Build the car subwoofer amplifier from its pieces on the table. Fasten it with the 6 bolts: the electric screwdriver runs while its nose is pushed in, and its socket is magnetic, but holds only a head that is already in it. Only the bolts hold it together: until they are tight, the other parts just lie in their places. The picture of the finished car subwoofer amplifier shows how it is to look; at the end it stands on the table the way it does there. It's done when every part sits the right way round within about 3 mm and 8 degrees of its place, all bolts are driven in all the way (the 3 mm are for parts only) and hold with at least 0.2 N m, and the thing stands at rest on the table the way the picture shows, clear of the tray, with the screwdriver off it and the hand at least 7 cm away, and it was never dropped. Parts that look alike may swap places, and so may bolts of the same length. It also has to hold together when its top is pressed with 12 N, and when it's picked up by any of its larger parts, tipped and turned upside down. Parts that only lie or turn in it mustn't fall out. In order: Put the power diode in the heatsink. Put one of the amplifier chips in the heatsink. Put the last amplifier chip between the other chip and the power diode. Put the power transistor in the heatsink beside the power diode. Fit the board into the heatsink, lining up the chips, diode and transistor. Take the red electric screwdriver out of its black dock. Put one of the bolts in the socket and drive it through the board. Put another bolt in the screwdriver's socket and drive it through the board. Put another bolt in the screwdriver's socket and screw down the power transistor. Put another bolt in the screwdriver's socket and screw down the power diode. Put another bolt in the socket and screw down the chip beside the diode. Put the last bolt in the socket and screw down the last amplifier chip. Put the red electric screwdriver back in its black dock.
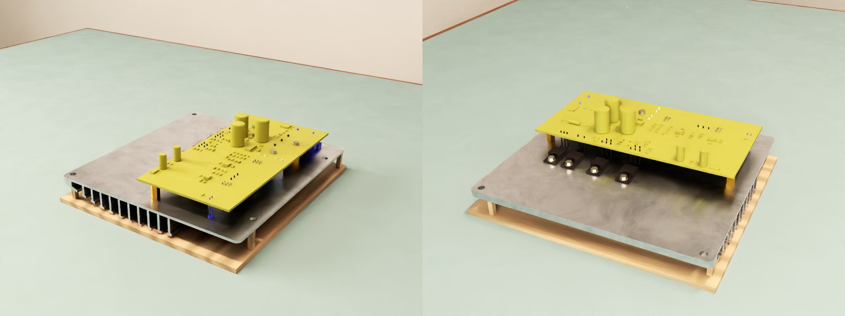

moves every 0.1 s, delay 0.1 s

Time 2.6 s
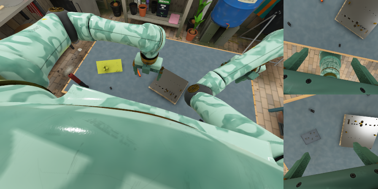C569 R610606315498600500405498530110e553581280 L507606320499600500596501472110e438550331 E517569

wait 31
R500498500
R501495502500500498500
R502490505501500497500
R504484508502501495500 L500499499
R505478511502501493500
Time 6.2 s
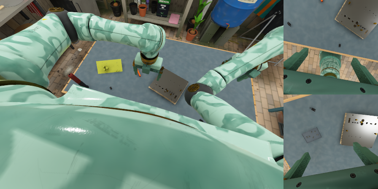C569 R610603317501600501405501530110e554580281 L507606320499600500596501472110e438551331 E517569

R506473513502501491500
R507467514503501489500
R509463513503501487500
R511460511502501484500
R514457507500500481500
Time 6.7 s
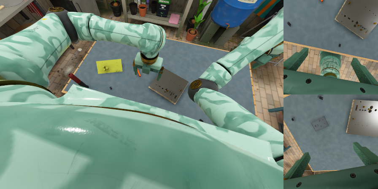C569 R614588323518598505407516532110e556576284 L507606320499600500596501472110e438550331 E517569

R519456500496499477500
R526458490489498473500
R534462476479496468500
R541465462466495464500e530521481
R542466453453495462500
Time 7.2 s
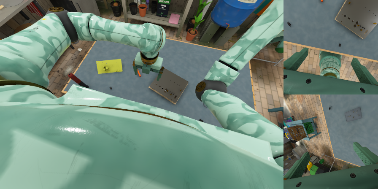C569 R626566320560579492423560522110e563576284 L507606320499600500596501472110e438550331 E517569

R535464452442496463500e539533461
R522461459434499465500
R507457473427503466500e541529448
R492456492423506468500
R481461512423510470500e540512447
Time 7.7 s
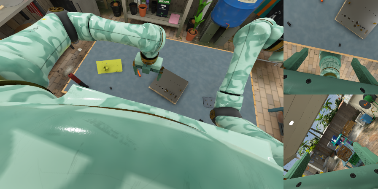C569 R639544299588480457478562425110e583592263 L507606320499600500596501472110e438550331 E517569

R475468529428513472500
R474475539434515474500
R476480545440517475500
R477485548446517474500e531488479
R477491550450516473500
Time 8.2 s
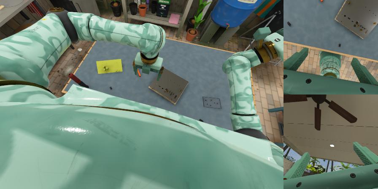C569 R627530317555417510460464416110e600594243 L507606320499600500596501472110e438551331 E517569

R476497549453516470500
R474503547455514467500
R471512544458512463500e526480487
R466520540461509460500
R464527534464505457500e524476490
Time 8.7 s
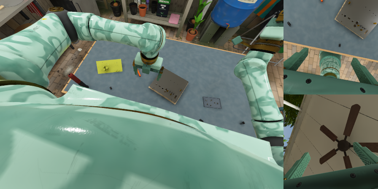C569 R613532342516428567415455472110e613586236 L507606320499600500596501472110e438550331 E517569

R462533528467500455500
R461537521470495455500e525470495
R460540513473489457500
R461540505475483462500
R463540498475480469500e517466507
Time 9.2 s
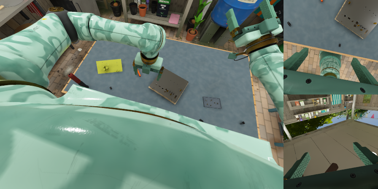C569 R594548353474473593404513477110e625572234 L507606320499600500596501472110e438550331 E517569

R466540491473478478500e515466510
R471538485470479486500e512468512
R478537480466483493500e509470514
R486535477463489497500
R496532476462496498500e504473514
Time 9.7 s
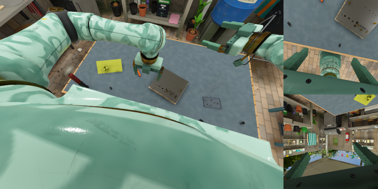C569 R578571347440537571429516432110e632556239 L507606320498600500596501472110e438550331 E517569

R504528476463501496500
R511523476466505494500e502474513
R517520477468508493500
R523515477471511491500
R526511477474513489500e501477507
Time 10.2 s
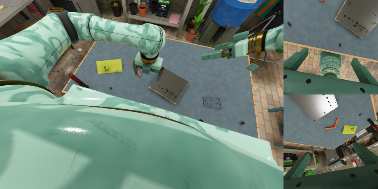C569 R582584336447574542425482437110e633544245 L507606320499600500596501472110e438551331 E517569

R529507478477514488500
R530503479479514488500
R530500481482514489500e500481504
R529498483485513489500
R527496484487513489500
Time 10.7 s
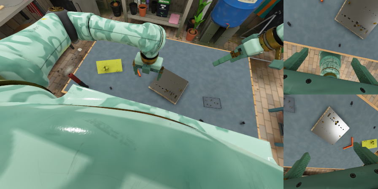C569 R598586324474595516407480469110e634532247 L507606320499600500596501472110e438550331 E517569

R525494485489512489500
R522494487491510490500
R519494489493509491500e499488501
R516494492495508493500
R512495494496506495500
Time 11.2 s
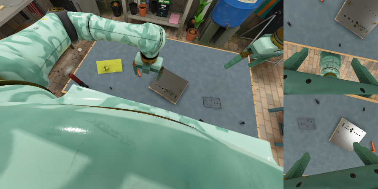C569 R609585318492600503401492489110e634527247 L507606320499600500596501472110e438550331 E517569

R508497495497504496500
R505497497498502497500
R502498498499501499500
R500499499
hold
hold
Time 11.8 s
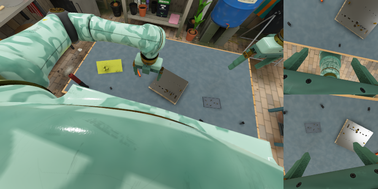C569 R614584316498600499400498497110e634525247 L507607320499600500596501472110e438551331 E517569

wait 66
E490496
E464486
E431473
E405462
E397458
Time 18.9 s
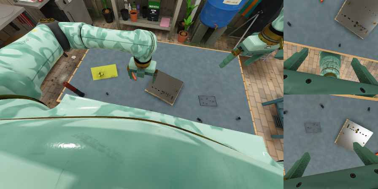C566 R603585328498600499401498485110e631526262 L497607319499600500599501484110e427552322 E510566

E409463
E440476
hold
hold
hold
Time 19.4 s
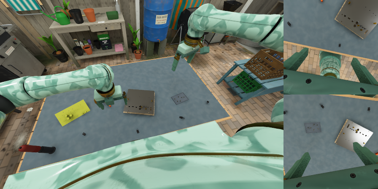C556 R557587358499600498416498446110e610529308 L464610307499600499597501525110e398554281 E486557

hold
hold
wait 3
B500495500
B499486499
B498477499
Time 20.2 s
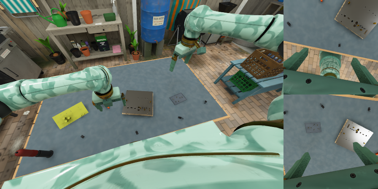C556 R555587359499600498417499445110e609529311 L463610306499600499596501527110e398554279 E485556

B498469498
B498462498
L501500500 B497458498
B497456498
B497457497
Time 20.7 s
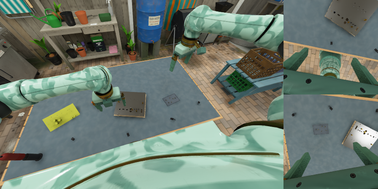C556 R555588359499600498417498445110e606529310 L462610306499600499596501527110e395554278 E485556

B497460497
B498465498
B498472499
B499481499
B500491499
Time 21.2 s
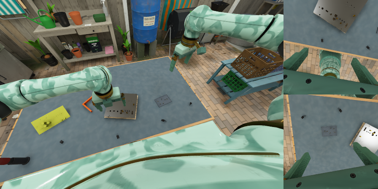C556 R554588359499600498417498444110e606529310 L462610306499600499596502527110e395554278 E485556

hold
hold
hold
hold
hold
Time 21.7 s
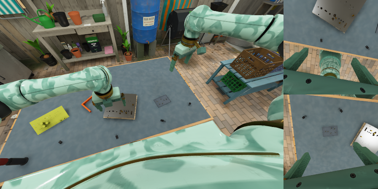C556 R555588359499600498417498445110e608529311 L462610306499600499596501527110e398554279 E485556

hold
hold
hold
hold
hold
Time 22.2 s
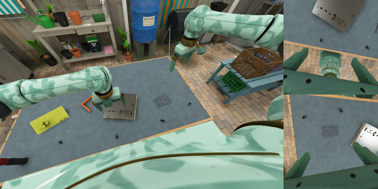C556 R555588359499600498417498444110e608529311 L462610306499600499596501527110e397554279 E485556

hold
R500501499 L500501499
R500504499e500507500 L500504499e499497502
R500508500 L500509500
R500513500e500516501 L500513500e499502504
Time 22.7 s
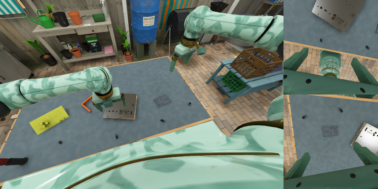C556 R555588359499600498417498444110e608529311 L462611306499600499596501527110e397554279 E485556

R500517500e501522501 L500516500
R500521499e501526501 L499520499e498511505
R500523500e501527501 L499523500
R500527500e501530502 L500527500e499518506
R500530500e501533502 L501530499e499521507
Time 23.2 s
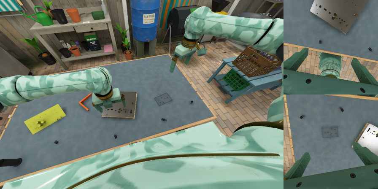C556 R555589358499600498417498444110e609530310 L462611305499600499596501527110e397548280 E485556

R500532500e501535503 L500532500e499524507
R500535499e502538503 L500534500e498528508
R500536499e502539504 L500536500e497531510
R500538500e503541505 L500537499e496533513
R500538500500500500500e504542506 L500538499e495534515
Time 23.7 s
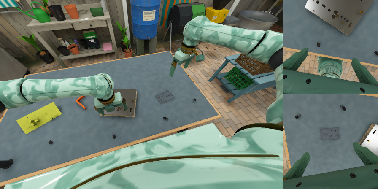C556 R555595356499600498417498444110e610537308 L463617303499600499596502527110e398549279 E485556

R500538499e505542507 L500538500e494535518
R500538500e506542508 L499538500e493536521
R500538500e508542510 L500537499e492537524
R500536500e509540512 L500536499e491537528
R500534499500500500500e511539513 L500534499e490536531
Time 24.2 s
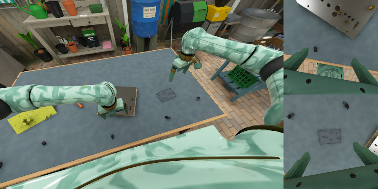C556 R556602353499600498417498444110e611547306 L464625300498600499596502527110e399554279 E485556

R500532499e512538515 L499531500500500499500e489534533
R500529499e513536516 L499529500e488533535
R500526500e514534517 L499526499e488531537
R500523499e515531518 L499522499e489529538
R500519499e515527518 L500518499e489525538
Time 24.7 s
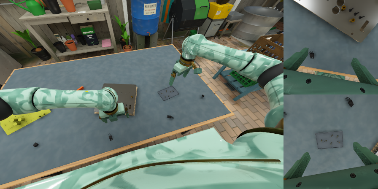C556 R557607349499600498417498444110e612551303 L465629296498600499596502527110e400553278 E485556

R500514499e515523518 L500515500e490521537
R500510499e514519517 L499511499e491516535
R500507500e513514516 L499507499e492511532
Re512509514 Le493505528
R500500499e510505511 Le495503524
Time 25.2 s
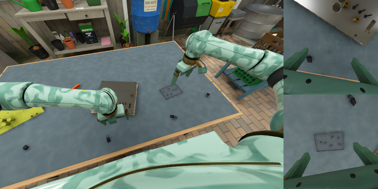C556 R558600345499600498417498444110e615548300 L466623291499600499596502527110e401546279 E485556

Re508502509 Le496503519
Re507501508 Le496503517
Re507502509 L500501499500500500500e496505517
R500501500500500500500e506502507 Le496504515
hold
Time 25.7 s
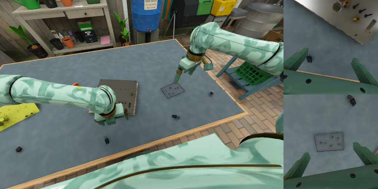C556 R559594342499600498417498444110e617543300 L467617289499600499596502527110e401540280 E485556

hold
hold
hold
hold
hold
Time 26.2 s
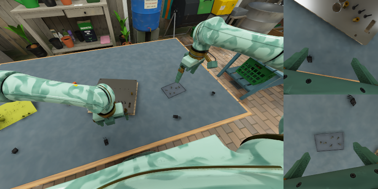C556 R559590340499600498417498444110e618539298 L467613288499600499596502527110e401536280 E485556

hold
hold
R500500500
hold
hold
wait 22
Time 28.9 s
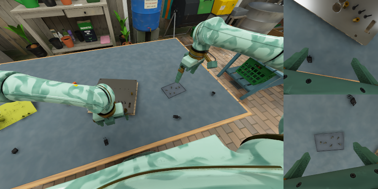C556 R559590340499600498417498444110e618539298 L467613288499600499596502527110e401536280 E485556

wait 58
L499500498500504500460
L498500496500512500460
L497501494500523500460
L496502492500533500460
L494503490500539500469
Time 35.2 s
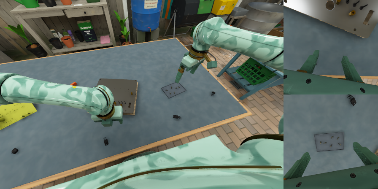C556 R559590340499600498417498444110e618539298 L466614286498600499600502503043e400537279 E485556

L493503489500542500500
L494502489500542500500
L494502490500542500500
L494503490500542500500
L494503489500542500500e492510492
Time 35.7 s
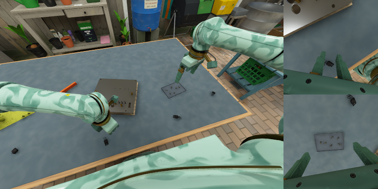C556 R559590340499600498417498444110e618539298 L464615282499600500578501438027e396541276 E485556

L494503489500542500500
L493503490500542500500
L493503490500542501500
L493503490500542501500
L494502489500542500500
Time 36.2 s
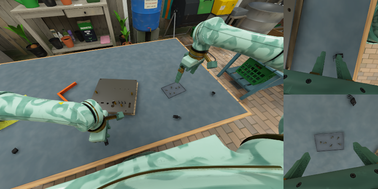C556 R559590341499600498417498444110e618539298 L461617277499600501511501401027e392545271 E485556

L494502489500542500500
L494503489500542500500
L494504489500543500500
L494505490500541500500e493509490
L494507492500535500500
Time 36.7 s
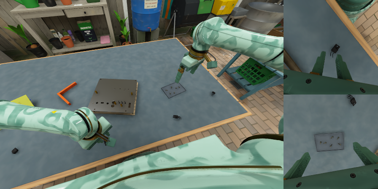C556 R559590340499600498417498444110e618539298 L459618271500600501437500422027e388547267 E485556

L496510493500525500500
L498513496500514500500
L500514498500505500500
L500513499500501500500
L500509499
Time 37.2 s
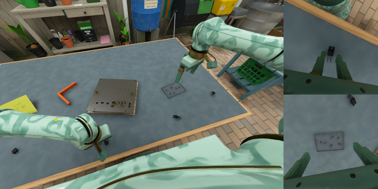C556 R559590341499600498417498444110e618539298 L458625268500600500412500453027e386553264 E485556

L500504499
L500501500
hold
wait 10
L500502500
L500504501
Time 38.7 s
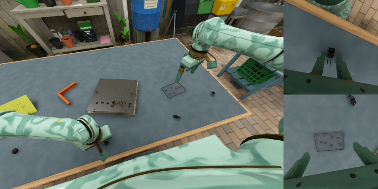C556 R559590341499600498417498444110e618539298 L458627268500600501412500453027e387555263 E485556

L500506500
L500506500
L500505499
L500503499
hold
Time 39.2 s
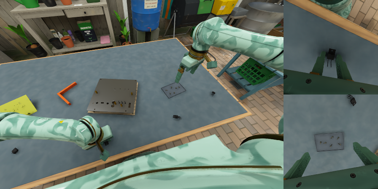C556 R559590341499600498417498444110e618539298 L458630268500600501412500453027e387557263 E485556

L500500500
L500500500500501500497
hold
L500500500500500500497
hold
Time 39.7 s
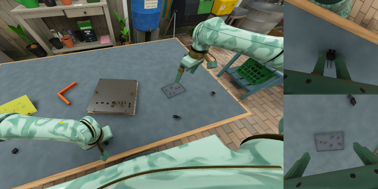C556 R559590341499600498417498444110e618539298 L458631268500600500411500454024e387557263 E485556

L501499500501500500497
hold
L500500499500500500497
hold
L500500499500500500497
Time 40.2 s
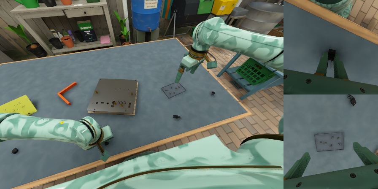C556 R559590341499600498417498444110e618539298 L458630268500600501411501454016e387557263 E485556

L500499500
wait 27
L500498499
L500493499
L501486501500498500500
L502478505500494500500
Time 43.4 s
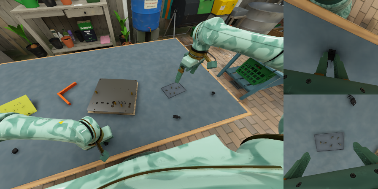C556 R559590341499600498417498444110e618539298 L458629268500600501411501454016e387556263 E485556

L503474512500487500500
L505474523499474500500
L507475532499463500500
L508475537500459500500
L508477538500458500500
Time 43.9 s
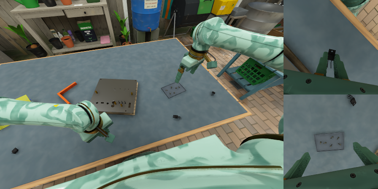C556 R559590341499600498417498444110e618539298 L459618276500600501429500430016e389546269 E485556

L508481539500457500500
L509487540500457500500
L510493542501457500500
L511498544501457500500
L511500546501456500500
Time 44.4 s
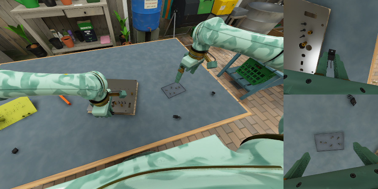C556 R559590341499600498417498444110e618539298 L463608300499600500508500400016e397536277 E485556

L510500546501456500500
L510500544501458500500
L510500543501459500500
L510500543501458500500
L509500543501458500500
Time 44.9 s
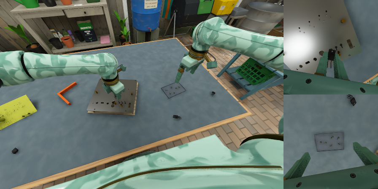C556 R559590341499600498417498444110e618539298 L468608324498600499578501437016e411533285 E485556

L509502539501462500500
L507505532501469500500
L505511520501481500500
L502515509501492500500
L500514502
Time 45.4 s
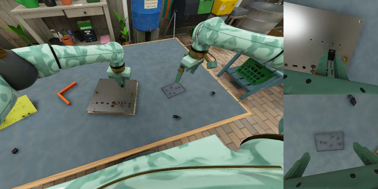C556 R559591341499600498417498444110e618539298 L472610342499600498600501494016e427535290 E485556

L499509500
L500505499500500500500
hold
hold
hold
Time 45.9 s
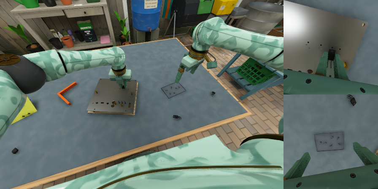C556 R559590341499600498417498444110e618539298 L472615342499600499600501496016e428538291 E485556

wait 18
L500502499
L500507499
L501511498
L501512498
L500510498500499500500
hold
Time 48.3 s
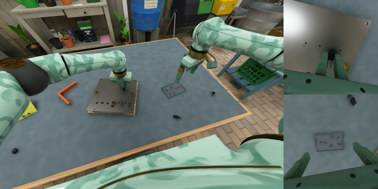C556 R559591341499600498417498444110e618539298 L472619342499600499600501495016e428541291 E485556

L500500500500500500500
hold
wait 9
L500500499
L501501499499500500500
L501502500
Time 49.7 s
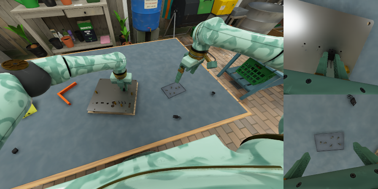C556 R559590341499600498417498444110e618539298 L472620342499600499600501496016e429542291 E485556

hold
L500501499
L500501499
hold
L500501500
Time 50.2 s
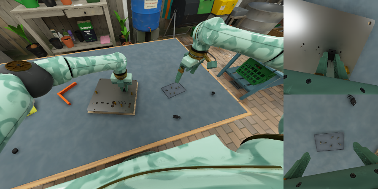C556 R559590341499600498417498444110e618539298 L472621342499600498600501496016e430543291 E485556

hold
L500501499
L500501499
L500499499
hold
hold
L500500500
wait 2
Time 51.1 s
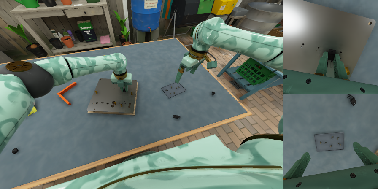C556 R559591341499600498417498444110e618539298 L472622342499600498600501496016e430543291 E485556

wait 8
L499500499500499500500
hold
L498500500
L498501500500499500500
hold
hold
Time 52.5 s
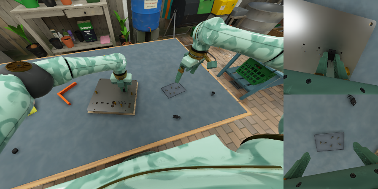C556 R559590341499600498417498444110e618539298 L472622342499600498600501497016e429543291 E485556

hold
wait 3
Le497511498
hold
hold
hold
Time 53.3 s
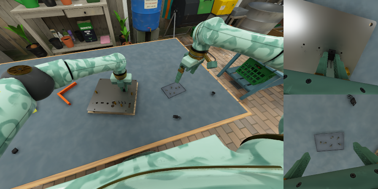C556 R559590341499600498417498444110e618539298 L472622342499600498600501497016e428546290 E485556

hold
L499501499500500500515
L499501499500500500507
L502501499500500500497
hold
L502501499500500500497
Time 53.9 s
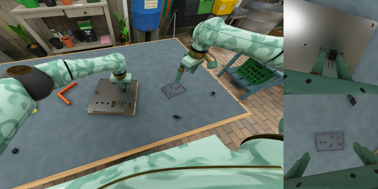C556 R559590341499600498417498444110e618539298 L471622342499600498600501498028e428546290 E485556

hold
hold
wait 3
L501501499499500500503
L501501499499500500503
L502501499500501500497
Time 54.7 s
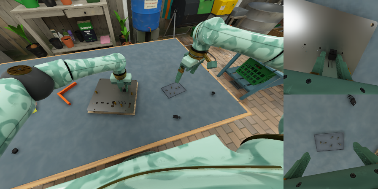C556 R559590341499600498417498444110e618539298 L471622342499600498600501498028e428546290 E485556

hold
hold
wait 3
L501501499500500500503
L501501499500500500503
L501501499500500500497
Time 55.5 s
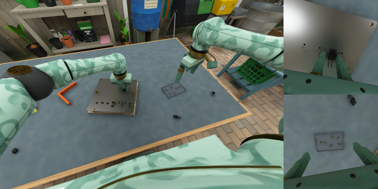C556 R559590341499600498417498444110e618539298 L472622342499600498600501497027e428546290 E485556

hold
hold
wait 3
L500501499500500500503
L500501499500500500503
L501501499499500500497
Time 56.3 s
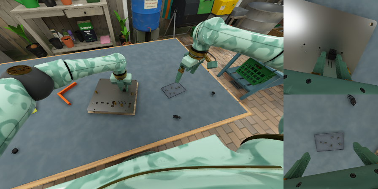C556 R559590341499600498417498444110e618539298 L472622342499600498600501497027e428546290 E485556

hold
hold
hold
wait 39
R500500500500500500460
R508502500500505500460 L500496500
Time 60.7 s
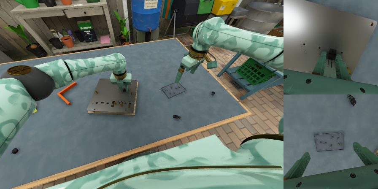C556 R559590341499600498417498444110e618539298 L472622342499600498600501497024e428546290 E485556

R520505501500512500460 L500489499
R534508502500519500460 L497480497
R545511503500525500465 L491476494
R550513503500528500500 L478480487
R551514503501529500500 L465487478500500500500
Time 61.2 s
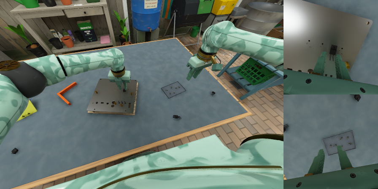C556 R572594342498600498405498468033e624539291 L470615341499600498600501497024e424541290 E485556

R551513502501530499500 L457491472
R551512503500530499500 L455492470
R551513504500529500500 L454492470
R551514504500529500500 L454493471499500501500
R552513503501529499500 L455493471500500501500
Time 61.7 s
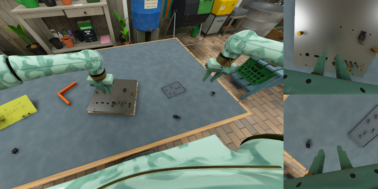C556 R600602344498600499403498523033e631537279 L448609327499600499600501497024e400535279 E485556

R551513502501529499500 L455493471
R543511502501525500500 L455492471
R531508503500518500500 L455492471
R517504502500510499500 L455493471
R506501501 L454493471e474494457
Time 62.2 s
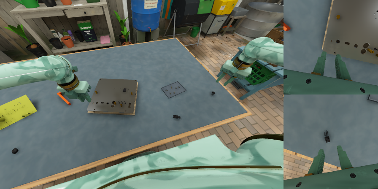C556 R623608346498600500422498563033e633537276 L427605313499600499600501497024e380532259 E485556

L454493471
L455493471
L462494476
L472496482
L484497490
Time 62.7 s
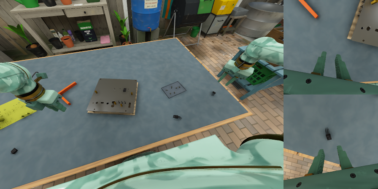C556 R626608346499600501426499567033e633537275 L404601298499600499600501497024e369530236 E485556

L493499496500500501500
hold
L500500499
hold
hold
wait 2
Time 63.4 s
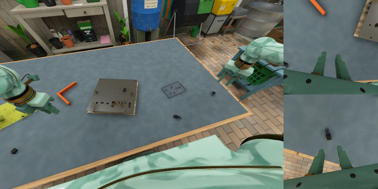C556 R626608346499600501426499567033e633537275 L398600295498600499600502497024e367531231 E485556

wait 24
R500500499500501501494
R499507498497500503500
R499516496493500506500
R498527495489500510500e489510521
R499533494486499513500
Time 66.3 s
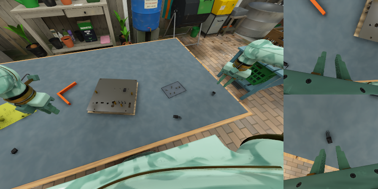C556 R625611345494600496426499567027e632539278 L398600295498600499600502497024e368531232 E485556

R499529495488499511500
R498521496491500508500
R499510497496500504500
R500503498499500501500
hold
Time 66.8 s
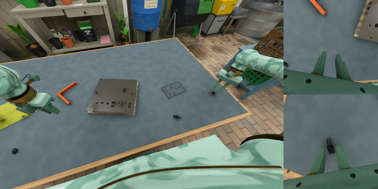C556 R625625343477595477426498567027e624547289 L398601295498600499600502497024e368531232 E485556

hold
hold
R500499500
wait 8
R499502499
R499504499
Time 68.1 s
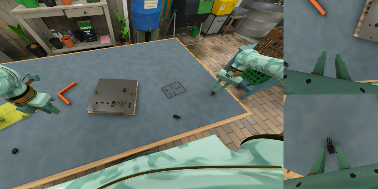C556 R625625343477595477426498567027e624547289 L398601295498600499600502497024e368531232 E485556

R498505499
R498506498
R499505498
R499504498
hold
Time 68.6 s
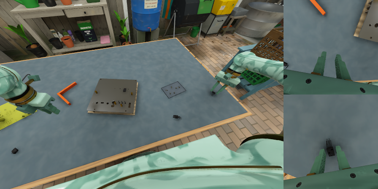C556 R624628343477595477426498567027e624548289 L398601295498600499600502497024e368531232 E485556

hold
R500499500500500500497
hold
R500500500500500500497
hold
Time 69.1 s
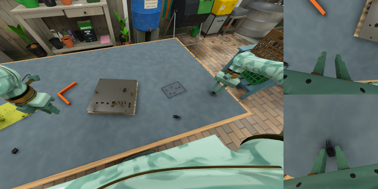C556 R624628343477595477426498567021e624548289 L398601295498600499600502497024e368531232 E485556

R500499499500500500497
hold
R500499500500500500497
R500500500
R500500500500500500497
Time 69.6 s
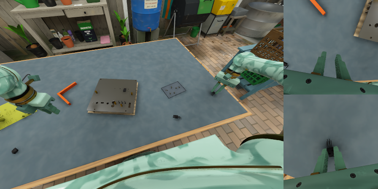C556 R624628343477595477426499567016e624548289 L398601295498600499600502497024e368531232 E485556

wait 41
R500498499 L503498501501501499496
R500492499 L511491504504503493500
R499485499 L522483508507506487500
R492478499500500502500 L533475513511509481500
R483474498500499505500 L541469516514511476500
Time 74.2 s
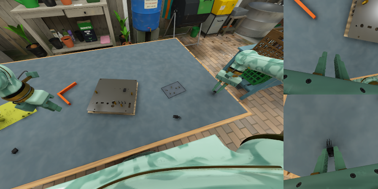C556 R623624342477595477426498567016e625546288 L404596298512599506599489491020e367531230 E485556

R468475496500499509500 L544466516516511474500
R456477495500498512500 L544463515516511473500
R449477495501498513500 L544462515517512474500
R447476495501499514500 L544461516518511474500
R447476495500499515500 L543461516520509474500
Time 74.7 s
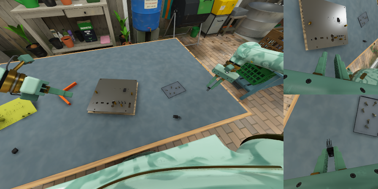C556 R603611341462590478426484565016e628542284 L428578306557578524580453462020e367533226 E485556

R448476495500498514500 L542460516521507475500
R449477495501498514500 L542460515522506475500e502510507
R449476495501498514500 L542461514522505476500
R449476494501498515500 L539462513521504477500e506528516
R449477495501499514500 L535467512518504480500e509539519
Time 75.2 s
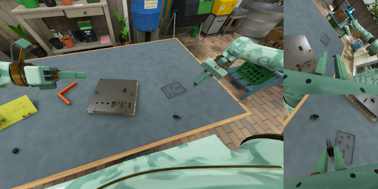C556 R579600338444580478429467562016e629541283 L448560314585538536552444436020e367539230 E485556

R449476495501499514500 L530476511514503484500
R449476495501498514500 L526484509510502489500e512529519
R450476495501499514500e494500510 L522492507e511522517
R449476495501499514500 L518497506502500498500
R449475496503500514500 L513500505e507509510
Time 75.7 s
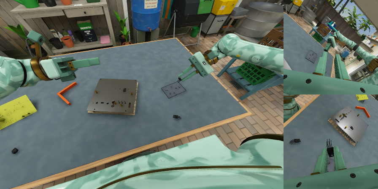C556 R552587335427564477437450560016e627541286 L464549320593509536536449422020e373554240 E485556

R448475496503501514500 L508500503
R449474495503501514500
R449475495503501514500 L501500500
R450475495503501514500
R450476496503501514500
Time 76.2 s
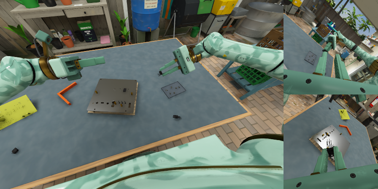C556 R525574333413545480452433557016e622544293 L468549321593508537535449421020e375556244 E485556

R450475496504502514500
R450475495503502514500
R451475495503501513500e476519518
R451475495504501513500e471525518
R451476495503502514500
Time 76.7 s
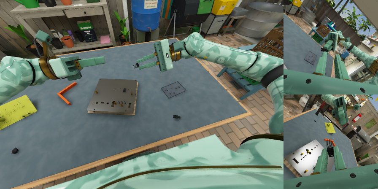C556 R499561330405524483470421553016e612551302 L468549321593508537535449421020e375556244 E485556

R453477495503502513500
R463481496502501510500
R476486498502501507500
R488493499501501504500
hold
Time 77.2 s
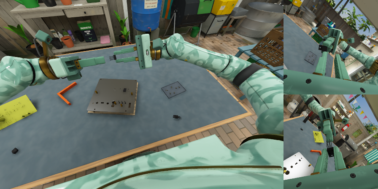C556 R477551328401505485488414549016e597559310 L468549321593508537535449422020e375556244 E485556

R500500500500500501500
hold
hold
R500499499
hold
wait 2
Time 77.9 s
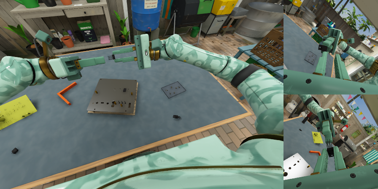C556 R477551328401504485489414549016e596559310 L468549321593508537535449421020e375556244 E485556

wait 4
L501500500
L503500501
L504500502500501500500
L504500502
L505500502
L505500502
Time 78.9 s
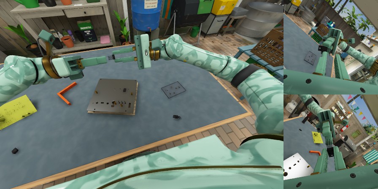C556 R477551328401504485489414549016e597559310 L470549322593508536535449421020e376557245 E485556

L505500502
L505500501
L506500501
L505499501
L504500501
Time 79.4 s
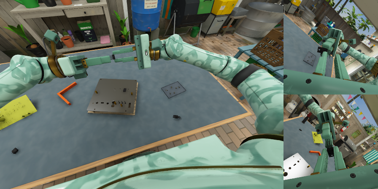C556 R477551328401504485489414549016e596560310 L472550323593508536535449421020e377557248 E485556

L504500501
hold
L502500500
L502500500
hold
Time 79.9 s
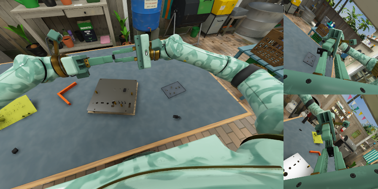C556 R477551328401504485489414549016e596559310 L474550324593508536535449421020e378557249 E485556

L501499500
L502499500
L502500500
L502500500
L502500500
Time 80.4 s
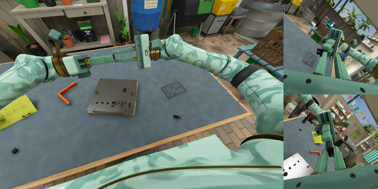C556 R477551328401504485489414549016e596559310 L475550324593508536535449421020e378557250 E485556

L500499499
hold
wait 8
L500500499
L499500499500500500497
L499499499500500500496
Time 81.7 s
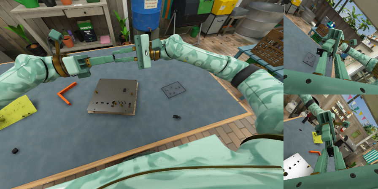C556 R477551328401504485489414549016e596559310 L475550324593508536535449421020e378557250 E485556

L500499499500500500508
hold
L500500500500500500508
L500500500500500500508
L500500499500500500508
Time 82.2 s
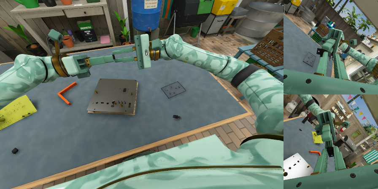C556 R477551328401504485489414549016e596560310 L474550324593508536535449421017e378557250 E485556

L501499499500500500508
L500499499500500500508
L500499500500500500508
L500500500500500500508
L500500499500500500508
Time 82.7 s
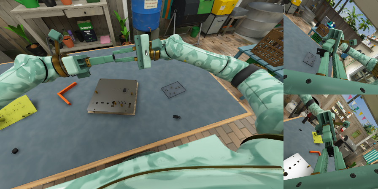C556 R477551328401504485489414549016e596560310 L474550324593508536535449421011e378557250 E485556

L500500499500500500508
L500499499500500500508
L501499500500500500508
L500499500500500500508
L500500500500500500508
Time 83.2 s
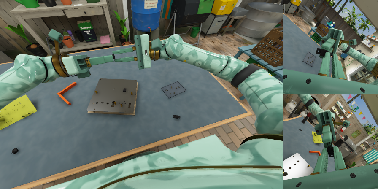C556 R477551328401504486489414549016e597559310 L474550324593508536535449421007e378557250 E485556

hold
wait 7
R500499499500500500516
hold
hold
hold
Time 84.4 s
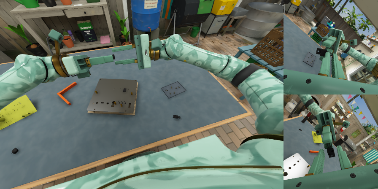C556 R477550328401505486489414549032e597559310 L474550324593508536535449421007e378557250 E485556

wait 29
R502500500 L499499499
R508499501 L494500497500500501500
R516499501 L489505497501501505500
R524500502500500498500 L488521501503504516500
R531505503501499495500 L490536507505507526500
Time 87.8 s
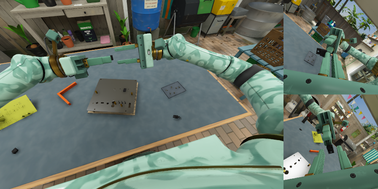C556 R479550328401505486489414549032e599559308 L473550324593509536535449421007e377556248 E485556

R535515504502499488500 L492543510505508532500
R538524504503500481500 L491545511505507534500e506475521
R541530503504500476500 L488546511505507535500
R544533503504500473500 L487546511505509534500
R546534504504500472500 L488545510503511533500
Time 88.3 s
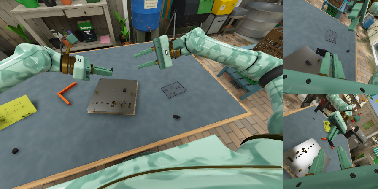C556 R499560330406530487467417546032e612550302 L467572329578556526543481412007e379547257 E485556

R547534505504500472500 L488543510501513532500
R547534505503500472500 L489542509498516532500
R547533505503499472500 L489542509497517531500e533488534
R547532504504499472500 L488542510497517530500
R547532504504500471500 L488540510496517529500
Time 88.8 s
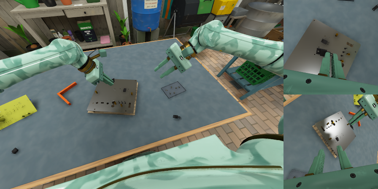C556 R523577333432573490431441541032e619541297 L461595335539591510522502402007e392540273 E485556

R548532505504500471500 L490535508496515526500
R549531506504500472500 L492530506498512521500
R549530505504500472500 L496526503499507512500
R546527504504499474500 L500522501500503504500
R536520503504499479500 L501516499500501501500
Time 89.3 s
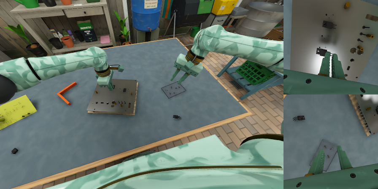C556 R549594336476597496410479538032e620539296 L456613339500600500497500400007e410542284 E485556

R524513502503500486500e498497502 L501508499
R511506500501500492500 L501503499
hold
hold
R500500500
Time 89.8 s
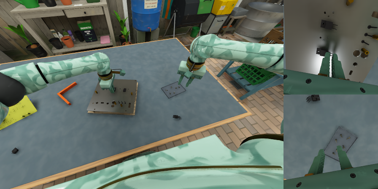C556 R560601337498600500407499537032e620539296 L456618339499600500496500400007e411545284 E485556

hold
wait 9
L499500500
L498502501500501500500
L498502501
L500502500
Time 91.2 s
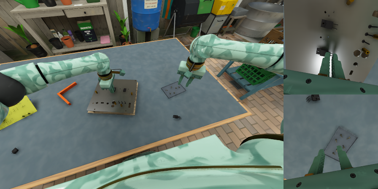C556 R560601337498600500407499537032e619539297 L456619339499600500496500400007e411545284 E485556

hold
L500501500
L500501500
L500501499
L500499499
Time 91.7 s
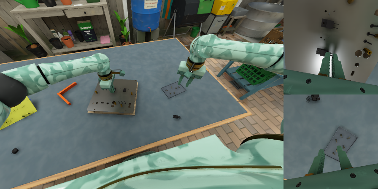C556 R560601337499600500407499537032e620539297 L456620340499600500496500400007e411546284 E485556

hold
L500499500
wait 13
L500500499
L500501499
hold
hold
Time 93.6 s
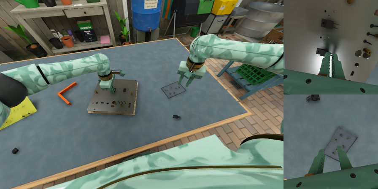C556 R560601337498600500407499537032e620539297 L456620339499600500496500400007e411546284 E485556

L501501500
hold
L500501500
hold
L499501500
L499500500
L500500500
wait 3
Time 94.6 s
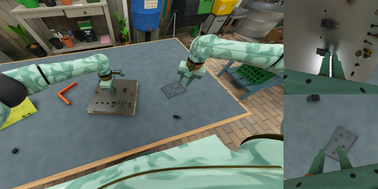C556 R560601337499600500407499537032e620539297 L456620340499600500496500400007e411546284 E485556

hold
Le497518495
hold
L500501500501500499500
L500500500
hold
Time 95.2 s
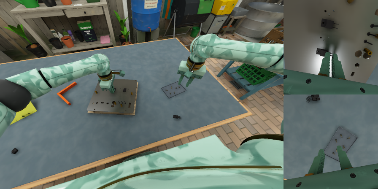C556 R560600337499600500407499537032e620539296 L456620339500600501496501400007e411550283 E485556

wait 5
L499501500500499500500
hold
L499500500
hold
L499501500
hold
hold
hold
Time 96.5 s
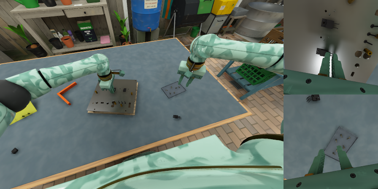C556 R560600337498600500407499537032e620539297 L456620339500600501496501400007e410551283 E485556

hold
Le501506498
hold
hold
hold
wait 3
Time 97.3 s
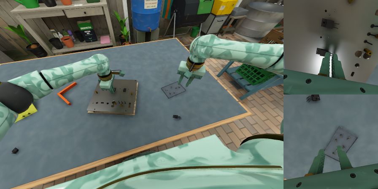C556 R560601337498600500407499537032e619539297 L456620340500600501496501400007e410552283 E485556

L499501500500499500514
L499501500500499500511
L500500500500500500500
L501500499
hold
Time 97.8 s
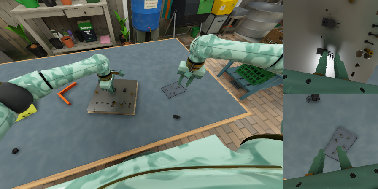C556 R560601337499600500407499537032e619539297 L455620340500600501497501400018e411552283 E485556

hold
hold
hold
hold
hold
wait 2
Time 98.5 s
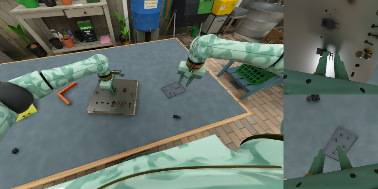C556 R560601337498600500407499537032e619539297 L456621340500600501497501400018e411552283 E485556

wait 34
L500494500
L500487500
L499478500
L499470499
L500469499
L500474500
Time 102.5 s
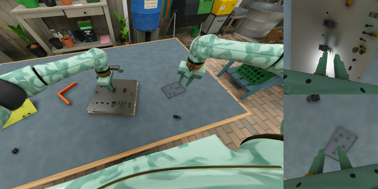C556 R560601337498600500407499537032e620539297 L456612340500600501497501400018e409548283 E485556

L500484500
L500493499
hold
hold
L500500500
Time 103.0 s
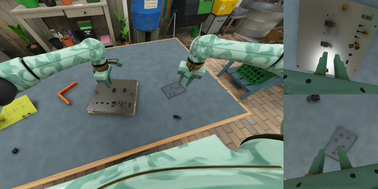C556 R560601337499600500407499537032e619539297 L455604340500600501497501400018e408543283 E485556

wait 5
B500498500
B500491500
B500480501
B500469501
B499461501
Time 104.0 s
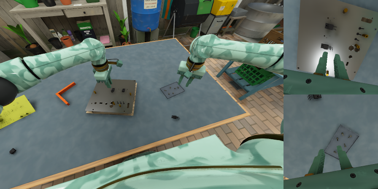C556 R560601337499600500407499537032e622539297 L456605340500600501497501400018e410543284 E485556

B499454501
B500450501
B500448501
B499449501
B499452502
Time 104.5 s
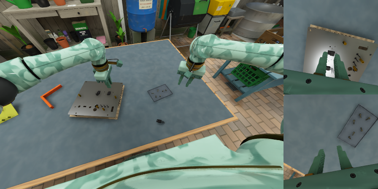C556 R560601337498600500407499537032e619539296 L455605340500600501497501400018e408543283 E485556

B499458501
B500467501
B500477501
B500488500
hold
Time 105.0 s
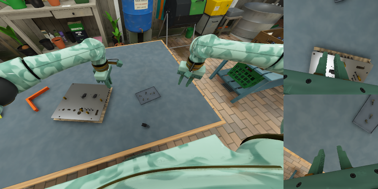C556 R559601337498600500407498537032e619539296 L455605340500600501497501400018e408543283 E485556

hold
hold
hold
hold
hold
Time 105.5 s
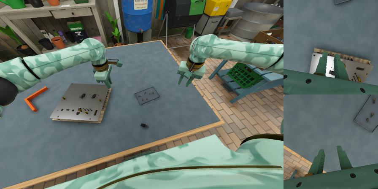C556 R560601337498600500407499537032e619539297 L455605340500600501497501400018e408543283 E485556

hold
hold
hold
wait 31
R498500498500498500504
R490501492500493500500
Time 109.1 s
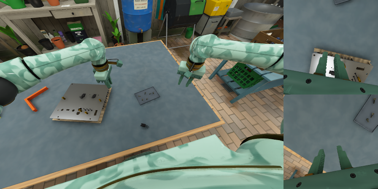C556 R560601337498600500407499537032e619539297 L456605340500600501497501400018e408543283 E485556

R481502484500486500497
R471503476500478500500
R464503471500472500500
R462504468500470500500
R462505468500471501500
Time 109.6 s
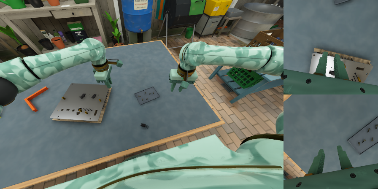C556 R546602326499600500400499501033e615541301 L456605340500600501497501400018e408543283 E485556

R462505468500471501500
R462505468499470500500
R462505469499470500500
R462505469500471501500
R462505468500471501500
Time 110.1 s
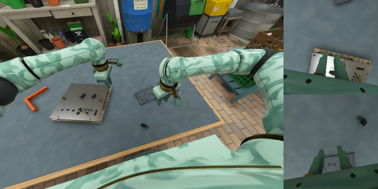C556 R526605309499600498414499448033e600546312 L456605340500600501497501400018e408543283 E485556

R462505468500471500500
R461505469500470500500
R464504471500472501500
R472502476500478501500
R481501483500485501500
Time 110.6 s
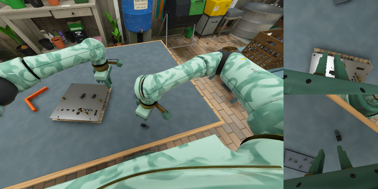C556 R508608294500600499449499414033e575551320 L456605340500600501497501400018e408543283 E485556

R490501491499493500500
hold
hold
hold
hold
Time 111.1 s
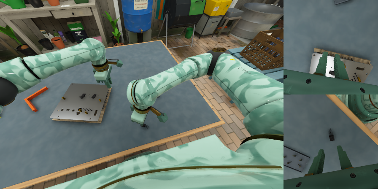C556 R502609289500600498461498408033e567552321 L456605340500600501497501400018e408543283 E485556

hold
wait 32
R500499500500500500494
R500504499499500497500 L493499494
R501511498497500491500e486504500 L483499487
R501518497494500484500 L471498478
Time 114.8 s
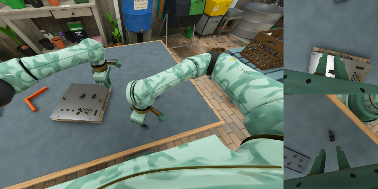C556 R502610289503600497461498408027e566552321 L453604338500600501497501400018e407543282 E485556

R500522497491500479500 L462498471
R500525497490500477500 L457497467
R500525496491500477500 L457496466
R501521496493500480500 L458496466
R501514498494500486500 L458497466499500501500
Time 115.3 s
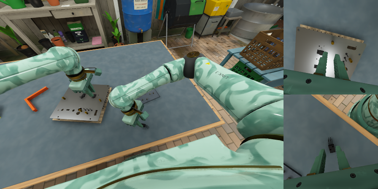C556 R502622288538591482461499408027e548555320 L435603324500600501497501400018e387542268 E485556

R500508499497500492500 L457497466
L456497466
L456497466
L457497467
L464498472
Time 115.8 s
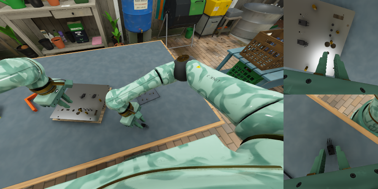C556 R502626288550583478461499408027e540556318 L410602305500600501497501400018e372540244 E485556

L473498479
L485498488
hold
L499500499
hold
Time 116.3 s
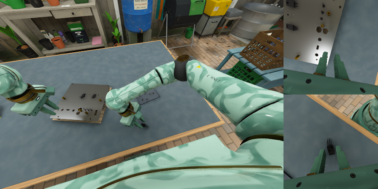C556 R502626287550584478461499408027e541556318 L400601297500600501497501400018e368539231 E485556

hold
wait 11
R501500499
R503502499499500500500
R504505499
R504506498
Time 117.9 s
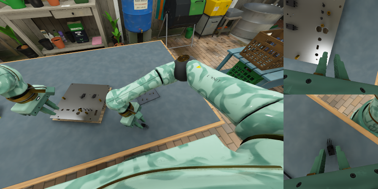C556 R503626287550583477461499408027e541557318 L400601297499600500497500400018e368539231 E485556

R504505498
R503504499
R502503499
R501502499
hold
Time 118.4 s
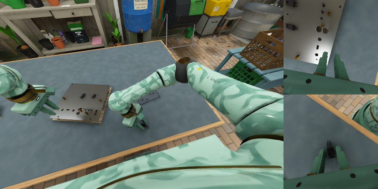C556 R504629287550583477460499408027e542559317 L400601297499600500497500400018e368539231 E485556

hold
R500500500500500500497
hold
R501499500500500500497
hold
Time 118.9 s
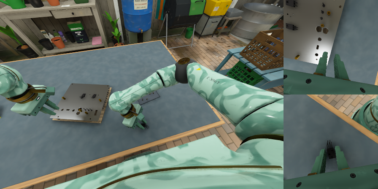C556 R504629287550583477460499408024e542559317 L400601297499600500497500400018e368539231 E485556

R500499500500500500497
R500500499e500504499
R500500499500500500497
hold
R500500500500500500497
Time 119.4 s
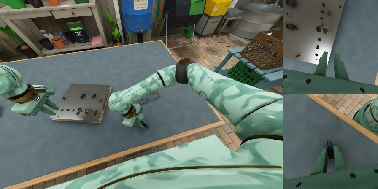C556 R504629287550583477461498408016e543560317 L400601297500600500497500400018e368539231 E485556

hold
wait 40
L500499500500500500505
R501495500 L507497501501501496500
R501488500 L518493503504502490497
R499481501500501502500 L530488505506502482500
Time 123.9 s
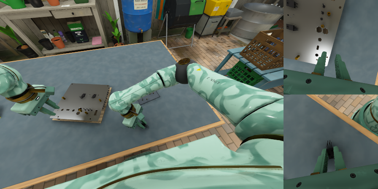C556 R504628287550583477461498408016e543559317 L401601297502600501497501400023e368539231 E485556

R497476502499502506500 L541483507508503475500
R493474505496505513500 L547480509509504471500
R489474510494508521500 L548478509510504470500
R487475512493510526500e551509501 L548477509510504470500
R487475513492510528500 L548477509511504469500
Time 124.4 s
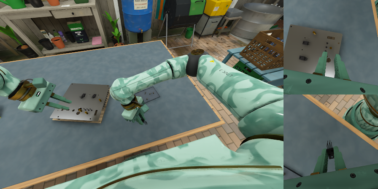C556 R502616289532590470456486411016e553553321 L421592301544589513495517402020e367541227 E485556

R486474513492510528500 L547476508511503469500
R485473514492511528500 L545475507511502470500e502512500
R486472514493511528500 L544475507512502470500
R486471514493510529500 L544475507512502470500
R486470514492510529500 L543475507512502471500e510536508
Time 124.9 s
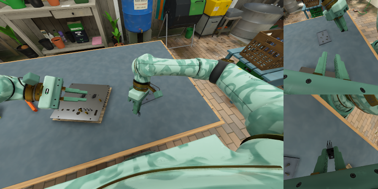C556 R495602297478587456456451425016e578561317 L445579305584549523504537407020e368548227 E485556

R486469515492511529500 L541475508511501473500e515546509
R486469515493512529500 L536480507509501477500
R487468515493512529500 L530485505507500483500e520540509
R487468515493511529500 L525491504504500490500e518532508
R487468517493511529500e507529476 L522496503502500496500e515523508
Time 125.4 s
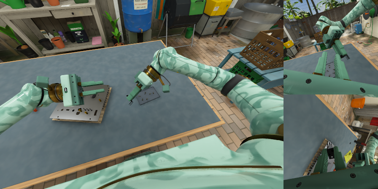C556 R488587304434560456474426438016e593571306 L463569309596507526519547414020e376568232 E485556

R488467518493511529500 L517499503
R490466518493512529500 L511499502500500499500e508509505
R492471515494510525500 L506499501
R494479511496508519500
R496488507497505512500
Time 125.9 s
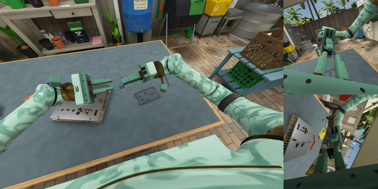C556 R483570313406513467505413451016e593585295 L472567310597500526522548415020e381576236 E485556

hold
hold
hold
R500499500
hold
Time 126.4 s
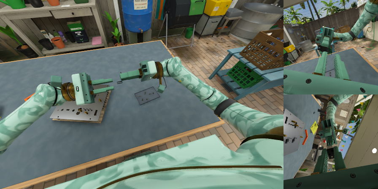C556 R482566316404499472515413453016e591589292 L473567311597500526522548415020e381576236 E485556

hold
R500500499
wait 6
L502500500
L504500501501500500500
L506499502
L506499502
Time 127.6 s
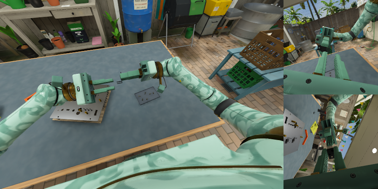C556 R482565316404499472515413453016e591589292 L473568311597500526522549415020e382576236 E485556

L505500502
L505500501
L506499501
L506499501
L505500501
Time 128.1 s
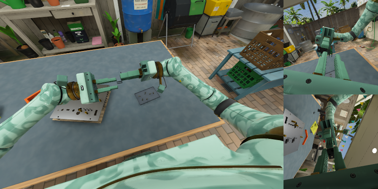C556 R482565316404499472515413453016e591589292 L476568312597500526522549416020e383577239 E485556

L505500501500499501500
L505499501
L504499500
L503500500
L502499500
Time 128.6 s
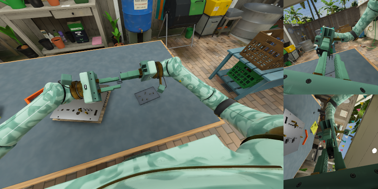C556 R482565316404499472515413453016e591589292 L479567313596501526523549416020e384577240 E485556

L502499500
L502500500
L502500500
hold
L502499500
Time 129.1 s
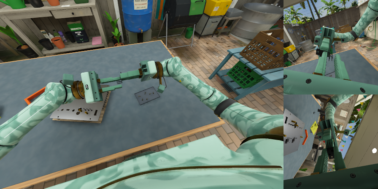C556 R482565316404499472515413453016e591589292 L480568313596501526523549416020e384577241 E485556

L500500499
hold
hold
L500499500
hold
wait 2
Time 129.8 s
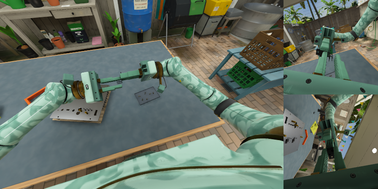C556 R482565316404499472515413453016e591589292 L480567313596501526523549416020e384577241 E485556

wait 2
L500500499
L499500499500500500497
L499500499500500500508
L500500499500500500508
hold
L500499500500500500497
hold
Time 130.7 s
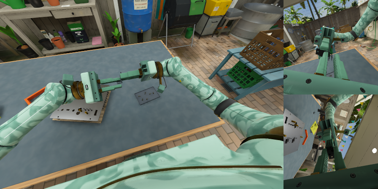C556 R482565316404499472515413453016e591589292 L480568313596501527523549416016e384577241 E485556

L500499500500500500497
hold
L500500499500500500497
hold
hold
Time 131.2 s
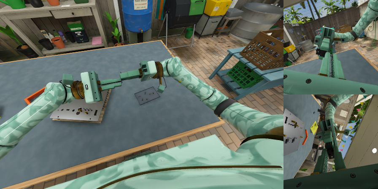C556 R482565316404499472515413453016e591589292 L480567313596501527523549416006e384577241 E485556

hold
hold
L501500499501500500496
L501500499501500500497
hold
L500499499500501500508
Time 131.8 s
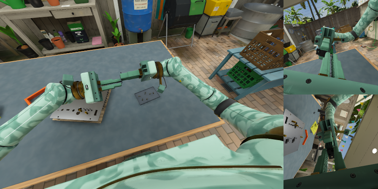C556 R482566316404499472515413453016e591589292 L480568313596500527523549416006e384577241 E485556

hold
hold
R500500500500500500516
hold
L500500500
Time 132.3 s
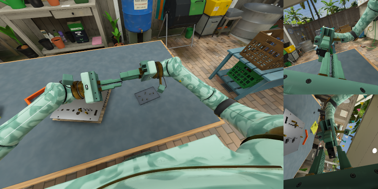C556 R482566316404499472514413453032e591589292 L480567313597500526522549416007e384577241 E485556

R500499499
hold
hold
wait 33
R505500501 L495500498
R512500502 L488501497499500502500
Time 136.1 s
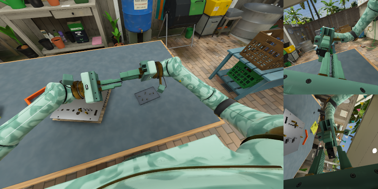C556 R482565316404499472515413453032e591589292 L480568313597500526522549416007e385578241 E485556

R520501504500500499500 L479509501496499510500
R526502506501500497500 L470519506492499520500
R531508508503500491500 L464526509490499526500
R534515508504500484500 L462528510489498528500
R537520509506500478500 L461528511489498529500
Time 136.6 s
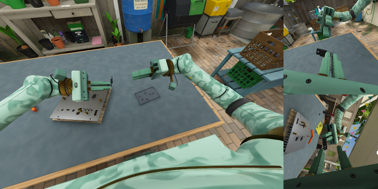C556 R495568319404509473506413451032e600584290 L465576315591532526510544411007e377566240 E485556

R540523510507499474500 L460528510488498530500e495467515
R541524511507499472500 L460528510489498530500
R543524511507500472500 L459527510489497530500
R544524510508500472500 L459526509490497530500
R544523510508499472500 L458525508491497531500
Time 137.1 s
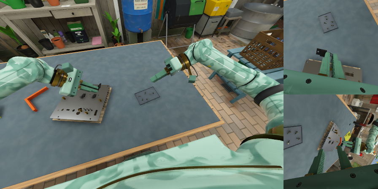C556 R514579324417551476470425441032e614566293 L446590321564574519496527404007e375551247 E485556

R544523510507499472500 L458525508491496531500
R545523511507500472500 L459524508490496530500
R546522512508500471500 L462522508491497528500
R546521512508500471500 L466520507493497525500
R546520511508500472500 L477519504495498517500
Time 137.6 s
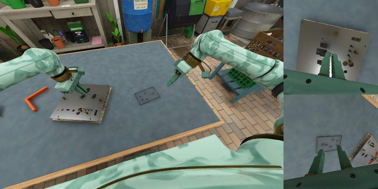C556 R540593331459590487437462432032e619554293 L422604326511599505494506400007e380544258 E485556

R545519511507500472500 L490520502497500509500
R537515509506499476500 L498517500
R526511507504499483500 L500512500500500501500e502502502
R514506503503500490500
R504502500501500496500 L501501500
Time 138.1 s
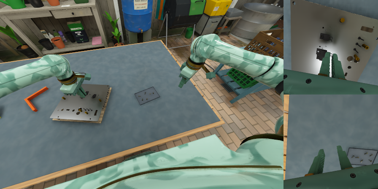C556 R559601336498600497429497430032e619551294 L418613327498600501495501400007e384545263 E485556

hold
hold
hold
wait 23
L500500499
L500503499
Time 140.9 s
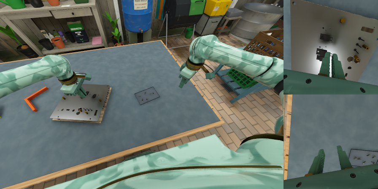C556 R559601336499600498429498430032e619552295 L418613327498600501495501400007e384545263 E485556

L500506500
L501510500500500499500
L501512500
L501510500
L501506500
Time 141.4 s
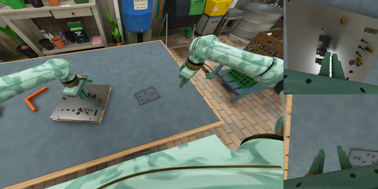C556 R559601336499600498429498430032e619552295 L418618327499600501495501400007e384547263 E485556

L500503500
hold
hold
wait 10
L501500500500500499500
L501500500500499499500
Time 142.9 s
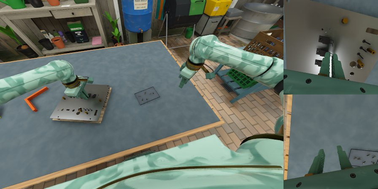C556 R559601336499600498429498430032e619552295 L418619327499600501495501400007e385548263 E485556

L500501499
L500501499
L500502499
hold
L500501500
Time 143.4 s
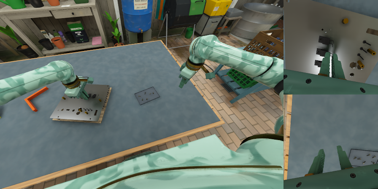C556 R559601336499600498429498430032e619552295 L418620327500600501496501400007e385549263 E485556

L500501500
hold
L500499500
hold
hold
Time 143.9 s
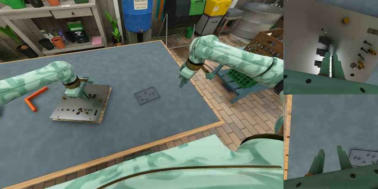C556 R559601336499600498429498430032e619552295 L418620327500600501496501400007e385549263 E485556

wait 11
L501500499
hold
hold
L500501499
hold
L501500499
hold
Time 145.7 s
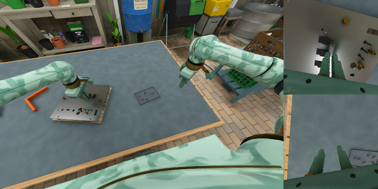C556 R559601336499600498429498430032e619552295 L418620327500600501496501400007e385549263 E485556

L501500500
hold
hold
L500501499
hold
L501500499
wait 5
Le501513497
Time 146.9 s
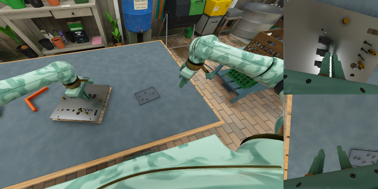C556 R559601336499600498429498430032e619552295 L418620327500600501496501400007e385549263 E485556

hold
hold
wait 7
L500500500
hold
L499500500
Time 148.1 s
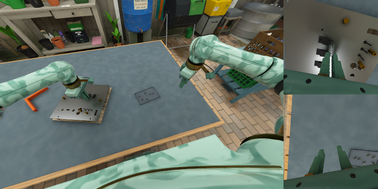C556 R559601336499600498429498430032e619552295 L418620327500600501496501400007e385552263 E485556

hold
hold
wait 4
Le501506498
hold
hold
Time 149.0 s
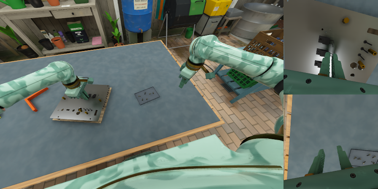C556 R559601336499600498429498430032e619552295 L418620327500600501495501400007e385553262 E485556

hold
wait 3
L500501500500500500514
L500501500500500500511
hold
L501499500
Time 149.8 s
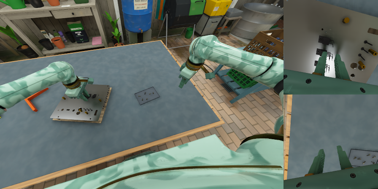C556 R559601336499600498429498430032e619552295 L418621328500600501495501400020e385554262 E485556

L501499499
hold
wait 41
L500498500
L500493500
L500485500
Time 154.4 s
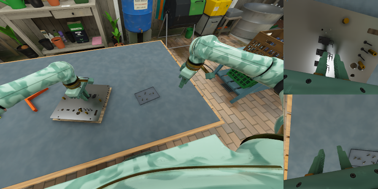C556 R559601336499600498429498430032e619552295 L418621327500600501495501400018e385554262 E485556

L500475500
L500468500
L500470499
L500477499
L500487499
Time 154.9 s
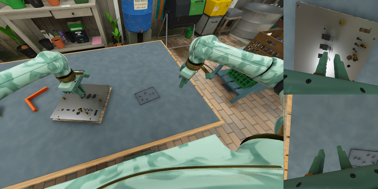C556 R559601336499600498429498430032e619552295 L418608328500600501495501400018e383547262 E485556

hold
hold
hold
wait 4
E512500
E538500
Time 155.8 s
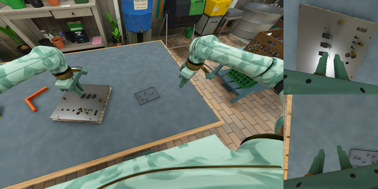C556 R559601336499600498429498430032e619552295 L418605327500600501495501400018e383546262 E485556

E571500
E598500
E609500
E599500
E571500
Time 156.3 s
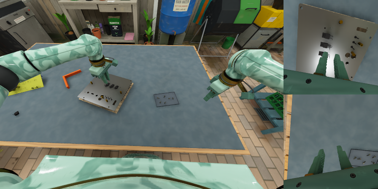C556 R592601309499600498409498459032e633552249 L457605351500600501460501408018e401546302 E506556

hold
hold
hold
hold
hold
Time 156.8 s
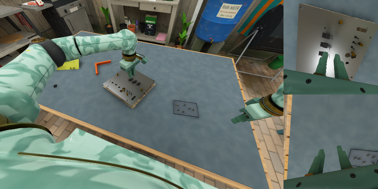C556 R608601284498600499401498483032e634552217 L488605358501600501439501421018e422546324 E520556

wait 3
B500504500
B500514500
B500527500
B500539499
B501548499
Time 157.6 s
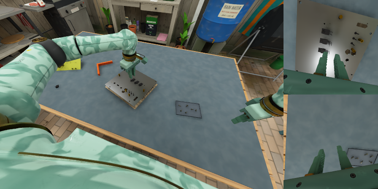C556 R608602284498600499401498483032e631552217 L488605358500600501439501421018e419546325 E520556

B501554499
B500557499
B500557500
B501553500
B501546499
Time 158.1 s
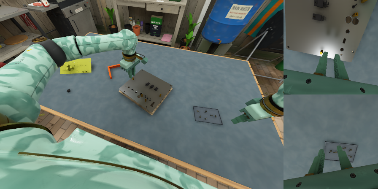C556 R608601284498600499401498483032e631552217 L488605358501600501439501421018e419546325 E520556

B500537499
B500525500
B500513500
hold
hold
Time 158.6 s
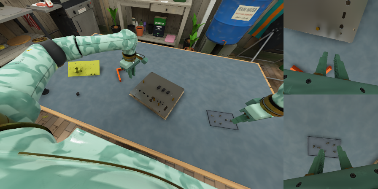C556 R609601284499600499401498483032e634552216 L488605358501600501439501421018e422546324 E520556

hold
hold
hold
hold
hold
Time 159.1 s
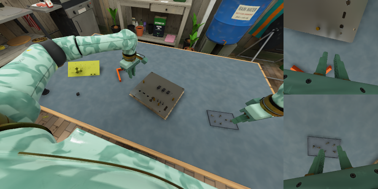C556 R608601284498600499401498483032e634552216 L488605358501600501439501421018e422546324 E520556

hold
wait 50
L498500499500499500500
L489500498500496500500
L477501496500492500500
L464501494500487500500
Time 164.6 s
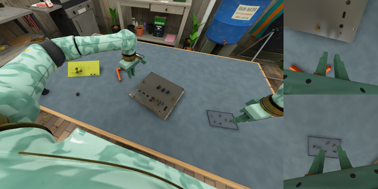C556 R608601284498600499401498483032e633552216 L486605358500600501441501419018e420546324 E520556

L455502492500484500500
L452502491500482500500
L452502490499482500500
L452502491499482501500
L452503492499482501500
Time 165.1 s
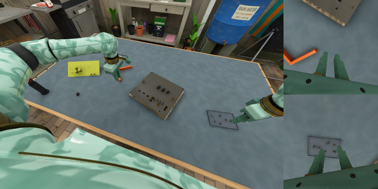C556 R608601284498600499401498483032e634552216 L463606354500600501467502406018e400544315 E520556

L452503492499482500500
L452502492500482500500
L452502492500483501500
L452502492499482501500
L452502491499482500500
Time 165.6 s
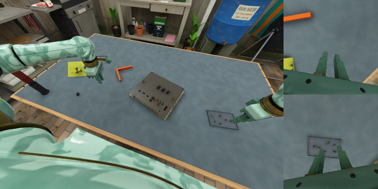C556 R608601284498600499401498483032e634552216 L439608350500600501497501400018e384541300 E520556

L452502491500482500500
L452502491500483501500
L452502491500482501500
L453501491500482500500
L455501492500483500500
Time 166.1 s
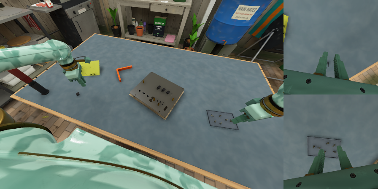C556 R608601284498600499401498483032e634552216 L410609346499600500533501406018e374536285 E520556

L463501494500486500500
L474501496500491501500
L487500497500496501500
hold
hold
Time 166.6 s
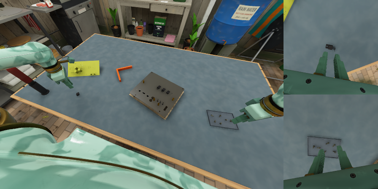C556 R608601284498600499401498483032e634552216 L393610343499600500552501415018e370533276 E520556

L500500500
hold
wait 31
L500503498500499500494
L501512493
L502519490
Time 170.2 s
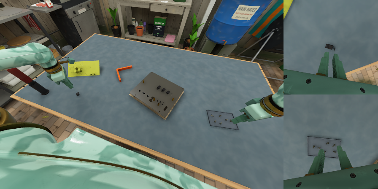C556 R608601284498600499401498483032e634552216 L393610342498600500553501415012e370533276 E520556

L502523490
L502523492
L501522496
L500518499
L500513499
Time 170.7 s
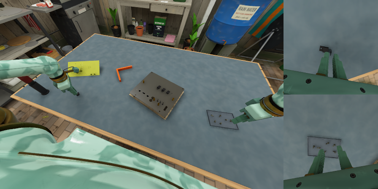C556 R608601284498600499401498483032e634552217 L394623338498600500553501415012e371534278 E520556

L500507499
L500503500
hold
hold
L500499499
hold
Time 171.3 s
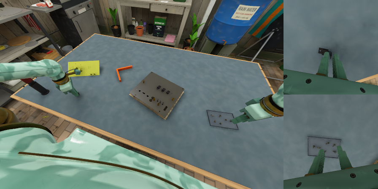C556 R608601284498600499401498483032e634552216 L394626338498600500553501415012e371535279 E520556

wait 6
L500500500
L500502500
L501504499499500499500
L501505499
L500505499
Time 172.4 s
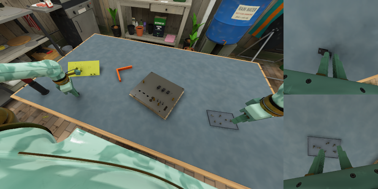C556 R608601284498600499401498483032e634552217 L394627338499600499553500415012e371535279 E520556

L499504500
L499503500
L500502500
L500501499
L500501499
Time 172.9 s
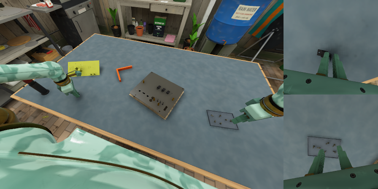C556 R608601284498600499401498483032e634552216 L394629338499600499553500415012e372536280 E520556

L500501500
L500500500
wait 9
L500499500
L500499500500500500497
hold
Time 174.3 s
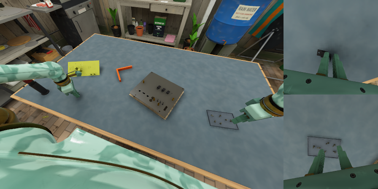C556 R608601284498600499401498483032e634552217 L394629338499600499553500415012e372536280 E520556

L500499500500500500497
hold
hold
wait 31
L499498499
L499492499
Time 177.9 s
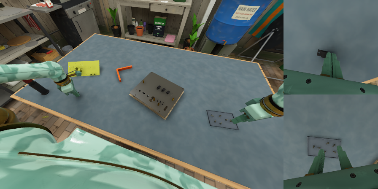C556 R608601284498600499401498483032e634552216 L394629338499600499553500415000e372536280 E520556

L501485499
L506479499500501500500
L516477499500504500500
L531480499500507500500
L542483499500510500500
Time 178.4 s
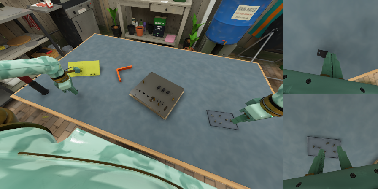C556 R608601284498600499401498483032e634552217 L398621338499600499551500414000e371534278 E520556

L547485498500511500500
L549485498500511500500
L549485498500512500500
L549485498499512500500
L549485498499511500500
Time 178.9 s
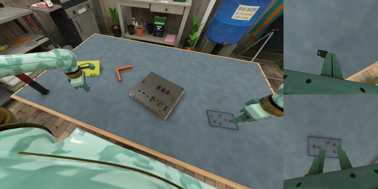C556 R608601284498600499401498483032e634552217 L420613337499600500535501406000e374537286 E520556

L549487498500511500500
L550492498500512500500e523508531
L549497497500512500500
L550499498500511499500
L551500498499511499500
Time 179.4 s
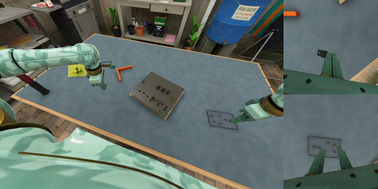C556 R609602284498600499401498483032e634552217 L449608337498600500511500401000e386543302 E520556

L551500498500511500500
L551500497500512500500
L550499497500512499500
L550498498500511499500
L551498498500511499500
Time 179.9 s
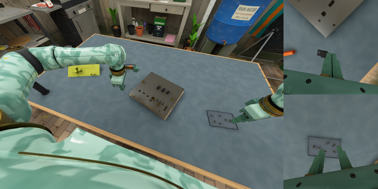C556 R609602284498600499401498483032e633552217 L477608335498600500490500401000e407549318 E520556

L551499498500511500500
L551499497501512500500
L550500497501512499500
L550499497500511499500
L551499497500511499500
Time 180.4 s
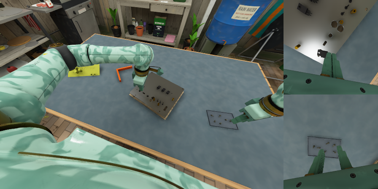C556 R608602284498600499401498483032e633552217 L505608334498600500469499405000e433551326 E520556

L552499497500511499500
L551499498501511499500
L550499498501512499500
L548500498500511499500
L543502498500510499500
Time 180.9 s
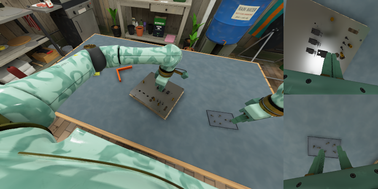C556 R609602284498600499401498483032e633552217 L530607333498600500452499412000e460552325 E520556

L534505499501508499500
L519510500501505499500
L508513501
L501513501
L500508500
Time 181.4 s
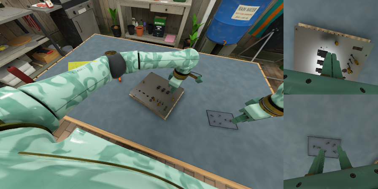C556 R608602284498600499401498483032e633552217 L548611332498600500439499420000e476554319 E520556

L499504500
hold
hold
hold
hold
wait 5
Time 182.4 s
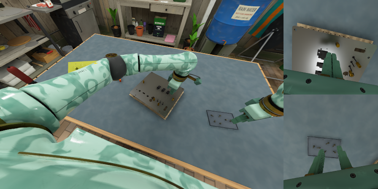C556 R609602284498600499401498483032e633552217 L548614332499600500440499420000e476556319 E520556

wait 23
L499502500
L499506500
L499509500501500499500
L499511500
L498510500
L498507499
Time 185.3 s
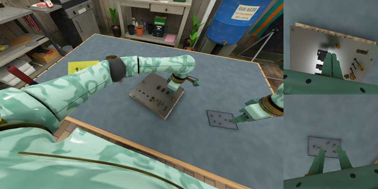C556 R609602284498600499401498483032e633552217 L547617332500600501439501420000e475558318 E520556

L499504500501500499500
hold
hold
hold
hold
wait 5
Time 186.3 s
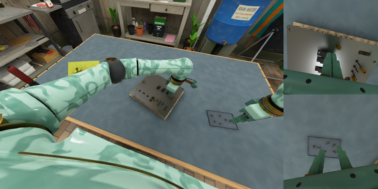C556 R609602284498600499401498483032e633552217 L547620332501600502439502420000e475559318 E520556

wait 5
L500500499499501500500
hold
hold
L499501500
hold
L499501500
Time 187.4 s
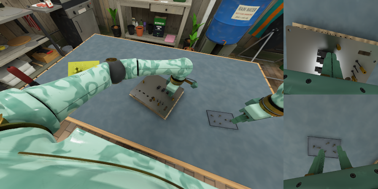C556 R609602284498600499401498483032e633552217 L547620332501600501439501421000e475560318 E520556

L500501499
L500501499
L500501500
L499501500
L499501499
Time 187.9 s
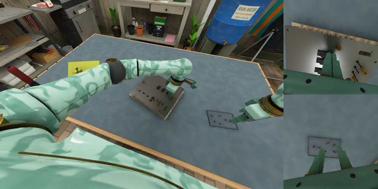C556 R609602284498600499401498483032e633552217 L547621332500600501439501421000e475560318 E520556

hold
L500502500
L500499500
hold
hold
hold
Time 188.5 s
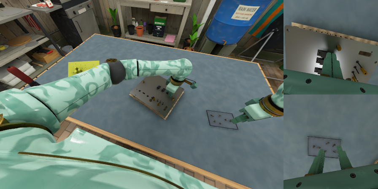C556 R608602284498600499401498483032e633552217 L547621332501600501439501421000e475560317 E520556

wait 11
L499500499
L499500500
L499501500500499500500
L499501500
L498501501500499501500
hold
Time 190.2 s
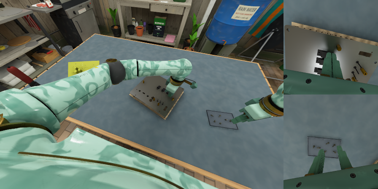C556 R609602284498600499401498483032e633552217 L547621332501600501439501420000e475560318 E520556

hold
hold
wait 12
L498501501500500500511
L498501500
L500500499
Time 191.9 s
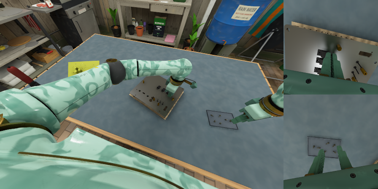C556 R608602284498600499401498483032e633552217 L547621332500600500440501420012e474560318 E520556

L500500499
hold
hold
hold
hold
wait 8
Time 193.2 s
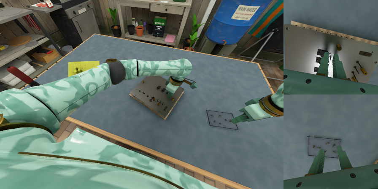C556 R609602284498600499401498483032e633552217 L547621332500600500440501420012e475560318 E520556

hold
hold
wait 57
L500497500
L499491500
L499482500
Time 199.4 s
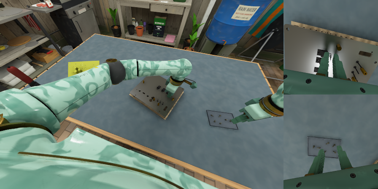C556 R609602284498600499401498483032e633552217 L547621332500600500440500420012e475560318 E520556

L500472500
L500468500
L500471500
L500479499
L500490499
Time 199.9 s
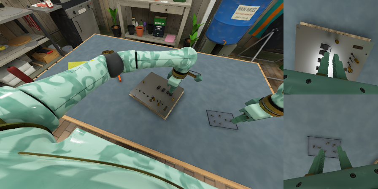C556 R609602284498600499401498483032e633552217 L547609332501600501440501420012e474553320 E520556

hold
hold
hold
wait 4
B500506500
B500518500
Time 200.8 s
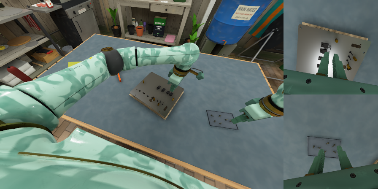C556 R608602284498600499401498483032e633552217 L547606332500600500440500420012e474552321 E520556

B499531500
L496499501 B499543499
B499553499
L499499500 B499558499
B499559499
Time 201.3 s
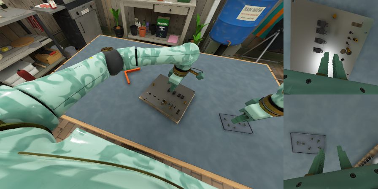C556 R608602284498600499401498483032e636552216 L547605332500600500440500420012e476551320 E520556

B499556500
B499549500
B500539499
B500526499
B500512500
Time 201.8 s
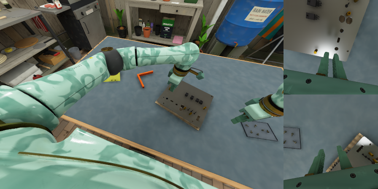C556 R609601284499600499401498483032e636552216 L547605332501600500440501420012e476551320 E520556

hold
hold
hold
hold
hold
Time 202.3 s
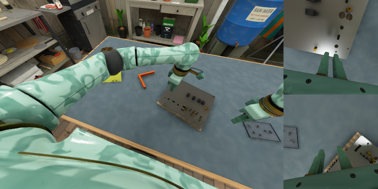C556 R608602284498600499401498483032e633552217 L547605332500600500440500420012e474551321 E520556

hold
hold
hold
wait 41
L499499500500500500540
L491500503500496501540
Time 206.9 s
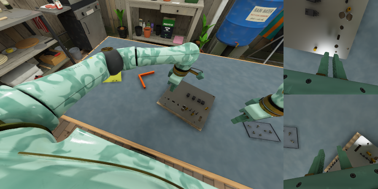C556 R609602284498600499401498483032e633552217 L547605332500600500440500420012e474551321 E520556

L480500508500491502540
L467500514500485503525
L456500518500481504500
L450500520499478505500
L449500521499478506500
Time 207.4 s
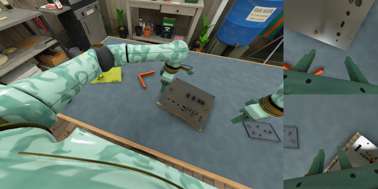C556 R608602284498600499401498483032e633552217 L536606337497600500454499411076e463550325 E520556

L449500521499478506500
L449500521500477506500
L448500521500477506500
L449500520499477506500
L450500520499478506500
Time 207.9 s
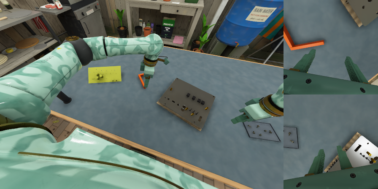C556 R609602284498600499401498483032e633552217 L506606350487599496498496400076e443546328 E520556

L450499521500478506500
L450499521502478506500
L450500521503478507500
L449500521503478507500
L449500520503479507500
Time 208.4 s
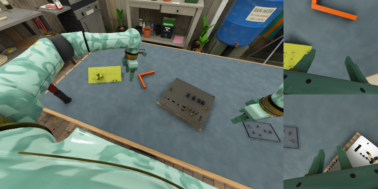C556 R609602284498600499401498483032e634552217 L481606360480598491535499407076e429542327 E520556

L450500520504479508500
L451499520504479508500
L451499519504479508500
L450499519504478507500
L450499520504478507500
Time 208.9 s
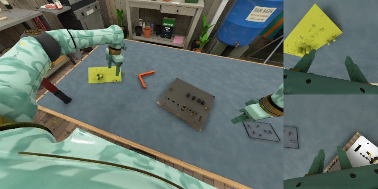C556 R609602284498600499401498483032e633552217 L451606372471595487571513431076e420540325 E520556

L451499521504479507500
L459500517503483507500
L470500512503487505500
L484499506502493503500
L494499502
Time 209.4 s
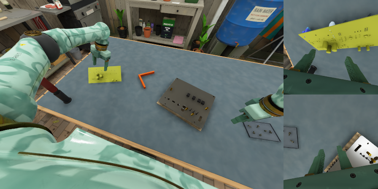C556 R609602284498600499401498483032e634552216 L428606381466592481589525461076e419541324 E520556

hold
L501500500
hold
hold
hold
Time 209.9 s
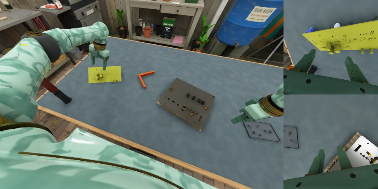C556 R609602284498600499401498483032e633552217 L426606382465592481589526462076e420541325 E520556

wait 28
L499502499500500500492
L499507497
L498513496
L498518495
L497520495
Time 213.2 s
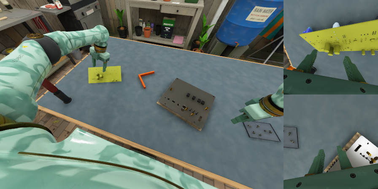C556 R609602284498600499401498483032e633552217 L426610381465592481589526462068e419543324 E520556

L496520494
L494518495
L494517496
L495514497
L496511497
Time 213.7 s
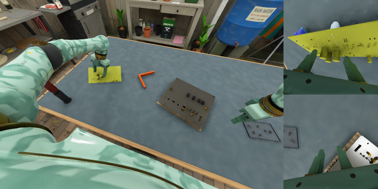C556 R609602284498600499401498483032e634552217 L423620378465592481589526462068e418548323 E520556

L497506498
L498503498
L500500499
hold
hold
hold
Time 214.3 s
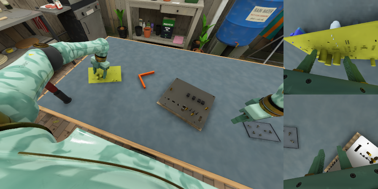C556 R609602284498600499401498483032e633552217 L422623377465592481589526462068e418549323 E520556

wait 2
L500500500500500500460
L500500500500500500460
L500500499500500499460
L501500499500500499490
L501500499500500499490
L500500499500500499490
hold
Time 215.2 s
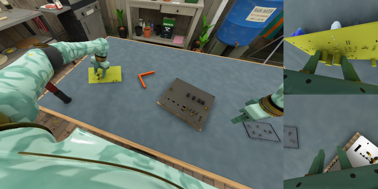C556 R609602284498600499401498483032e633552217 L422623377465592481589526462052e418549323 E520556

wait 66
L500497499
L500491499
L500482500
L501474500
L503471499500502500500
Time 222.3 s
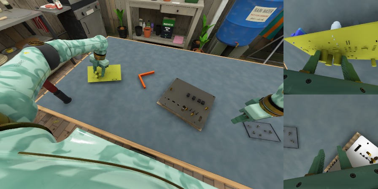C556 R609602284498600499401498483032e634552216 L422619377465592481589526462052e416547322 E520556

L507474497500505498500
L514480494499510496500
L522486491498516493500
L529492488497521492500
L534495486497523491500
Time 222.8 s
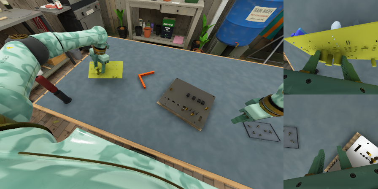C556 R609602284498600499401498483032e634552217 L430608375469594486582519445052e411542321 E520556

L536496485497525490500e496498498
L536496485497526489500
L536497485497526489500
L536497485497525490500
L536497485497525490500
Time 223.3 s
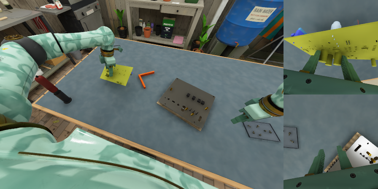C556 R609602284498600499401498483032e634552217 L450607367481598492549502413052e409542320 E520556

L535496484498526490500
L535496484499526491500
L535496486501526492500
L536496487503526492500
L536496486503526492500
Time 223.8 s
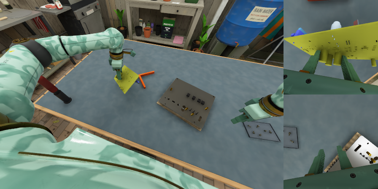C556 R609602284498600499401498483032e634552217 L468606360493600496506496400052e411544321 E520556

L535495486503526492500
L535496486504526492500
L535496486504526492500
L536495484504526492500
L536495484504526493500
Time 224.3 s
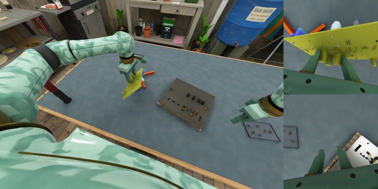C556 R609602284498600499401498483032e633552217 L489604352508600503453506412052e416549322 E520556

L535495484505526494500
L535495484506526494500
L535495485508525494500
L535495485509525495500
L535496486510525495500
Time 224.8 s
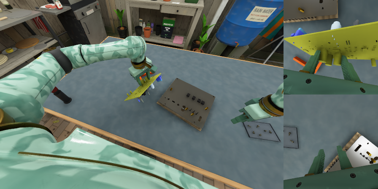C556 R609602284498600499401498483032e633552217 L509601343521597508419522445052e424553324 E520556

L535495485511525495500
L535495485511525495500
L535495485510525495500
L535495485510525496500
L534495485511525496500
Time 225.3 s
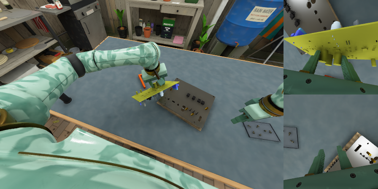C556 R609602284498600499401498483032e633552217 L528599334534593513407535494052e435558324 E520556

L535495484512524496500
L535495484513523497500
L534495485514523498500
L534495486516522498500
L535494486517522497500
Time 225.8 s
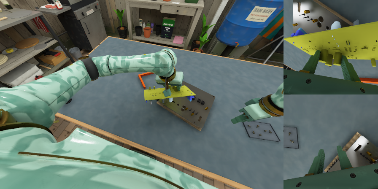C556 R609602284498600499401498483032e633552217 L546598326546587517417535544052e449562323 E520556

L535494485517522498500
L534495485517521498500
L534495485516521498500
L533495485516521499500
L531495486515519499500
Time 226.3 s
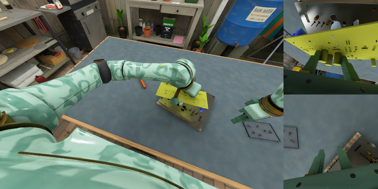C556 R609602284498600499401498483032e633552217 L565596317557579522444517581052e462563321 E520556

L525500489512516498500
L517505492509512499500
L510511495506507499500
R499499502501496500540 L505514497503503499500
R498499509503488501540 L501517499501501500500
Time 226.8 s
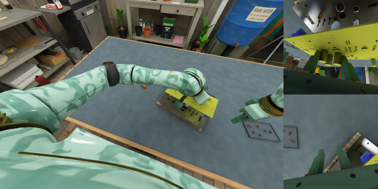C556 R609602284498600499401498483032e633552217 L575598313563574522464503593052e471564318 E520556

R496498517506478502540 L499516499
R494498524509467503528 L499512500
R492497528511460504500 L499507500
R492497530512458504500
R492496530513458504500
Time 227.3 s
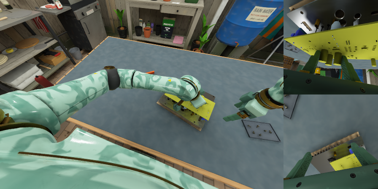C556 R606601296490599510425499434100e632556220 L575606312564574522465502594052e470567316 E520556

R492497529513459503500
R492497530515460501500
R492497530516460499500
R492496530518461498500e487519517
R492495530520461497500
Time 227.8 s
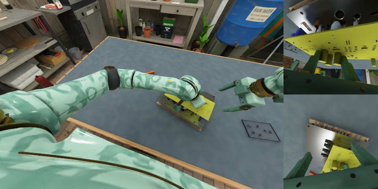C556 R603600312475594522492520402100e627564228 L575606312563574522465502594052e470567316 E520556

R492496529521462497500
R492496528521464496500
R491498525520466496500
R491501520517472497500
R492504513513479498500
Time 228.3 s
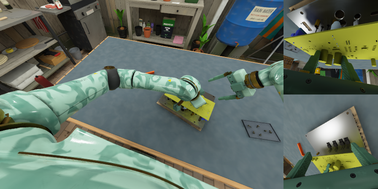C556 R599599326461586533553550431100e620572238 L575606312563574522465502594052e470567316 E520556

R493507505508486499500
R493509499505492499500
R492512494
R493512492
R496509494
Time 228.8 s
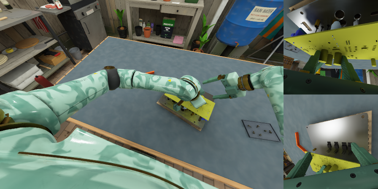C556 R595603328456583535565556449100e616577239 L575606312564574522465502594052e470567316 E520556

R497506496
L500499500
hold
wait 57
L499500499
L498503500
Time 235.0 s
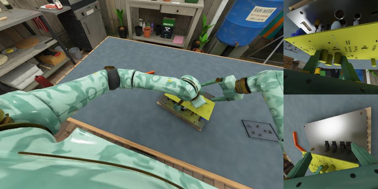C556 R594606326456583535565556448100e616579237 L575606313563574522465502594052e470567316 E520556

L497507500500500499500
L497511501
L498511500
L499509500
L499505500
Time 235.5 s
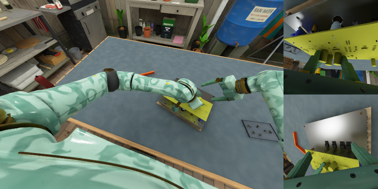C556 R594606326456583535565556448100e616579237 L575611313564573522465502594052e469570315 E520556

hold
hold
hold
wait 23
L499500499501501500500
L499501499
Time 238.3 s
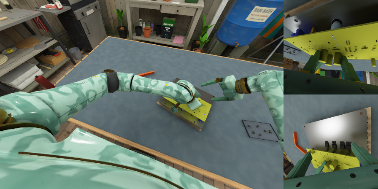C556 R594606326456583535565556448100e616579237 L574612313564573522465502594052e469571315 E520556

L500501499
hold
hold
hold
L500500500
hold
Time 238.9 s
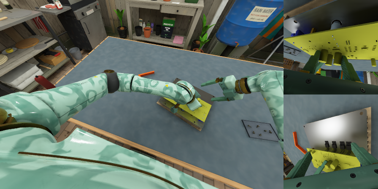C556 R594606326456583535565556448100e616579237 L575613313564573522466502594052e469571315 E520556

L499500500
hold
L498500499
hold
L499500499
L500500499
hold
L500501499
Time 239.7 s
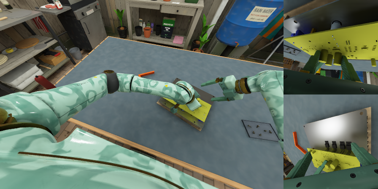C556 R594606326456583535565556448100e616579237 L575613313565573522466503594052e468571315 E520556

hold
L500501500
hold
L499501500
hold
L499502499
hold
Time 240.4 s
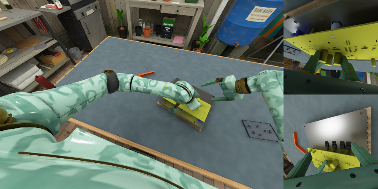C556 R594606326456583535565556448100e616579237 L574613313565573521466503594052e468571315 E520556

hold
L500502500
L500499500500500500500
L499500500501500500500
hold
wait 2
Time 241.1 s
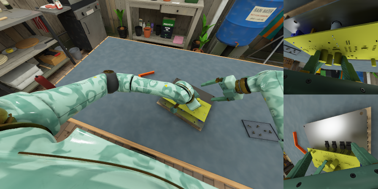C556 R594606326456583535565556448100e616579237 L574613313565573521466503594052e468571315 E520556

hold
hold
L499500499502500501500
L499499499503500502500
L499497499503500503500
hold
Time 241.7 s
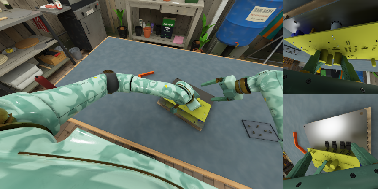C556 R594606326456583535565556448100e616579237 L574613313565573522465502594052e468572315 E520556

hold
L499499500
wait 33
L499500500
hold
hold
L500500500
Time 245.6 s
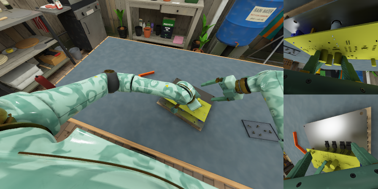C556 R594606326456583535565556448100e616579237 L574613313564573523465501594052e469571315 E520556

hold
L499500501
hold
L498499501
L498500500500500501500
hold
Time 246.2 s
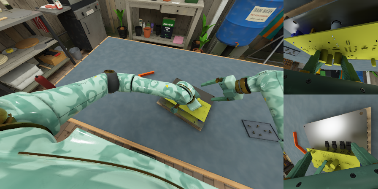C556 R594606326456583535565556448100e616579237 L574613313564573523466501594052e469571315 E520556

hold
L499499499
hold
L499500499
L499500500
hold
L499499500
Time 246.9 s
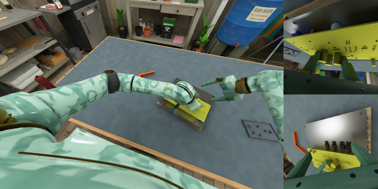C556 R594606326456583535565556448100e616579237 L574614313564574523465501594052e469571315 E520556

L499499501
L498499500
L498500500
hold
hold
L499499500
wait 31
L498499499
L498500499
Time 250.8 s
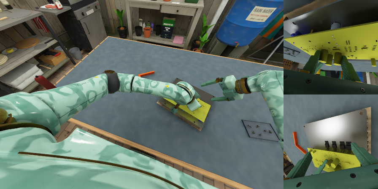C556 R594606326456583535565556448100e616579237 L574614313564574522465501594052e469571315 E520556

hold
L500500500
L499500500
L498499500
hold
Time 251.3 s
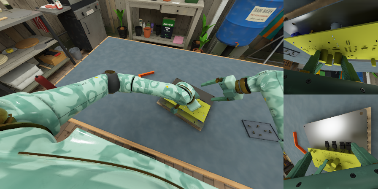C556 R594606326456583535565556448100e616579237 L575614313564574523465501594052e469571314 E520556

L499499499
hold
L499499500
hold
L498499499
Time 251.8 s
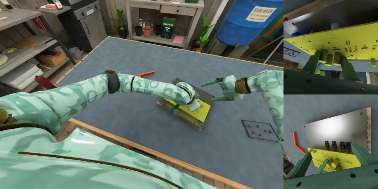C556 R594606326456583535565556448100e616579237 L574615313564574523465501594052e469571314 E520556

L499499499
L499500500
hold
hold
hold
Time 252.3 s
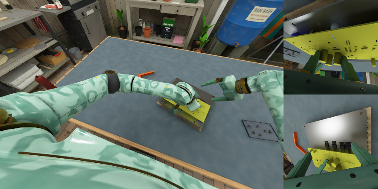C556 R594606326456583535565556448100e616579237 L574615313564574523465501594052e469572314 E520556

hold
hold
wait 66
R499500500500500500460
R493502503500500500460 L499499499
R486506508500500500460
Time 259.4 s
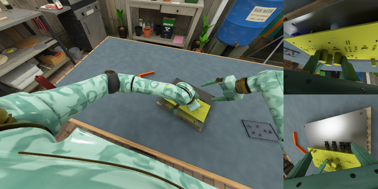C556 R594607326456583535565556448085e616579237 L574615313563574523465501594052e469571314 E520556

R477510513500500499460
R470514517500500499460
R470516517500500500476
R474516515 L499498500
R481514509501501499500
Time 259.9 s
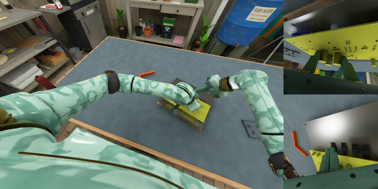C556 R582613333456583534565556448000e609582244 L575615313564574523465501594052e469572314 E520556

R489512503 L498497499
R495509499
R498506498 L499497499
R498504497
R498504497
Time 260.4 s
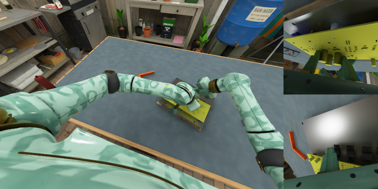C556 R576619336457583535565555448000e604585245 L574614313564574523465501594052e469571314 E520556

R498504498
R499503499
R499501500
R499500501
hold
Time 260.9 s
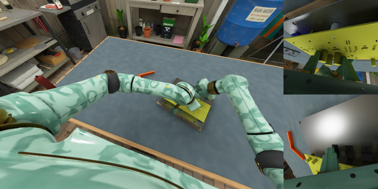C556 R576621335457583535565556448000e604586244 L574614313564574523465501594052e469571315 E520556

R498500502
R498499501
R499498500
R500496500
R502494500
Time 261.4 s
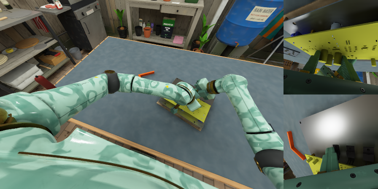C556 R575621335457583535565555448000e604586245 L574614313564574523465501594052e469571314 E520556

R512495492
R525498481
R531500474
R530499474
R519501482
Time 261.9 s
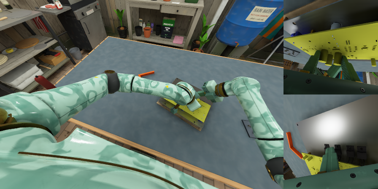C556 R583619330457583536565555448000e609585238 L574614313564574523465501594052e469571314 E520556

R507503491
R500504497
R499503499
R499502501
hold
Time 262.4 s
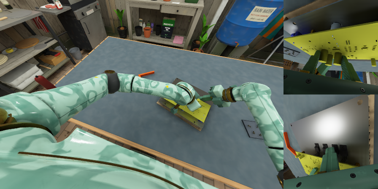C556 R590621324457583535565556448000e612585233 L574614313564574523465501594052e469571314 E520556

R498500502
hold
R498499501
R499498500
R500496500
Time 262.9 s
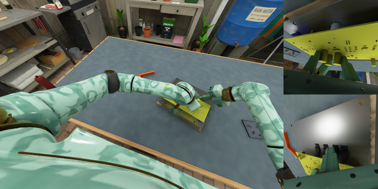C556 R589621325457583535565555448000e612585234 L574614313564574523465501594052e469571315 E520556

R501495500
R504496497e500500499
R509497493
R511498491
R510499491
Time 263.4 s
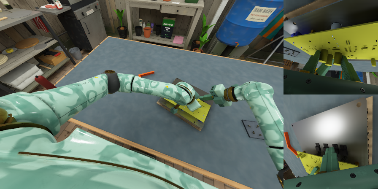C556 R591619323457583535565556448000e612585233 L574614313564574523465501594052e469571314 E520556

R506501493
R501503496
R499504498
R499503499
R499502500
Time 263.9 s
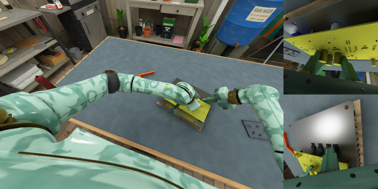C556 R594620321457583535565556448000e614584230 L574614313564574523465501594052e469571314 E520556

hold
R499500501
R498500502
hold
L498499499
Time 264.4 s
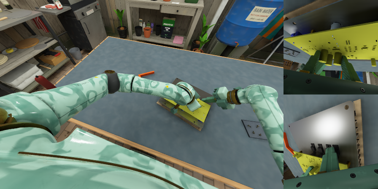C556 R594621321457583535565555448000e613585230 L574614313564574523465501594052e469571315 E520556

L499500499
L500500500
L499500500
L497499500500499500500
L497500499501498500500
L499500499
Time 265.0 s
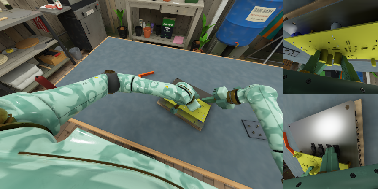C556 R594621321457583535565555448000e613585230 L574614313564574523465501594052e469571315 E520556

L499500500499500501500
L499500501499502501500
L499500500
L499500499
L499500499501500501500
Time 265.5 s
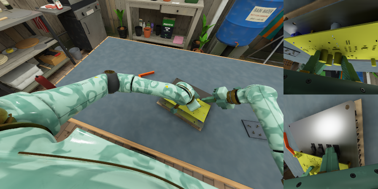C556 R594621321457583535565555448000e613585230 L574614313564574522466501594052e469571315 E520556

L499500500501498501500
L498500500
L497501500
L498501500500500501500
L500501500500502501500
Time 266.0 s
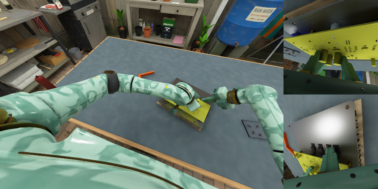C556 R594621321457583535565556448000e613585230 L574614313564573523465501594052e469572315 E520556

L500500500500503501500
L499501501
R500500500 L499501500501501501500
L499501499501500501500
R500499500
R500497500 L499501500
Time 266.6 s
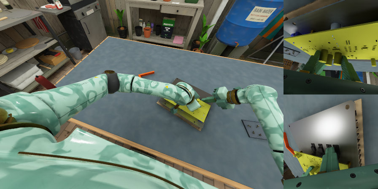C556 R594621321457583535565555448000e613585230 L575614313564573523465501594052e469571315 E520556

R500496500
R501494500
R502487503
R504478507500500501540
R502472510500500501540
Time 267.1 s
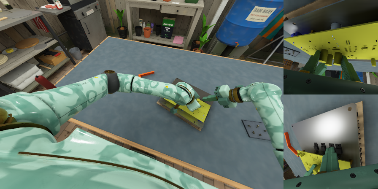C556 R594618322457583535565556448000e614583231 L574614313564573523465501594052e469571315 E520556

R498470511500500501540
R497479508500499500540
R499491503500499500540
R500498500500500500520
hold
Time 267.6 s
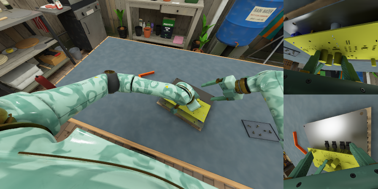C556 R594607326456583535565556449093e616578237 L575614313564573523465501594052e469571315 E520556

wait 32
L499501499
L499500499
hold
L499500501501499501500
L499500500501500501500
L498500499500501501500
L499500499
L500500500
L499500500
L498500500501499501500
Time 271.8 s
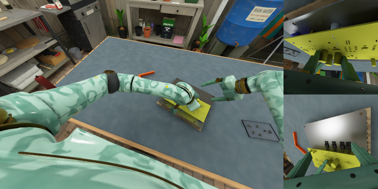C556 R594607326456583535565556448100e616578236 L574614313564573522465501594052e469571315 E520556

hold
L500501499501500501500
L500501500500501501500
L499501501
L499501500
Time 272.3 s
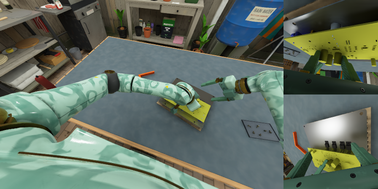C556 R594607326456583535565556448100e616578236 L575614313564573523465501594052e469571315 E520556

L498501499501500501500
hold
L499501499
hold
L499501500
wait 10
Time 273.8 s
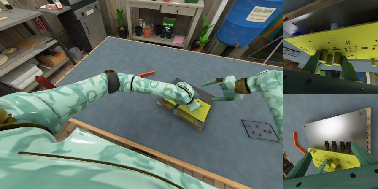C556 R594607326456583535565556448100e616578236 L575614313564574522465501594052e469571315 E520556

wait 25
L500500499
hold
L499499500
L498498500501499501500
L498498500501500501500
L499498499500501501500
L499499500
L499499501
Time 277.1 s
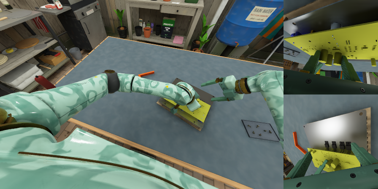C556 R594607326456583535565556448100e616578236 L574614313564574523465501594052e469571315 E520556

L498499500501500500500
L497499499501499500500
L499500499
L500500500500501501500
L499499500
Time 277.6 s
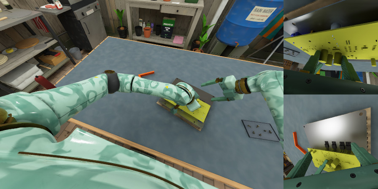C556 R594607326456583535565556448100e616578236 L574615313564574523465501594052e469571314 E520556

hold
hold
L499499499501500500500
L499499500
hold
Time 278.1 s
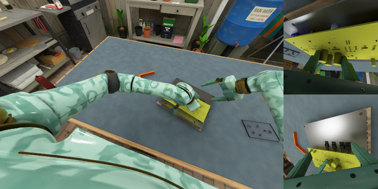C556 R594607326456583535565556448100e616578236 L574615313564574523465501594052e469571315 E520556

L499499500500501501500
L499499499500502501500
hold
L499499500501501500500
hold
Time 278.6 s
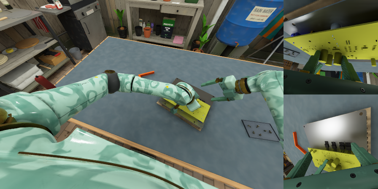C556 R594607326456583535565556448100e616578236 L574615313563574523465501594052e469571315 E520556

hold
hold
hold
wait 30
R498501500500500500460
R492506503500500500460
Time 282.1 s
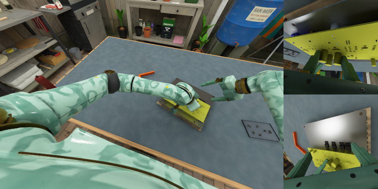C556 R594607326456583535565556448100e616578236 L574615313564574523465501594052e469571315 E520556

R484512507500500500460 L499499500500500501500
R478518510500500499460 L499498500
R478521510500500499460
R483518505500500500460 L499497499
R490514500500501500480 L499497499
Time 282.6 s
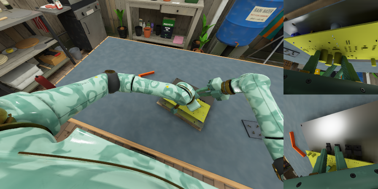C556 R585615330457583535565556448007e611582240 L574615313563574523465501594052e469571315 E520556

R495510498 L499497499
R498506499 L499497500
R501505501
R503504504
R503504503
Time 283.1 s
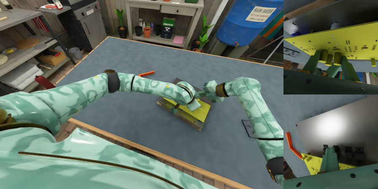C556 R584620330457583535565556448000e609585240 L574614313563574523465501594052e469571315 E520556

R501505501
R500504500
R500503499
R501502498
R502501498
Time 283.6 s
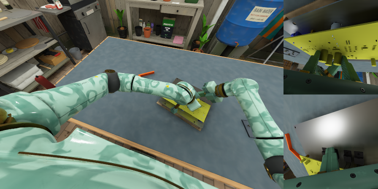C556 R585622331457583535565556448000e608585240 L574614313563574523465501594052e469571315 E520556

R501500498
R499497498
R497494499
R495493498
R494496496
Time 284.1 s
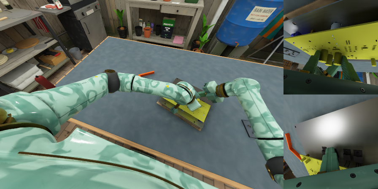C556 R584621331457583535565556448000e608585240 L574614313563574523465501594052e469571315 E520556

R495500495
R497502497
R499502499
R499502500
R498502501
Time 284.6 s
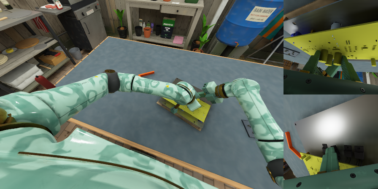C556 R583620329457583535565556448000e609585239 L574614313563574523465501594052e469571315 E520556

hold
R497501501
R498500501
R498499501
R499497501
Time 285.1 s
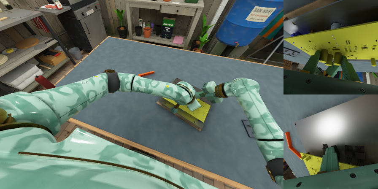C556 R583620330457583535565555448000e609585239 L574614313563574523465501594052e469571315 E520556

R502495499
R508496494e503501495
R514498489
R515499487
R514499489
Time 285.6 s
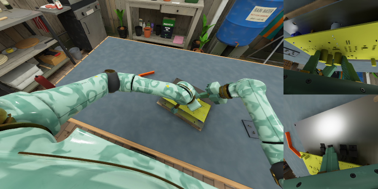C556 R587619327457583535565556448000e610585237 L574614313563574522465501594052e469571315 E520556

R509502496
R506504502
R503505504
R501504502
R500503500
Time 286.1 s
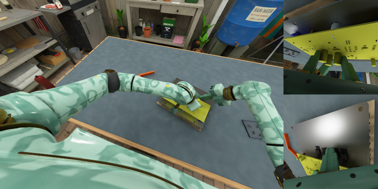C556 R591621326457583535565556448000e611585235 L574614313563574523465501594052e469571315 E520556

R500503499
hold
R501501498
R501500498
R500498498
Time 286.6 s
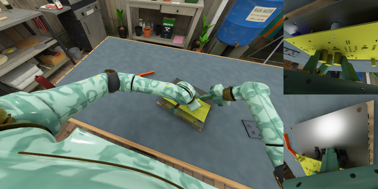C556 R591621326457583535565556448000e611585235 L574614313563574523465501594052e469571315 E520556

R498495499
R496493498
R495496496
R495500495
R496502497
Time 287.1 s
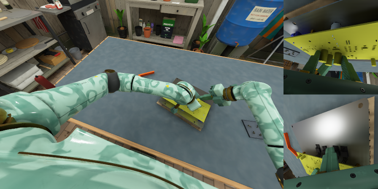C556 R590620325457583535565555448000e612585234 L574614313563574523465501594052e469571315 E520556

R498502499
R499501500
R499500501
R499500502
hold
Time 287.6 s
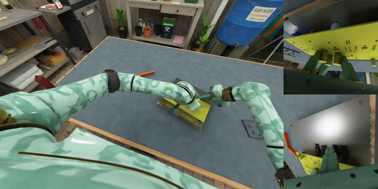C556 R589621324457583535565556448000e611585234 L574614313563574523465501594052e469571315 E520556

R499499500
R499497500
R500495500
R502495499
R506497495
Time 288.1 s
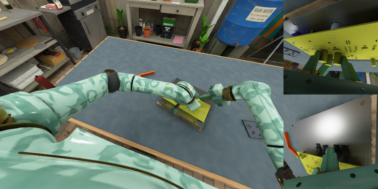C556 R589619325457583535565555448000e612585234 L574614313563574523465501594052e469571315 E520556

R509498492
R510499491
R510500493
R508502498
R505503503
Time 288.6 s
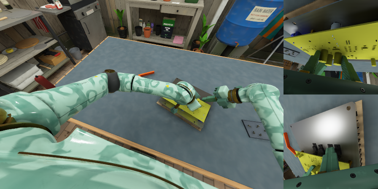C556 R594619321457583535565556448000e614584231 L574614313563574523465501594052e469571315 E520556

R502504504
R501505501
R500504499
R500503499
R500501499
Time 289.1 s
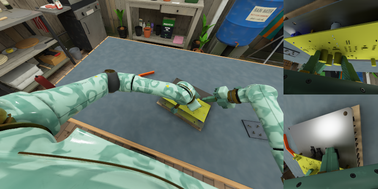C556 R596621323457583535565556448000e613584232 L574614313563574523465501594052e469571315 E520556

R501501498
R501500498
R501498498
R499495498
R496492497
R494495496
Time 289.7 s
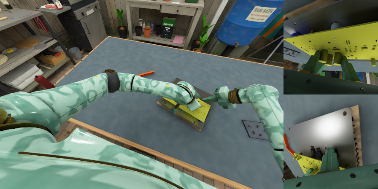C556 R596621322457583535565556448000e614584231 L574614313563574522465501594052e469571315 E520556

R495500495
R497503496
R499502498
hold
R500500500
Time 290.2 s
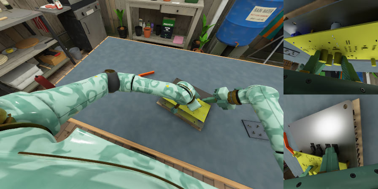C556 R594621320457583535565555448000e614584229 L574614313563574523465501594052e469571315 E520556

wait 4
R499500501
R499500502
hold
R498500501
R499500501 L499499499
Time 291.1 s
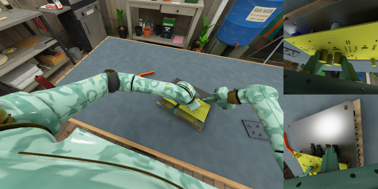C556 R594621321457583535565555448000e614584230 L574614313563574523465501594052e469571315 E520556

hold
L499500499
L499500500
hold
L498500499501499500500
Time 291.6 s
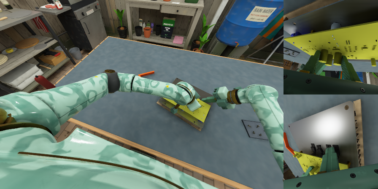C556 R594621321457583535565555448000e614584230 L574614313563574523465501594052e469571315 E520556

hold
L499500500
L499500500500500501500
L499500500500502501500
hold
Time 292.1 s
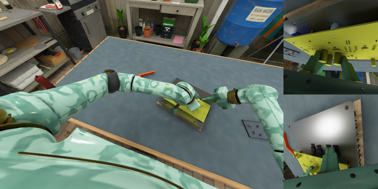C556 R594621321457583535565556448000e614584230 L574614313563574523465501594052e469571315 E520556

L500500499
L499500500501500500500
L498500501501498500500
L498499500
L498499499
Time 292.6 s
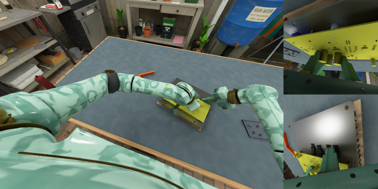C556 R594621321457583535565556448000e614584230 L574614313564574523465501594052e469571315 E520556

L499499499500500501500
L501499500500502501500
L500499500500503501500
L499499500
L499499499501501500500
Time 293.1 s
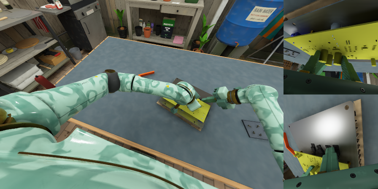C556 R594621321457583535565556448000e614584230 L574615313563574522465501594052e469571315 E520556

L499499499501500500500
R500499499
R500497499 L499500500
R500495500
R500493501 L499499500
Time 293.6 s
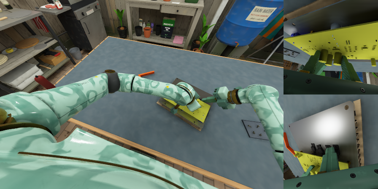C556 R594620321457583535565556448000e614584230 L574615313563574523465501594052e469571315 E520556

R502486504
R503477508500499500540
R500471510500499500540
R497471511500500501540
R497480507500500501540
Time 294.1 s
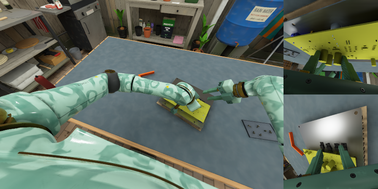C556 R594610325457583535565556448052e616580234 L574615313563574523465501594052e469571315 E520556

R498492502500500500540
R499498500500500500520
hold
hold
hold
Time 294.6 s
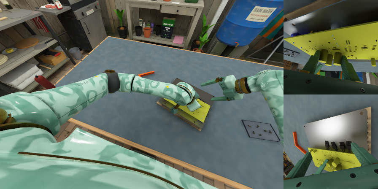C556 R594606326456583535565556448100e616578237 L574615313563574523465501594052e469571315 E520556

hold
hold
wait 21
R499500500500500500460
R493505503500500500460
R486512506500500500460
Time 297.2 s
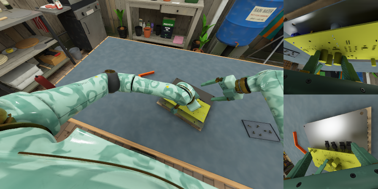C556 R594606326456583535565556448088e616578237 L574615313563574523465501594052e469571315 E520556

R480518509500500499460
R477520510501500499460e483515508 L499498499
R482519506501500499480 L499497499
R489516501
R495510499500501500500 L499497499
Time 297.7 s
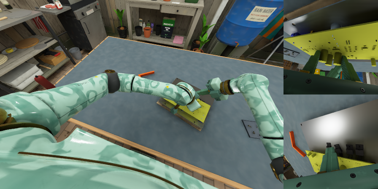C556 R585615330457583535565556449000e610583240 L574615313563574523465501594052e469571314 E520556

R497506498 L499497499
R498505497
R498505497
R499503498
R499502499
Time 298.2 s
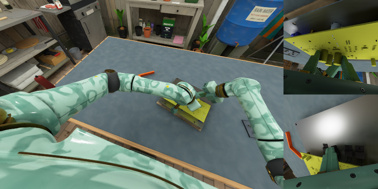C556 R583620329457583535565556448000e608586239 L574614313563574523465501594052e469571315 E520556

R499502500
L499499500
R498502500
hold
R498501500
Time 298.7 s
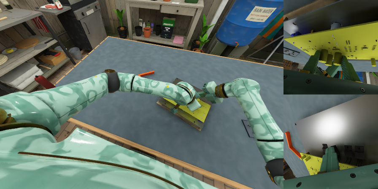C556 R583620330457583535565556448000e608586239 L574614313563574523465501594052e469571315 E520556

R498499500
R499497501
R501496501
R507496496
R513498490
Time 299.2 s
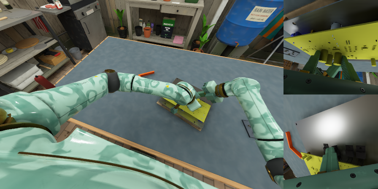C556 R583619330457583535565556448000e608585239 L574614313563574523465501594052e469571315 E520556

R515499487
R514499488
R508501491
R502503495
R499504498
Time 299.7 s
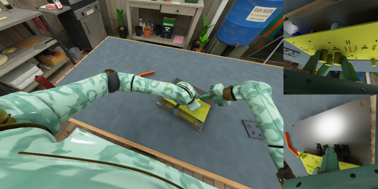C556 R590619324457583535565556448000e612584234 L574614313563574523465501594052e469571315 E520556

R499503499
R499502500
R498500501
R498500501
R498501501
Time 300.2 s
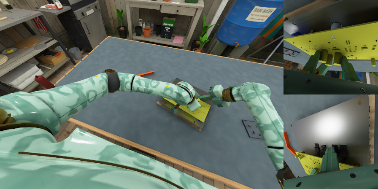C556 R589621324457583535565556448000e612585233 L574614313563574523465501594052e469571315 E520556

hold
L500500499
L499500500
hold
L498500500
L499500499500499500500
hold
L499501501500499501500
L499501500500500501500
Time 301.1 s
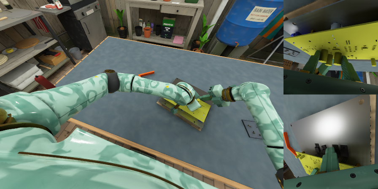C556 R589621324457583535565555448000e612585234 L574614313564574523465501594052e469571315 E520556

L499500499500502501500
L500500499
L500500500
L499500500501500501500
L497500500501498501500
hold
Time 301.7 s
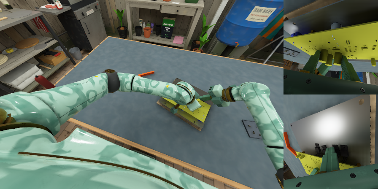C556 R589621324457583535565555448000e612585234 L574614313563574523465501594052e469571315 E520556

L499501499
L499501500500500501500
L500501501500502501500
L499501500500503501500
L499501499
L499501499501501501500
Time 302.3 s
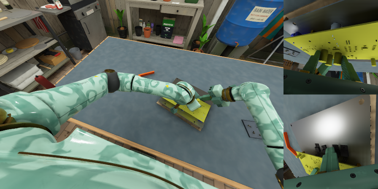C556 R589621325457583535565555448000e612585234 L574614313564574522465502594052e469571315 E520556

L500501500501500501500
R499499500 L499501500
R499497500
R500496501
R502494501
R505486502
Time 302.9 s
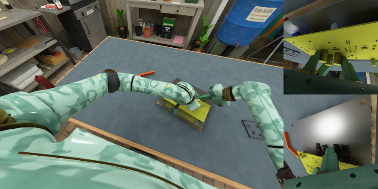C556 R589620325457583535565555448000e612585234 L574614313564574522465501594052e469571315 E520556

R508477504500500500540
R510471503500499500540
R510470500500499501540
R507480499500500501540
R503493500500500500540
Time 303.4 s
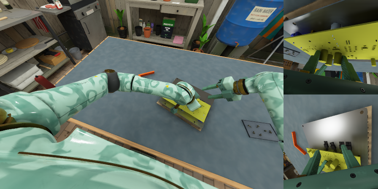C556 R594607326456583535565556448068e616579236 L574614313564574522465501594052e469571315 E520556

R500499500500500500520
hold
hold
hold
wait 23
R499500500500500500460
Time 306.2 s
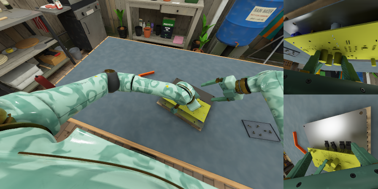C556 R594606326456583535565556448100e616578236 L574614313564574522465501594052e469571315 E520556

R493504503500500500460
R486511506500500499460
R480517509500500499460
R478521510500500500460 L499500500
R482520507500500500460
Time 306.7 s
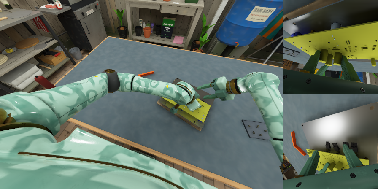C556 R588612329457583535565556448048e613580238 L574614313564574522465501594052e469571315 E520556

R489516502501501499467 L499499500
R495511499
R498506498500500500500 L499498500
R501504501
R503504504
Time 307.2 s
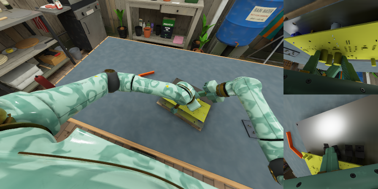C556 R584619330457583535565555448000e609584239 L574614313563574523465501594052e469570315 E520556

R502504504
R501504501e495504501
R500504500
R500504499
R501502499
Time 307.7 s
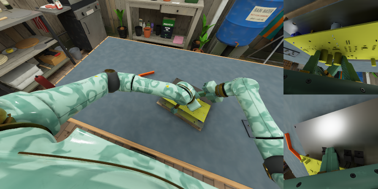C556 R584621331457583535565556448000e607586240 L574614313563574523465501594052e469570315 E520556

R502501498
R502500498
R501499498
R498496499
R496493498
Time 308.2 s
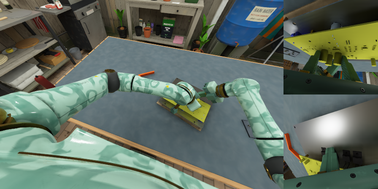C556 R585621331457583535565556448000e608586240 L574614313563574523465501594052e469570315 E520556

R494494497
R495499495
R496503495
R499502498
R499502500
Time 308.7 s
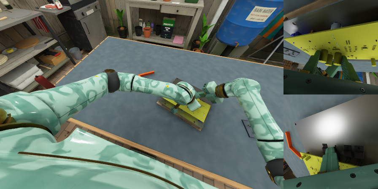C556 R583620329457583535565556448000e608586239 L574614313563574523465501594052e469570315 E520556

R499502502
hold
R498502503
hold
R499503501 L500499500
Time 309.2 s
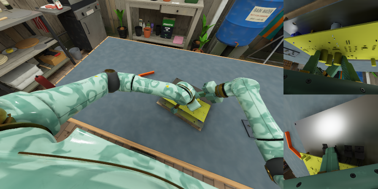C556 R583620330457583535565555448000e608586239 L574614313563574523465500594052e469570315 E520556

L499500500
L498500500
L498500499
L499500499500499501500
L498500500
hold
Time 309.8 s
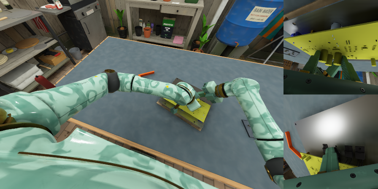C556 R583620330457583535565556448000e608586239 L574614313563574523465501594052e469571315 E520556

L498500500500500501500
L500500499500502501500
L500500500
L500500501
L499500500500500500500
L497500499500498500500
L498500499
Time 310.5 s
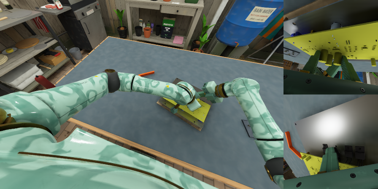C556 R583620330457583535565556448000e608586239 L575614313563574523465501594052e469570315 E520556

L499501500
L499501500499500501500
L499501501500502501500
L500501500500503501500
L500501499
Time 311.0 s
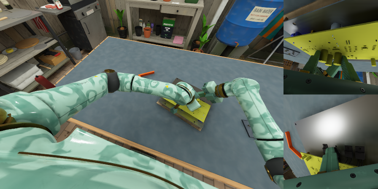C556 R583620330457583535565556448000e608586239 L574614313564574523465501594052e469571315 E520556

L500501500500501501500
R499502501 L499501501500500501500
R499501501
R499499501 L499501500
R500498501
R501495501
R503490501
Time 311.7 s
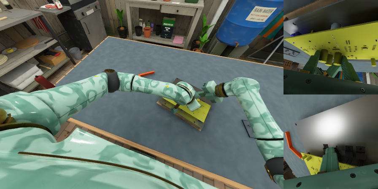C556 R583620330457583535565555448000e608585239 L574614313563574522465501594052e469570315 E520556

R506485501
R515478496
R524473490500500501540
R523476488500500501540
R517484491500499501540
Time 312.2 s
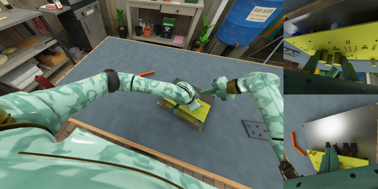C556 R589611328457583535565556448000e613581238 L574614313564574522465501594052e469570315 E520556

R509492495500499500540
R502497498500500500540
R500499499500500500530
hold
hold
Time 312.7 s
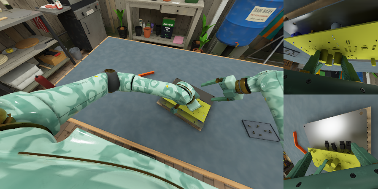C556 R594606326456583535565556449100e616578236 L574614313563574522465501594052e469570315 E520556

R499500500
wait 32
R499500501500500500460
R493505503500500500460
R486511506500500500460
R479518509500501499460
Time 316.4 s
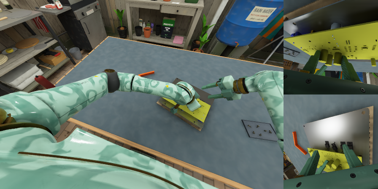C556 R592608327456583535565556449057e615579237 L574614313563574522465501594052e469570315 E520556

R478521510500501499460 L499500499
R482519506500500500480
R489515501 L499499500
R495510498
R498507498 L499498500
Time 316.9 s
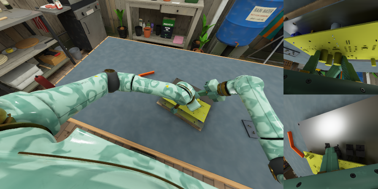C556 R584618330456583535565556448000e609584240 L574614313563574522465501594052e469570315 E520556

R498505498
R498504498
R499503498
R499503499
R499502500
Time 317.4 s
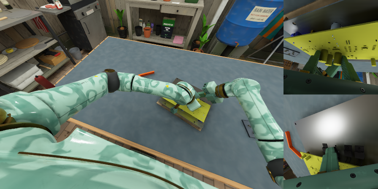C556 R583620329456583535565556448000e609585239 L574614313563574523465501594052e469570315 E520556

R499502501
hold
R498502501
L499499500
R499503501 L499500500
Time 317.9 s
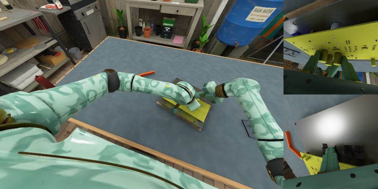C556 R583620330456583535565556448000e609585239 L574614313563574523465501594052e469570315 E520556

hold
L499500499
L499500499500499501500
L499500500
L498500500
hold
L499500499500500501500
L501500499500502501500
L500500500
L499500501
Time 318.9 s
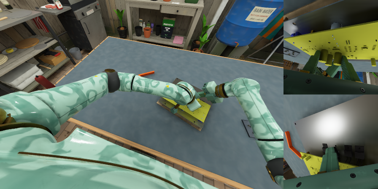C556 R583620330456583535565556448000e609585239 L575614313563574523465501594052e470570315 E520556

L499500500500500500500
L498500499500498500500
L499500500
L499501501
L499501500500500501500
L499501500500502501500
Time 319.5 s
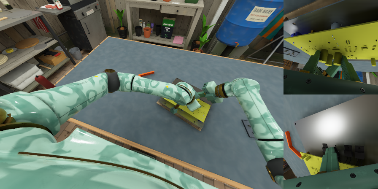C556 R583620330456583535565556448000e609585239 L574614313563574523465501594052e469570315 E520556

L500501500500503501500
L501501500
L500501500500501501500
R499502501 L498501501500500501500
R499501501 L498501500
R499499501 L499501500
R499497501
R501495501
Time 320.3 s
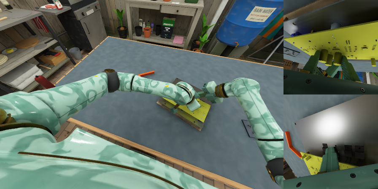C556 R583620330457583535565556448000e609585239 L574614313564574523465501594052e469570315 E520556

R504490502
R508484502
R516477496
R524473489500500500540
R523478488500500500540
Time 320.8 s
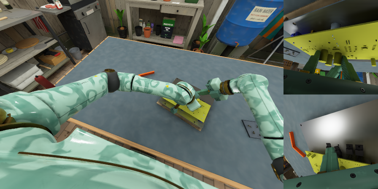C556 R587613330457583535565556448000e612582239 L574614313563574522465501594052e469570315 E520556

R516485492500500501540
R507492496500500501540
R502497498500499500540
R500500499500499500520
R499500500500500500500
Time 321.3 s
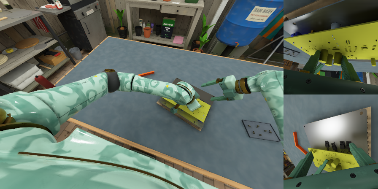C556 R594606326456583535565556448093e616578236 L574614313563574522465501594052e469570315 E520556

hold
hold
hold
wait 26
R500500500500500500460
R495505502500500500460
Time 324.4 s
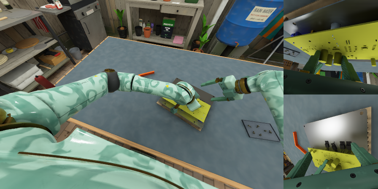C556 R594606326456583535565556448100e616578236 L574614313563574522465501594052e469570315 E520556

R487511506500500500460e490509506
R480517509500500499460
R477520510500500499460 L499500500
R481520507500500499460
R488516502 L499499500
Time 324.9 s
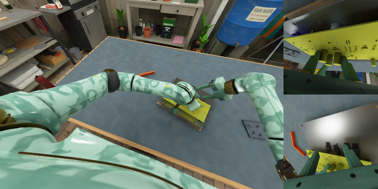C556 R587613329457583535565556448060e611582239 L574614313563574522465501594052e469570315 E520556

R494511499500501500467 L499498500
R497507498
R500504501
R503504504
R503504504
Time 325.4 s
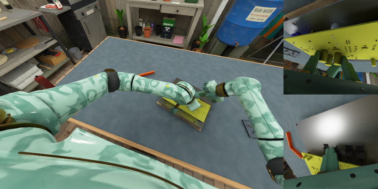C556 R583619330457583535565555448000e608585240 L574614313563574523465501594052e469570315 E520556

R502505501
R500504500
R500503499
hold
R501502498
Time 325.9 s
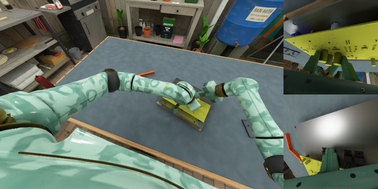C556 R584621331457583535565555448000e608585240 L574614313563574523465501594052e469570315 E520556

R502501497
R501499498
R499496498
R496493499
R495495497
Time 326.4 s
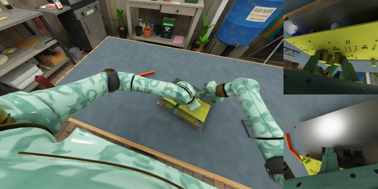C556 R585621331457583535565555448000e608585240 L574614313563574522465501594052e469570315 E520556

R495499494
R497502495
R498502498
R499502500
R499502501
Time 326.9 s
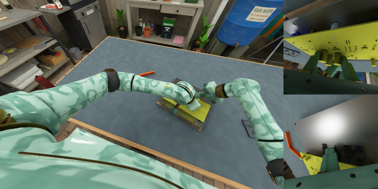C556 R583620329457583535565555448000e609586239 L574614313563574523465501594052e469570315 E520556

R499502502
hold
hold
R499502501 L498500500
L499500499
L500500499
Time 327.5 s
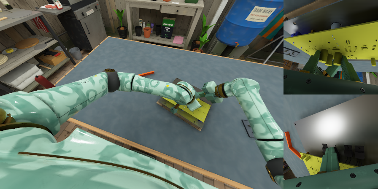C556 R583620330457583535565555448000e608585239 L574614313563574523465501594052e469570315 E520556

L499500500500500501500
R499502501501500500500 L499500501500499501500
L498500500e500504498
L498501499
L499501500500500501500
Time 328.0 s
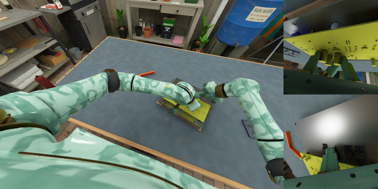C556 R583620330457583535565556448000e608586239 L574614313563574523465500594052e469571315 E520556

L501500501499502501500
L500500501
L499501500
L499501500500500501500
L499501499500498501500
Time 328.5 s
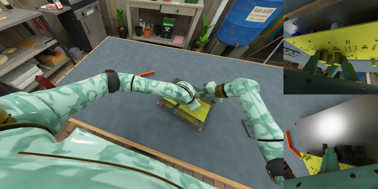C556 R583620330457583535565556448000e608586239 L574614313563574523465501594052e469571315 E520556

L499501500
L498501501
L498501500499500501500
L500501499500502501500
L500501499500503501500
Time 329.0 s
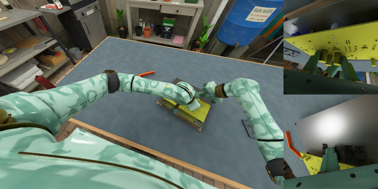C556 R583620330457583535565556448000e608586239 L574614313563574523465500594052e469571315 E520556

L501501501
L499501500500501501500
L498501500500500501500
R499501501
R499499501 L499501500
R500497501
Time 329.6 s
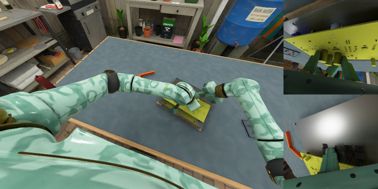C556 R583620330457583535565556448000e608586239 L574614313564574523465501594052e469571315 E520556

R501495501
R503491501 L499501500
R506485502
R514479497
R523474490500500501540
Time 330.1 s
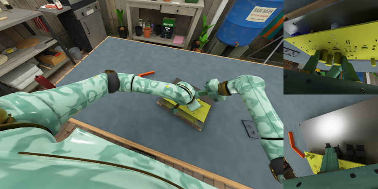C556 R584616330457583535565556448000e610584240 L574614313563574523465501594052e469571315 E520556

R524476487500499501540
R518483490499499500540
R509490495499500500540
R502496499500500500540
R500499500500500500520
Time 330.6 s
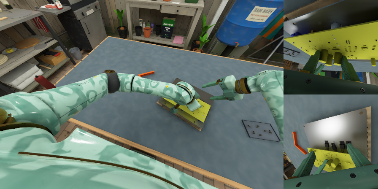C556 R594606326456583535565556448095e616578236 L574614313563574523465501594052e469571315 E520556

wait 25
L500500499
hold
L499500500500499501500
R500500499 L498500501
L499500499500500501500
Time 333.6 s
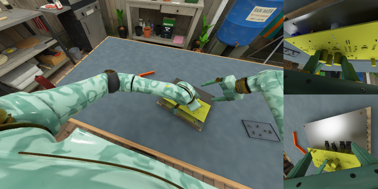C556 R594606326456583535565556448100e616578236 L574614313563574522465501594052e469571315 E520556

L500500499501501501500
L500500500
hold
L498500500501500501500
L498501499501499501500
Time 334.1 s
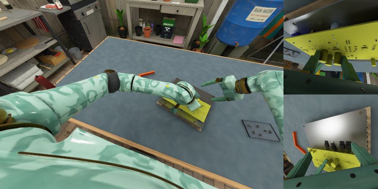C556 R594606326456583535565556448100e617578236 L574614313563574522465501594052e469571315 E520556

L499501499500500501500
L500501500500501501500
hold
L499501500
L499501499501500501500
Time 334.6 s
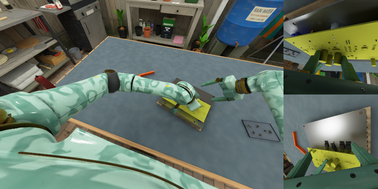C556 R594606326456583535565556448100e617578236 L574614313563574522465501594052e469571315 E520556

hold
hold
hold
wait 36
R496502502500500500460 L499501500
R490508505500500500460
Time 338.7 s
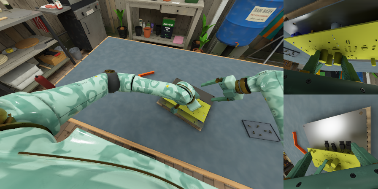C556 R594606326457583535565556448100e617578236 L574614313563574522465501594052e469571315 E520556

R483515508500500500460
R477520510501500500460e483515508 L499500500
R479520508501500499460
R487517503500500499475 L499499500
R494513500
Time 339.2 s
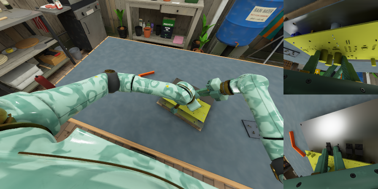C556 R585616330457583535565555449000e610583240 L574614313563574522465501594052e469571315 E520556

R496509498 L499498500
R497506498
R498505498
R499504498
R499503499
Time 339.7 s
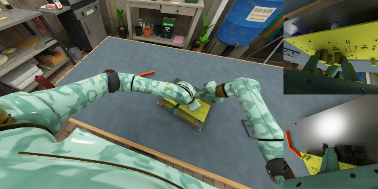C556 R583620329457583535565555448000e608585239 L574614313563575523465501594052e469571315 E520556

R499502499
R499502500
R498502500
hold
R497502501
R498502500 L499499499
hold
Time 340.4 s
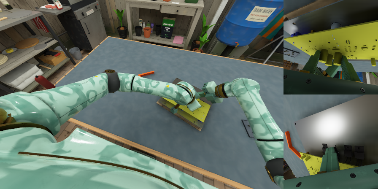C556 R583620330457583535565555448000e608586239 L574614313563574523465500594052e469571315 E520556

R499502500 L500500500
hold
L498500500500499501500
hold
L498501499
L499501499
L500501501499501501500
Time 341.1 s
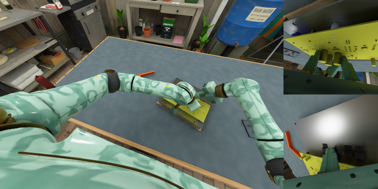C556 R583620330457583535565556448000e608586239 L574614313563574523465500594052e469571315 E520556

L500501501499502501500
L499501500500502501500
L499501500500501501500
L499501500500499501500
L499501501500498501500
L497501500
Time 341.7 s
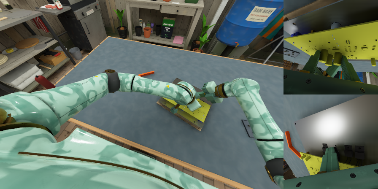C556 R583620330457583535565556449000e608586239 L574614313563574523465500594052e470571315 E520556

L498502500499500501500
L500502500499502501500
L501501500500503501500
L500501501
L499501501500502501500
L499501500500500501500
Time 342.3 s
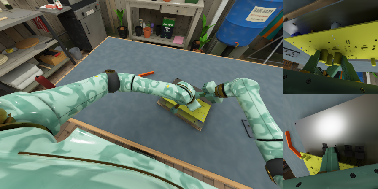C556 R583620330457583535565555448000e608586239 L575614313563574523466501594052e469571315 E520556

hold
R499500500 L499502500
R499498501
R500496501
R503492502
R506487503
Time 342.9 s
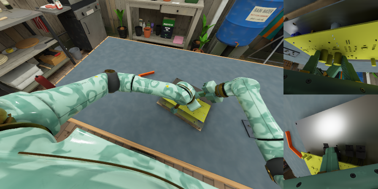C556 R583619330457583535565555448000e608585239 L574614313563574522465501594052e469571315 E520556

R512480499
R522474492
R525474488500500501540
R520481489500500501540
R511489494500500501540
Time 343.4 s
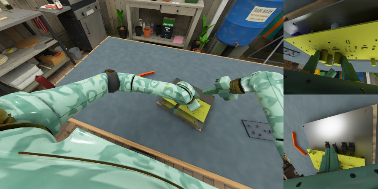C556 R592608327457583535565556448016e614580238 L574614313563574522465501594052e469571315 E520556

R504495498500500500540
R501499499500500500540
R500500500500500500530
R500500500
hold
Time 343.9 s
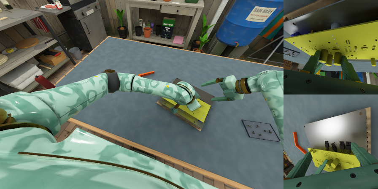C556 R594606326456583535565556448100e616578236 L574614313563574522465501594052e469571315 E520556

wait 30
L499501501
L499500501
L498500499500499501500
L499500499
L500500500500501501500
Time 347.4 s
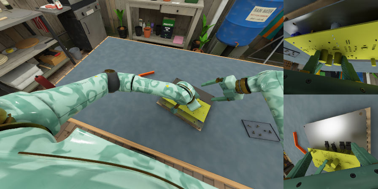C556 R594606326456583535565556448100e616578236 L574614313563574522465501594052e469571315 E520556

hold
L499500500501501501500
hold
L499501499501499501500
hold
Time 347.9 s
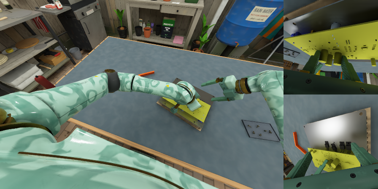C556 R594606326456583535565556448100e616578236 L574614313563575522466501594052e469570315 E520556

L499501500501500501500
L499501500500501501500
L499501499
L499501499501501501500
L499501500501500501500
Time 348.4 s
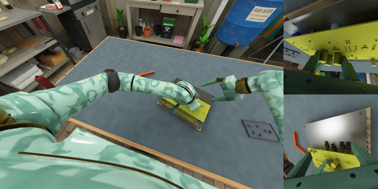C556 R594606326456583535565556448100e616578236 L574614313563575522465501594052e469570315 E520556

hold
hold
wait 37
R496503501500500500460
R489508505500500500460
R482515508500500499460
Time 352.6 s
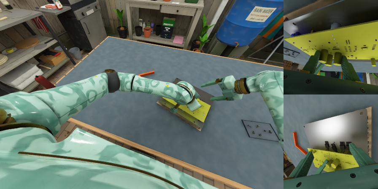C556 R593607326456583535565556448076e616578237 L574614313563575522465501594052e469570315 E520556

R477520510500500499460 L499500500
R479520508500500500460
R486518503500500500478 L499499500
R493513499
R497508498 L499498500
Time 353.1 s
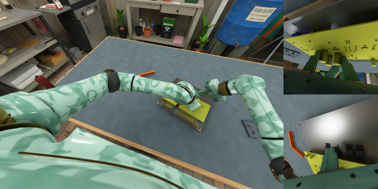C556 R584617330457583535565556448000e610584240 L574614313563575522465501594052e469570315 E520556

R499505500
R502505504
R503504504
R502504502
R500504500
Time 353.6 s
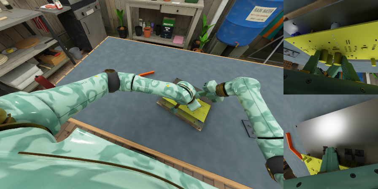C556 R584620331456583535565556448000e608585240 L574614313563575522465501594052e469570315 E520556

R499504500
R500503499
R501502498
R502501498
R502500498
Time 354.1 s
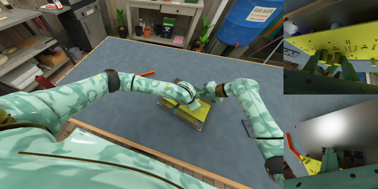C556 R585622331456583535565556448000e608585240 L574614313563575523465501594052e470570315 E520556

R500497498
R497494499
R495494498e498502499
R495498495
R496501495
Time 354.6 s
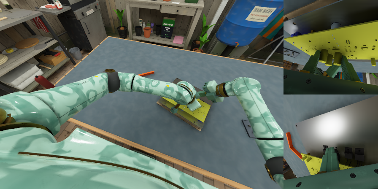C556 R584620330457583535565556448000e608585240 L574614313562575522465501594052e470570315 E520556

R498501498
R499502500
R500502501
R500502502
R499502502
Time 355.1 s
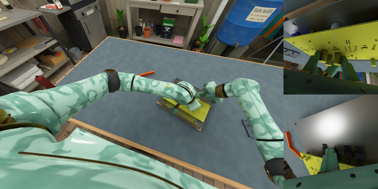C556 R583620330456583535565556448000e608586239 L574614313562575523465500594052e470570315 E520556

hold
L499500499
hold
L500500500
L499500501
L498500500500499501500
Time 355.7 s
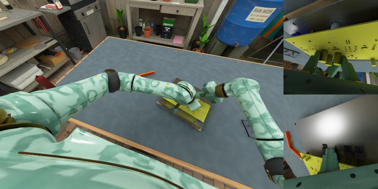C556 R583620330456583535565556448000e608586240 L574614313562575523465500594052e470570315 E520556

hold
L499500500
hold
L499500500499501501500
L499501500499502501500
L500501499
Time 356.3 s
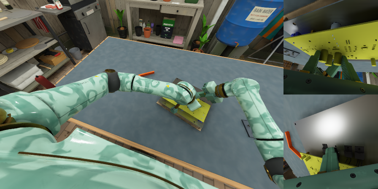C556 R583620330456583535565556448000e608586240 L574614313563575523465501594052e470570315 E520556

L500501499500501501500
L499501501500499501500
L498501501500498501500
L497501500
L498501499500500501500
L500501500499502501500
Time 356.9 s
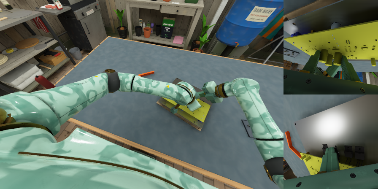C556 R583620330456583535565556448000e608586240 L574614313563574523465500594052e469570315 E520556

L501501501499503501500
L499501500
L499501500500502501500
L499501499500500501500
R499501501
R499500501 L499502500
R499498501
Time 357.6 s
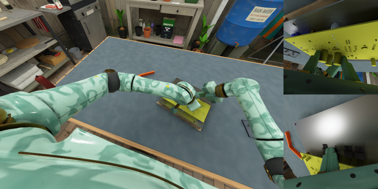C556 R583620330456583535565556448000e608586239 L574614313563574523465500594052e470570315 E520556

R500496501
R502492501
R505487502
R512480499
R522474492
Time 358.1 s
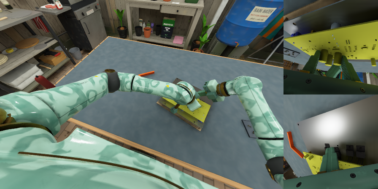C556 R584618330457583535565556448000e609584240 L574614313563575522465501594052e469570315 E520556

R525474489500500501540
R519481490500500501540
R511490493500499500540
R505495497500500500540
R501498499500500500540
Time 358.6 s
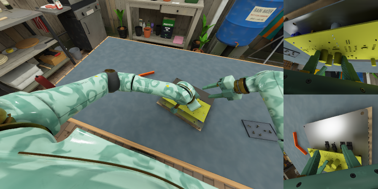C556 R594607326456583535565556448055e616579237 L574614313563575522465501594052e469570315 E520556

R499500500500500500520
R499500500
hold
hold
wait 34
R500500500500500500460
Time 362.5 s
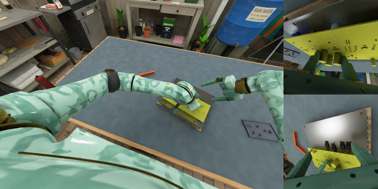C556 R594606326456583535565556448100e616579237 L574614313563575522465501594052e469570315 E520556

R496503502500500500460
R488509505500500500460
R481516508500500500460
R478520509500500499460 L499501500
R480520507500500499480 L499500500
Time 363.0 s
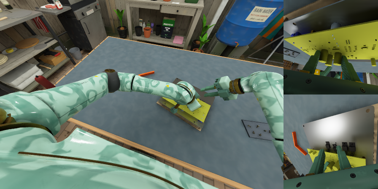C556 R590610328456583535565556448020e613581238 L574614313563575522465501594052e469570315 E520556

R487517503 L499499500
R493512499
R497508498 L499498500
R498506498
R498505498
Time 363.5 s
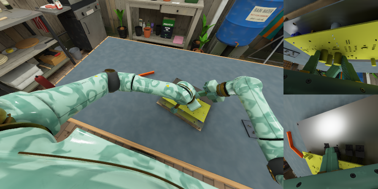C556 R583619330457583535565556448000e609585239 L574614313563575522465501594052e469570315 E520556

R498504498
R499503499
hold
R499502501
hold
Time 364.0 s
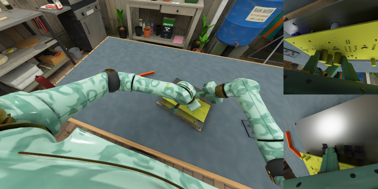C556 R583620329457583535565556448000e608586239 L574614313562575523465501594052e470570315 E520556

R498502502
L500499499
R499502501
L500500500
L499500501
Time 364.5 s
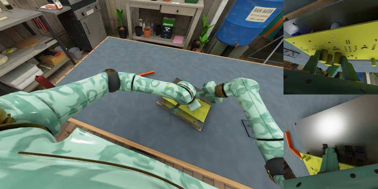C556 R583620330457583535565556448000e608586239 L574614313562575523465500594052e470570315 E520556

L498500501
L498500499500499501500
L499500499500498501500
L499500501
L499501501499500501500
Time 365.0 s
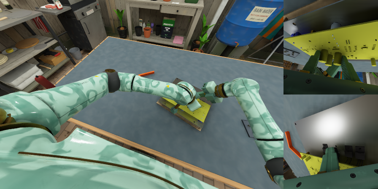C556 R583620330457583535565556448000e608586239 L574614313562575523465500594052e470570315 E520556

L499501500500502501500
L499501500500502501500
L501501500
L500501500500501501500
L498501501500499501500
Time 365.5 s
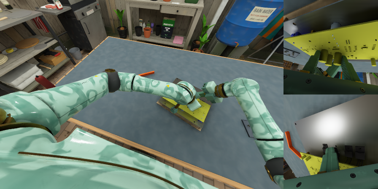C556 R583620330457583535565556448000e608586239 L575614313562575522466501594052e470570315 E520556

L497501500500498501500
L498501499
L499501499500500501500
L500501500500502501500
L500501500500503501500
L499501499
L499501499500502501500
L500501500500500501500
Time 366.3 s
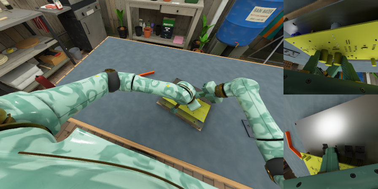C556 R583620330457583535565556448000e608586239 L574614313563575523466501594052e470570315 E520556

hold
R500500500 L499501500
R500498500
R501496501 L499502500
R503491501
R505486502
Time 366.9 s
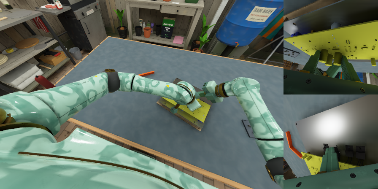C556 R583619330457583535565556448000e608585239 L574614313563575522465501594052e470570315 E520556

R512480498
R522474492500500500540
R525475489500500501540
R519482490500500501540
R511489494500500500540
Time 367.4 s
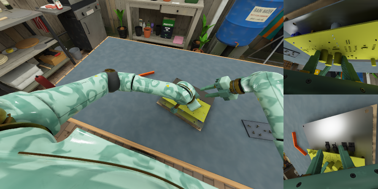C556 R592608327456583535565556448050e614580238 L574614313563575522465501594052e470570315 E520556

R504495498500499500540
R500499500500499500521
hold
R500500499
hold
hold
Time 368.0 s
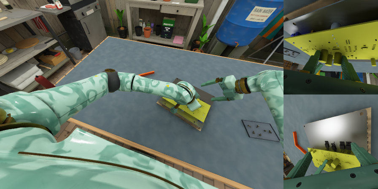C556 R594606326456583535565556449100e616578237 L574614313563575522465501594052e470570315 E520556

hold
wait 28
R500500500500500500460
R495504503500500500460
R488510506500501500460
R481517508500501500460e486513507 L499501500
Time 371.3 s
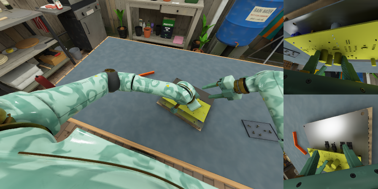C556 R594607327456583535565556449060e616578237 L574614313563575522465501594052e470570315 E520556

R477521510500500499460
R480519507500500499479 L499500500
R487516502
R494512499 L499499499
R497508499 L499498499
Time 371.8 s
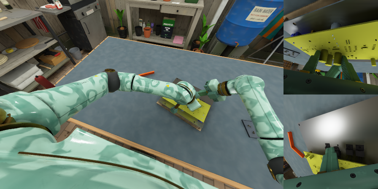C556 R584617330457583535565555448000e609584240 L574614313563575522465501594052e470570315 E520556

R500505501
R503503503
R503503503
R501505502
R500505500
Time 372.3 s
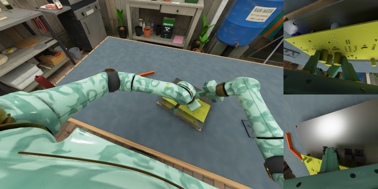C556 R584621331457583535565555448000e608585240 L574614313562575522465501594052e470570315 E520556

R499503499
R500502498
R501502498
R502500498
R502499498
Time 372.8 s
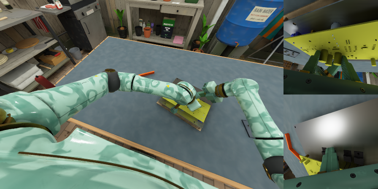C556 R585622331457583535565556448000e607586240 L574614313562575523465500594052e470570315 E520556

R499496498
R497493498
R495494497
R495499495
R496502495
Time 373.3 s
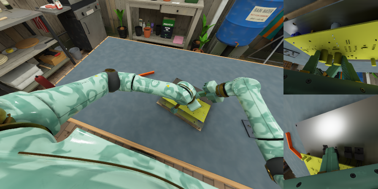C556 R584620330457583535565555448000e608585239 L574614313562575523465500594052e470570315 E520556

R498502498
R498502500
R498502501
hold
R498502501
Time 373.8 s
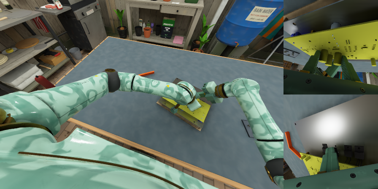C556 R583620330457583535565555448000e608586239 L574614313562575523465500594052e470570315 E520556

L500499500
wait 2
L498500500
L498500499
L499500499500499501500
hold
L498501501
L499501500500500501500
L499501499500502501500
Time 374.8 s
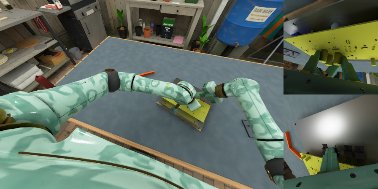C556 R583620330457583535565555448000e608586239 L574614313562575523465500594052e470570315 E520556

L500501499
L500501500
L499501500500501501500
L497501500500499501500
L498501500500498501500
L499501500
R499502501 L499501500499500501500
L499501500500502501500
L500501500500503501500
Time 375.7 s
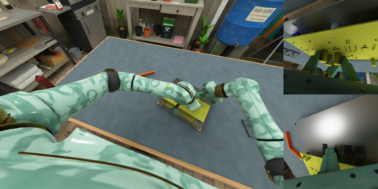C556 R583620330457583535565555448000e608586239 L574614313563575523465501594052e470570315 E520556

L500501499
L500501499500501501500
L499501501500500501500
R499501501 L499502501
R499500501 L499502500
R499498501
R501495501
R503491501
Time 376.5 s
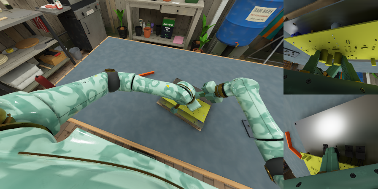C556 R583620330457583535565555448000e608586239 L574614313563575522465501594052e470570315 E520556

R506486502
R514479498
R523474490500500501540
R524475488500500501540
R518482490500499501540
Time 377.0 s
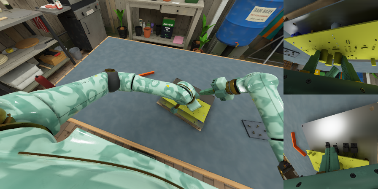C556 R589611328457583535565556448000e613581238 L574614313563575522465501594052e470570315 E520556

R510490495500499501540
R504496498500500500540
R501499500500500500530
hold
hold
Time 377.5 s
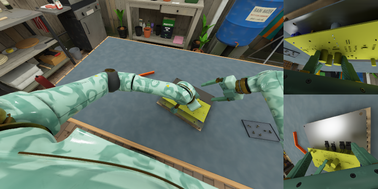C556 R594606326456583535565556449100e616578236 L574614313563575522465501594052e470570315 E520556

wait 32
L500501499
L500500499
L499500500500499501500
hold
L499500499500501501500
hold
L500500500
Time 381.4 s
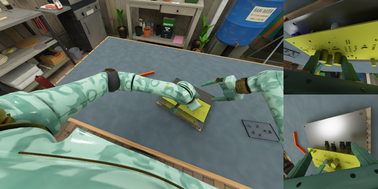C556 R594606326456583535565556449100e616578236 L574614313562575522465501594052e470570315 E520556

hold
L498500500501500501500
L498500499501499501500
L500501499501500501500
L500501499500501501500
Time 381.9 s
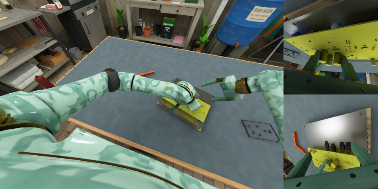C556 R594606326456583535565556449100e616578236 L574614313562575522465501594052e470570315 E520556

L499501500
L499501500501501501500
L499501499501500501500
hold
hold
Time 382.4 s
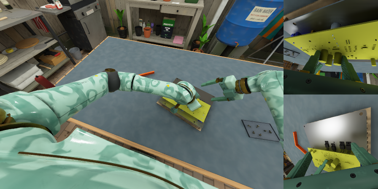C556 R594606326456583535565556449100e616578236 L574614313562575522465501594052e470570315 E520556

hold
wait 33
R497501500500500500460
R491507503500500500460
R484513507500500499460
R478519510500500499460
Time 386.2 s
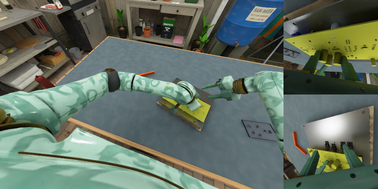C556 R592609327456583535565556449060e615579237 L574614313562575522465501594052e470570315 E520556

R477521509500501499460 L499500500
R484518504500501500478
R491514500 L499499500
R496509499
R498506498e495506498 L499498500
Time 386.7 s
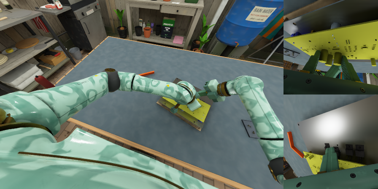C556 R584618330457583535565556448000e609584239 L574614313562575522465501594052e470570315 E520556

R498505497
R498505498
R499503499
R499502499
R499502500
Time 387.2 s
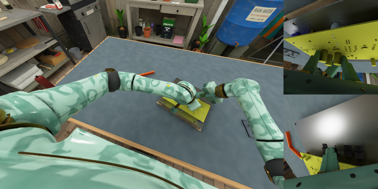C556 R583620329457583535565556448000e608586239 L574614313562575522465501594052e470570315 E520556

R498502500
R498502501
hold
L499499500
L499500500
L499500499
hold
L499500499500499501500
L499500500
L498500500
hold
L499500499500501501500
L500500499500502501500
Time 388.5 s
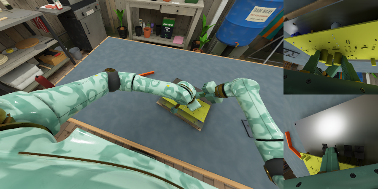C556 R583620330457583535565556448000e608586239 L574614313562575523465500594052e470570315 E520556

L500500500
L499501501
L498501500500500500500
L498501499500498500500
L499501500
hold
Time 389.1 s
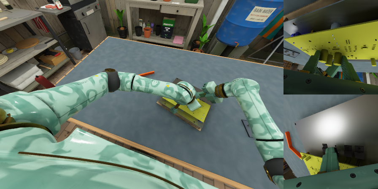C556 R583620330457583535565556448000e608586239 L574614313562575523465500594052e470570315 E520556

L499501500500501501500
L499501500500503501500
L500501499
L501501499
L499501500500501501500
L498501500500500501500
R498500500
R499498500 L499501500
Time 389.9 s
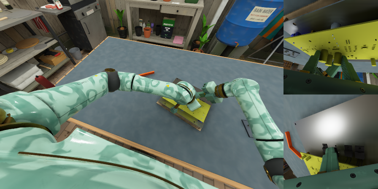C556 R583620330457583535565556448000e608586239 L574614313563575522465501594052e470570315 E520556

R500496501
R502493502
R505489503
R510483501
R519476493
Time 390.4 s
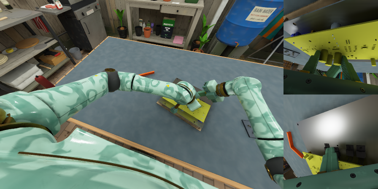C556 R584618330457583535565556448000e608585240 L574614313562575522465501594052e470570315 E520556

R525473488500499500540
R522478488500499501540
R514487492500500501540
R506494496500500500540
R501498499500500500540
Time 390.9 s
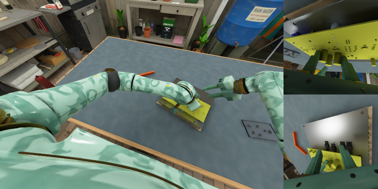C556 R594607326456583535565556448044e616579236 L574614313562575522465501594052e470570315 E520556

R500499500500500500527
hold
hold
hold
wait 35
R497502501500500500460
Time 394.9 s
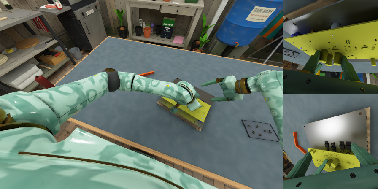C556 R594606326456583535565556448100e616579236 L574614313562575522465501594052e470570315 E520556

R491508504500500500460
R483514507500500500460
R478519510500500499460
R478521509500500499460 L499500500
R484518504500500499480
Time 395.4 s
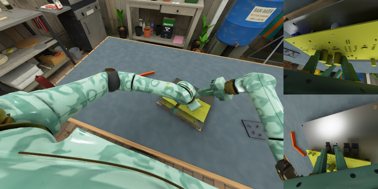C556 R588612329456583535565556448020e612582239 L574614313562575522465501594052e470570315 E520556

R492514500 L499499500
R496509499
R499506499 L499498499
R502504502
R503504504
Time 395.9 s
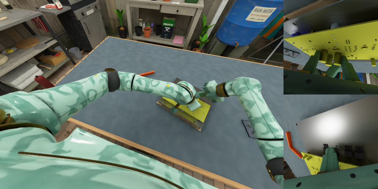C556 R584619330457583535565555448000e608585239 L574614313562575522465501594052e470569315 E520556

R502504503
R500505501
R499504499
R500503499
R501502498
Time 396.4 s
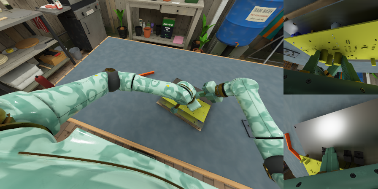C556 R584622331457583535565555448000e607586240 L574614313562575522465501594052e470569315 E520556

R502501498
R502500498
R501497498
R498494498
R495493498500500500500
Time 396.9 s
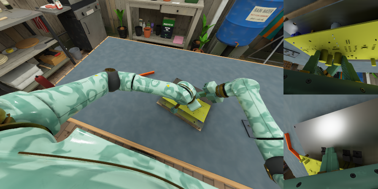C556 R585621331457583535565555448000e608585240 L574614313562575523465501594052e470569315 E520556

R494497496
R496501495
R498502496
R499502499
R499502501
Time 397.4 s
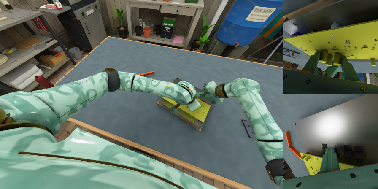C556 R583620329457583535565556448000e608586238 L574614313562575522465501594052e470569315 E520556

R499502502 L499499500
R499502502
hold
L498499500
L498500500
L499500499
hold
L499500500500499501500
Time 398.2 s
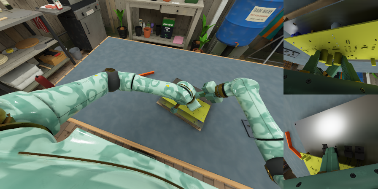C556 R583620330457583535565556448000e608586239 L574614313562575522465501594052e470570315 E520556

hold
L498500500
L498501499
L500500500500501501500
L501500500500502501500
L499501500
hold
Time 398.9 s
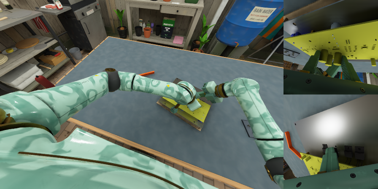C556 R583620330457583535565555448000e608586240 L574614313562575522466500594052e470569316 E520556

L499501499500499501500
L499501499500498501500
L499501500
hold
L499501500500501501500
L500501499500503501500
L500501500
L500501501500502501500
L499501500500500501500
R499501501 L498501500
R499500501
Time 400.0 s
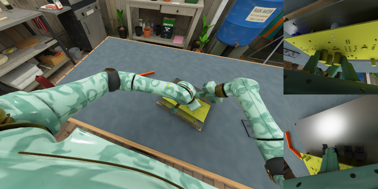C556 R583620330457583535565555448000e608586240 L574614313562575522466501594052e470569316 E520556

R499498501 L499501500
R500496501
R501493500
R504488501 L499501500
R510482499
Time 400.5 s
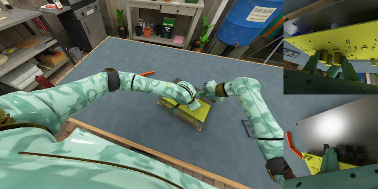C556 R583619330457583535565555448000e609585240 L574614313562575522465501594052e470569315 E520556

R519475494
R524474489500500501540
R521479489500500501540
R514487493500500501540e506495496
R506494497500499500540
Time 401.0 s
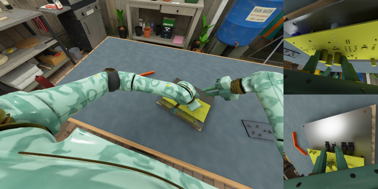C556 R592609327457583535565556448022e615579237 L574614313562575522465501594052e470569315 E520556

R500498499500499500540
R499500500500500500524
hold
hold
hold
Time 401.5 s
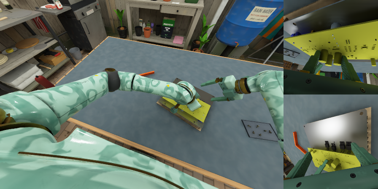C556 R594607326456583535565556448100e615579237 L574614313562575522465501594052e470569315 E520556

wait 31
L499500500
hold
L499500499500499501500
hold
L500500500500501501500
hold
L499500499501501501500
hold
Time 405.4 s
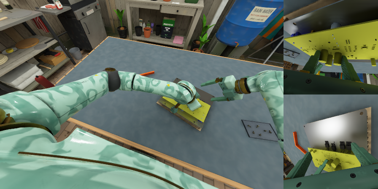C556 R594607326456583535565556448100e615579237 L574615313562576522465501594052e470569315 E520556

L499501499501500501500
L499501500500499501500
L499501500500500501500
L499501500501501501500
L500501499
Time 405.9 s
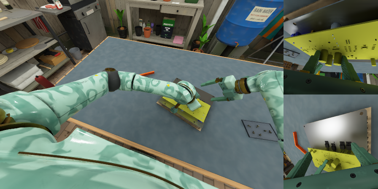C556 R594607326456583535565556448100e615579237 L574614313562576522465501594052e470569315 E520556

hold
L499501500501500501500
L499501501
L499502500
hold
hold
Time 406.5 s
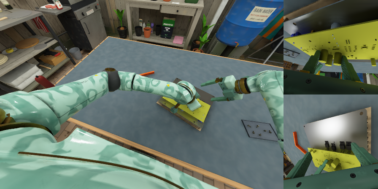C556 R594607326456583535565556448100e615579237 L574614313562575522465501594052e470569315 E520556

hold
hold
hold
hold
hold
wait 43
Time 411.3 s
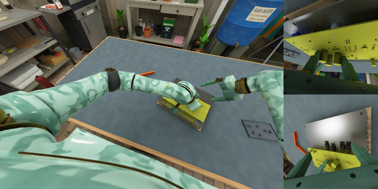C556 R594607326456583535565556448100e616579237 L574614313562575522465501594052e470569315 E520556

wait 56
L499501500
L499498500
L499493500
L499487500
L499483499
L499482499
L499482500e500495503
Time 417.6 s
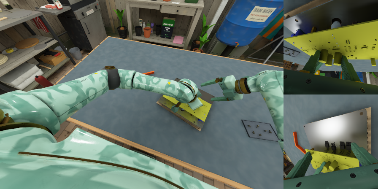C556 R594607326456583535565556448100e615579237 L574611313561576522466500594052e470567316 E520556

L498480501
L495481501
L491484502
L485487503
L479492506
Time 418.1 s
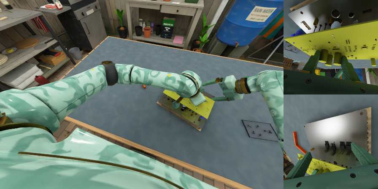C556 R594606326456583535565556448100e615579237 L572601314561576523465500594052e468563319 E520556

L472496508
L463497511
R499499499499502500460 L456497513
R496500499494509500460 L454497514
R493502498489517499460 L454498515
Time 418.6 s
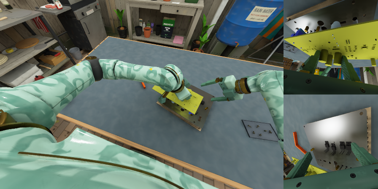C556 R594606326456583535564556447091e616579236 L555599319561576523465500594052e452561323 E520556

R490503498483526499460 L453498515
R487503497479532499466 L453498515
R485503496479535498500 L453498516
R485503496480536498500 L455498515
R485503496482538497500 L464499511
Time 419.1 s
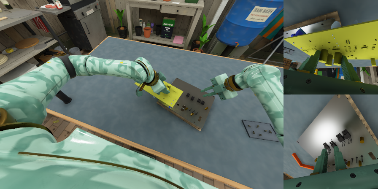C556 R589608325471592526535536413017e616574242 L533598326561576522465500594052e425558323 E520556

R486502496483538495500 L476499507
R486503496484539494500 L489499503
R486503496486538493500
R488506496488533493500e488492521
R491508496491526495500
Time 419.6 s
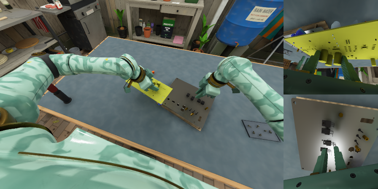C556 R580610323494600507463504407017e613567254 L519598330561576522465500594052e414555320 E520556

R494513497495516497500
R498515499498507499500
R500514499499502500500
R499510499
hold
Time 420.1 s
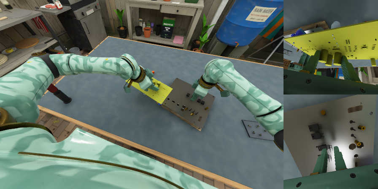C556 R577616322500600498440498420017e609568258 L519598330561576522465500594052e414555320 E520556

L499499499
hold
hold
R500500500
hold
hold
R500499499
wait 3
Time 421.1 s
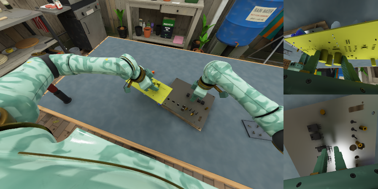C556 R577618322500600498440499420017e608569258 L519598330561576522465500594052e414555320 E520556

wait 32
R500500499
R501502500
R501504500500499500500
R501505500
R500504499
R500503499
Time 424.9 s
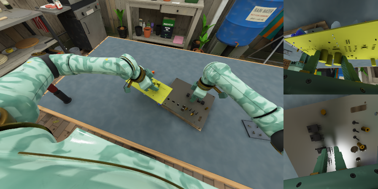C556 R577620322500600498441498420017e608570257 L519598330561576522465500594052e414555319 E520556

R500503500
R500502500
R500501499
R500501499
R500501499
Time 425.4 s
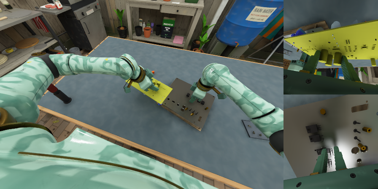C556 R577621322500600498441499419017e608570257 L519598330561576522465500594052e414555319 E520556

R500501500
R500502500
R500499499
hold
R500500500
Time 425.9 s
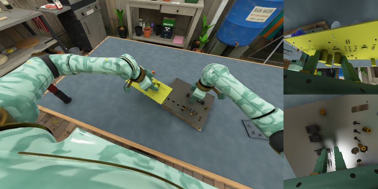C556 R577621322500600498441499420017e608570257 L519598330561576522465500594052e414555319 E520556

hold
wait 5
R500499500
R500498500500499500497
hold
R499499499500500500497
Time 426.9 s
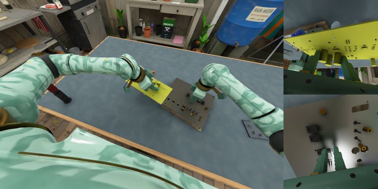C556 R577621322500600498441499419016e608570257 L519598330561576522465500594052e414555320 E520556

hold
R500499499500500500497
hold
R500500499500500500497
hold
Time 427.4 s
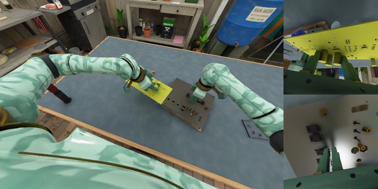C556 R577621322500600498441499419007e608570257 L519598330561576522465500594052e414555320 E520556

hold
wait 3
R500501500500500500508
hold
hold
hold
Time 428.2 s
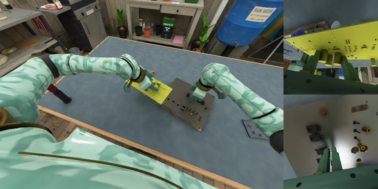C556 R577621322500600499441499419007e608570257 L519598330561576522465500594052e414555320 E520556

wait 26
R500499499
R501497499
R502495501500501500500
R504495502500503500500
R505497502
R504499502500502500500
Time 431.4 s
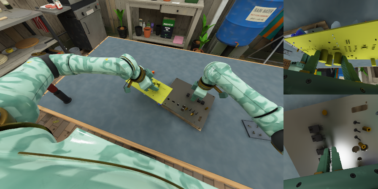C556 R579619323500600498439499421007e608569257 L519598330561576522465500594052e414555320 E520556

R502499501
hold
hold
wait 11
R500501499501501501500
R501502498501501502500
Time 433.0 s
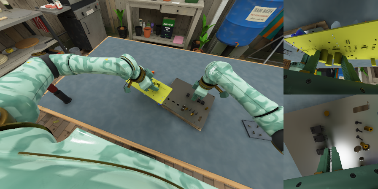C556 R579619323500600498438499422007e608569258 L519598330561576522465500594052e414555319 E520556

R501502498
R500501499
R499501499
R499501499
R500501499
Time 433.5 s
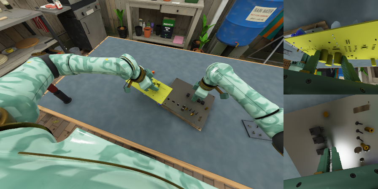C556 R580620323498600499437498422007e609570256 L519598330561576522465500594052e414555319 E520556

R500501500
R500501500
R500501499
R500499499
hold
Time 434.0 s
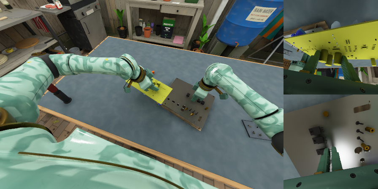C556 R580621323498600499437498422007e609570256 L519598330561576522465500594052e414555320 E520556

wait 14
R500500500
R499501500500499500500
R499501500
R499501500500499500500
hold
hold
R499500500
hold
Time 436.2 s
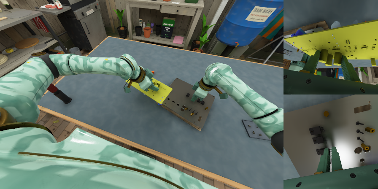C556 R579621323499600499438498421007e608570257 L519598330561576522465500594052e414555320 E520556

hold
hold
Re502496501
hold
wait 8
R499500500500499501515
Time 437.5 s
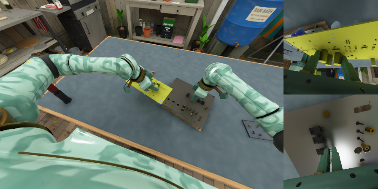C556 R579621323499600499438498421007e609569257 L519598330561576522465500594052e414555320 E520556

R499500500500499501511
hold
R500500499
hold
hold
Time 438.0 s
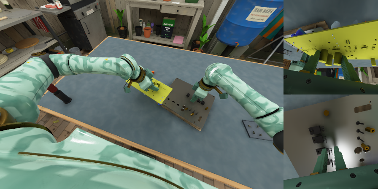C556 R579621323498600499439498421018e609569257 L519598330561576522465500594052e414555320 E520556

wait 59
R500499500
R500493500
R500486500
R502481500502497500500
R504479501504491501500 L500499499
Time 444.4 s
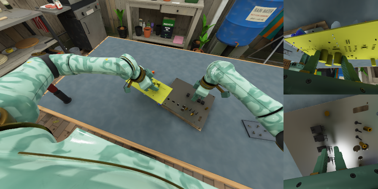C556 R579617323498600499439498420018e610568257 L519598330561576522465500594052e414555319 E520556

R508479503507479504500 L509498496
R512482506511468507540 L521497493
R515485507514462507540 L535496489
R515486507515460507540 L544496486
R514485507517459505540 L548496484
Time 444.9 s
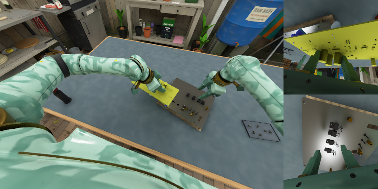C556 R585608325487599512478508403051e615567251 L528597328561576522465500594052e423557322 E520556

R515485508520460503540 L548496483
R515485507522461502500 L550495483500500499500
R515486506523463501500 L550495483
R512489505521468500500 L549495483
R508493502518473500500 L546495484
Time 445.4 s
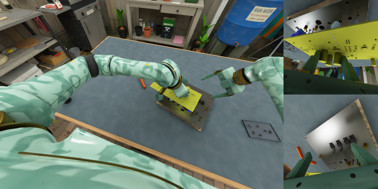C556 R594601330464588530549546426100e618571244 L557596318562576522465501594052e451558325 E520556

R503500498512482500500 L538498486
R499506495507490500500 L529503489
R495511493503495500500 L518508494
R493513492 L510513497
R494511493e497510492 L504516498
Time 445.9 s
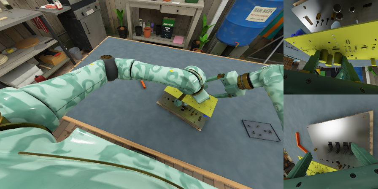C556 R594603328456583534565556448100e617575240 L574598313562576522465501594052e470559320 E520556

R496508494 L501517499
R497504496 L499514499499500500500
L499509500
L499504500500500500500
hold
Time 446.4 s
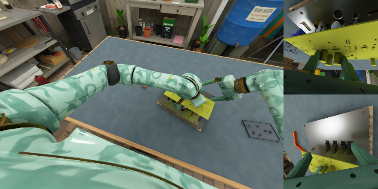C556 R593606326456583534565556448100e616578237 L575605313562576522465502594052e471563318 E520556

hold
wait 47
L499501500
L499503500
L499505500
L499507499
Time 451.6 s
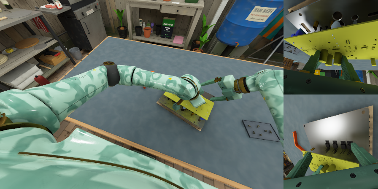C556 R593606326456583534565556448100e616578237 L574606313562575522465501594052e470564318 E520556

L499509499
L499509499
L499507499
L499505499
L499503500
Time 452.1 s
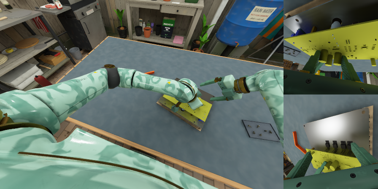C556 R593606326456583534565556448100e616578237 L574611313562576522465501594052e470566317 E520556

L499500500
hold
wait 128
L500500499
hold
L500500499
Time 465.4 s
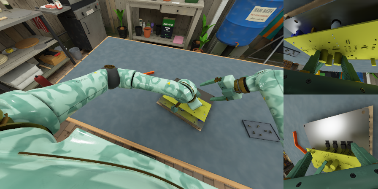C556 R593606326456583534565556448100e616578237 L574612313562575522465501594052e470567317 E520556

L500500499
hold
L500499500
L500500500
hold
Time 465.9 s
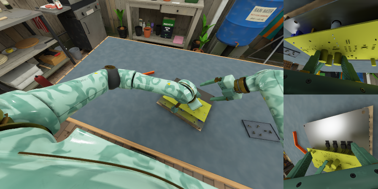C556 R593606326456583534565556448100e616578237 L574613313562576522465501594052e470567316 E520556

L499500500
hold
L499500499
L499499499501500500500
L499500499
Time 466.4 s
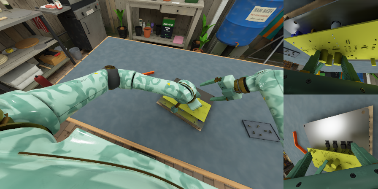C556 R593606326456583534565556448100e616578237 L574613313562576522465501594052e470567316 E520556

hold
hold
L500500500
hold
hold
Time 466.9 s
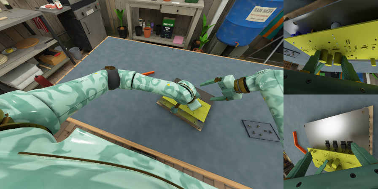C556 R593606326456583534565556448100e616578237 L574614313562575522465501594052e470568316 E520556

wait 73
L499500500
hold
L500500500
hold
L500500500
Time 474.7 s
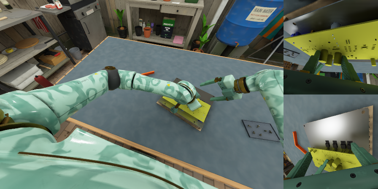C556 R593606326456583534565556448100e616578237 L574614313562576522465501594052e470568316 E520556

hold
hold
hold
hold
R500500500
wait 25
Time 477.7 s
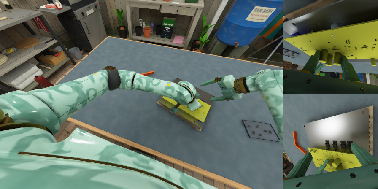C556 R593606326456583534565556448100e616578237 L574614313562576522465501594052e470568316 E520556

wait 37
L499500499
hold
L500501499
hold
L500500500
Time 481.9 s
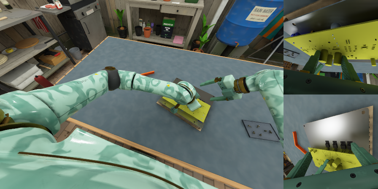C556 R593606326456583534565556448100e616578237 L574615313562575522465501594052e470568316 E520556

L500500500
hold
L500500499500500500500
L499500499
L499501499
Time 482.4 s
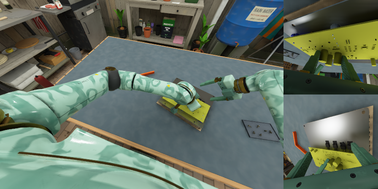C556 R593606326456583534565556448100e616578237 L574615313562576522465501594052e470568316 E520556

hold
hold
hold
hold
hold
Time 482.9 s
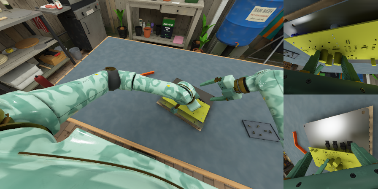C556 R593606326456583534565556448100e616578237 L574615313562576522465501594052e470568316 E520556

hold
hold
hold
hold
hold
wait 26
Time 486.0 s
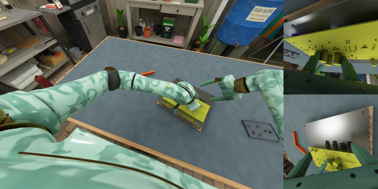C556 R593606326456583534565556448100e616578237 L574615313562575522465501594052e470568316 E520556

hold
hold
hold
hold
hold
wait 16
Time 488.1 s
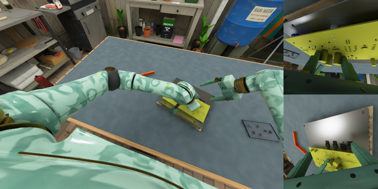C556 R593606326456583534565556448100e616578237 L574615313562575522465502594052e470568316 E520556

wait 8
L500499499
hold
L499498499
hold
L499497499500500500500
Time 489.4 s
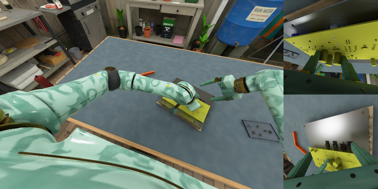C556 R593606326456583534565556448100e616578237 L574615313562575522465501594052e470568316 E520556

Le499503498
L500497499
hold
L499497499
hold
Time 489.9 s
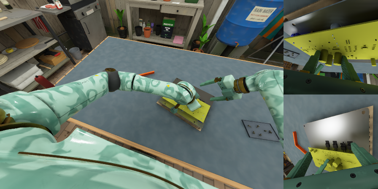C556 R593607326456583534565556448100e616578237 L574615313562575522465501594052e470569315 E520556

hold
L499498499
hold
hold
hold
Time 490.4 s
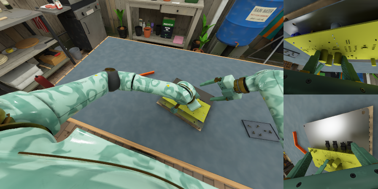C556 R593607326456583534565556448100e616578237 L574615313562575522465501594052e470569315 E520556

hold
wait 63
R498503499500500500460
R496511498501500499460
R494517497501500499460
R494519497500501500460
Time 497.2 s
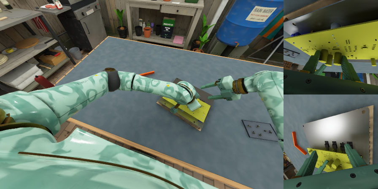C556 R593608326456583534565556448070e616579236 L574615313562575522465501594052e470569315 E520556

R494518496500501500460
R495515496501500499481
R496511496
R497506497500500500500
R498504498
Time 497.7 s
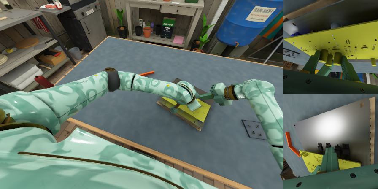C556 R590618325457583535565556448000e613583234 L574615313562575522465501594052e470569315 E520556

hold
R500499499
hold
R500499499
hold
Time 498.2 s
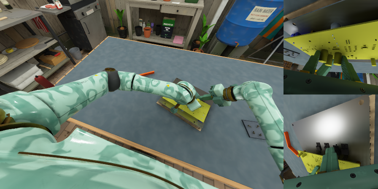C556 R589619324457583535565555448000e613584233 L574615313562575522465501594052e470569315 E520556

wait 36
R500500500
R500501500
hold
R499500499
R499501499
hold
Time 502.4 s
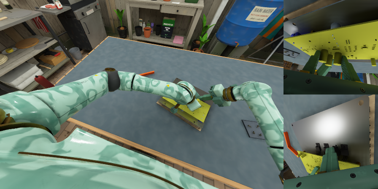C556 R589620324457583535565555448000e613584233 L574615313562575522465501594052e470569315 E520556

hold
R500500499
R500501499
hold
R499499500
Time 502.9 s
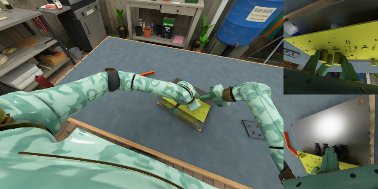C556 R589620324457583535565556448000e613584233 L574614313562575522465501594052e470569315 E520556

hold
hold
R500499499
hold
hold
hold
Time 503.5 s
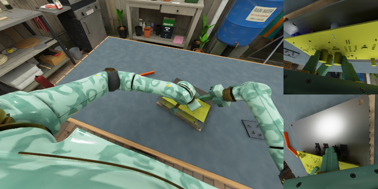C556 R589620324457583535565555448000e613584233 L574614313562575522465501594052e470569315 E520556

hold
hold
R500500500
hold
R500500501
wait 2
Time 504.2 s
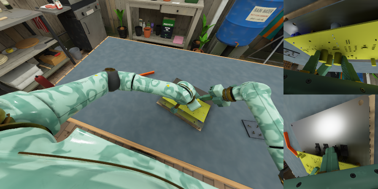C556 R589620324457583535565556448000e613584233 L574614313562575522465501594052e470569315 E520556

R501500501
hold
R501500501
hold
R501500501
hold
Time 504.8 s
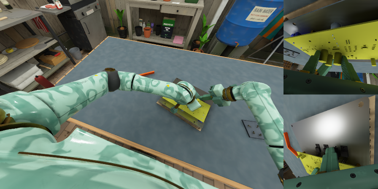C556 R590620325457583535565556448000e613584234 L574614313562575522465501594052e470569315 E520556

hold
R500500501
hold
R500499500
hold
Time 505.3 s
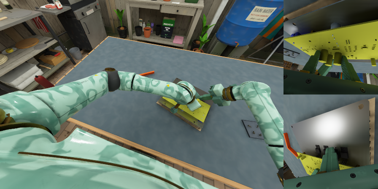C556 R590620325457583535565555448000e612584234 L574614313562575522465501594052e470569315 E520556

hold
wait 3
Re510489499
hold
hold
hold
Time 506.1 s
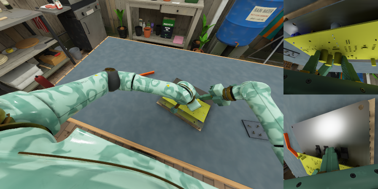C556 R590620325457583535565555448000e615581234 L574615313562575522465501594052e470569315 E520556

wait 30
R500497500
R501494501 L500498499
R504489503
R508486504 L500497499
R508486504
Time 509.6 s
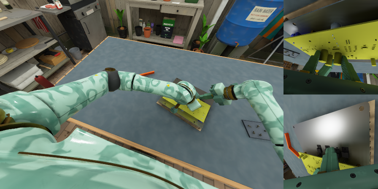C556 R591618326457583535565555448000e615580235 L574614313562575522465501594052e470569315 E520556

R506490503 L499497500
R503494502 L499497500
L499497500
L499497499
L499497499
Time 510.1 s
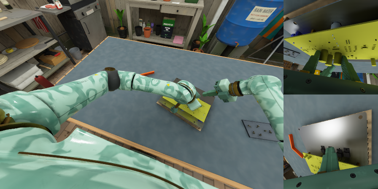C556 R594614328457583535565555448000e616578237 L574614313562575522465501594052e470569316 E520556

L499497499
L500496499
hold
hold
L499498500
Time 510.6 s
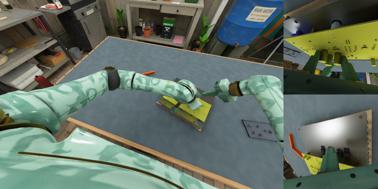C556 R594614328457583535565555448000e616578237 L574613313562575522465501594052e470568316 E520556

hold
hold
hold
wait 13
R502498494499500498514
R506495483496500495500
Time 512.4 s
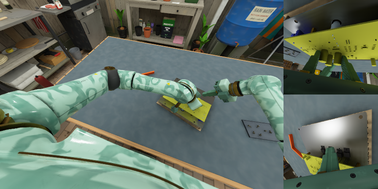C556 R594614327457583535565555448000e616578237 L574612313562575522465501594052e470568316 E520556

R510492471493500491500
R514488460490500487500
R517486453487500485500
R518486450486500485500
R518486449486500484500
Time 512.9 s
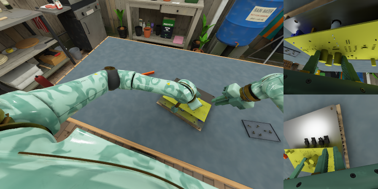C556 R600609312474594523573535441014e625570228 L574612313562575522465501594052e470568316 E520556

R519485449486500484500
R517486454488499486500
R512490465490499490500
R507494478493500493500
R503496490
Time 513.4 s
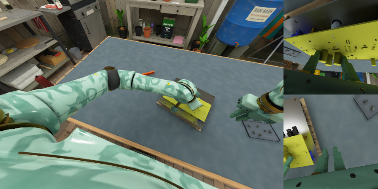C556 R609602287500600501578501438014e632557218 L574612313562575522465501594052e470568316 E520556

R501498497
hold
hold
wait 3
L499497499
L499492499
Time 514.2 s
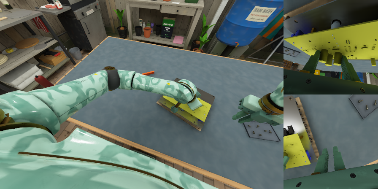C556 R609602286502600499578498437014e632556218 L574612313562575522465501594052e470568316 E520556

L499486500
L500481500
L499478500
L496477500
L490479502
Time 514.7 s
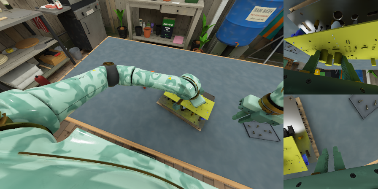C556 R609602286502600499578498437014e632556218 L574604313562575522465501594052e470564318 E520556

L484484505
L474490508
L462495512
L452498515
L448499516
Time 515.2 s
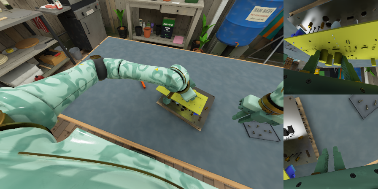C556 R609602286502600499578498437014e632556218 L562598316562575522465501594052e459560323 E520556

L448499516
L449498515
L449498515
L448499515e446495491
L453499514
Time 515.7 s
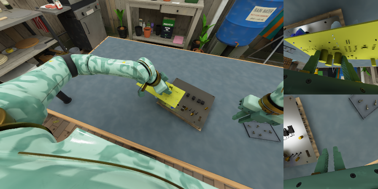C556 R609602286502600500578498437014e632556218 L533597326562575522465501594052e430557324 E520556

L464499511
L477499507
L490499503
hold
hold
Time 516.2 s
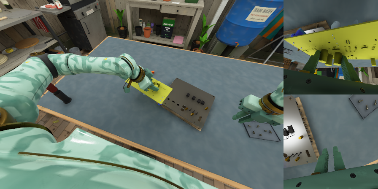C556 R609601286502600499578498437014e632555218 L519597330562575521465502594052e413555319 E520556

hold
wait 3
R498500502500504500500
R493502509500513500500
R488504517500524500500
R482506525500534500500
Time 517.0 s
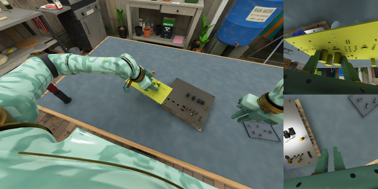C556 R608602287502600499572498431014e632556220 L519597330562575522465502594052e414555320 E520556

R478507530500541500500
R477507532500544500500
R477507531501544500500
R477507531501544499500
R477507531501544499500e482504533
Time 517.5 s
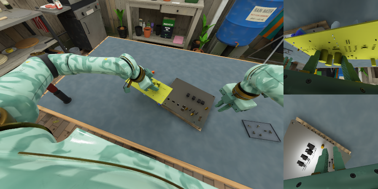C556 R598605301501600498515497401014e626558237 L519597330562575522465502594052e414555319 E520556

R477509531501544500500
R480511527501538500500
R487513518501525500500
R493514509501513500500
R498513502501505500500
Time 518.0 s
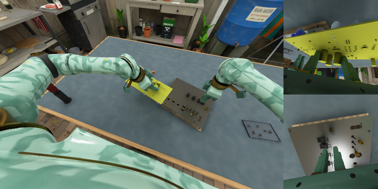C556 R586612317500600498442498419014e617560253 L519597330562575522465502594052e414555319 E520556

R499509499
R500504499500500500500
hold
hold
hold
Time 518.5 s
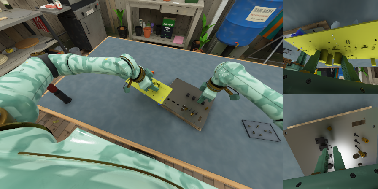C556 R585616318500600498438498422014e616562253 L519597330562575522465502594052e414555319 E520556

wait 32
R499500499501501498500
R498502499502501495500
R498503498503502494500
R499502498503502493500
R499502498503502495500
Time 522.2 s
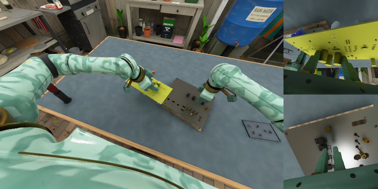C556 R585617318507600501436505423014e616563253 L519597330562575521465502594052e414555319 E520556

hold
R500500499500500499500
R500499500
hold
hold
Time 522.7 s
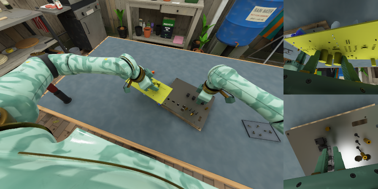C556 R584617318511599503436509424014e615563253 L519597330562575522465502594052e414555319 E520556

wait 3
R500500499
R501502499
R501503499499500500500
R501504499
R500505500
R500505500
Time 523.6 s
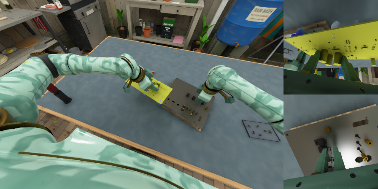C556 R585618317511599502436508424014e615564253 L519597330562575522465502594052e414555319 E520556

R500504500
R500503499
R500502499
R501501500
R501501500
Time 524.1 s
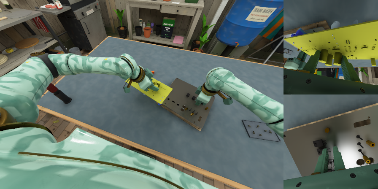C556 R585621317511599502436508424014e615565253 L519597330562575522465502594052e414555319 E520556

hold
R500501499
hold
R500499499
hold
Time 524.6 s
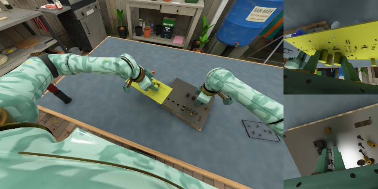C556 R585622318511599502436509424014e615565253 L519597330562575522465502594052e414555319 E520556

hold
hold
hold
hold
hold
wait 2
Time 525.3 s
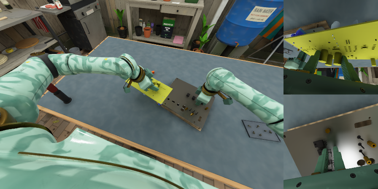C556 R585621318511599502436508424014e615565253 L519597330562575522465502594052e414555319 E520556

hold
R499499499500500500497
R499499499500500500508
hold
R500499500500500500497
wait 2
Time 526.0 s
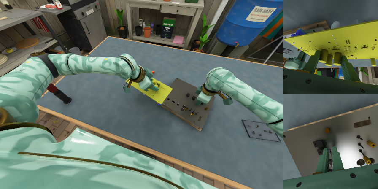C556 R585621318511599502436508424008e615565253 L519597330562575522465502594052e414555319 E520556

R500499499501500500497
hold
R500500499500500500500
hold
hold
R500499500
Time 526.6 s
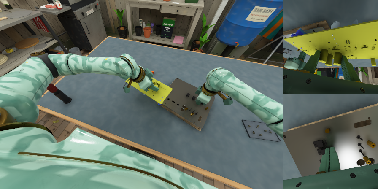C556 R585621317511599502436509424001e615565253 L519597330562575522465502594052e414555319 E520556

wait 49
R500498499
R500497500
R501496501499499503500
R502497502497498507500
R503498501497498508500
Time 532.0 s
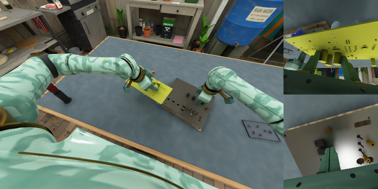C556 R586620318508600501436506423001e615564253 L519597330562575522465502594052e414555319 E520556

R502499501498498507500
hold
hold
hold
hold
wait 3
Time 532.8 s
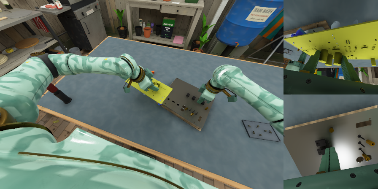C556 R586620319500600498438499422001e615564252 L519597330562575522465502594052e414555319 E520556

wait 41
R499500499
R499501499
R500502499
hold
R500501500
hold
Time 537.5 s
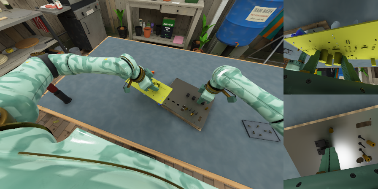C556 R586621318500600498438498422001e615565252 L519597330562575522465502594052e414555319 E520556

hold
R500501499
hold
R500501499
R500499500
hold
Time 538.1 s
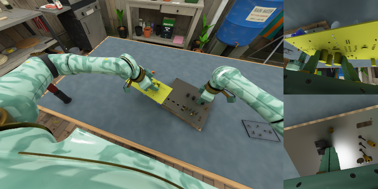C556 R586621318500600498438499422001e615565252 L519597330562575522465502594052e414555319 E520556

hold
hold
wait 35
R499500500
hold
R499501499
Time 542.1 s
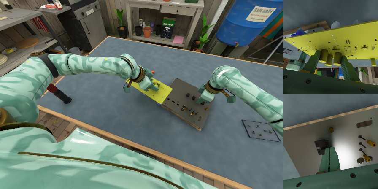C556 R586621319500600498438499422001e615565253 L519597330562575522465502594052e414555319 E520556

hold
hold
hold
hold
R500500500
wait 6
Re501496501
hold
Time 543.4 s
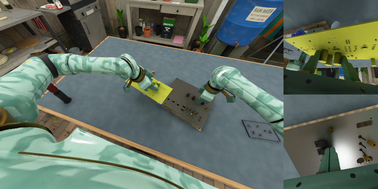C556 R586621319500600498438499422001e615565253 L519597330562575522465502594052e414555319 E520556

hold
hold
hold
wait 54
R500500499500499501500
hold
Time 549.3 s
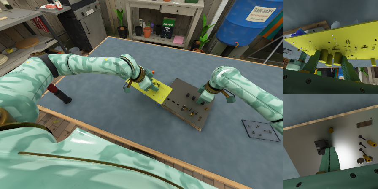C556 R586622319500600498438499422001e615564253 L519597330562575522465502594052e414555319 E520556

hold
hold
hold
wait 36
R500500500500500500511
hold
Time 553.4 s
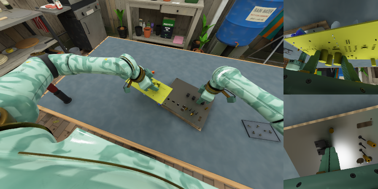C556 R586622319499600498438498421001e615564252 L519597330562575522465502594052e414555319 E520556

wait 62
R499500499
hold
hold
hold
hold
hold
hold
hold
hold
hold
hold
hold
hold
hold
hold
hold
hold
hold
hold
hold
hold
hold
hold
hold
hold
hold
hold
hold
hold
hold
hold
hold
hold
hold
hold
hold
hold
hold
hold
hold
hold
R500499500
hold
R500497500
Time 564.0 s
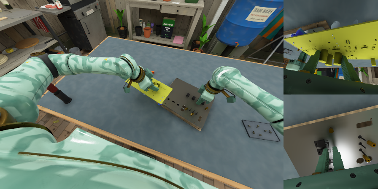C556 R586621319499600498438498421012e615564253 L519597330562575522465502594052e414555319 E520556

R500496499
R500496499
R500497499
hold
hold
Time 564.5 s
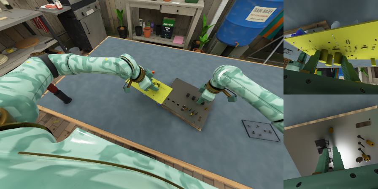C556 R586620318499600498438498421012e616564253 L519597330562575522465502594052e414555319 E520556

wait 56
R500496500
R500489499
R500483500501496500500
R502480503503489502500
R505480506507479504500 L506498498
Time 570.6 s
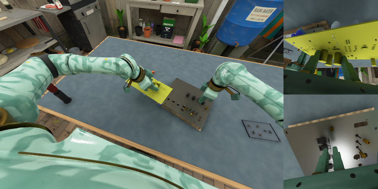C556 R586615319499600499442499419012e617562253 L519597330562575522465502594052e414555319 E520556

R507483509511468506500 L517498494
R508485511514461507540 L530497490
R509485511515460507540 L541496487
R508485511517461506540 L547496485
R509485511519461504540 L549496483
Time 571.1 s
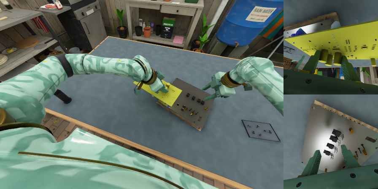C556 R590607323484598514493513401052e620563247 L531597327562576522465502594052e426557323 E520556

R508485511521462502530 L549496483
R508485511522463501500 L549495483
R507487509521467500500 L548495483500500500500
R504492506518473500500 L547495484
R500499501513481500500 L541498486
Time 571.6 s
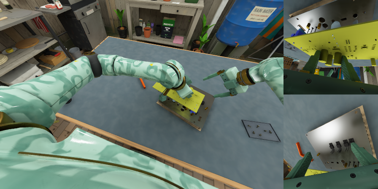C556 R595600330463587532557549434100e621567241 L560595317562576522465502594052e454558324 E520556

R497506497508489500500 L532501489
R494511493503495500500 L522506492
R493513492 L512512495
R494511492 L505516498
R495509494 L501517499
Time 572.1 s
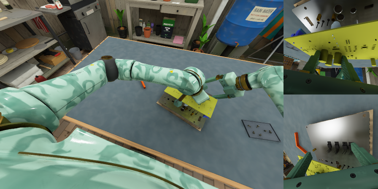C556 R593604328457584535565555448100e620571238 L574599313562576522465501594052e470559320 E520556

R497505496 L500515500
L500511500
L500506500
L499502499
hold
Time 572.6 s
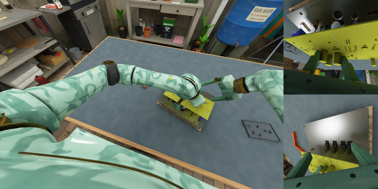C556 R593606326457584535565555448100e620572236 L574606313562576522465501594052e470563318 E520556

hold
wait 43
L499502500
L499505500
L500507499
L500508499
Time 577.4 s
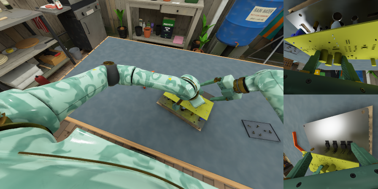C556 R593606326457584535565555448100e620572236 L574607313562576522465502594052e470564318 E520556

L500509500
L499508500
L499506499500500499500
hold
L500500500
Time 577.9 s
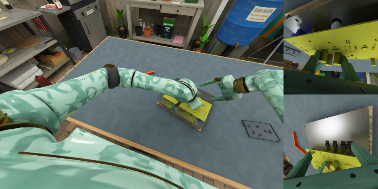C556 R593606326457584534565555448100e620572236 L574612313562575521465502594052e470566317 E520556

hold
hold
hold
hold
hold
hold
L499499499
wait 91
L499500499
L500501499
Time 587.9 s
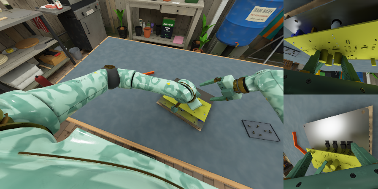C556 R593606326457584535565555448100e620572236 L574612313563575522465502594052e470567317 E520556

hold
hold
L499499500
L499500500
L499500500e500504498
hold
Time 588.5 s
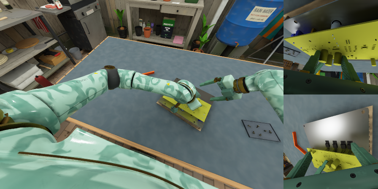C556 R593606326457584535565555448100e620572236 L574613313563575521465502594052e470567316 E520556

L499500499
hold
hold
L500499499
L500500499
hold
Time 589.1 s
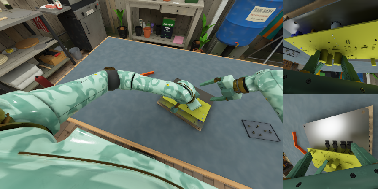C556 R593606326457584534565555448100e620572236 L574614313563575522465502594052e470568316 E520556

hold
L499499500
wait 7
L500499499501500501500
hold
hold
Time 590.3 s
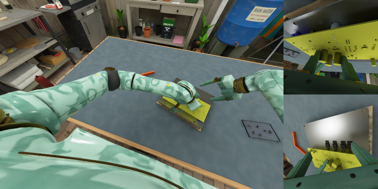C556 R593606326457584535565555448100e620572236 L574614313562575522465501594052e470569316 E520556

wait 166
L499499500
hold
hold
L499500500500500500500
hold
hold
L500499499
hold
hold
hold
hold
hold
L500500500
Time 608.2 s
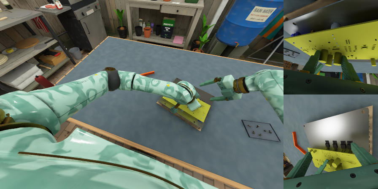C556 R593606326457584534565555448100e620572236 L574614313562575522465501594052e470569316 E520556

hold
hold
hold
hold
hold
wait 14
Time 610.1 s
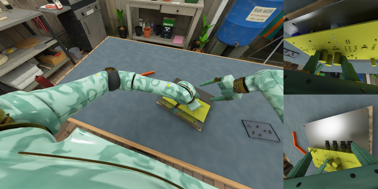C556 R593606326457584535565555448100e620572236 L574615313562575522465501594052e470569316 E520556

hold
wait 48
L499498499
hold
hold
hold
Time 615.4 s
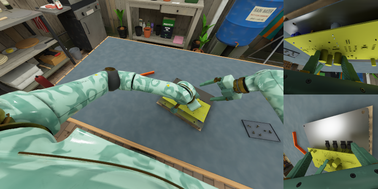C556 R593606326457584534565555448100e620572236 L574614313562575522465501594052e470569316 E520556

hold
L499498499
hold
hold
hold
hold
L499499499
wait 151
L499499500
hold
hold
hold
hold
hold
hold
hold
hold
hold
hold
hold
hold
hold
hold
hold
hold
hold
hold
hold
hold
hold
hold
hold
hold
hold
hold
hold
hold
hold
hold
hold
hold
hold
hold
hold
hold
hold
hold
hold
hold
hold
hold
hold
hold
hold
hold
hold
hold
hold
hold
hold
hold
hold
hold
hold
hold
hold
hold
hold
hold
hold
hold
hold
hold
hold
hold
hold
hold
hold
hold
hold
hold
hold
hold
hold
L500499500
hold
hold
hold
hold
hold
hold
hold
hold
hold
hold
hold
hold
hold
hold
hold
hold
hold
hold
hold
hold
hold
hold
hold
hold
hold
hold
hold
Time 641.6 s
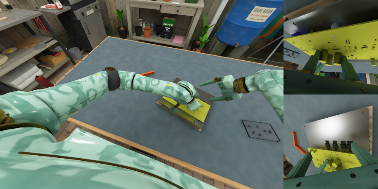C556 R593606326457584535565555448100e620572236 L574614313562575522465502594052e470569316 E520556

hold
hold
hold
hold
hold
hold
hold
hold
hold
hold
hold
hold
hold
hold
hold
hold
hold
hold
hold
hold
hold
hold
hold
hold
hold
hold
hold
hold
hold
hold
hold
hold
hold
hold
hold
hold
hold
hold
hold
hold
hold
hold
hold
hold
hold
hold
hold
hold
hold
hold
hold
hold
hold
hold
hold
hold
hold
L500499499
hold
hold
L499499499
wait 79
L499499498
hold
L499500498
hold
L499500499
hold
hold
hold
hold
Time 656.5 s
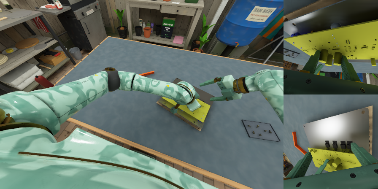C556 R593606326457584534565555448100e620572236 L574615313562575522465501594052e470569315 E520556

hold
hold
hold
hold
hold
hold
hold
hold
hold
hold
hold
hold
hold
hold
hold
hold
hold
hold
hold
hold
hold
hold
hold
hold
hold
hold
hold
hold
hold
hold
hold
hold
hold
hold
hold
hold
hold
hold
hold
hold
hold
hold
hold
hold
hold
hold
hold
hold
hold
hold
hold
hold
hold
hold
hold
hold
hold
hold
hold
hold
hold
hold
hold
hold
hold
hold
hold
hold
hold
hold
hold
hold
hold
hold
hold
L499499498
hold
L499500499
hold
hold
L499500499
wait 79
L499499499
L499500499
hold
L499501499
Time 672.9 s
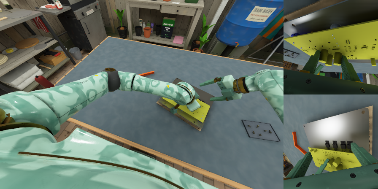C556 R593606326457584535565555448100e620572236 L574616313562575522465501594052e470569315 E520556

L499501499499500500500
hold
hold
L499501499
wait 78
L499501499500500500515
hold
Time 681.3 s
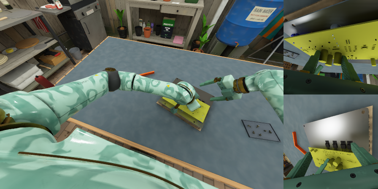C556 R593606326457584535565555448100e620572236 L574616313562576522465502594052e470569315 E520556

hold
L500499500
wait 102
R501498499 L499498499
R503492497 L496494498
R506487494 L492489497
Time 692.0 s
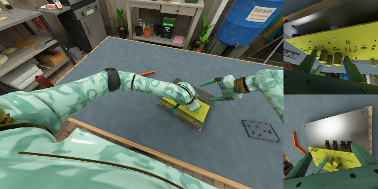C556 R593606326457584534565555448100e620572236 L574615313562576522465502594067e470569315 E520556

R508485493 L487484496
R507487494 L486480495
R503492497 L488477495
R501497499 L492477497
L496479499
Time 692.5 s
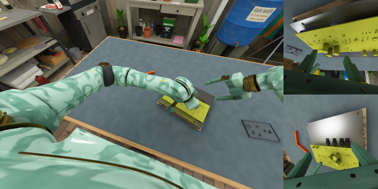C556 R596600324457584535565555448100e623569234 L568606311562575522465501594067e465565319 E520556

L499482500
L500490499
hold
hold
hold
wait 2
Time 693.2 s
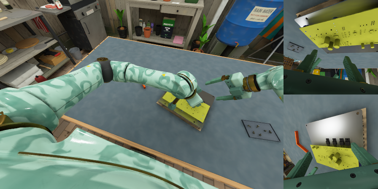C556 R596600324457584535565555448100e623569234 L567600310562576522465502594067e465561321 E520556

hold
hold
E509500
E527500
E541500
E540500
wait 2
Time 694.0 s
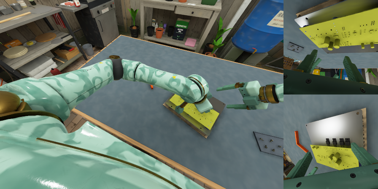C556 R607600310462584540558555440100e622569218 L577600301564576513478502598067e477561325 E528556

hold
hold
hold
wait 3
B500496500
B500487500
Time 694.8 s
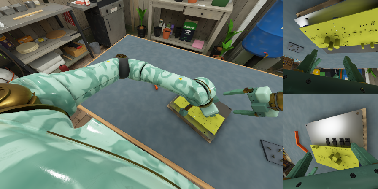C556 R611600306464584541555555437100e622569213 L580600298564576511482502598067e481561326 E530556

B501476500
L502500498500500500500 B501465500
B501456501
B501452501
B501451501
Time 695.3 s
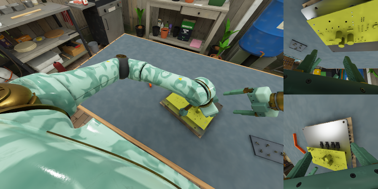C556 R611600306464584541555555437100e622569213 L580600298565576510482502598067e481562326 E530556

L500499500 B501453501
B501458500
B501467500
B500479500
hold
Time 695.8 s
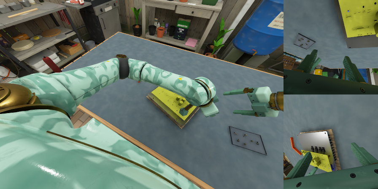C556 R610600306464583542555555437100e621569213 L580600298564576511482502598067e480561326 E530556

hold
R498499500
hold
hold
hold
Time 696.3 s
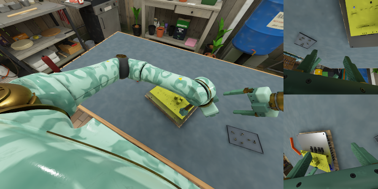C556 R610600306464584541555555437100e622569213 L580600298565576510482502598067e481561326 E530556

hold
hold
hold
hold
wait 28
L494499501498498500508
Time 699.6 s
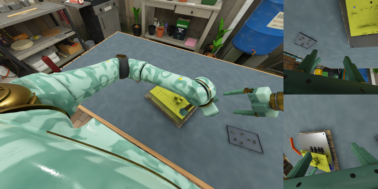C556 R611600306464584541555555437100e622569213 L580600298565576510482502598067e481561326 E530556

L484497505495493500500
L471495510491487501500
L458494514487482502500
L451493515485480502500
L449493516484479502500
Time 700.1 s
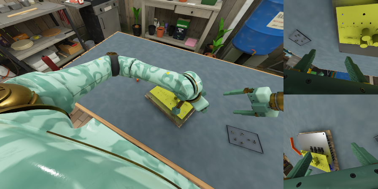C556 R611600306464584541555555437100e622569213 L566597303561578512462516591075e472561330 E530556

L449494516483478502500
L449494516483478502500
L448493515484478502500
L448493515483478503500
L449493516484478503500
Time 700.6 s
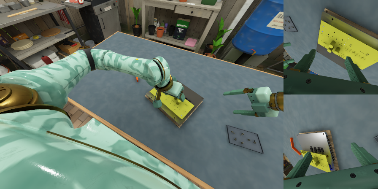C556 R611600306464584541555555437100e622569213 L542594311555582511432537564075e446558335 E530556

L449492516485477503500
L448492516486476502500
L448493516486476502500
L448493516487476503500
L448492516487476503500
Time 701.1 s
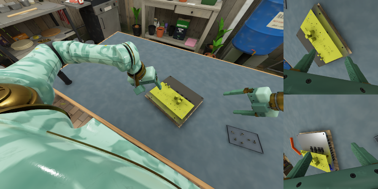C556 R611600306464584541555555437100e622569213 L515590320548587510413546519075e418550331 E530556

L448492516487476503500
L447493516488476503500
L448493516488476503500
L448493516487475503500
L448492516488475503500
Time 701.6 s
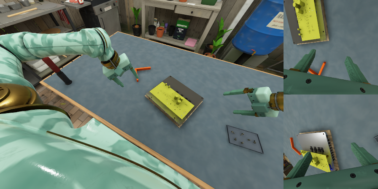C556 R611600306464584541555555437100e622569213 L488586330539591509414540469075e394539316 E530556

L448492516489475503500
L448492516490475503500
L448492517491474503500
L448493517492474504500
L448493517492474504500
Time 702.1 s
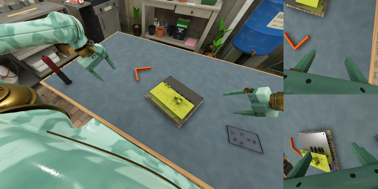C556 R611600306464584541555555437100e622569213 L458581340530595508441525423075e380530298 E530556

L447493517492474504500e491492479
L448492516492474503500
L448492516492474503500
L448493516492474504500
L449492517493474504500
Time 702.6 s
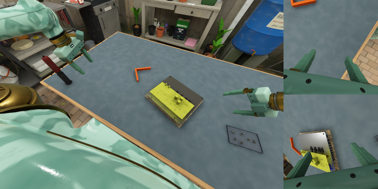C556 R611601306464584541555555437100e622569213 L432579349522597506478511403075e375526287 E530556

L449492516494474504500e499496496
L448492516495473504500
L448492517496473504500
L447492517497473505500
L447492516497474505500
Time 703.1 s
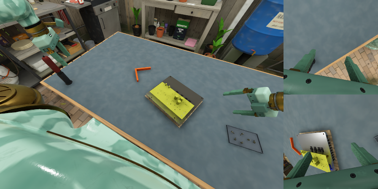C556 R611601306464584541555555437100e622569213 L401574359513599504532499405075e375523285 E530556

L448492516497474505500e504502510
L448492516497473505500
L448492516498473505500
L449492516498473505500
L454493514498476505500
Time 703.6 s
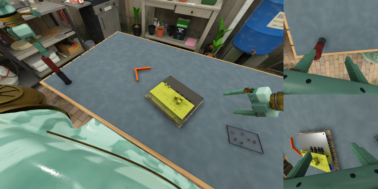C556 R611600306464584541555555437100e622569212 L372569366503600502573499432075e377523291 E530556

L466495511498482504500
L479498507499488503500
L491500503
L498499501500499501500
hold
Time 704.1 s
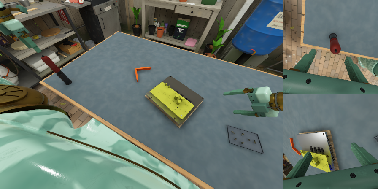C556 R611600306464584541555555437100e622569213 L359568370499600500587501451075e382528301 E530556

hold
hold
hold
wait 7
L501503500
L503509499
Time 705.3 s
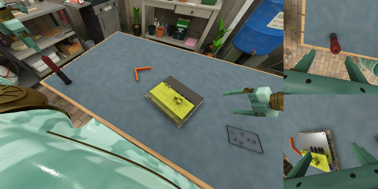C556 R611600306464584541555555437100e622569213 L359568370499600499587501451075e382529302 E530556

L505516498
L506520497
L506523497
L506523497
L504523498
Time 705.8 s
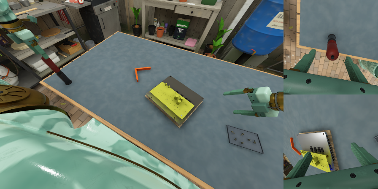C556 R611600306464584541555555437100e622569213 L362578370498600499587501451075e380526298 E530556

L502523499500500500475
L500523500
L500523500
L500520500
L500514499
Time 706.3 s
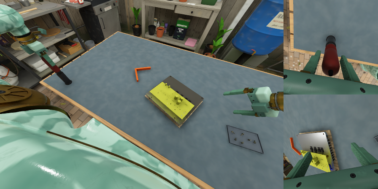C556 R611600306464584541555555437100e622569213 L363591369499600499587501451050e380527298 E530556

L499508499
hold
hold
hold
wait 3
L500499500500500500460
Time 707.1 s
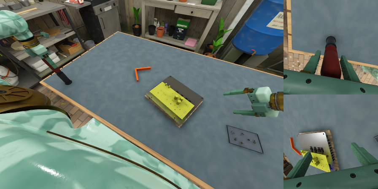C556 R611600306464584541555555437100e622569213 L363594369499600499587501451050e380528298 E530556

L500499500500500500460
L499500500500500500465
hold
L500499500
L500493500
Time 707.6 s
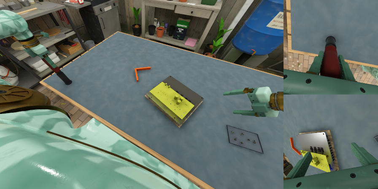C556 R611600306464584541555555437100e622569213 L363594369499600499587500451036e380528299 E530556

L500485500
L500475499
L500468499
L500467500
L500468500
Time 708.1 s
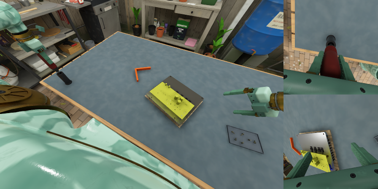C556 R611600306464584541555555437100e622569213 L363585369499600499587501451036e380526298 E530556

L501469500
L501469500
L500469499e502505505
L500470499
L500475500
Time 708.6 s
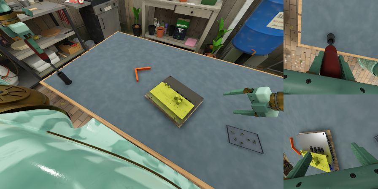C556 R611600306464584541555555437100e622569212 L363570369499600499587501451036e380527299 E530556

L500484499
L500491500
hold
hold
hold
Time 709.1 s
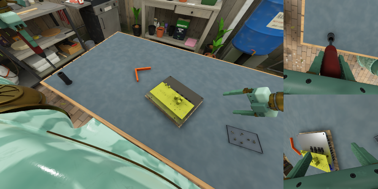C556 R611601306464584541555555437100e622569213 L363561370499600499587501451036e382529302 E530556

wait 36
E497500
E479500
E449500
E418500
E401500
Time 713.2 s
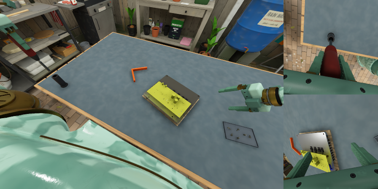C556 R605601314461584539560555442100e623569222 L353561359499600499591501458036e377529292 E526556

L501498499 E406500
E431500
hold
hold
hold
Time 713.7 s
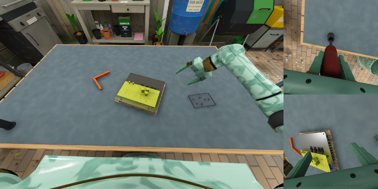C556 R561601349449584519579555472100e616569273 L314561286499600498600501499036e363529235 E501556

hold
hold
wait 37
R502500499500500499495 L502498499
R511501495499500496500 L512499502
R522501489497500491500 L524499506500500499500
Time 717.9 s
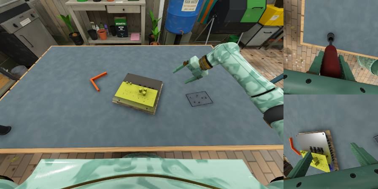C556 R560601350449584518580554473095e615569275 L314561282499600498600501501036e363528232 E500556

R534502483495500486500 L537499509500500497500
R542504480494500483500 L546499512500500496500
R546504479493500482500 L550500513500500495500
R546503479493500481500 L551500513500500495500
R546502478493500480500 L551501513500500495500
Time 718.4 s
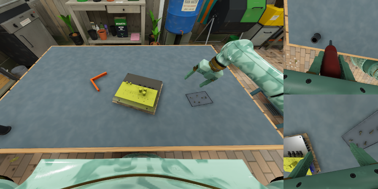C556 R580602341475596509591527469095e622562271 L335562289504600498600496501036e364523224 E500556

R544501479494500481500 L551501513500500495500
R535500482495500485500 L551500513500500496500
R525500487496500490500 L551499513501499496500e499503505
R514500493497500494500 L552500514501500495500
L552501514500500495500
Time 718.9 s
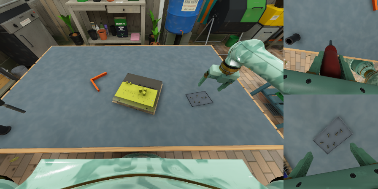C556 R598603332501600501595499468095e628555267 L362563296511599499599489502036e364521224 E500556

L552501514500500496500
L552499514500500496500
L552499514500500495500
L551500514500500495500
L551500514500500496500
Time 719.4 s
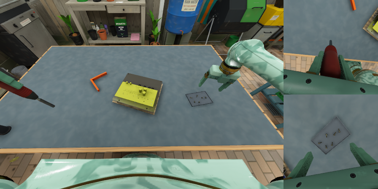C556 R598603332502600500595498468095e628555267 L389565303518598498598482501036e363529234 E500556

L550500514501500496500
L550500514501500495500
L550500513500500495500
L550500513500500496500
L550500514500500496500
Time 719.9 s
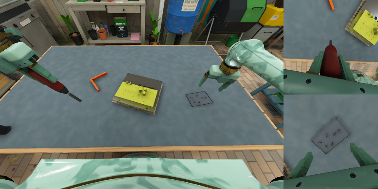C556 R598603332502600500595498468095e628555267 L416566311525597499597475501036e368544254 E500556

L550500514500500496500
L551499514500500495500e524514538
L551500513501500495500
L550501513501500496500
L550501514500500496500e531511533
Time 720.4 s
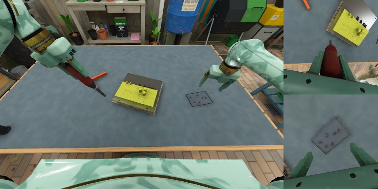C556 R598603332502600500595498468095e628555267 L443566318531595499595469501036e379551275 E500556

L550500515500500495500
L550500514500500495500
L549499514500500496500e537510526
L549500513501499496500
L550501513501499496500
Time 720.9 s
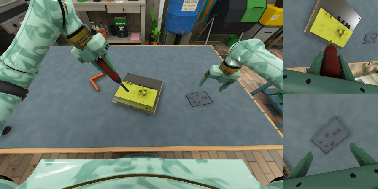C556 R598602332502600500595498468095e628555267 L467567326537593499593463501036e398555291 E500556

L550500513500500495500e542509519
L550500514500500495500
L549500514501500496500
L549500514501500496500e545505510
L549500513500500495500
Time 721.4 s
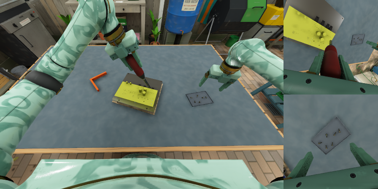C556 R598602332502600500595498468095e628555267 L497567333543590499590457501036e421558301 E500556

L548501513500499495500
L538500511
L526500507501500498500e526502500
L512499504501500498500
hold
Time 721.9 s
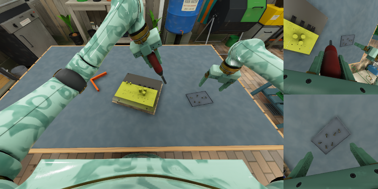C556 R598602332502600500595498468095e628555267 L517568339548588499588452501036e441559304 E500556

hold
hold
hold
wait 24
R499501500500500500460
R498510501500503500460
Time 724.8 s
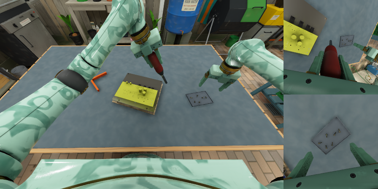C556 R598602332502600500595498468095e628555267 L517569339548587500587452501036e442560304 E500556

R496521502500507500460
R494531503501511500460
R494536504501512500469
R494534503501510500500
R496528502501507500500
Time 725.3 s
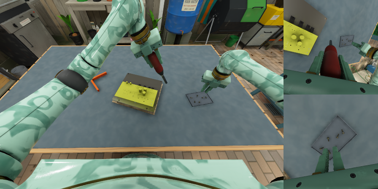C556 R596613333502600500590498457012e625561268 L517569339548588500588452501036e442560304 E500556

R498521501
R499517500500501500500
R499512500
R500508500
R500503499
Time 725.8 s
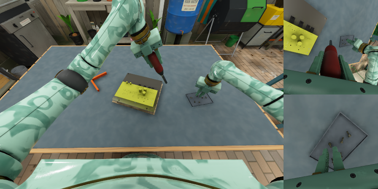C556 R594627334502600499586498449012e622566268 L517569339548588500588452501036e442560304 E500556

R500500499
hold
hold
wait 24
R499500499500499500500
R499502499
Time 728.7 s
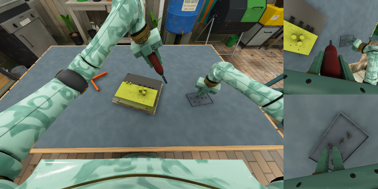C556 R594628334502600500586498449012e622566268 L517569339548587500587452501036e442560304 E500556

R499504499500499500500
R500504499
R500503499
R500503499
R500503499
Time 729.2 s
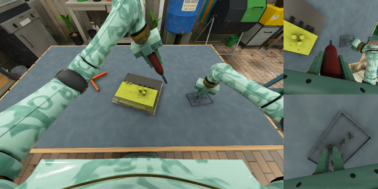C556 R594630334502600500587498450012e622567268 L517569339548588500587452501036e442560304 E500556

R500502499
hold
R500501500
hold
hold
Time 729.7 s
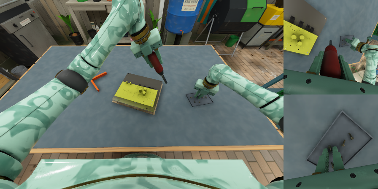C556 R594631334502600499587498450012e621568268 L517569339548587500587452501036e442560304 E500556

R500500499
R500501499
hold
R500499500
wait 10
R500499499500500500497
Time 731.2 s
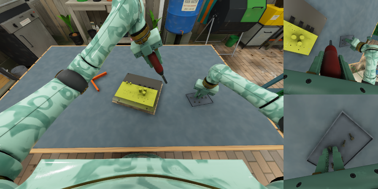C556 R594631334502600500587498450012e621568268 L517569339548587500587452501036e442560304 E500556

hold
R499499499500500500497
hold
hold
R500496499
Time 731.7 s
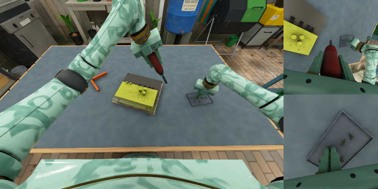C556 R594631334502600499587498450003e621568268 L517569339548587500587452501036e442560304 E500556

R500492499
R500487499
R500485500
R500487500
R500491499
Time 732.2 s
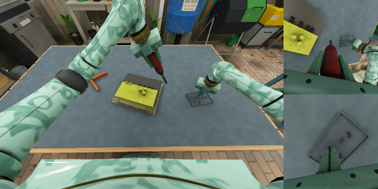C556 R594626334502600500587498450003e622566268 L517569339548587500587452501036e442560304 E500556

R500495499
hold
hold
hold
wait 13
R499499499500503500500 L502501499
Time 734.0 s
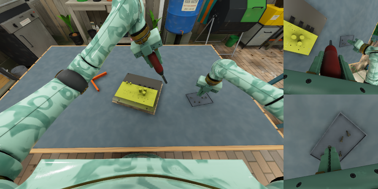C556 R594624334502600499587498450003e623565268 L517569339548587500587452501036e442560304 E500556

R496500500499512502500 L508507500
R492500500498523504500 L514513501
R489500500497533506500 L516517500499501499500
R486500501496540507500 L515517499
R486500501495542507500 L512515499
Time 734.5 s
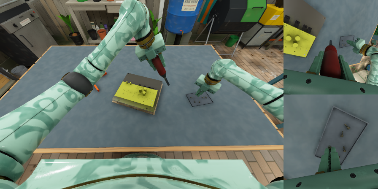C556 R591625334496600497567501426003e622565269 L522574340549587499587451501036e446563302 E500556

R486499501495542507500 L508513500
R486499500494542507500 L506509499
R486500500492542507500 L504505499
R486500501490541507500 L501501499
R485500501489541507500
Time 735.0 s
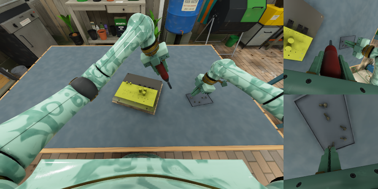C556 R584625335481598496503496400003e622565270 L526581340549587498587451501036e450566300 E500556

R485499501488541508500
R486499501488540508500
R486499501486540507500
R486500500484539507500
R486500501483539507500
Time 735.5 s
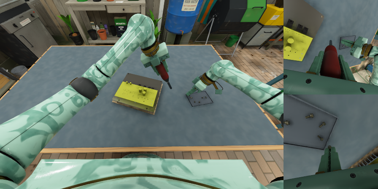C556 R576625336464593495436472429003e621565271 L527581340549587498587451501036e450566300 E500556

R486499501482538507500
R486499501481538507500
R486499500480537507500
R486499500479536507500
R486499501478536507500
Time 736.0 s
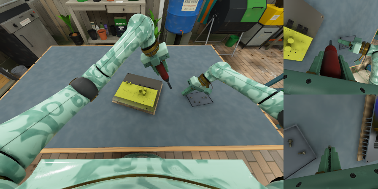C556 R568625337448585496415448508003e620565272 L527581340549587498587451501036e450566300 E500556

R486499502476535507500
R486498501475534507500
R486499501474534507500
R486498501473533507500
R485498501472533508500
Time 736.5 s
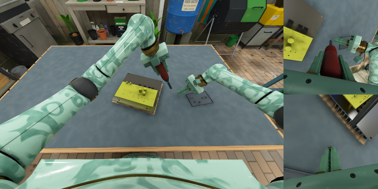C556 R561625338436577497450460577003e619566273 L527581340549587498587451501036e450566300 E500556

R486496502474531507500
R487495501479525506500
R489492501485517504500
R491490500492509502500
R492488499497504501500
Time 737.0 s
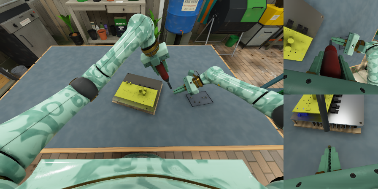C556 R554623339427568501498497600003e618566274 L527581340549587498587451501036e450566300 E500556

R494489499
R496492500
hold
R499499499
hold
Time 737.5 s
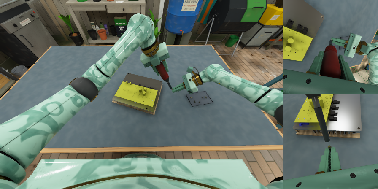C556 R551619339426568501502500600003e619564274 L527581340549587498587451501036e450566300 E500556

hold
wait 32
R498497499
R495493499
R495493500
R497495500
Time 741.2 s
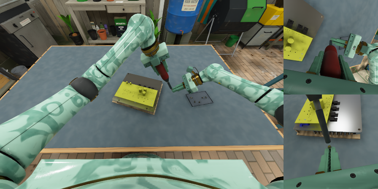C556 R550618339426568501501499600003e619564274 L527581340549587498587451501036e450566300 E500556

hold
hold
hold
hold
hold
hold
R500499499
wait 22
R499499499
hold
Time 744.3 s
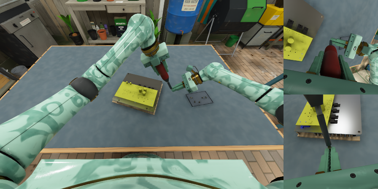C556 R550617339426568501501500600003e619564275 L527581340549587498587451501036e450566300 E500556

R499498499
R499498499
R499498499
R499498499
R499498500
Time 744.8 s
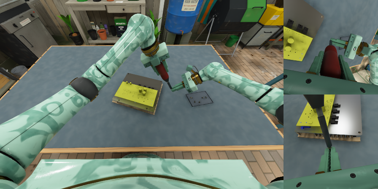C556 R549616339426568501501499600003e619563275 L527581340549587498587451501036e450566300 E500556

R499498500
R498498499
R498498499
R499497499
R499497499
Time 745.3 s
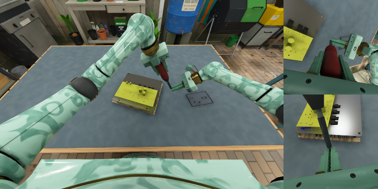C556 R549616339427568501501499600003e619563275 L526581340549587498587451501036e450566301 E500556

R498497499
hold
R500499499 L500498499
hold
L500499499
hold
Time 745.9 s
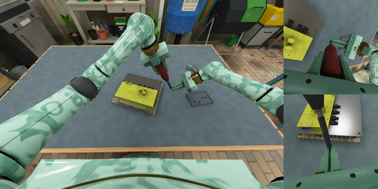C556 R549615339426568501501499600003e619563275 L526581340549587498587451501036e450566301 E500556

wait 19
R499499500
L500499500503505500500
L500499500507512500500
L501499499509516499500
L501499499510516499500
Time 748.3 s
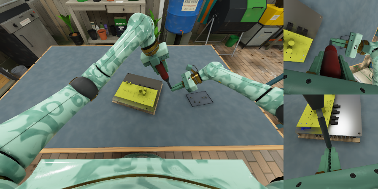C556 R549616339426568501501500600003e619563275 L526581340549587498587451491036e450566301 E500556

L501498499510516500500
L501498499510517500500
L501499499510517499500
L501499499510517499500
L501499498510517499500
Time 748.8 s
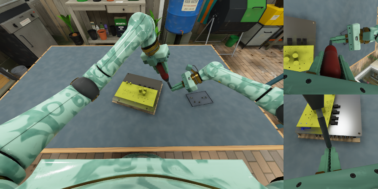C556 R549616339426568501501499600003e619563275 L527580340548588498579456457036e451566300 E500556

L501499498510516499500
L501499499510516499500
L500499499510517499500
L500499499510517499500
L500498499509516499500
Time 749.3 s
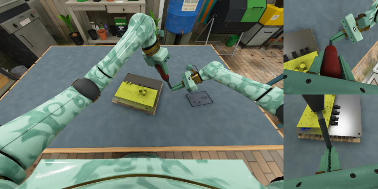C556 R549615339426568501501499600003e619563275 L528580340548588500560467427036e452567300 E500556

L501499499509516500500
R500500499500500500497 L501499499510517500500
L501500499510517499500
L501500499510516499500
R499498499500500500505 L501499499507511499500
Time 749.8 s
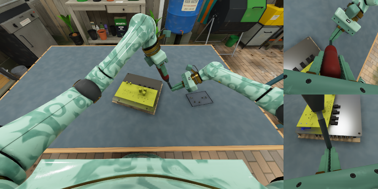C556 R549616339426568501501500600003e619563275 L528581341548588500533482408036e453568299 E500556

R499498499
L501499499501501499500
hold
hold
hold
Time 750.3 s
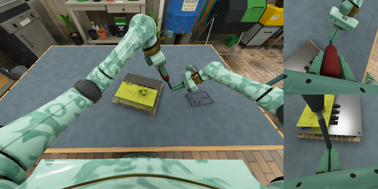C556 R549616339427568501502500600003e619563275 L529581340548588500523487404036e453568299 E500556

L500499499
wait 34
R499499500500500501515
R499499500500500501513
R499499499
hold
R503501499501500499500 L498495499
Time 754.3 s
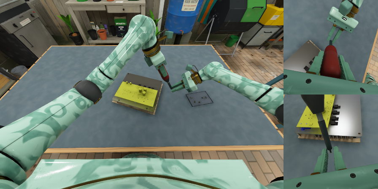C556 R549616339426567501502500600016e619563275 L529581340549587500523487404036e453568299 E500556

R510503499501499499500 L495490499500499500500
R523504495503494494500 L491482497497493503500
R539506489507483484500 L488473493492482508500
R551506485511474476496 L485466489488472512500
R557505483513470472500 L483462487486466514500
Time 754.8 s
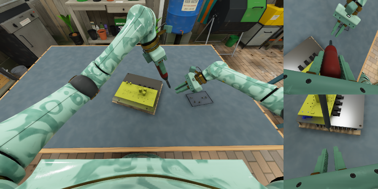C556 R558618337434575497490495599016e621561273 L525574339543590501536484408036e450562302 E500556

R559504483513469471500 L481466484486464514500
R561504483513468470500 L477478480488463514500
R556503486513471472500 L474491476490463514500e480460504
R545505489510476477500 L472502474492462515500
R531509493507483484500 L473510476494464514500
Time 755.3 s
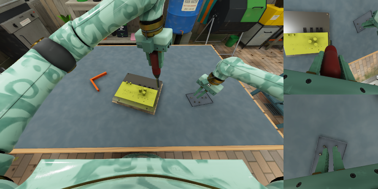C556 R588620329483598496435492576012e628553267 L514562329518598500588485455036e441536308 E500556

R515514496503492492500 L477515480497470512500
R504516498501497497500 L484518486498479509500e493494499
R500513499 L491519493499488505500
R499508499 L497516497
L499511498
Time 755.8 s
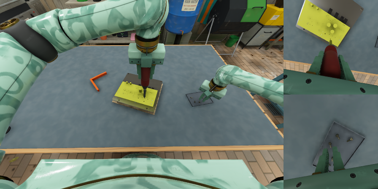C556 R596627327498600500423498564012e629554264 L503570320499600499600501500036e435529308 E500556

L499506499
hold
hold
L500498499
hold
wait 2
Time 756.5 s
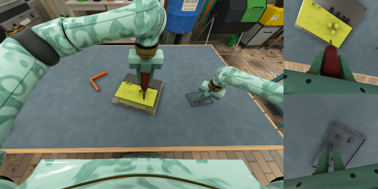C556 R596627327498600501423498564012e629554265 L503574320499600499600501501036e435531308 E500556

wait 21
R500501500500501500500
R500503500500502500500
R500504499
R500504499
R499503500
R499503500
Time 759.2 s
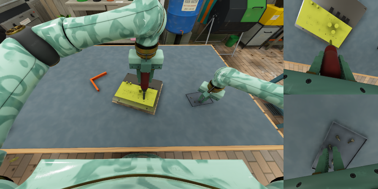C556 R596629327498600500424498565012e629555265 L503574320499600499600501501036e435531308 E500556

hold
R500502499
hold
R500501500
hold
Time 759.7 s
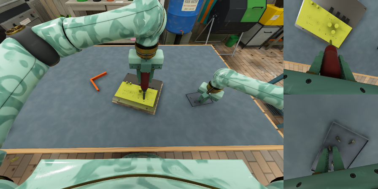C556 R596631327498600501424498565012e628556265 L503574320499600499600501501036e435531308 E500556

R500501499
hold
R500501499
hold
R500499499
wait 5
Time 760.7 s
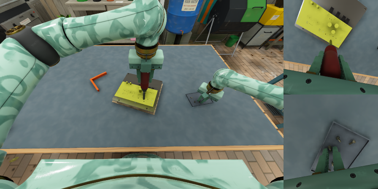C556 R596631327498600501424498565012e628556265 L503574320499600499600501501036e435531308 E500556

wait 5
R499499500500500500497
hold
R500499500500500500497
hold
hold
hold
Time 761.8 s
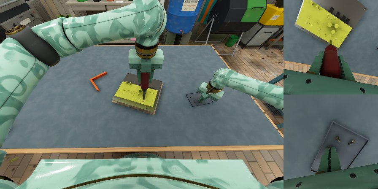C556 R596631327498600500424498565003e628556265 L503574320499600499600501501036e435531308 E500556

R500498499500500500497
R500494499
R500489499
R500486500500500500505
R500486500
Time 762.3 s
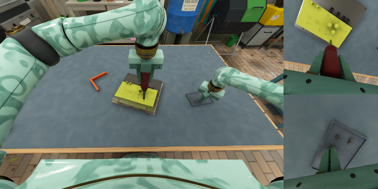C556 R596628327498600501424498565003e629555265 L503574320499600499600501501036e435531308 E500556

R500489499
R500493499
hold
hold
hold
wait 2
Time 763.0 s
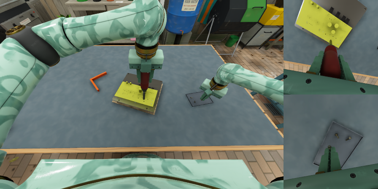C556 R596624327498600500424498565003e629553264 L503574320499600499600501501036e435531308 E500556

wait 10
L500500499
L501502499
L500503499
L500503499
L500502499
L500501499
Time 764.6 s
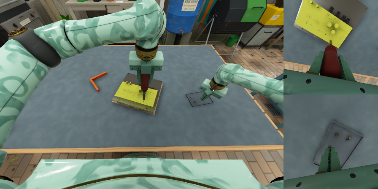C556 R596624327498600500424498565003e629553264 L503575320499600499600502501036e435533308 E500556

L500501499
hold
L500500499
hold
L500500499
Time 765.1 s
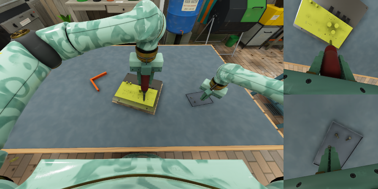C556 R596624327498600500424498565003e629553264 L504577320499600499600501501036e435533308 E500556

hold
L500500500
L500500500
L500500499
L500500499
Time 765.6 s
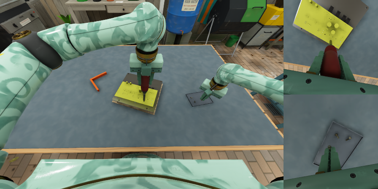C556 R596624327498600500424498565003e629553264 L504578320499600499600501501036e435534308 E500556

L500501499
L500501499
L500500499
L499500499
L500500499
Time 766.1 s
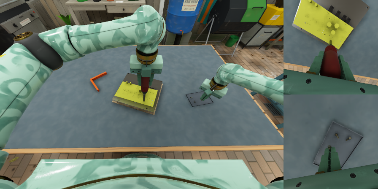C556 R596624327498600500424498565003e629553264 L504579320498600499600502501036e435535308 E500556

L500500499
L500500499
L500500499
L500500499
L500498499
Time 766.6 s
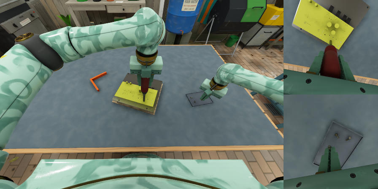C556 R596624327498600500424498565003e629553265 L504580320498600499600502501036e435535308 E500556

hold
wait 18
L500500499
L500502499
L500504499
hold
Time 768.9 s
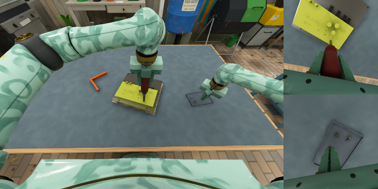C556 R596624327498600500424498565003e629553265 L504580320498600499600502501036e435535308 E500556

L500503499
hold
L500503499
hold
hold
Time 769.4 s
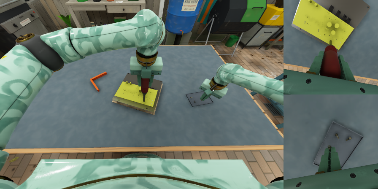C556 R596624327498600500424498565003e629553265 L504580320498600499600502501036e435536308 E500556

L500503499
hold
L500503499
hold
L500503499
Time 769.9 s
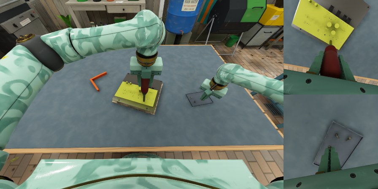C556 R596624327498600500424498565003e629553265 L504581320498600499600502501036e435536308 E500556

hold
L500503499
hold
L500503499
hold
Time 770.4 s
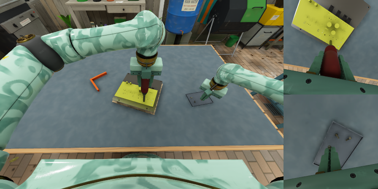C556 R596624327498600500424498565003e629553265 L504581320498600499600502501036e435536308 E500556

L500503499
hold
L500503499
hold
L500504499
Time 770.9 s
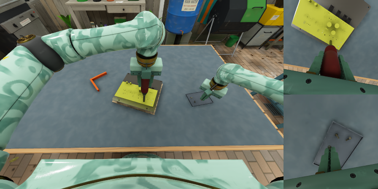C556 R596624327498600500424498565003e629553265 L504581320498600499600502501036e435536308 E500556

hold
hold
hold
hold
L500503499
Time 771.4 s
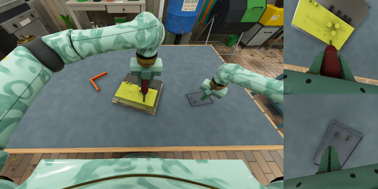C556 R596624327498600500424498565003e629553265 L504582320498600499600502501036e435537308 E500556

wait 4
L500504499
hold
L500503499
Le502421493
hold
hold
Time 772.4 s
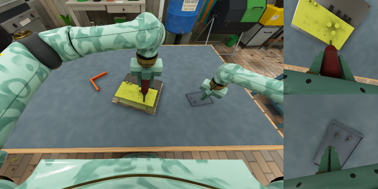C556 R596624327498600500424498565003e630553264 L504582319498600500600502499036e436527307 E500556

hold
hold
hold
hold
hold
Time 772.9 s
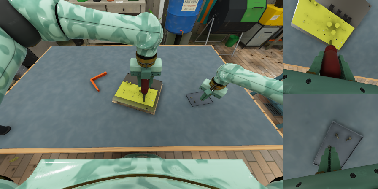C556 R596624327498600500424498565003e629553265 L504582320498600498600502501036e435517306 E500556

hold
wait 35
R494500501499503503500 L499500500
R483500504496509509500 L499493500
R469500507493516515500 L500484501500500499500
R457500510490523521500 L502474502
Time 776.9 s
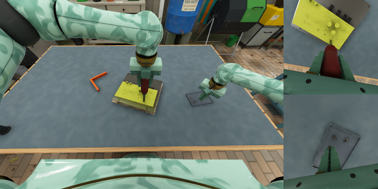C556 R593624328492600498429496570003e628554266 L503581319499600499600501501036e435516306 E500556

R451499511489526525500 L510473506500501494500
R449499512489527526500 L525484514499502485500
R449499514489527526500 L535494525498502477500
R451498515489527525500 L537499534499500473500
R457496513490524522500 L532502536500498473500
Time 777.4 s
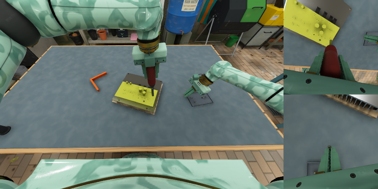C556 R568624334448585493471491595003e621561273 L513572326518598496598482499036e435518306 E500556

R465493510493518517500 L522506531501497479500
R474489506496512511500 L516511522502498486500
R483487503498506506500 L512514510
R490488500 L510513502501499498500
R494490499 L507510499
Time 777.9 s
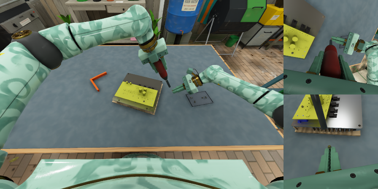C556 R552620339427568501502500600003e618566274 L524578340548588498588452501036e435534308 E500556

R497493499 L503506499
hold
hold
R500499499
L500498499
hold
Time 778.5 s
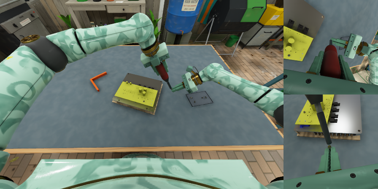C556 R550618339426567502502500600003e618565274 L526581340548588499588452501036e436536308 E500556

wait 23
R499499500
R498499501
R497498501
hold
R498497500
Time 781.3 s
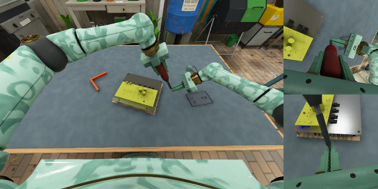C556 R549617340426568502502500600003e618565275 L526581340548588499588452501036e436536308 E500556

hold
R499498499
R499498499
R499498499
hold
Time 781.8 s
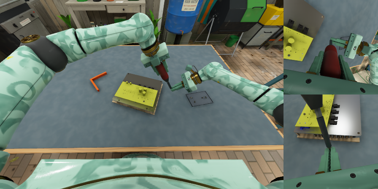C556 R549616340426568502502499600003e618564275 L526581340548588499588452501036e436536308 E500556

R499498499
hold
R499497499
hold
R500499499 L500498499
L500499499
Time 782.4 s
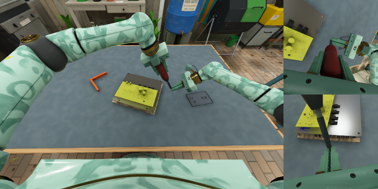C556 R549616340427568502502500600003e618564275 L526581340548587498588452501036e436536308 E500556

hold
R500499500
hold
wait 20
R499499499 L500499499503506500500
L500499499507513500500
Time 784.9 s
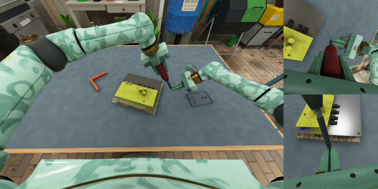C556 R549616340426568502502499600003e618564275 L526581339548588499588452501036e436536308 E500556

L501499499509516499500
L501500499510517499500
L501499499510517499500
L501498499509517499500
L501499499509517499500
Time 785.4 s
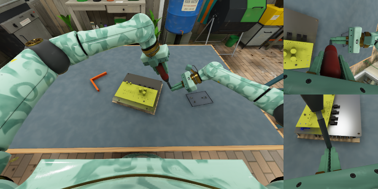C556 R549616340426568502502499600003e618564275 L527581340548588499584454473036e437539308 E500556

L501500499509516499500
L501500499510516499500
L502500499510517499500
L502501499510517499500
L502501499510517499500
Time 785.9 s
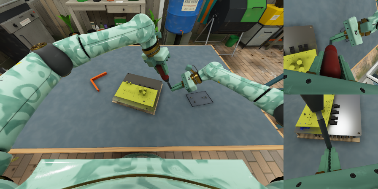C556 R549616340427568502502499600003e618564275 L528581340547588499569463438036e438541308 E500556

L501500499510517499500
L501499499510516499500
L502500499509516499500
L502500499510517499500
L502501499510517499500
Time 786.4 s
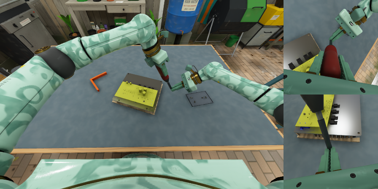C556 R549616340427568502502499600003e618564275 L528581341547588500548475416036e439543307 E500556

L501500499510516499500
L501500499506511499500
hold
hold
hold
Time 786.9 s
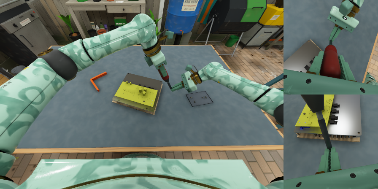C556 R549616340427568502502500600003e618564275 L529581341547588500524487404036e439545307 E500556

Le501508499
hold
hold
hold
hold
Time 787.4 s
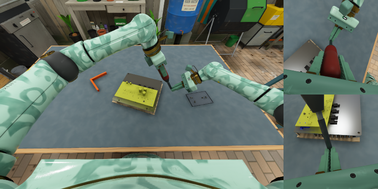C556 R549616339427568502502500600003e618564275 L529581341547588500524487404036e440546307 E500556

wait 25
R498498500500500501515
R498498500500500501513
hold
hold
R503501499 L498496499
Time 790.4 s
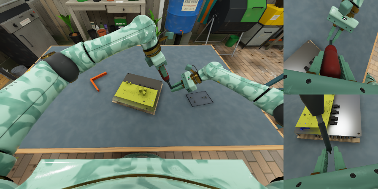C556 R548616340426568501502500600016e618564275 L529582341548588500524487404036e440547307 E500556

R508503498501499499500 L495490499
R517504495503493495500 L490482498498493502500
R528504490508482488500 L485472495493482507500
R535504487512472483496 L481464492488472512500
R538503485514467480500 L478460490485466514500
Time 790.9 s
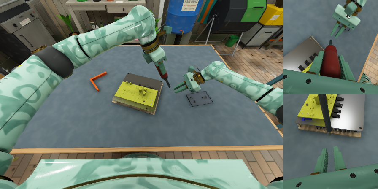C556 R556618338432573497489494599016e619563274 L525575340543590502536484408036e437540307 E500556

R539503486515465478500 L474466488486463515500
R539502487515465477500 L468479485488463514500
R539502488515465478500 L463492482491463514500
R539502488515465478500 L461503481493462515500
R535502490514469480500 L464510482495465514500
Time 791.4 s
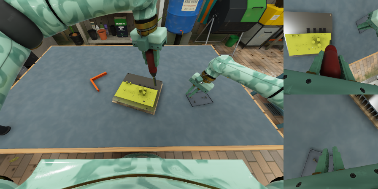C556 R576619331471595489429486569012e623557273 L509562332517599500588485455036e433516306 E500556

R527505493511476484500 L470515486497470512500
R518509496507484489500 L479517490498478508500
R509514497503492494500 L489518495499488504500
R502515499 L495516498499496502500
R500512499 L499511498
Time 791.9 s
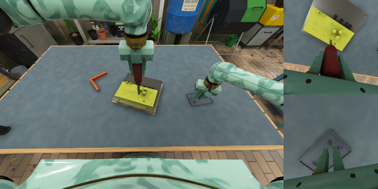C556 R588624327498600500407498536012e627556267 L496571326499600499600501500036e429509303 E500556

R500507499500500500500 L500506498
hold
R500500500
hold
hold
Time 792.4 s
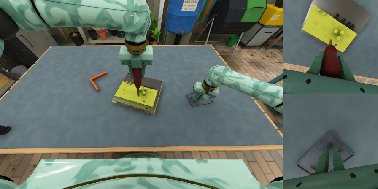C556 R588627327498600500406498535012e626558268 L495574325499600498600501501036e429511304 E500556

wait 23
R500500499
R500501499
R500503500501501500500
R500504500
R500504499
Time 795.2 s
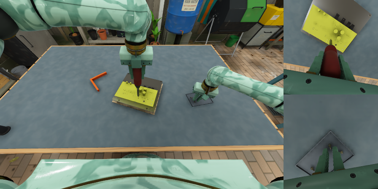C556 R588628328498600500407498536012e626558268 L495574325499600498600501501036e429511304 E500556

R499503499
R499502500
R500502500
R500502500
hold
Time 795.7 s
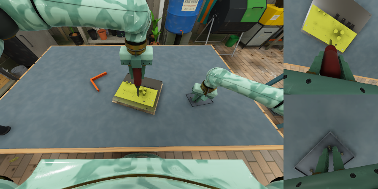C556 R588630328498600501407498536012e626559268 L495574325499600498600501501036e429511304 E500556

R500500499
R500501499
hold
R499501500
hold
R500499499
hold
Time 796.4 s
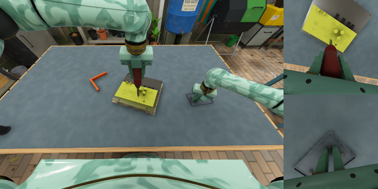C556 R588631328498600501407498536012e626559268 L495574325499600498600501501036e429511304 E500556

hold
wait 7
R499499500
R499499500500500500497
hold
R500499499500500500497
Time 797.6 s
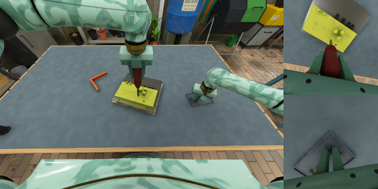C556 R588631328498600501407498536008e626559268 L495574325499600498600501501036e429511304 E500556

hold
hold
hold
R500498500500500500497
R500494500
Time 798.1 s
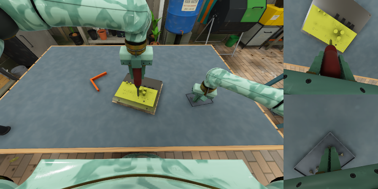C556 R588631328498600500407498536003e626559268 L495574325499600498600501501036e429511304 E500556

R500489499
R500485499500500499505
R500486499
R500489499
R500493500
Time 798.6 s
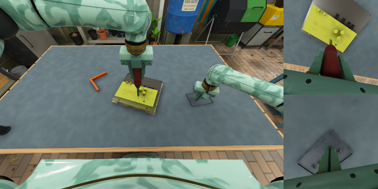C556 R588626328498600501407498536003e626557268 L495574325499600498600501501036e429511304 E500556

hold
hold
hold
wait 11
L500499499
L500501499
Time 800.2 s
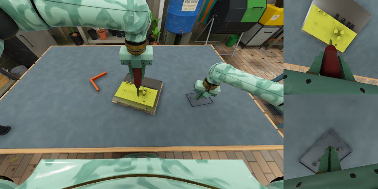C556 R588624328499600500407499536003e627556268 L495574325499600498600501501036e429511304 E500556

L500503500
L500504500
L500503499
L500501499
L500500499
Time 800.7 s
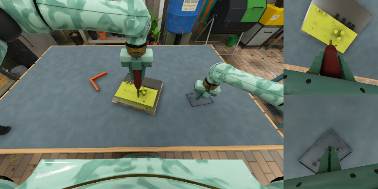C556 R588624328499600500407499536003e627556268 L495577325499600498600502501036e429513304 E500556

L500501499
hold
L499500499
hold
L500500499
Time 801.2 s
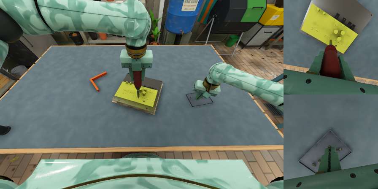C556 R588624328499600500407499536003e627556268 L495578325499600498600501501036e429513304 E500556

hold
L500500499
L500500499
L500501499
hold
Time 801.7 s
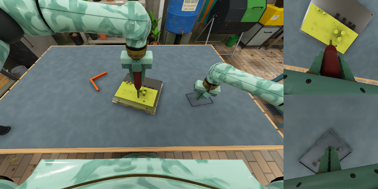C556 R588624328499600500407499536003e627556268 L495578325498600498600502501036e429514304 E500556

L500500500
L500500500
L500501499
hold
L500500499
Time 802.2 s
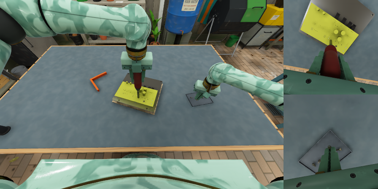C556 R588624328499600500407499536003e627556268 L495579325498600498600502501036e429514305 E500556

hold
L500500500
L500498499
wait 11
L500500500
L500502500
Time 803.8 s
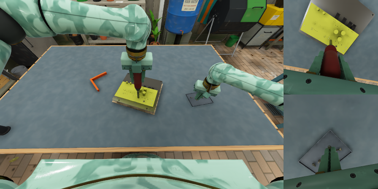C556 R588624328499600500407499536003e627556268 L495580325498600498600502501036e429514305 E500556

L500504499
L500504499
hold
hold
L500503499
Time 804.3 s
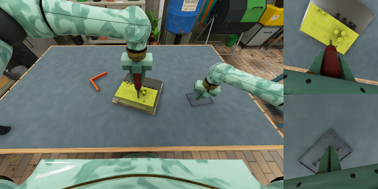C556 R588624328499600500407499536003e627556268 L495580325498600498600502501036e429515305 E500556

hold
hold
hold
L500503500
hold
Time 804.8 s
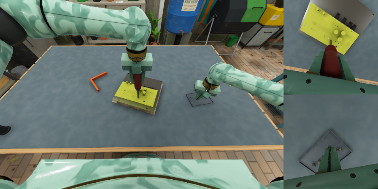C556 R588624328499600500407498536003e627556268 L495581325498600499600502501036e429515305 E500556

hold
hold
L500503499
hold
hold
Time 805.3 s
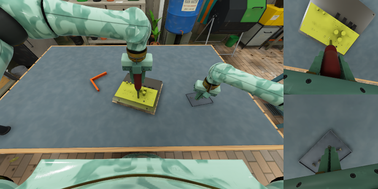C556 R588624328499600500407498536003e627556268 L495581325498600498600502501036e429515305 E500556

hold
hold
L500503499
hold
hold
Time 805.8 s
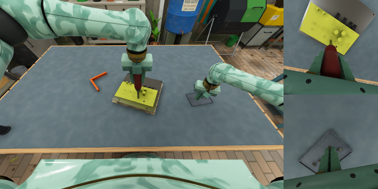C556 R588624328499600500407498536003e627556268 L495581325498600499600502501036e429515305 E500556

hold
L500503500
hold
hold
hold
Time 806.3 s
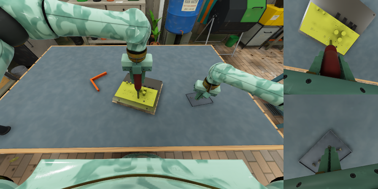C556 R588624328499600500407499536003e627556268 L495582325498600498600502502036e429516305 E500556

L500503499
hold
hold
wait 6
Le504485497
hold
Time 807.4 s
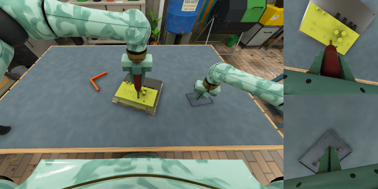C556 R588624328499600500407499536003e627556268 L495582325498600498600502501036e429516305 E500556

hold
hold
hold
hold
hold
hold
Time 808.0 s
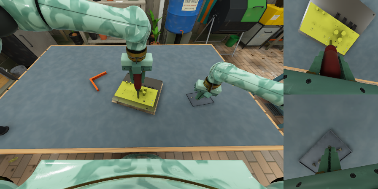C556 R588622327499600500407499536003e627556267 L495580325498600498600502501036e430510303 E500556

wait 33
R499500500500501501500 L500502499
R492500501497507505500 L500497499
R483500503493516510500 L500490499
R472501507489525515500 L501481500499500499500
R465500509486532520500 L504471501499500497500
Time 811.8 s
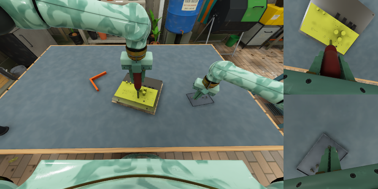C556 R583623328488599494415493551003e626556269 L495578324498600498600502501036e430509303 E500556

R462500510485535522500 L512469505500500493500
R461499511485536523500 L521472511500500489500
R460499513485536523500 L532480517500500484500
R461498514485536523500 L540489522500500479500
R465496512487531520500 L541502522500500478500
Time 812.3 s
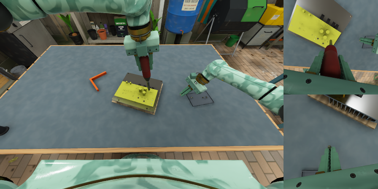C556 R565623334448585489462489592003e619562275 L504566329515599497599485501036e431507303 E500556

R471493509490525516500 L539515520501500479500
R479490505494516510500 L531520514501500483500
R486487502498508505500 L523520508500499487500
R491488500 L516518503500500492500
R495491499 L512516501
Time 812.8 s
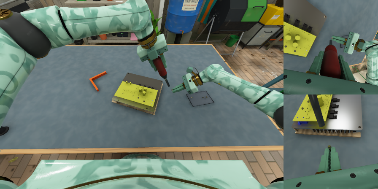C556 R551619338427568501502500600003e618565273 L522573338546589497589454501036e434524307 E500556

L508512499
R500498499 L505508499
L502503499
R500498499
L500499499
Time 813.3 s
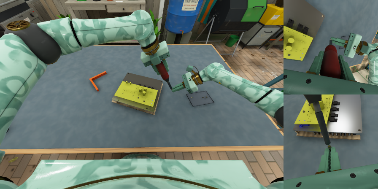C556 R550617338427568502502500600003e619565273 L526580339548587497588452501036e437529308 E500556

hold
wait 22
R499499499
R498499499
R498498499
R498497499
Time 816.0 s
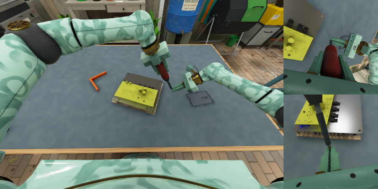C556 R550616338427568502502500600003e619565273 L527580339548588497588452501036e437529308 E500556

R498497500
hold
R499498499
R499498499
R499498499
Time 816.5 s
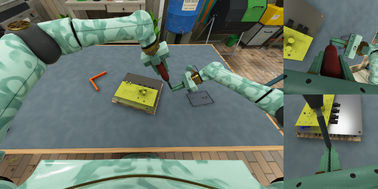C556 R549615338427568502502500600003e619564274 L527580339548588497588452501036e437529308 E500556

R499498499
hold
R499497500
hold
hold
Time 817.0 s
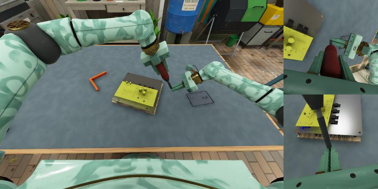C556 R549615338427568502502500600003e619564274 L526580339548587497587452501036e437529308 E500556

R499497499
R498497499
R500499499 L500498499
R500499500 L500499499
hold
hold
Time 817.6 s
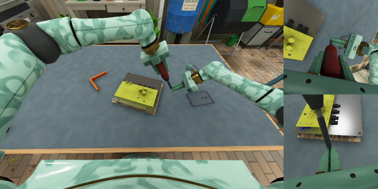C556 R549615338427568502502500600003e619564274 L526579339548588497588452501036e437529308 E500556

hold
hold
R500499499
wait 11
L500499499503504500500
L500499500507511500500
R499499499 L501500500509516499500
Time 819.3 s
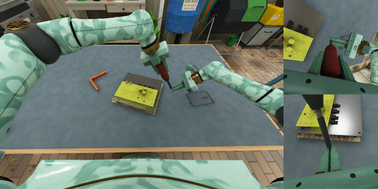C556 R549615338427568502502500600003e619564274 L526580339548588497588452495036e436529308 E500556

L501500500509517499500
L501500499510516499500
L501499499510516499500
L501500499510517499500
L501500499510517499500
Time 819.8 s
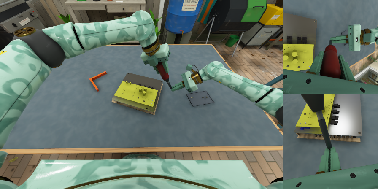C556 R549615338427568502502500600002e619564274 L527580340547588498580456460036e437532308 E500556

L502500499510516499500
L502500499510516499500
L501500500510517499500
L501500500510517499500
L501500499510516499500
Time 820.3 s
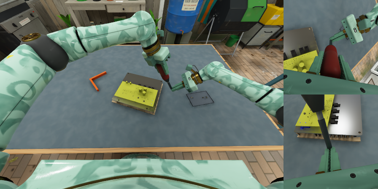C556 R549615338427568502502500600003e619564274 L528580340547588498565464433036e438535308 E500556

L501500499510516499500
L502500499510517499500
L502500499510517499500
L502500499510516499500
L502500499510516499500
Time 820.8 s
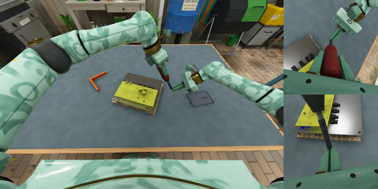C556 R549615338427569502502500600003e619564274 L528580340547588499540478411036e438538308 E500556

L501500499508512499500
hold
L501500499501501499500
hold
hold
Le502515499
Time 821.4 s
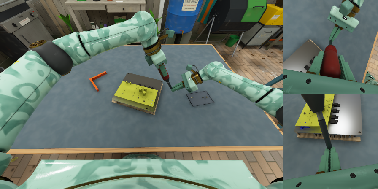C556 R549615338427569502502500600003e619564274 L529580340546589499523487404036e439539308 E500556

hold
hold
L501500499
hold
hold
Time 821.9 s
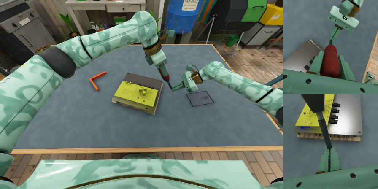C556 R549615338427569502502500600003e619564274 L529580340546589499523487404036e439543307 E500556

hold
hold
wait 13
R498498500500500501514
hold
hold
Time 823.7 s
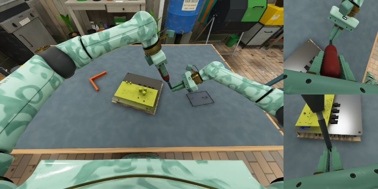C556 R549615338427568501502500600008e619564274 L529580340546589499523487404036e439543307 E500556

hold
hold
R505502499 L497494499
R512504498500500498500 L495490500500499500500
R525505496500501489500 L493486503496488505500
R536505494499502479496 L492484506490475510500
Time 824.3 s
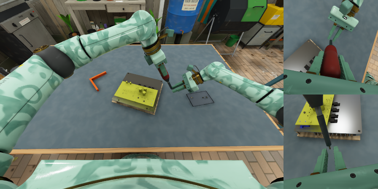C556 R550615338427568501502500600017e619564273 L528579340547588500524487404036e438542307 E500556

R544504493499503472500 L492484507487467513500
R546504492498504469500 L492486508486463514500
R546502492498504468500 L492487508488462515500
R546501492499503468500 L493487508490461515500
R540503493499503473500 L493487508493461515500
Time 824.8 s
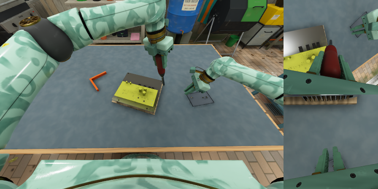C556 R573618335468595502508500600013e625554272 L523572344524597500577482438036e448526307 E500556

R530505494499502479500 L493488508495462514500
R518510496499501487500 L494493507497468512500
R507515498 L496499505498477509500
R502515499500500498500 L498507502499487505500
R500511499500500499500 L499513500e503512501
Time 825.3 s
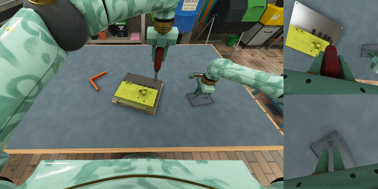C556 R586621333499600502511498599013e625552273 L520568347501600499600499493036e463517303 E500556

R499505499 L499516500500499500500
R499501499 L499515499
L500514499
L500508500
L500503499
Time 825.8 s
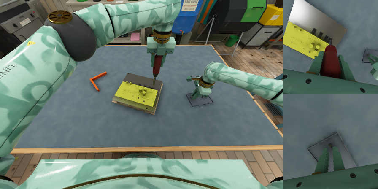C556 R586627333500600502511498599013e623554273 L519578348499600498600502501036e464524304 E500556

hold
hold
hold
hold
hold
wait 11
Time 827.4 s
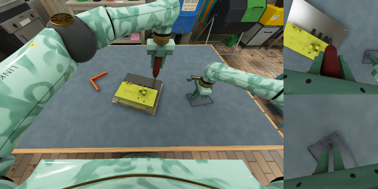C556 R586627333500600502511498599013e624554273 L519579348499600498600501501036e464525304 E500556

hold
hold
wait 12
R500500500500496500500
R500502500500490500500
R500504500500489500500
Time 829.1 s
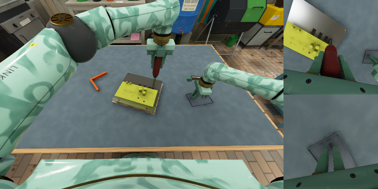C556 R586627333500600502510498599013e623554274 L519579348499600498600501501036e464525304 E500556

R500504500500494500500
R500503500500498500500
R500503499
R500502499
R500502499
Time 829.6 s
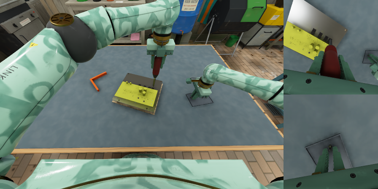C556 R586629333499600501498499600013e623555274 L519579348499600498600501501036e464525304 E500556

hold
R500501499
hold
R500501499
hold
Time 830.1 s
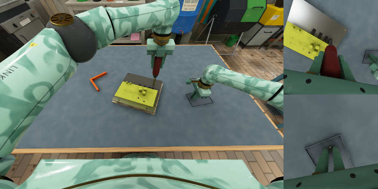C556 R586631333499600501498499600013e623556274 L519579348499600498600501501036e464525304 E500556

R499501500
hold
R500499499
hold
hold
hold
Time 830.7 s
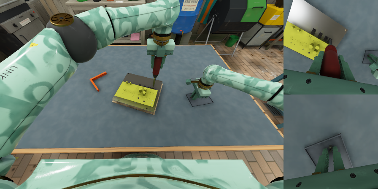C556 R586631333499600501498499600013e623556274 L519579348499600498600501501036e464525304 E500556

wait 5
R499499500
R499499500500500500497
R499499500500500500497
R500499499500500500505
R500499499500500500505
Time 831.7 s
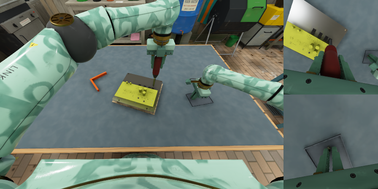C556 R586631333499600501498499600009e623556274 L519579348499600498600501501036e464525304 E500556

R500500499500500500505
R500500499501500500505
hold
R500500499500500500500
hold
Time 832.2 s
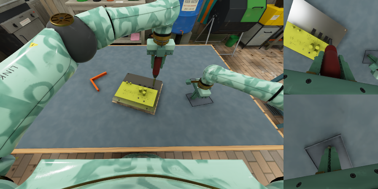C556 R586631333499600502498498600003e623556273 L519579348499600498600501501036e464525304 E500556

R500497500
R500494500
R500489500
R500485500
R500485500
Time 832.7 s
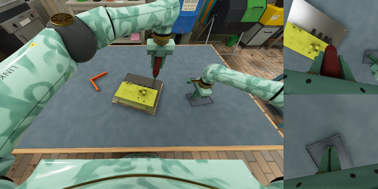C556 R586629333499600502498498600003e623555273 L519579348499600498600501501036e464525304 E500556

R500489499
R499494499
hold
hold
R500499500
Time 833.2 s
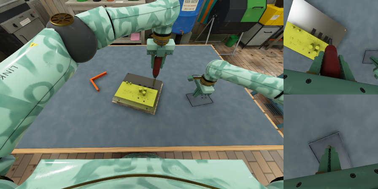C556 R586624333499600502498498600003e624553273 L519579348499600498600501501036e464525304 E500556

hold
hold
R500499499
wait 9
L500499499
L499501498
L498503497
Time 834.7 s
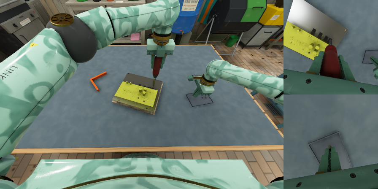C556 R586624333499600502498498600003e624553273 L519579348499600498600501501036e464525304 E500556

L498503498
L499503498
L500502498
L500501499
L500501499
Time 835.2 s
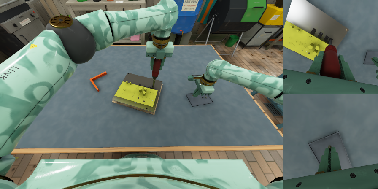C556 R586624333499600502498498600003e624553273 L519582347499600498600501501036e462526305 E500556

hold
L500500499
hold
L500500499
hold
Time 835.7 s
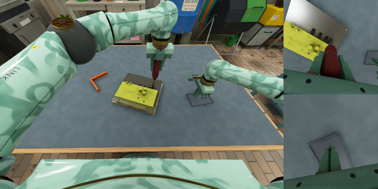C556 R586624333499600502498498600003e624553273 L519583347499600498600501501036e462527305 E500556

L500498499
hold
hold
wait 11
L499498499
L499499499
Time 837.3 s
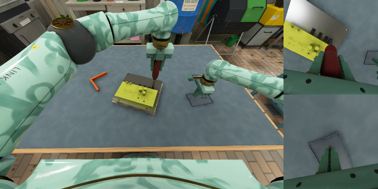C556 R586624333499600502498498600003e624553273 L519583347499600498600501501036e462527305 E500556

hold
L499499499
L499500499
L500500499
L501499500
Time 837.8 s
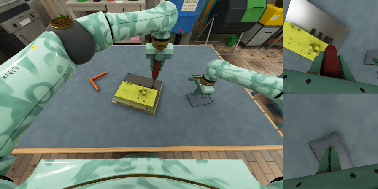C556 R586624333499600502498498600003e624553273 L519583347499600498600501501036e462527305 E500556

L501499501
L500499501
L498499500
hold
L498499499
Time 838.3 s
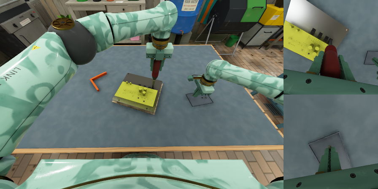C556 R586624333499600502498498600003e624553273 L519583347499600498600501501036e462527305 E500556

L499499498
L500499498
L501499499
hold
hold
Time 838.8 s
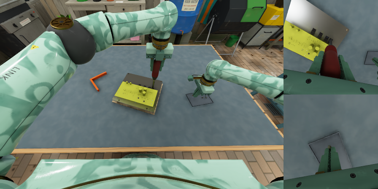C556 R586624333499600502498498600003e624553273 L519583347498600498600502501036e462527305 E500556

L500499500
hold
hold
hold
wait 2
Le498516502
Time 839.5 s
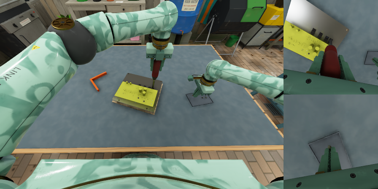C556 R586624333499600502498498600003e624553273 L519583347498600498600502501036e463527305 E500556

hold
L499499500
hold
hold
hold
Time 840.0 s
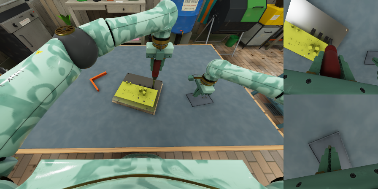C556 R586623333499600502498498600003e624553273 L519582347499600498600501501036e462531305 E500556

hold
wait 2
L499499498
L500499498
L501499499
L502499500
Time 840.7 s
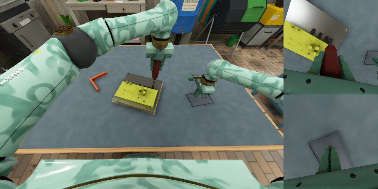C556 R586624333499600502498498600003e624553273 L519582347499600498600501501036e461531305 E500556

L501499501
L500499501
L498499500
L498499499
L498499498
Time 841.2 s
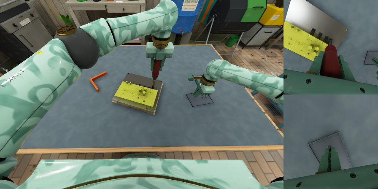C556 R586623333499600502498498600003e624553273 L519582347499600498600501501036e462531305 E500556

L500499498
L501499498
hold
L501499500
hold
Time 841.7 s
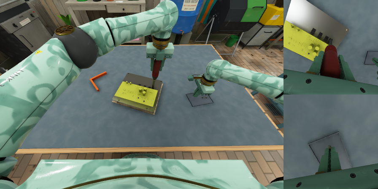C556 R586624333499600502498498600003e624553273 L519582347498600498600502501036e462530305 E500556

L500498501
L500499500
L500499499
hold
hold
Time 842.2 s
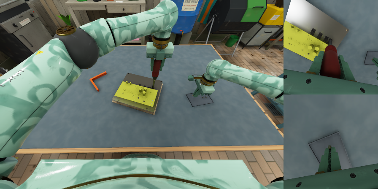C556 R586623333499600502498498600003e624553273 L519582347499600498600501501036e462531305 E500556

hold
hold
Le500510500
hold
hold
hold
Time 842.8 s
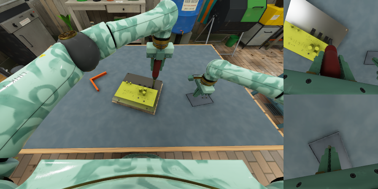C556 R586623333499600502498498600003e624553273 L519582347499600498600501501036e462533305 E500556

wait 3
L499499498
L500499498
hold
L501499500
L500499501
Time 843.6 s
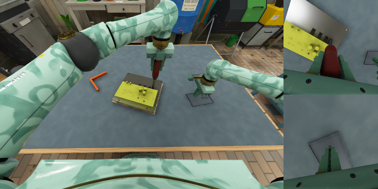C556 R586623333499600502498498600003e624553273 L519582347499600498600501501036e462533305 E500556

L498499501
L497499499
L497498498
L499499497
L501499497
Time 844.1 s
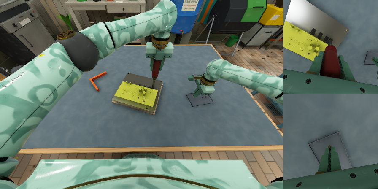C556 R586623333499600502498498600003e624553273 L518582347499600498600501501036e461533305 E500556

L503499498
L502499500
L501499501
L500499501
L499499500
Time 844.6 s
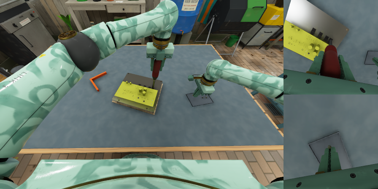C556 R586623333499600502498498600003e624553273 L519582347498600498600502501036e462533305 E500556

L499499500
L499499499
hold
hold
hold
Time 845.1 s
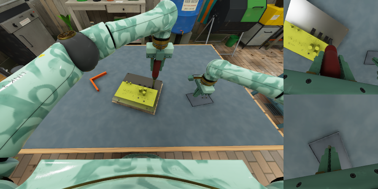C556 R586623333499600502498498600003e624553273 L519582347499600498600501501036e462533305 E500556

hold
hold
Le502504499
hold
hold
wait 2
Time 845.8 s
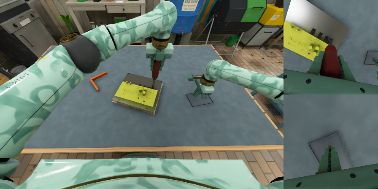C556 R586624333499600502498498600003e624553273 L519583347499600498600501501036e462535305 E500556

hold
L500496499
L500492499
L500492499
L500495499
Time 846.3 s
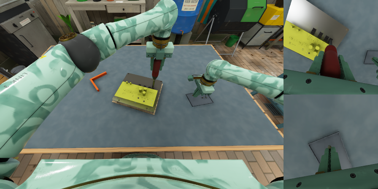C556 R586624333499600502498498600003e624553273 L519581347499600498600501501036e462534305 E500556

hold
hold
hold
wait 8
L500498500
L500499500
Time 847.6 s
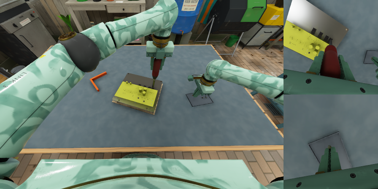C556 R586624333499600502498498600003e624553273 L519581347499600498600501501036e462534305 E500556

L500501499
L500502499
L499501499
L499500499
L500500499
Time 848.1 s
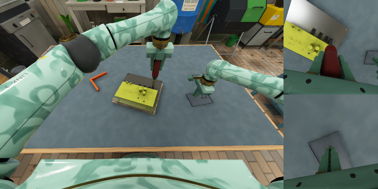C556 R586624333499600502498498600003e624553273 L519582347499600498600501501036e462534305 E500556

L500500500
hold
L500499499
L500500499
L500498499
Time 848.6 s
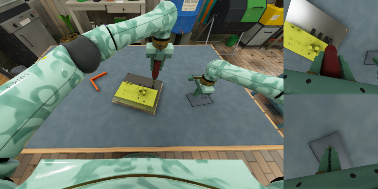C556 R586624333499600502498498600003e624553273 L519583347499600498600501501036e462535305 E500556

hold
hold
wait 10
L499499499
hold
hold
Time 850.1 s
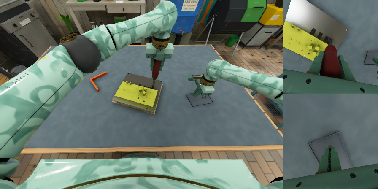C556 R586624333499600502498498600003e624553273 L519583347499600498600501501036e462535305 E500556

L499499499
hold
L501499499
L501499500
hold
L499499500
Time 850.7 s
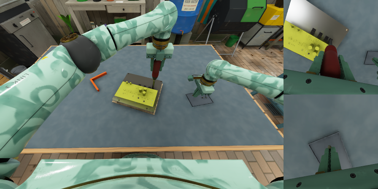C556 R586624333499600502498498600003e624553273 L519583347499600498600501501036e463535305 E500556

L498499500
hold
L499499499
L500499498
hold
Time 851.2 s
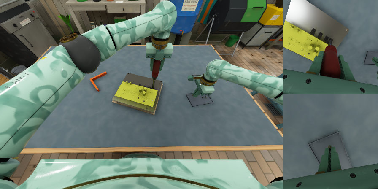C556 R586624333499600502498498600003e624553273 L518583347499600498600501501036e462535305 E500556

L501498499
hold
L500499500
hold
hold
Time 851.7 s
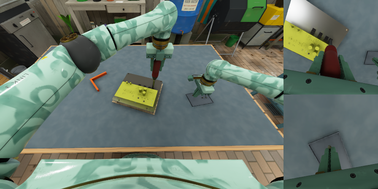C556 R586624333499600502498498600003e624553273 L519583347499600498600501501036e462535305 E500556

hold
hold
hold
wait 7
L499499499
hold
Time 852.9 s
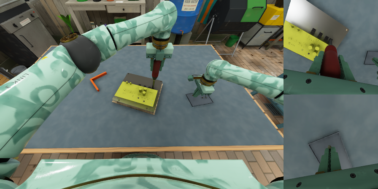C556 R586624333499600502498498600003e624553273 L519583347499600498600501501036e462535305 E500556

hold
L500498499
L501499499
L501499500
L500499501
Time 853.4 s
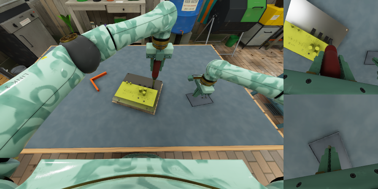C556 R586624333499600502498498600003e624553273 L519583347499600498600501501036e462535305 E500556

L499498501
L498499500
L498499499
L499499497
L500499497
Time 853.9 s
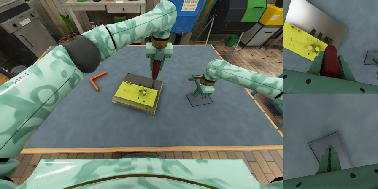C556 R586624333499600502498498600003e624553273 L518583347499600498600501501036e462535305 E500556

L501499498
L502498500
hold
L500499500
L499499500
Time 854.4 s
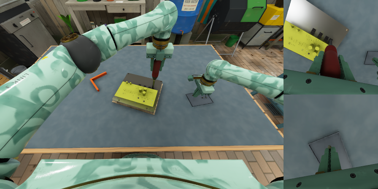C556 R586624333499600502498498600003e624553273 L519583347498600498600502501036e463535305 E500556

hold
L499499499
hold
hold
hold
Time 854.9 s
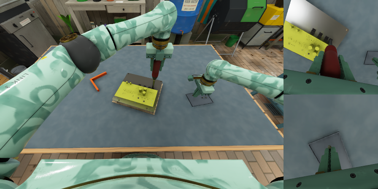C556 R586624333499600502498498600003e624553273 L519583347499600498600501501036e462535305 E500556

hold
Le502505499
hold
hold
hold
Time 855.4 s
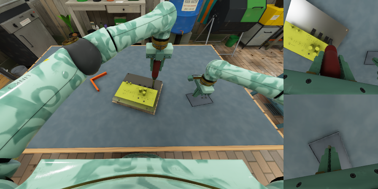C556 R586624334499600502498498600003e624553273 L519583347499600498600501501036e462536305 E500556

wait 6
L500498498
L501499499
hold
L500498501
hold
L498499500
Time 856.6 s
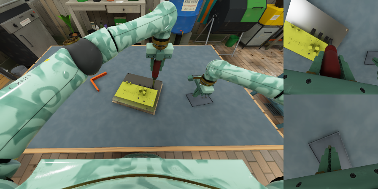C556 R586624334499600502498498600003e624553273 L519583347498600498600502501036e463536305 E500556

L497499498
L498499497
L500499497
L502499498
L503499499
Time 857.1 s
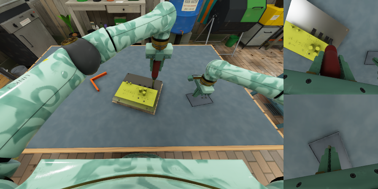C556 R586624333499600502498498600003e624553273 L518583347499600498600501501036e462536305 E500556

L502499501
hold
L499498501
L498499500
hold
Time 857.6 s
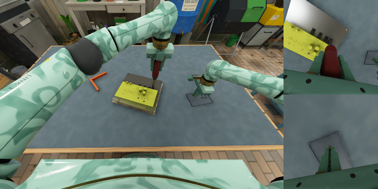C556 R586624333499600502498498600003e624553273 L519583347498600498600502501036e463536305 E500556

L500499498
hold
hold
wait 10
L500497499
L499494499
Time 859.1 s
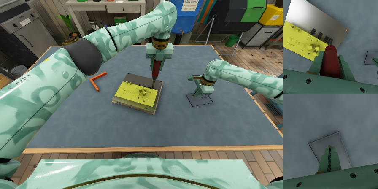C556 R586624333499600502498498600003e624553273 L519583347499600498600501501036e462536305 E500556

L499491499
hold
hold
hold
hold
hold
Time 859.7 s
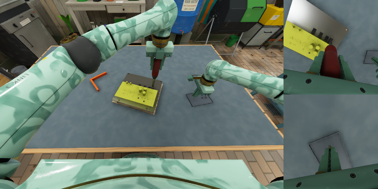C556 R586624333499600502498498600003e624553273 L518581347499600498600501501036e462535305 E500556

hold
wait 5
L501497500
hold
L500499499
L500501499
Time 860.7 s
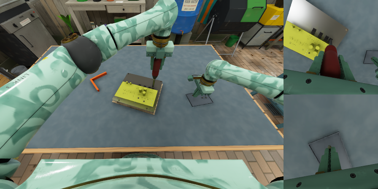C556 R586624333499600502498498600003e624553273 L519581347499600498600501501036e463535305 E500556

L499502499
L500502499
L500501499
L500500499
hold
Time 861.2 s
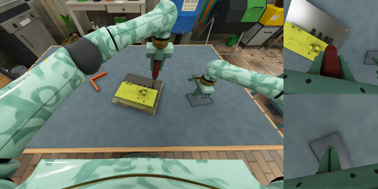C556 R586624333499600502498498600003e624553273 L519582347499600498600501501036e463536305 E500556

L500499499
L500500499
hold
L500498499
hold
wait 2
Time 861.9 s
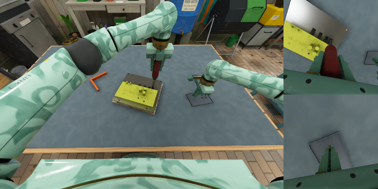C556 R586624333499600502498498600003e624553273 L519583347499600498600501501036e463536305 E500556

hold
hold
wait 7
L499499500
hold
L499499499
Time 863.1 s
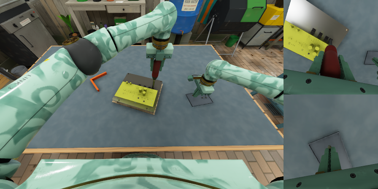C556 R586624333499600502498498600003e624553273 L519583347499600498600501501036e463536305 E500556

hold
L500499499
L501499499
L501499500
L500499501
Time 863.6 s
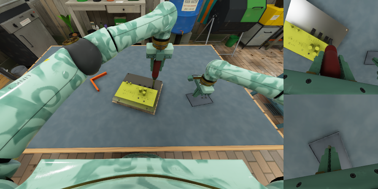C556 R586624333499600502498498600003e624553273 L519583347498600498600502501036e463536305 E500556

L499499501
L498499500
L498499499
L499499498
L500499498
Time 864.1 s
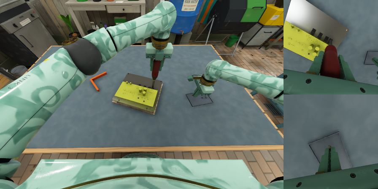C556 R586624333499600502498498600003e624553273 L518583347499600498600501501036e462536305 E500556

L501498498
L501499499
L501499500
L500498500
hold
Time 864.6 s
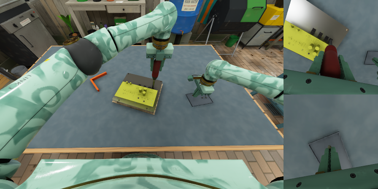C556 R586624334499600502498498600003e624553273 L519583347499600498600501501036e463536305 E500556

hold
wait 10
L499499499
hold
L499500498
L501499498
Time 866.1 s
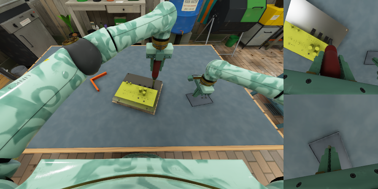C556 R586624334499600502498498600003e624553273 L519583347499600498600501501036e462536305 E500556

L501499499
L501499500
L500499501
L498499501
hold
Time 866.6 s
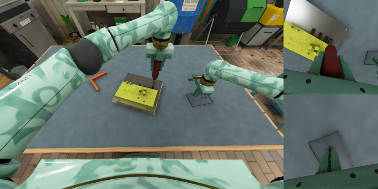C556 R586624333499600502498498600003e624553273 L519583347498600498600502501036e463536305 E500556

L498499499
L499499497
L500499497
L501499498
L502498500
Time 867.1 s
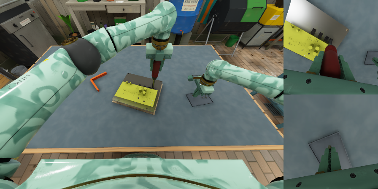C556 R586624333499600502498498600003e624553273 L518583347499600498600501501036e462536305 E500556

hold
L500499501
L499499500
L499499499
hold
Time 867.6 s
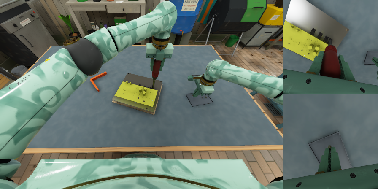C556 R586624334499600502498498600003e624553273 L519583347499600498600501501036e463536305 E500556

hold
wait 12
L500499498
L500499499
L500499500
L500499501
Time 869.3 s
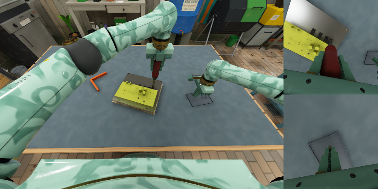C556 R586624333499600502498498600003e624553273 L519583347499600498600501501036e463536305 E500556

L499499501
L498498500
L497498499
L499499497
L501499496
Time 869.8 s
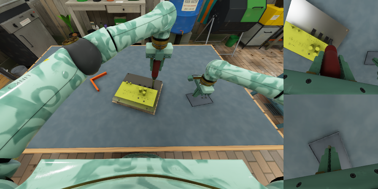C556 R586624333499600502498498600003e624553273 L518583348499600498600501501036e462536305 E500556

L502499497
L502499499
L502499501
L501499502
L499499501
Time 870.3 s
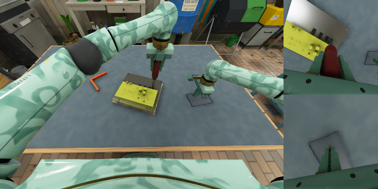C556 R586624333499600502498498600003e624553273 L519583347498600498600502501036e463536305 E500556

hold
L498499499
L500499498
hold
hold
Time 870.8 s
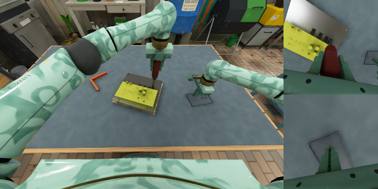C556 R586624333499600502498498600003e624553273 L519583347499600498600501501036e462536305 E500556

hold
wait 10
L499495499
L499492499
L500492500
hold
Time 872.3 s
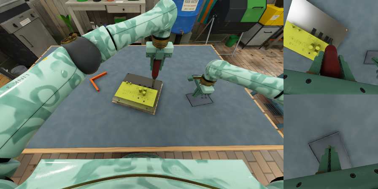C556 R586624333499600502498498600003e624553273 L518581347499600498600501501036e462536305 E500556

L500498499
hold
hold
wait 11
L500500499
L500501499
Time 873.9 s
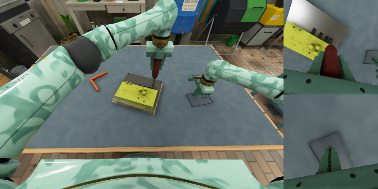C556 R586624333499600502498498600003e624553273 L519581347499600498600501501036e462535305 E500556

L500501499
L500501499
hold
L500500499
hold
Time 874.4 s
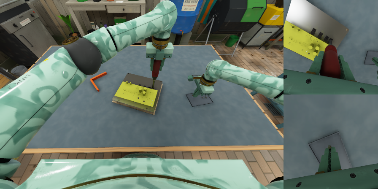C556 R586624333499600502498498600003e624553273 L519583347499600498600501501036e462536305 E500556

L500500499
hold
L500498499
hold
hold
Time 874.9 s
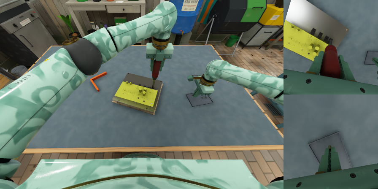C556 R586624333499600502498498600003e624553273 L519583347499600498600501501036e462536305 E500556

hold
hold
hold
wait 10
L499499500
hold
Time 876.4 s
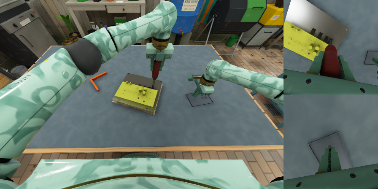C556 R586624333499600502498498600003e624553273 L519583347499600498600501501036e462536305 E500556

L499499499
L500499499
L501499499
L501499500
L501499501
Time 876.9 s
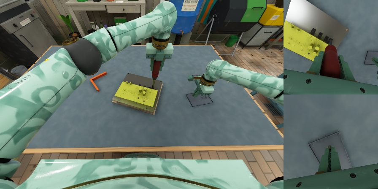C556 R586624333499600502498498600003e624553273 L519583347499600498600501501036e463536305 E500556

L500499501
L498499500
hold
L498499499
L500499498
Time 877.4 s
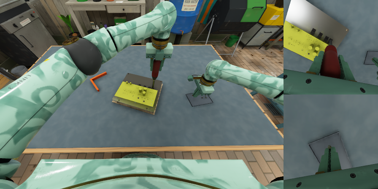C556 R586624334499600502498498600003e624553273 L518583348499600498600501501036e462536305 E500556

L501499498
hold
L501498500
hold
L500499499
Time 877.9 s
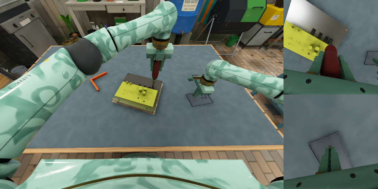C556 R586624333499600502498498600003e624553273 L519583347498600498600502501036e463536305 E500556

L499499499
hold
hold
hold
hold
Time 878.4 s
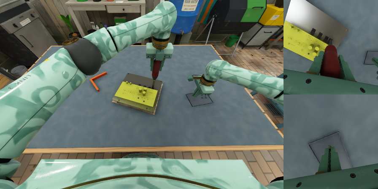C556 R586624333499600502498498600003e624553273 L519583347499600498600501501036e463536305 E500556

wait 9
L499499499
L499499498
L500498498
hold
L501499500
hold
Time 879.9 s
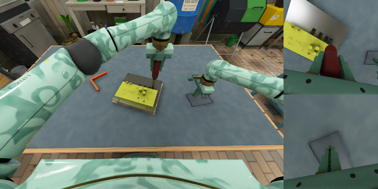C556 R586624333499600502498498600003e624553273 L519583347499600498600501501036e462536305 E500556

L499499501
hold
L498499499
L498499498
L499499497
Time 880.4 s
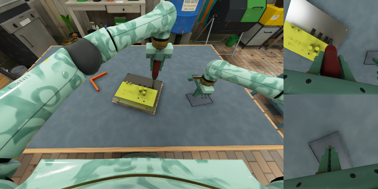C556 R586624333499600502498498600003e624553273 L519583347499600498600501501036e462536305 E500556

L501499498
hold
L502498500
L501499501
hold
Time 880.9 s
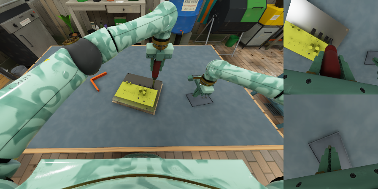C556 R586624333499600502498498600003e624553273 L519583347498600498600502501036e463536305 E500556

L499499499
hold
hold
hold
hold
L499499499
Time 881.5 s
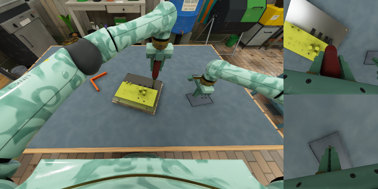C556 R586624333499600502498498600003e624553273 L519583347499600498600501501036e462536305 E500556

hold
hold
hold
hold
hold
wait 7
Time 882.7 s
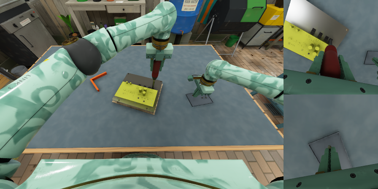C556 R586624333499600502498498600003e624553273 L519583347499600498600501501036e462536305 E500556

L500498499
hold
L501499500
L500499501
L499499501
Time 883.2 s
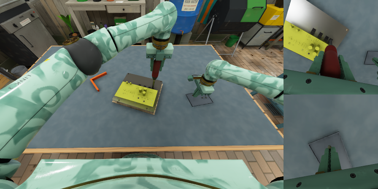C556 R586624333499600502498498600003e624553273 L519583347499600498600501501036e463536305 E500556

L498499500
L497499499
L498499497
L500499497
L502499498
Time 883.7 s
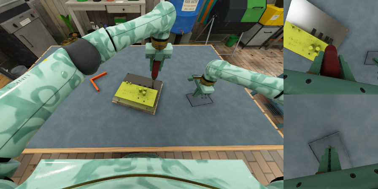C556 R586624333499600502498498600003e624553273 L518583347499600498600501501036e461537305 E500556

L503499499
L502499501
hold
L499498501
hold
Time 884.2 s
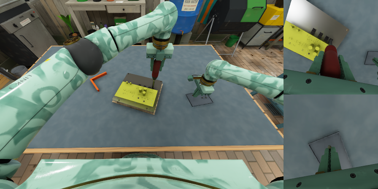C556 R586624333499600502498498600003e624553273 L519583347498600498600502501036e463536305 E500556

L499499499
hold
L500499498
hold
hold
hold
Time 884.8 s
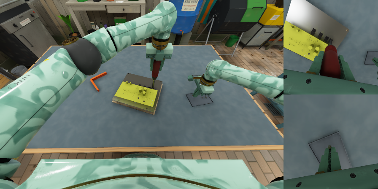C556 R586624333499600502498498600003e624553273 L518583347499600498600501501036e462536305 E500556

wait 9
L500496499
L500492499
L500492499
hold
hold
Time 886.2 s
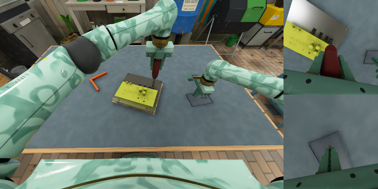C556 R586624333499600502498498600003e624553273 L519581347499600498600501501036e462535305 E500556

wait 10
L500499500
L501500500
L501501499
L500501498
L500500499
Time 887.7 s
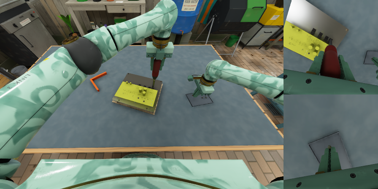C556 R586624333499600502498498600003e624553273 L519582347499600498600501501036e463536305 E500556

L500500499
L500500499
hold
L500499500
L500500499
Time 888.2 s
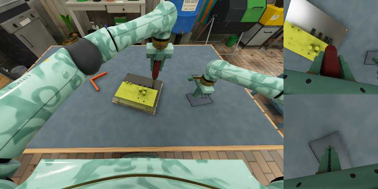C556 R586624333499600502498498600003e624553273 L519583347499600498600501501036e463536305 E500556

L500498499
hold
hold
hold
hold
hold
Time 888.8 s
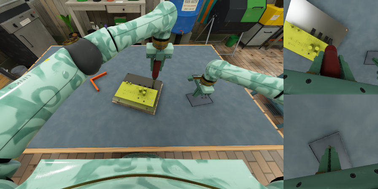C556 R586624333499600502498498600003e624553273 L519583347499600498600501501036e463536305 E500556

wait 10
L499499499
hold
hold
L500499499
L501499499
hold
L501499500
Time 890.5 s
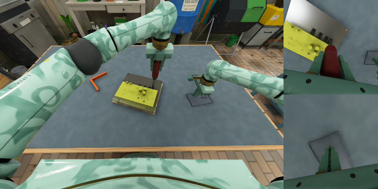C556 R586624333499600502498498600003e624553273 L519583347499600498600501501036e463536305 E500556

L500499501
L499499500
L498499499
hold
L499499498
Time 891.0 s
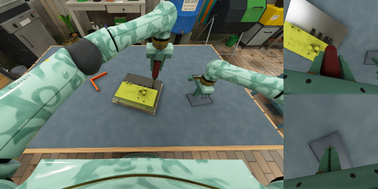C556 R586624333499600502498498600003e624553273 L519583347499600498600501501036e462536305 E500556

L500499498
L501499499
hold
L500498500
hold
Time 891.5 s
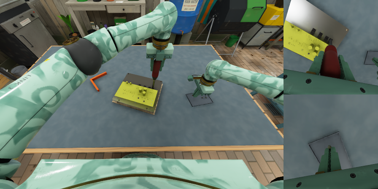C556 R586624333499600502498498600003e624553273 L519583347498600498600502501036e463536305 E500556

hold
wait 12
L499499499
hold
L499499498
L500499498
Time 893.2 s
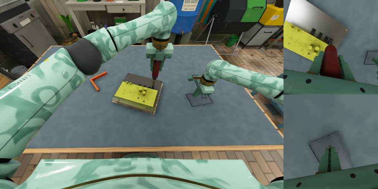C556 R586624333499600502498498600003e624553273 L519583347499600498600501501036e462536305 E500556

L501499499
L501499500
L501499501
L499499501
L498499500
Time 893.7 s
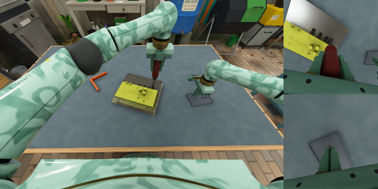C556 R586624334499600502498498600003e624553273 L519583347498600498600502501036e463536305 E500556

L497499499
L498499498
L500499498
L501499498
L502498499
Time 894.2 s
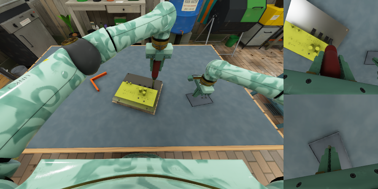C556 R586624333499600502498498600003e624553273 L518583347499600498600501501036e462537305 E500556

hold
L501499500
L499499500
hold
hold
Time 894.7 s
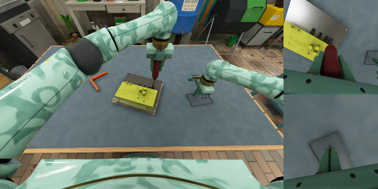C556 R586624333499600502498498600003e624553273 L519583347499600498600501501036e463536305 E500556

hold
hold
hold
hold
hold
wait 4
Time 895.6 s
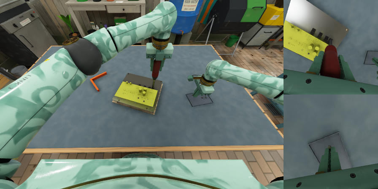C556 R586624333499600502498498600003e624553273 L519583347499600498600501501036e463536305 E500556

hold
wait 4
L500498499
L500499498
L500499499
L501499500
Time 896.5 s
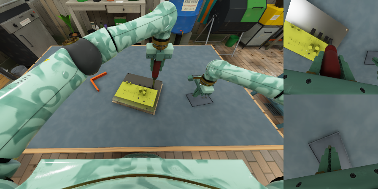C556 R586624333499600502498498600003e624553273 L519583347499600498600501501036e462536305 E500556

L500498501
L499499501
L497499501
L497499499
L499499497
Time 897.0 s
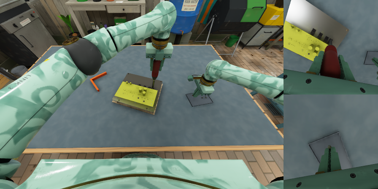C556 R586624334499600502498498600003e624553273 L518583348499600498600501501036e463536305 E500556

L501498497
L502499498
L502499499
L501498500
L500499502
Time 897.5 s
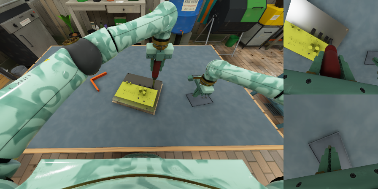C556 R586624333499600502498498600003e624553273 L519583347498600498600502501036e463536305 E500556

L499499501
hold
L499499499
hold
hold
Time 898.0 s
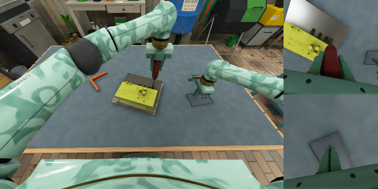C556 R586624333499600502498498600003e624553273 L519583347499600498600501501036e463536305 E500556

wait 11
L499498499
L500495499
L500492499
L500492499
hold
hold
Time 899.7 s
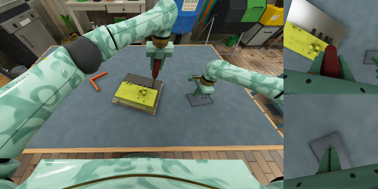C556 R586624333499600502498498600003e624553273 L519581347499600498600501501036e463535305 E500556

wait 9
L500498499
hold
L501498498
L501500499
L500501499
L499502499
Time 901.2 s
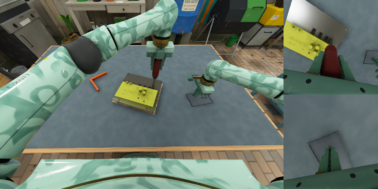C556 R586624333499600502498498600003e624553273 L519581347499600498600501501036e463535305 E500556

L499501499
L500500499
L500500499
L500500499
L500500499
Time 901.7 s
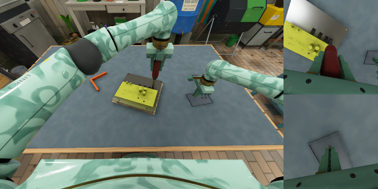C556 R586624333499600502498498600003e624553273 L519583347499600498600501501036e463536305 E500556

hold
L500500499
L500501500
L500498499
L500498499
hold
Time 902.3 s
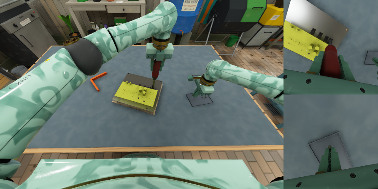C556 R586624334499600502498498600003e624553273 L519583347499600498600501501036e463536305 E500556

hold
hold
hold
hold
hold
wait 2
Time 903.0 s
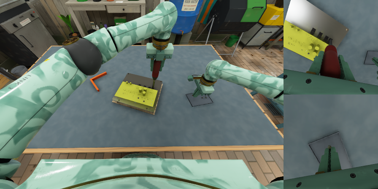C556 R586624333499600502498498600003e624553273 L519583347499600498600501501036e463536305 E500556

hold
hold
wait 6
L499499500
hold
L499499499
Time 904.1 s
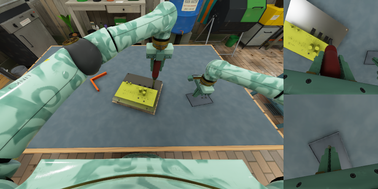C556 R586624333499600502498498600003e624553273 L519583347499600498600501501036e463536305 E500556

hold
hold
L500499500
L500499501
L500499501
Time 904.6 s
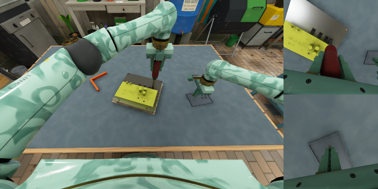C556 R586624334499600502498498600003e624553273 L519583347499600498600501501036e462536305 E500556

L499499501
L498499500
L498499499
L499499498
L500499498
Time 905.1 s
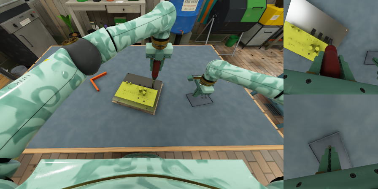C556 R586624333499600502498498600003e624553273 L518583347499600498600501501036e462536305 E500556

L501499499
hold
L501498500
hold
L500499499
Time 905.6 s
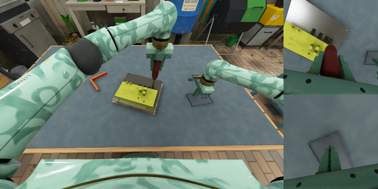C556 R586624333499600502498498600003e624553273 L519583347499600498600502501036e463536305 E500556

hold
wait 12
L499498499
hold
L499499498
L501499498
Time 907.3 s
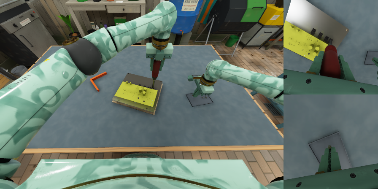C556 R586624333499600502498498600003e624553273 L519583347499600498600501501036e462536305 E500556

hold
L501499500
L500499501
L499499501
L498499500
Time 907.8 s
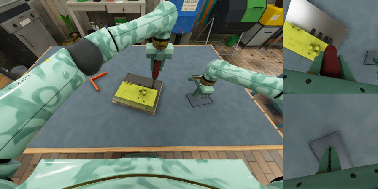C556 R586624334499600502498498600003e624553273 L519583347498600498600502501036e463536305 E500556

L497499498
L499499498
L500499498
L502499498
L502498499
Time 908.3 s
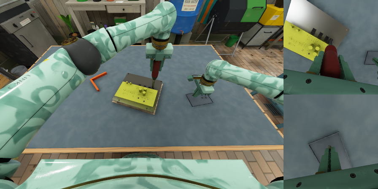C556 R586624333499600502498498600003e624553273 L518583347499600498600501501036e462537305 E500556

L501499500
L500499501
L499498500
L499499499
hold
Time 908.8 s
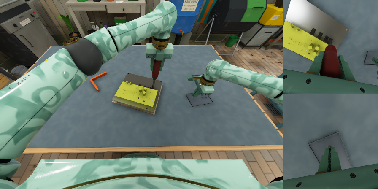C556 R586624333499600502498498600003e624553273 L519583347499600498600501501036e463536305 E500556

hold
hold
hold
hold
hold
hold
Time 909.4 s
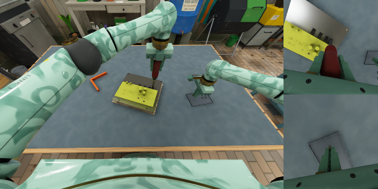C556 R586624333499600502498498600003e624553273 L519583347499600498600501501036e462536305 E500556

hold
hold
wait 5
L500498499
L501498499
L501499500
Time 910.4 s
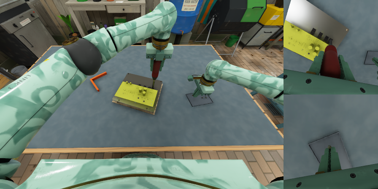C556 R586624333499600502498498600003e624553273 L519583347499600498600501501036e462536305 E500556

L500499501
L499499501
L498498500
L497499499
L499499497
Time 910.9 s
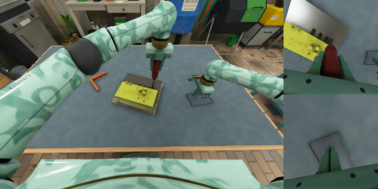C556 R586624333499600502498498600003e624553273 L518583348499600498600501501036e463536305 E500556

L500499497
L502499498
hold
L502499501
L500498501
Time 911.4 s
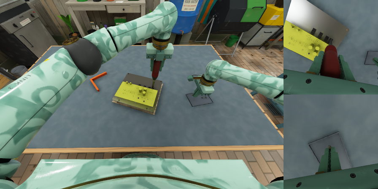C556 R586624333499600502498498600003e624553273 L519583347498600498600502501036e463536305 E500556

hold
L498499500
L499499499
hold
L500499499
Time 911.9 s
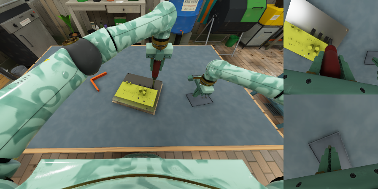C556 R586624334499600502498498600003e624553273 L519583347499600498600501501036e462536305 E500556

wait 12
L499497499
L499493499
L500492499
hold
hold
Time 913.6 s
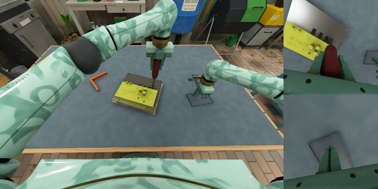C556 R586624333499600502498498600003e624553273 L519581347499600498600501501036e462535305 E500556

hold
hold
hold
hold
hold
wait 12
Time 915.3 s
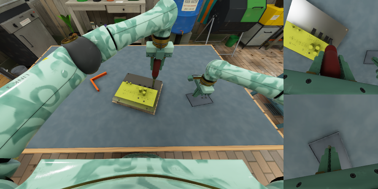C556 R586624333499600502498498600003e624553273 L519581347499600498600501501036e463535305 E500556

hold
hold
hold
hold
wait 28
L500499501
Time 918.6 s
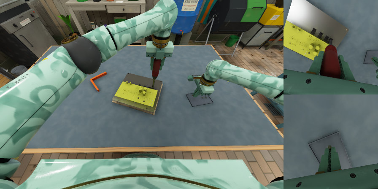C556 R586624333499600502498498600003e624553273 L519581347499600498600501501036e463535305 E500556

L501500502
L501501501
L500501500
hold
L499500499
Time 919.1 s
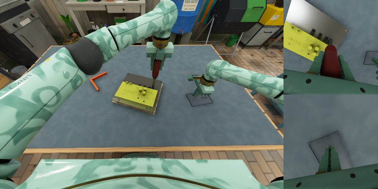C556 R586624333499600502498498600003e624553273 L519582348499600498600501501036e464536305 E500556

hold
hold
L500499500
hold
L500500499
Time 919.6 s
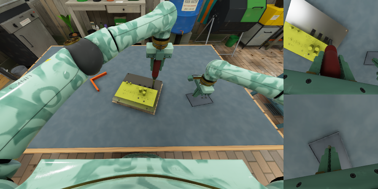C556 R586624333499600502498498600003e624553273 L519583348499600498600501501036e463536305 E500556

L500500499
L500500499
L500500499
L500500499
L499500499
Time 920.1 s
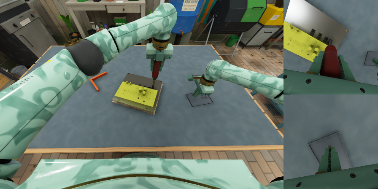C556 R586624333499600502498498600003e624553273 L519584348499600498600501501036e464537305 E500556

L499500499
L500500499
L500500499
L500500499
L500498499
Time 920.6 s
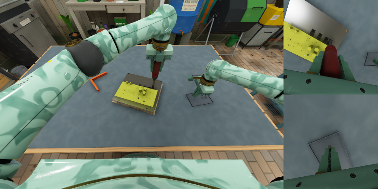C556 R586624334499600502498498600003e624553273 L519585348499600498600501501036e463537305 E500556

hold
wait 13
L499499499
L499501499
L499503499
L500504499
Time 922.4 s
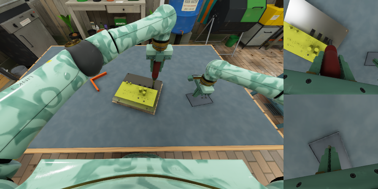C556 R586624333499600502498498600003e624553273 L519585348499600498600501501036e463537305 E500556

hold
hold
L500503500
hold
hold
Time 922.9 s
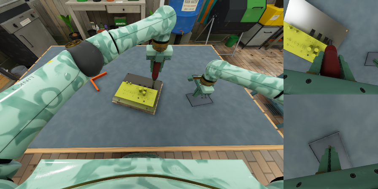C556 R586624334499600502498498600003e624553274 L519585348499600498600501501036e463538305 E500556

hold
L499503499
hold
hold
L500503500
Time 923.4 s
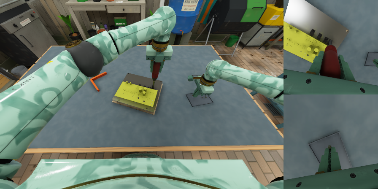C556 R586624334499600502498498600003e624553274 L519586348499600498600501501036e463538305 E500556

hold
L500503499
hold
hold
L500503500
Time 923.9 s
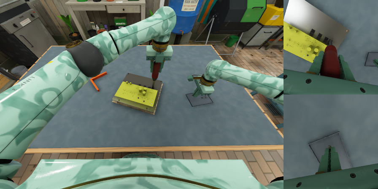C556 R586624334499600502498498600003e624553274 L519586348499600498600501501036e463538305 E500556

hold
L500503499
hold
L499503499
hold
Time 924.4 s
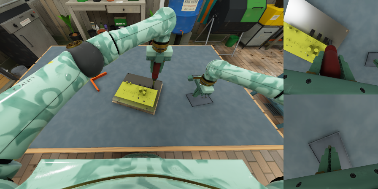C556 R586624334499600502498498600003e624553274 L519586348498600498600502501036e463538305 E500556

L500503500
L500503499
L500503499
hold
hold
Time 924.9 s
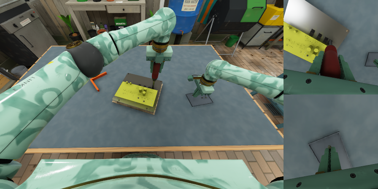C556 R586624334499600502498498600003e624553274 L519586348499600498600501501036e463538305 E500556

L500503499
L500504499
hold
hold
hold
hold
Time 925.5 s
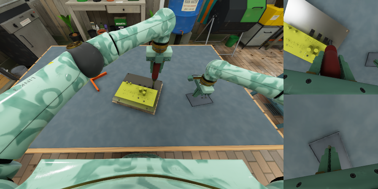C556 R586624334499600502498498600003e624553274 L519587348499600498600501501036e463539305 E500556

hold
hold
Le502508499
hold
hold
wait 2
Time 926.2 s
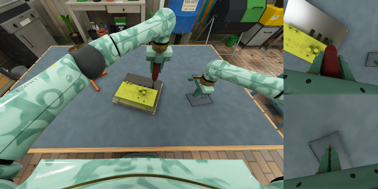C556 R586624334499600502498498600003e624553274 L519587348499600498600501501036e464540305 E500556

hold
hold
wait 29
R496500501500500503500 L500500499
R487500502500500509500 L500493499
R476501504500501516500 L500486499499500499500
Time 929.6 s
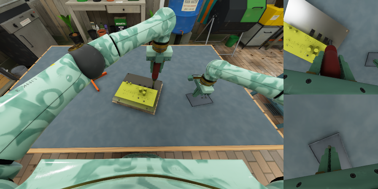C556 R585624334496600502498498600003e624553273 L519586348499600498600501501036e464540305 E500556

R467501505500501522500 L500478498499500498500
R462499505500501526500 L501475496500500494500
R460499506500501528500 L503480492501500487500
R460499507500501528500 L505486488500500480500
R461497507500501527500 L507490485499500474500
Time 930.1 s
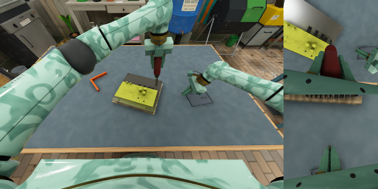C556 R567625337454589501500499600003e622558273 L520577346513599499599487501036e457537306 E500556

R466495506500501524500 L508493485499500474500
R472493504500501519500 L508498487499500479500
R479491502501501513500 L508503491500500485500
R486489500501501507500 L509509495500500492500
R490488499 L508511498
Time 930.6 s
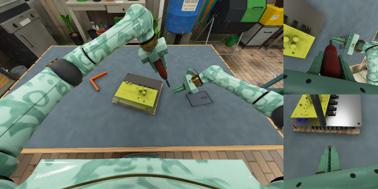C556 R552621339427568502502499600003e618566274 L524577340548588498588452501036e440552306 E500556

R494490499 L506508499
R496494499 L503505499
hold
R500498499
hold
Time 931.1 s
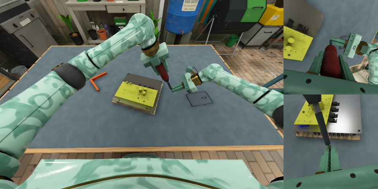C556 R550618339426568502502499600003e618566274 L527581339548587497587452501036e442555305 E500556

R500499499
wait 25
R499499499
R499497498
R498497498
R498497499
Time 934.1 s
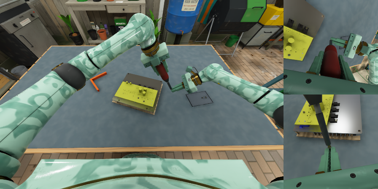C556 R550618339426568502502499600003e618565274 L526581339548587497588452501036e442555305 E500556

hold
R499498500
R499498499
R499497499
hold
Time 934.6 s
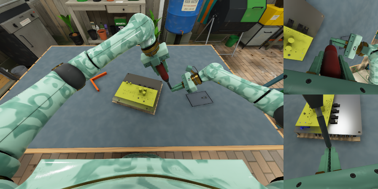C556 R549617339426568502502499600003e618565274 L526581339548587497588452501036e442555305 E500556

R499498499
R499498499
R499497500
R499497500
hold
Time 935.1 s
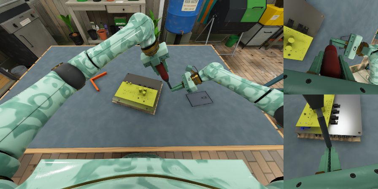C556 R549616339427568502502499600003e619565274 L526581339548587497587452501036e442555305 E500556

R499497499
R500499499 L500498499
hold
hold
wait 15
L500499499504506500500
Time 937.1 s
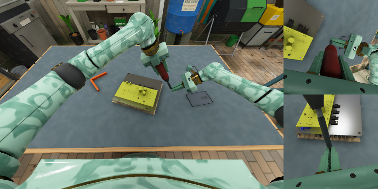C556 R549616339426568502502499600003e619565274 L526581339548587497588452501036e442555305 E500556

L500500499508513499500
L501501499509517499500
R499498500 L501501500509517500500
R499498500 L501500499510517500500
L501500499510517500500
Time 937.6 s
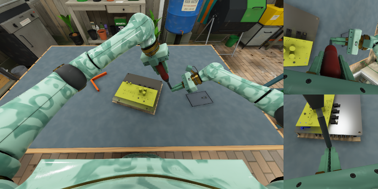C556 R549616339427568502502499600003e619565274 L527581340548587497585452479036e443556305 E500556

L501500499510516500500
R499497500500499501505 L501500499510516500500
L501500499510517499500
L501500499510517500500
L501500499510517500500
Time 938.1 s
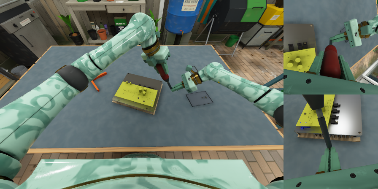C556 R549616339427568502502499600003e618565274 L527581340548588498572460443036e444557304 E500556

R499498499 L501500499510517500500
L501501498509516499500
L501501498510516499500
L501500499510517500500
L501500499510517500500
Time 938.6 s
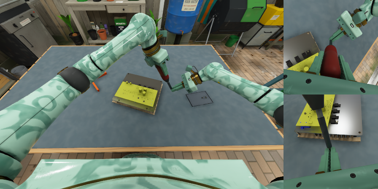C556 R549616339427568502502499600003e618565274 L528581340547588499549472418036e445558304 E500556

L501501499510517500500
L501501499509516500500
L501500499506510500500
hold
hold
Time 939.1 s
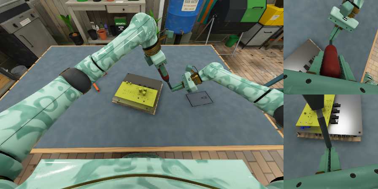C556 R549617339427568502502499600003e618565274 L529580340547588499524487404036e446559304 E500556

hold
L500501499e491488504
hold
R499498500 L499500499497494500500
R500500499 L500500499493487500500
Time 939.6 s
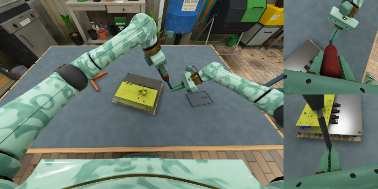C556 R549617339427568502502499600003e618565274 L529581340547588500524487404036e443556305 E500556

R500500499 L500500499488480500500
R501501500 L500499499485474500500
L499498499483470500500
L499498499483470500500
L499497500483470499500
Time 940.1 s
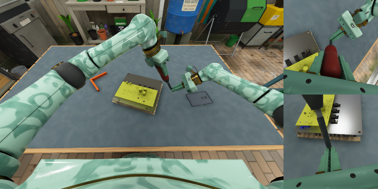C556 R549617339426567502501499600003e618565274 L528581340547588499559468426036e442554305 E500556

L499498500483470499500
L499497500483470500500
L499498499483471500500
L499498499486476500500
L499498499490482500500
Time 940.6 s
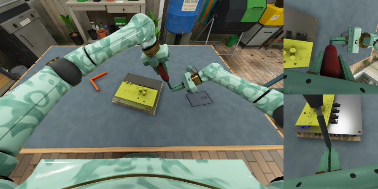C556 R549617339426567502502499600003e618565274 L527582340548588498586452481036e440551306 E500556

L499497500494490499500
L499498500498497499500
hold
L500498499
hold
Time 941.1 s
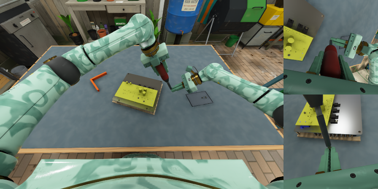C556 R549617339426567502502499600003e618565274 L526582339549587497587451501036e439550306 E500556

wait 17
R500499498
hold
R499498498
R499498499
R499498500
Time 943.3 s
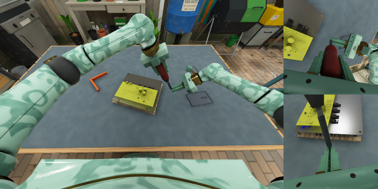C556 R549617339426567502502499600003e618565274 L527581339549587497587451501036e439550306 E500556

hold
R499498499
R499498499
R499498499
R499498500
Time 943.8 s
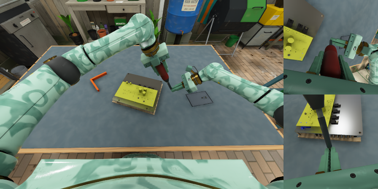C556 R549617339426568502502499600003e618565274 L527581339549587497587451501036e439550306 E500556

R499497500
hold
R499497499
R499497499
R500499500 L500498499
R500499500
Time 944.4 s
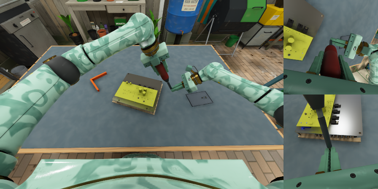C556 R549616339427568502501499600003e619565274 L526581339549587497587451501036e439550306 E500556

L500499499
hold
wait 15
L500499500502503500500
L500499500505509500500
L501500499508514499500
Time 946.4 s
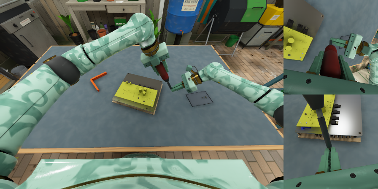C556 R549616339426568502502499600003e618565274 L526581339549587497587451499036e439550306 E500556

L501500499510516499500
L501499499510517500500
L501500499510517500500
L501500499510517500500
R499498499 L501500499510516499500
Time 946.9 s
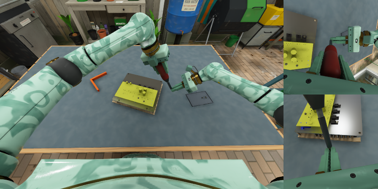C556 R549616339427568502502499600003e618565274 L527581340548588497583454469036e441551306 E500556

L501500499510516499500
L501500499510516500500
L501500499510517500500
L501500499510517500500
L501500499510516499500
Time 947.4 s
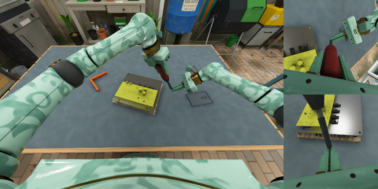C556 R549616339427568502502499600003e618565274 L528581340548588498566463434036e442553306 E500556

L501500499510516499500
L501500499510516499500
L501500499510516499500
L501500499510517500500
L502500499510517500500
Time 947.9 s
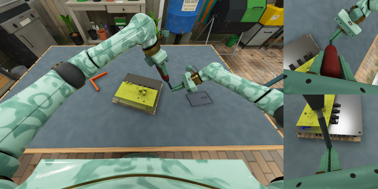C556 R549616339427568502502499600003e619565274 L528581340548588499544475414036e442554305 E500556

L502500499509514499500
L501500499505507499500
hold
hold
hold
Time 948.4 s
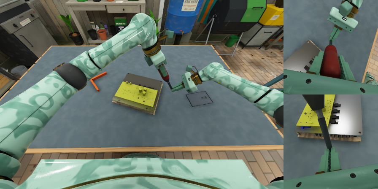C556 R549616339427568502502499600003e619565274 L529580340548588500523487404036e443555305 E500556

Le496492502
L501500499499498500500
R499500499 L500499499496492500500
R501501499 L500500499492485500500
R501501500 L500499500487477500500
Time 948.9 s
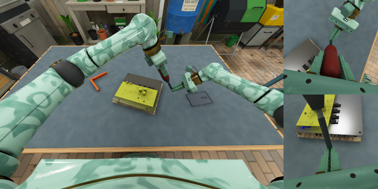C556 R549617339426568502501499600003e618565274 L529581340547588500531483406036e442553306 E500556

R501501500 L499499500484472500500
R501501499 L498498499483470500500
L498498499482470499500
L499498500482470499500
L499497500483470500500
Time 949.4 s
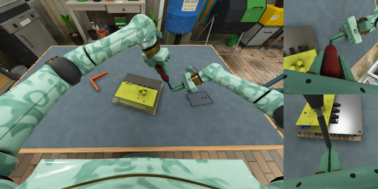C556 R550617339426567502502499600003e618565274 L528582340548588498572460443036e440550306 E500556

L499497500483470500500
L499498499483472500500
L498498499487478500500
L499498499491485500500
L499498499496492500500
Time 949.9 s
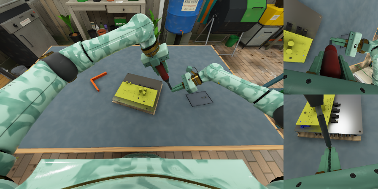C556 R550618339426567502502499600003e618565274 L527582339549587497587451496036e439547307 E500556

hold
hold
hold
L500499500
hold
hold
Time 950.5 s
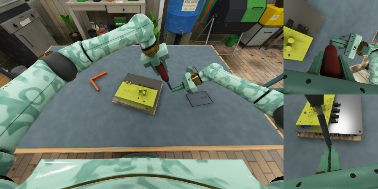C556 R550618339426567502502499600003e618565274 L527582340548587497587452500036e438546307 E500556

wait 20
R499498500
hold
R499498499
R499498499
hold
R499498499
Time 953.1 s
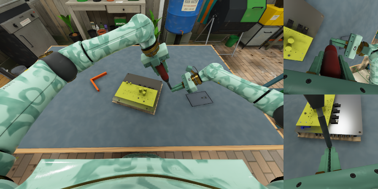C556 R549617339426568502502499600003e618565274 L527582340548587497587452500036e438546307 E500556

R499498499
R499498499
R499498500
R499497500
hold
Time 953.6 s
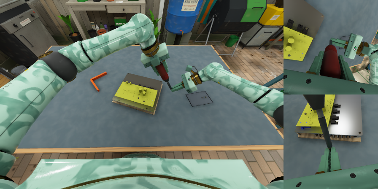C556 R549617339426568502502499600003e618565274 L527582340548587498587452500036e438546307 E500556

R498497499
R498497499
R500499500 L500498499
hold
L500499499
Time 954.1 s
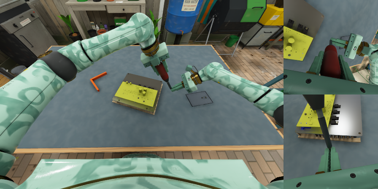C556 R549616339426568502502499600003e618565274 L526581340548587497588452500036e438546307 E500556

hold
R500499499
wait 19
L500498499501501500500
L500499499504506500500
L501500499507513499500
R499499499 L501500500509516499500
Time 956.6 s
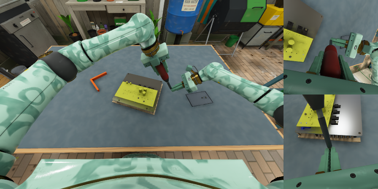C556 R549616339426568502502499600003e618565274 L527581340548588498588452496036e438546307 E500556

L501500499510517500500
L501500499510517500500
L501500499510516500500
R499498500 L501500499510516500500
L501500499510517499500
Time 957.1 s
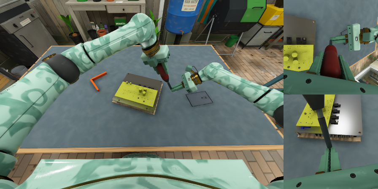C556 R549617339427568502502499600003e618565274 L527581340548588498579456458036e440548307 E500556

L500500499510517499500
L500500499510517500500
L501500499510516500500
L502500499510516500500
L501500499510517500500
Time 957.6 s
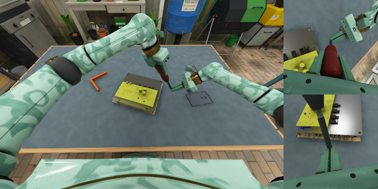C556 R549617339427568502502499600003e618565274 L528581340547588499563465431036e440550306 E500556

L501500499510517499500
L501501499510517499500
L501500499510516499500
L501500499510516499500
L501500499509516500500
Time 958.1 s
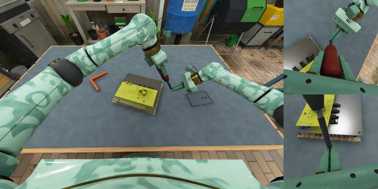C556 R549617339427568502502499600003e618565274 L528581341547588500535481408036e441552306 E500556

L501500499506510500500
hold
hold
hold
Le499497501
hold
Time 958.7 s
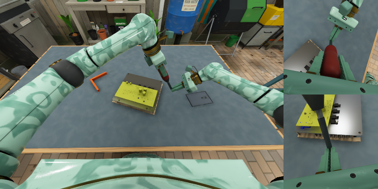C556 R549617339427568502502499600003e618565274 L529581340547588500523488403036e442552306 E500556

R500499499 L500500500497494500500
R501501499 L500501499493487500500
R502502499 L500500499488479499500
R501502500 L500499500485473499500
L499498500483471500500
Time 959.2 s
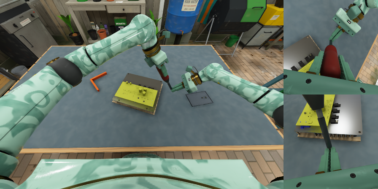C556 R549617339426567502501499600003e618565274 L528581340548588499544475414036e441551306 E500556

L499497499482470500500
L499497499483470500500
L499498499483470500500
L498497500483470500500
L498497500483470500500
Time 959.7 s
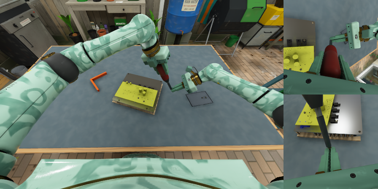C556 R549618339426567502502499600003e618566274 L527582340548588498579457456036e439547307 E500556

L499498499486475499500
L500498499490483499500
L500498499494491500500
L500498499498496500500
hold
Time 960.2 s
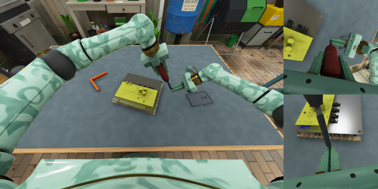C556 R549618339426567502502499600003e618566274 L527582339548587497587452500036e438545307 E500556

R500499499
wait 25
R500499499
R500498499
hold
R499498499
R499498499
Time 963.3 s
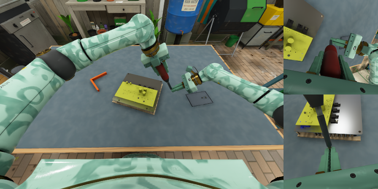C556 R550617339426567502502499600003e618565274 L527582339549587498587451500036e438545307 E500556

R499498500
R499498500
R499498499
R499498499
R499498499
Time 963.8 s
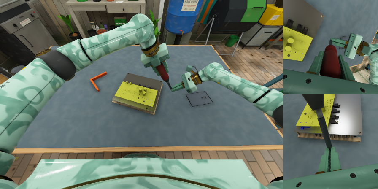C556 R549617339426568502502499600003e618565274 L527582339549587498587451500036e438545307 E500556

R499497499
hold
R499497500
hold
hold
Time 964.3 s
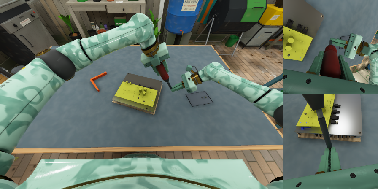C556 R549616339427568502502499600003e618565274 L527581339549587498587451500036e438545307 E500556

hold
hold
hold
R500499499 L500498499
hold
R500499499
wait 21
L500499499503505499500
L500500499507512499500
L500501499509516500500
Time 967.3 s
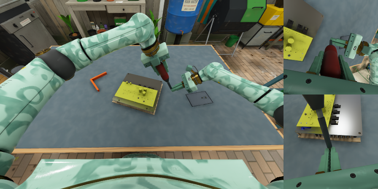C556 R549616339426568502502499600003e618565274 L527581339549587498587451499036e438545307 E500556

L501500499510517500500
L501499499510517500500
L501499499510516500500
L501500499510516500500
L501500500510516500500
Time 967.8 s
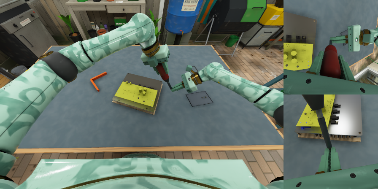C556 R549616339427568502502499600003e618565274 L527581340548588498582454466036e439547307 E500556

L501500500510517500500
L501500499510517500500
L501500499510516499500
L501500499510516499500
L501500499510517500500
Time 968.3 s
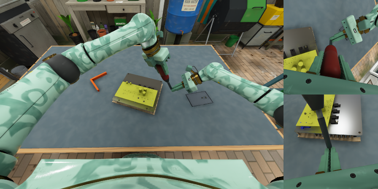C556 R549617339427568502502499600003e618565274 L528581340548588499564464432036e440549307 E500556

L501500499510517500500
L501500499510516499500
L501500499510516499500
L501500499510517499500
L501500499510516500500
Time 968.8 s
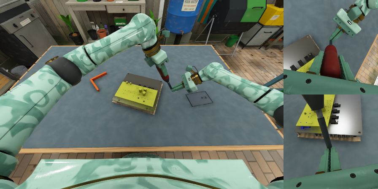C556 R549617339427568502502499600003e618565274 L528581340548588499539478410036e441550306 E500556

L501500499507511500500
L501500499503505500500
hold
hold
hold
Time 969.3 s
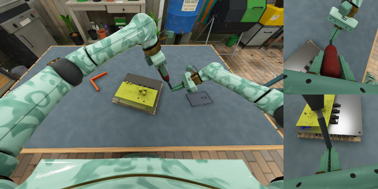C556 R549617339427568502502499600003e618565274 L529580340547588500522488403036e441551306 E500556

hold
R499499500 L500500499498496499500
R500500499 L500500499494489499500
R501501499 L500500499489481500500
R502502500 L500499500485475500500
L500499500484471500500
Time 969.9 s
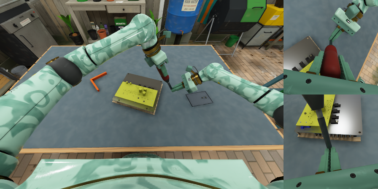C556 R549617339426567502501499600003e618565274 L528581340547588499541477412036e441551306 E500556

R501501499 L499498500483470499500
L498498499483470500500
L499497499482470500500
L499497500483470500500
L499498500483470499500
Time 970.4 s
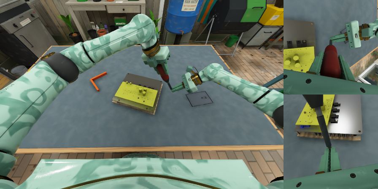C556 R550618339426567502502499600003e618566274 L528582340548588498577457452036e439547307 E500556

L498498499485474499500
L499498499488480500500
L499498500493488500500
L500498499497495500500
hold
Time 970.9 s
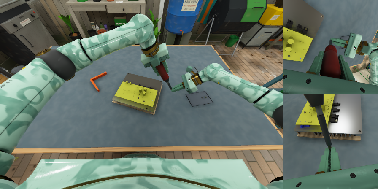C556 R550618339426567502502499600003e618566274 L527582340549587498587451500036e438545307 E500556

L500498499
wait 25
R499499499
R499498499
R499498499
R499498500
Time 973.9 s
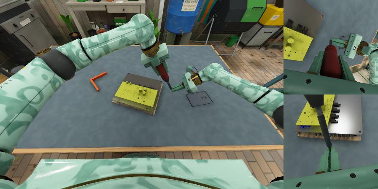C556 R550617339426568502502499600003e618565274 L527582339548587497587452500036e438545307 E500556

R499498500
R499498499
R499498499
R499498499
R499498499
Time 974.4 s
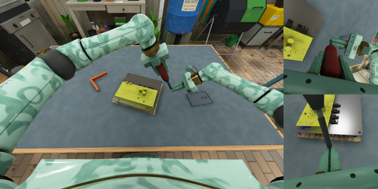C556 R549617339426568502502499600003e618565274 L527582339548587497587452500036e438545307 E500556

R499497499
hold
R499497500
R498497500
hold
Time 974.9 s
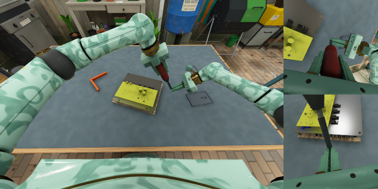C556 R549616339427568502502499600003e618565274 L527581340549587497587451500036e438544307 E500556

R500499499 L500498499
hold
L500499499
hold
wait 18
L500499499503504500500
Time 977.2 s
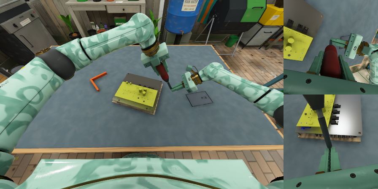C556 R549616339426568502502499600003e618565274 L527581339548587497587452500036e438544307 E500556

L501499499506511500500
L501500499509516499500
L501501499510517499500
L501501499510517500500
L501500499510517500500
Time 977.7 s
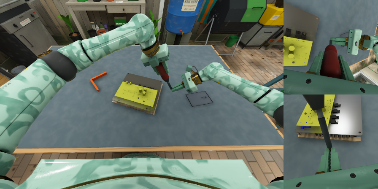C556 R549617339427568502502499600003e618565274 L527581340549587498585452480036e438546307 E500556

L501500499510516500500
L501500499510516500500
L500501499510517500500
L500501500509517500500
L500500500510516500500
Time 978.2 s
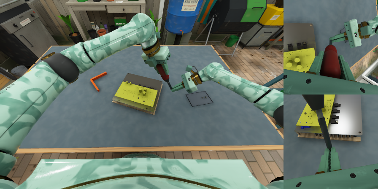C556 R549617339427568502502499600003e618565274 L528581340548588498572460443036e440548307 E500556

L501500499510516500500
L501500499510516500500
L501501499510517500500
L501501499510517499500
L501501499510516499500
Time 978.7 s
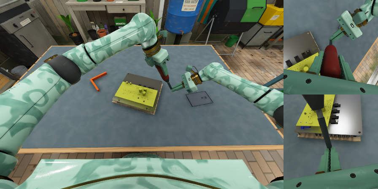C556 R549617339427568502502499600003e618565274 L528581340547588499553471420036e441549307 E500556

L501500499510516500500
L501500499510517500500
L501501499508513499500
L501501499
hold
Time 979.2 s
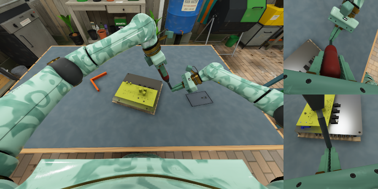C556 R549617339427568502502499600003e618565274 L529581340547588500523487404036e441551306 E500556

hold
hold
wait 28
R498498499500500500514
R498498499500500500513
hold
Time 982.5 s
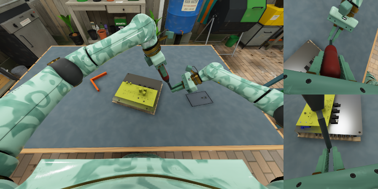C556 R549617339427568502502499600012e618565274 L529581340547588500522488403036e441551306 E500556

hold
R503501499 L498496499
R509503499 L495491499500499500500
R521504498501498496500 L492487502497493503500
R536505496503493487500 L489485506492480508500
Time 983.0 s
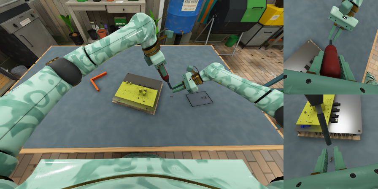C556 R551617339427568501501499600016e619565274 L528579340547588500524487404036e440551306 E500556

R548505495505488480497 L487486509488470512500
R553504494506486476507 L487487510486465514500
R554503494507486474500 L487488511486462515500
R555503494506485474500 L487488511489461515500
R556502494506485474500 L487487510492461515500
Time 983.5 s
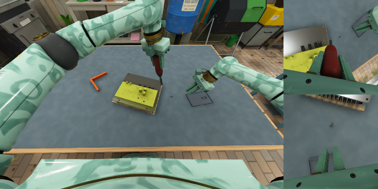C556 R577620336459591497478493597013e624558272 L520574346523597500577482439036e446535308 E500556

R556501494506486474500 L487488510494461514500
R550502494506487477500 L489491509495465513500
R537505496504490482500 L491497507497473510500
R523509498502494489500 L494504504498482507500
R510514498501497495500 L496511502
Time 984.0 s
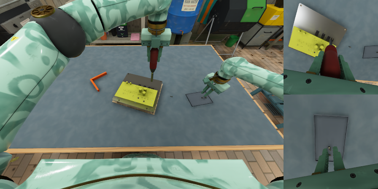C556 R600621334494600501456497590013e628553268 L514570349502600498600498493036e457523306 E500556

R503515498 L499515500500498501500
R500511499 L500516499
R500506500 L500514499
L499510499
R499500499 L499505499
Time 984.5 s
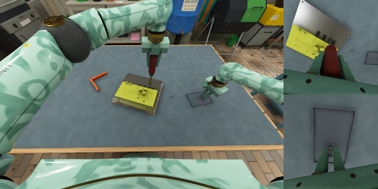C556 R603628334498600502453498588013e627555267 L514579350499600498600501501036e459527306 E500556

hold
L500499499
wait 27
R500500500
R500502500
R500503500
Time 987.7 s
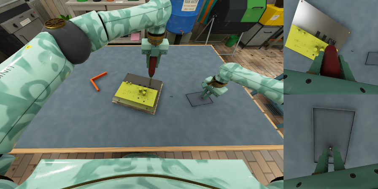C556 R603628334498600502453498588013e627555267 L514580350499600498600501501036e458528306 E500556

R500503499500499499500
R500503499
R500502500500500500500
R500501500
R500501499
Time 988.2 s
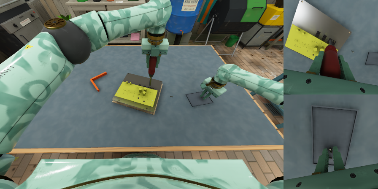C556 R603630334499600501453498588013e627556268 L514580350499600498600501501036e458528306 E500556

R500501499
hold
R499500499
hold
hold
hold
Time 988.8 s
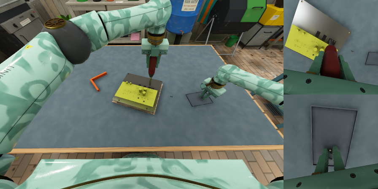C556 R603630334499600501453498588013e627556268 L514580350499600498600501501036e458528306 E500556

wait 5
R500499500500500500497
R500499500500500500496
hold
R500499499500500500497
hold
hold
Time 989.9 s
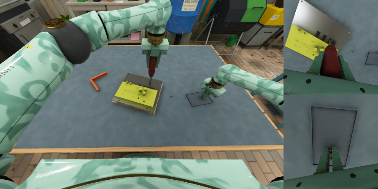C556 R603630334499600501453498588008e626556268 L514580350499600498600501501036e458528306 E500556

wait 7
R498499498
R496498497
R495499496
R495501497
hold
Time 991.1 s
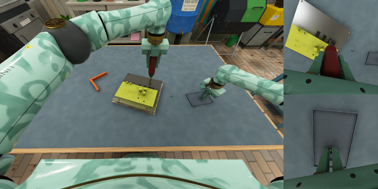C556 R601630333499600501453498588008e627556268 L514580350499600498600501501036e458528306 E500556

R498500499500500500505
hold
hold
hold
hold
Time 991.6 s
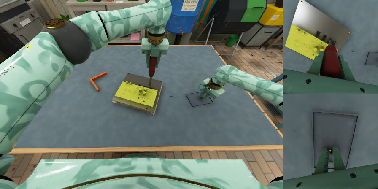C556 R600631333499600501453498588013e627557268 L514580350499600498600501501036e458528306 E500556

R504497502
R507495503
R505495502
hold
hold
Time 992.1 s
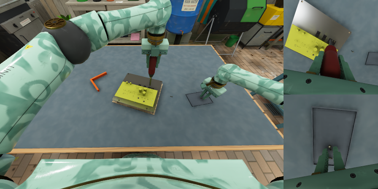C556 R602629334499600501453498588013e627556268 L514580350499600498600501501036e458528306 E500556

hold
hold
R500499500
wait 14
R500500499
R501501499
hold
R501502500
R500502500
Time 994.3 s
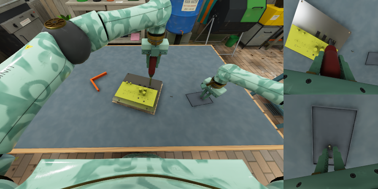C556 R603630334499600501453498588013e627556268 L514580350499600498600501501036e458528306 E500556

R499502499
R500501499
R500501499
R500501499
R500501499500501500500
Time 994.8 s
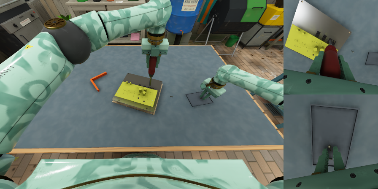C556 R603631334499600501453498588013e626557268 L514580350499600498600501501036e458528306 E500556

hold
R500501499
hold
R500499499
hold
hold
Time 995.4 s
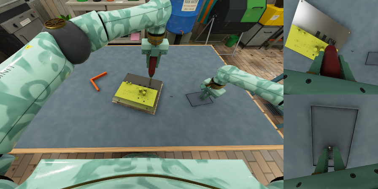C556 R603631334499600501454498589013e626557268 L514580350499600498600501501036e458528306 E500556

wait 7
R500499500501500500496
hold
R500499499500500500500
R499499499
hold
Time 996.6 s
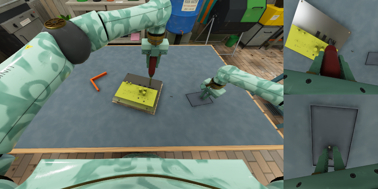C556 R603631334499600502454498589013e626557268 L514580350499600498600501501036e458528306 E500556

R500499500500500500497
hold
R500499499500500500497
hold
hold
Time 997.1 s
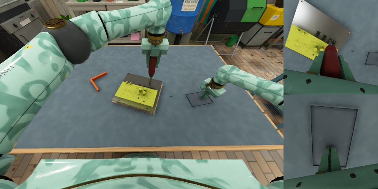C556 R603631334499600501454498589003e626557268 L514580350499600498600501501036e458528306 E500556

R500500499500500500505
R500497499
R500493500
R499489500
R499486500
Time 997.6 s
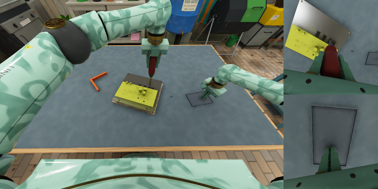C556 R603630334499600501454498589003e627556268 L514580350499600498600501501036e458528306 E500556

R500486499
R500489499
R500494499
hold
hold
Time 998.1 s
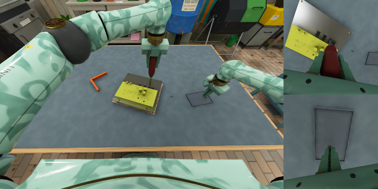C556 R603625334499600501454498589003e628554267 L514580350499600498600501501036e458528306 E500556

hold
R499499500
hold
hold
R500499499
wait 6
L499500499
L499502499
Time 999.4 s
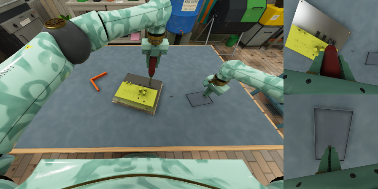C556 R603624334499600501454498589003e628554267 L514580350499600498600501501036e458528306 E500556

L499503500
L500502500
L500501499
L500501499
L499501499
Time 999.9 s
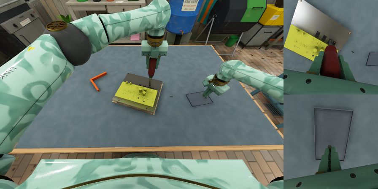C556 R603624334499600501454498589003e628554267 L513582350499600498600501501036e458529306 E500556

L500500499
L500500499
L500500499
hold
L500499499
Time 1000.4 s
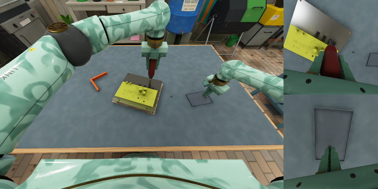C556 R603624334499600501454498589003e628554267 L513583350499600498600501501036e458529306 E500556

L500500499
L500500499
L499500499
L499500499
L500500500
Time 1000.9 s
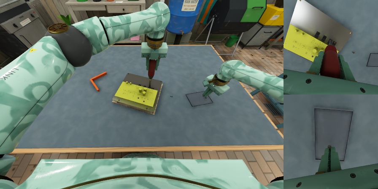C556 R603624334499600501454498589003e628554267 L513584350499600498600501501036e458530306 E500556

L500500500
L500500499
L500500499
L500500499
L500500499
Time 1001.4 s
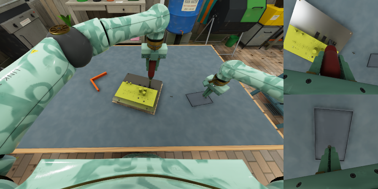C556 R603624334499600501454498589003e628554267 L513585350499600498600501501036e458531306 E500556

L500500499
hold
L500500499
L499500499
hold
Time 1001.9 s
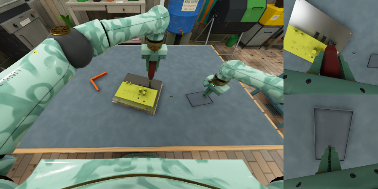C556 R603624334499600501454498589003e628554267 L514586350499600498600501501036e458531306 E500556

hold
L500498499
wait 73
R499499499
R489500500499502505500 L500493499
R477500502498506511500 L500486499
R462500503496510518500 L501479499500500499500
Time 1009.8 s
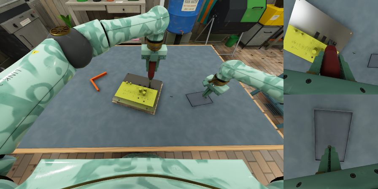C556 R601625334496600501455498589003e627554267 L513585350499600498600501501036e458531306 E500556

R450499504494513523500 L502477497500500497500
R444499505494515525500 L505479493500500491500
R442499505494515526500 L510484489500500484500
R442498505494515527500 L514490484500500477500
R444497506494515526500 L517495480499500473500
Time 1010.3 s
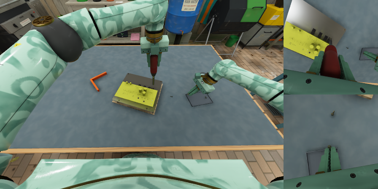C556 R576625336457590496479494598003e622560272 L516576347512599498599488501036e451527307 E500556

R451495505495513522500 L516498482499500476500
R460493504496510518500 L514501487499500481500
R472490503498506512500 L513506492500500488500
R482487502499503506500 L510511496500500495500
R489487500 L508511497
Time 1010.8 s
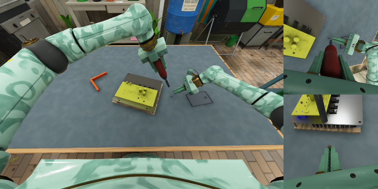C556 R554623339429570501500499600003e618567273 L523577340546589498589454501036e436539308 E500556

R494490499 L505507498500499499500
R498494499 L502503499
hold
R500498499
hold
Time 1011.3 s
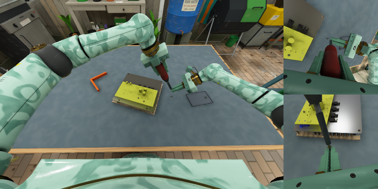C556 R550618339426568501502500600003e618566274 L526582340548587498587452501036e437542308 E500556

L500498499
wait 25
R499499500
hold
R498498500
R498497500
R498497499
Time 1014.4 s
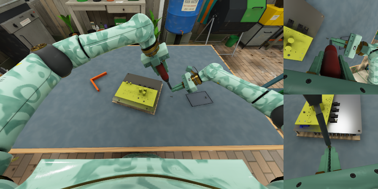C556 R550618339427568501502500600003e618566274 L527581340548587498587452501036e437542308 E500556

R499498499
R499498499
hold
R499498499
hold
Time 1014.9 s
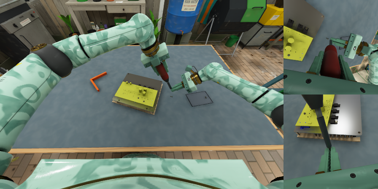C556 R549617339427568501502500600003e618566274 L527581340548587498587452501036e437542308 E500556

R499497499
hold
R498497500
hold
R500499499 L500498499
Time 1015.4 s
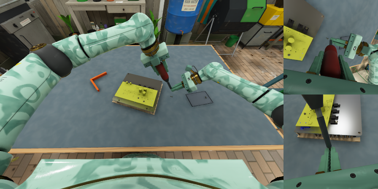C556 R549617339427568501502500600003e618566274 L526581340548587498587452501036e437541308 E500556

R500499499 L500499499
hold
hold
hold
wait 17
L500499499501502500500
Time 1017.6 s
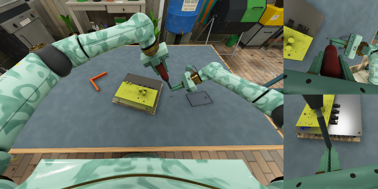C556 R549617339427568501502500600003e618566274 L526581340549587498587452501036e437541308 E500556

L500499499505508500500
L501499499508514500500
L501500499510517500500
L500500499510517499500
L500499499510517499500
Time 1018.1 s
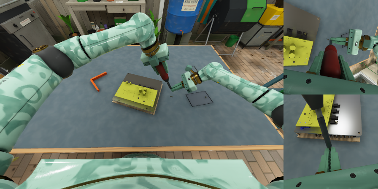C556 R549617339427568502502500600003e618566274 L527581340548588498585453477036e438542307 E500556

L501499499509517499500
L502500499509517500500
L502500499510517500500
L501499499510517499500
L501500499510516499500
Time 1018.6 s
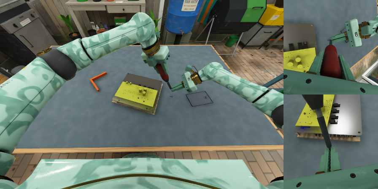C556 R549617339427568501502500600003e618566274 L527581340547588498575459447036e439545307 E500556

L501500499510516499500
L501500499510517499500
L501500499510517499500
L501500499510516499500
L502500498510516499500
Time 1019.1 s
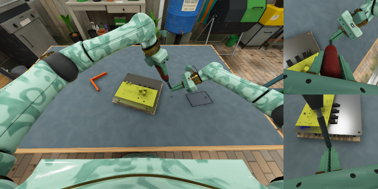C556 R549617339427568502502500600003e618566274 L528581341547588499550472418036e439547307 E500556

L502500499510516499500
L501499499510517499500
L501499499509515499500
L501499499505508499500
L501499499
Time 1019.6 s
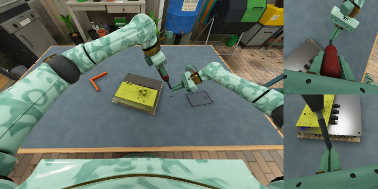C556 R549616339427568502502499600003e618566274 L528581341547588500526487404036e440549307 E500556

L501499499500500499500
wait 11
L500498499
hold
hold
hold
hold
hold
hold
hold
hold
hold
hold
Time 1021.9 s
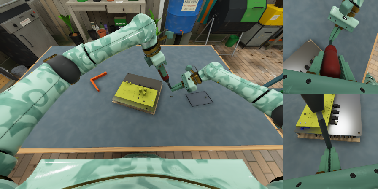C556 R549616339427568501502500600002e618566274 L529581341547588500524488404036e440549307 E500556

hold
hold
hold
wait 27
R499500500500500500514
hold
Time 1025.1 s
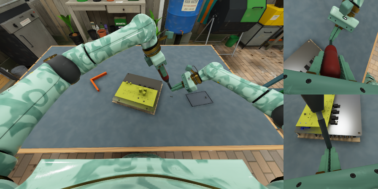C556 R549616339426568502502500600002e618566274 L529581341547588500524488404036e440549307 E500556

R500500499
R505501499 L497495500
R512503499501499499500 L494490500500498501500
R525504498507491494500 L490486503495488505500
R538504497513482487500 L488485507490476510500
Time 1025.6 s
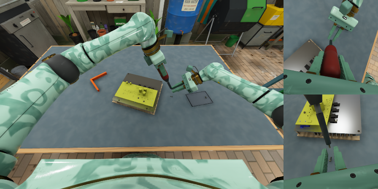C556 R551617339427568501501499600016e618566274 L528579341547588501525487404036e439548307 E500556

R547503497518476482500 L487486510487467513500
R550503496519473480496 L487487510486463514500
R551502497519471480500 L487488510488462514500
R551502497517470480500 L487487511490461515500
R551502497514468480500 L487488511492461515500
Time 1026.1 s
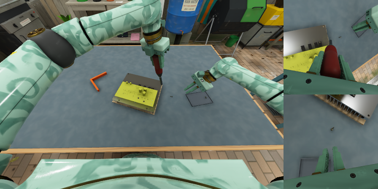C556 R574619338451587499456476586012e623560271 L520573345524597501577482439036e445531308 E500556

R552501496510466479500 L488488510495462514500
R552500496508466479500 L490493508497469512500
R551500497507467479500 L492499505498477509500
R541503498505473483500 L496507502498487505500
R527507499503482488500 L498513501499495502500
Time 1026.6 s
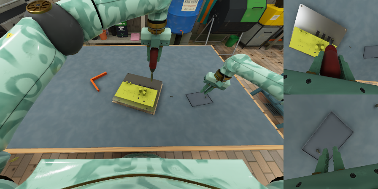C556 R601620336486599498409488539012e626556268 L514570350500600499600500497036e458521305 E500556

R514512499502490494500 L499516500500499500500
R505515499 L499515499
R501513499 L499513499
R499509499 L500509499
R499504499 L500504499
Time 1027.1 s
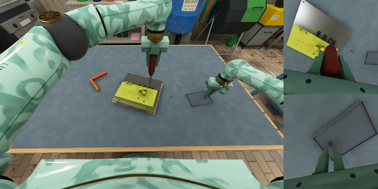C556 R609626336497600500402497522012e626558267 L513578350499600498600501501036e458525306 E500556

hold
L500498499
hold
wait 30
R500500500500500499500
R500501500
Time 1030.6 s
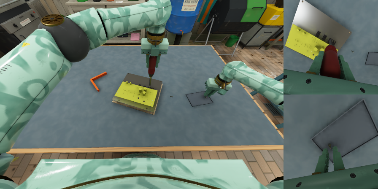C556 R608628336497600500403497522012e626559267 L513579350499600498600501501036e458526306 E500556

R500503500
R500504500
R500504500
R500503499
R500503499
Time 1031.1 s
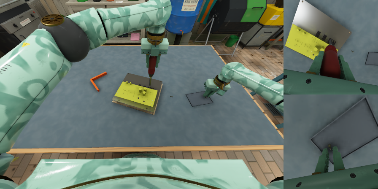C556 R609630336498600500403498522012e626560267 L513579350499600498600501501036e458526306 E500556

R500502499
R499502499
hold
R500501500
hold
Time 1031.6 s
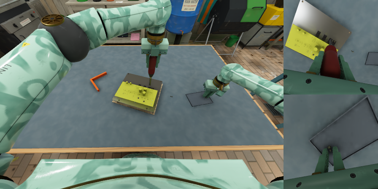C556 R608631336498600500403498522012e625560267 L513579350499600498600501501036e458526306 E500556

R500501500
hold
R500499499
hold
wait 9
R500499499500499500497
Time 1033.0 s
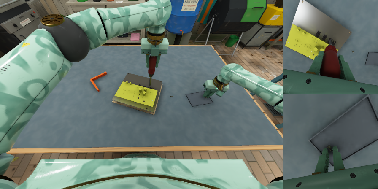C556 R609631336498600500403498522012e625561267 L513579350499600498600501501036e458526306 E500556

R500499499500499500497
R500499499500500500497
hold
R500499500500500500497
hold
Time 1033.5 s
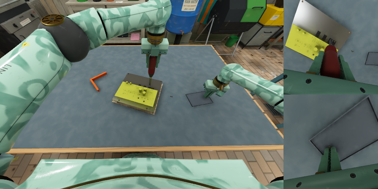C556 R609631336498600499402498522003e625560267 L513579350499600498600501501036e458526306 E500556

R499497500
R499494499501500500505
R500489499
R500485499500500500500
R499485499
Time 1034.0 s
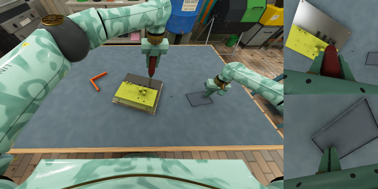C556 R609628336498600500402498522003e626559267 L513579350499600498600501501036e458526306 E500556

R500489499
R500493499
hold
hold
hold
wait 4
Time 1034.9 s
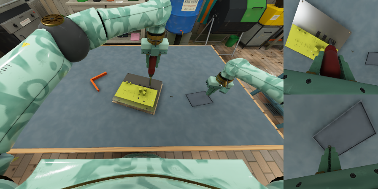C556 R609624336498600500402498521003e627558267 L513579350499600498600501501036e458526306 E500556

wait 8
L500500499
L500502499
L500503499
L500503500
L499502500
L499501499
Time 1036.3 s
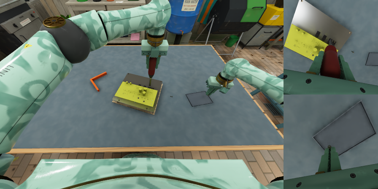C556 R609624336498600500402498521003e627558267 L514581350499600498600501501036e458527306 E500556

L500501499
L500501499
L500500499
hold
L500500499
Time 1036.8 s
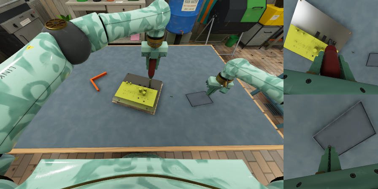C556 R609624336498600500402498522003e627558267 L513583350499600498600501501036e458528306 E500556

hold
L500500499
hold
L499500499
hold
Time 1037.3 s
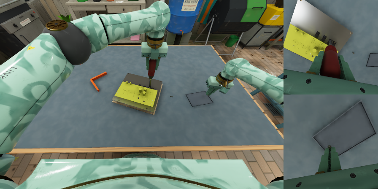C556 R609624336498600500402498522003e627558267 L514584350499600498600501501036e458528306 E500556

L500500499
L500500500
L500501500
hold
L500500499
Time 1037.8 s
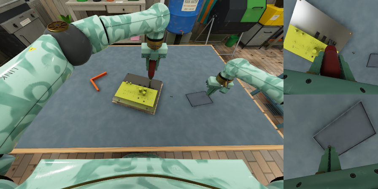C556 R609624336498600500402498522003e627558267 L513585350499600498600501501036e458529306 E500556

hold
L500500499
L500498499
hold
hold
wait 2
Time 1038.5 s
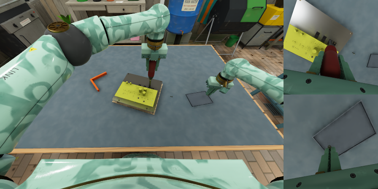C556 R609624336498600500402498522003e627558267 L513585350499600498600501501036e458529306 E500556

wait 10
L499499499
L499501499
L500503499
L500504499
hold
hold
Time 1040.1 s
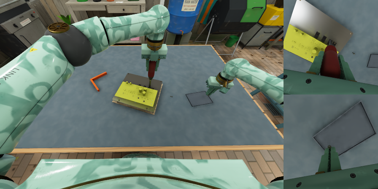C556 R609624336498600500402498522003e627558267 L513585350499600498600501501036e458530306 E500556

L500503499
hold
L500503499
hold
L499503499
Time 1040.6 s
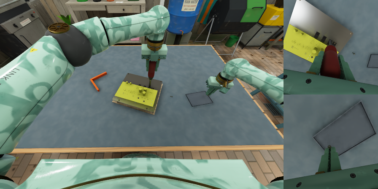C556 R609624336498600500402498521003e627558267 L513586350499600498600501501036e458530306 E500556

hold
L500504499
hold
hold
hold
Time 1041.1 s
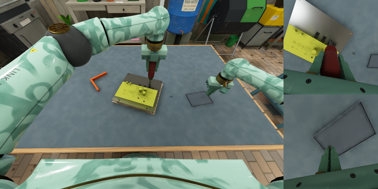C556 R609624336498600500402498521003e627558267 L514586350499600498600501501036e458530306 E500556

hold
hold
L499504499
hold
hold
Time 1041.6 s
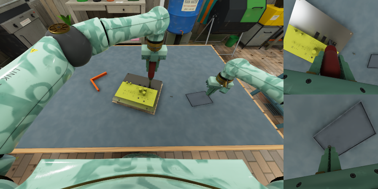C556 R609624336498600500402498522003e627558267 L513586350499600498600501501036e458530306 E500556

hold
L500503499
L500504499
hold
hold
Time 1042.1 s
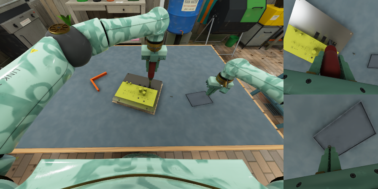C556 R609624336498600500402498522003e627558267 L513587350499600498600501501036e458530306 E500556

hold
hold
L500504499
hold
hold
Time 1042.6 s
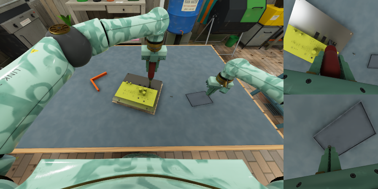C556 R609624336498600500402498522003e627558267 L513587350499600498600501501036e458530306 E500556

hold
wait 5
Le500525500
hold
hold
hold
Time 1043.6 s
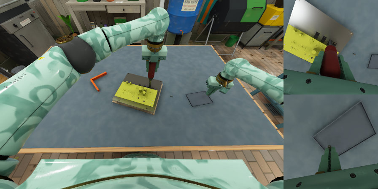C556 R609624336498600500402498521003e627558267 L514587350499600498600502501036e458536306 E500556

hold
hold
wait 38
R492500500499505503500 L500499499
R481500500497513508500 L499492499
R467500501495522513500 L500485499499500499500
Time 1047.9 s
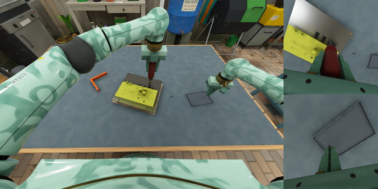C556 R607624336496600499403497524003e626558267 L513586350499600498600501501036e458536306 E500556

R455500501494529517500 L501477498499500497500
R449500501493533520500 L505477493500500492500
R448500501491534521500 L509482489500500486500
R448500502488534520500 L513487485500500479500
R448498502485532520500 L517491481500500474500
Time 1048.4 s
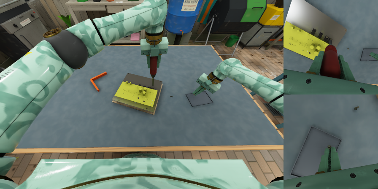C556 R588625337469595497428478566003e623561270 L515579348507600498600493501036e452533307 E500556

R448498501483531521500 L516495482500500475500
R449498501481530521500 L515498485499500479500
R456496502482526519500 L513505490499500487500
R463494502486520515500 L511510495500500494500
R473490502491513510500 L508510498
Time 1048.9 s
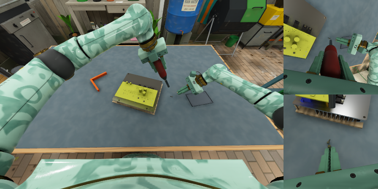C556 R559624339433574499489491599003e618567273 L524578340547588497588453501036e437545307 E500556

R482487500496507505500 L506507499
R489488500 L503504499
R494491499 L501501499
R497494499
L499498500500500499500
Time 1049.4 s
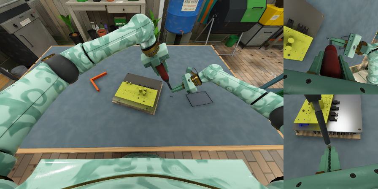C556 R550619339427568502502499600003e617568273 L527582340548588498588452501036e439548307 E500556

R500498500
hold
hold
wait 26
R499499499
R498498499
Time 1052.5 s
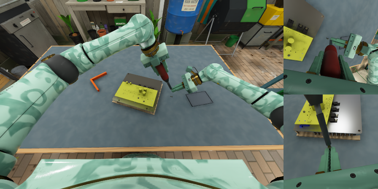C556 R550618339427568502502499600003e618567273 L526582340549587498587451501036e439549307 E500556

R499497500
R499497500
hold
R499498499
hold
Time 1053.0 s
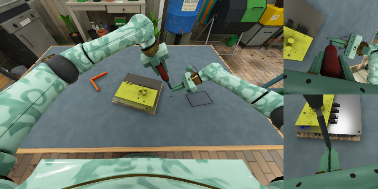C556 R549617339427568502502499600003e618567274 L526582340549587498587451501036e439549307 E500556

R499498499
R499498499
L500499499
R499497500
hold
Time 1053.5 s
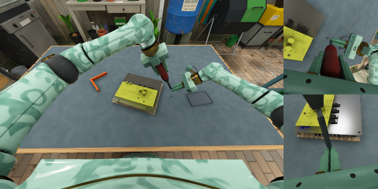C556 R549617339427568502502499600003e618567274 L526582340549587498587451501036e439549307 E500556

R500499499500500500500 L500498499
R500499499 L500499499
hold
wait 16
R499499500500500501500 L500499499501502500500
L500499499505508500500
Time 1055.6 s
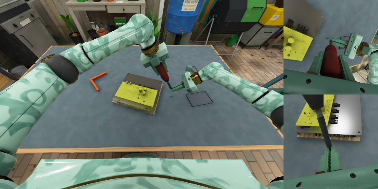C556 R549617339427568502502499600003e618567274 L526581340549587498587451501036e439549307 E500556

L501499499508514500500
L501500499509517499500
L501499499510517499500
L501499499510517500500
L501500499509517500500
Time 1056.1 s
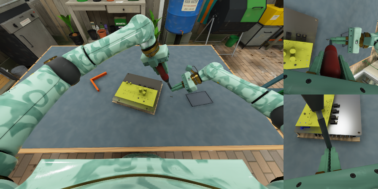C556 R549617339426568502502499600003e617567274 L527582340549587498584453474036e439550306 E500556

L501501499509517499500
L501501498510517499500
R499498499 L501500498510517500500
L502500498510516500500
L501500499509516500500
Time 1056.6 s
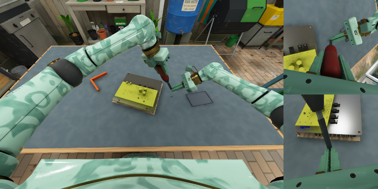C556 R549617339427568502502499600003e618567274 L528582340548588499569462438036e441552306 E500556

L501500499509517500500
L501500499510517499500
L501501498510517499500
L501500498510516499500
L501500499510516500500
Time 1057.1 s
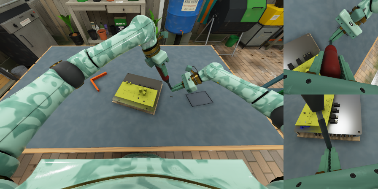C556 R549617339427568502502499600003e618567274 L528582341548588499548474416036e442553306 E500556

L501500499510517500500
L501501499508515499500
L501501499505508499500
hold
hold
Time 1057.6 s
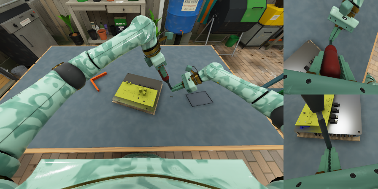C556 R549617339427568502502499600003e618567274 L529582341548588500524488404036e442555305 E500556

hold
Le497494502
hold
hold
hold
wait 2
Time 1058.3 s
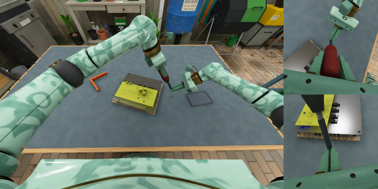C556 R549617339427568502502499600003e618567274 L529582340548588500524488404036e441553306 E500556

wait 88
R498498499500500501514
R498498499500500501513
hold
hold
R502501500 L498496499
R506502500 L495492499
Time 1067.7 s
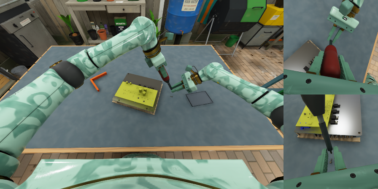C556 R549617339426568502502499600016e618567274 L529582340548588501524488404036e441553306 E500556

R508503499503497499500 L491488502498495502500
R507503498509489496500 L486485506493483507500
R505503498516480493496 L481485510488472512500
R502503499523471489500 L479486513486465514500
R500503498527466487500 L479487514486463514500
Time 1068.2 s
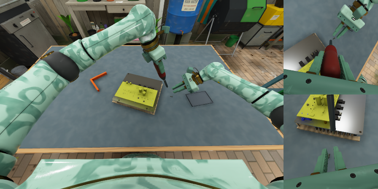C556 R552618339430571499486487598012e617567274 L523577343539592502547482413036e440545307 E500556

R499502498526466488500 L478488513488462514500
R499501499524467489500 L478487513491461515500
R499501499521467490500 L478487513494461515500
R499501499519466490500 L480488513495463514500
R499501498518465489500 L485494509496471511500
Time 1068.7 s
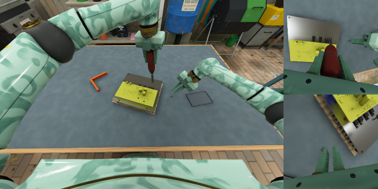C556 R551619339448585497429458557012e615567277 L511571350511599500595490470036e447527308 E500556

R499501498516464489500 L490502506498481508500
R499501499515464489500 L495510502500491504500
R499501500513464490500 L498514501
R499501499511463490500 L499516500
R499500499510462490500 L500515499
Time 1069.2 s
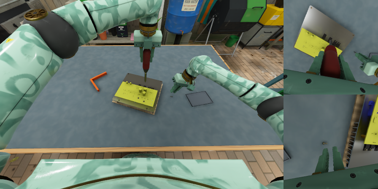C556 R551620338468595496406468486012e611567281 L506574353498600498600502501036e452525307 E500556

R500500499508462489500 L500511499
R500500499507462489500 L500506499
R499502498506462489500
R499503498505464490500
R500505499504472492500 L500498499
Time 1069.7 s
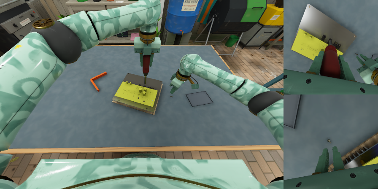C556 R551621337491599496436491423012e605567286 L506580353499600498600501501036e452528307 E500556

R500507500502482495500
R500512499501492497500
R500514499
R500511499500500500500
R500506499
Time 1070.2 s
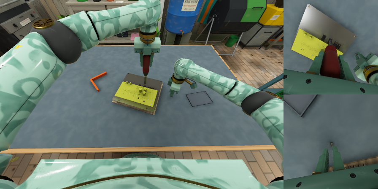C556 R551626337500600498461498408012e602569287 L506580353499600498600501501036e452528307 E500556

R500503499
hold
hold
hold
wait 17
R499500499501499500500
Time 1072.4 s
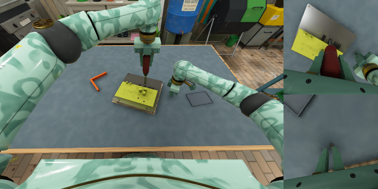C556 R551629337500600498461498408012e602570286 L506580353499600498600501501036e452528307 E500556

R497502497
R497503497500499500500
R499503498500499500500
R500503499
R500503499
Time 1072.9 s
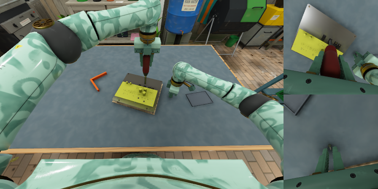C556 R550630336500600498463498407012e601571286 L506580353499600498600501501036e452528307 E500556

R500502500
R500502500
hold
R499501499
hold
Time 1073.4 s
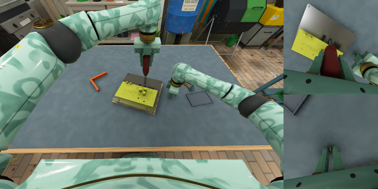C556 R550632336500600498463498407012e601572286 L506580353499600498600501501036e452528307 E500556

R500501499
hold
R500501499
R500501500
R500499499
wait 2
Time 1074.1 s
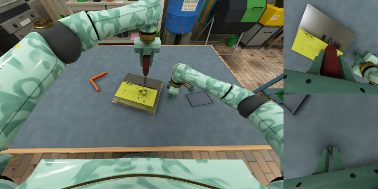C556 R550632336500600498463498407012e601572286 L506580353499600498600501501036e452528307 E500556

hold
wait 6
R500499500500500500497
hold
R500499499500500500497
hold
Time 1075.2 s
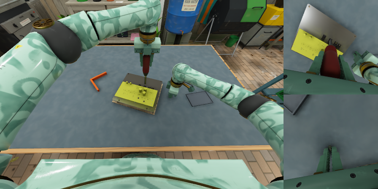C556 R550632336500600498463498407008e601572286 L506580353499600498600501501036e452528307 E500556

R500500499500500500497
hold
hold
R500497500500500500505
R500493500
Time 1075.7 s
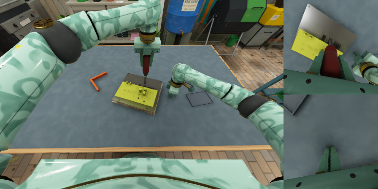C556 R550632336500600498463498407003e601572286 L506580353499600498600501501036e452528307 E500556

R500489499
R499485499
R500486499
R500489499
R500493499
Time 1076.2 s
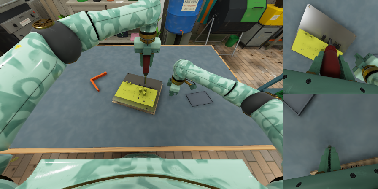C556 R550626336500600498463498407003e602569287 L506580353499600498600501501036e452528307 E500556

hold
hold
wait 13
L500500499
L499502498
L499502499
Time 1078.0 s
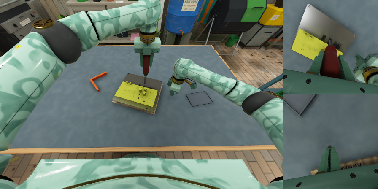C556 R550625336500600498463498407003e602569287 L506580353499600498600501501036e452528307 E500556

L500502500
L501502499
L500501499
L499500499
L500500499
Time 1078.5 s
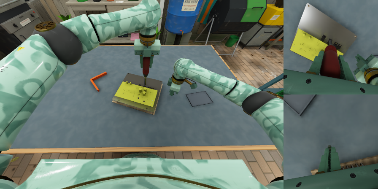C556 R550625336500600498463498407003e602569287 L506582352499600498600501501036e451529307 E500556

L500500499
L500500499
L500500499
hold
L500499499
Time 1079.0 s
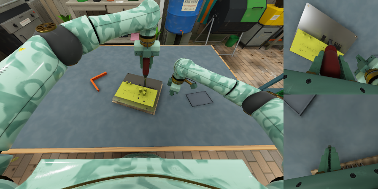C556 R550625336500600498463498407003e602569287 L506583352499600498600501501036e451530307 E500556

L500499499
L500500499
L500500499
L500501499
hold
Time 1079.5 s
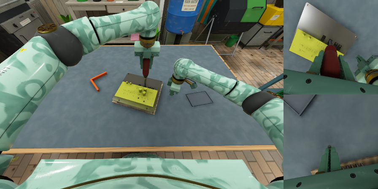C556 R550625336500600498463498407003e602569287 L506584352499600498600501501036e451531307 E500556

L500500499
L500500499
L500500499
L500498499
hold
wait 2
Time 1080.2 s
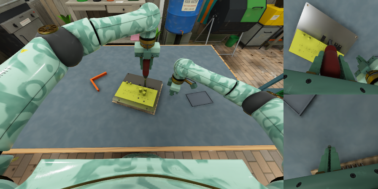C556 R550625336500600498463498407003e602569287 L506585352498600498600502501036e451531307 E500556

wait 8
L500499499
L500501499
L500503499
L500504499
hold
L500503499
hold
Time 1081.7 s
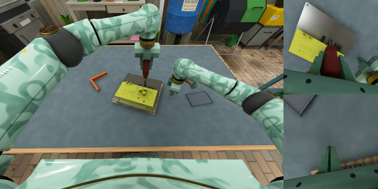C556 R550625336500600498463498407003e602569287 L506585353498600499600502501036e451531307 E500556

L500503499
hold
L500503499
hold
L500503499
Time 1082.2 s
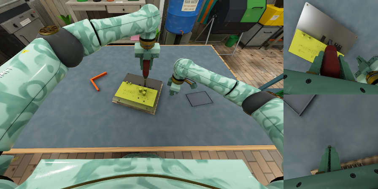C556 R550625336500600498463498407003e602569287 L506586353498600499600502501036e451532308 E500556

hold
L500503499
L500504499
hold
hold
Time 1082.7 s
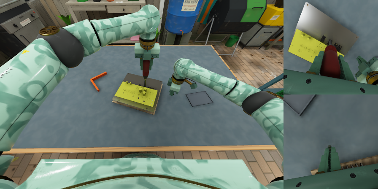C556 R550625336500600498463498407003e602569287 L506586353498600499600502501036e451532308 E500556

hold
hold
hold
L500503499
hold
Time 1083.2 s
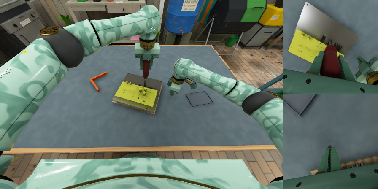C556 R550625336500600498463498407003e602569287 L506586353498600499600502501036e451532308 E500556

L500504499
hold
hold
hold
hold
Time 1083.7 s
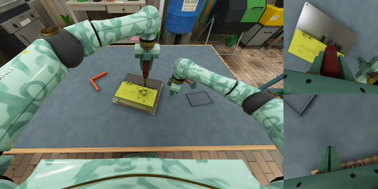C556 R550625336500600498463498407003e602569287 L506586353498600499600502501036e451532308 E500556

L500503499
L500504499
hold
L500503499
L500503499
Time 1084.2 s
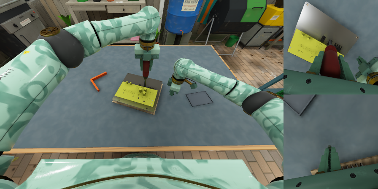C556 R550625336500600498463498407003e602569287 L506587353499600499600501501036e451532308 E500556

hold
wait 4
Le500516500
hold
hold
hold
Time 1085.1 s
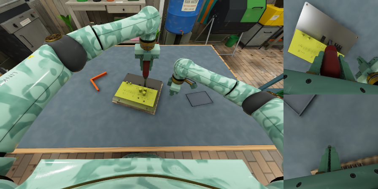C556 R550625336500600498463498407003e602569287 L506587353498600499600502501036e451536307 E500556

hold
hold
hold
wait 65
R500500500499504501500 L500502499
R500500500498513504500 L500498499
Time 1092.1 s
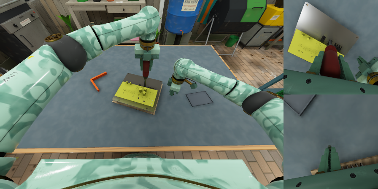C556 R550625336500600498463498407003e602569287 L506587353498600499600502501036e451536308 E500556

R501500500497523506500 L500494499
R501500500496532509500 L500492499
R501499500495538511500 L501488498499500499500
R501499500494540511500 L502484497500500498500
R502500499493539511500 L503484497500500497500
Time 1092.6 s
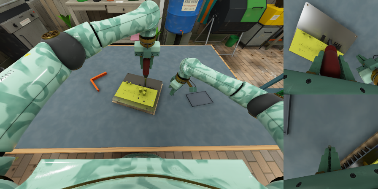C556 R550625337483598495422484440003e606569285 L506583352500600498600500501036e451534307 E500556

R501500500491539511500 L504485496500500496500
R501499501489539511500 L508487494500500494500
R501499501487538510500 L511489491500500490500
R502499500485537511500 L514492489500500487500
R501499500484537511500 L516494487500500486500
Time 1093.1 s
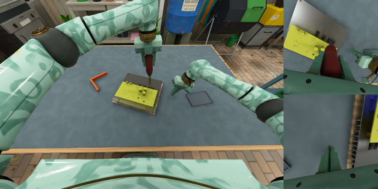C556 R551625337463593496407463504003e611569280 L509577350510600498600490501036e447532308 E500556

R502499500483536511500 L518495486499500485500
R502498501481535510500 L519495486499500483500
R501498501479534510500 L518496486500500484500
R501499500478533511500 L515499489500500488500
R502498500476533511500 L512501491500500491500
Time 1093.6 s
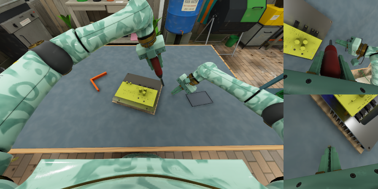C556 R552625338444583497441462571003e614569276 L519576343537593498593463501036e439539308 E500556

R502497501475532511500 L511502493500500492500
R500496501477528510500 L509503495500500494500
R499494500482523508500 L507505497
R497491500488516506500 L506507498500500499500
R494488500494508503500 L505506498500500499500
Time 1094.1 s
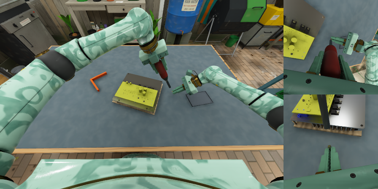C556 R553623339428569501497496600003e617569273 L525579340548588498588452501036e437545307 E500556

R493488500 L503504499
R494490499499500500500 L502503499
R496493499 L502502499
hold
R500498499
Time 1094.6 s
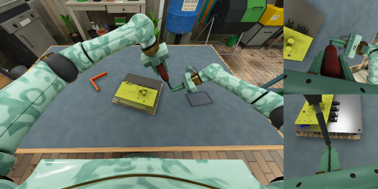C556 R550618339427568501502500600003e617567273 L527582340548587498588452501036e439547307 E500556

hold
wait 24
R499499500
hold
R499499500
R499498499
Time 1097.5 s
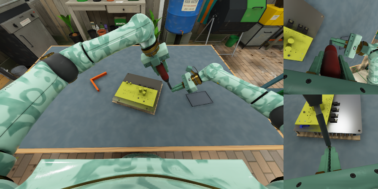C556 R550618339427568501502500600003e617567274 L527582340548587498587452501036e439547307 E500556

R498498499
R499498499
R499498499
R499498500
R499498500
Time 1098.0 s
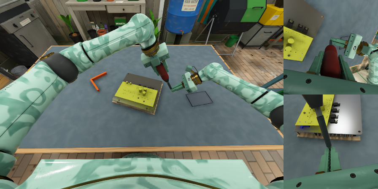C556 R549617339427568501502500600003e617567274 L527582340548587498587452501036e439547307 E500556

R499498499
R499497499
hold
R499497499
L500500499
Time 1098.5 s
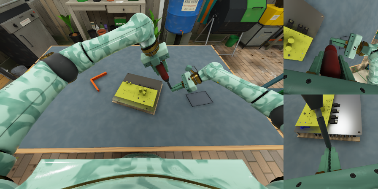C556 R549617339427568501502500600003e617567274 L526581340549587497587451501036e439547307 E500556

R498497500
R500499500 L500498499
hold
L500499499
R500499499
hold
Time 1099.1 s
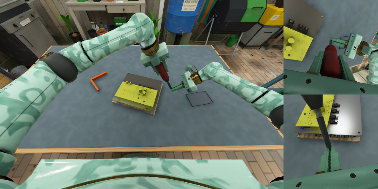C556 R549617339427568501502500600003e617567274 L526581340548587498587452501036e439547307 E500556

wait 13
L500499499501502500500
L501499499505509500500
L501500499508514500500
L501500499509516499500
L500500500510517499500
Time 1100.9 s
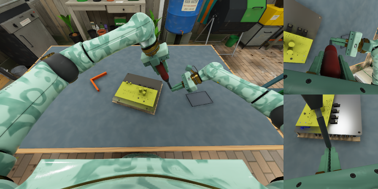C556 R549617339427568501502500600003e617567274 L527581340548588498587452491036e439548307 E500556

L501499500510517500500
L501499499510517500500
L501500499510517499500
L501500499509517499500
L501500499509516500500
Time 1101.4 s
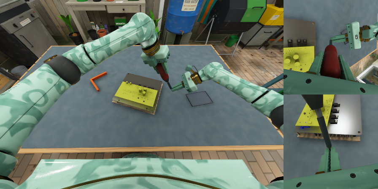C556 R549617339427568501502500600003e617567274 L527581340548588498577457453036e440550306 E500556

L502500498510516500500
L501500499510517499500
L501500499510517499500
L501500499510517499500
L501499499510517500500
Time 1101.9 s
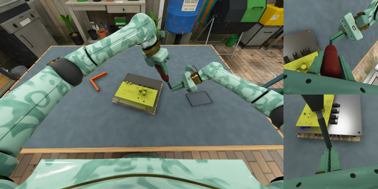C556 R549617339427568501502500600003e617567274 L528581341547588499558468425036e441551306 E500556

L501499499510517500500
L501499499510516499500
L501500499509516499500
L501500499508514500500
L501500499505509500500
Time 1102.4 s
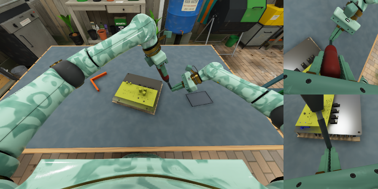C556 R549617339427568501502500600003e617567274 L529581341547588500531483406036e442553306 E500556

L501500499502503499500
hold
L500499499
Le497495501
hold
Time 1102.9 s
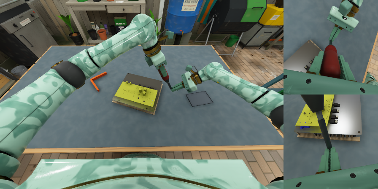C556 R549617339427568501502500600002e617567274 L529581341547588500523488404036e442553306 E500556

hold
hold
hold
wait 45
R499500499501500500514
hold
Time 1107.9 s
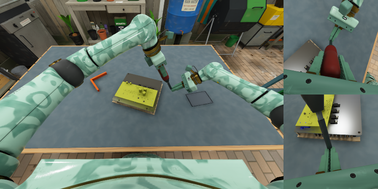C556 R549617339427568501502500600002e617567274 L529581341547588500524488404036e442552306 E500556

L501499499
hold
hold
R505501499 L497494500
R512502498500499499500 L493489500500498501500
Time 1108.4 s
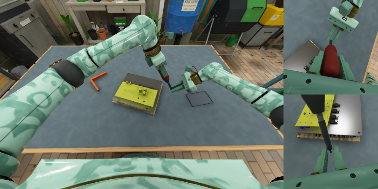C556 R549617339427568502502499600016e617567274 L529582341547588500523487404036e442552306 E500556

R524497491503492491500 L485486504496489504500
R535488481508483480500 L477486510490477509500
R542482475510477472500 L471486515486468513500
R545480473511475469500 L470487516485464515500
R546479473511474469500 L469487516487462515500
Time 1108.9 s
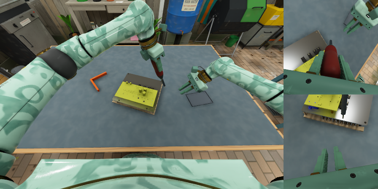C556 R563613333446584496480492598016e623559271 L520576345536593501552481417036e439542308 E500556

R546477474510474469500 L469487517491460515500
R538479480509478473500 L469487517493460515500
R528485486506484480500 L470487516494460515500
R516491491503490488500 L474491514496466513500
R507496496 L481498510498476509500
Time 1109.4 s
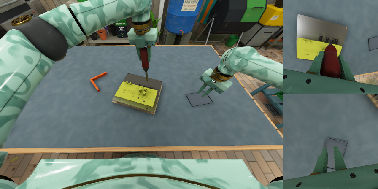C556 R583603322494600500439496579016e631548265 L503570353508600499597492477036e443525308 E500556

R501499498500499498500 L489506505499487505500
L496513502499495502500
L500517499
L500517499
L500513499
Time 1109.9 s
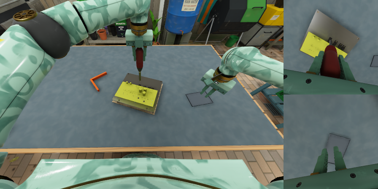C556 R585602321499600501436498577016e631547264 L497574356499600497600501501036e446525307 E500556

L499509499
L500504499
L500500499
hold
hold
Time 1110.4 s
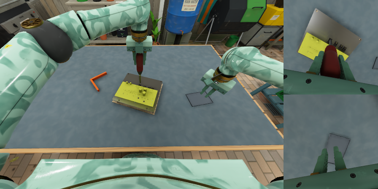C556 R585602321499600501436498577016e631547264 L497580355499600497600501501036e445528308 E500556

hold
hold
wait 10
L500500499
L499502500
L499502500
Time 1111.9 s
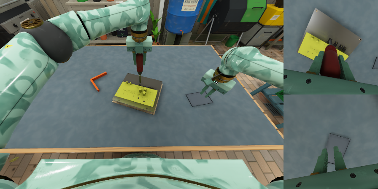C556 R585602321499600501436498577016e631547264 L497580355499600497600501501036e445528308 E500556

L499502500
L499502499
L500502499
L500501499
L500500499
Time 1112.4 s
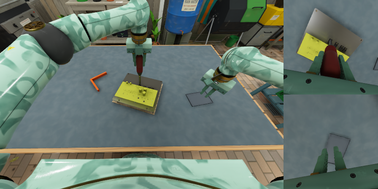C556 R585602321499600501436498577016e631547264 L497582356499600497600501501036e445530308 E500556

L500500499
hold
L500499499
L500499499
L499500499
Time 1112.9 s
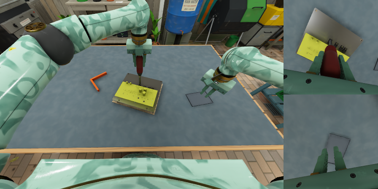C556 R585602320499600501436498577016e631547264 L497583356499600497600501501036e445530308 E500556

hold
L500498499
hold
hold
hold
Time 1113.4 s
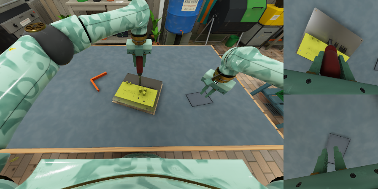C556 R585602320499600501436498577016e631547264 L497583355499600497600501501036e445530308 E500556

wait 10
L499498500
L499499500
hold
L500499498
L500499498
L501499499
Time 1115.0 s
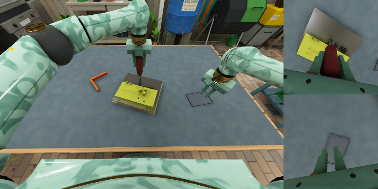C556 R585602320499600501436498577016e631547264 L497583355499600498600501501036e445530308 E500556

L501499500
L501499501
L499499501
hold
L498499499
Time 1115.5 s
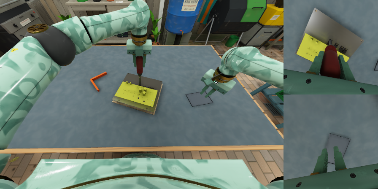C556 R585602320499600501436498577016e631547264 L497584356499600497600501501036e446531308 E500556

L499499498
L500499497
hold
L501499499500500501500
hold
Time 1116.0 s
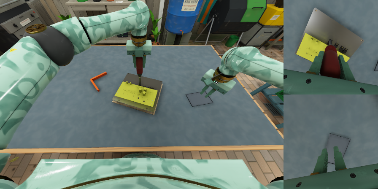C556 R585602320499600501436498577016e631547264 L497584356499600498600501501036e444531308 E500556

L500499500
hold
L499499499
hold
hold
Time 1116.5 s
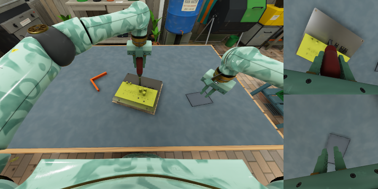C556 R585602320499600501436498577016e631547264 L497585356498600498600502501036e445531308 E500556

hold
hold
Le500507500
hold
hold
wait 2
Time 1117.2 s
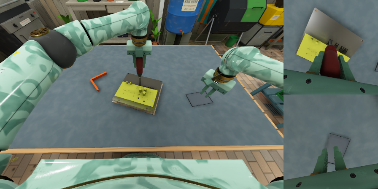C556 R585602320499600501436498577016e631547264 L497585356498600498600502501036e445533308 E500556

hold
L500499499
L500501499
L500502499
L500503499
hold
L500503500
hold
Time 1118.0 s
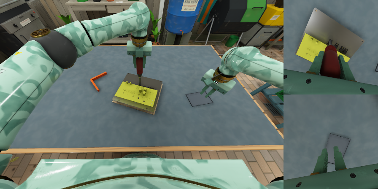C556 R585602321499600501436498577016e631547264 L497585356498600498600502501036e445533308 E500556

L499503499
hold
L499503499
hold
hold
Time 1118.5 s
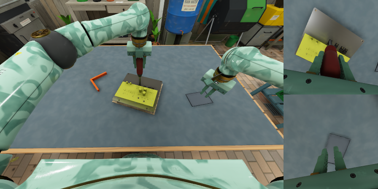C556 R585602321499600501436498577016e631547264 L497585356499600498600501501036e445533308 E500556

L499503499
L499504499
hold
hold
hold
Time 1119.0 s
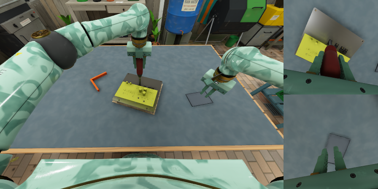C556 R585602321499600501436498577016e631547264 L497586356499600498600501501036e445534308 E500556

hold
L499504499
hold
hold
hold
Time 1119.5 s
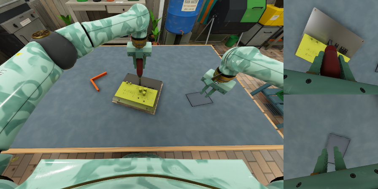C556 R585602321499600501436498577016e631547264 L497586356499600498600501501036e445534308 E500556

hold
hold
L499504500
hold
hold
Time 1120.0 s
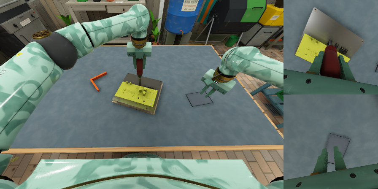C556 R585602321499600501436498577016e631547265 L497586356499600498600501501036e445534308 E500556

hold
L499503499
L499504499
hold
hold
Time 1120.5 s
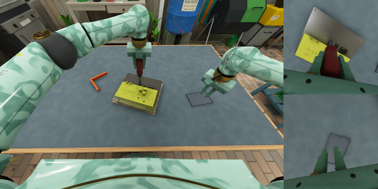C556 R585602321499600501436498577016e631547265 L497587356499600498600501502036e445534308 E500556

hold
hold
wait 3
Le501509500
hold
hold
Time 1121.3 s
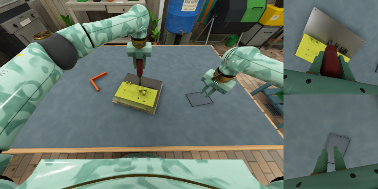C556 R585602321498600501436498577016e631547265 L497587356499600498600501501036e445535308 E500556

hold
hold
hold
hold
hold
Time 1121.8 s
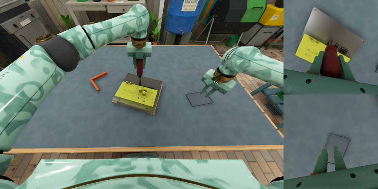C556 R585602321499600501436498577016e631547264 L497587356499600498600501501036e445536308 E500556

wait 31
L500501499
L500495499
L499486499
L499474499
L499462499
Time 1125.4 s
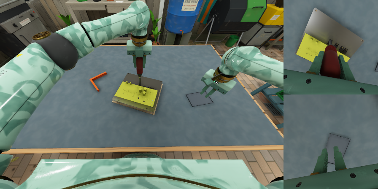C556 R585602320498600501436498577016e631547264 L497583355498600497600502501036e445535308 E500556

L499459498
L491464495
L475476489
L460487484
L452495481
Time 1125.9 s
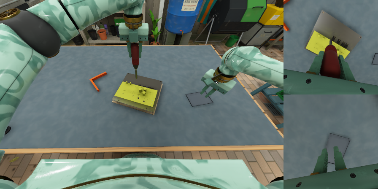C556 R584602320498600501436498577016e631547264 L492567353498600498600502501036e439524307 E500556

L450498480
L450499480
L451499479
L450500479
L450500479
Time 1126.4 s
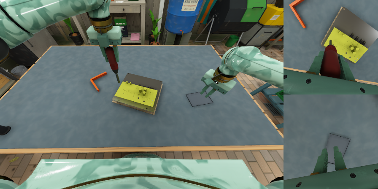C556 R585602320498600501436498577016e631547264 L467566343498600498600502501036e411523301 E500556

L450500479500500500500e456506474
L450499479
L450499479
L451498480
L451499479
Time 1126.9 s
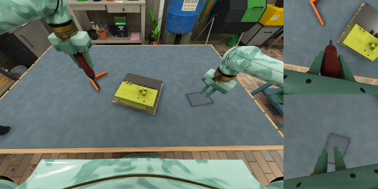C556 R585602320498600501436498577016e631547264 L438566331499600498600501501036e388525286 E500556

L450499479
L449499479
L449499479
L450499479
L450500479
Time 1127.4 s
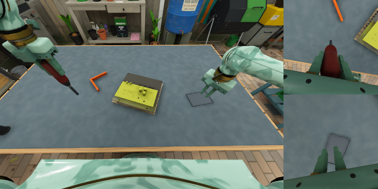C556 R585602320498600501436498577016e631547264 L411566321499600498600501501036e372528266 E500556

L450500479
L450500479500500501500
L451499478
L450498478
L450498479
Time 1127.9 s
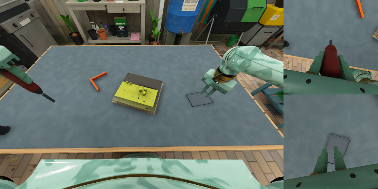C556 R585602320498600501436498577016e631547264 L387566311499600498600501501036e365531246 E500556

L449499480
L449500480
L450500479
L450499479
L451499480
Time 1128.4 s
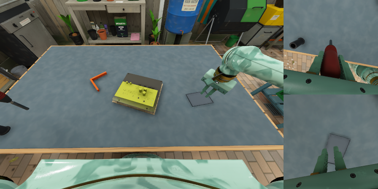C556 R585602320498600501436498577016e631547264 L360566300499600498600501501036e363532231 E500556

L450499480501499501500
L450499479
L450499479
L450499480
L451499480
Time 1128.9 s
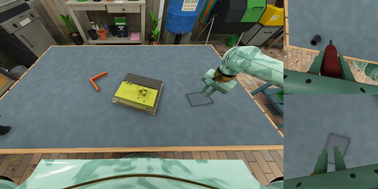C556 R585602320499600501436498577016e631547264 L331566289499600499600501501036e363533226 E500556

L455498481
L466498485
L478498490
L490498495
hold
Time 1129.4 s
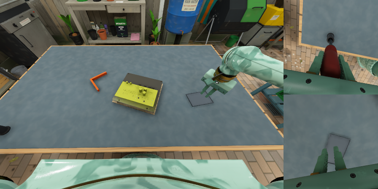C556 R585602320499600501436498577016e631547264 L313566281499600499600501501036e363532230 E500556

hold
hold
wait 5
L501500500
L501503501
L501508501499500499500
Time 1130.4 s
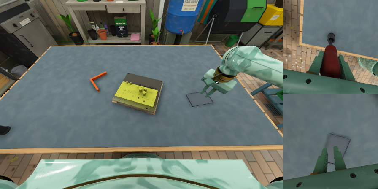C556 R585602320499600501436498577016e631547264 L313566281498600499600502501036e363532230 E500556

L501514501
L501518501
L501521500
L501523499
L500523499
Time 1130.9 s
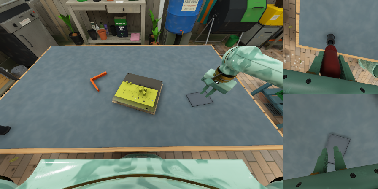C556 R585602320499600501436498577016e631547264 L313577282499600498600501501036e363533229 E500556

L500522499
L500522499
L501520499
L501515499
L500508499
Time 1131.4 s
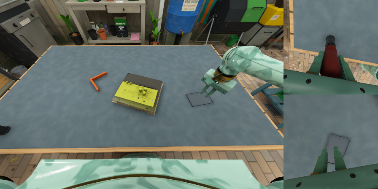C556 R585602320499600501436498577016e631547264 L313589282500600498600501501036e363533228 E500556

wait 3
L501498500
hold
hold
L500499499
L500500500
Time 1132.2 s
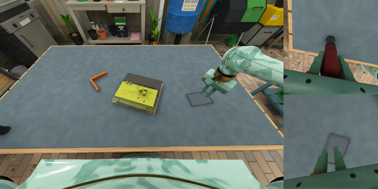C556 R585602320499600501436498577016e631547264 L313591282500600498600501501036e363534228 E500556

L501501500
L501501500
hold
L501500500
L501501500
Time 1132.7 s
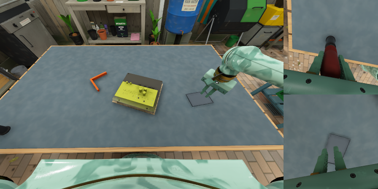C556 R585602320499600501436498577016e631547264 L313592282499600497600501501036e363534228 E500556

L500502500
L500497500500500500500
hold
L501497500
hold
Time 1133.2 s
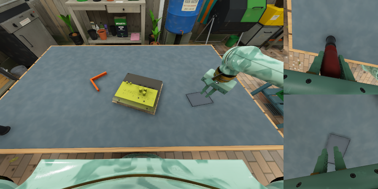C556 R585602320499600501436498577016e631547264 L313592282499600497600501501036e363534228 E500556

hold
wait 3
L500499500
hold
L500500499
hold
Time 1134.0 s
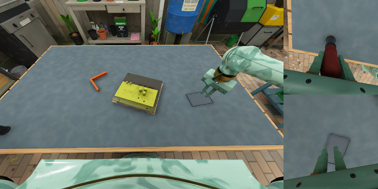C556 R585602320499600501436498577016e631547264 L313592282499600497600501501036e363534229 E500556

L502499499
hold
L503499501
L502500502
L501500503
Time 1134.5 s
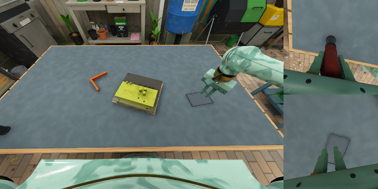C556 R585602320499600501436498577016e631547264 L313593282498600497600502501036e363534228 E500556

L499500503
L498500502
L499499500
L500500499
L501500498
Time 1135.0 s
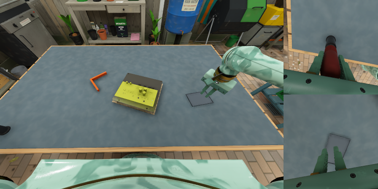C556 R585602320499600501436498577016e631547264 L313593282500600496600500501036e363534229 E500556

L502499499
L502499500
L502499501
L502500502
L501500501
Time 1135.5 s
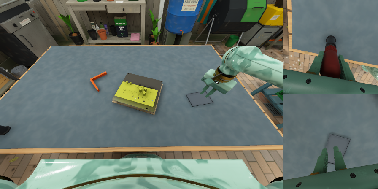C556 R585602320499600501436498577016e631547264 L313593282498600497600502501036e363534228 E500556

hold
hold
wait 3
Le500487503
L501501501501500499530
hold
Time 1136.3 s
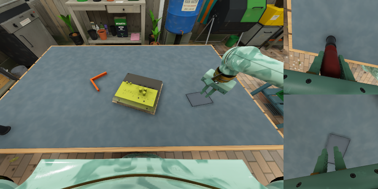C556 R585602320499600501436498577016e631546264 L313593282499600497600502501036e363532228 E500556

hold
hold
L500495499
L500489498
L500481499
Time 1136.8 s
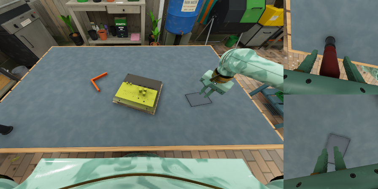C556 R585604321499600501436498577016e631548265 L313595283499600498600501501066e363533230 E500556

L500474499
L500469499
L500468499
L500469500
L500469501
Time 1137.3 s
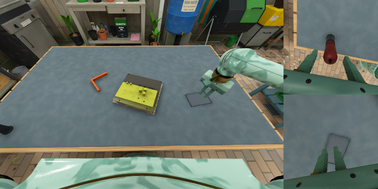C556 R585604321499600501436498577016e631548265 L313583283499600498600501501066e363531229 E500556

L500472501
L500479500
L500487499
hold
L500498500
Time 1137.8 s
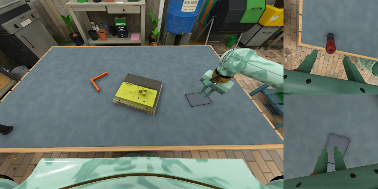C556 R585604321499600501436498577016e631548265 L313569283499600498600501501066e363531232 E500556

hold
hold
hold
hold
hold
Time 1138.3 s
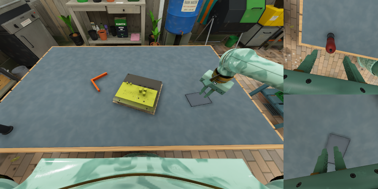C556 R585604321499600501436498577016e631548265 L313568283499600498600501501066e363531232 E500556

hold
hold
hold
hold
hold
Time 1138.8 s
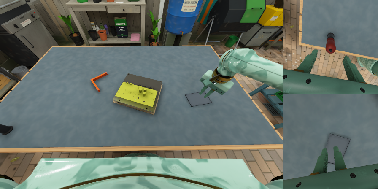C556 R585604321499600501436498577016e631548265 L313569283499600498600501501066e363531232 E500556

done
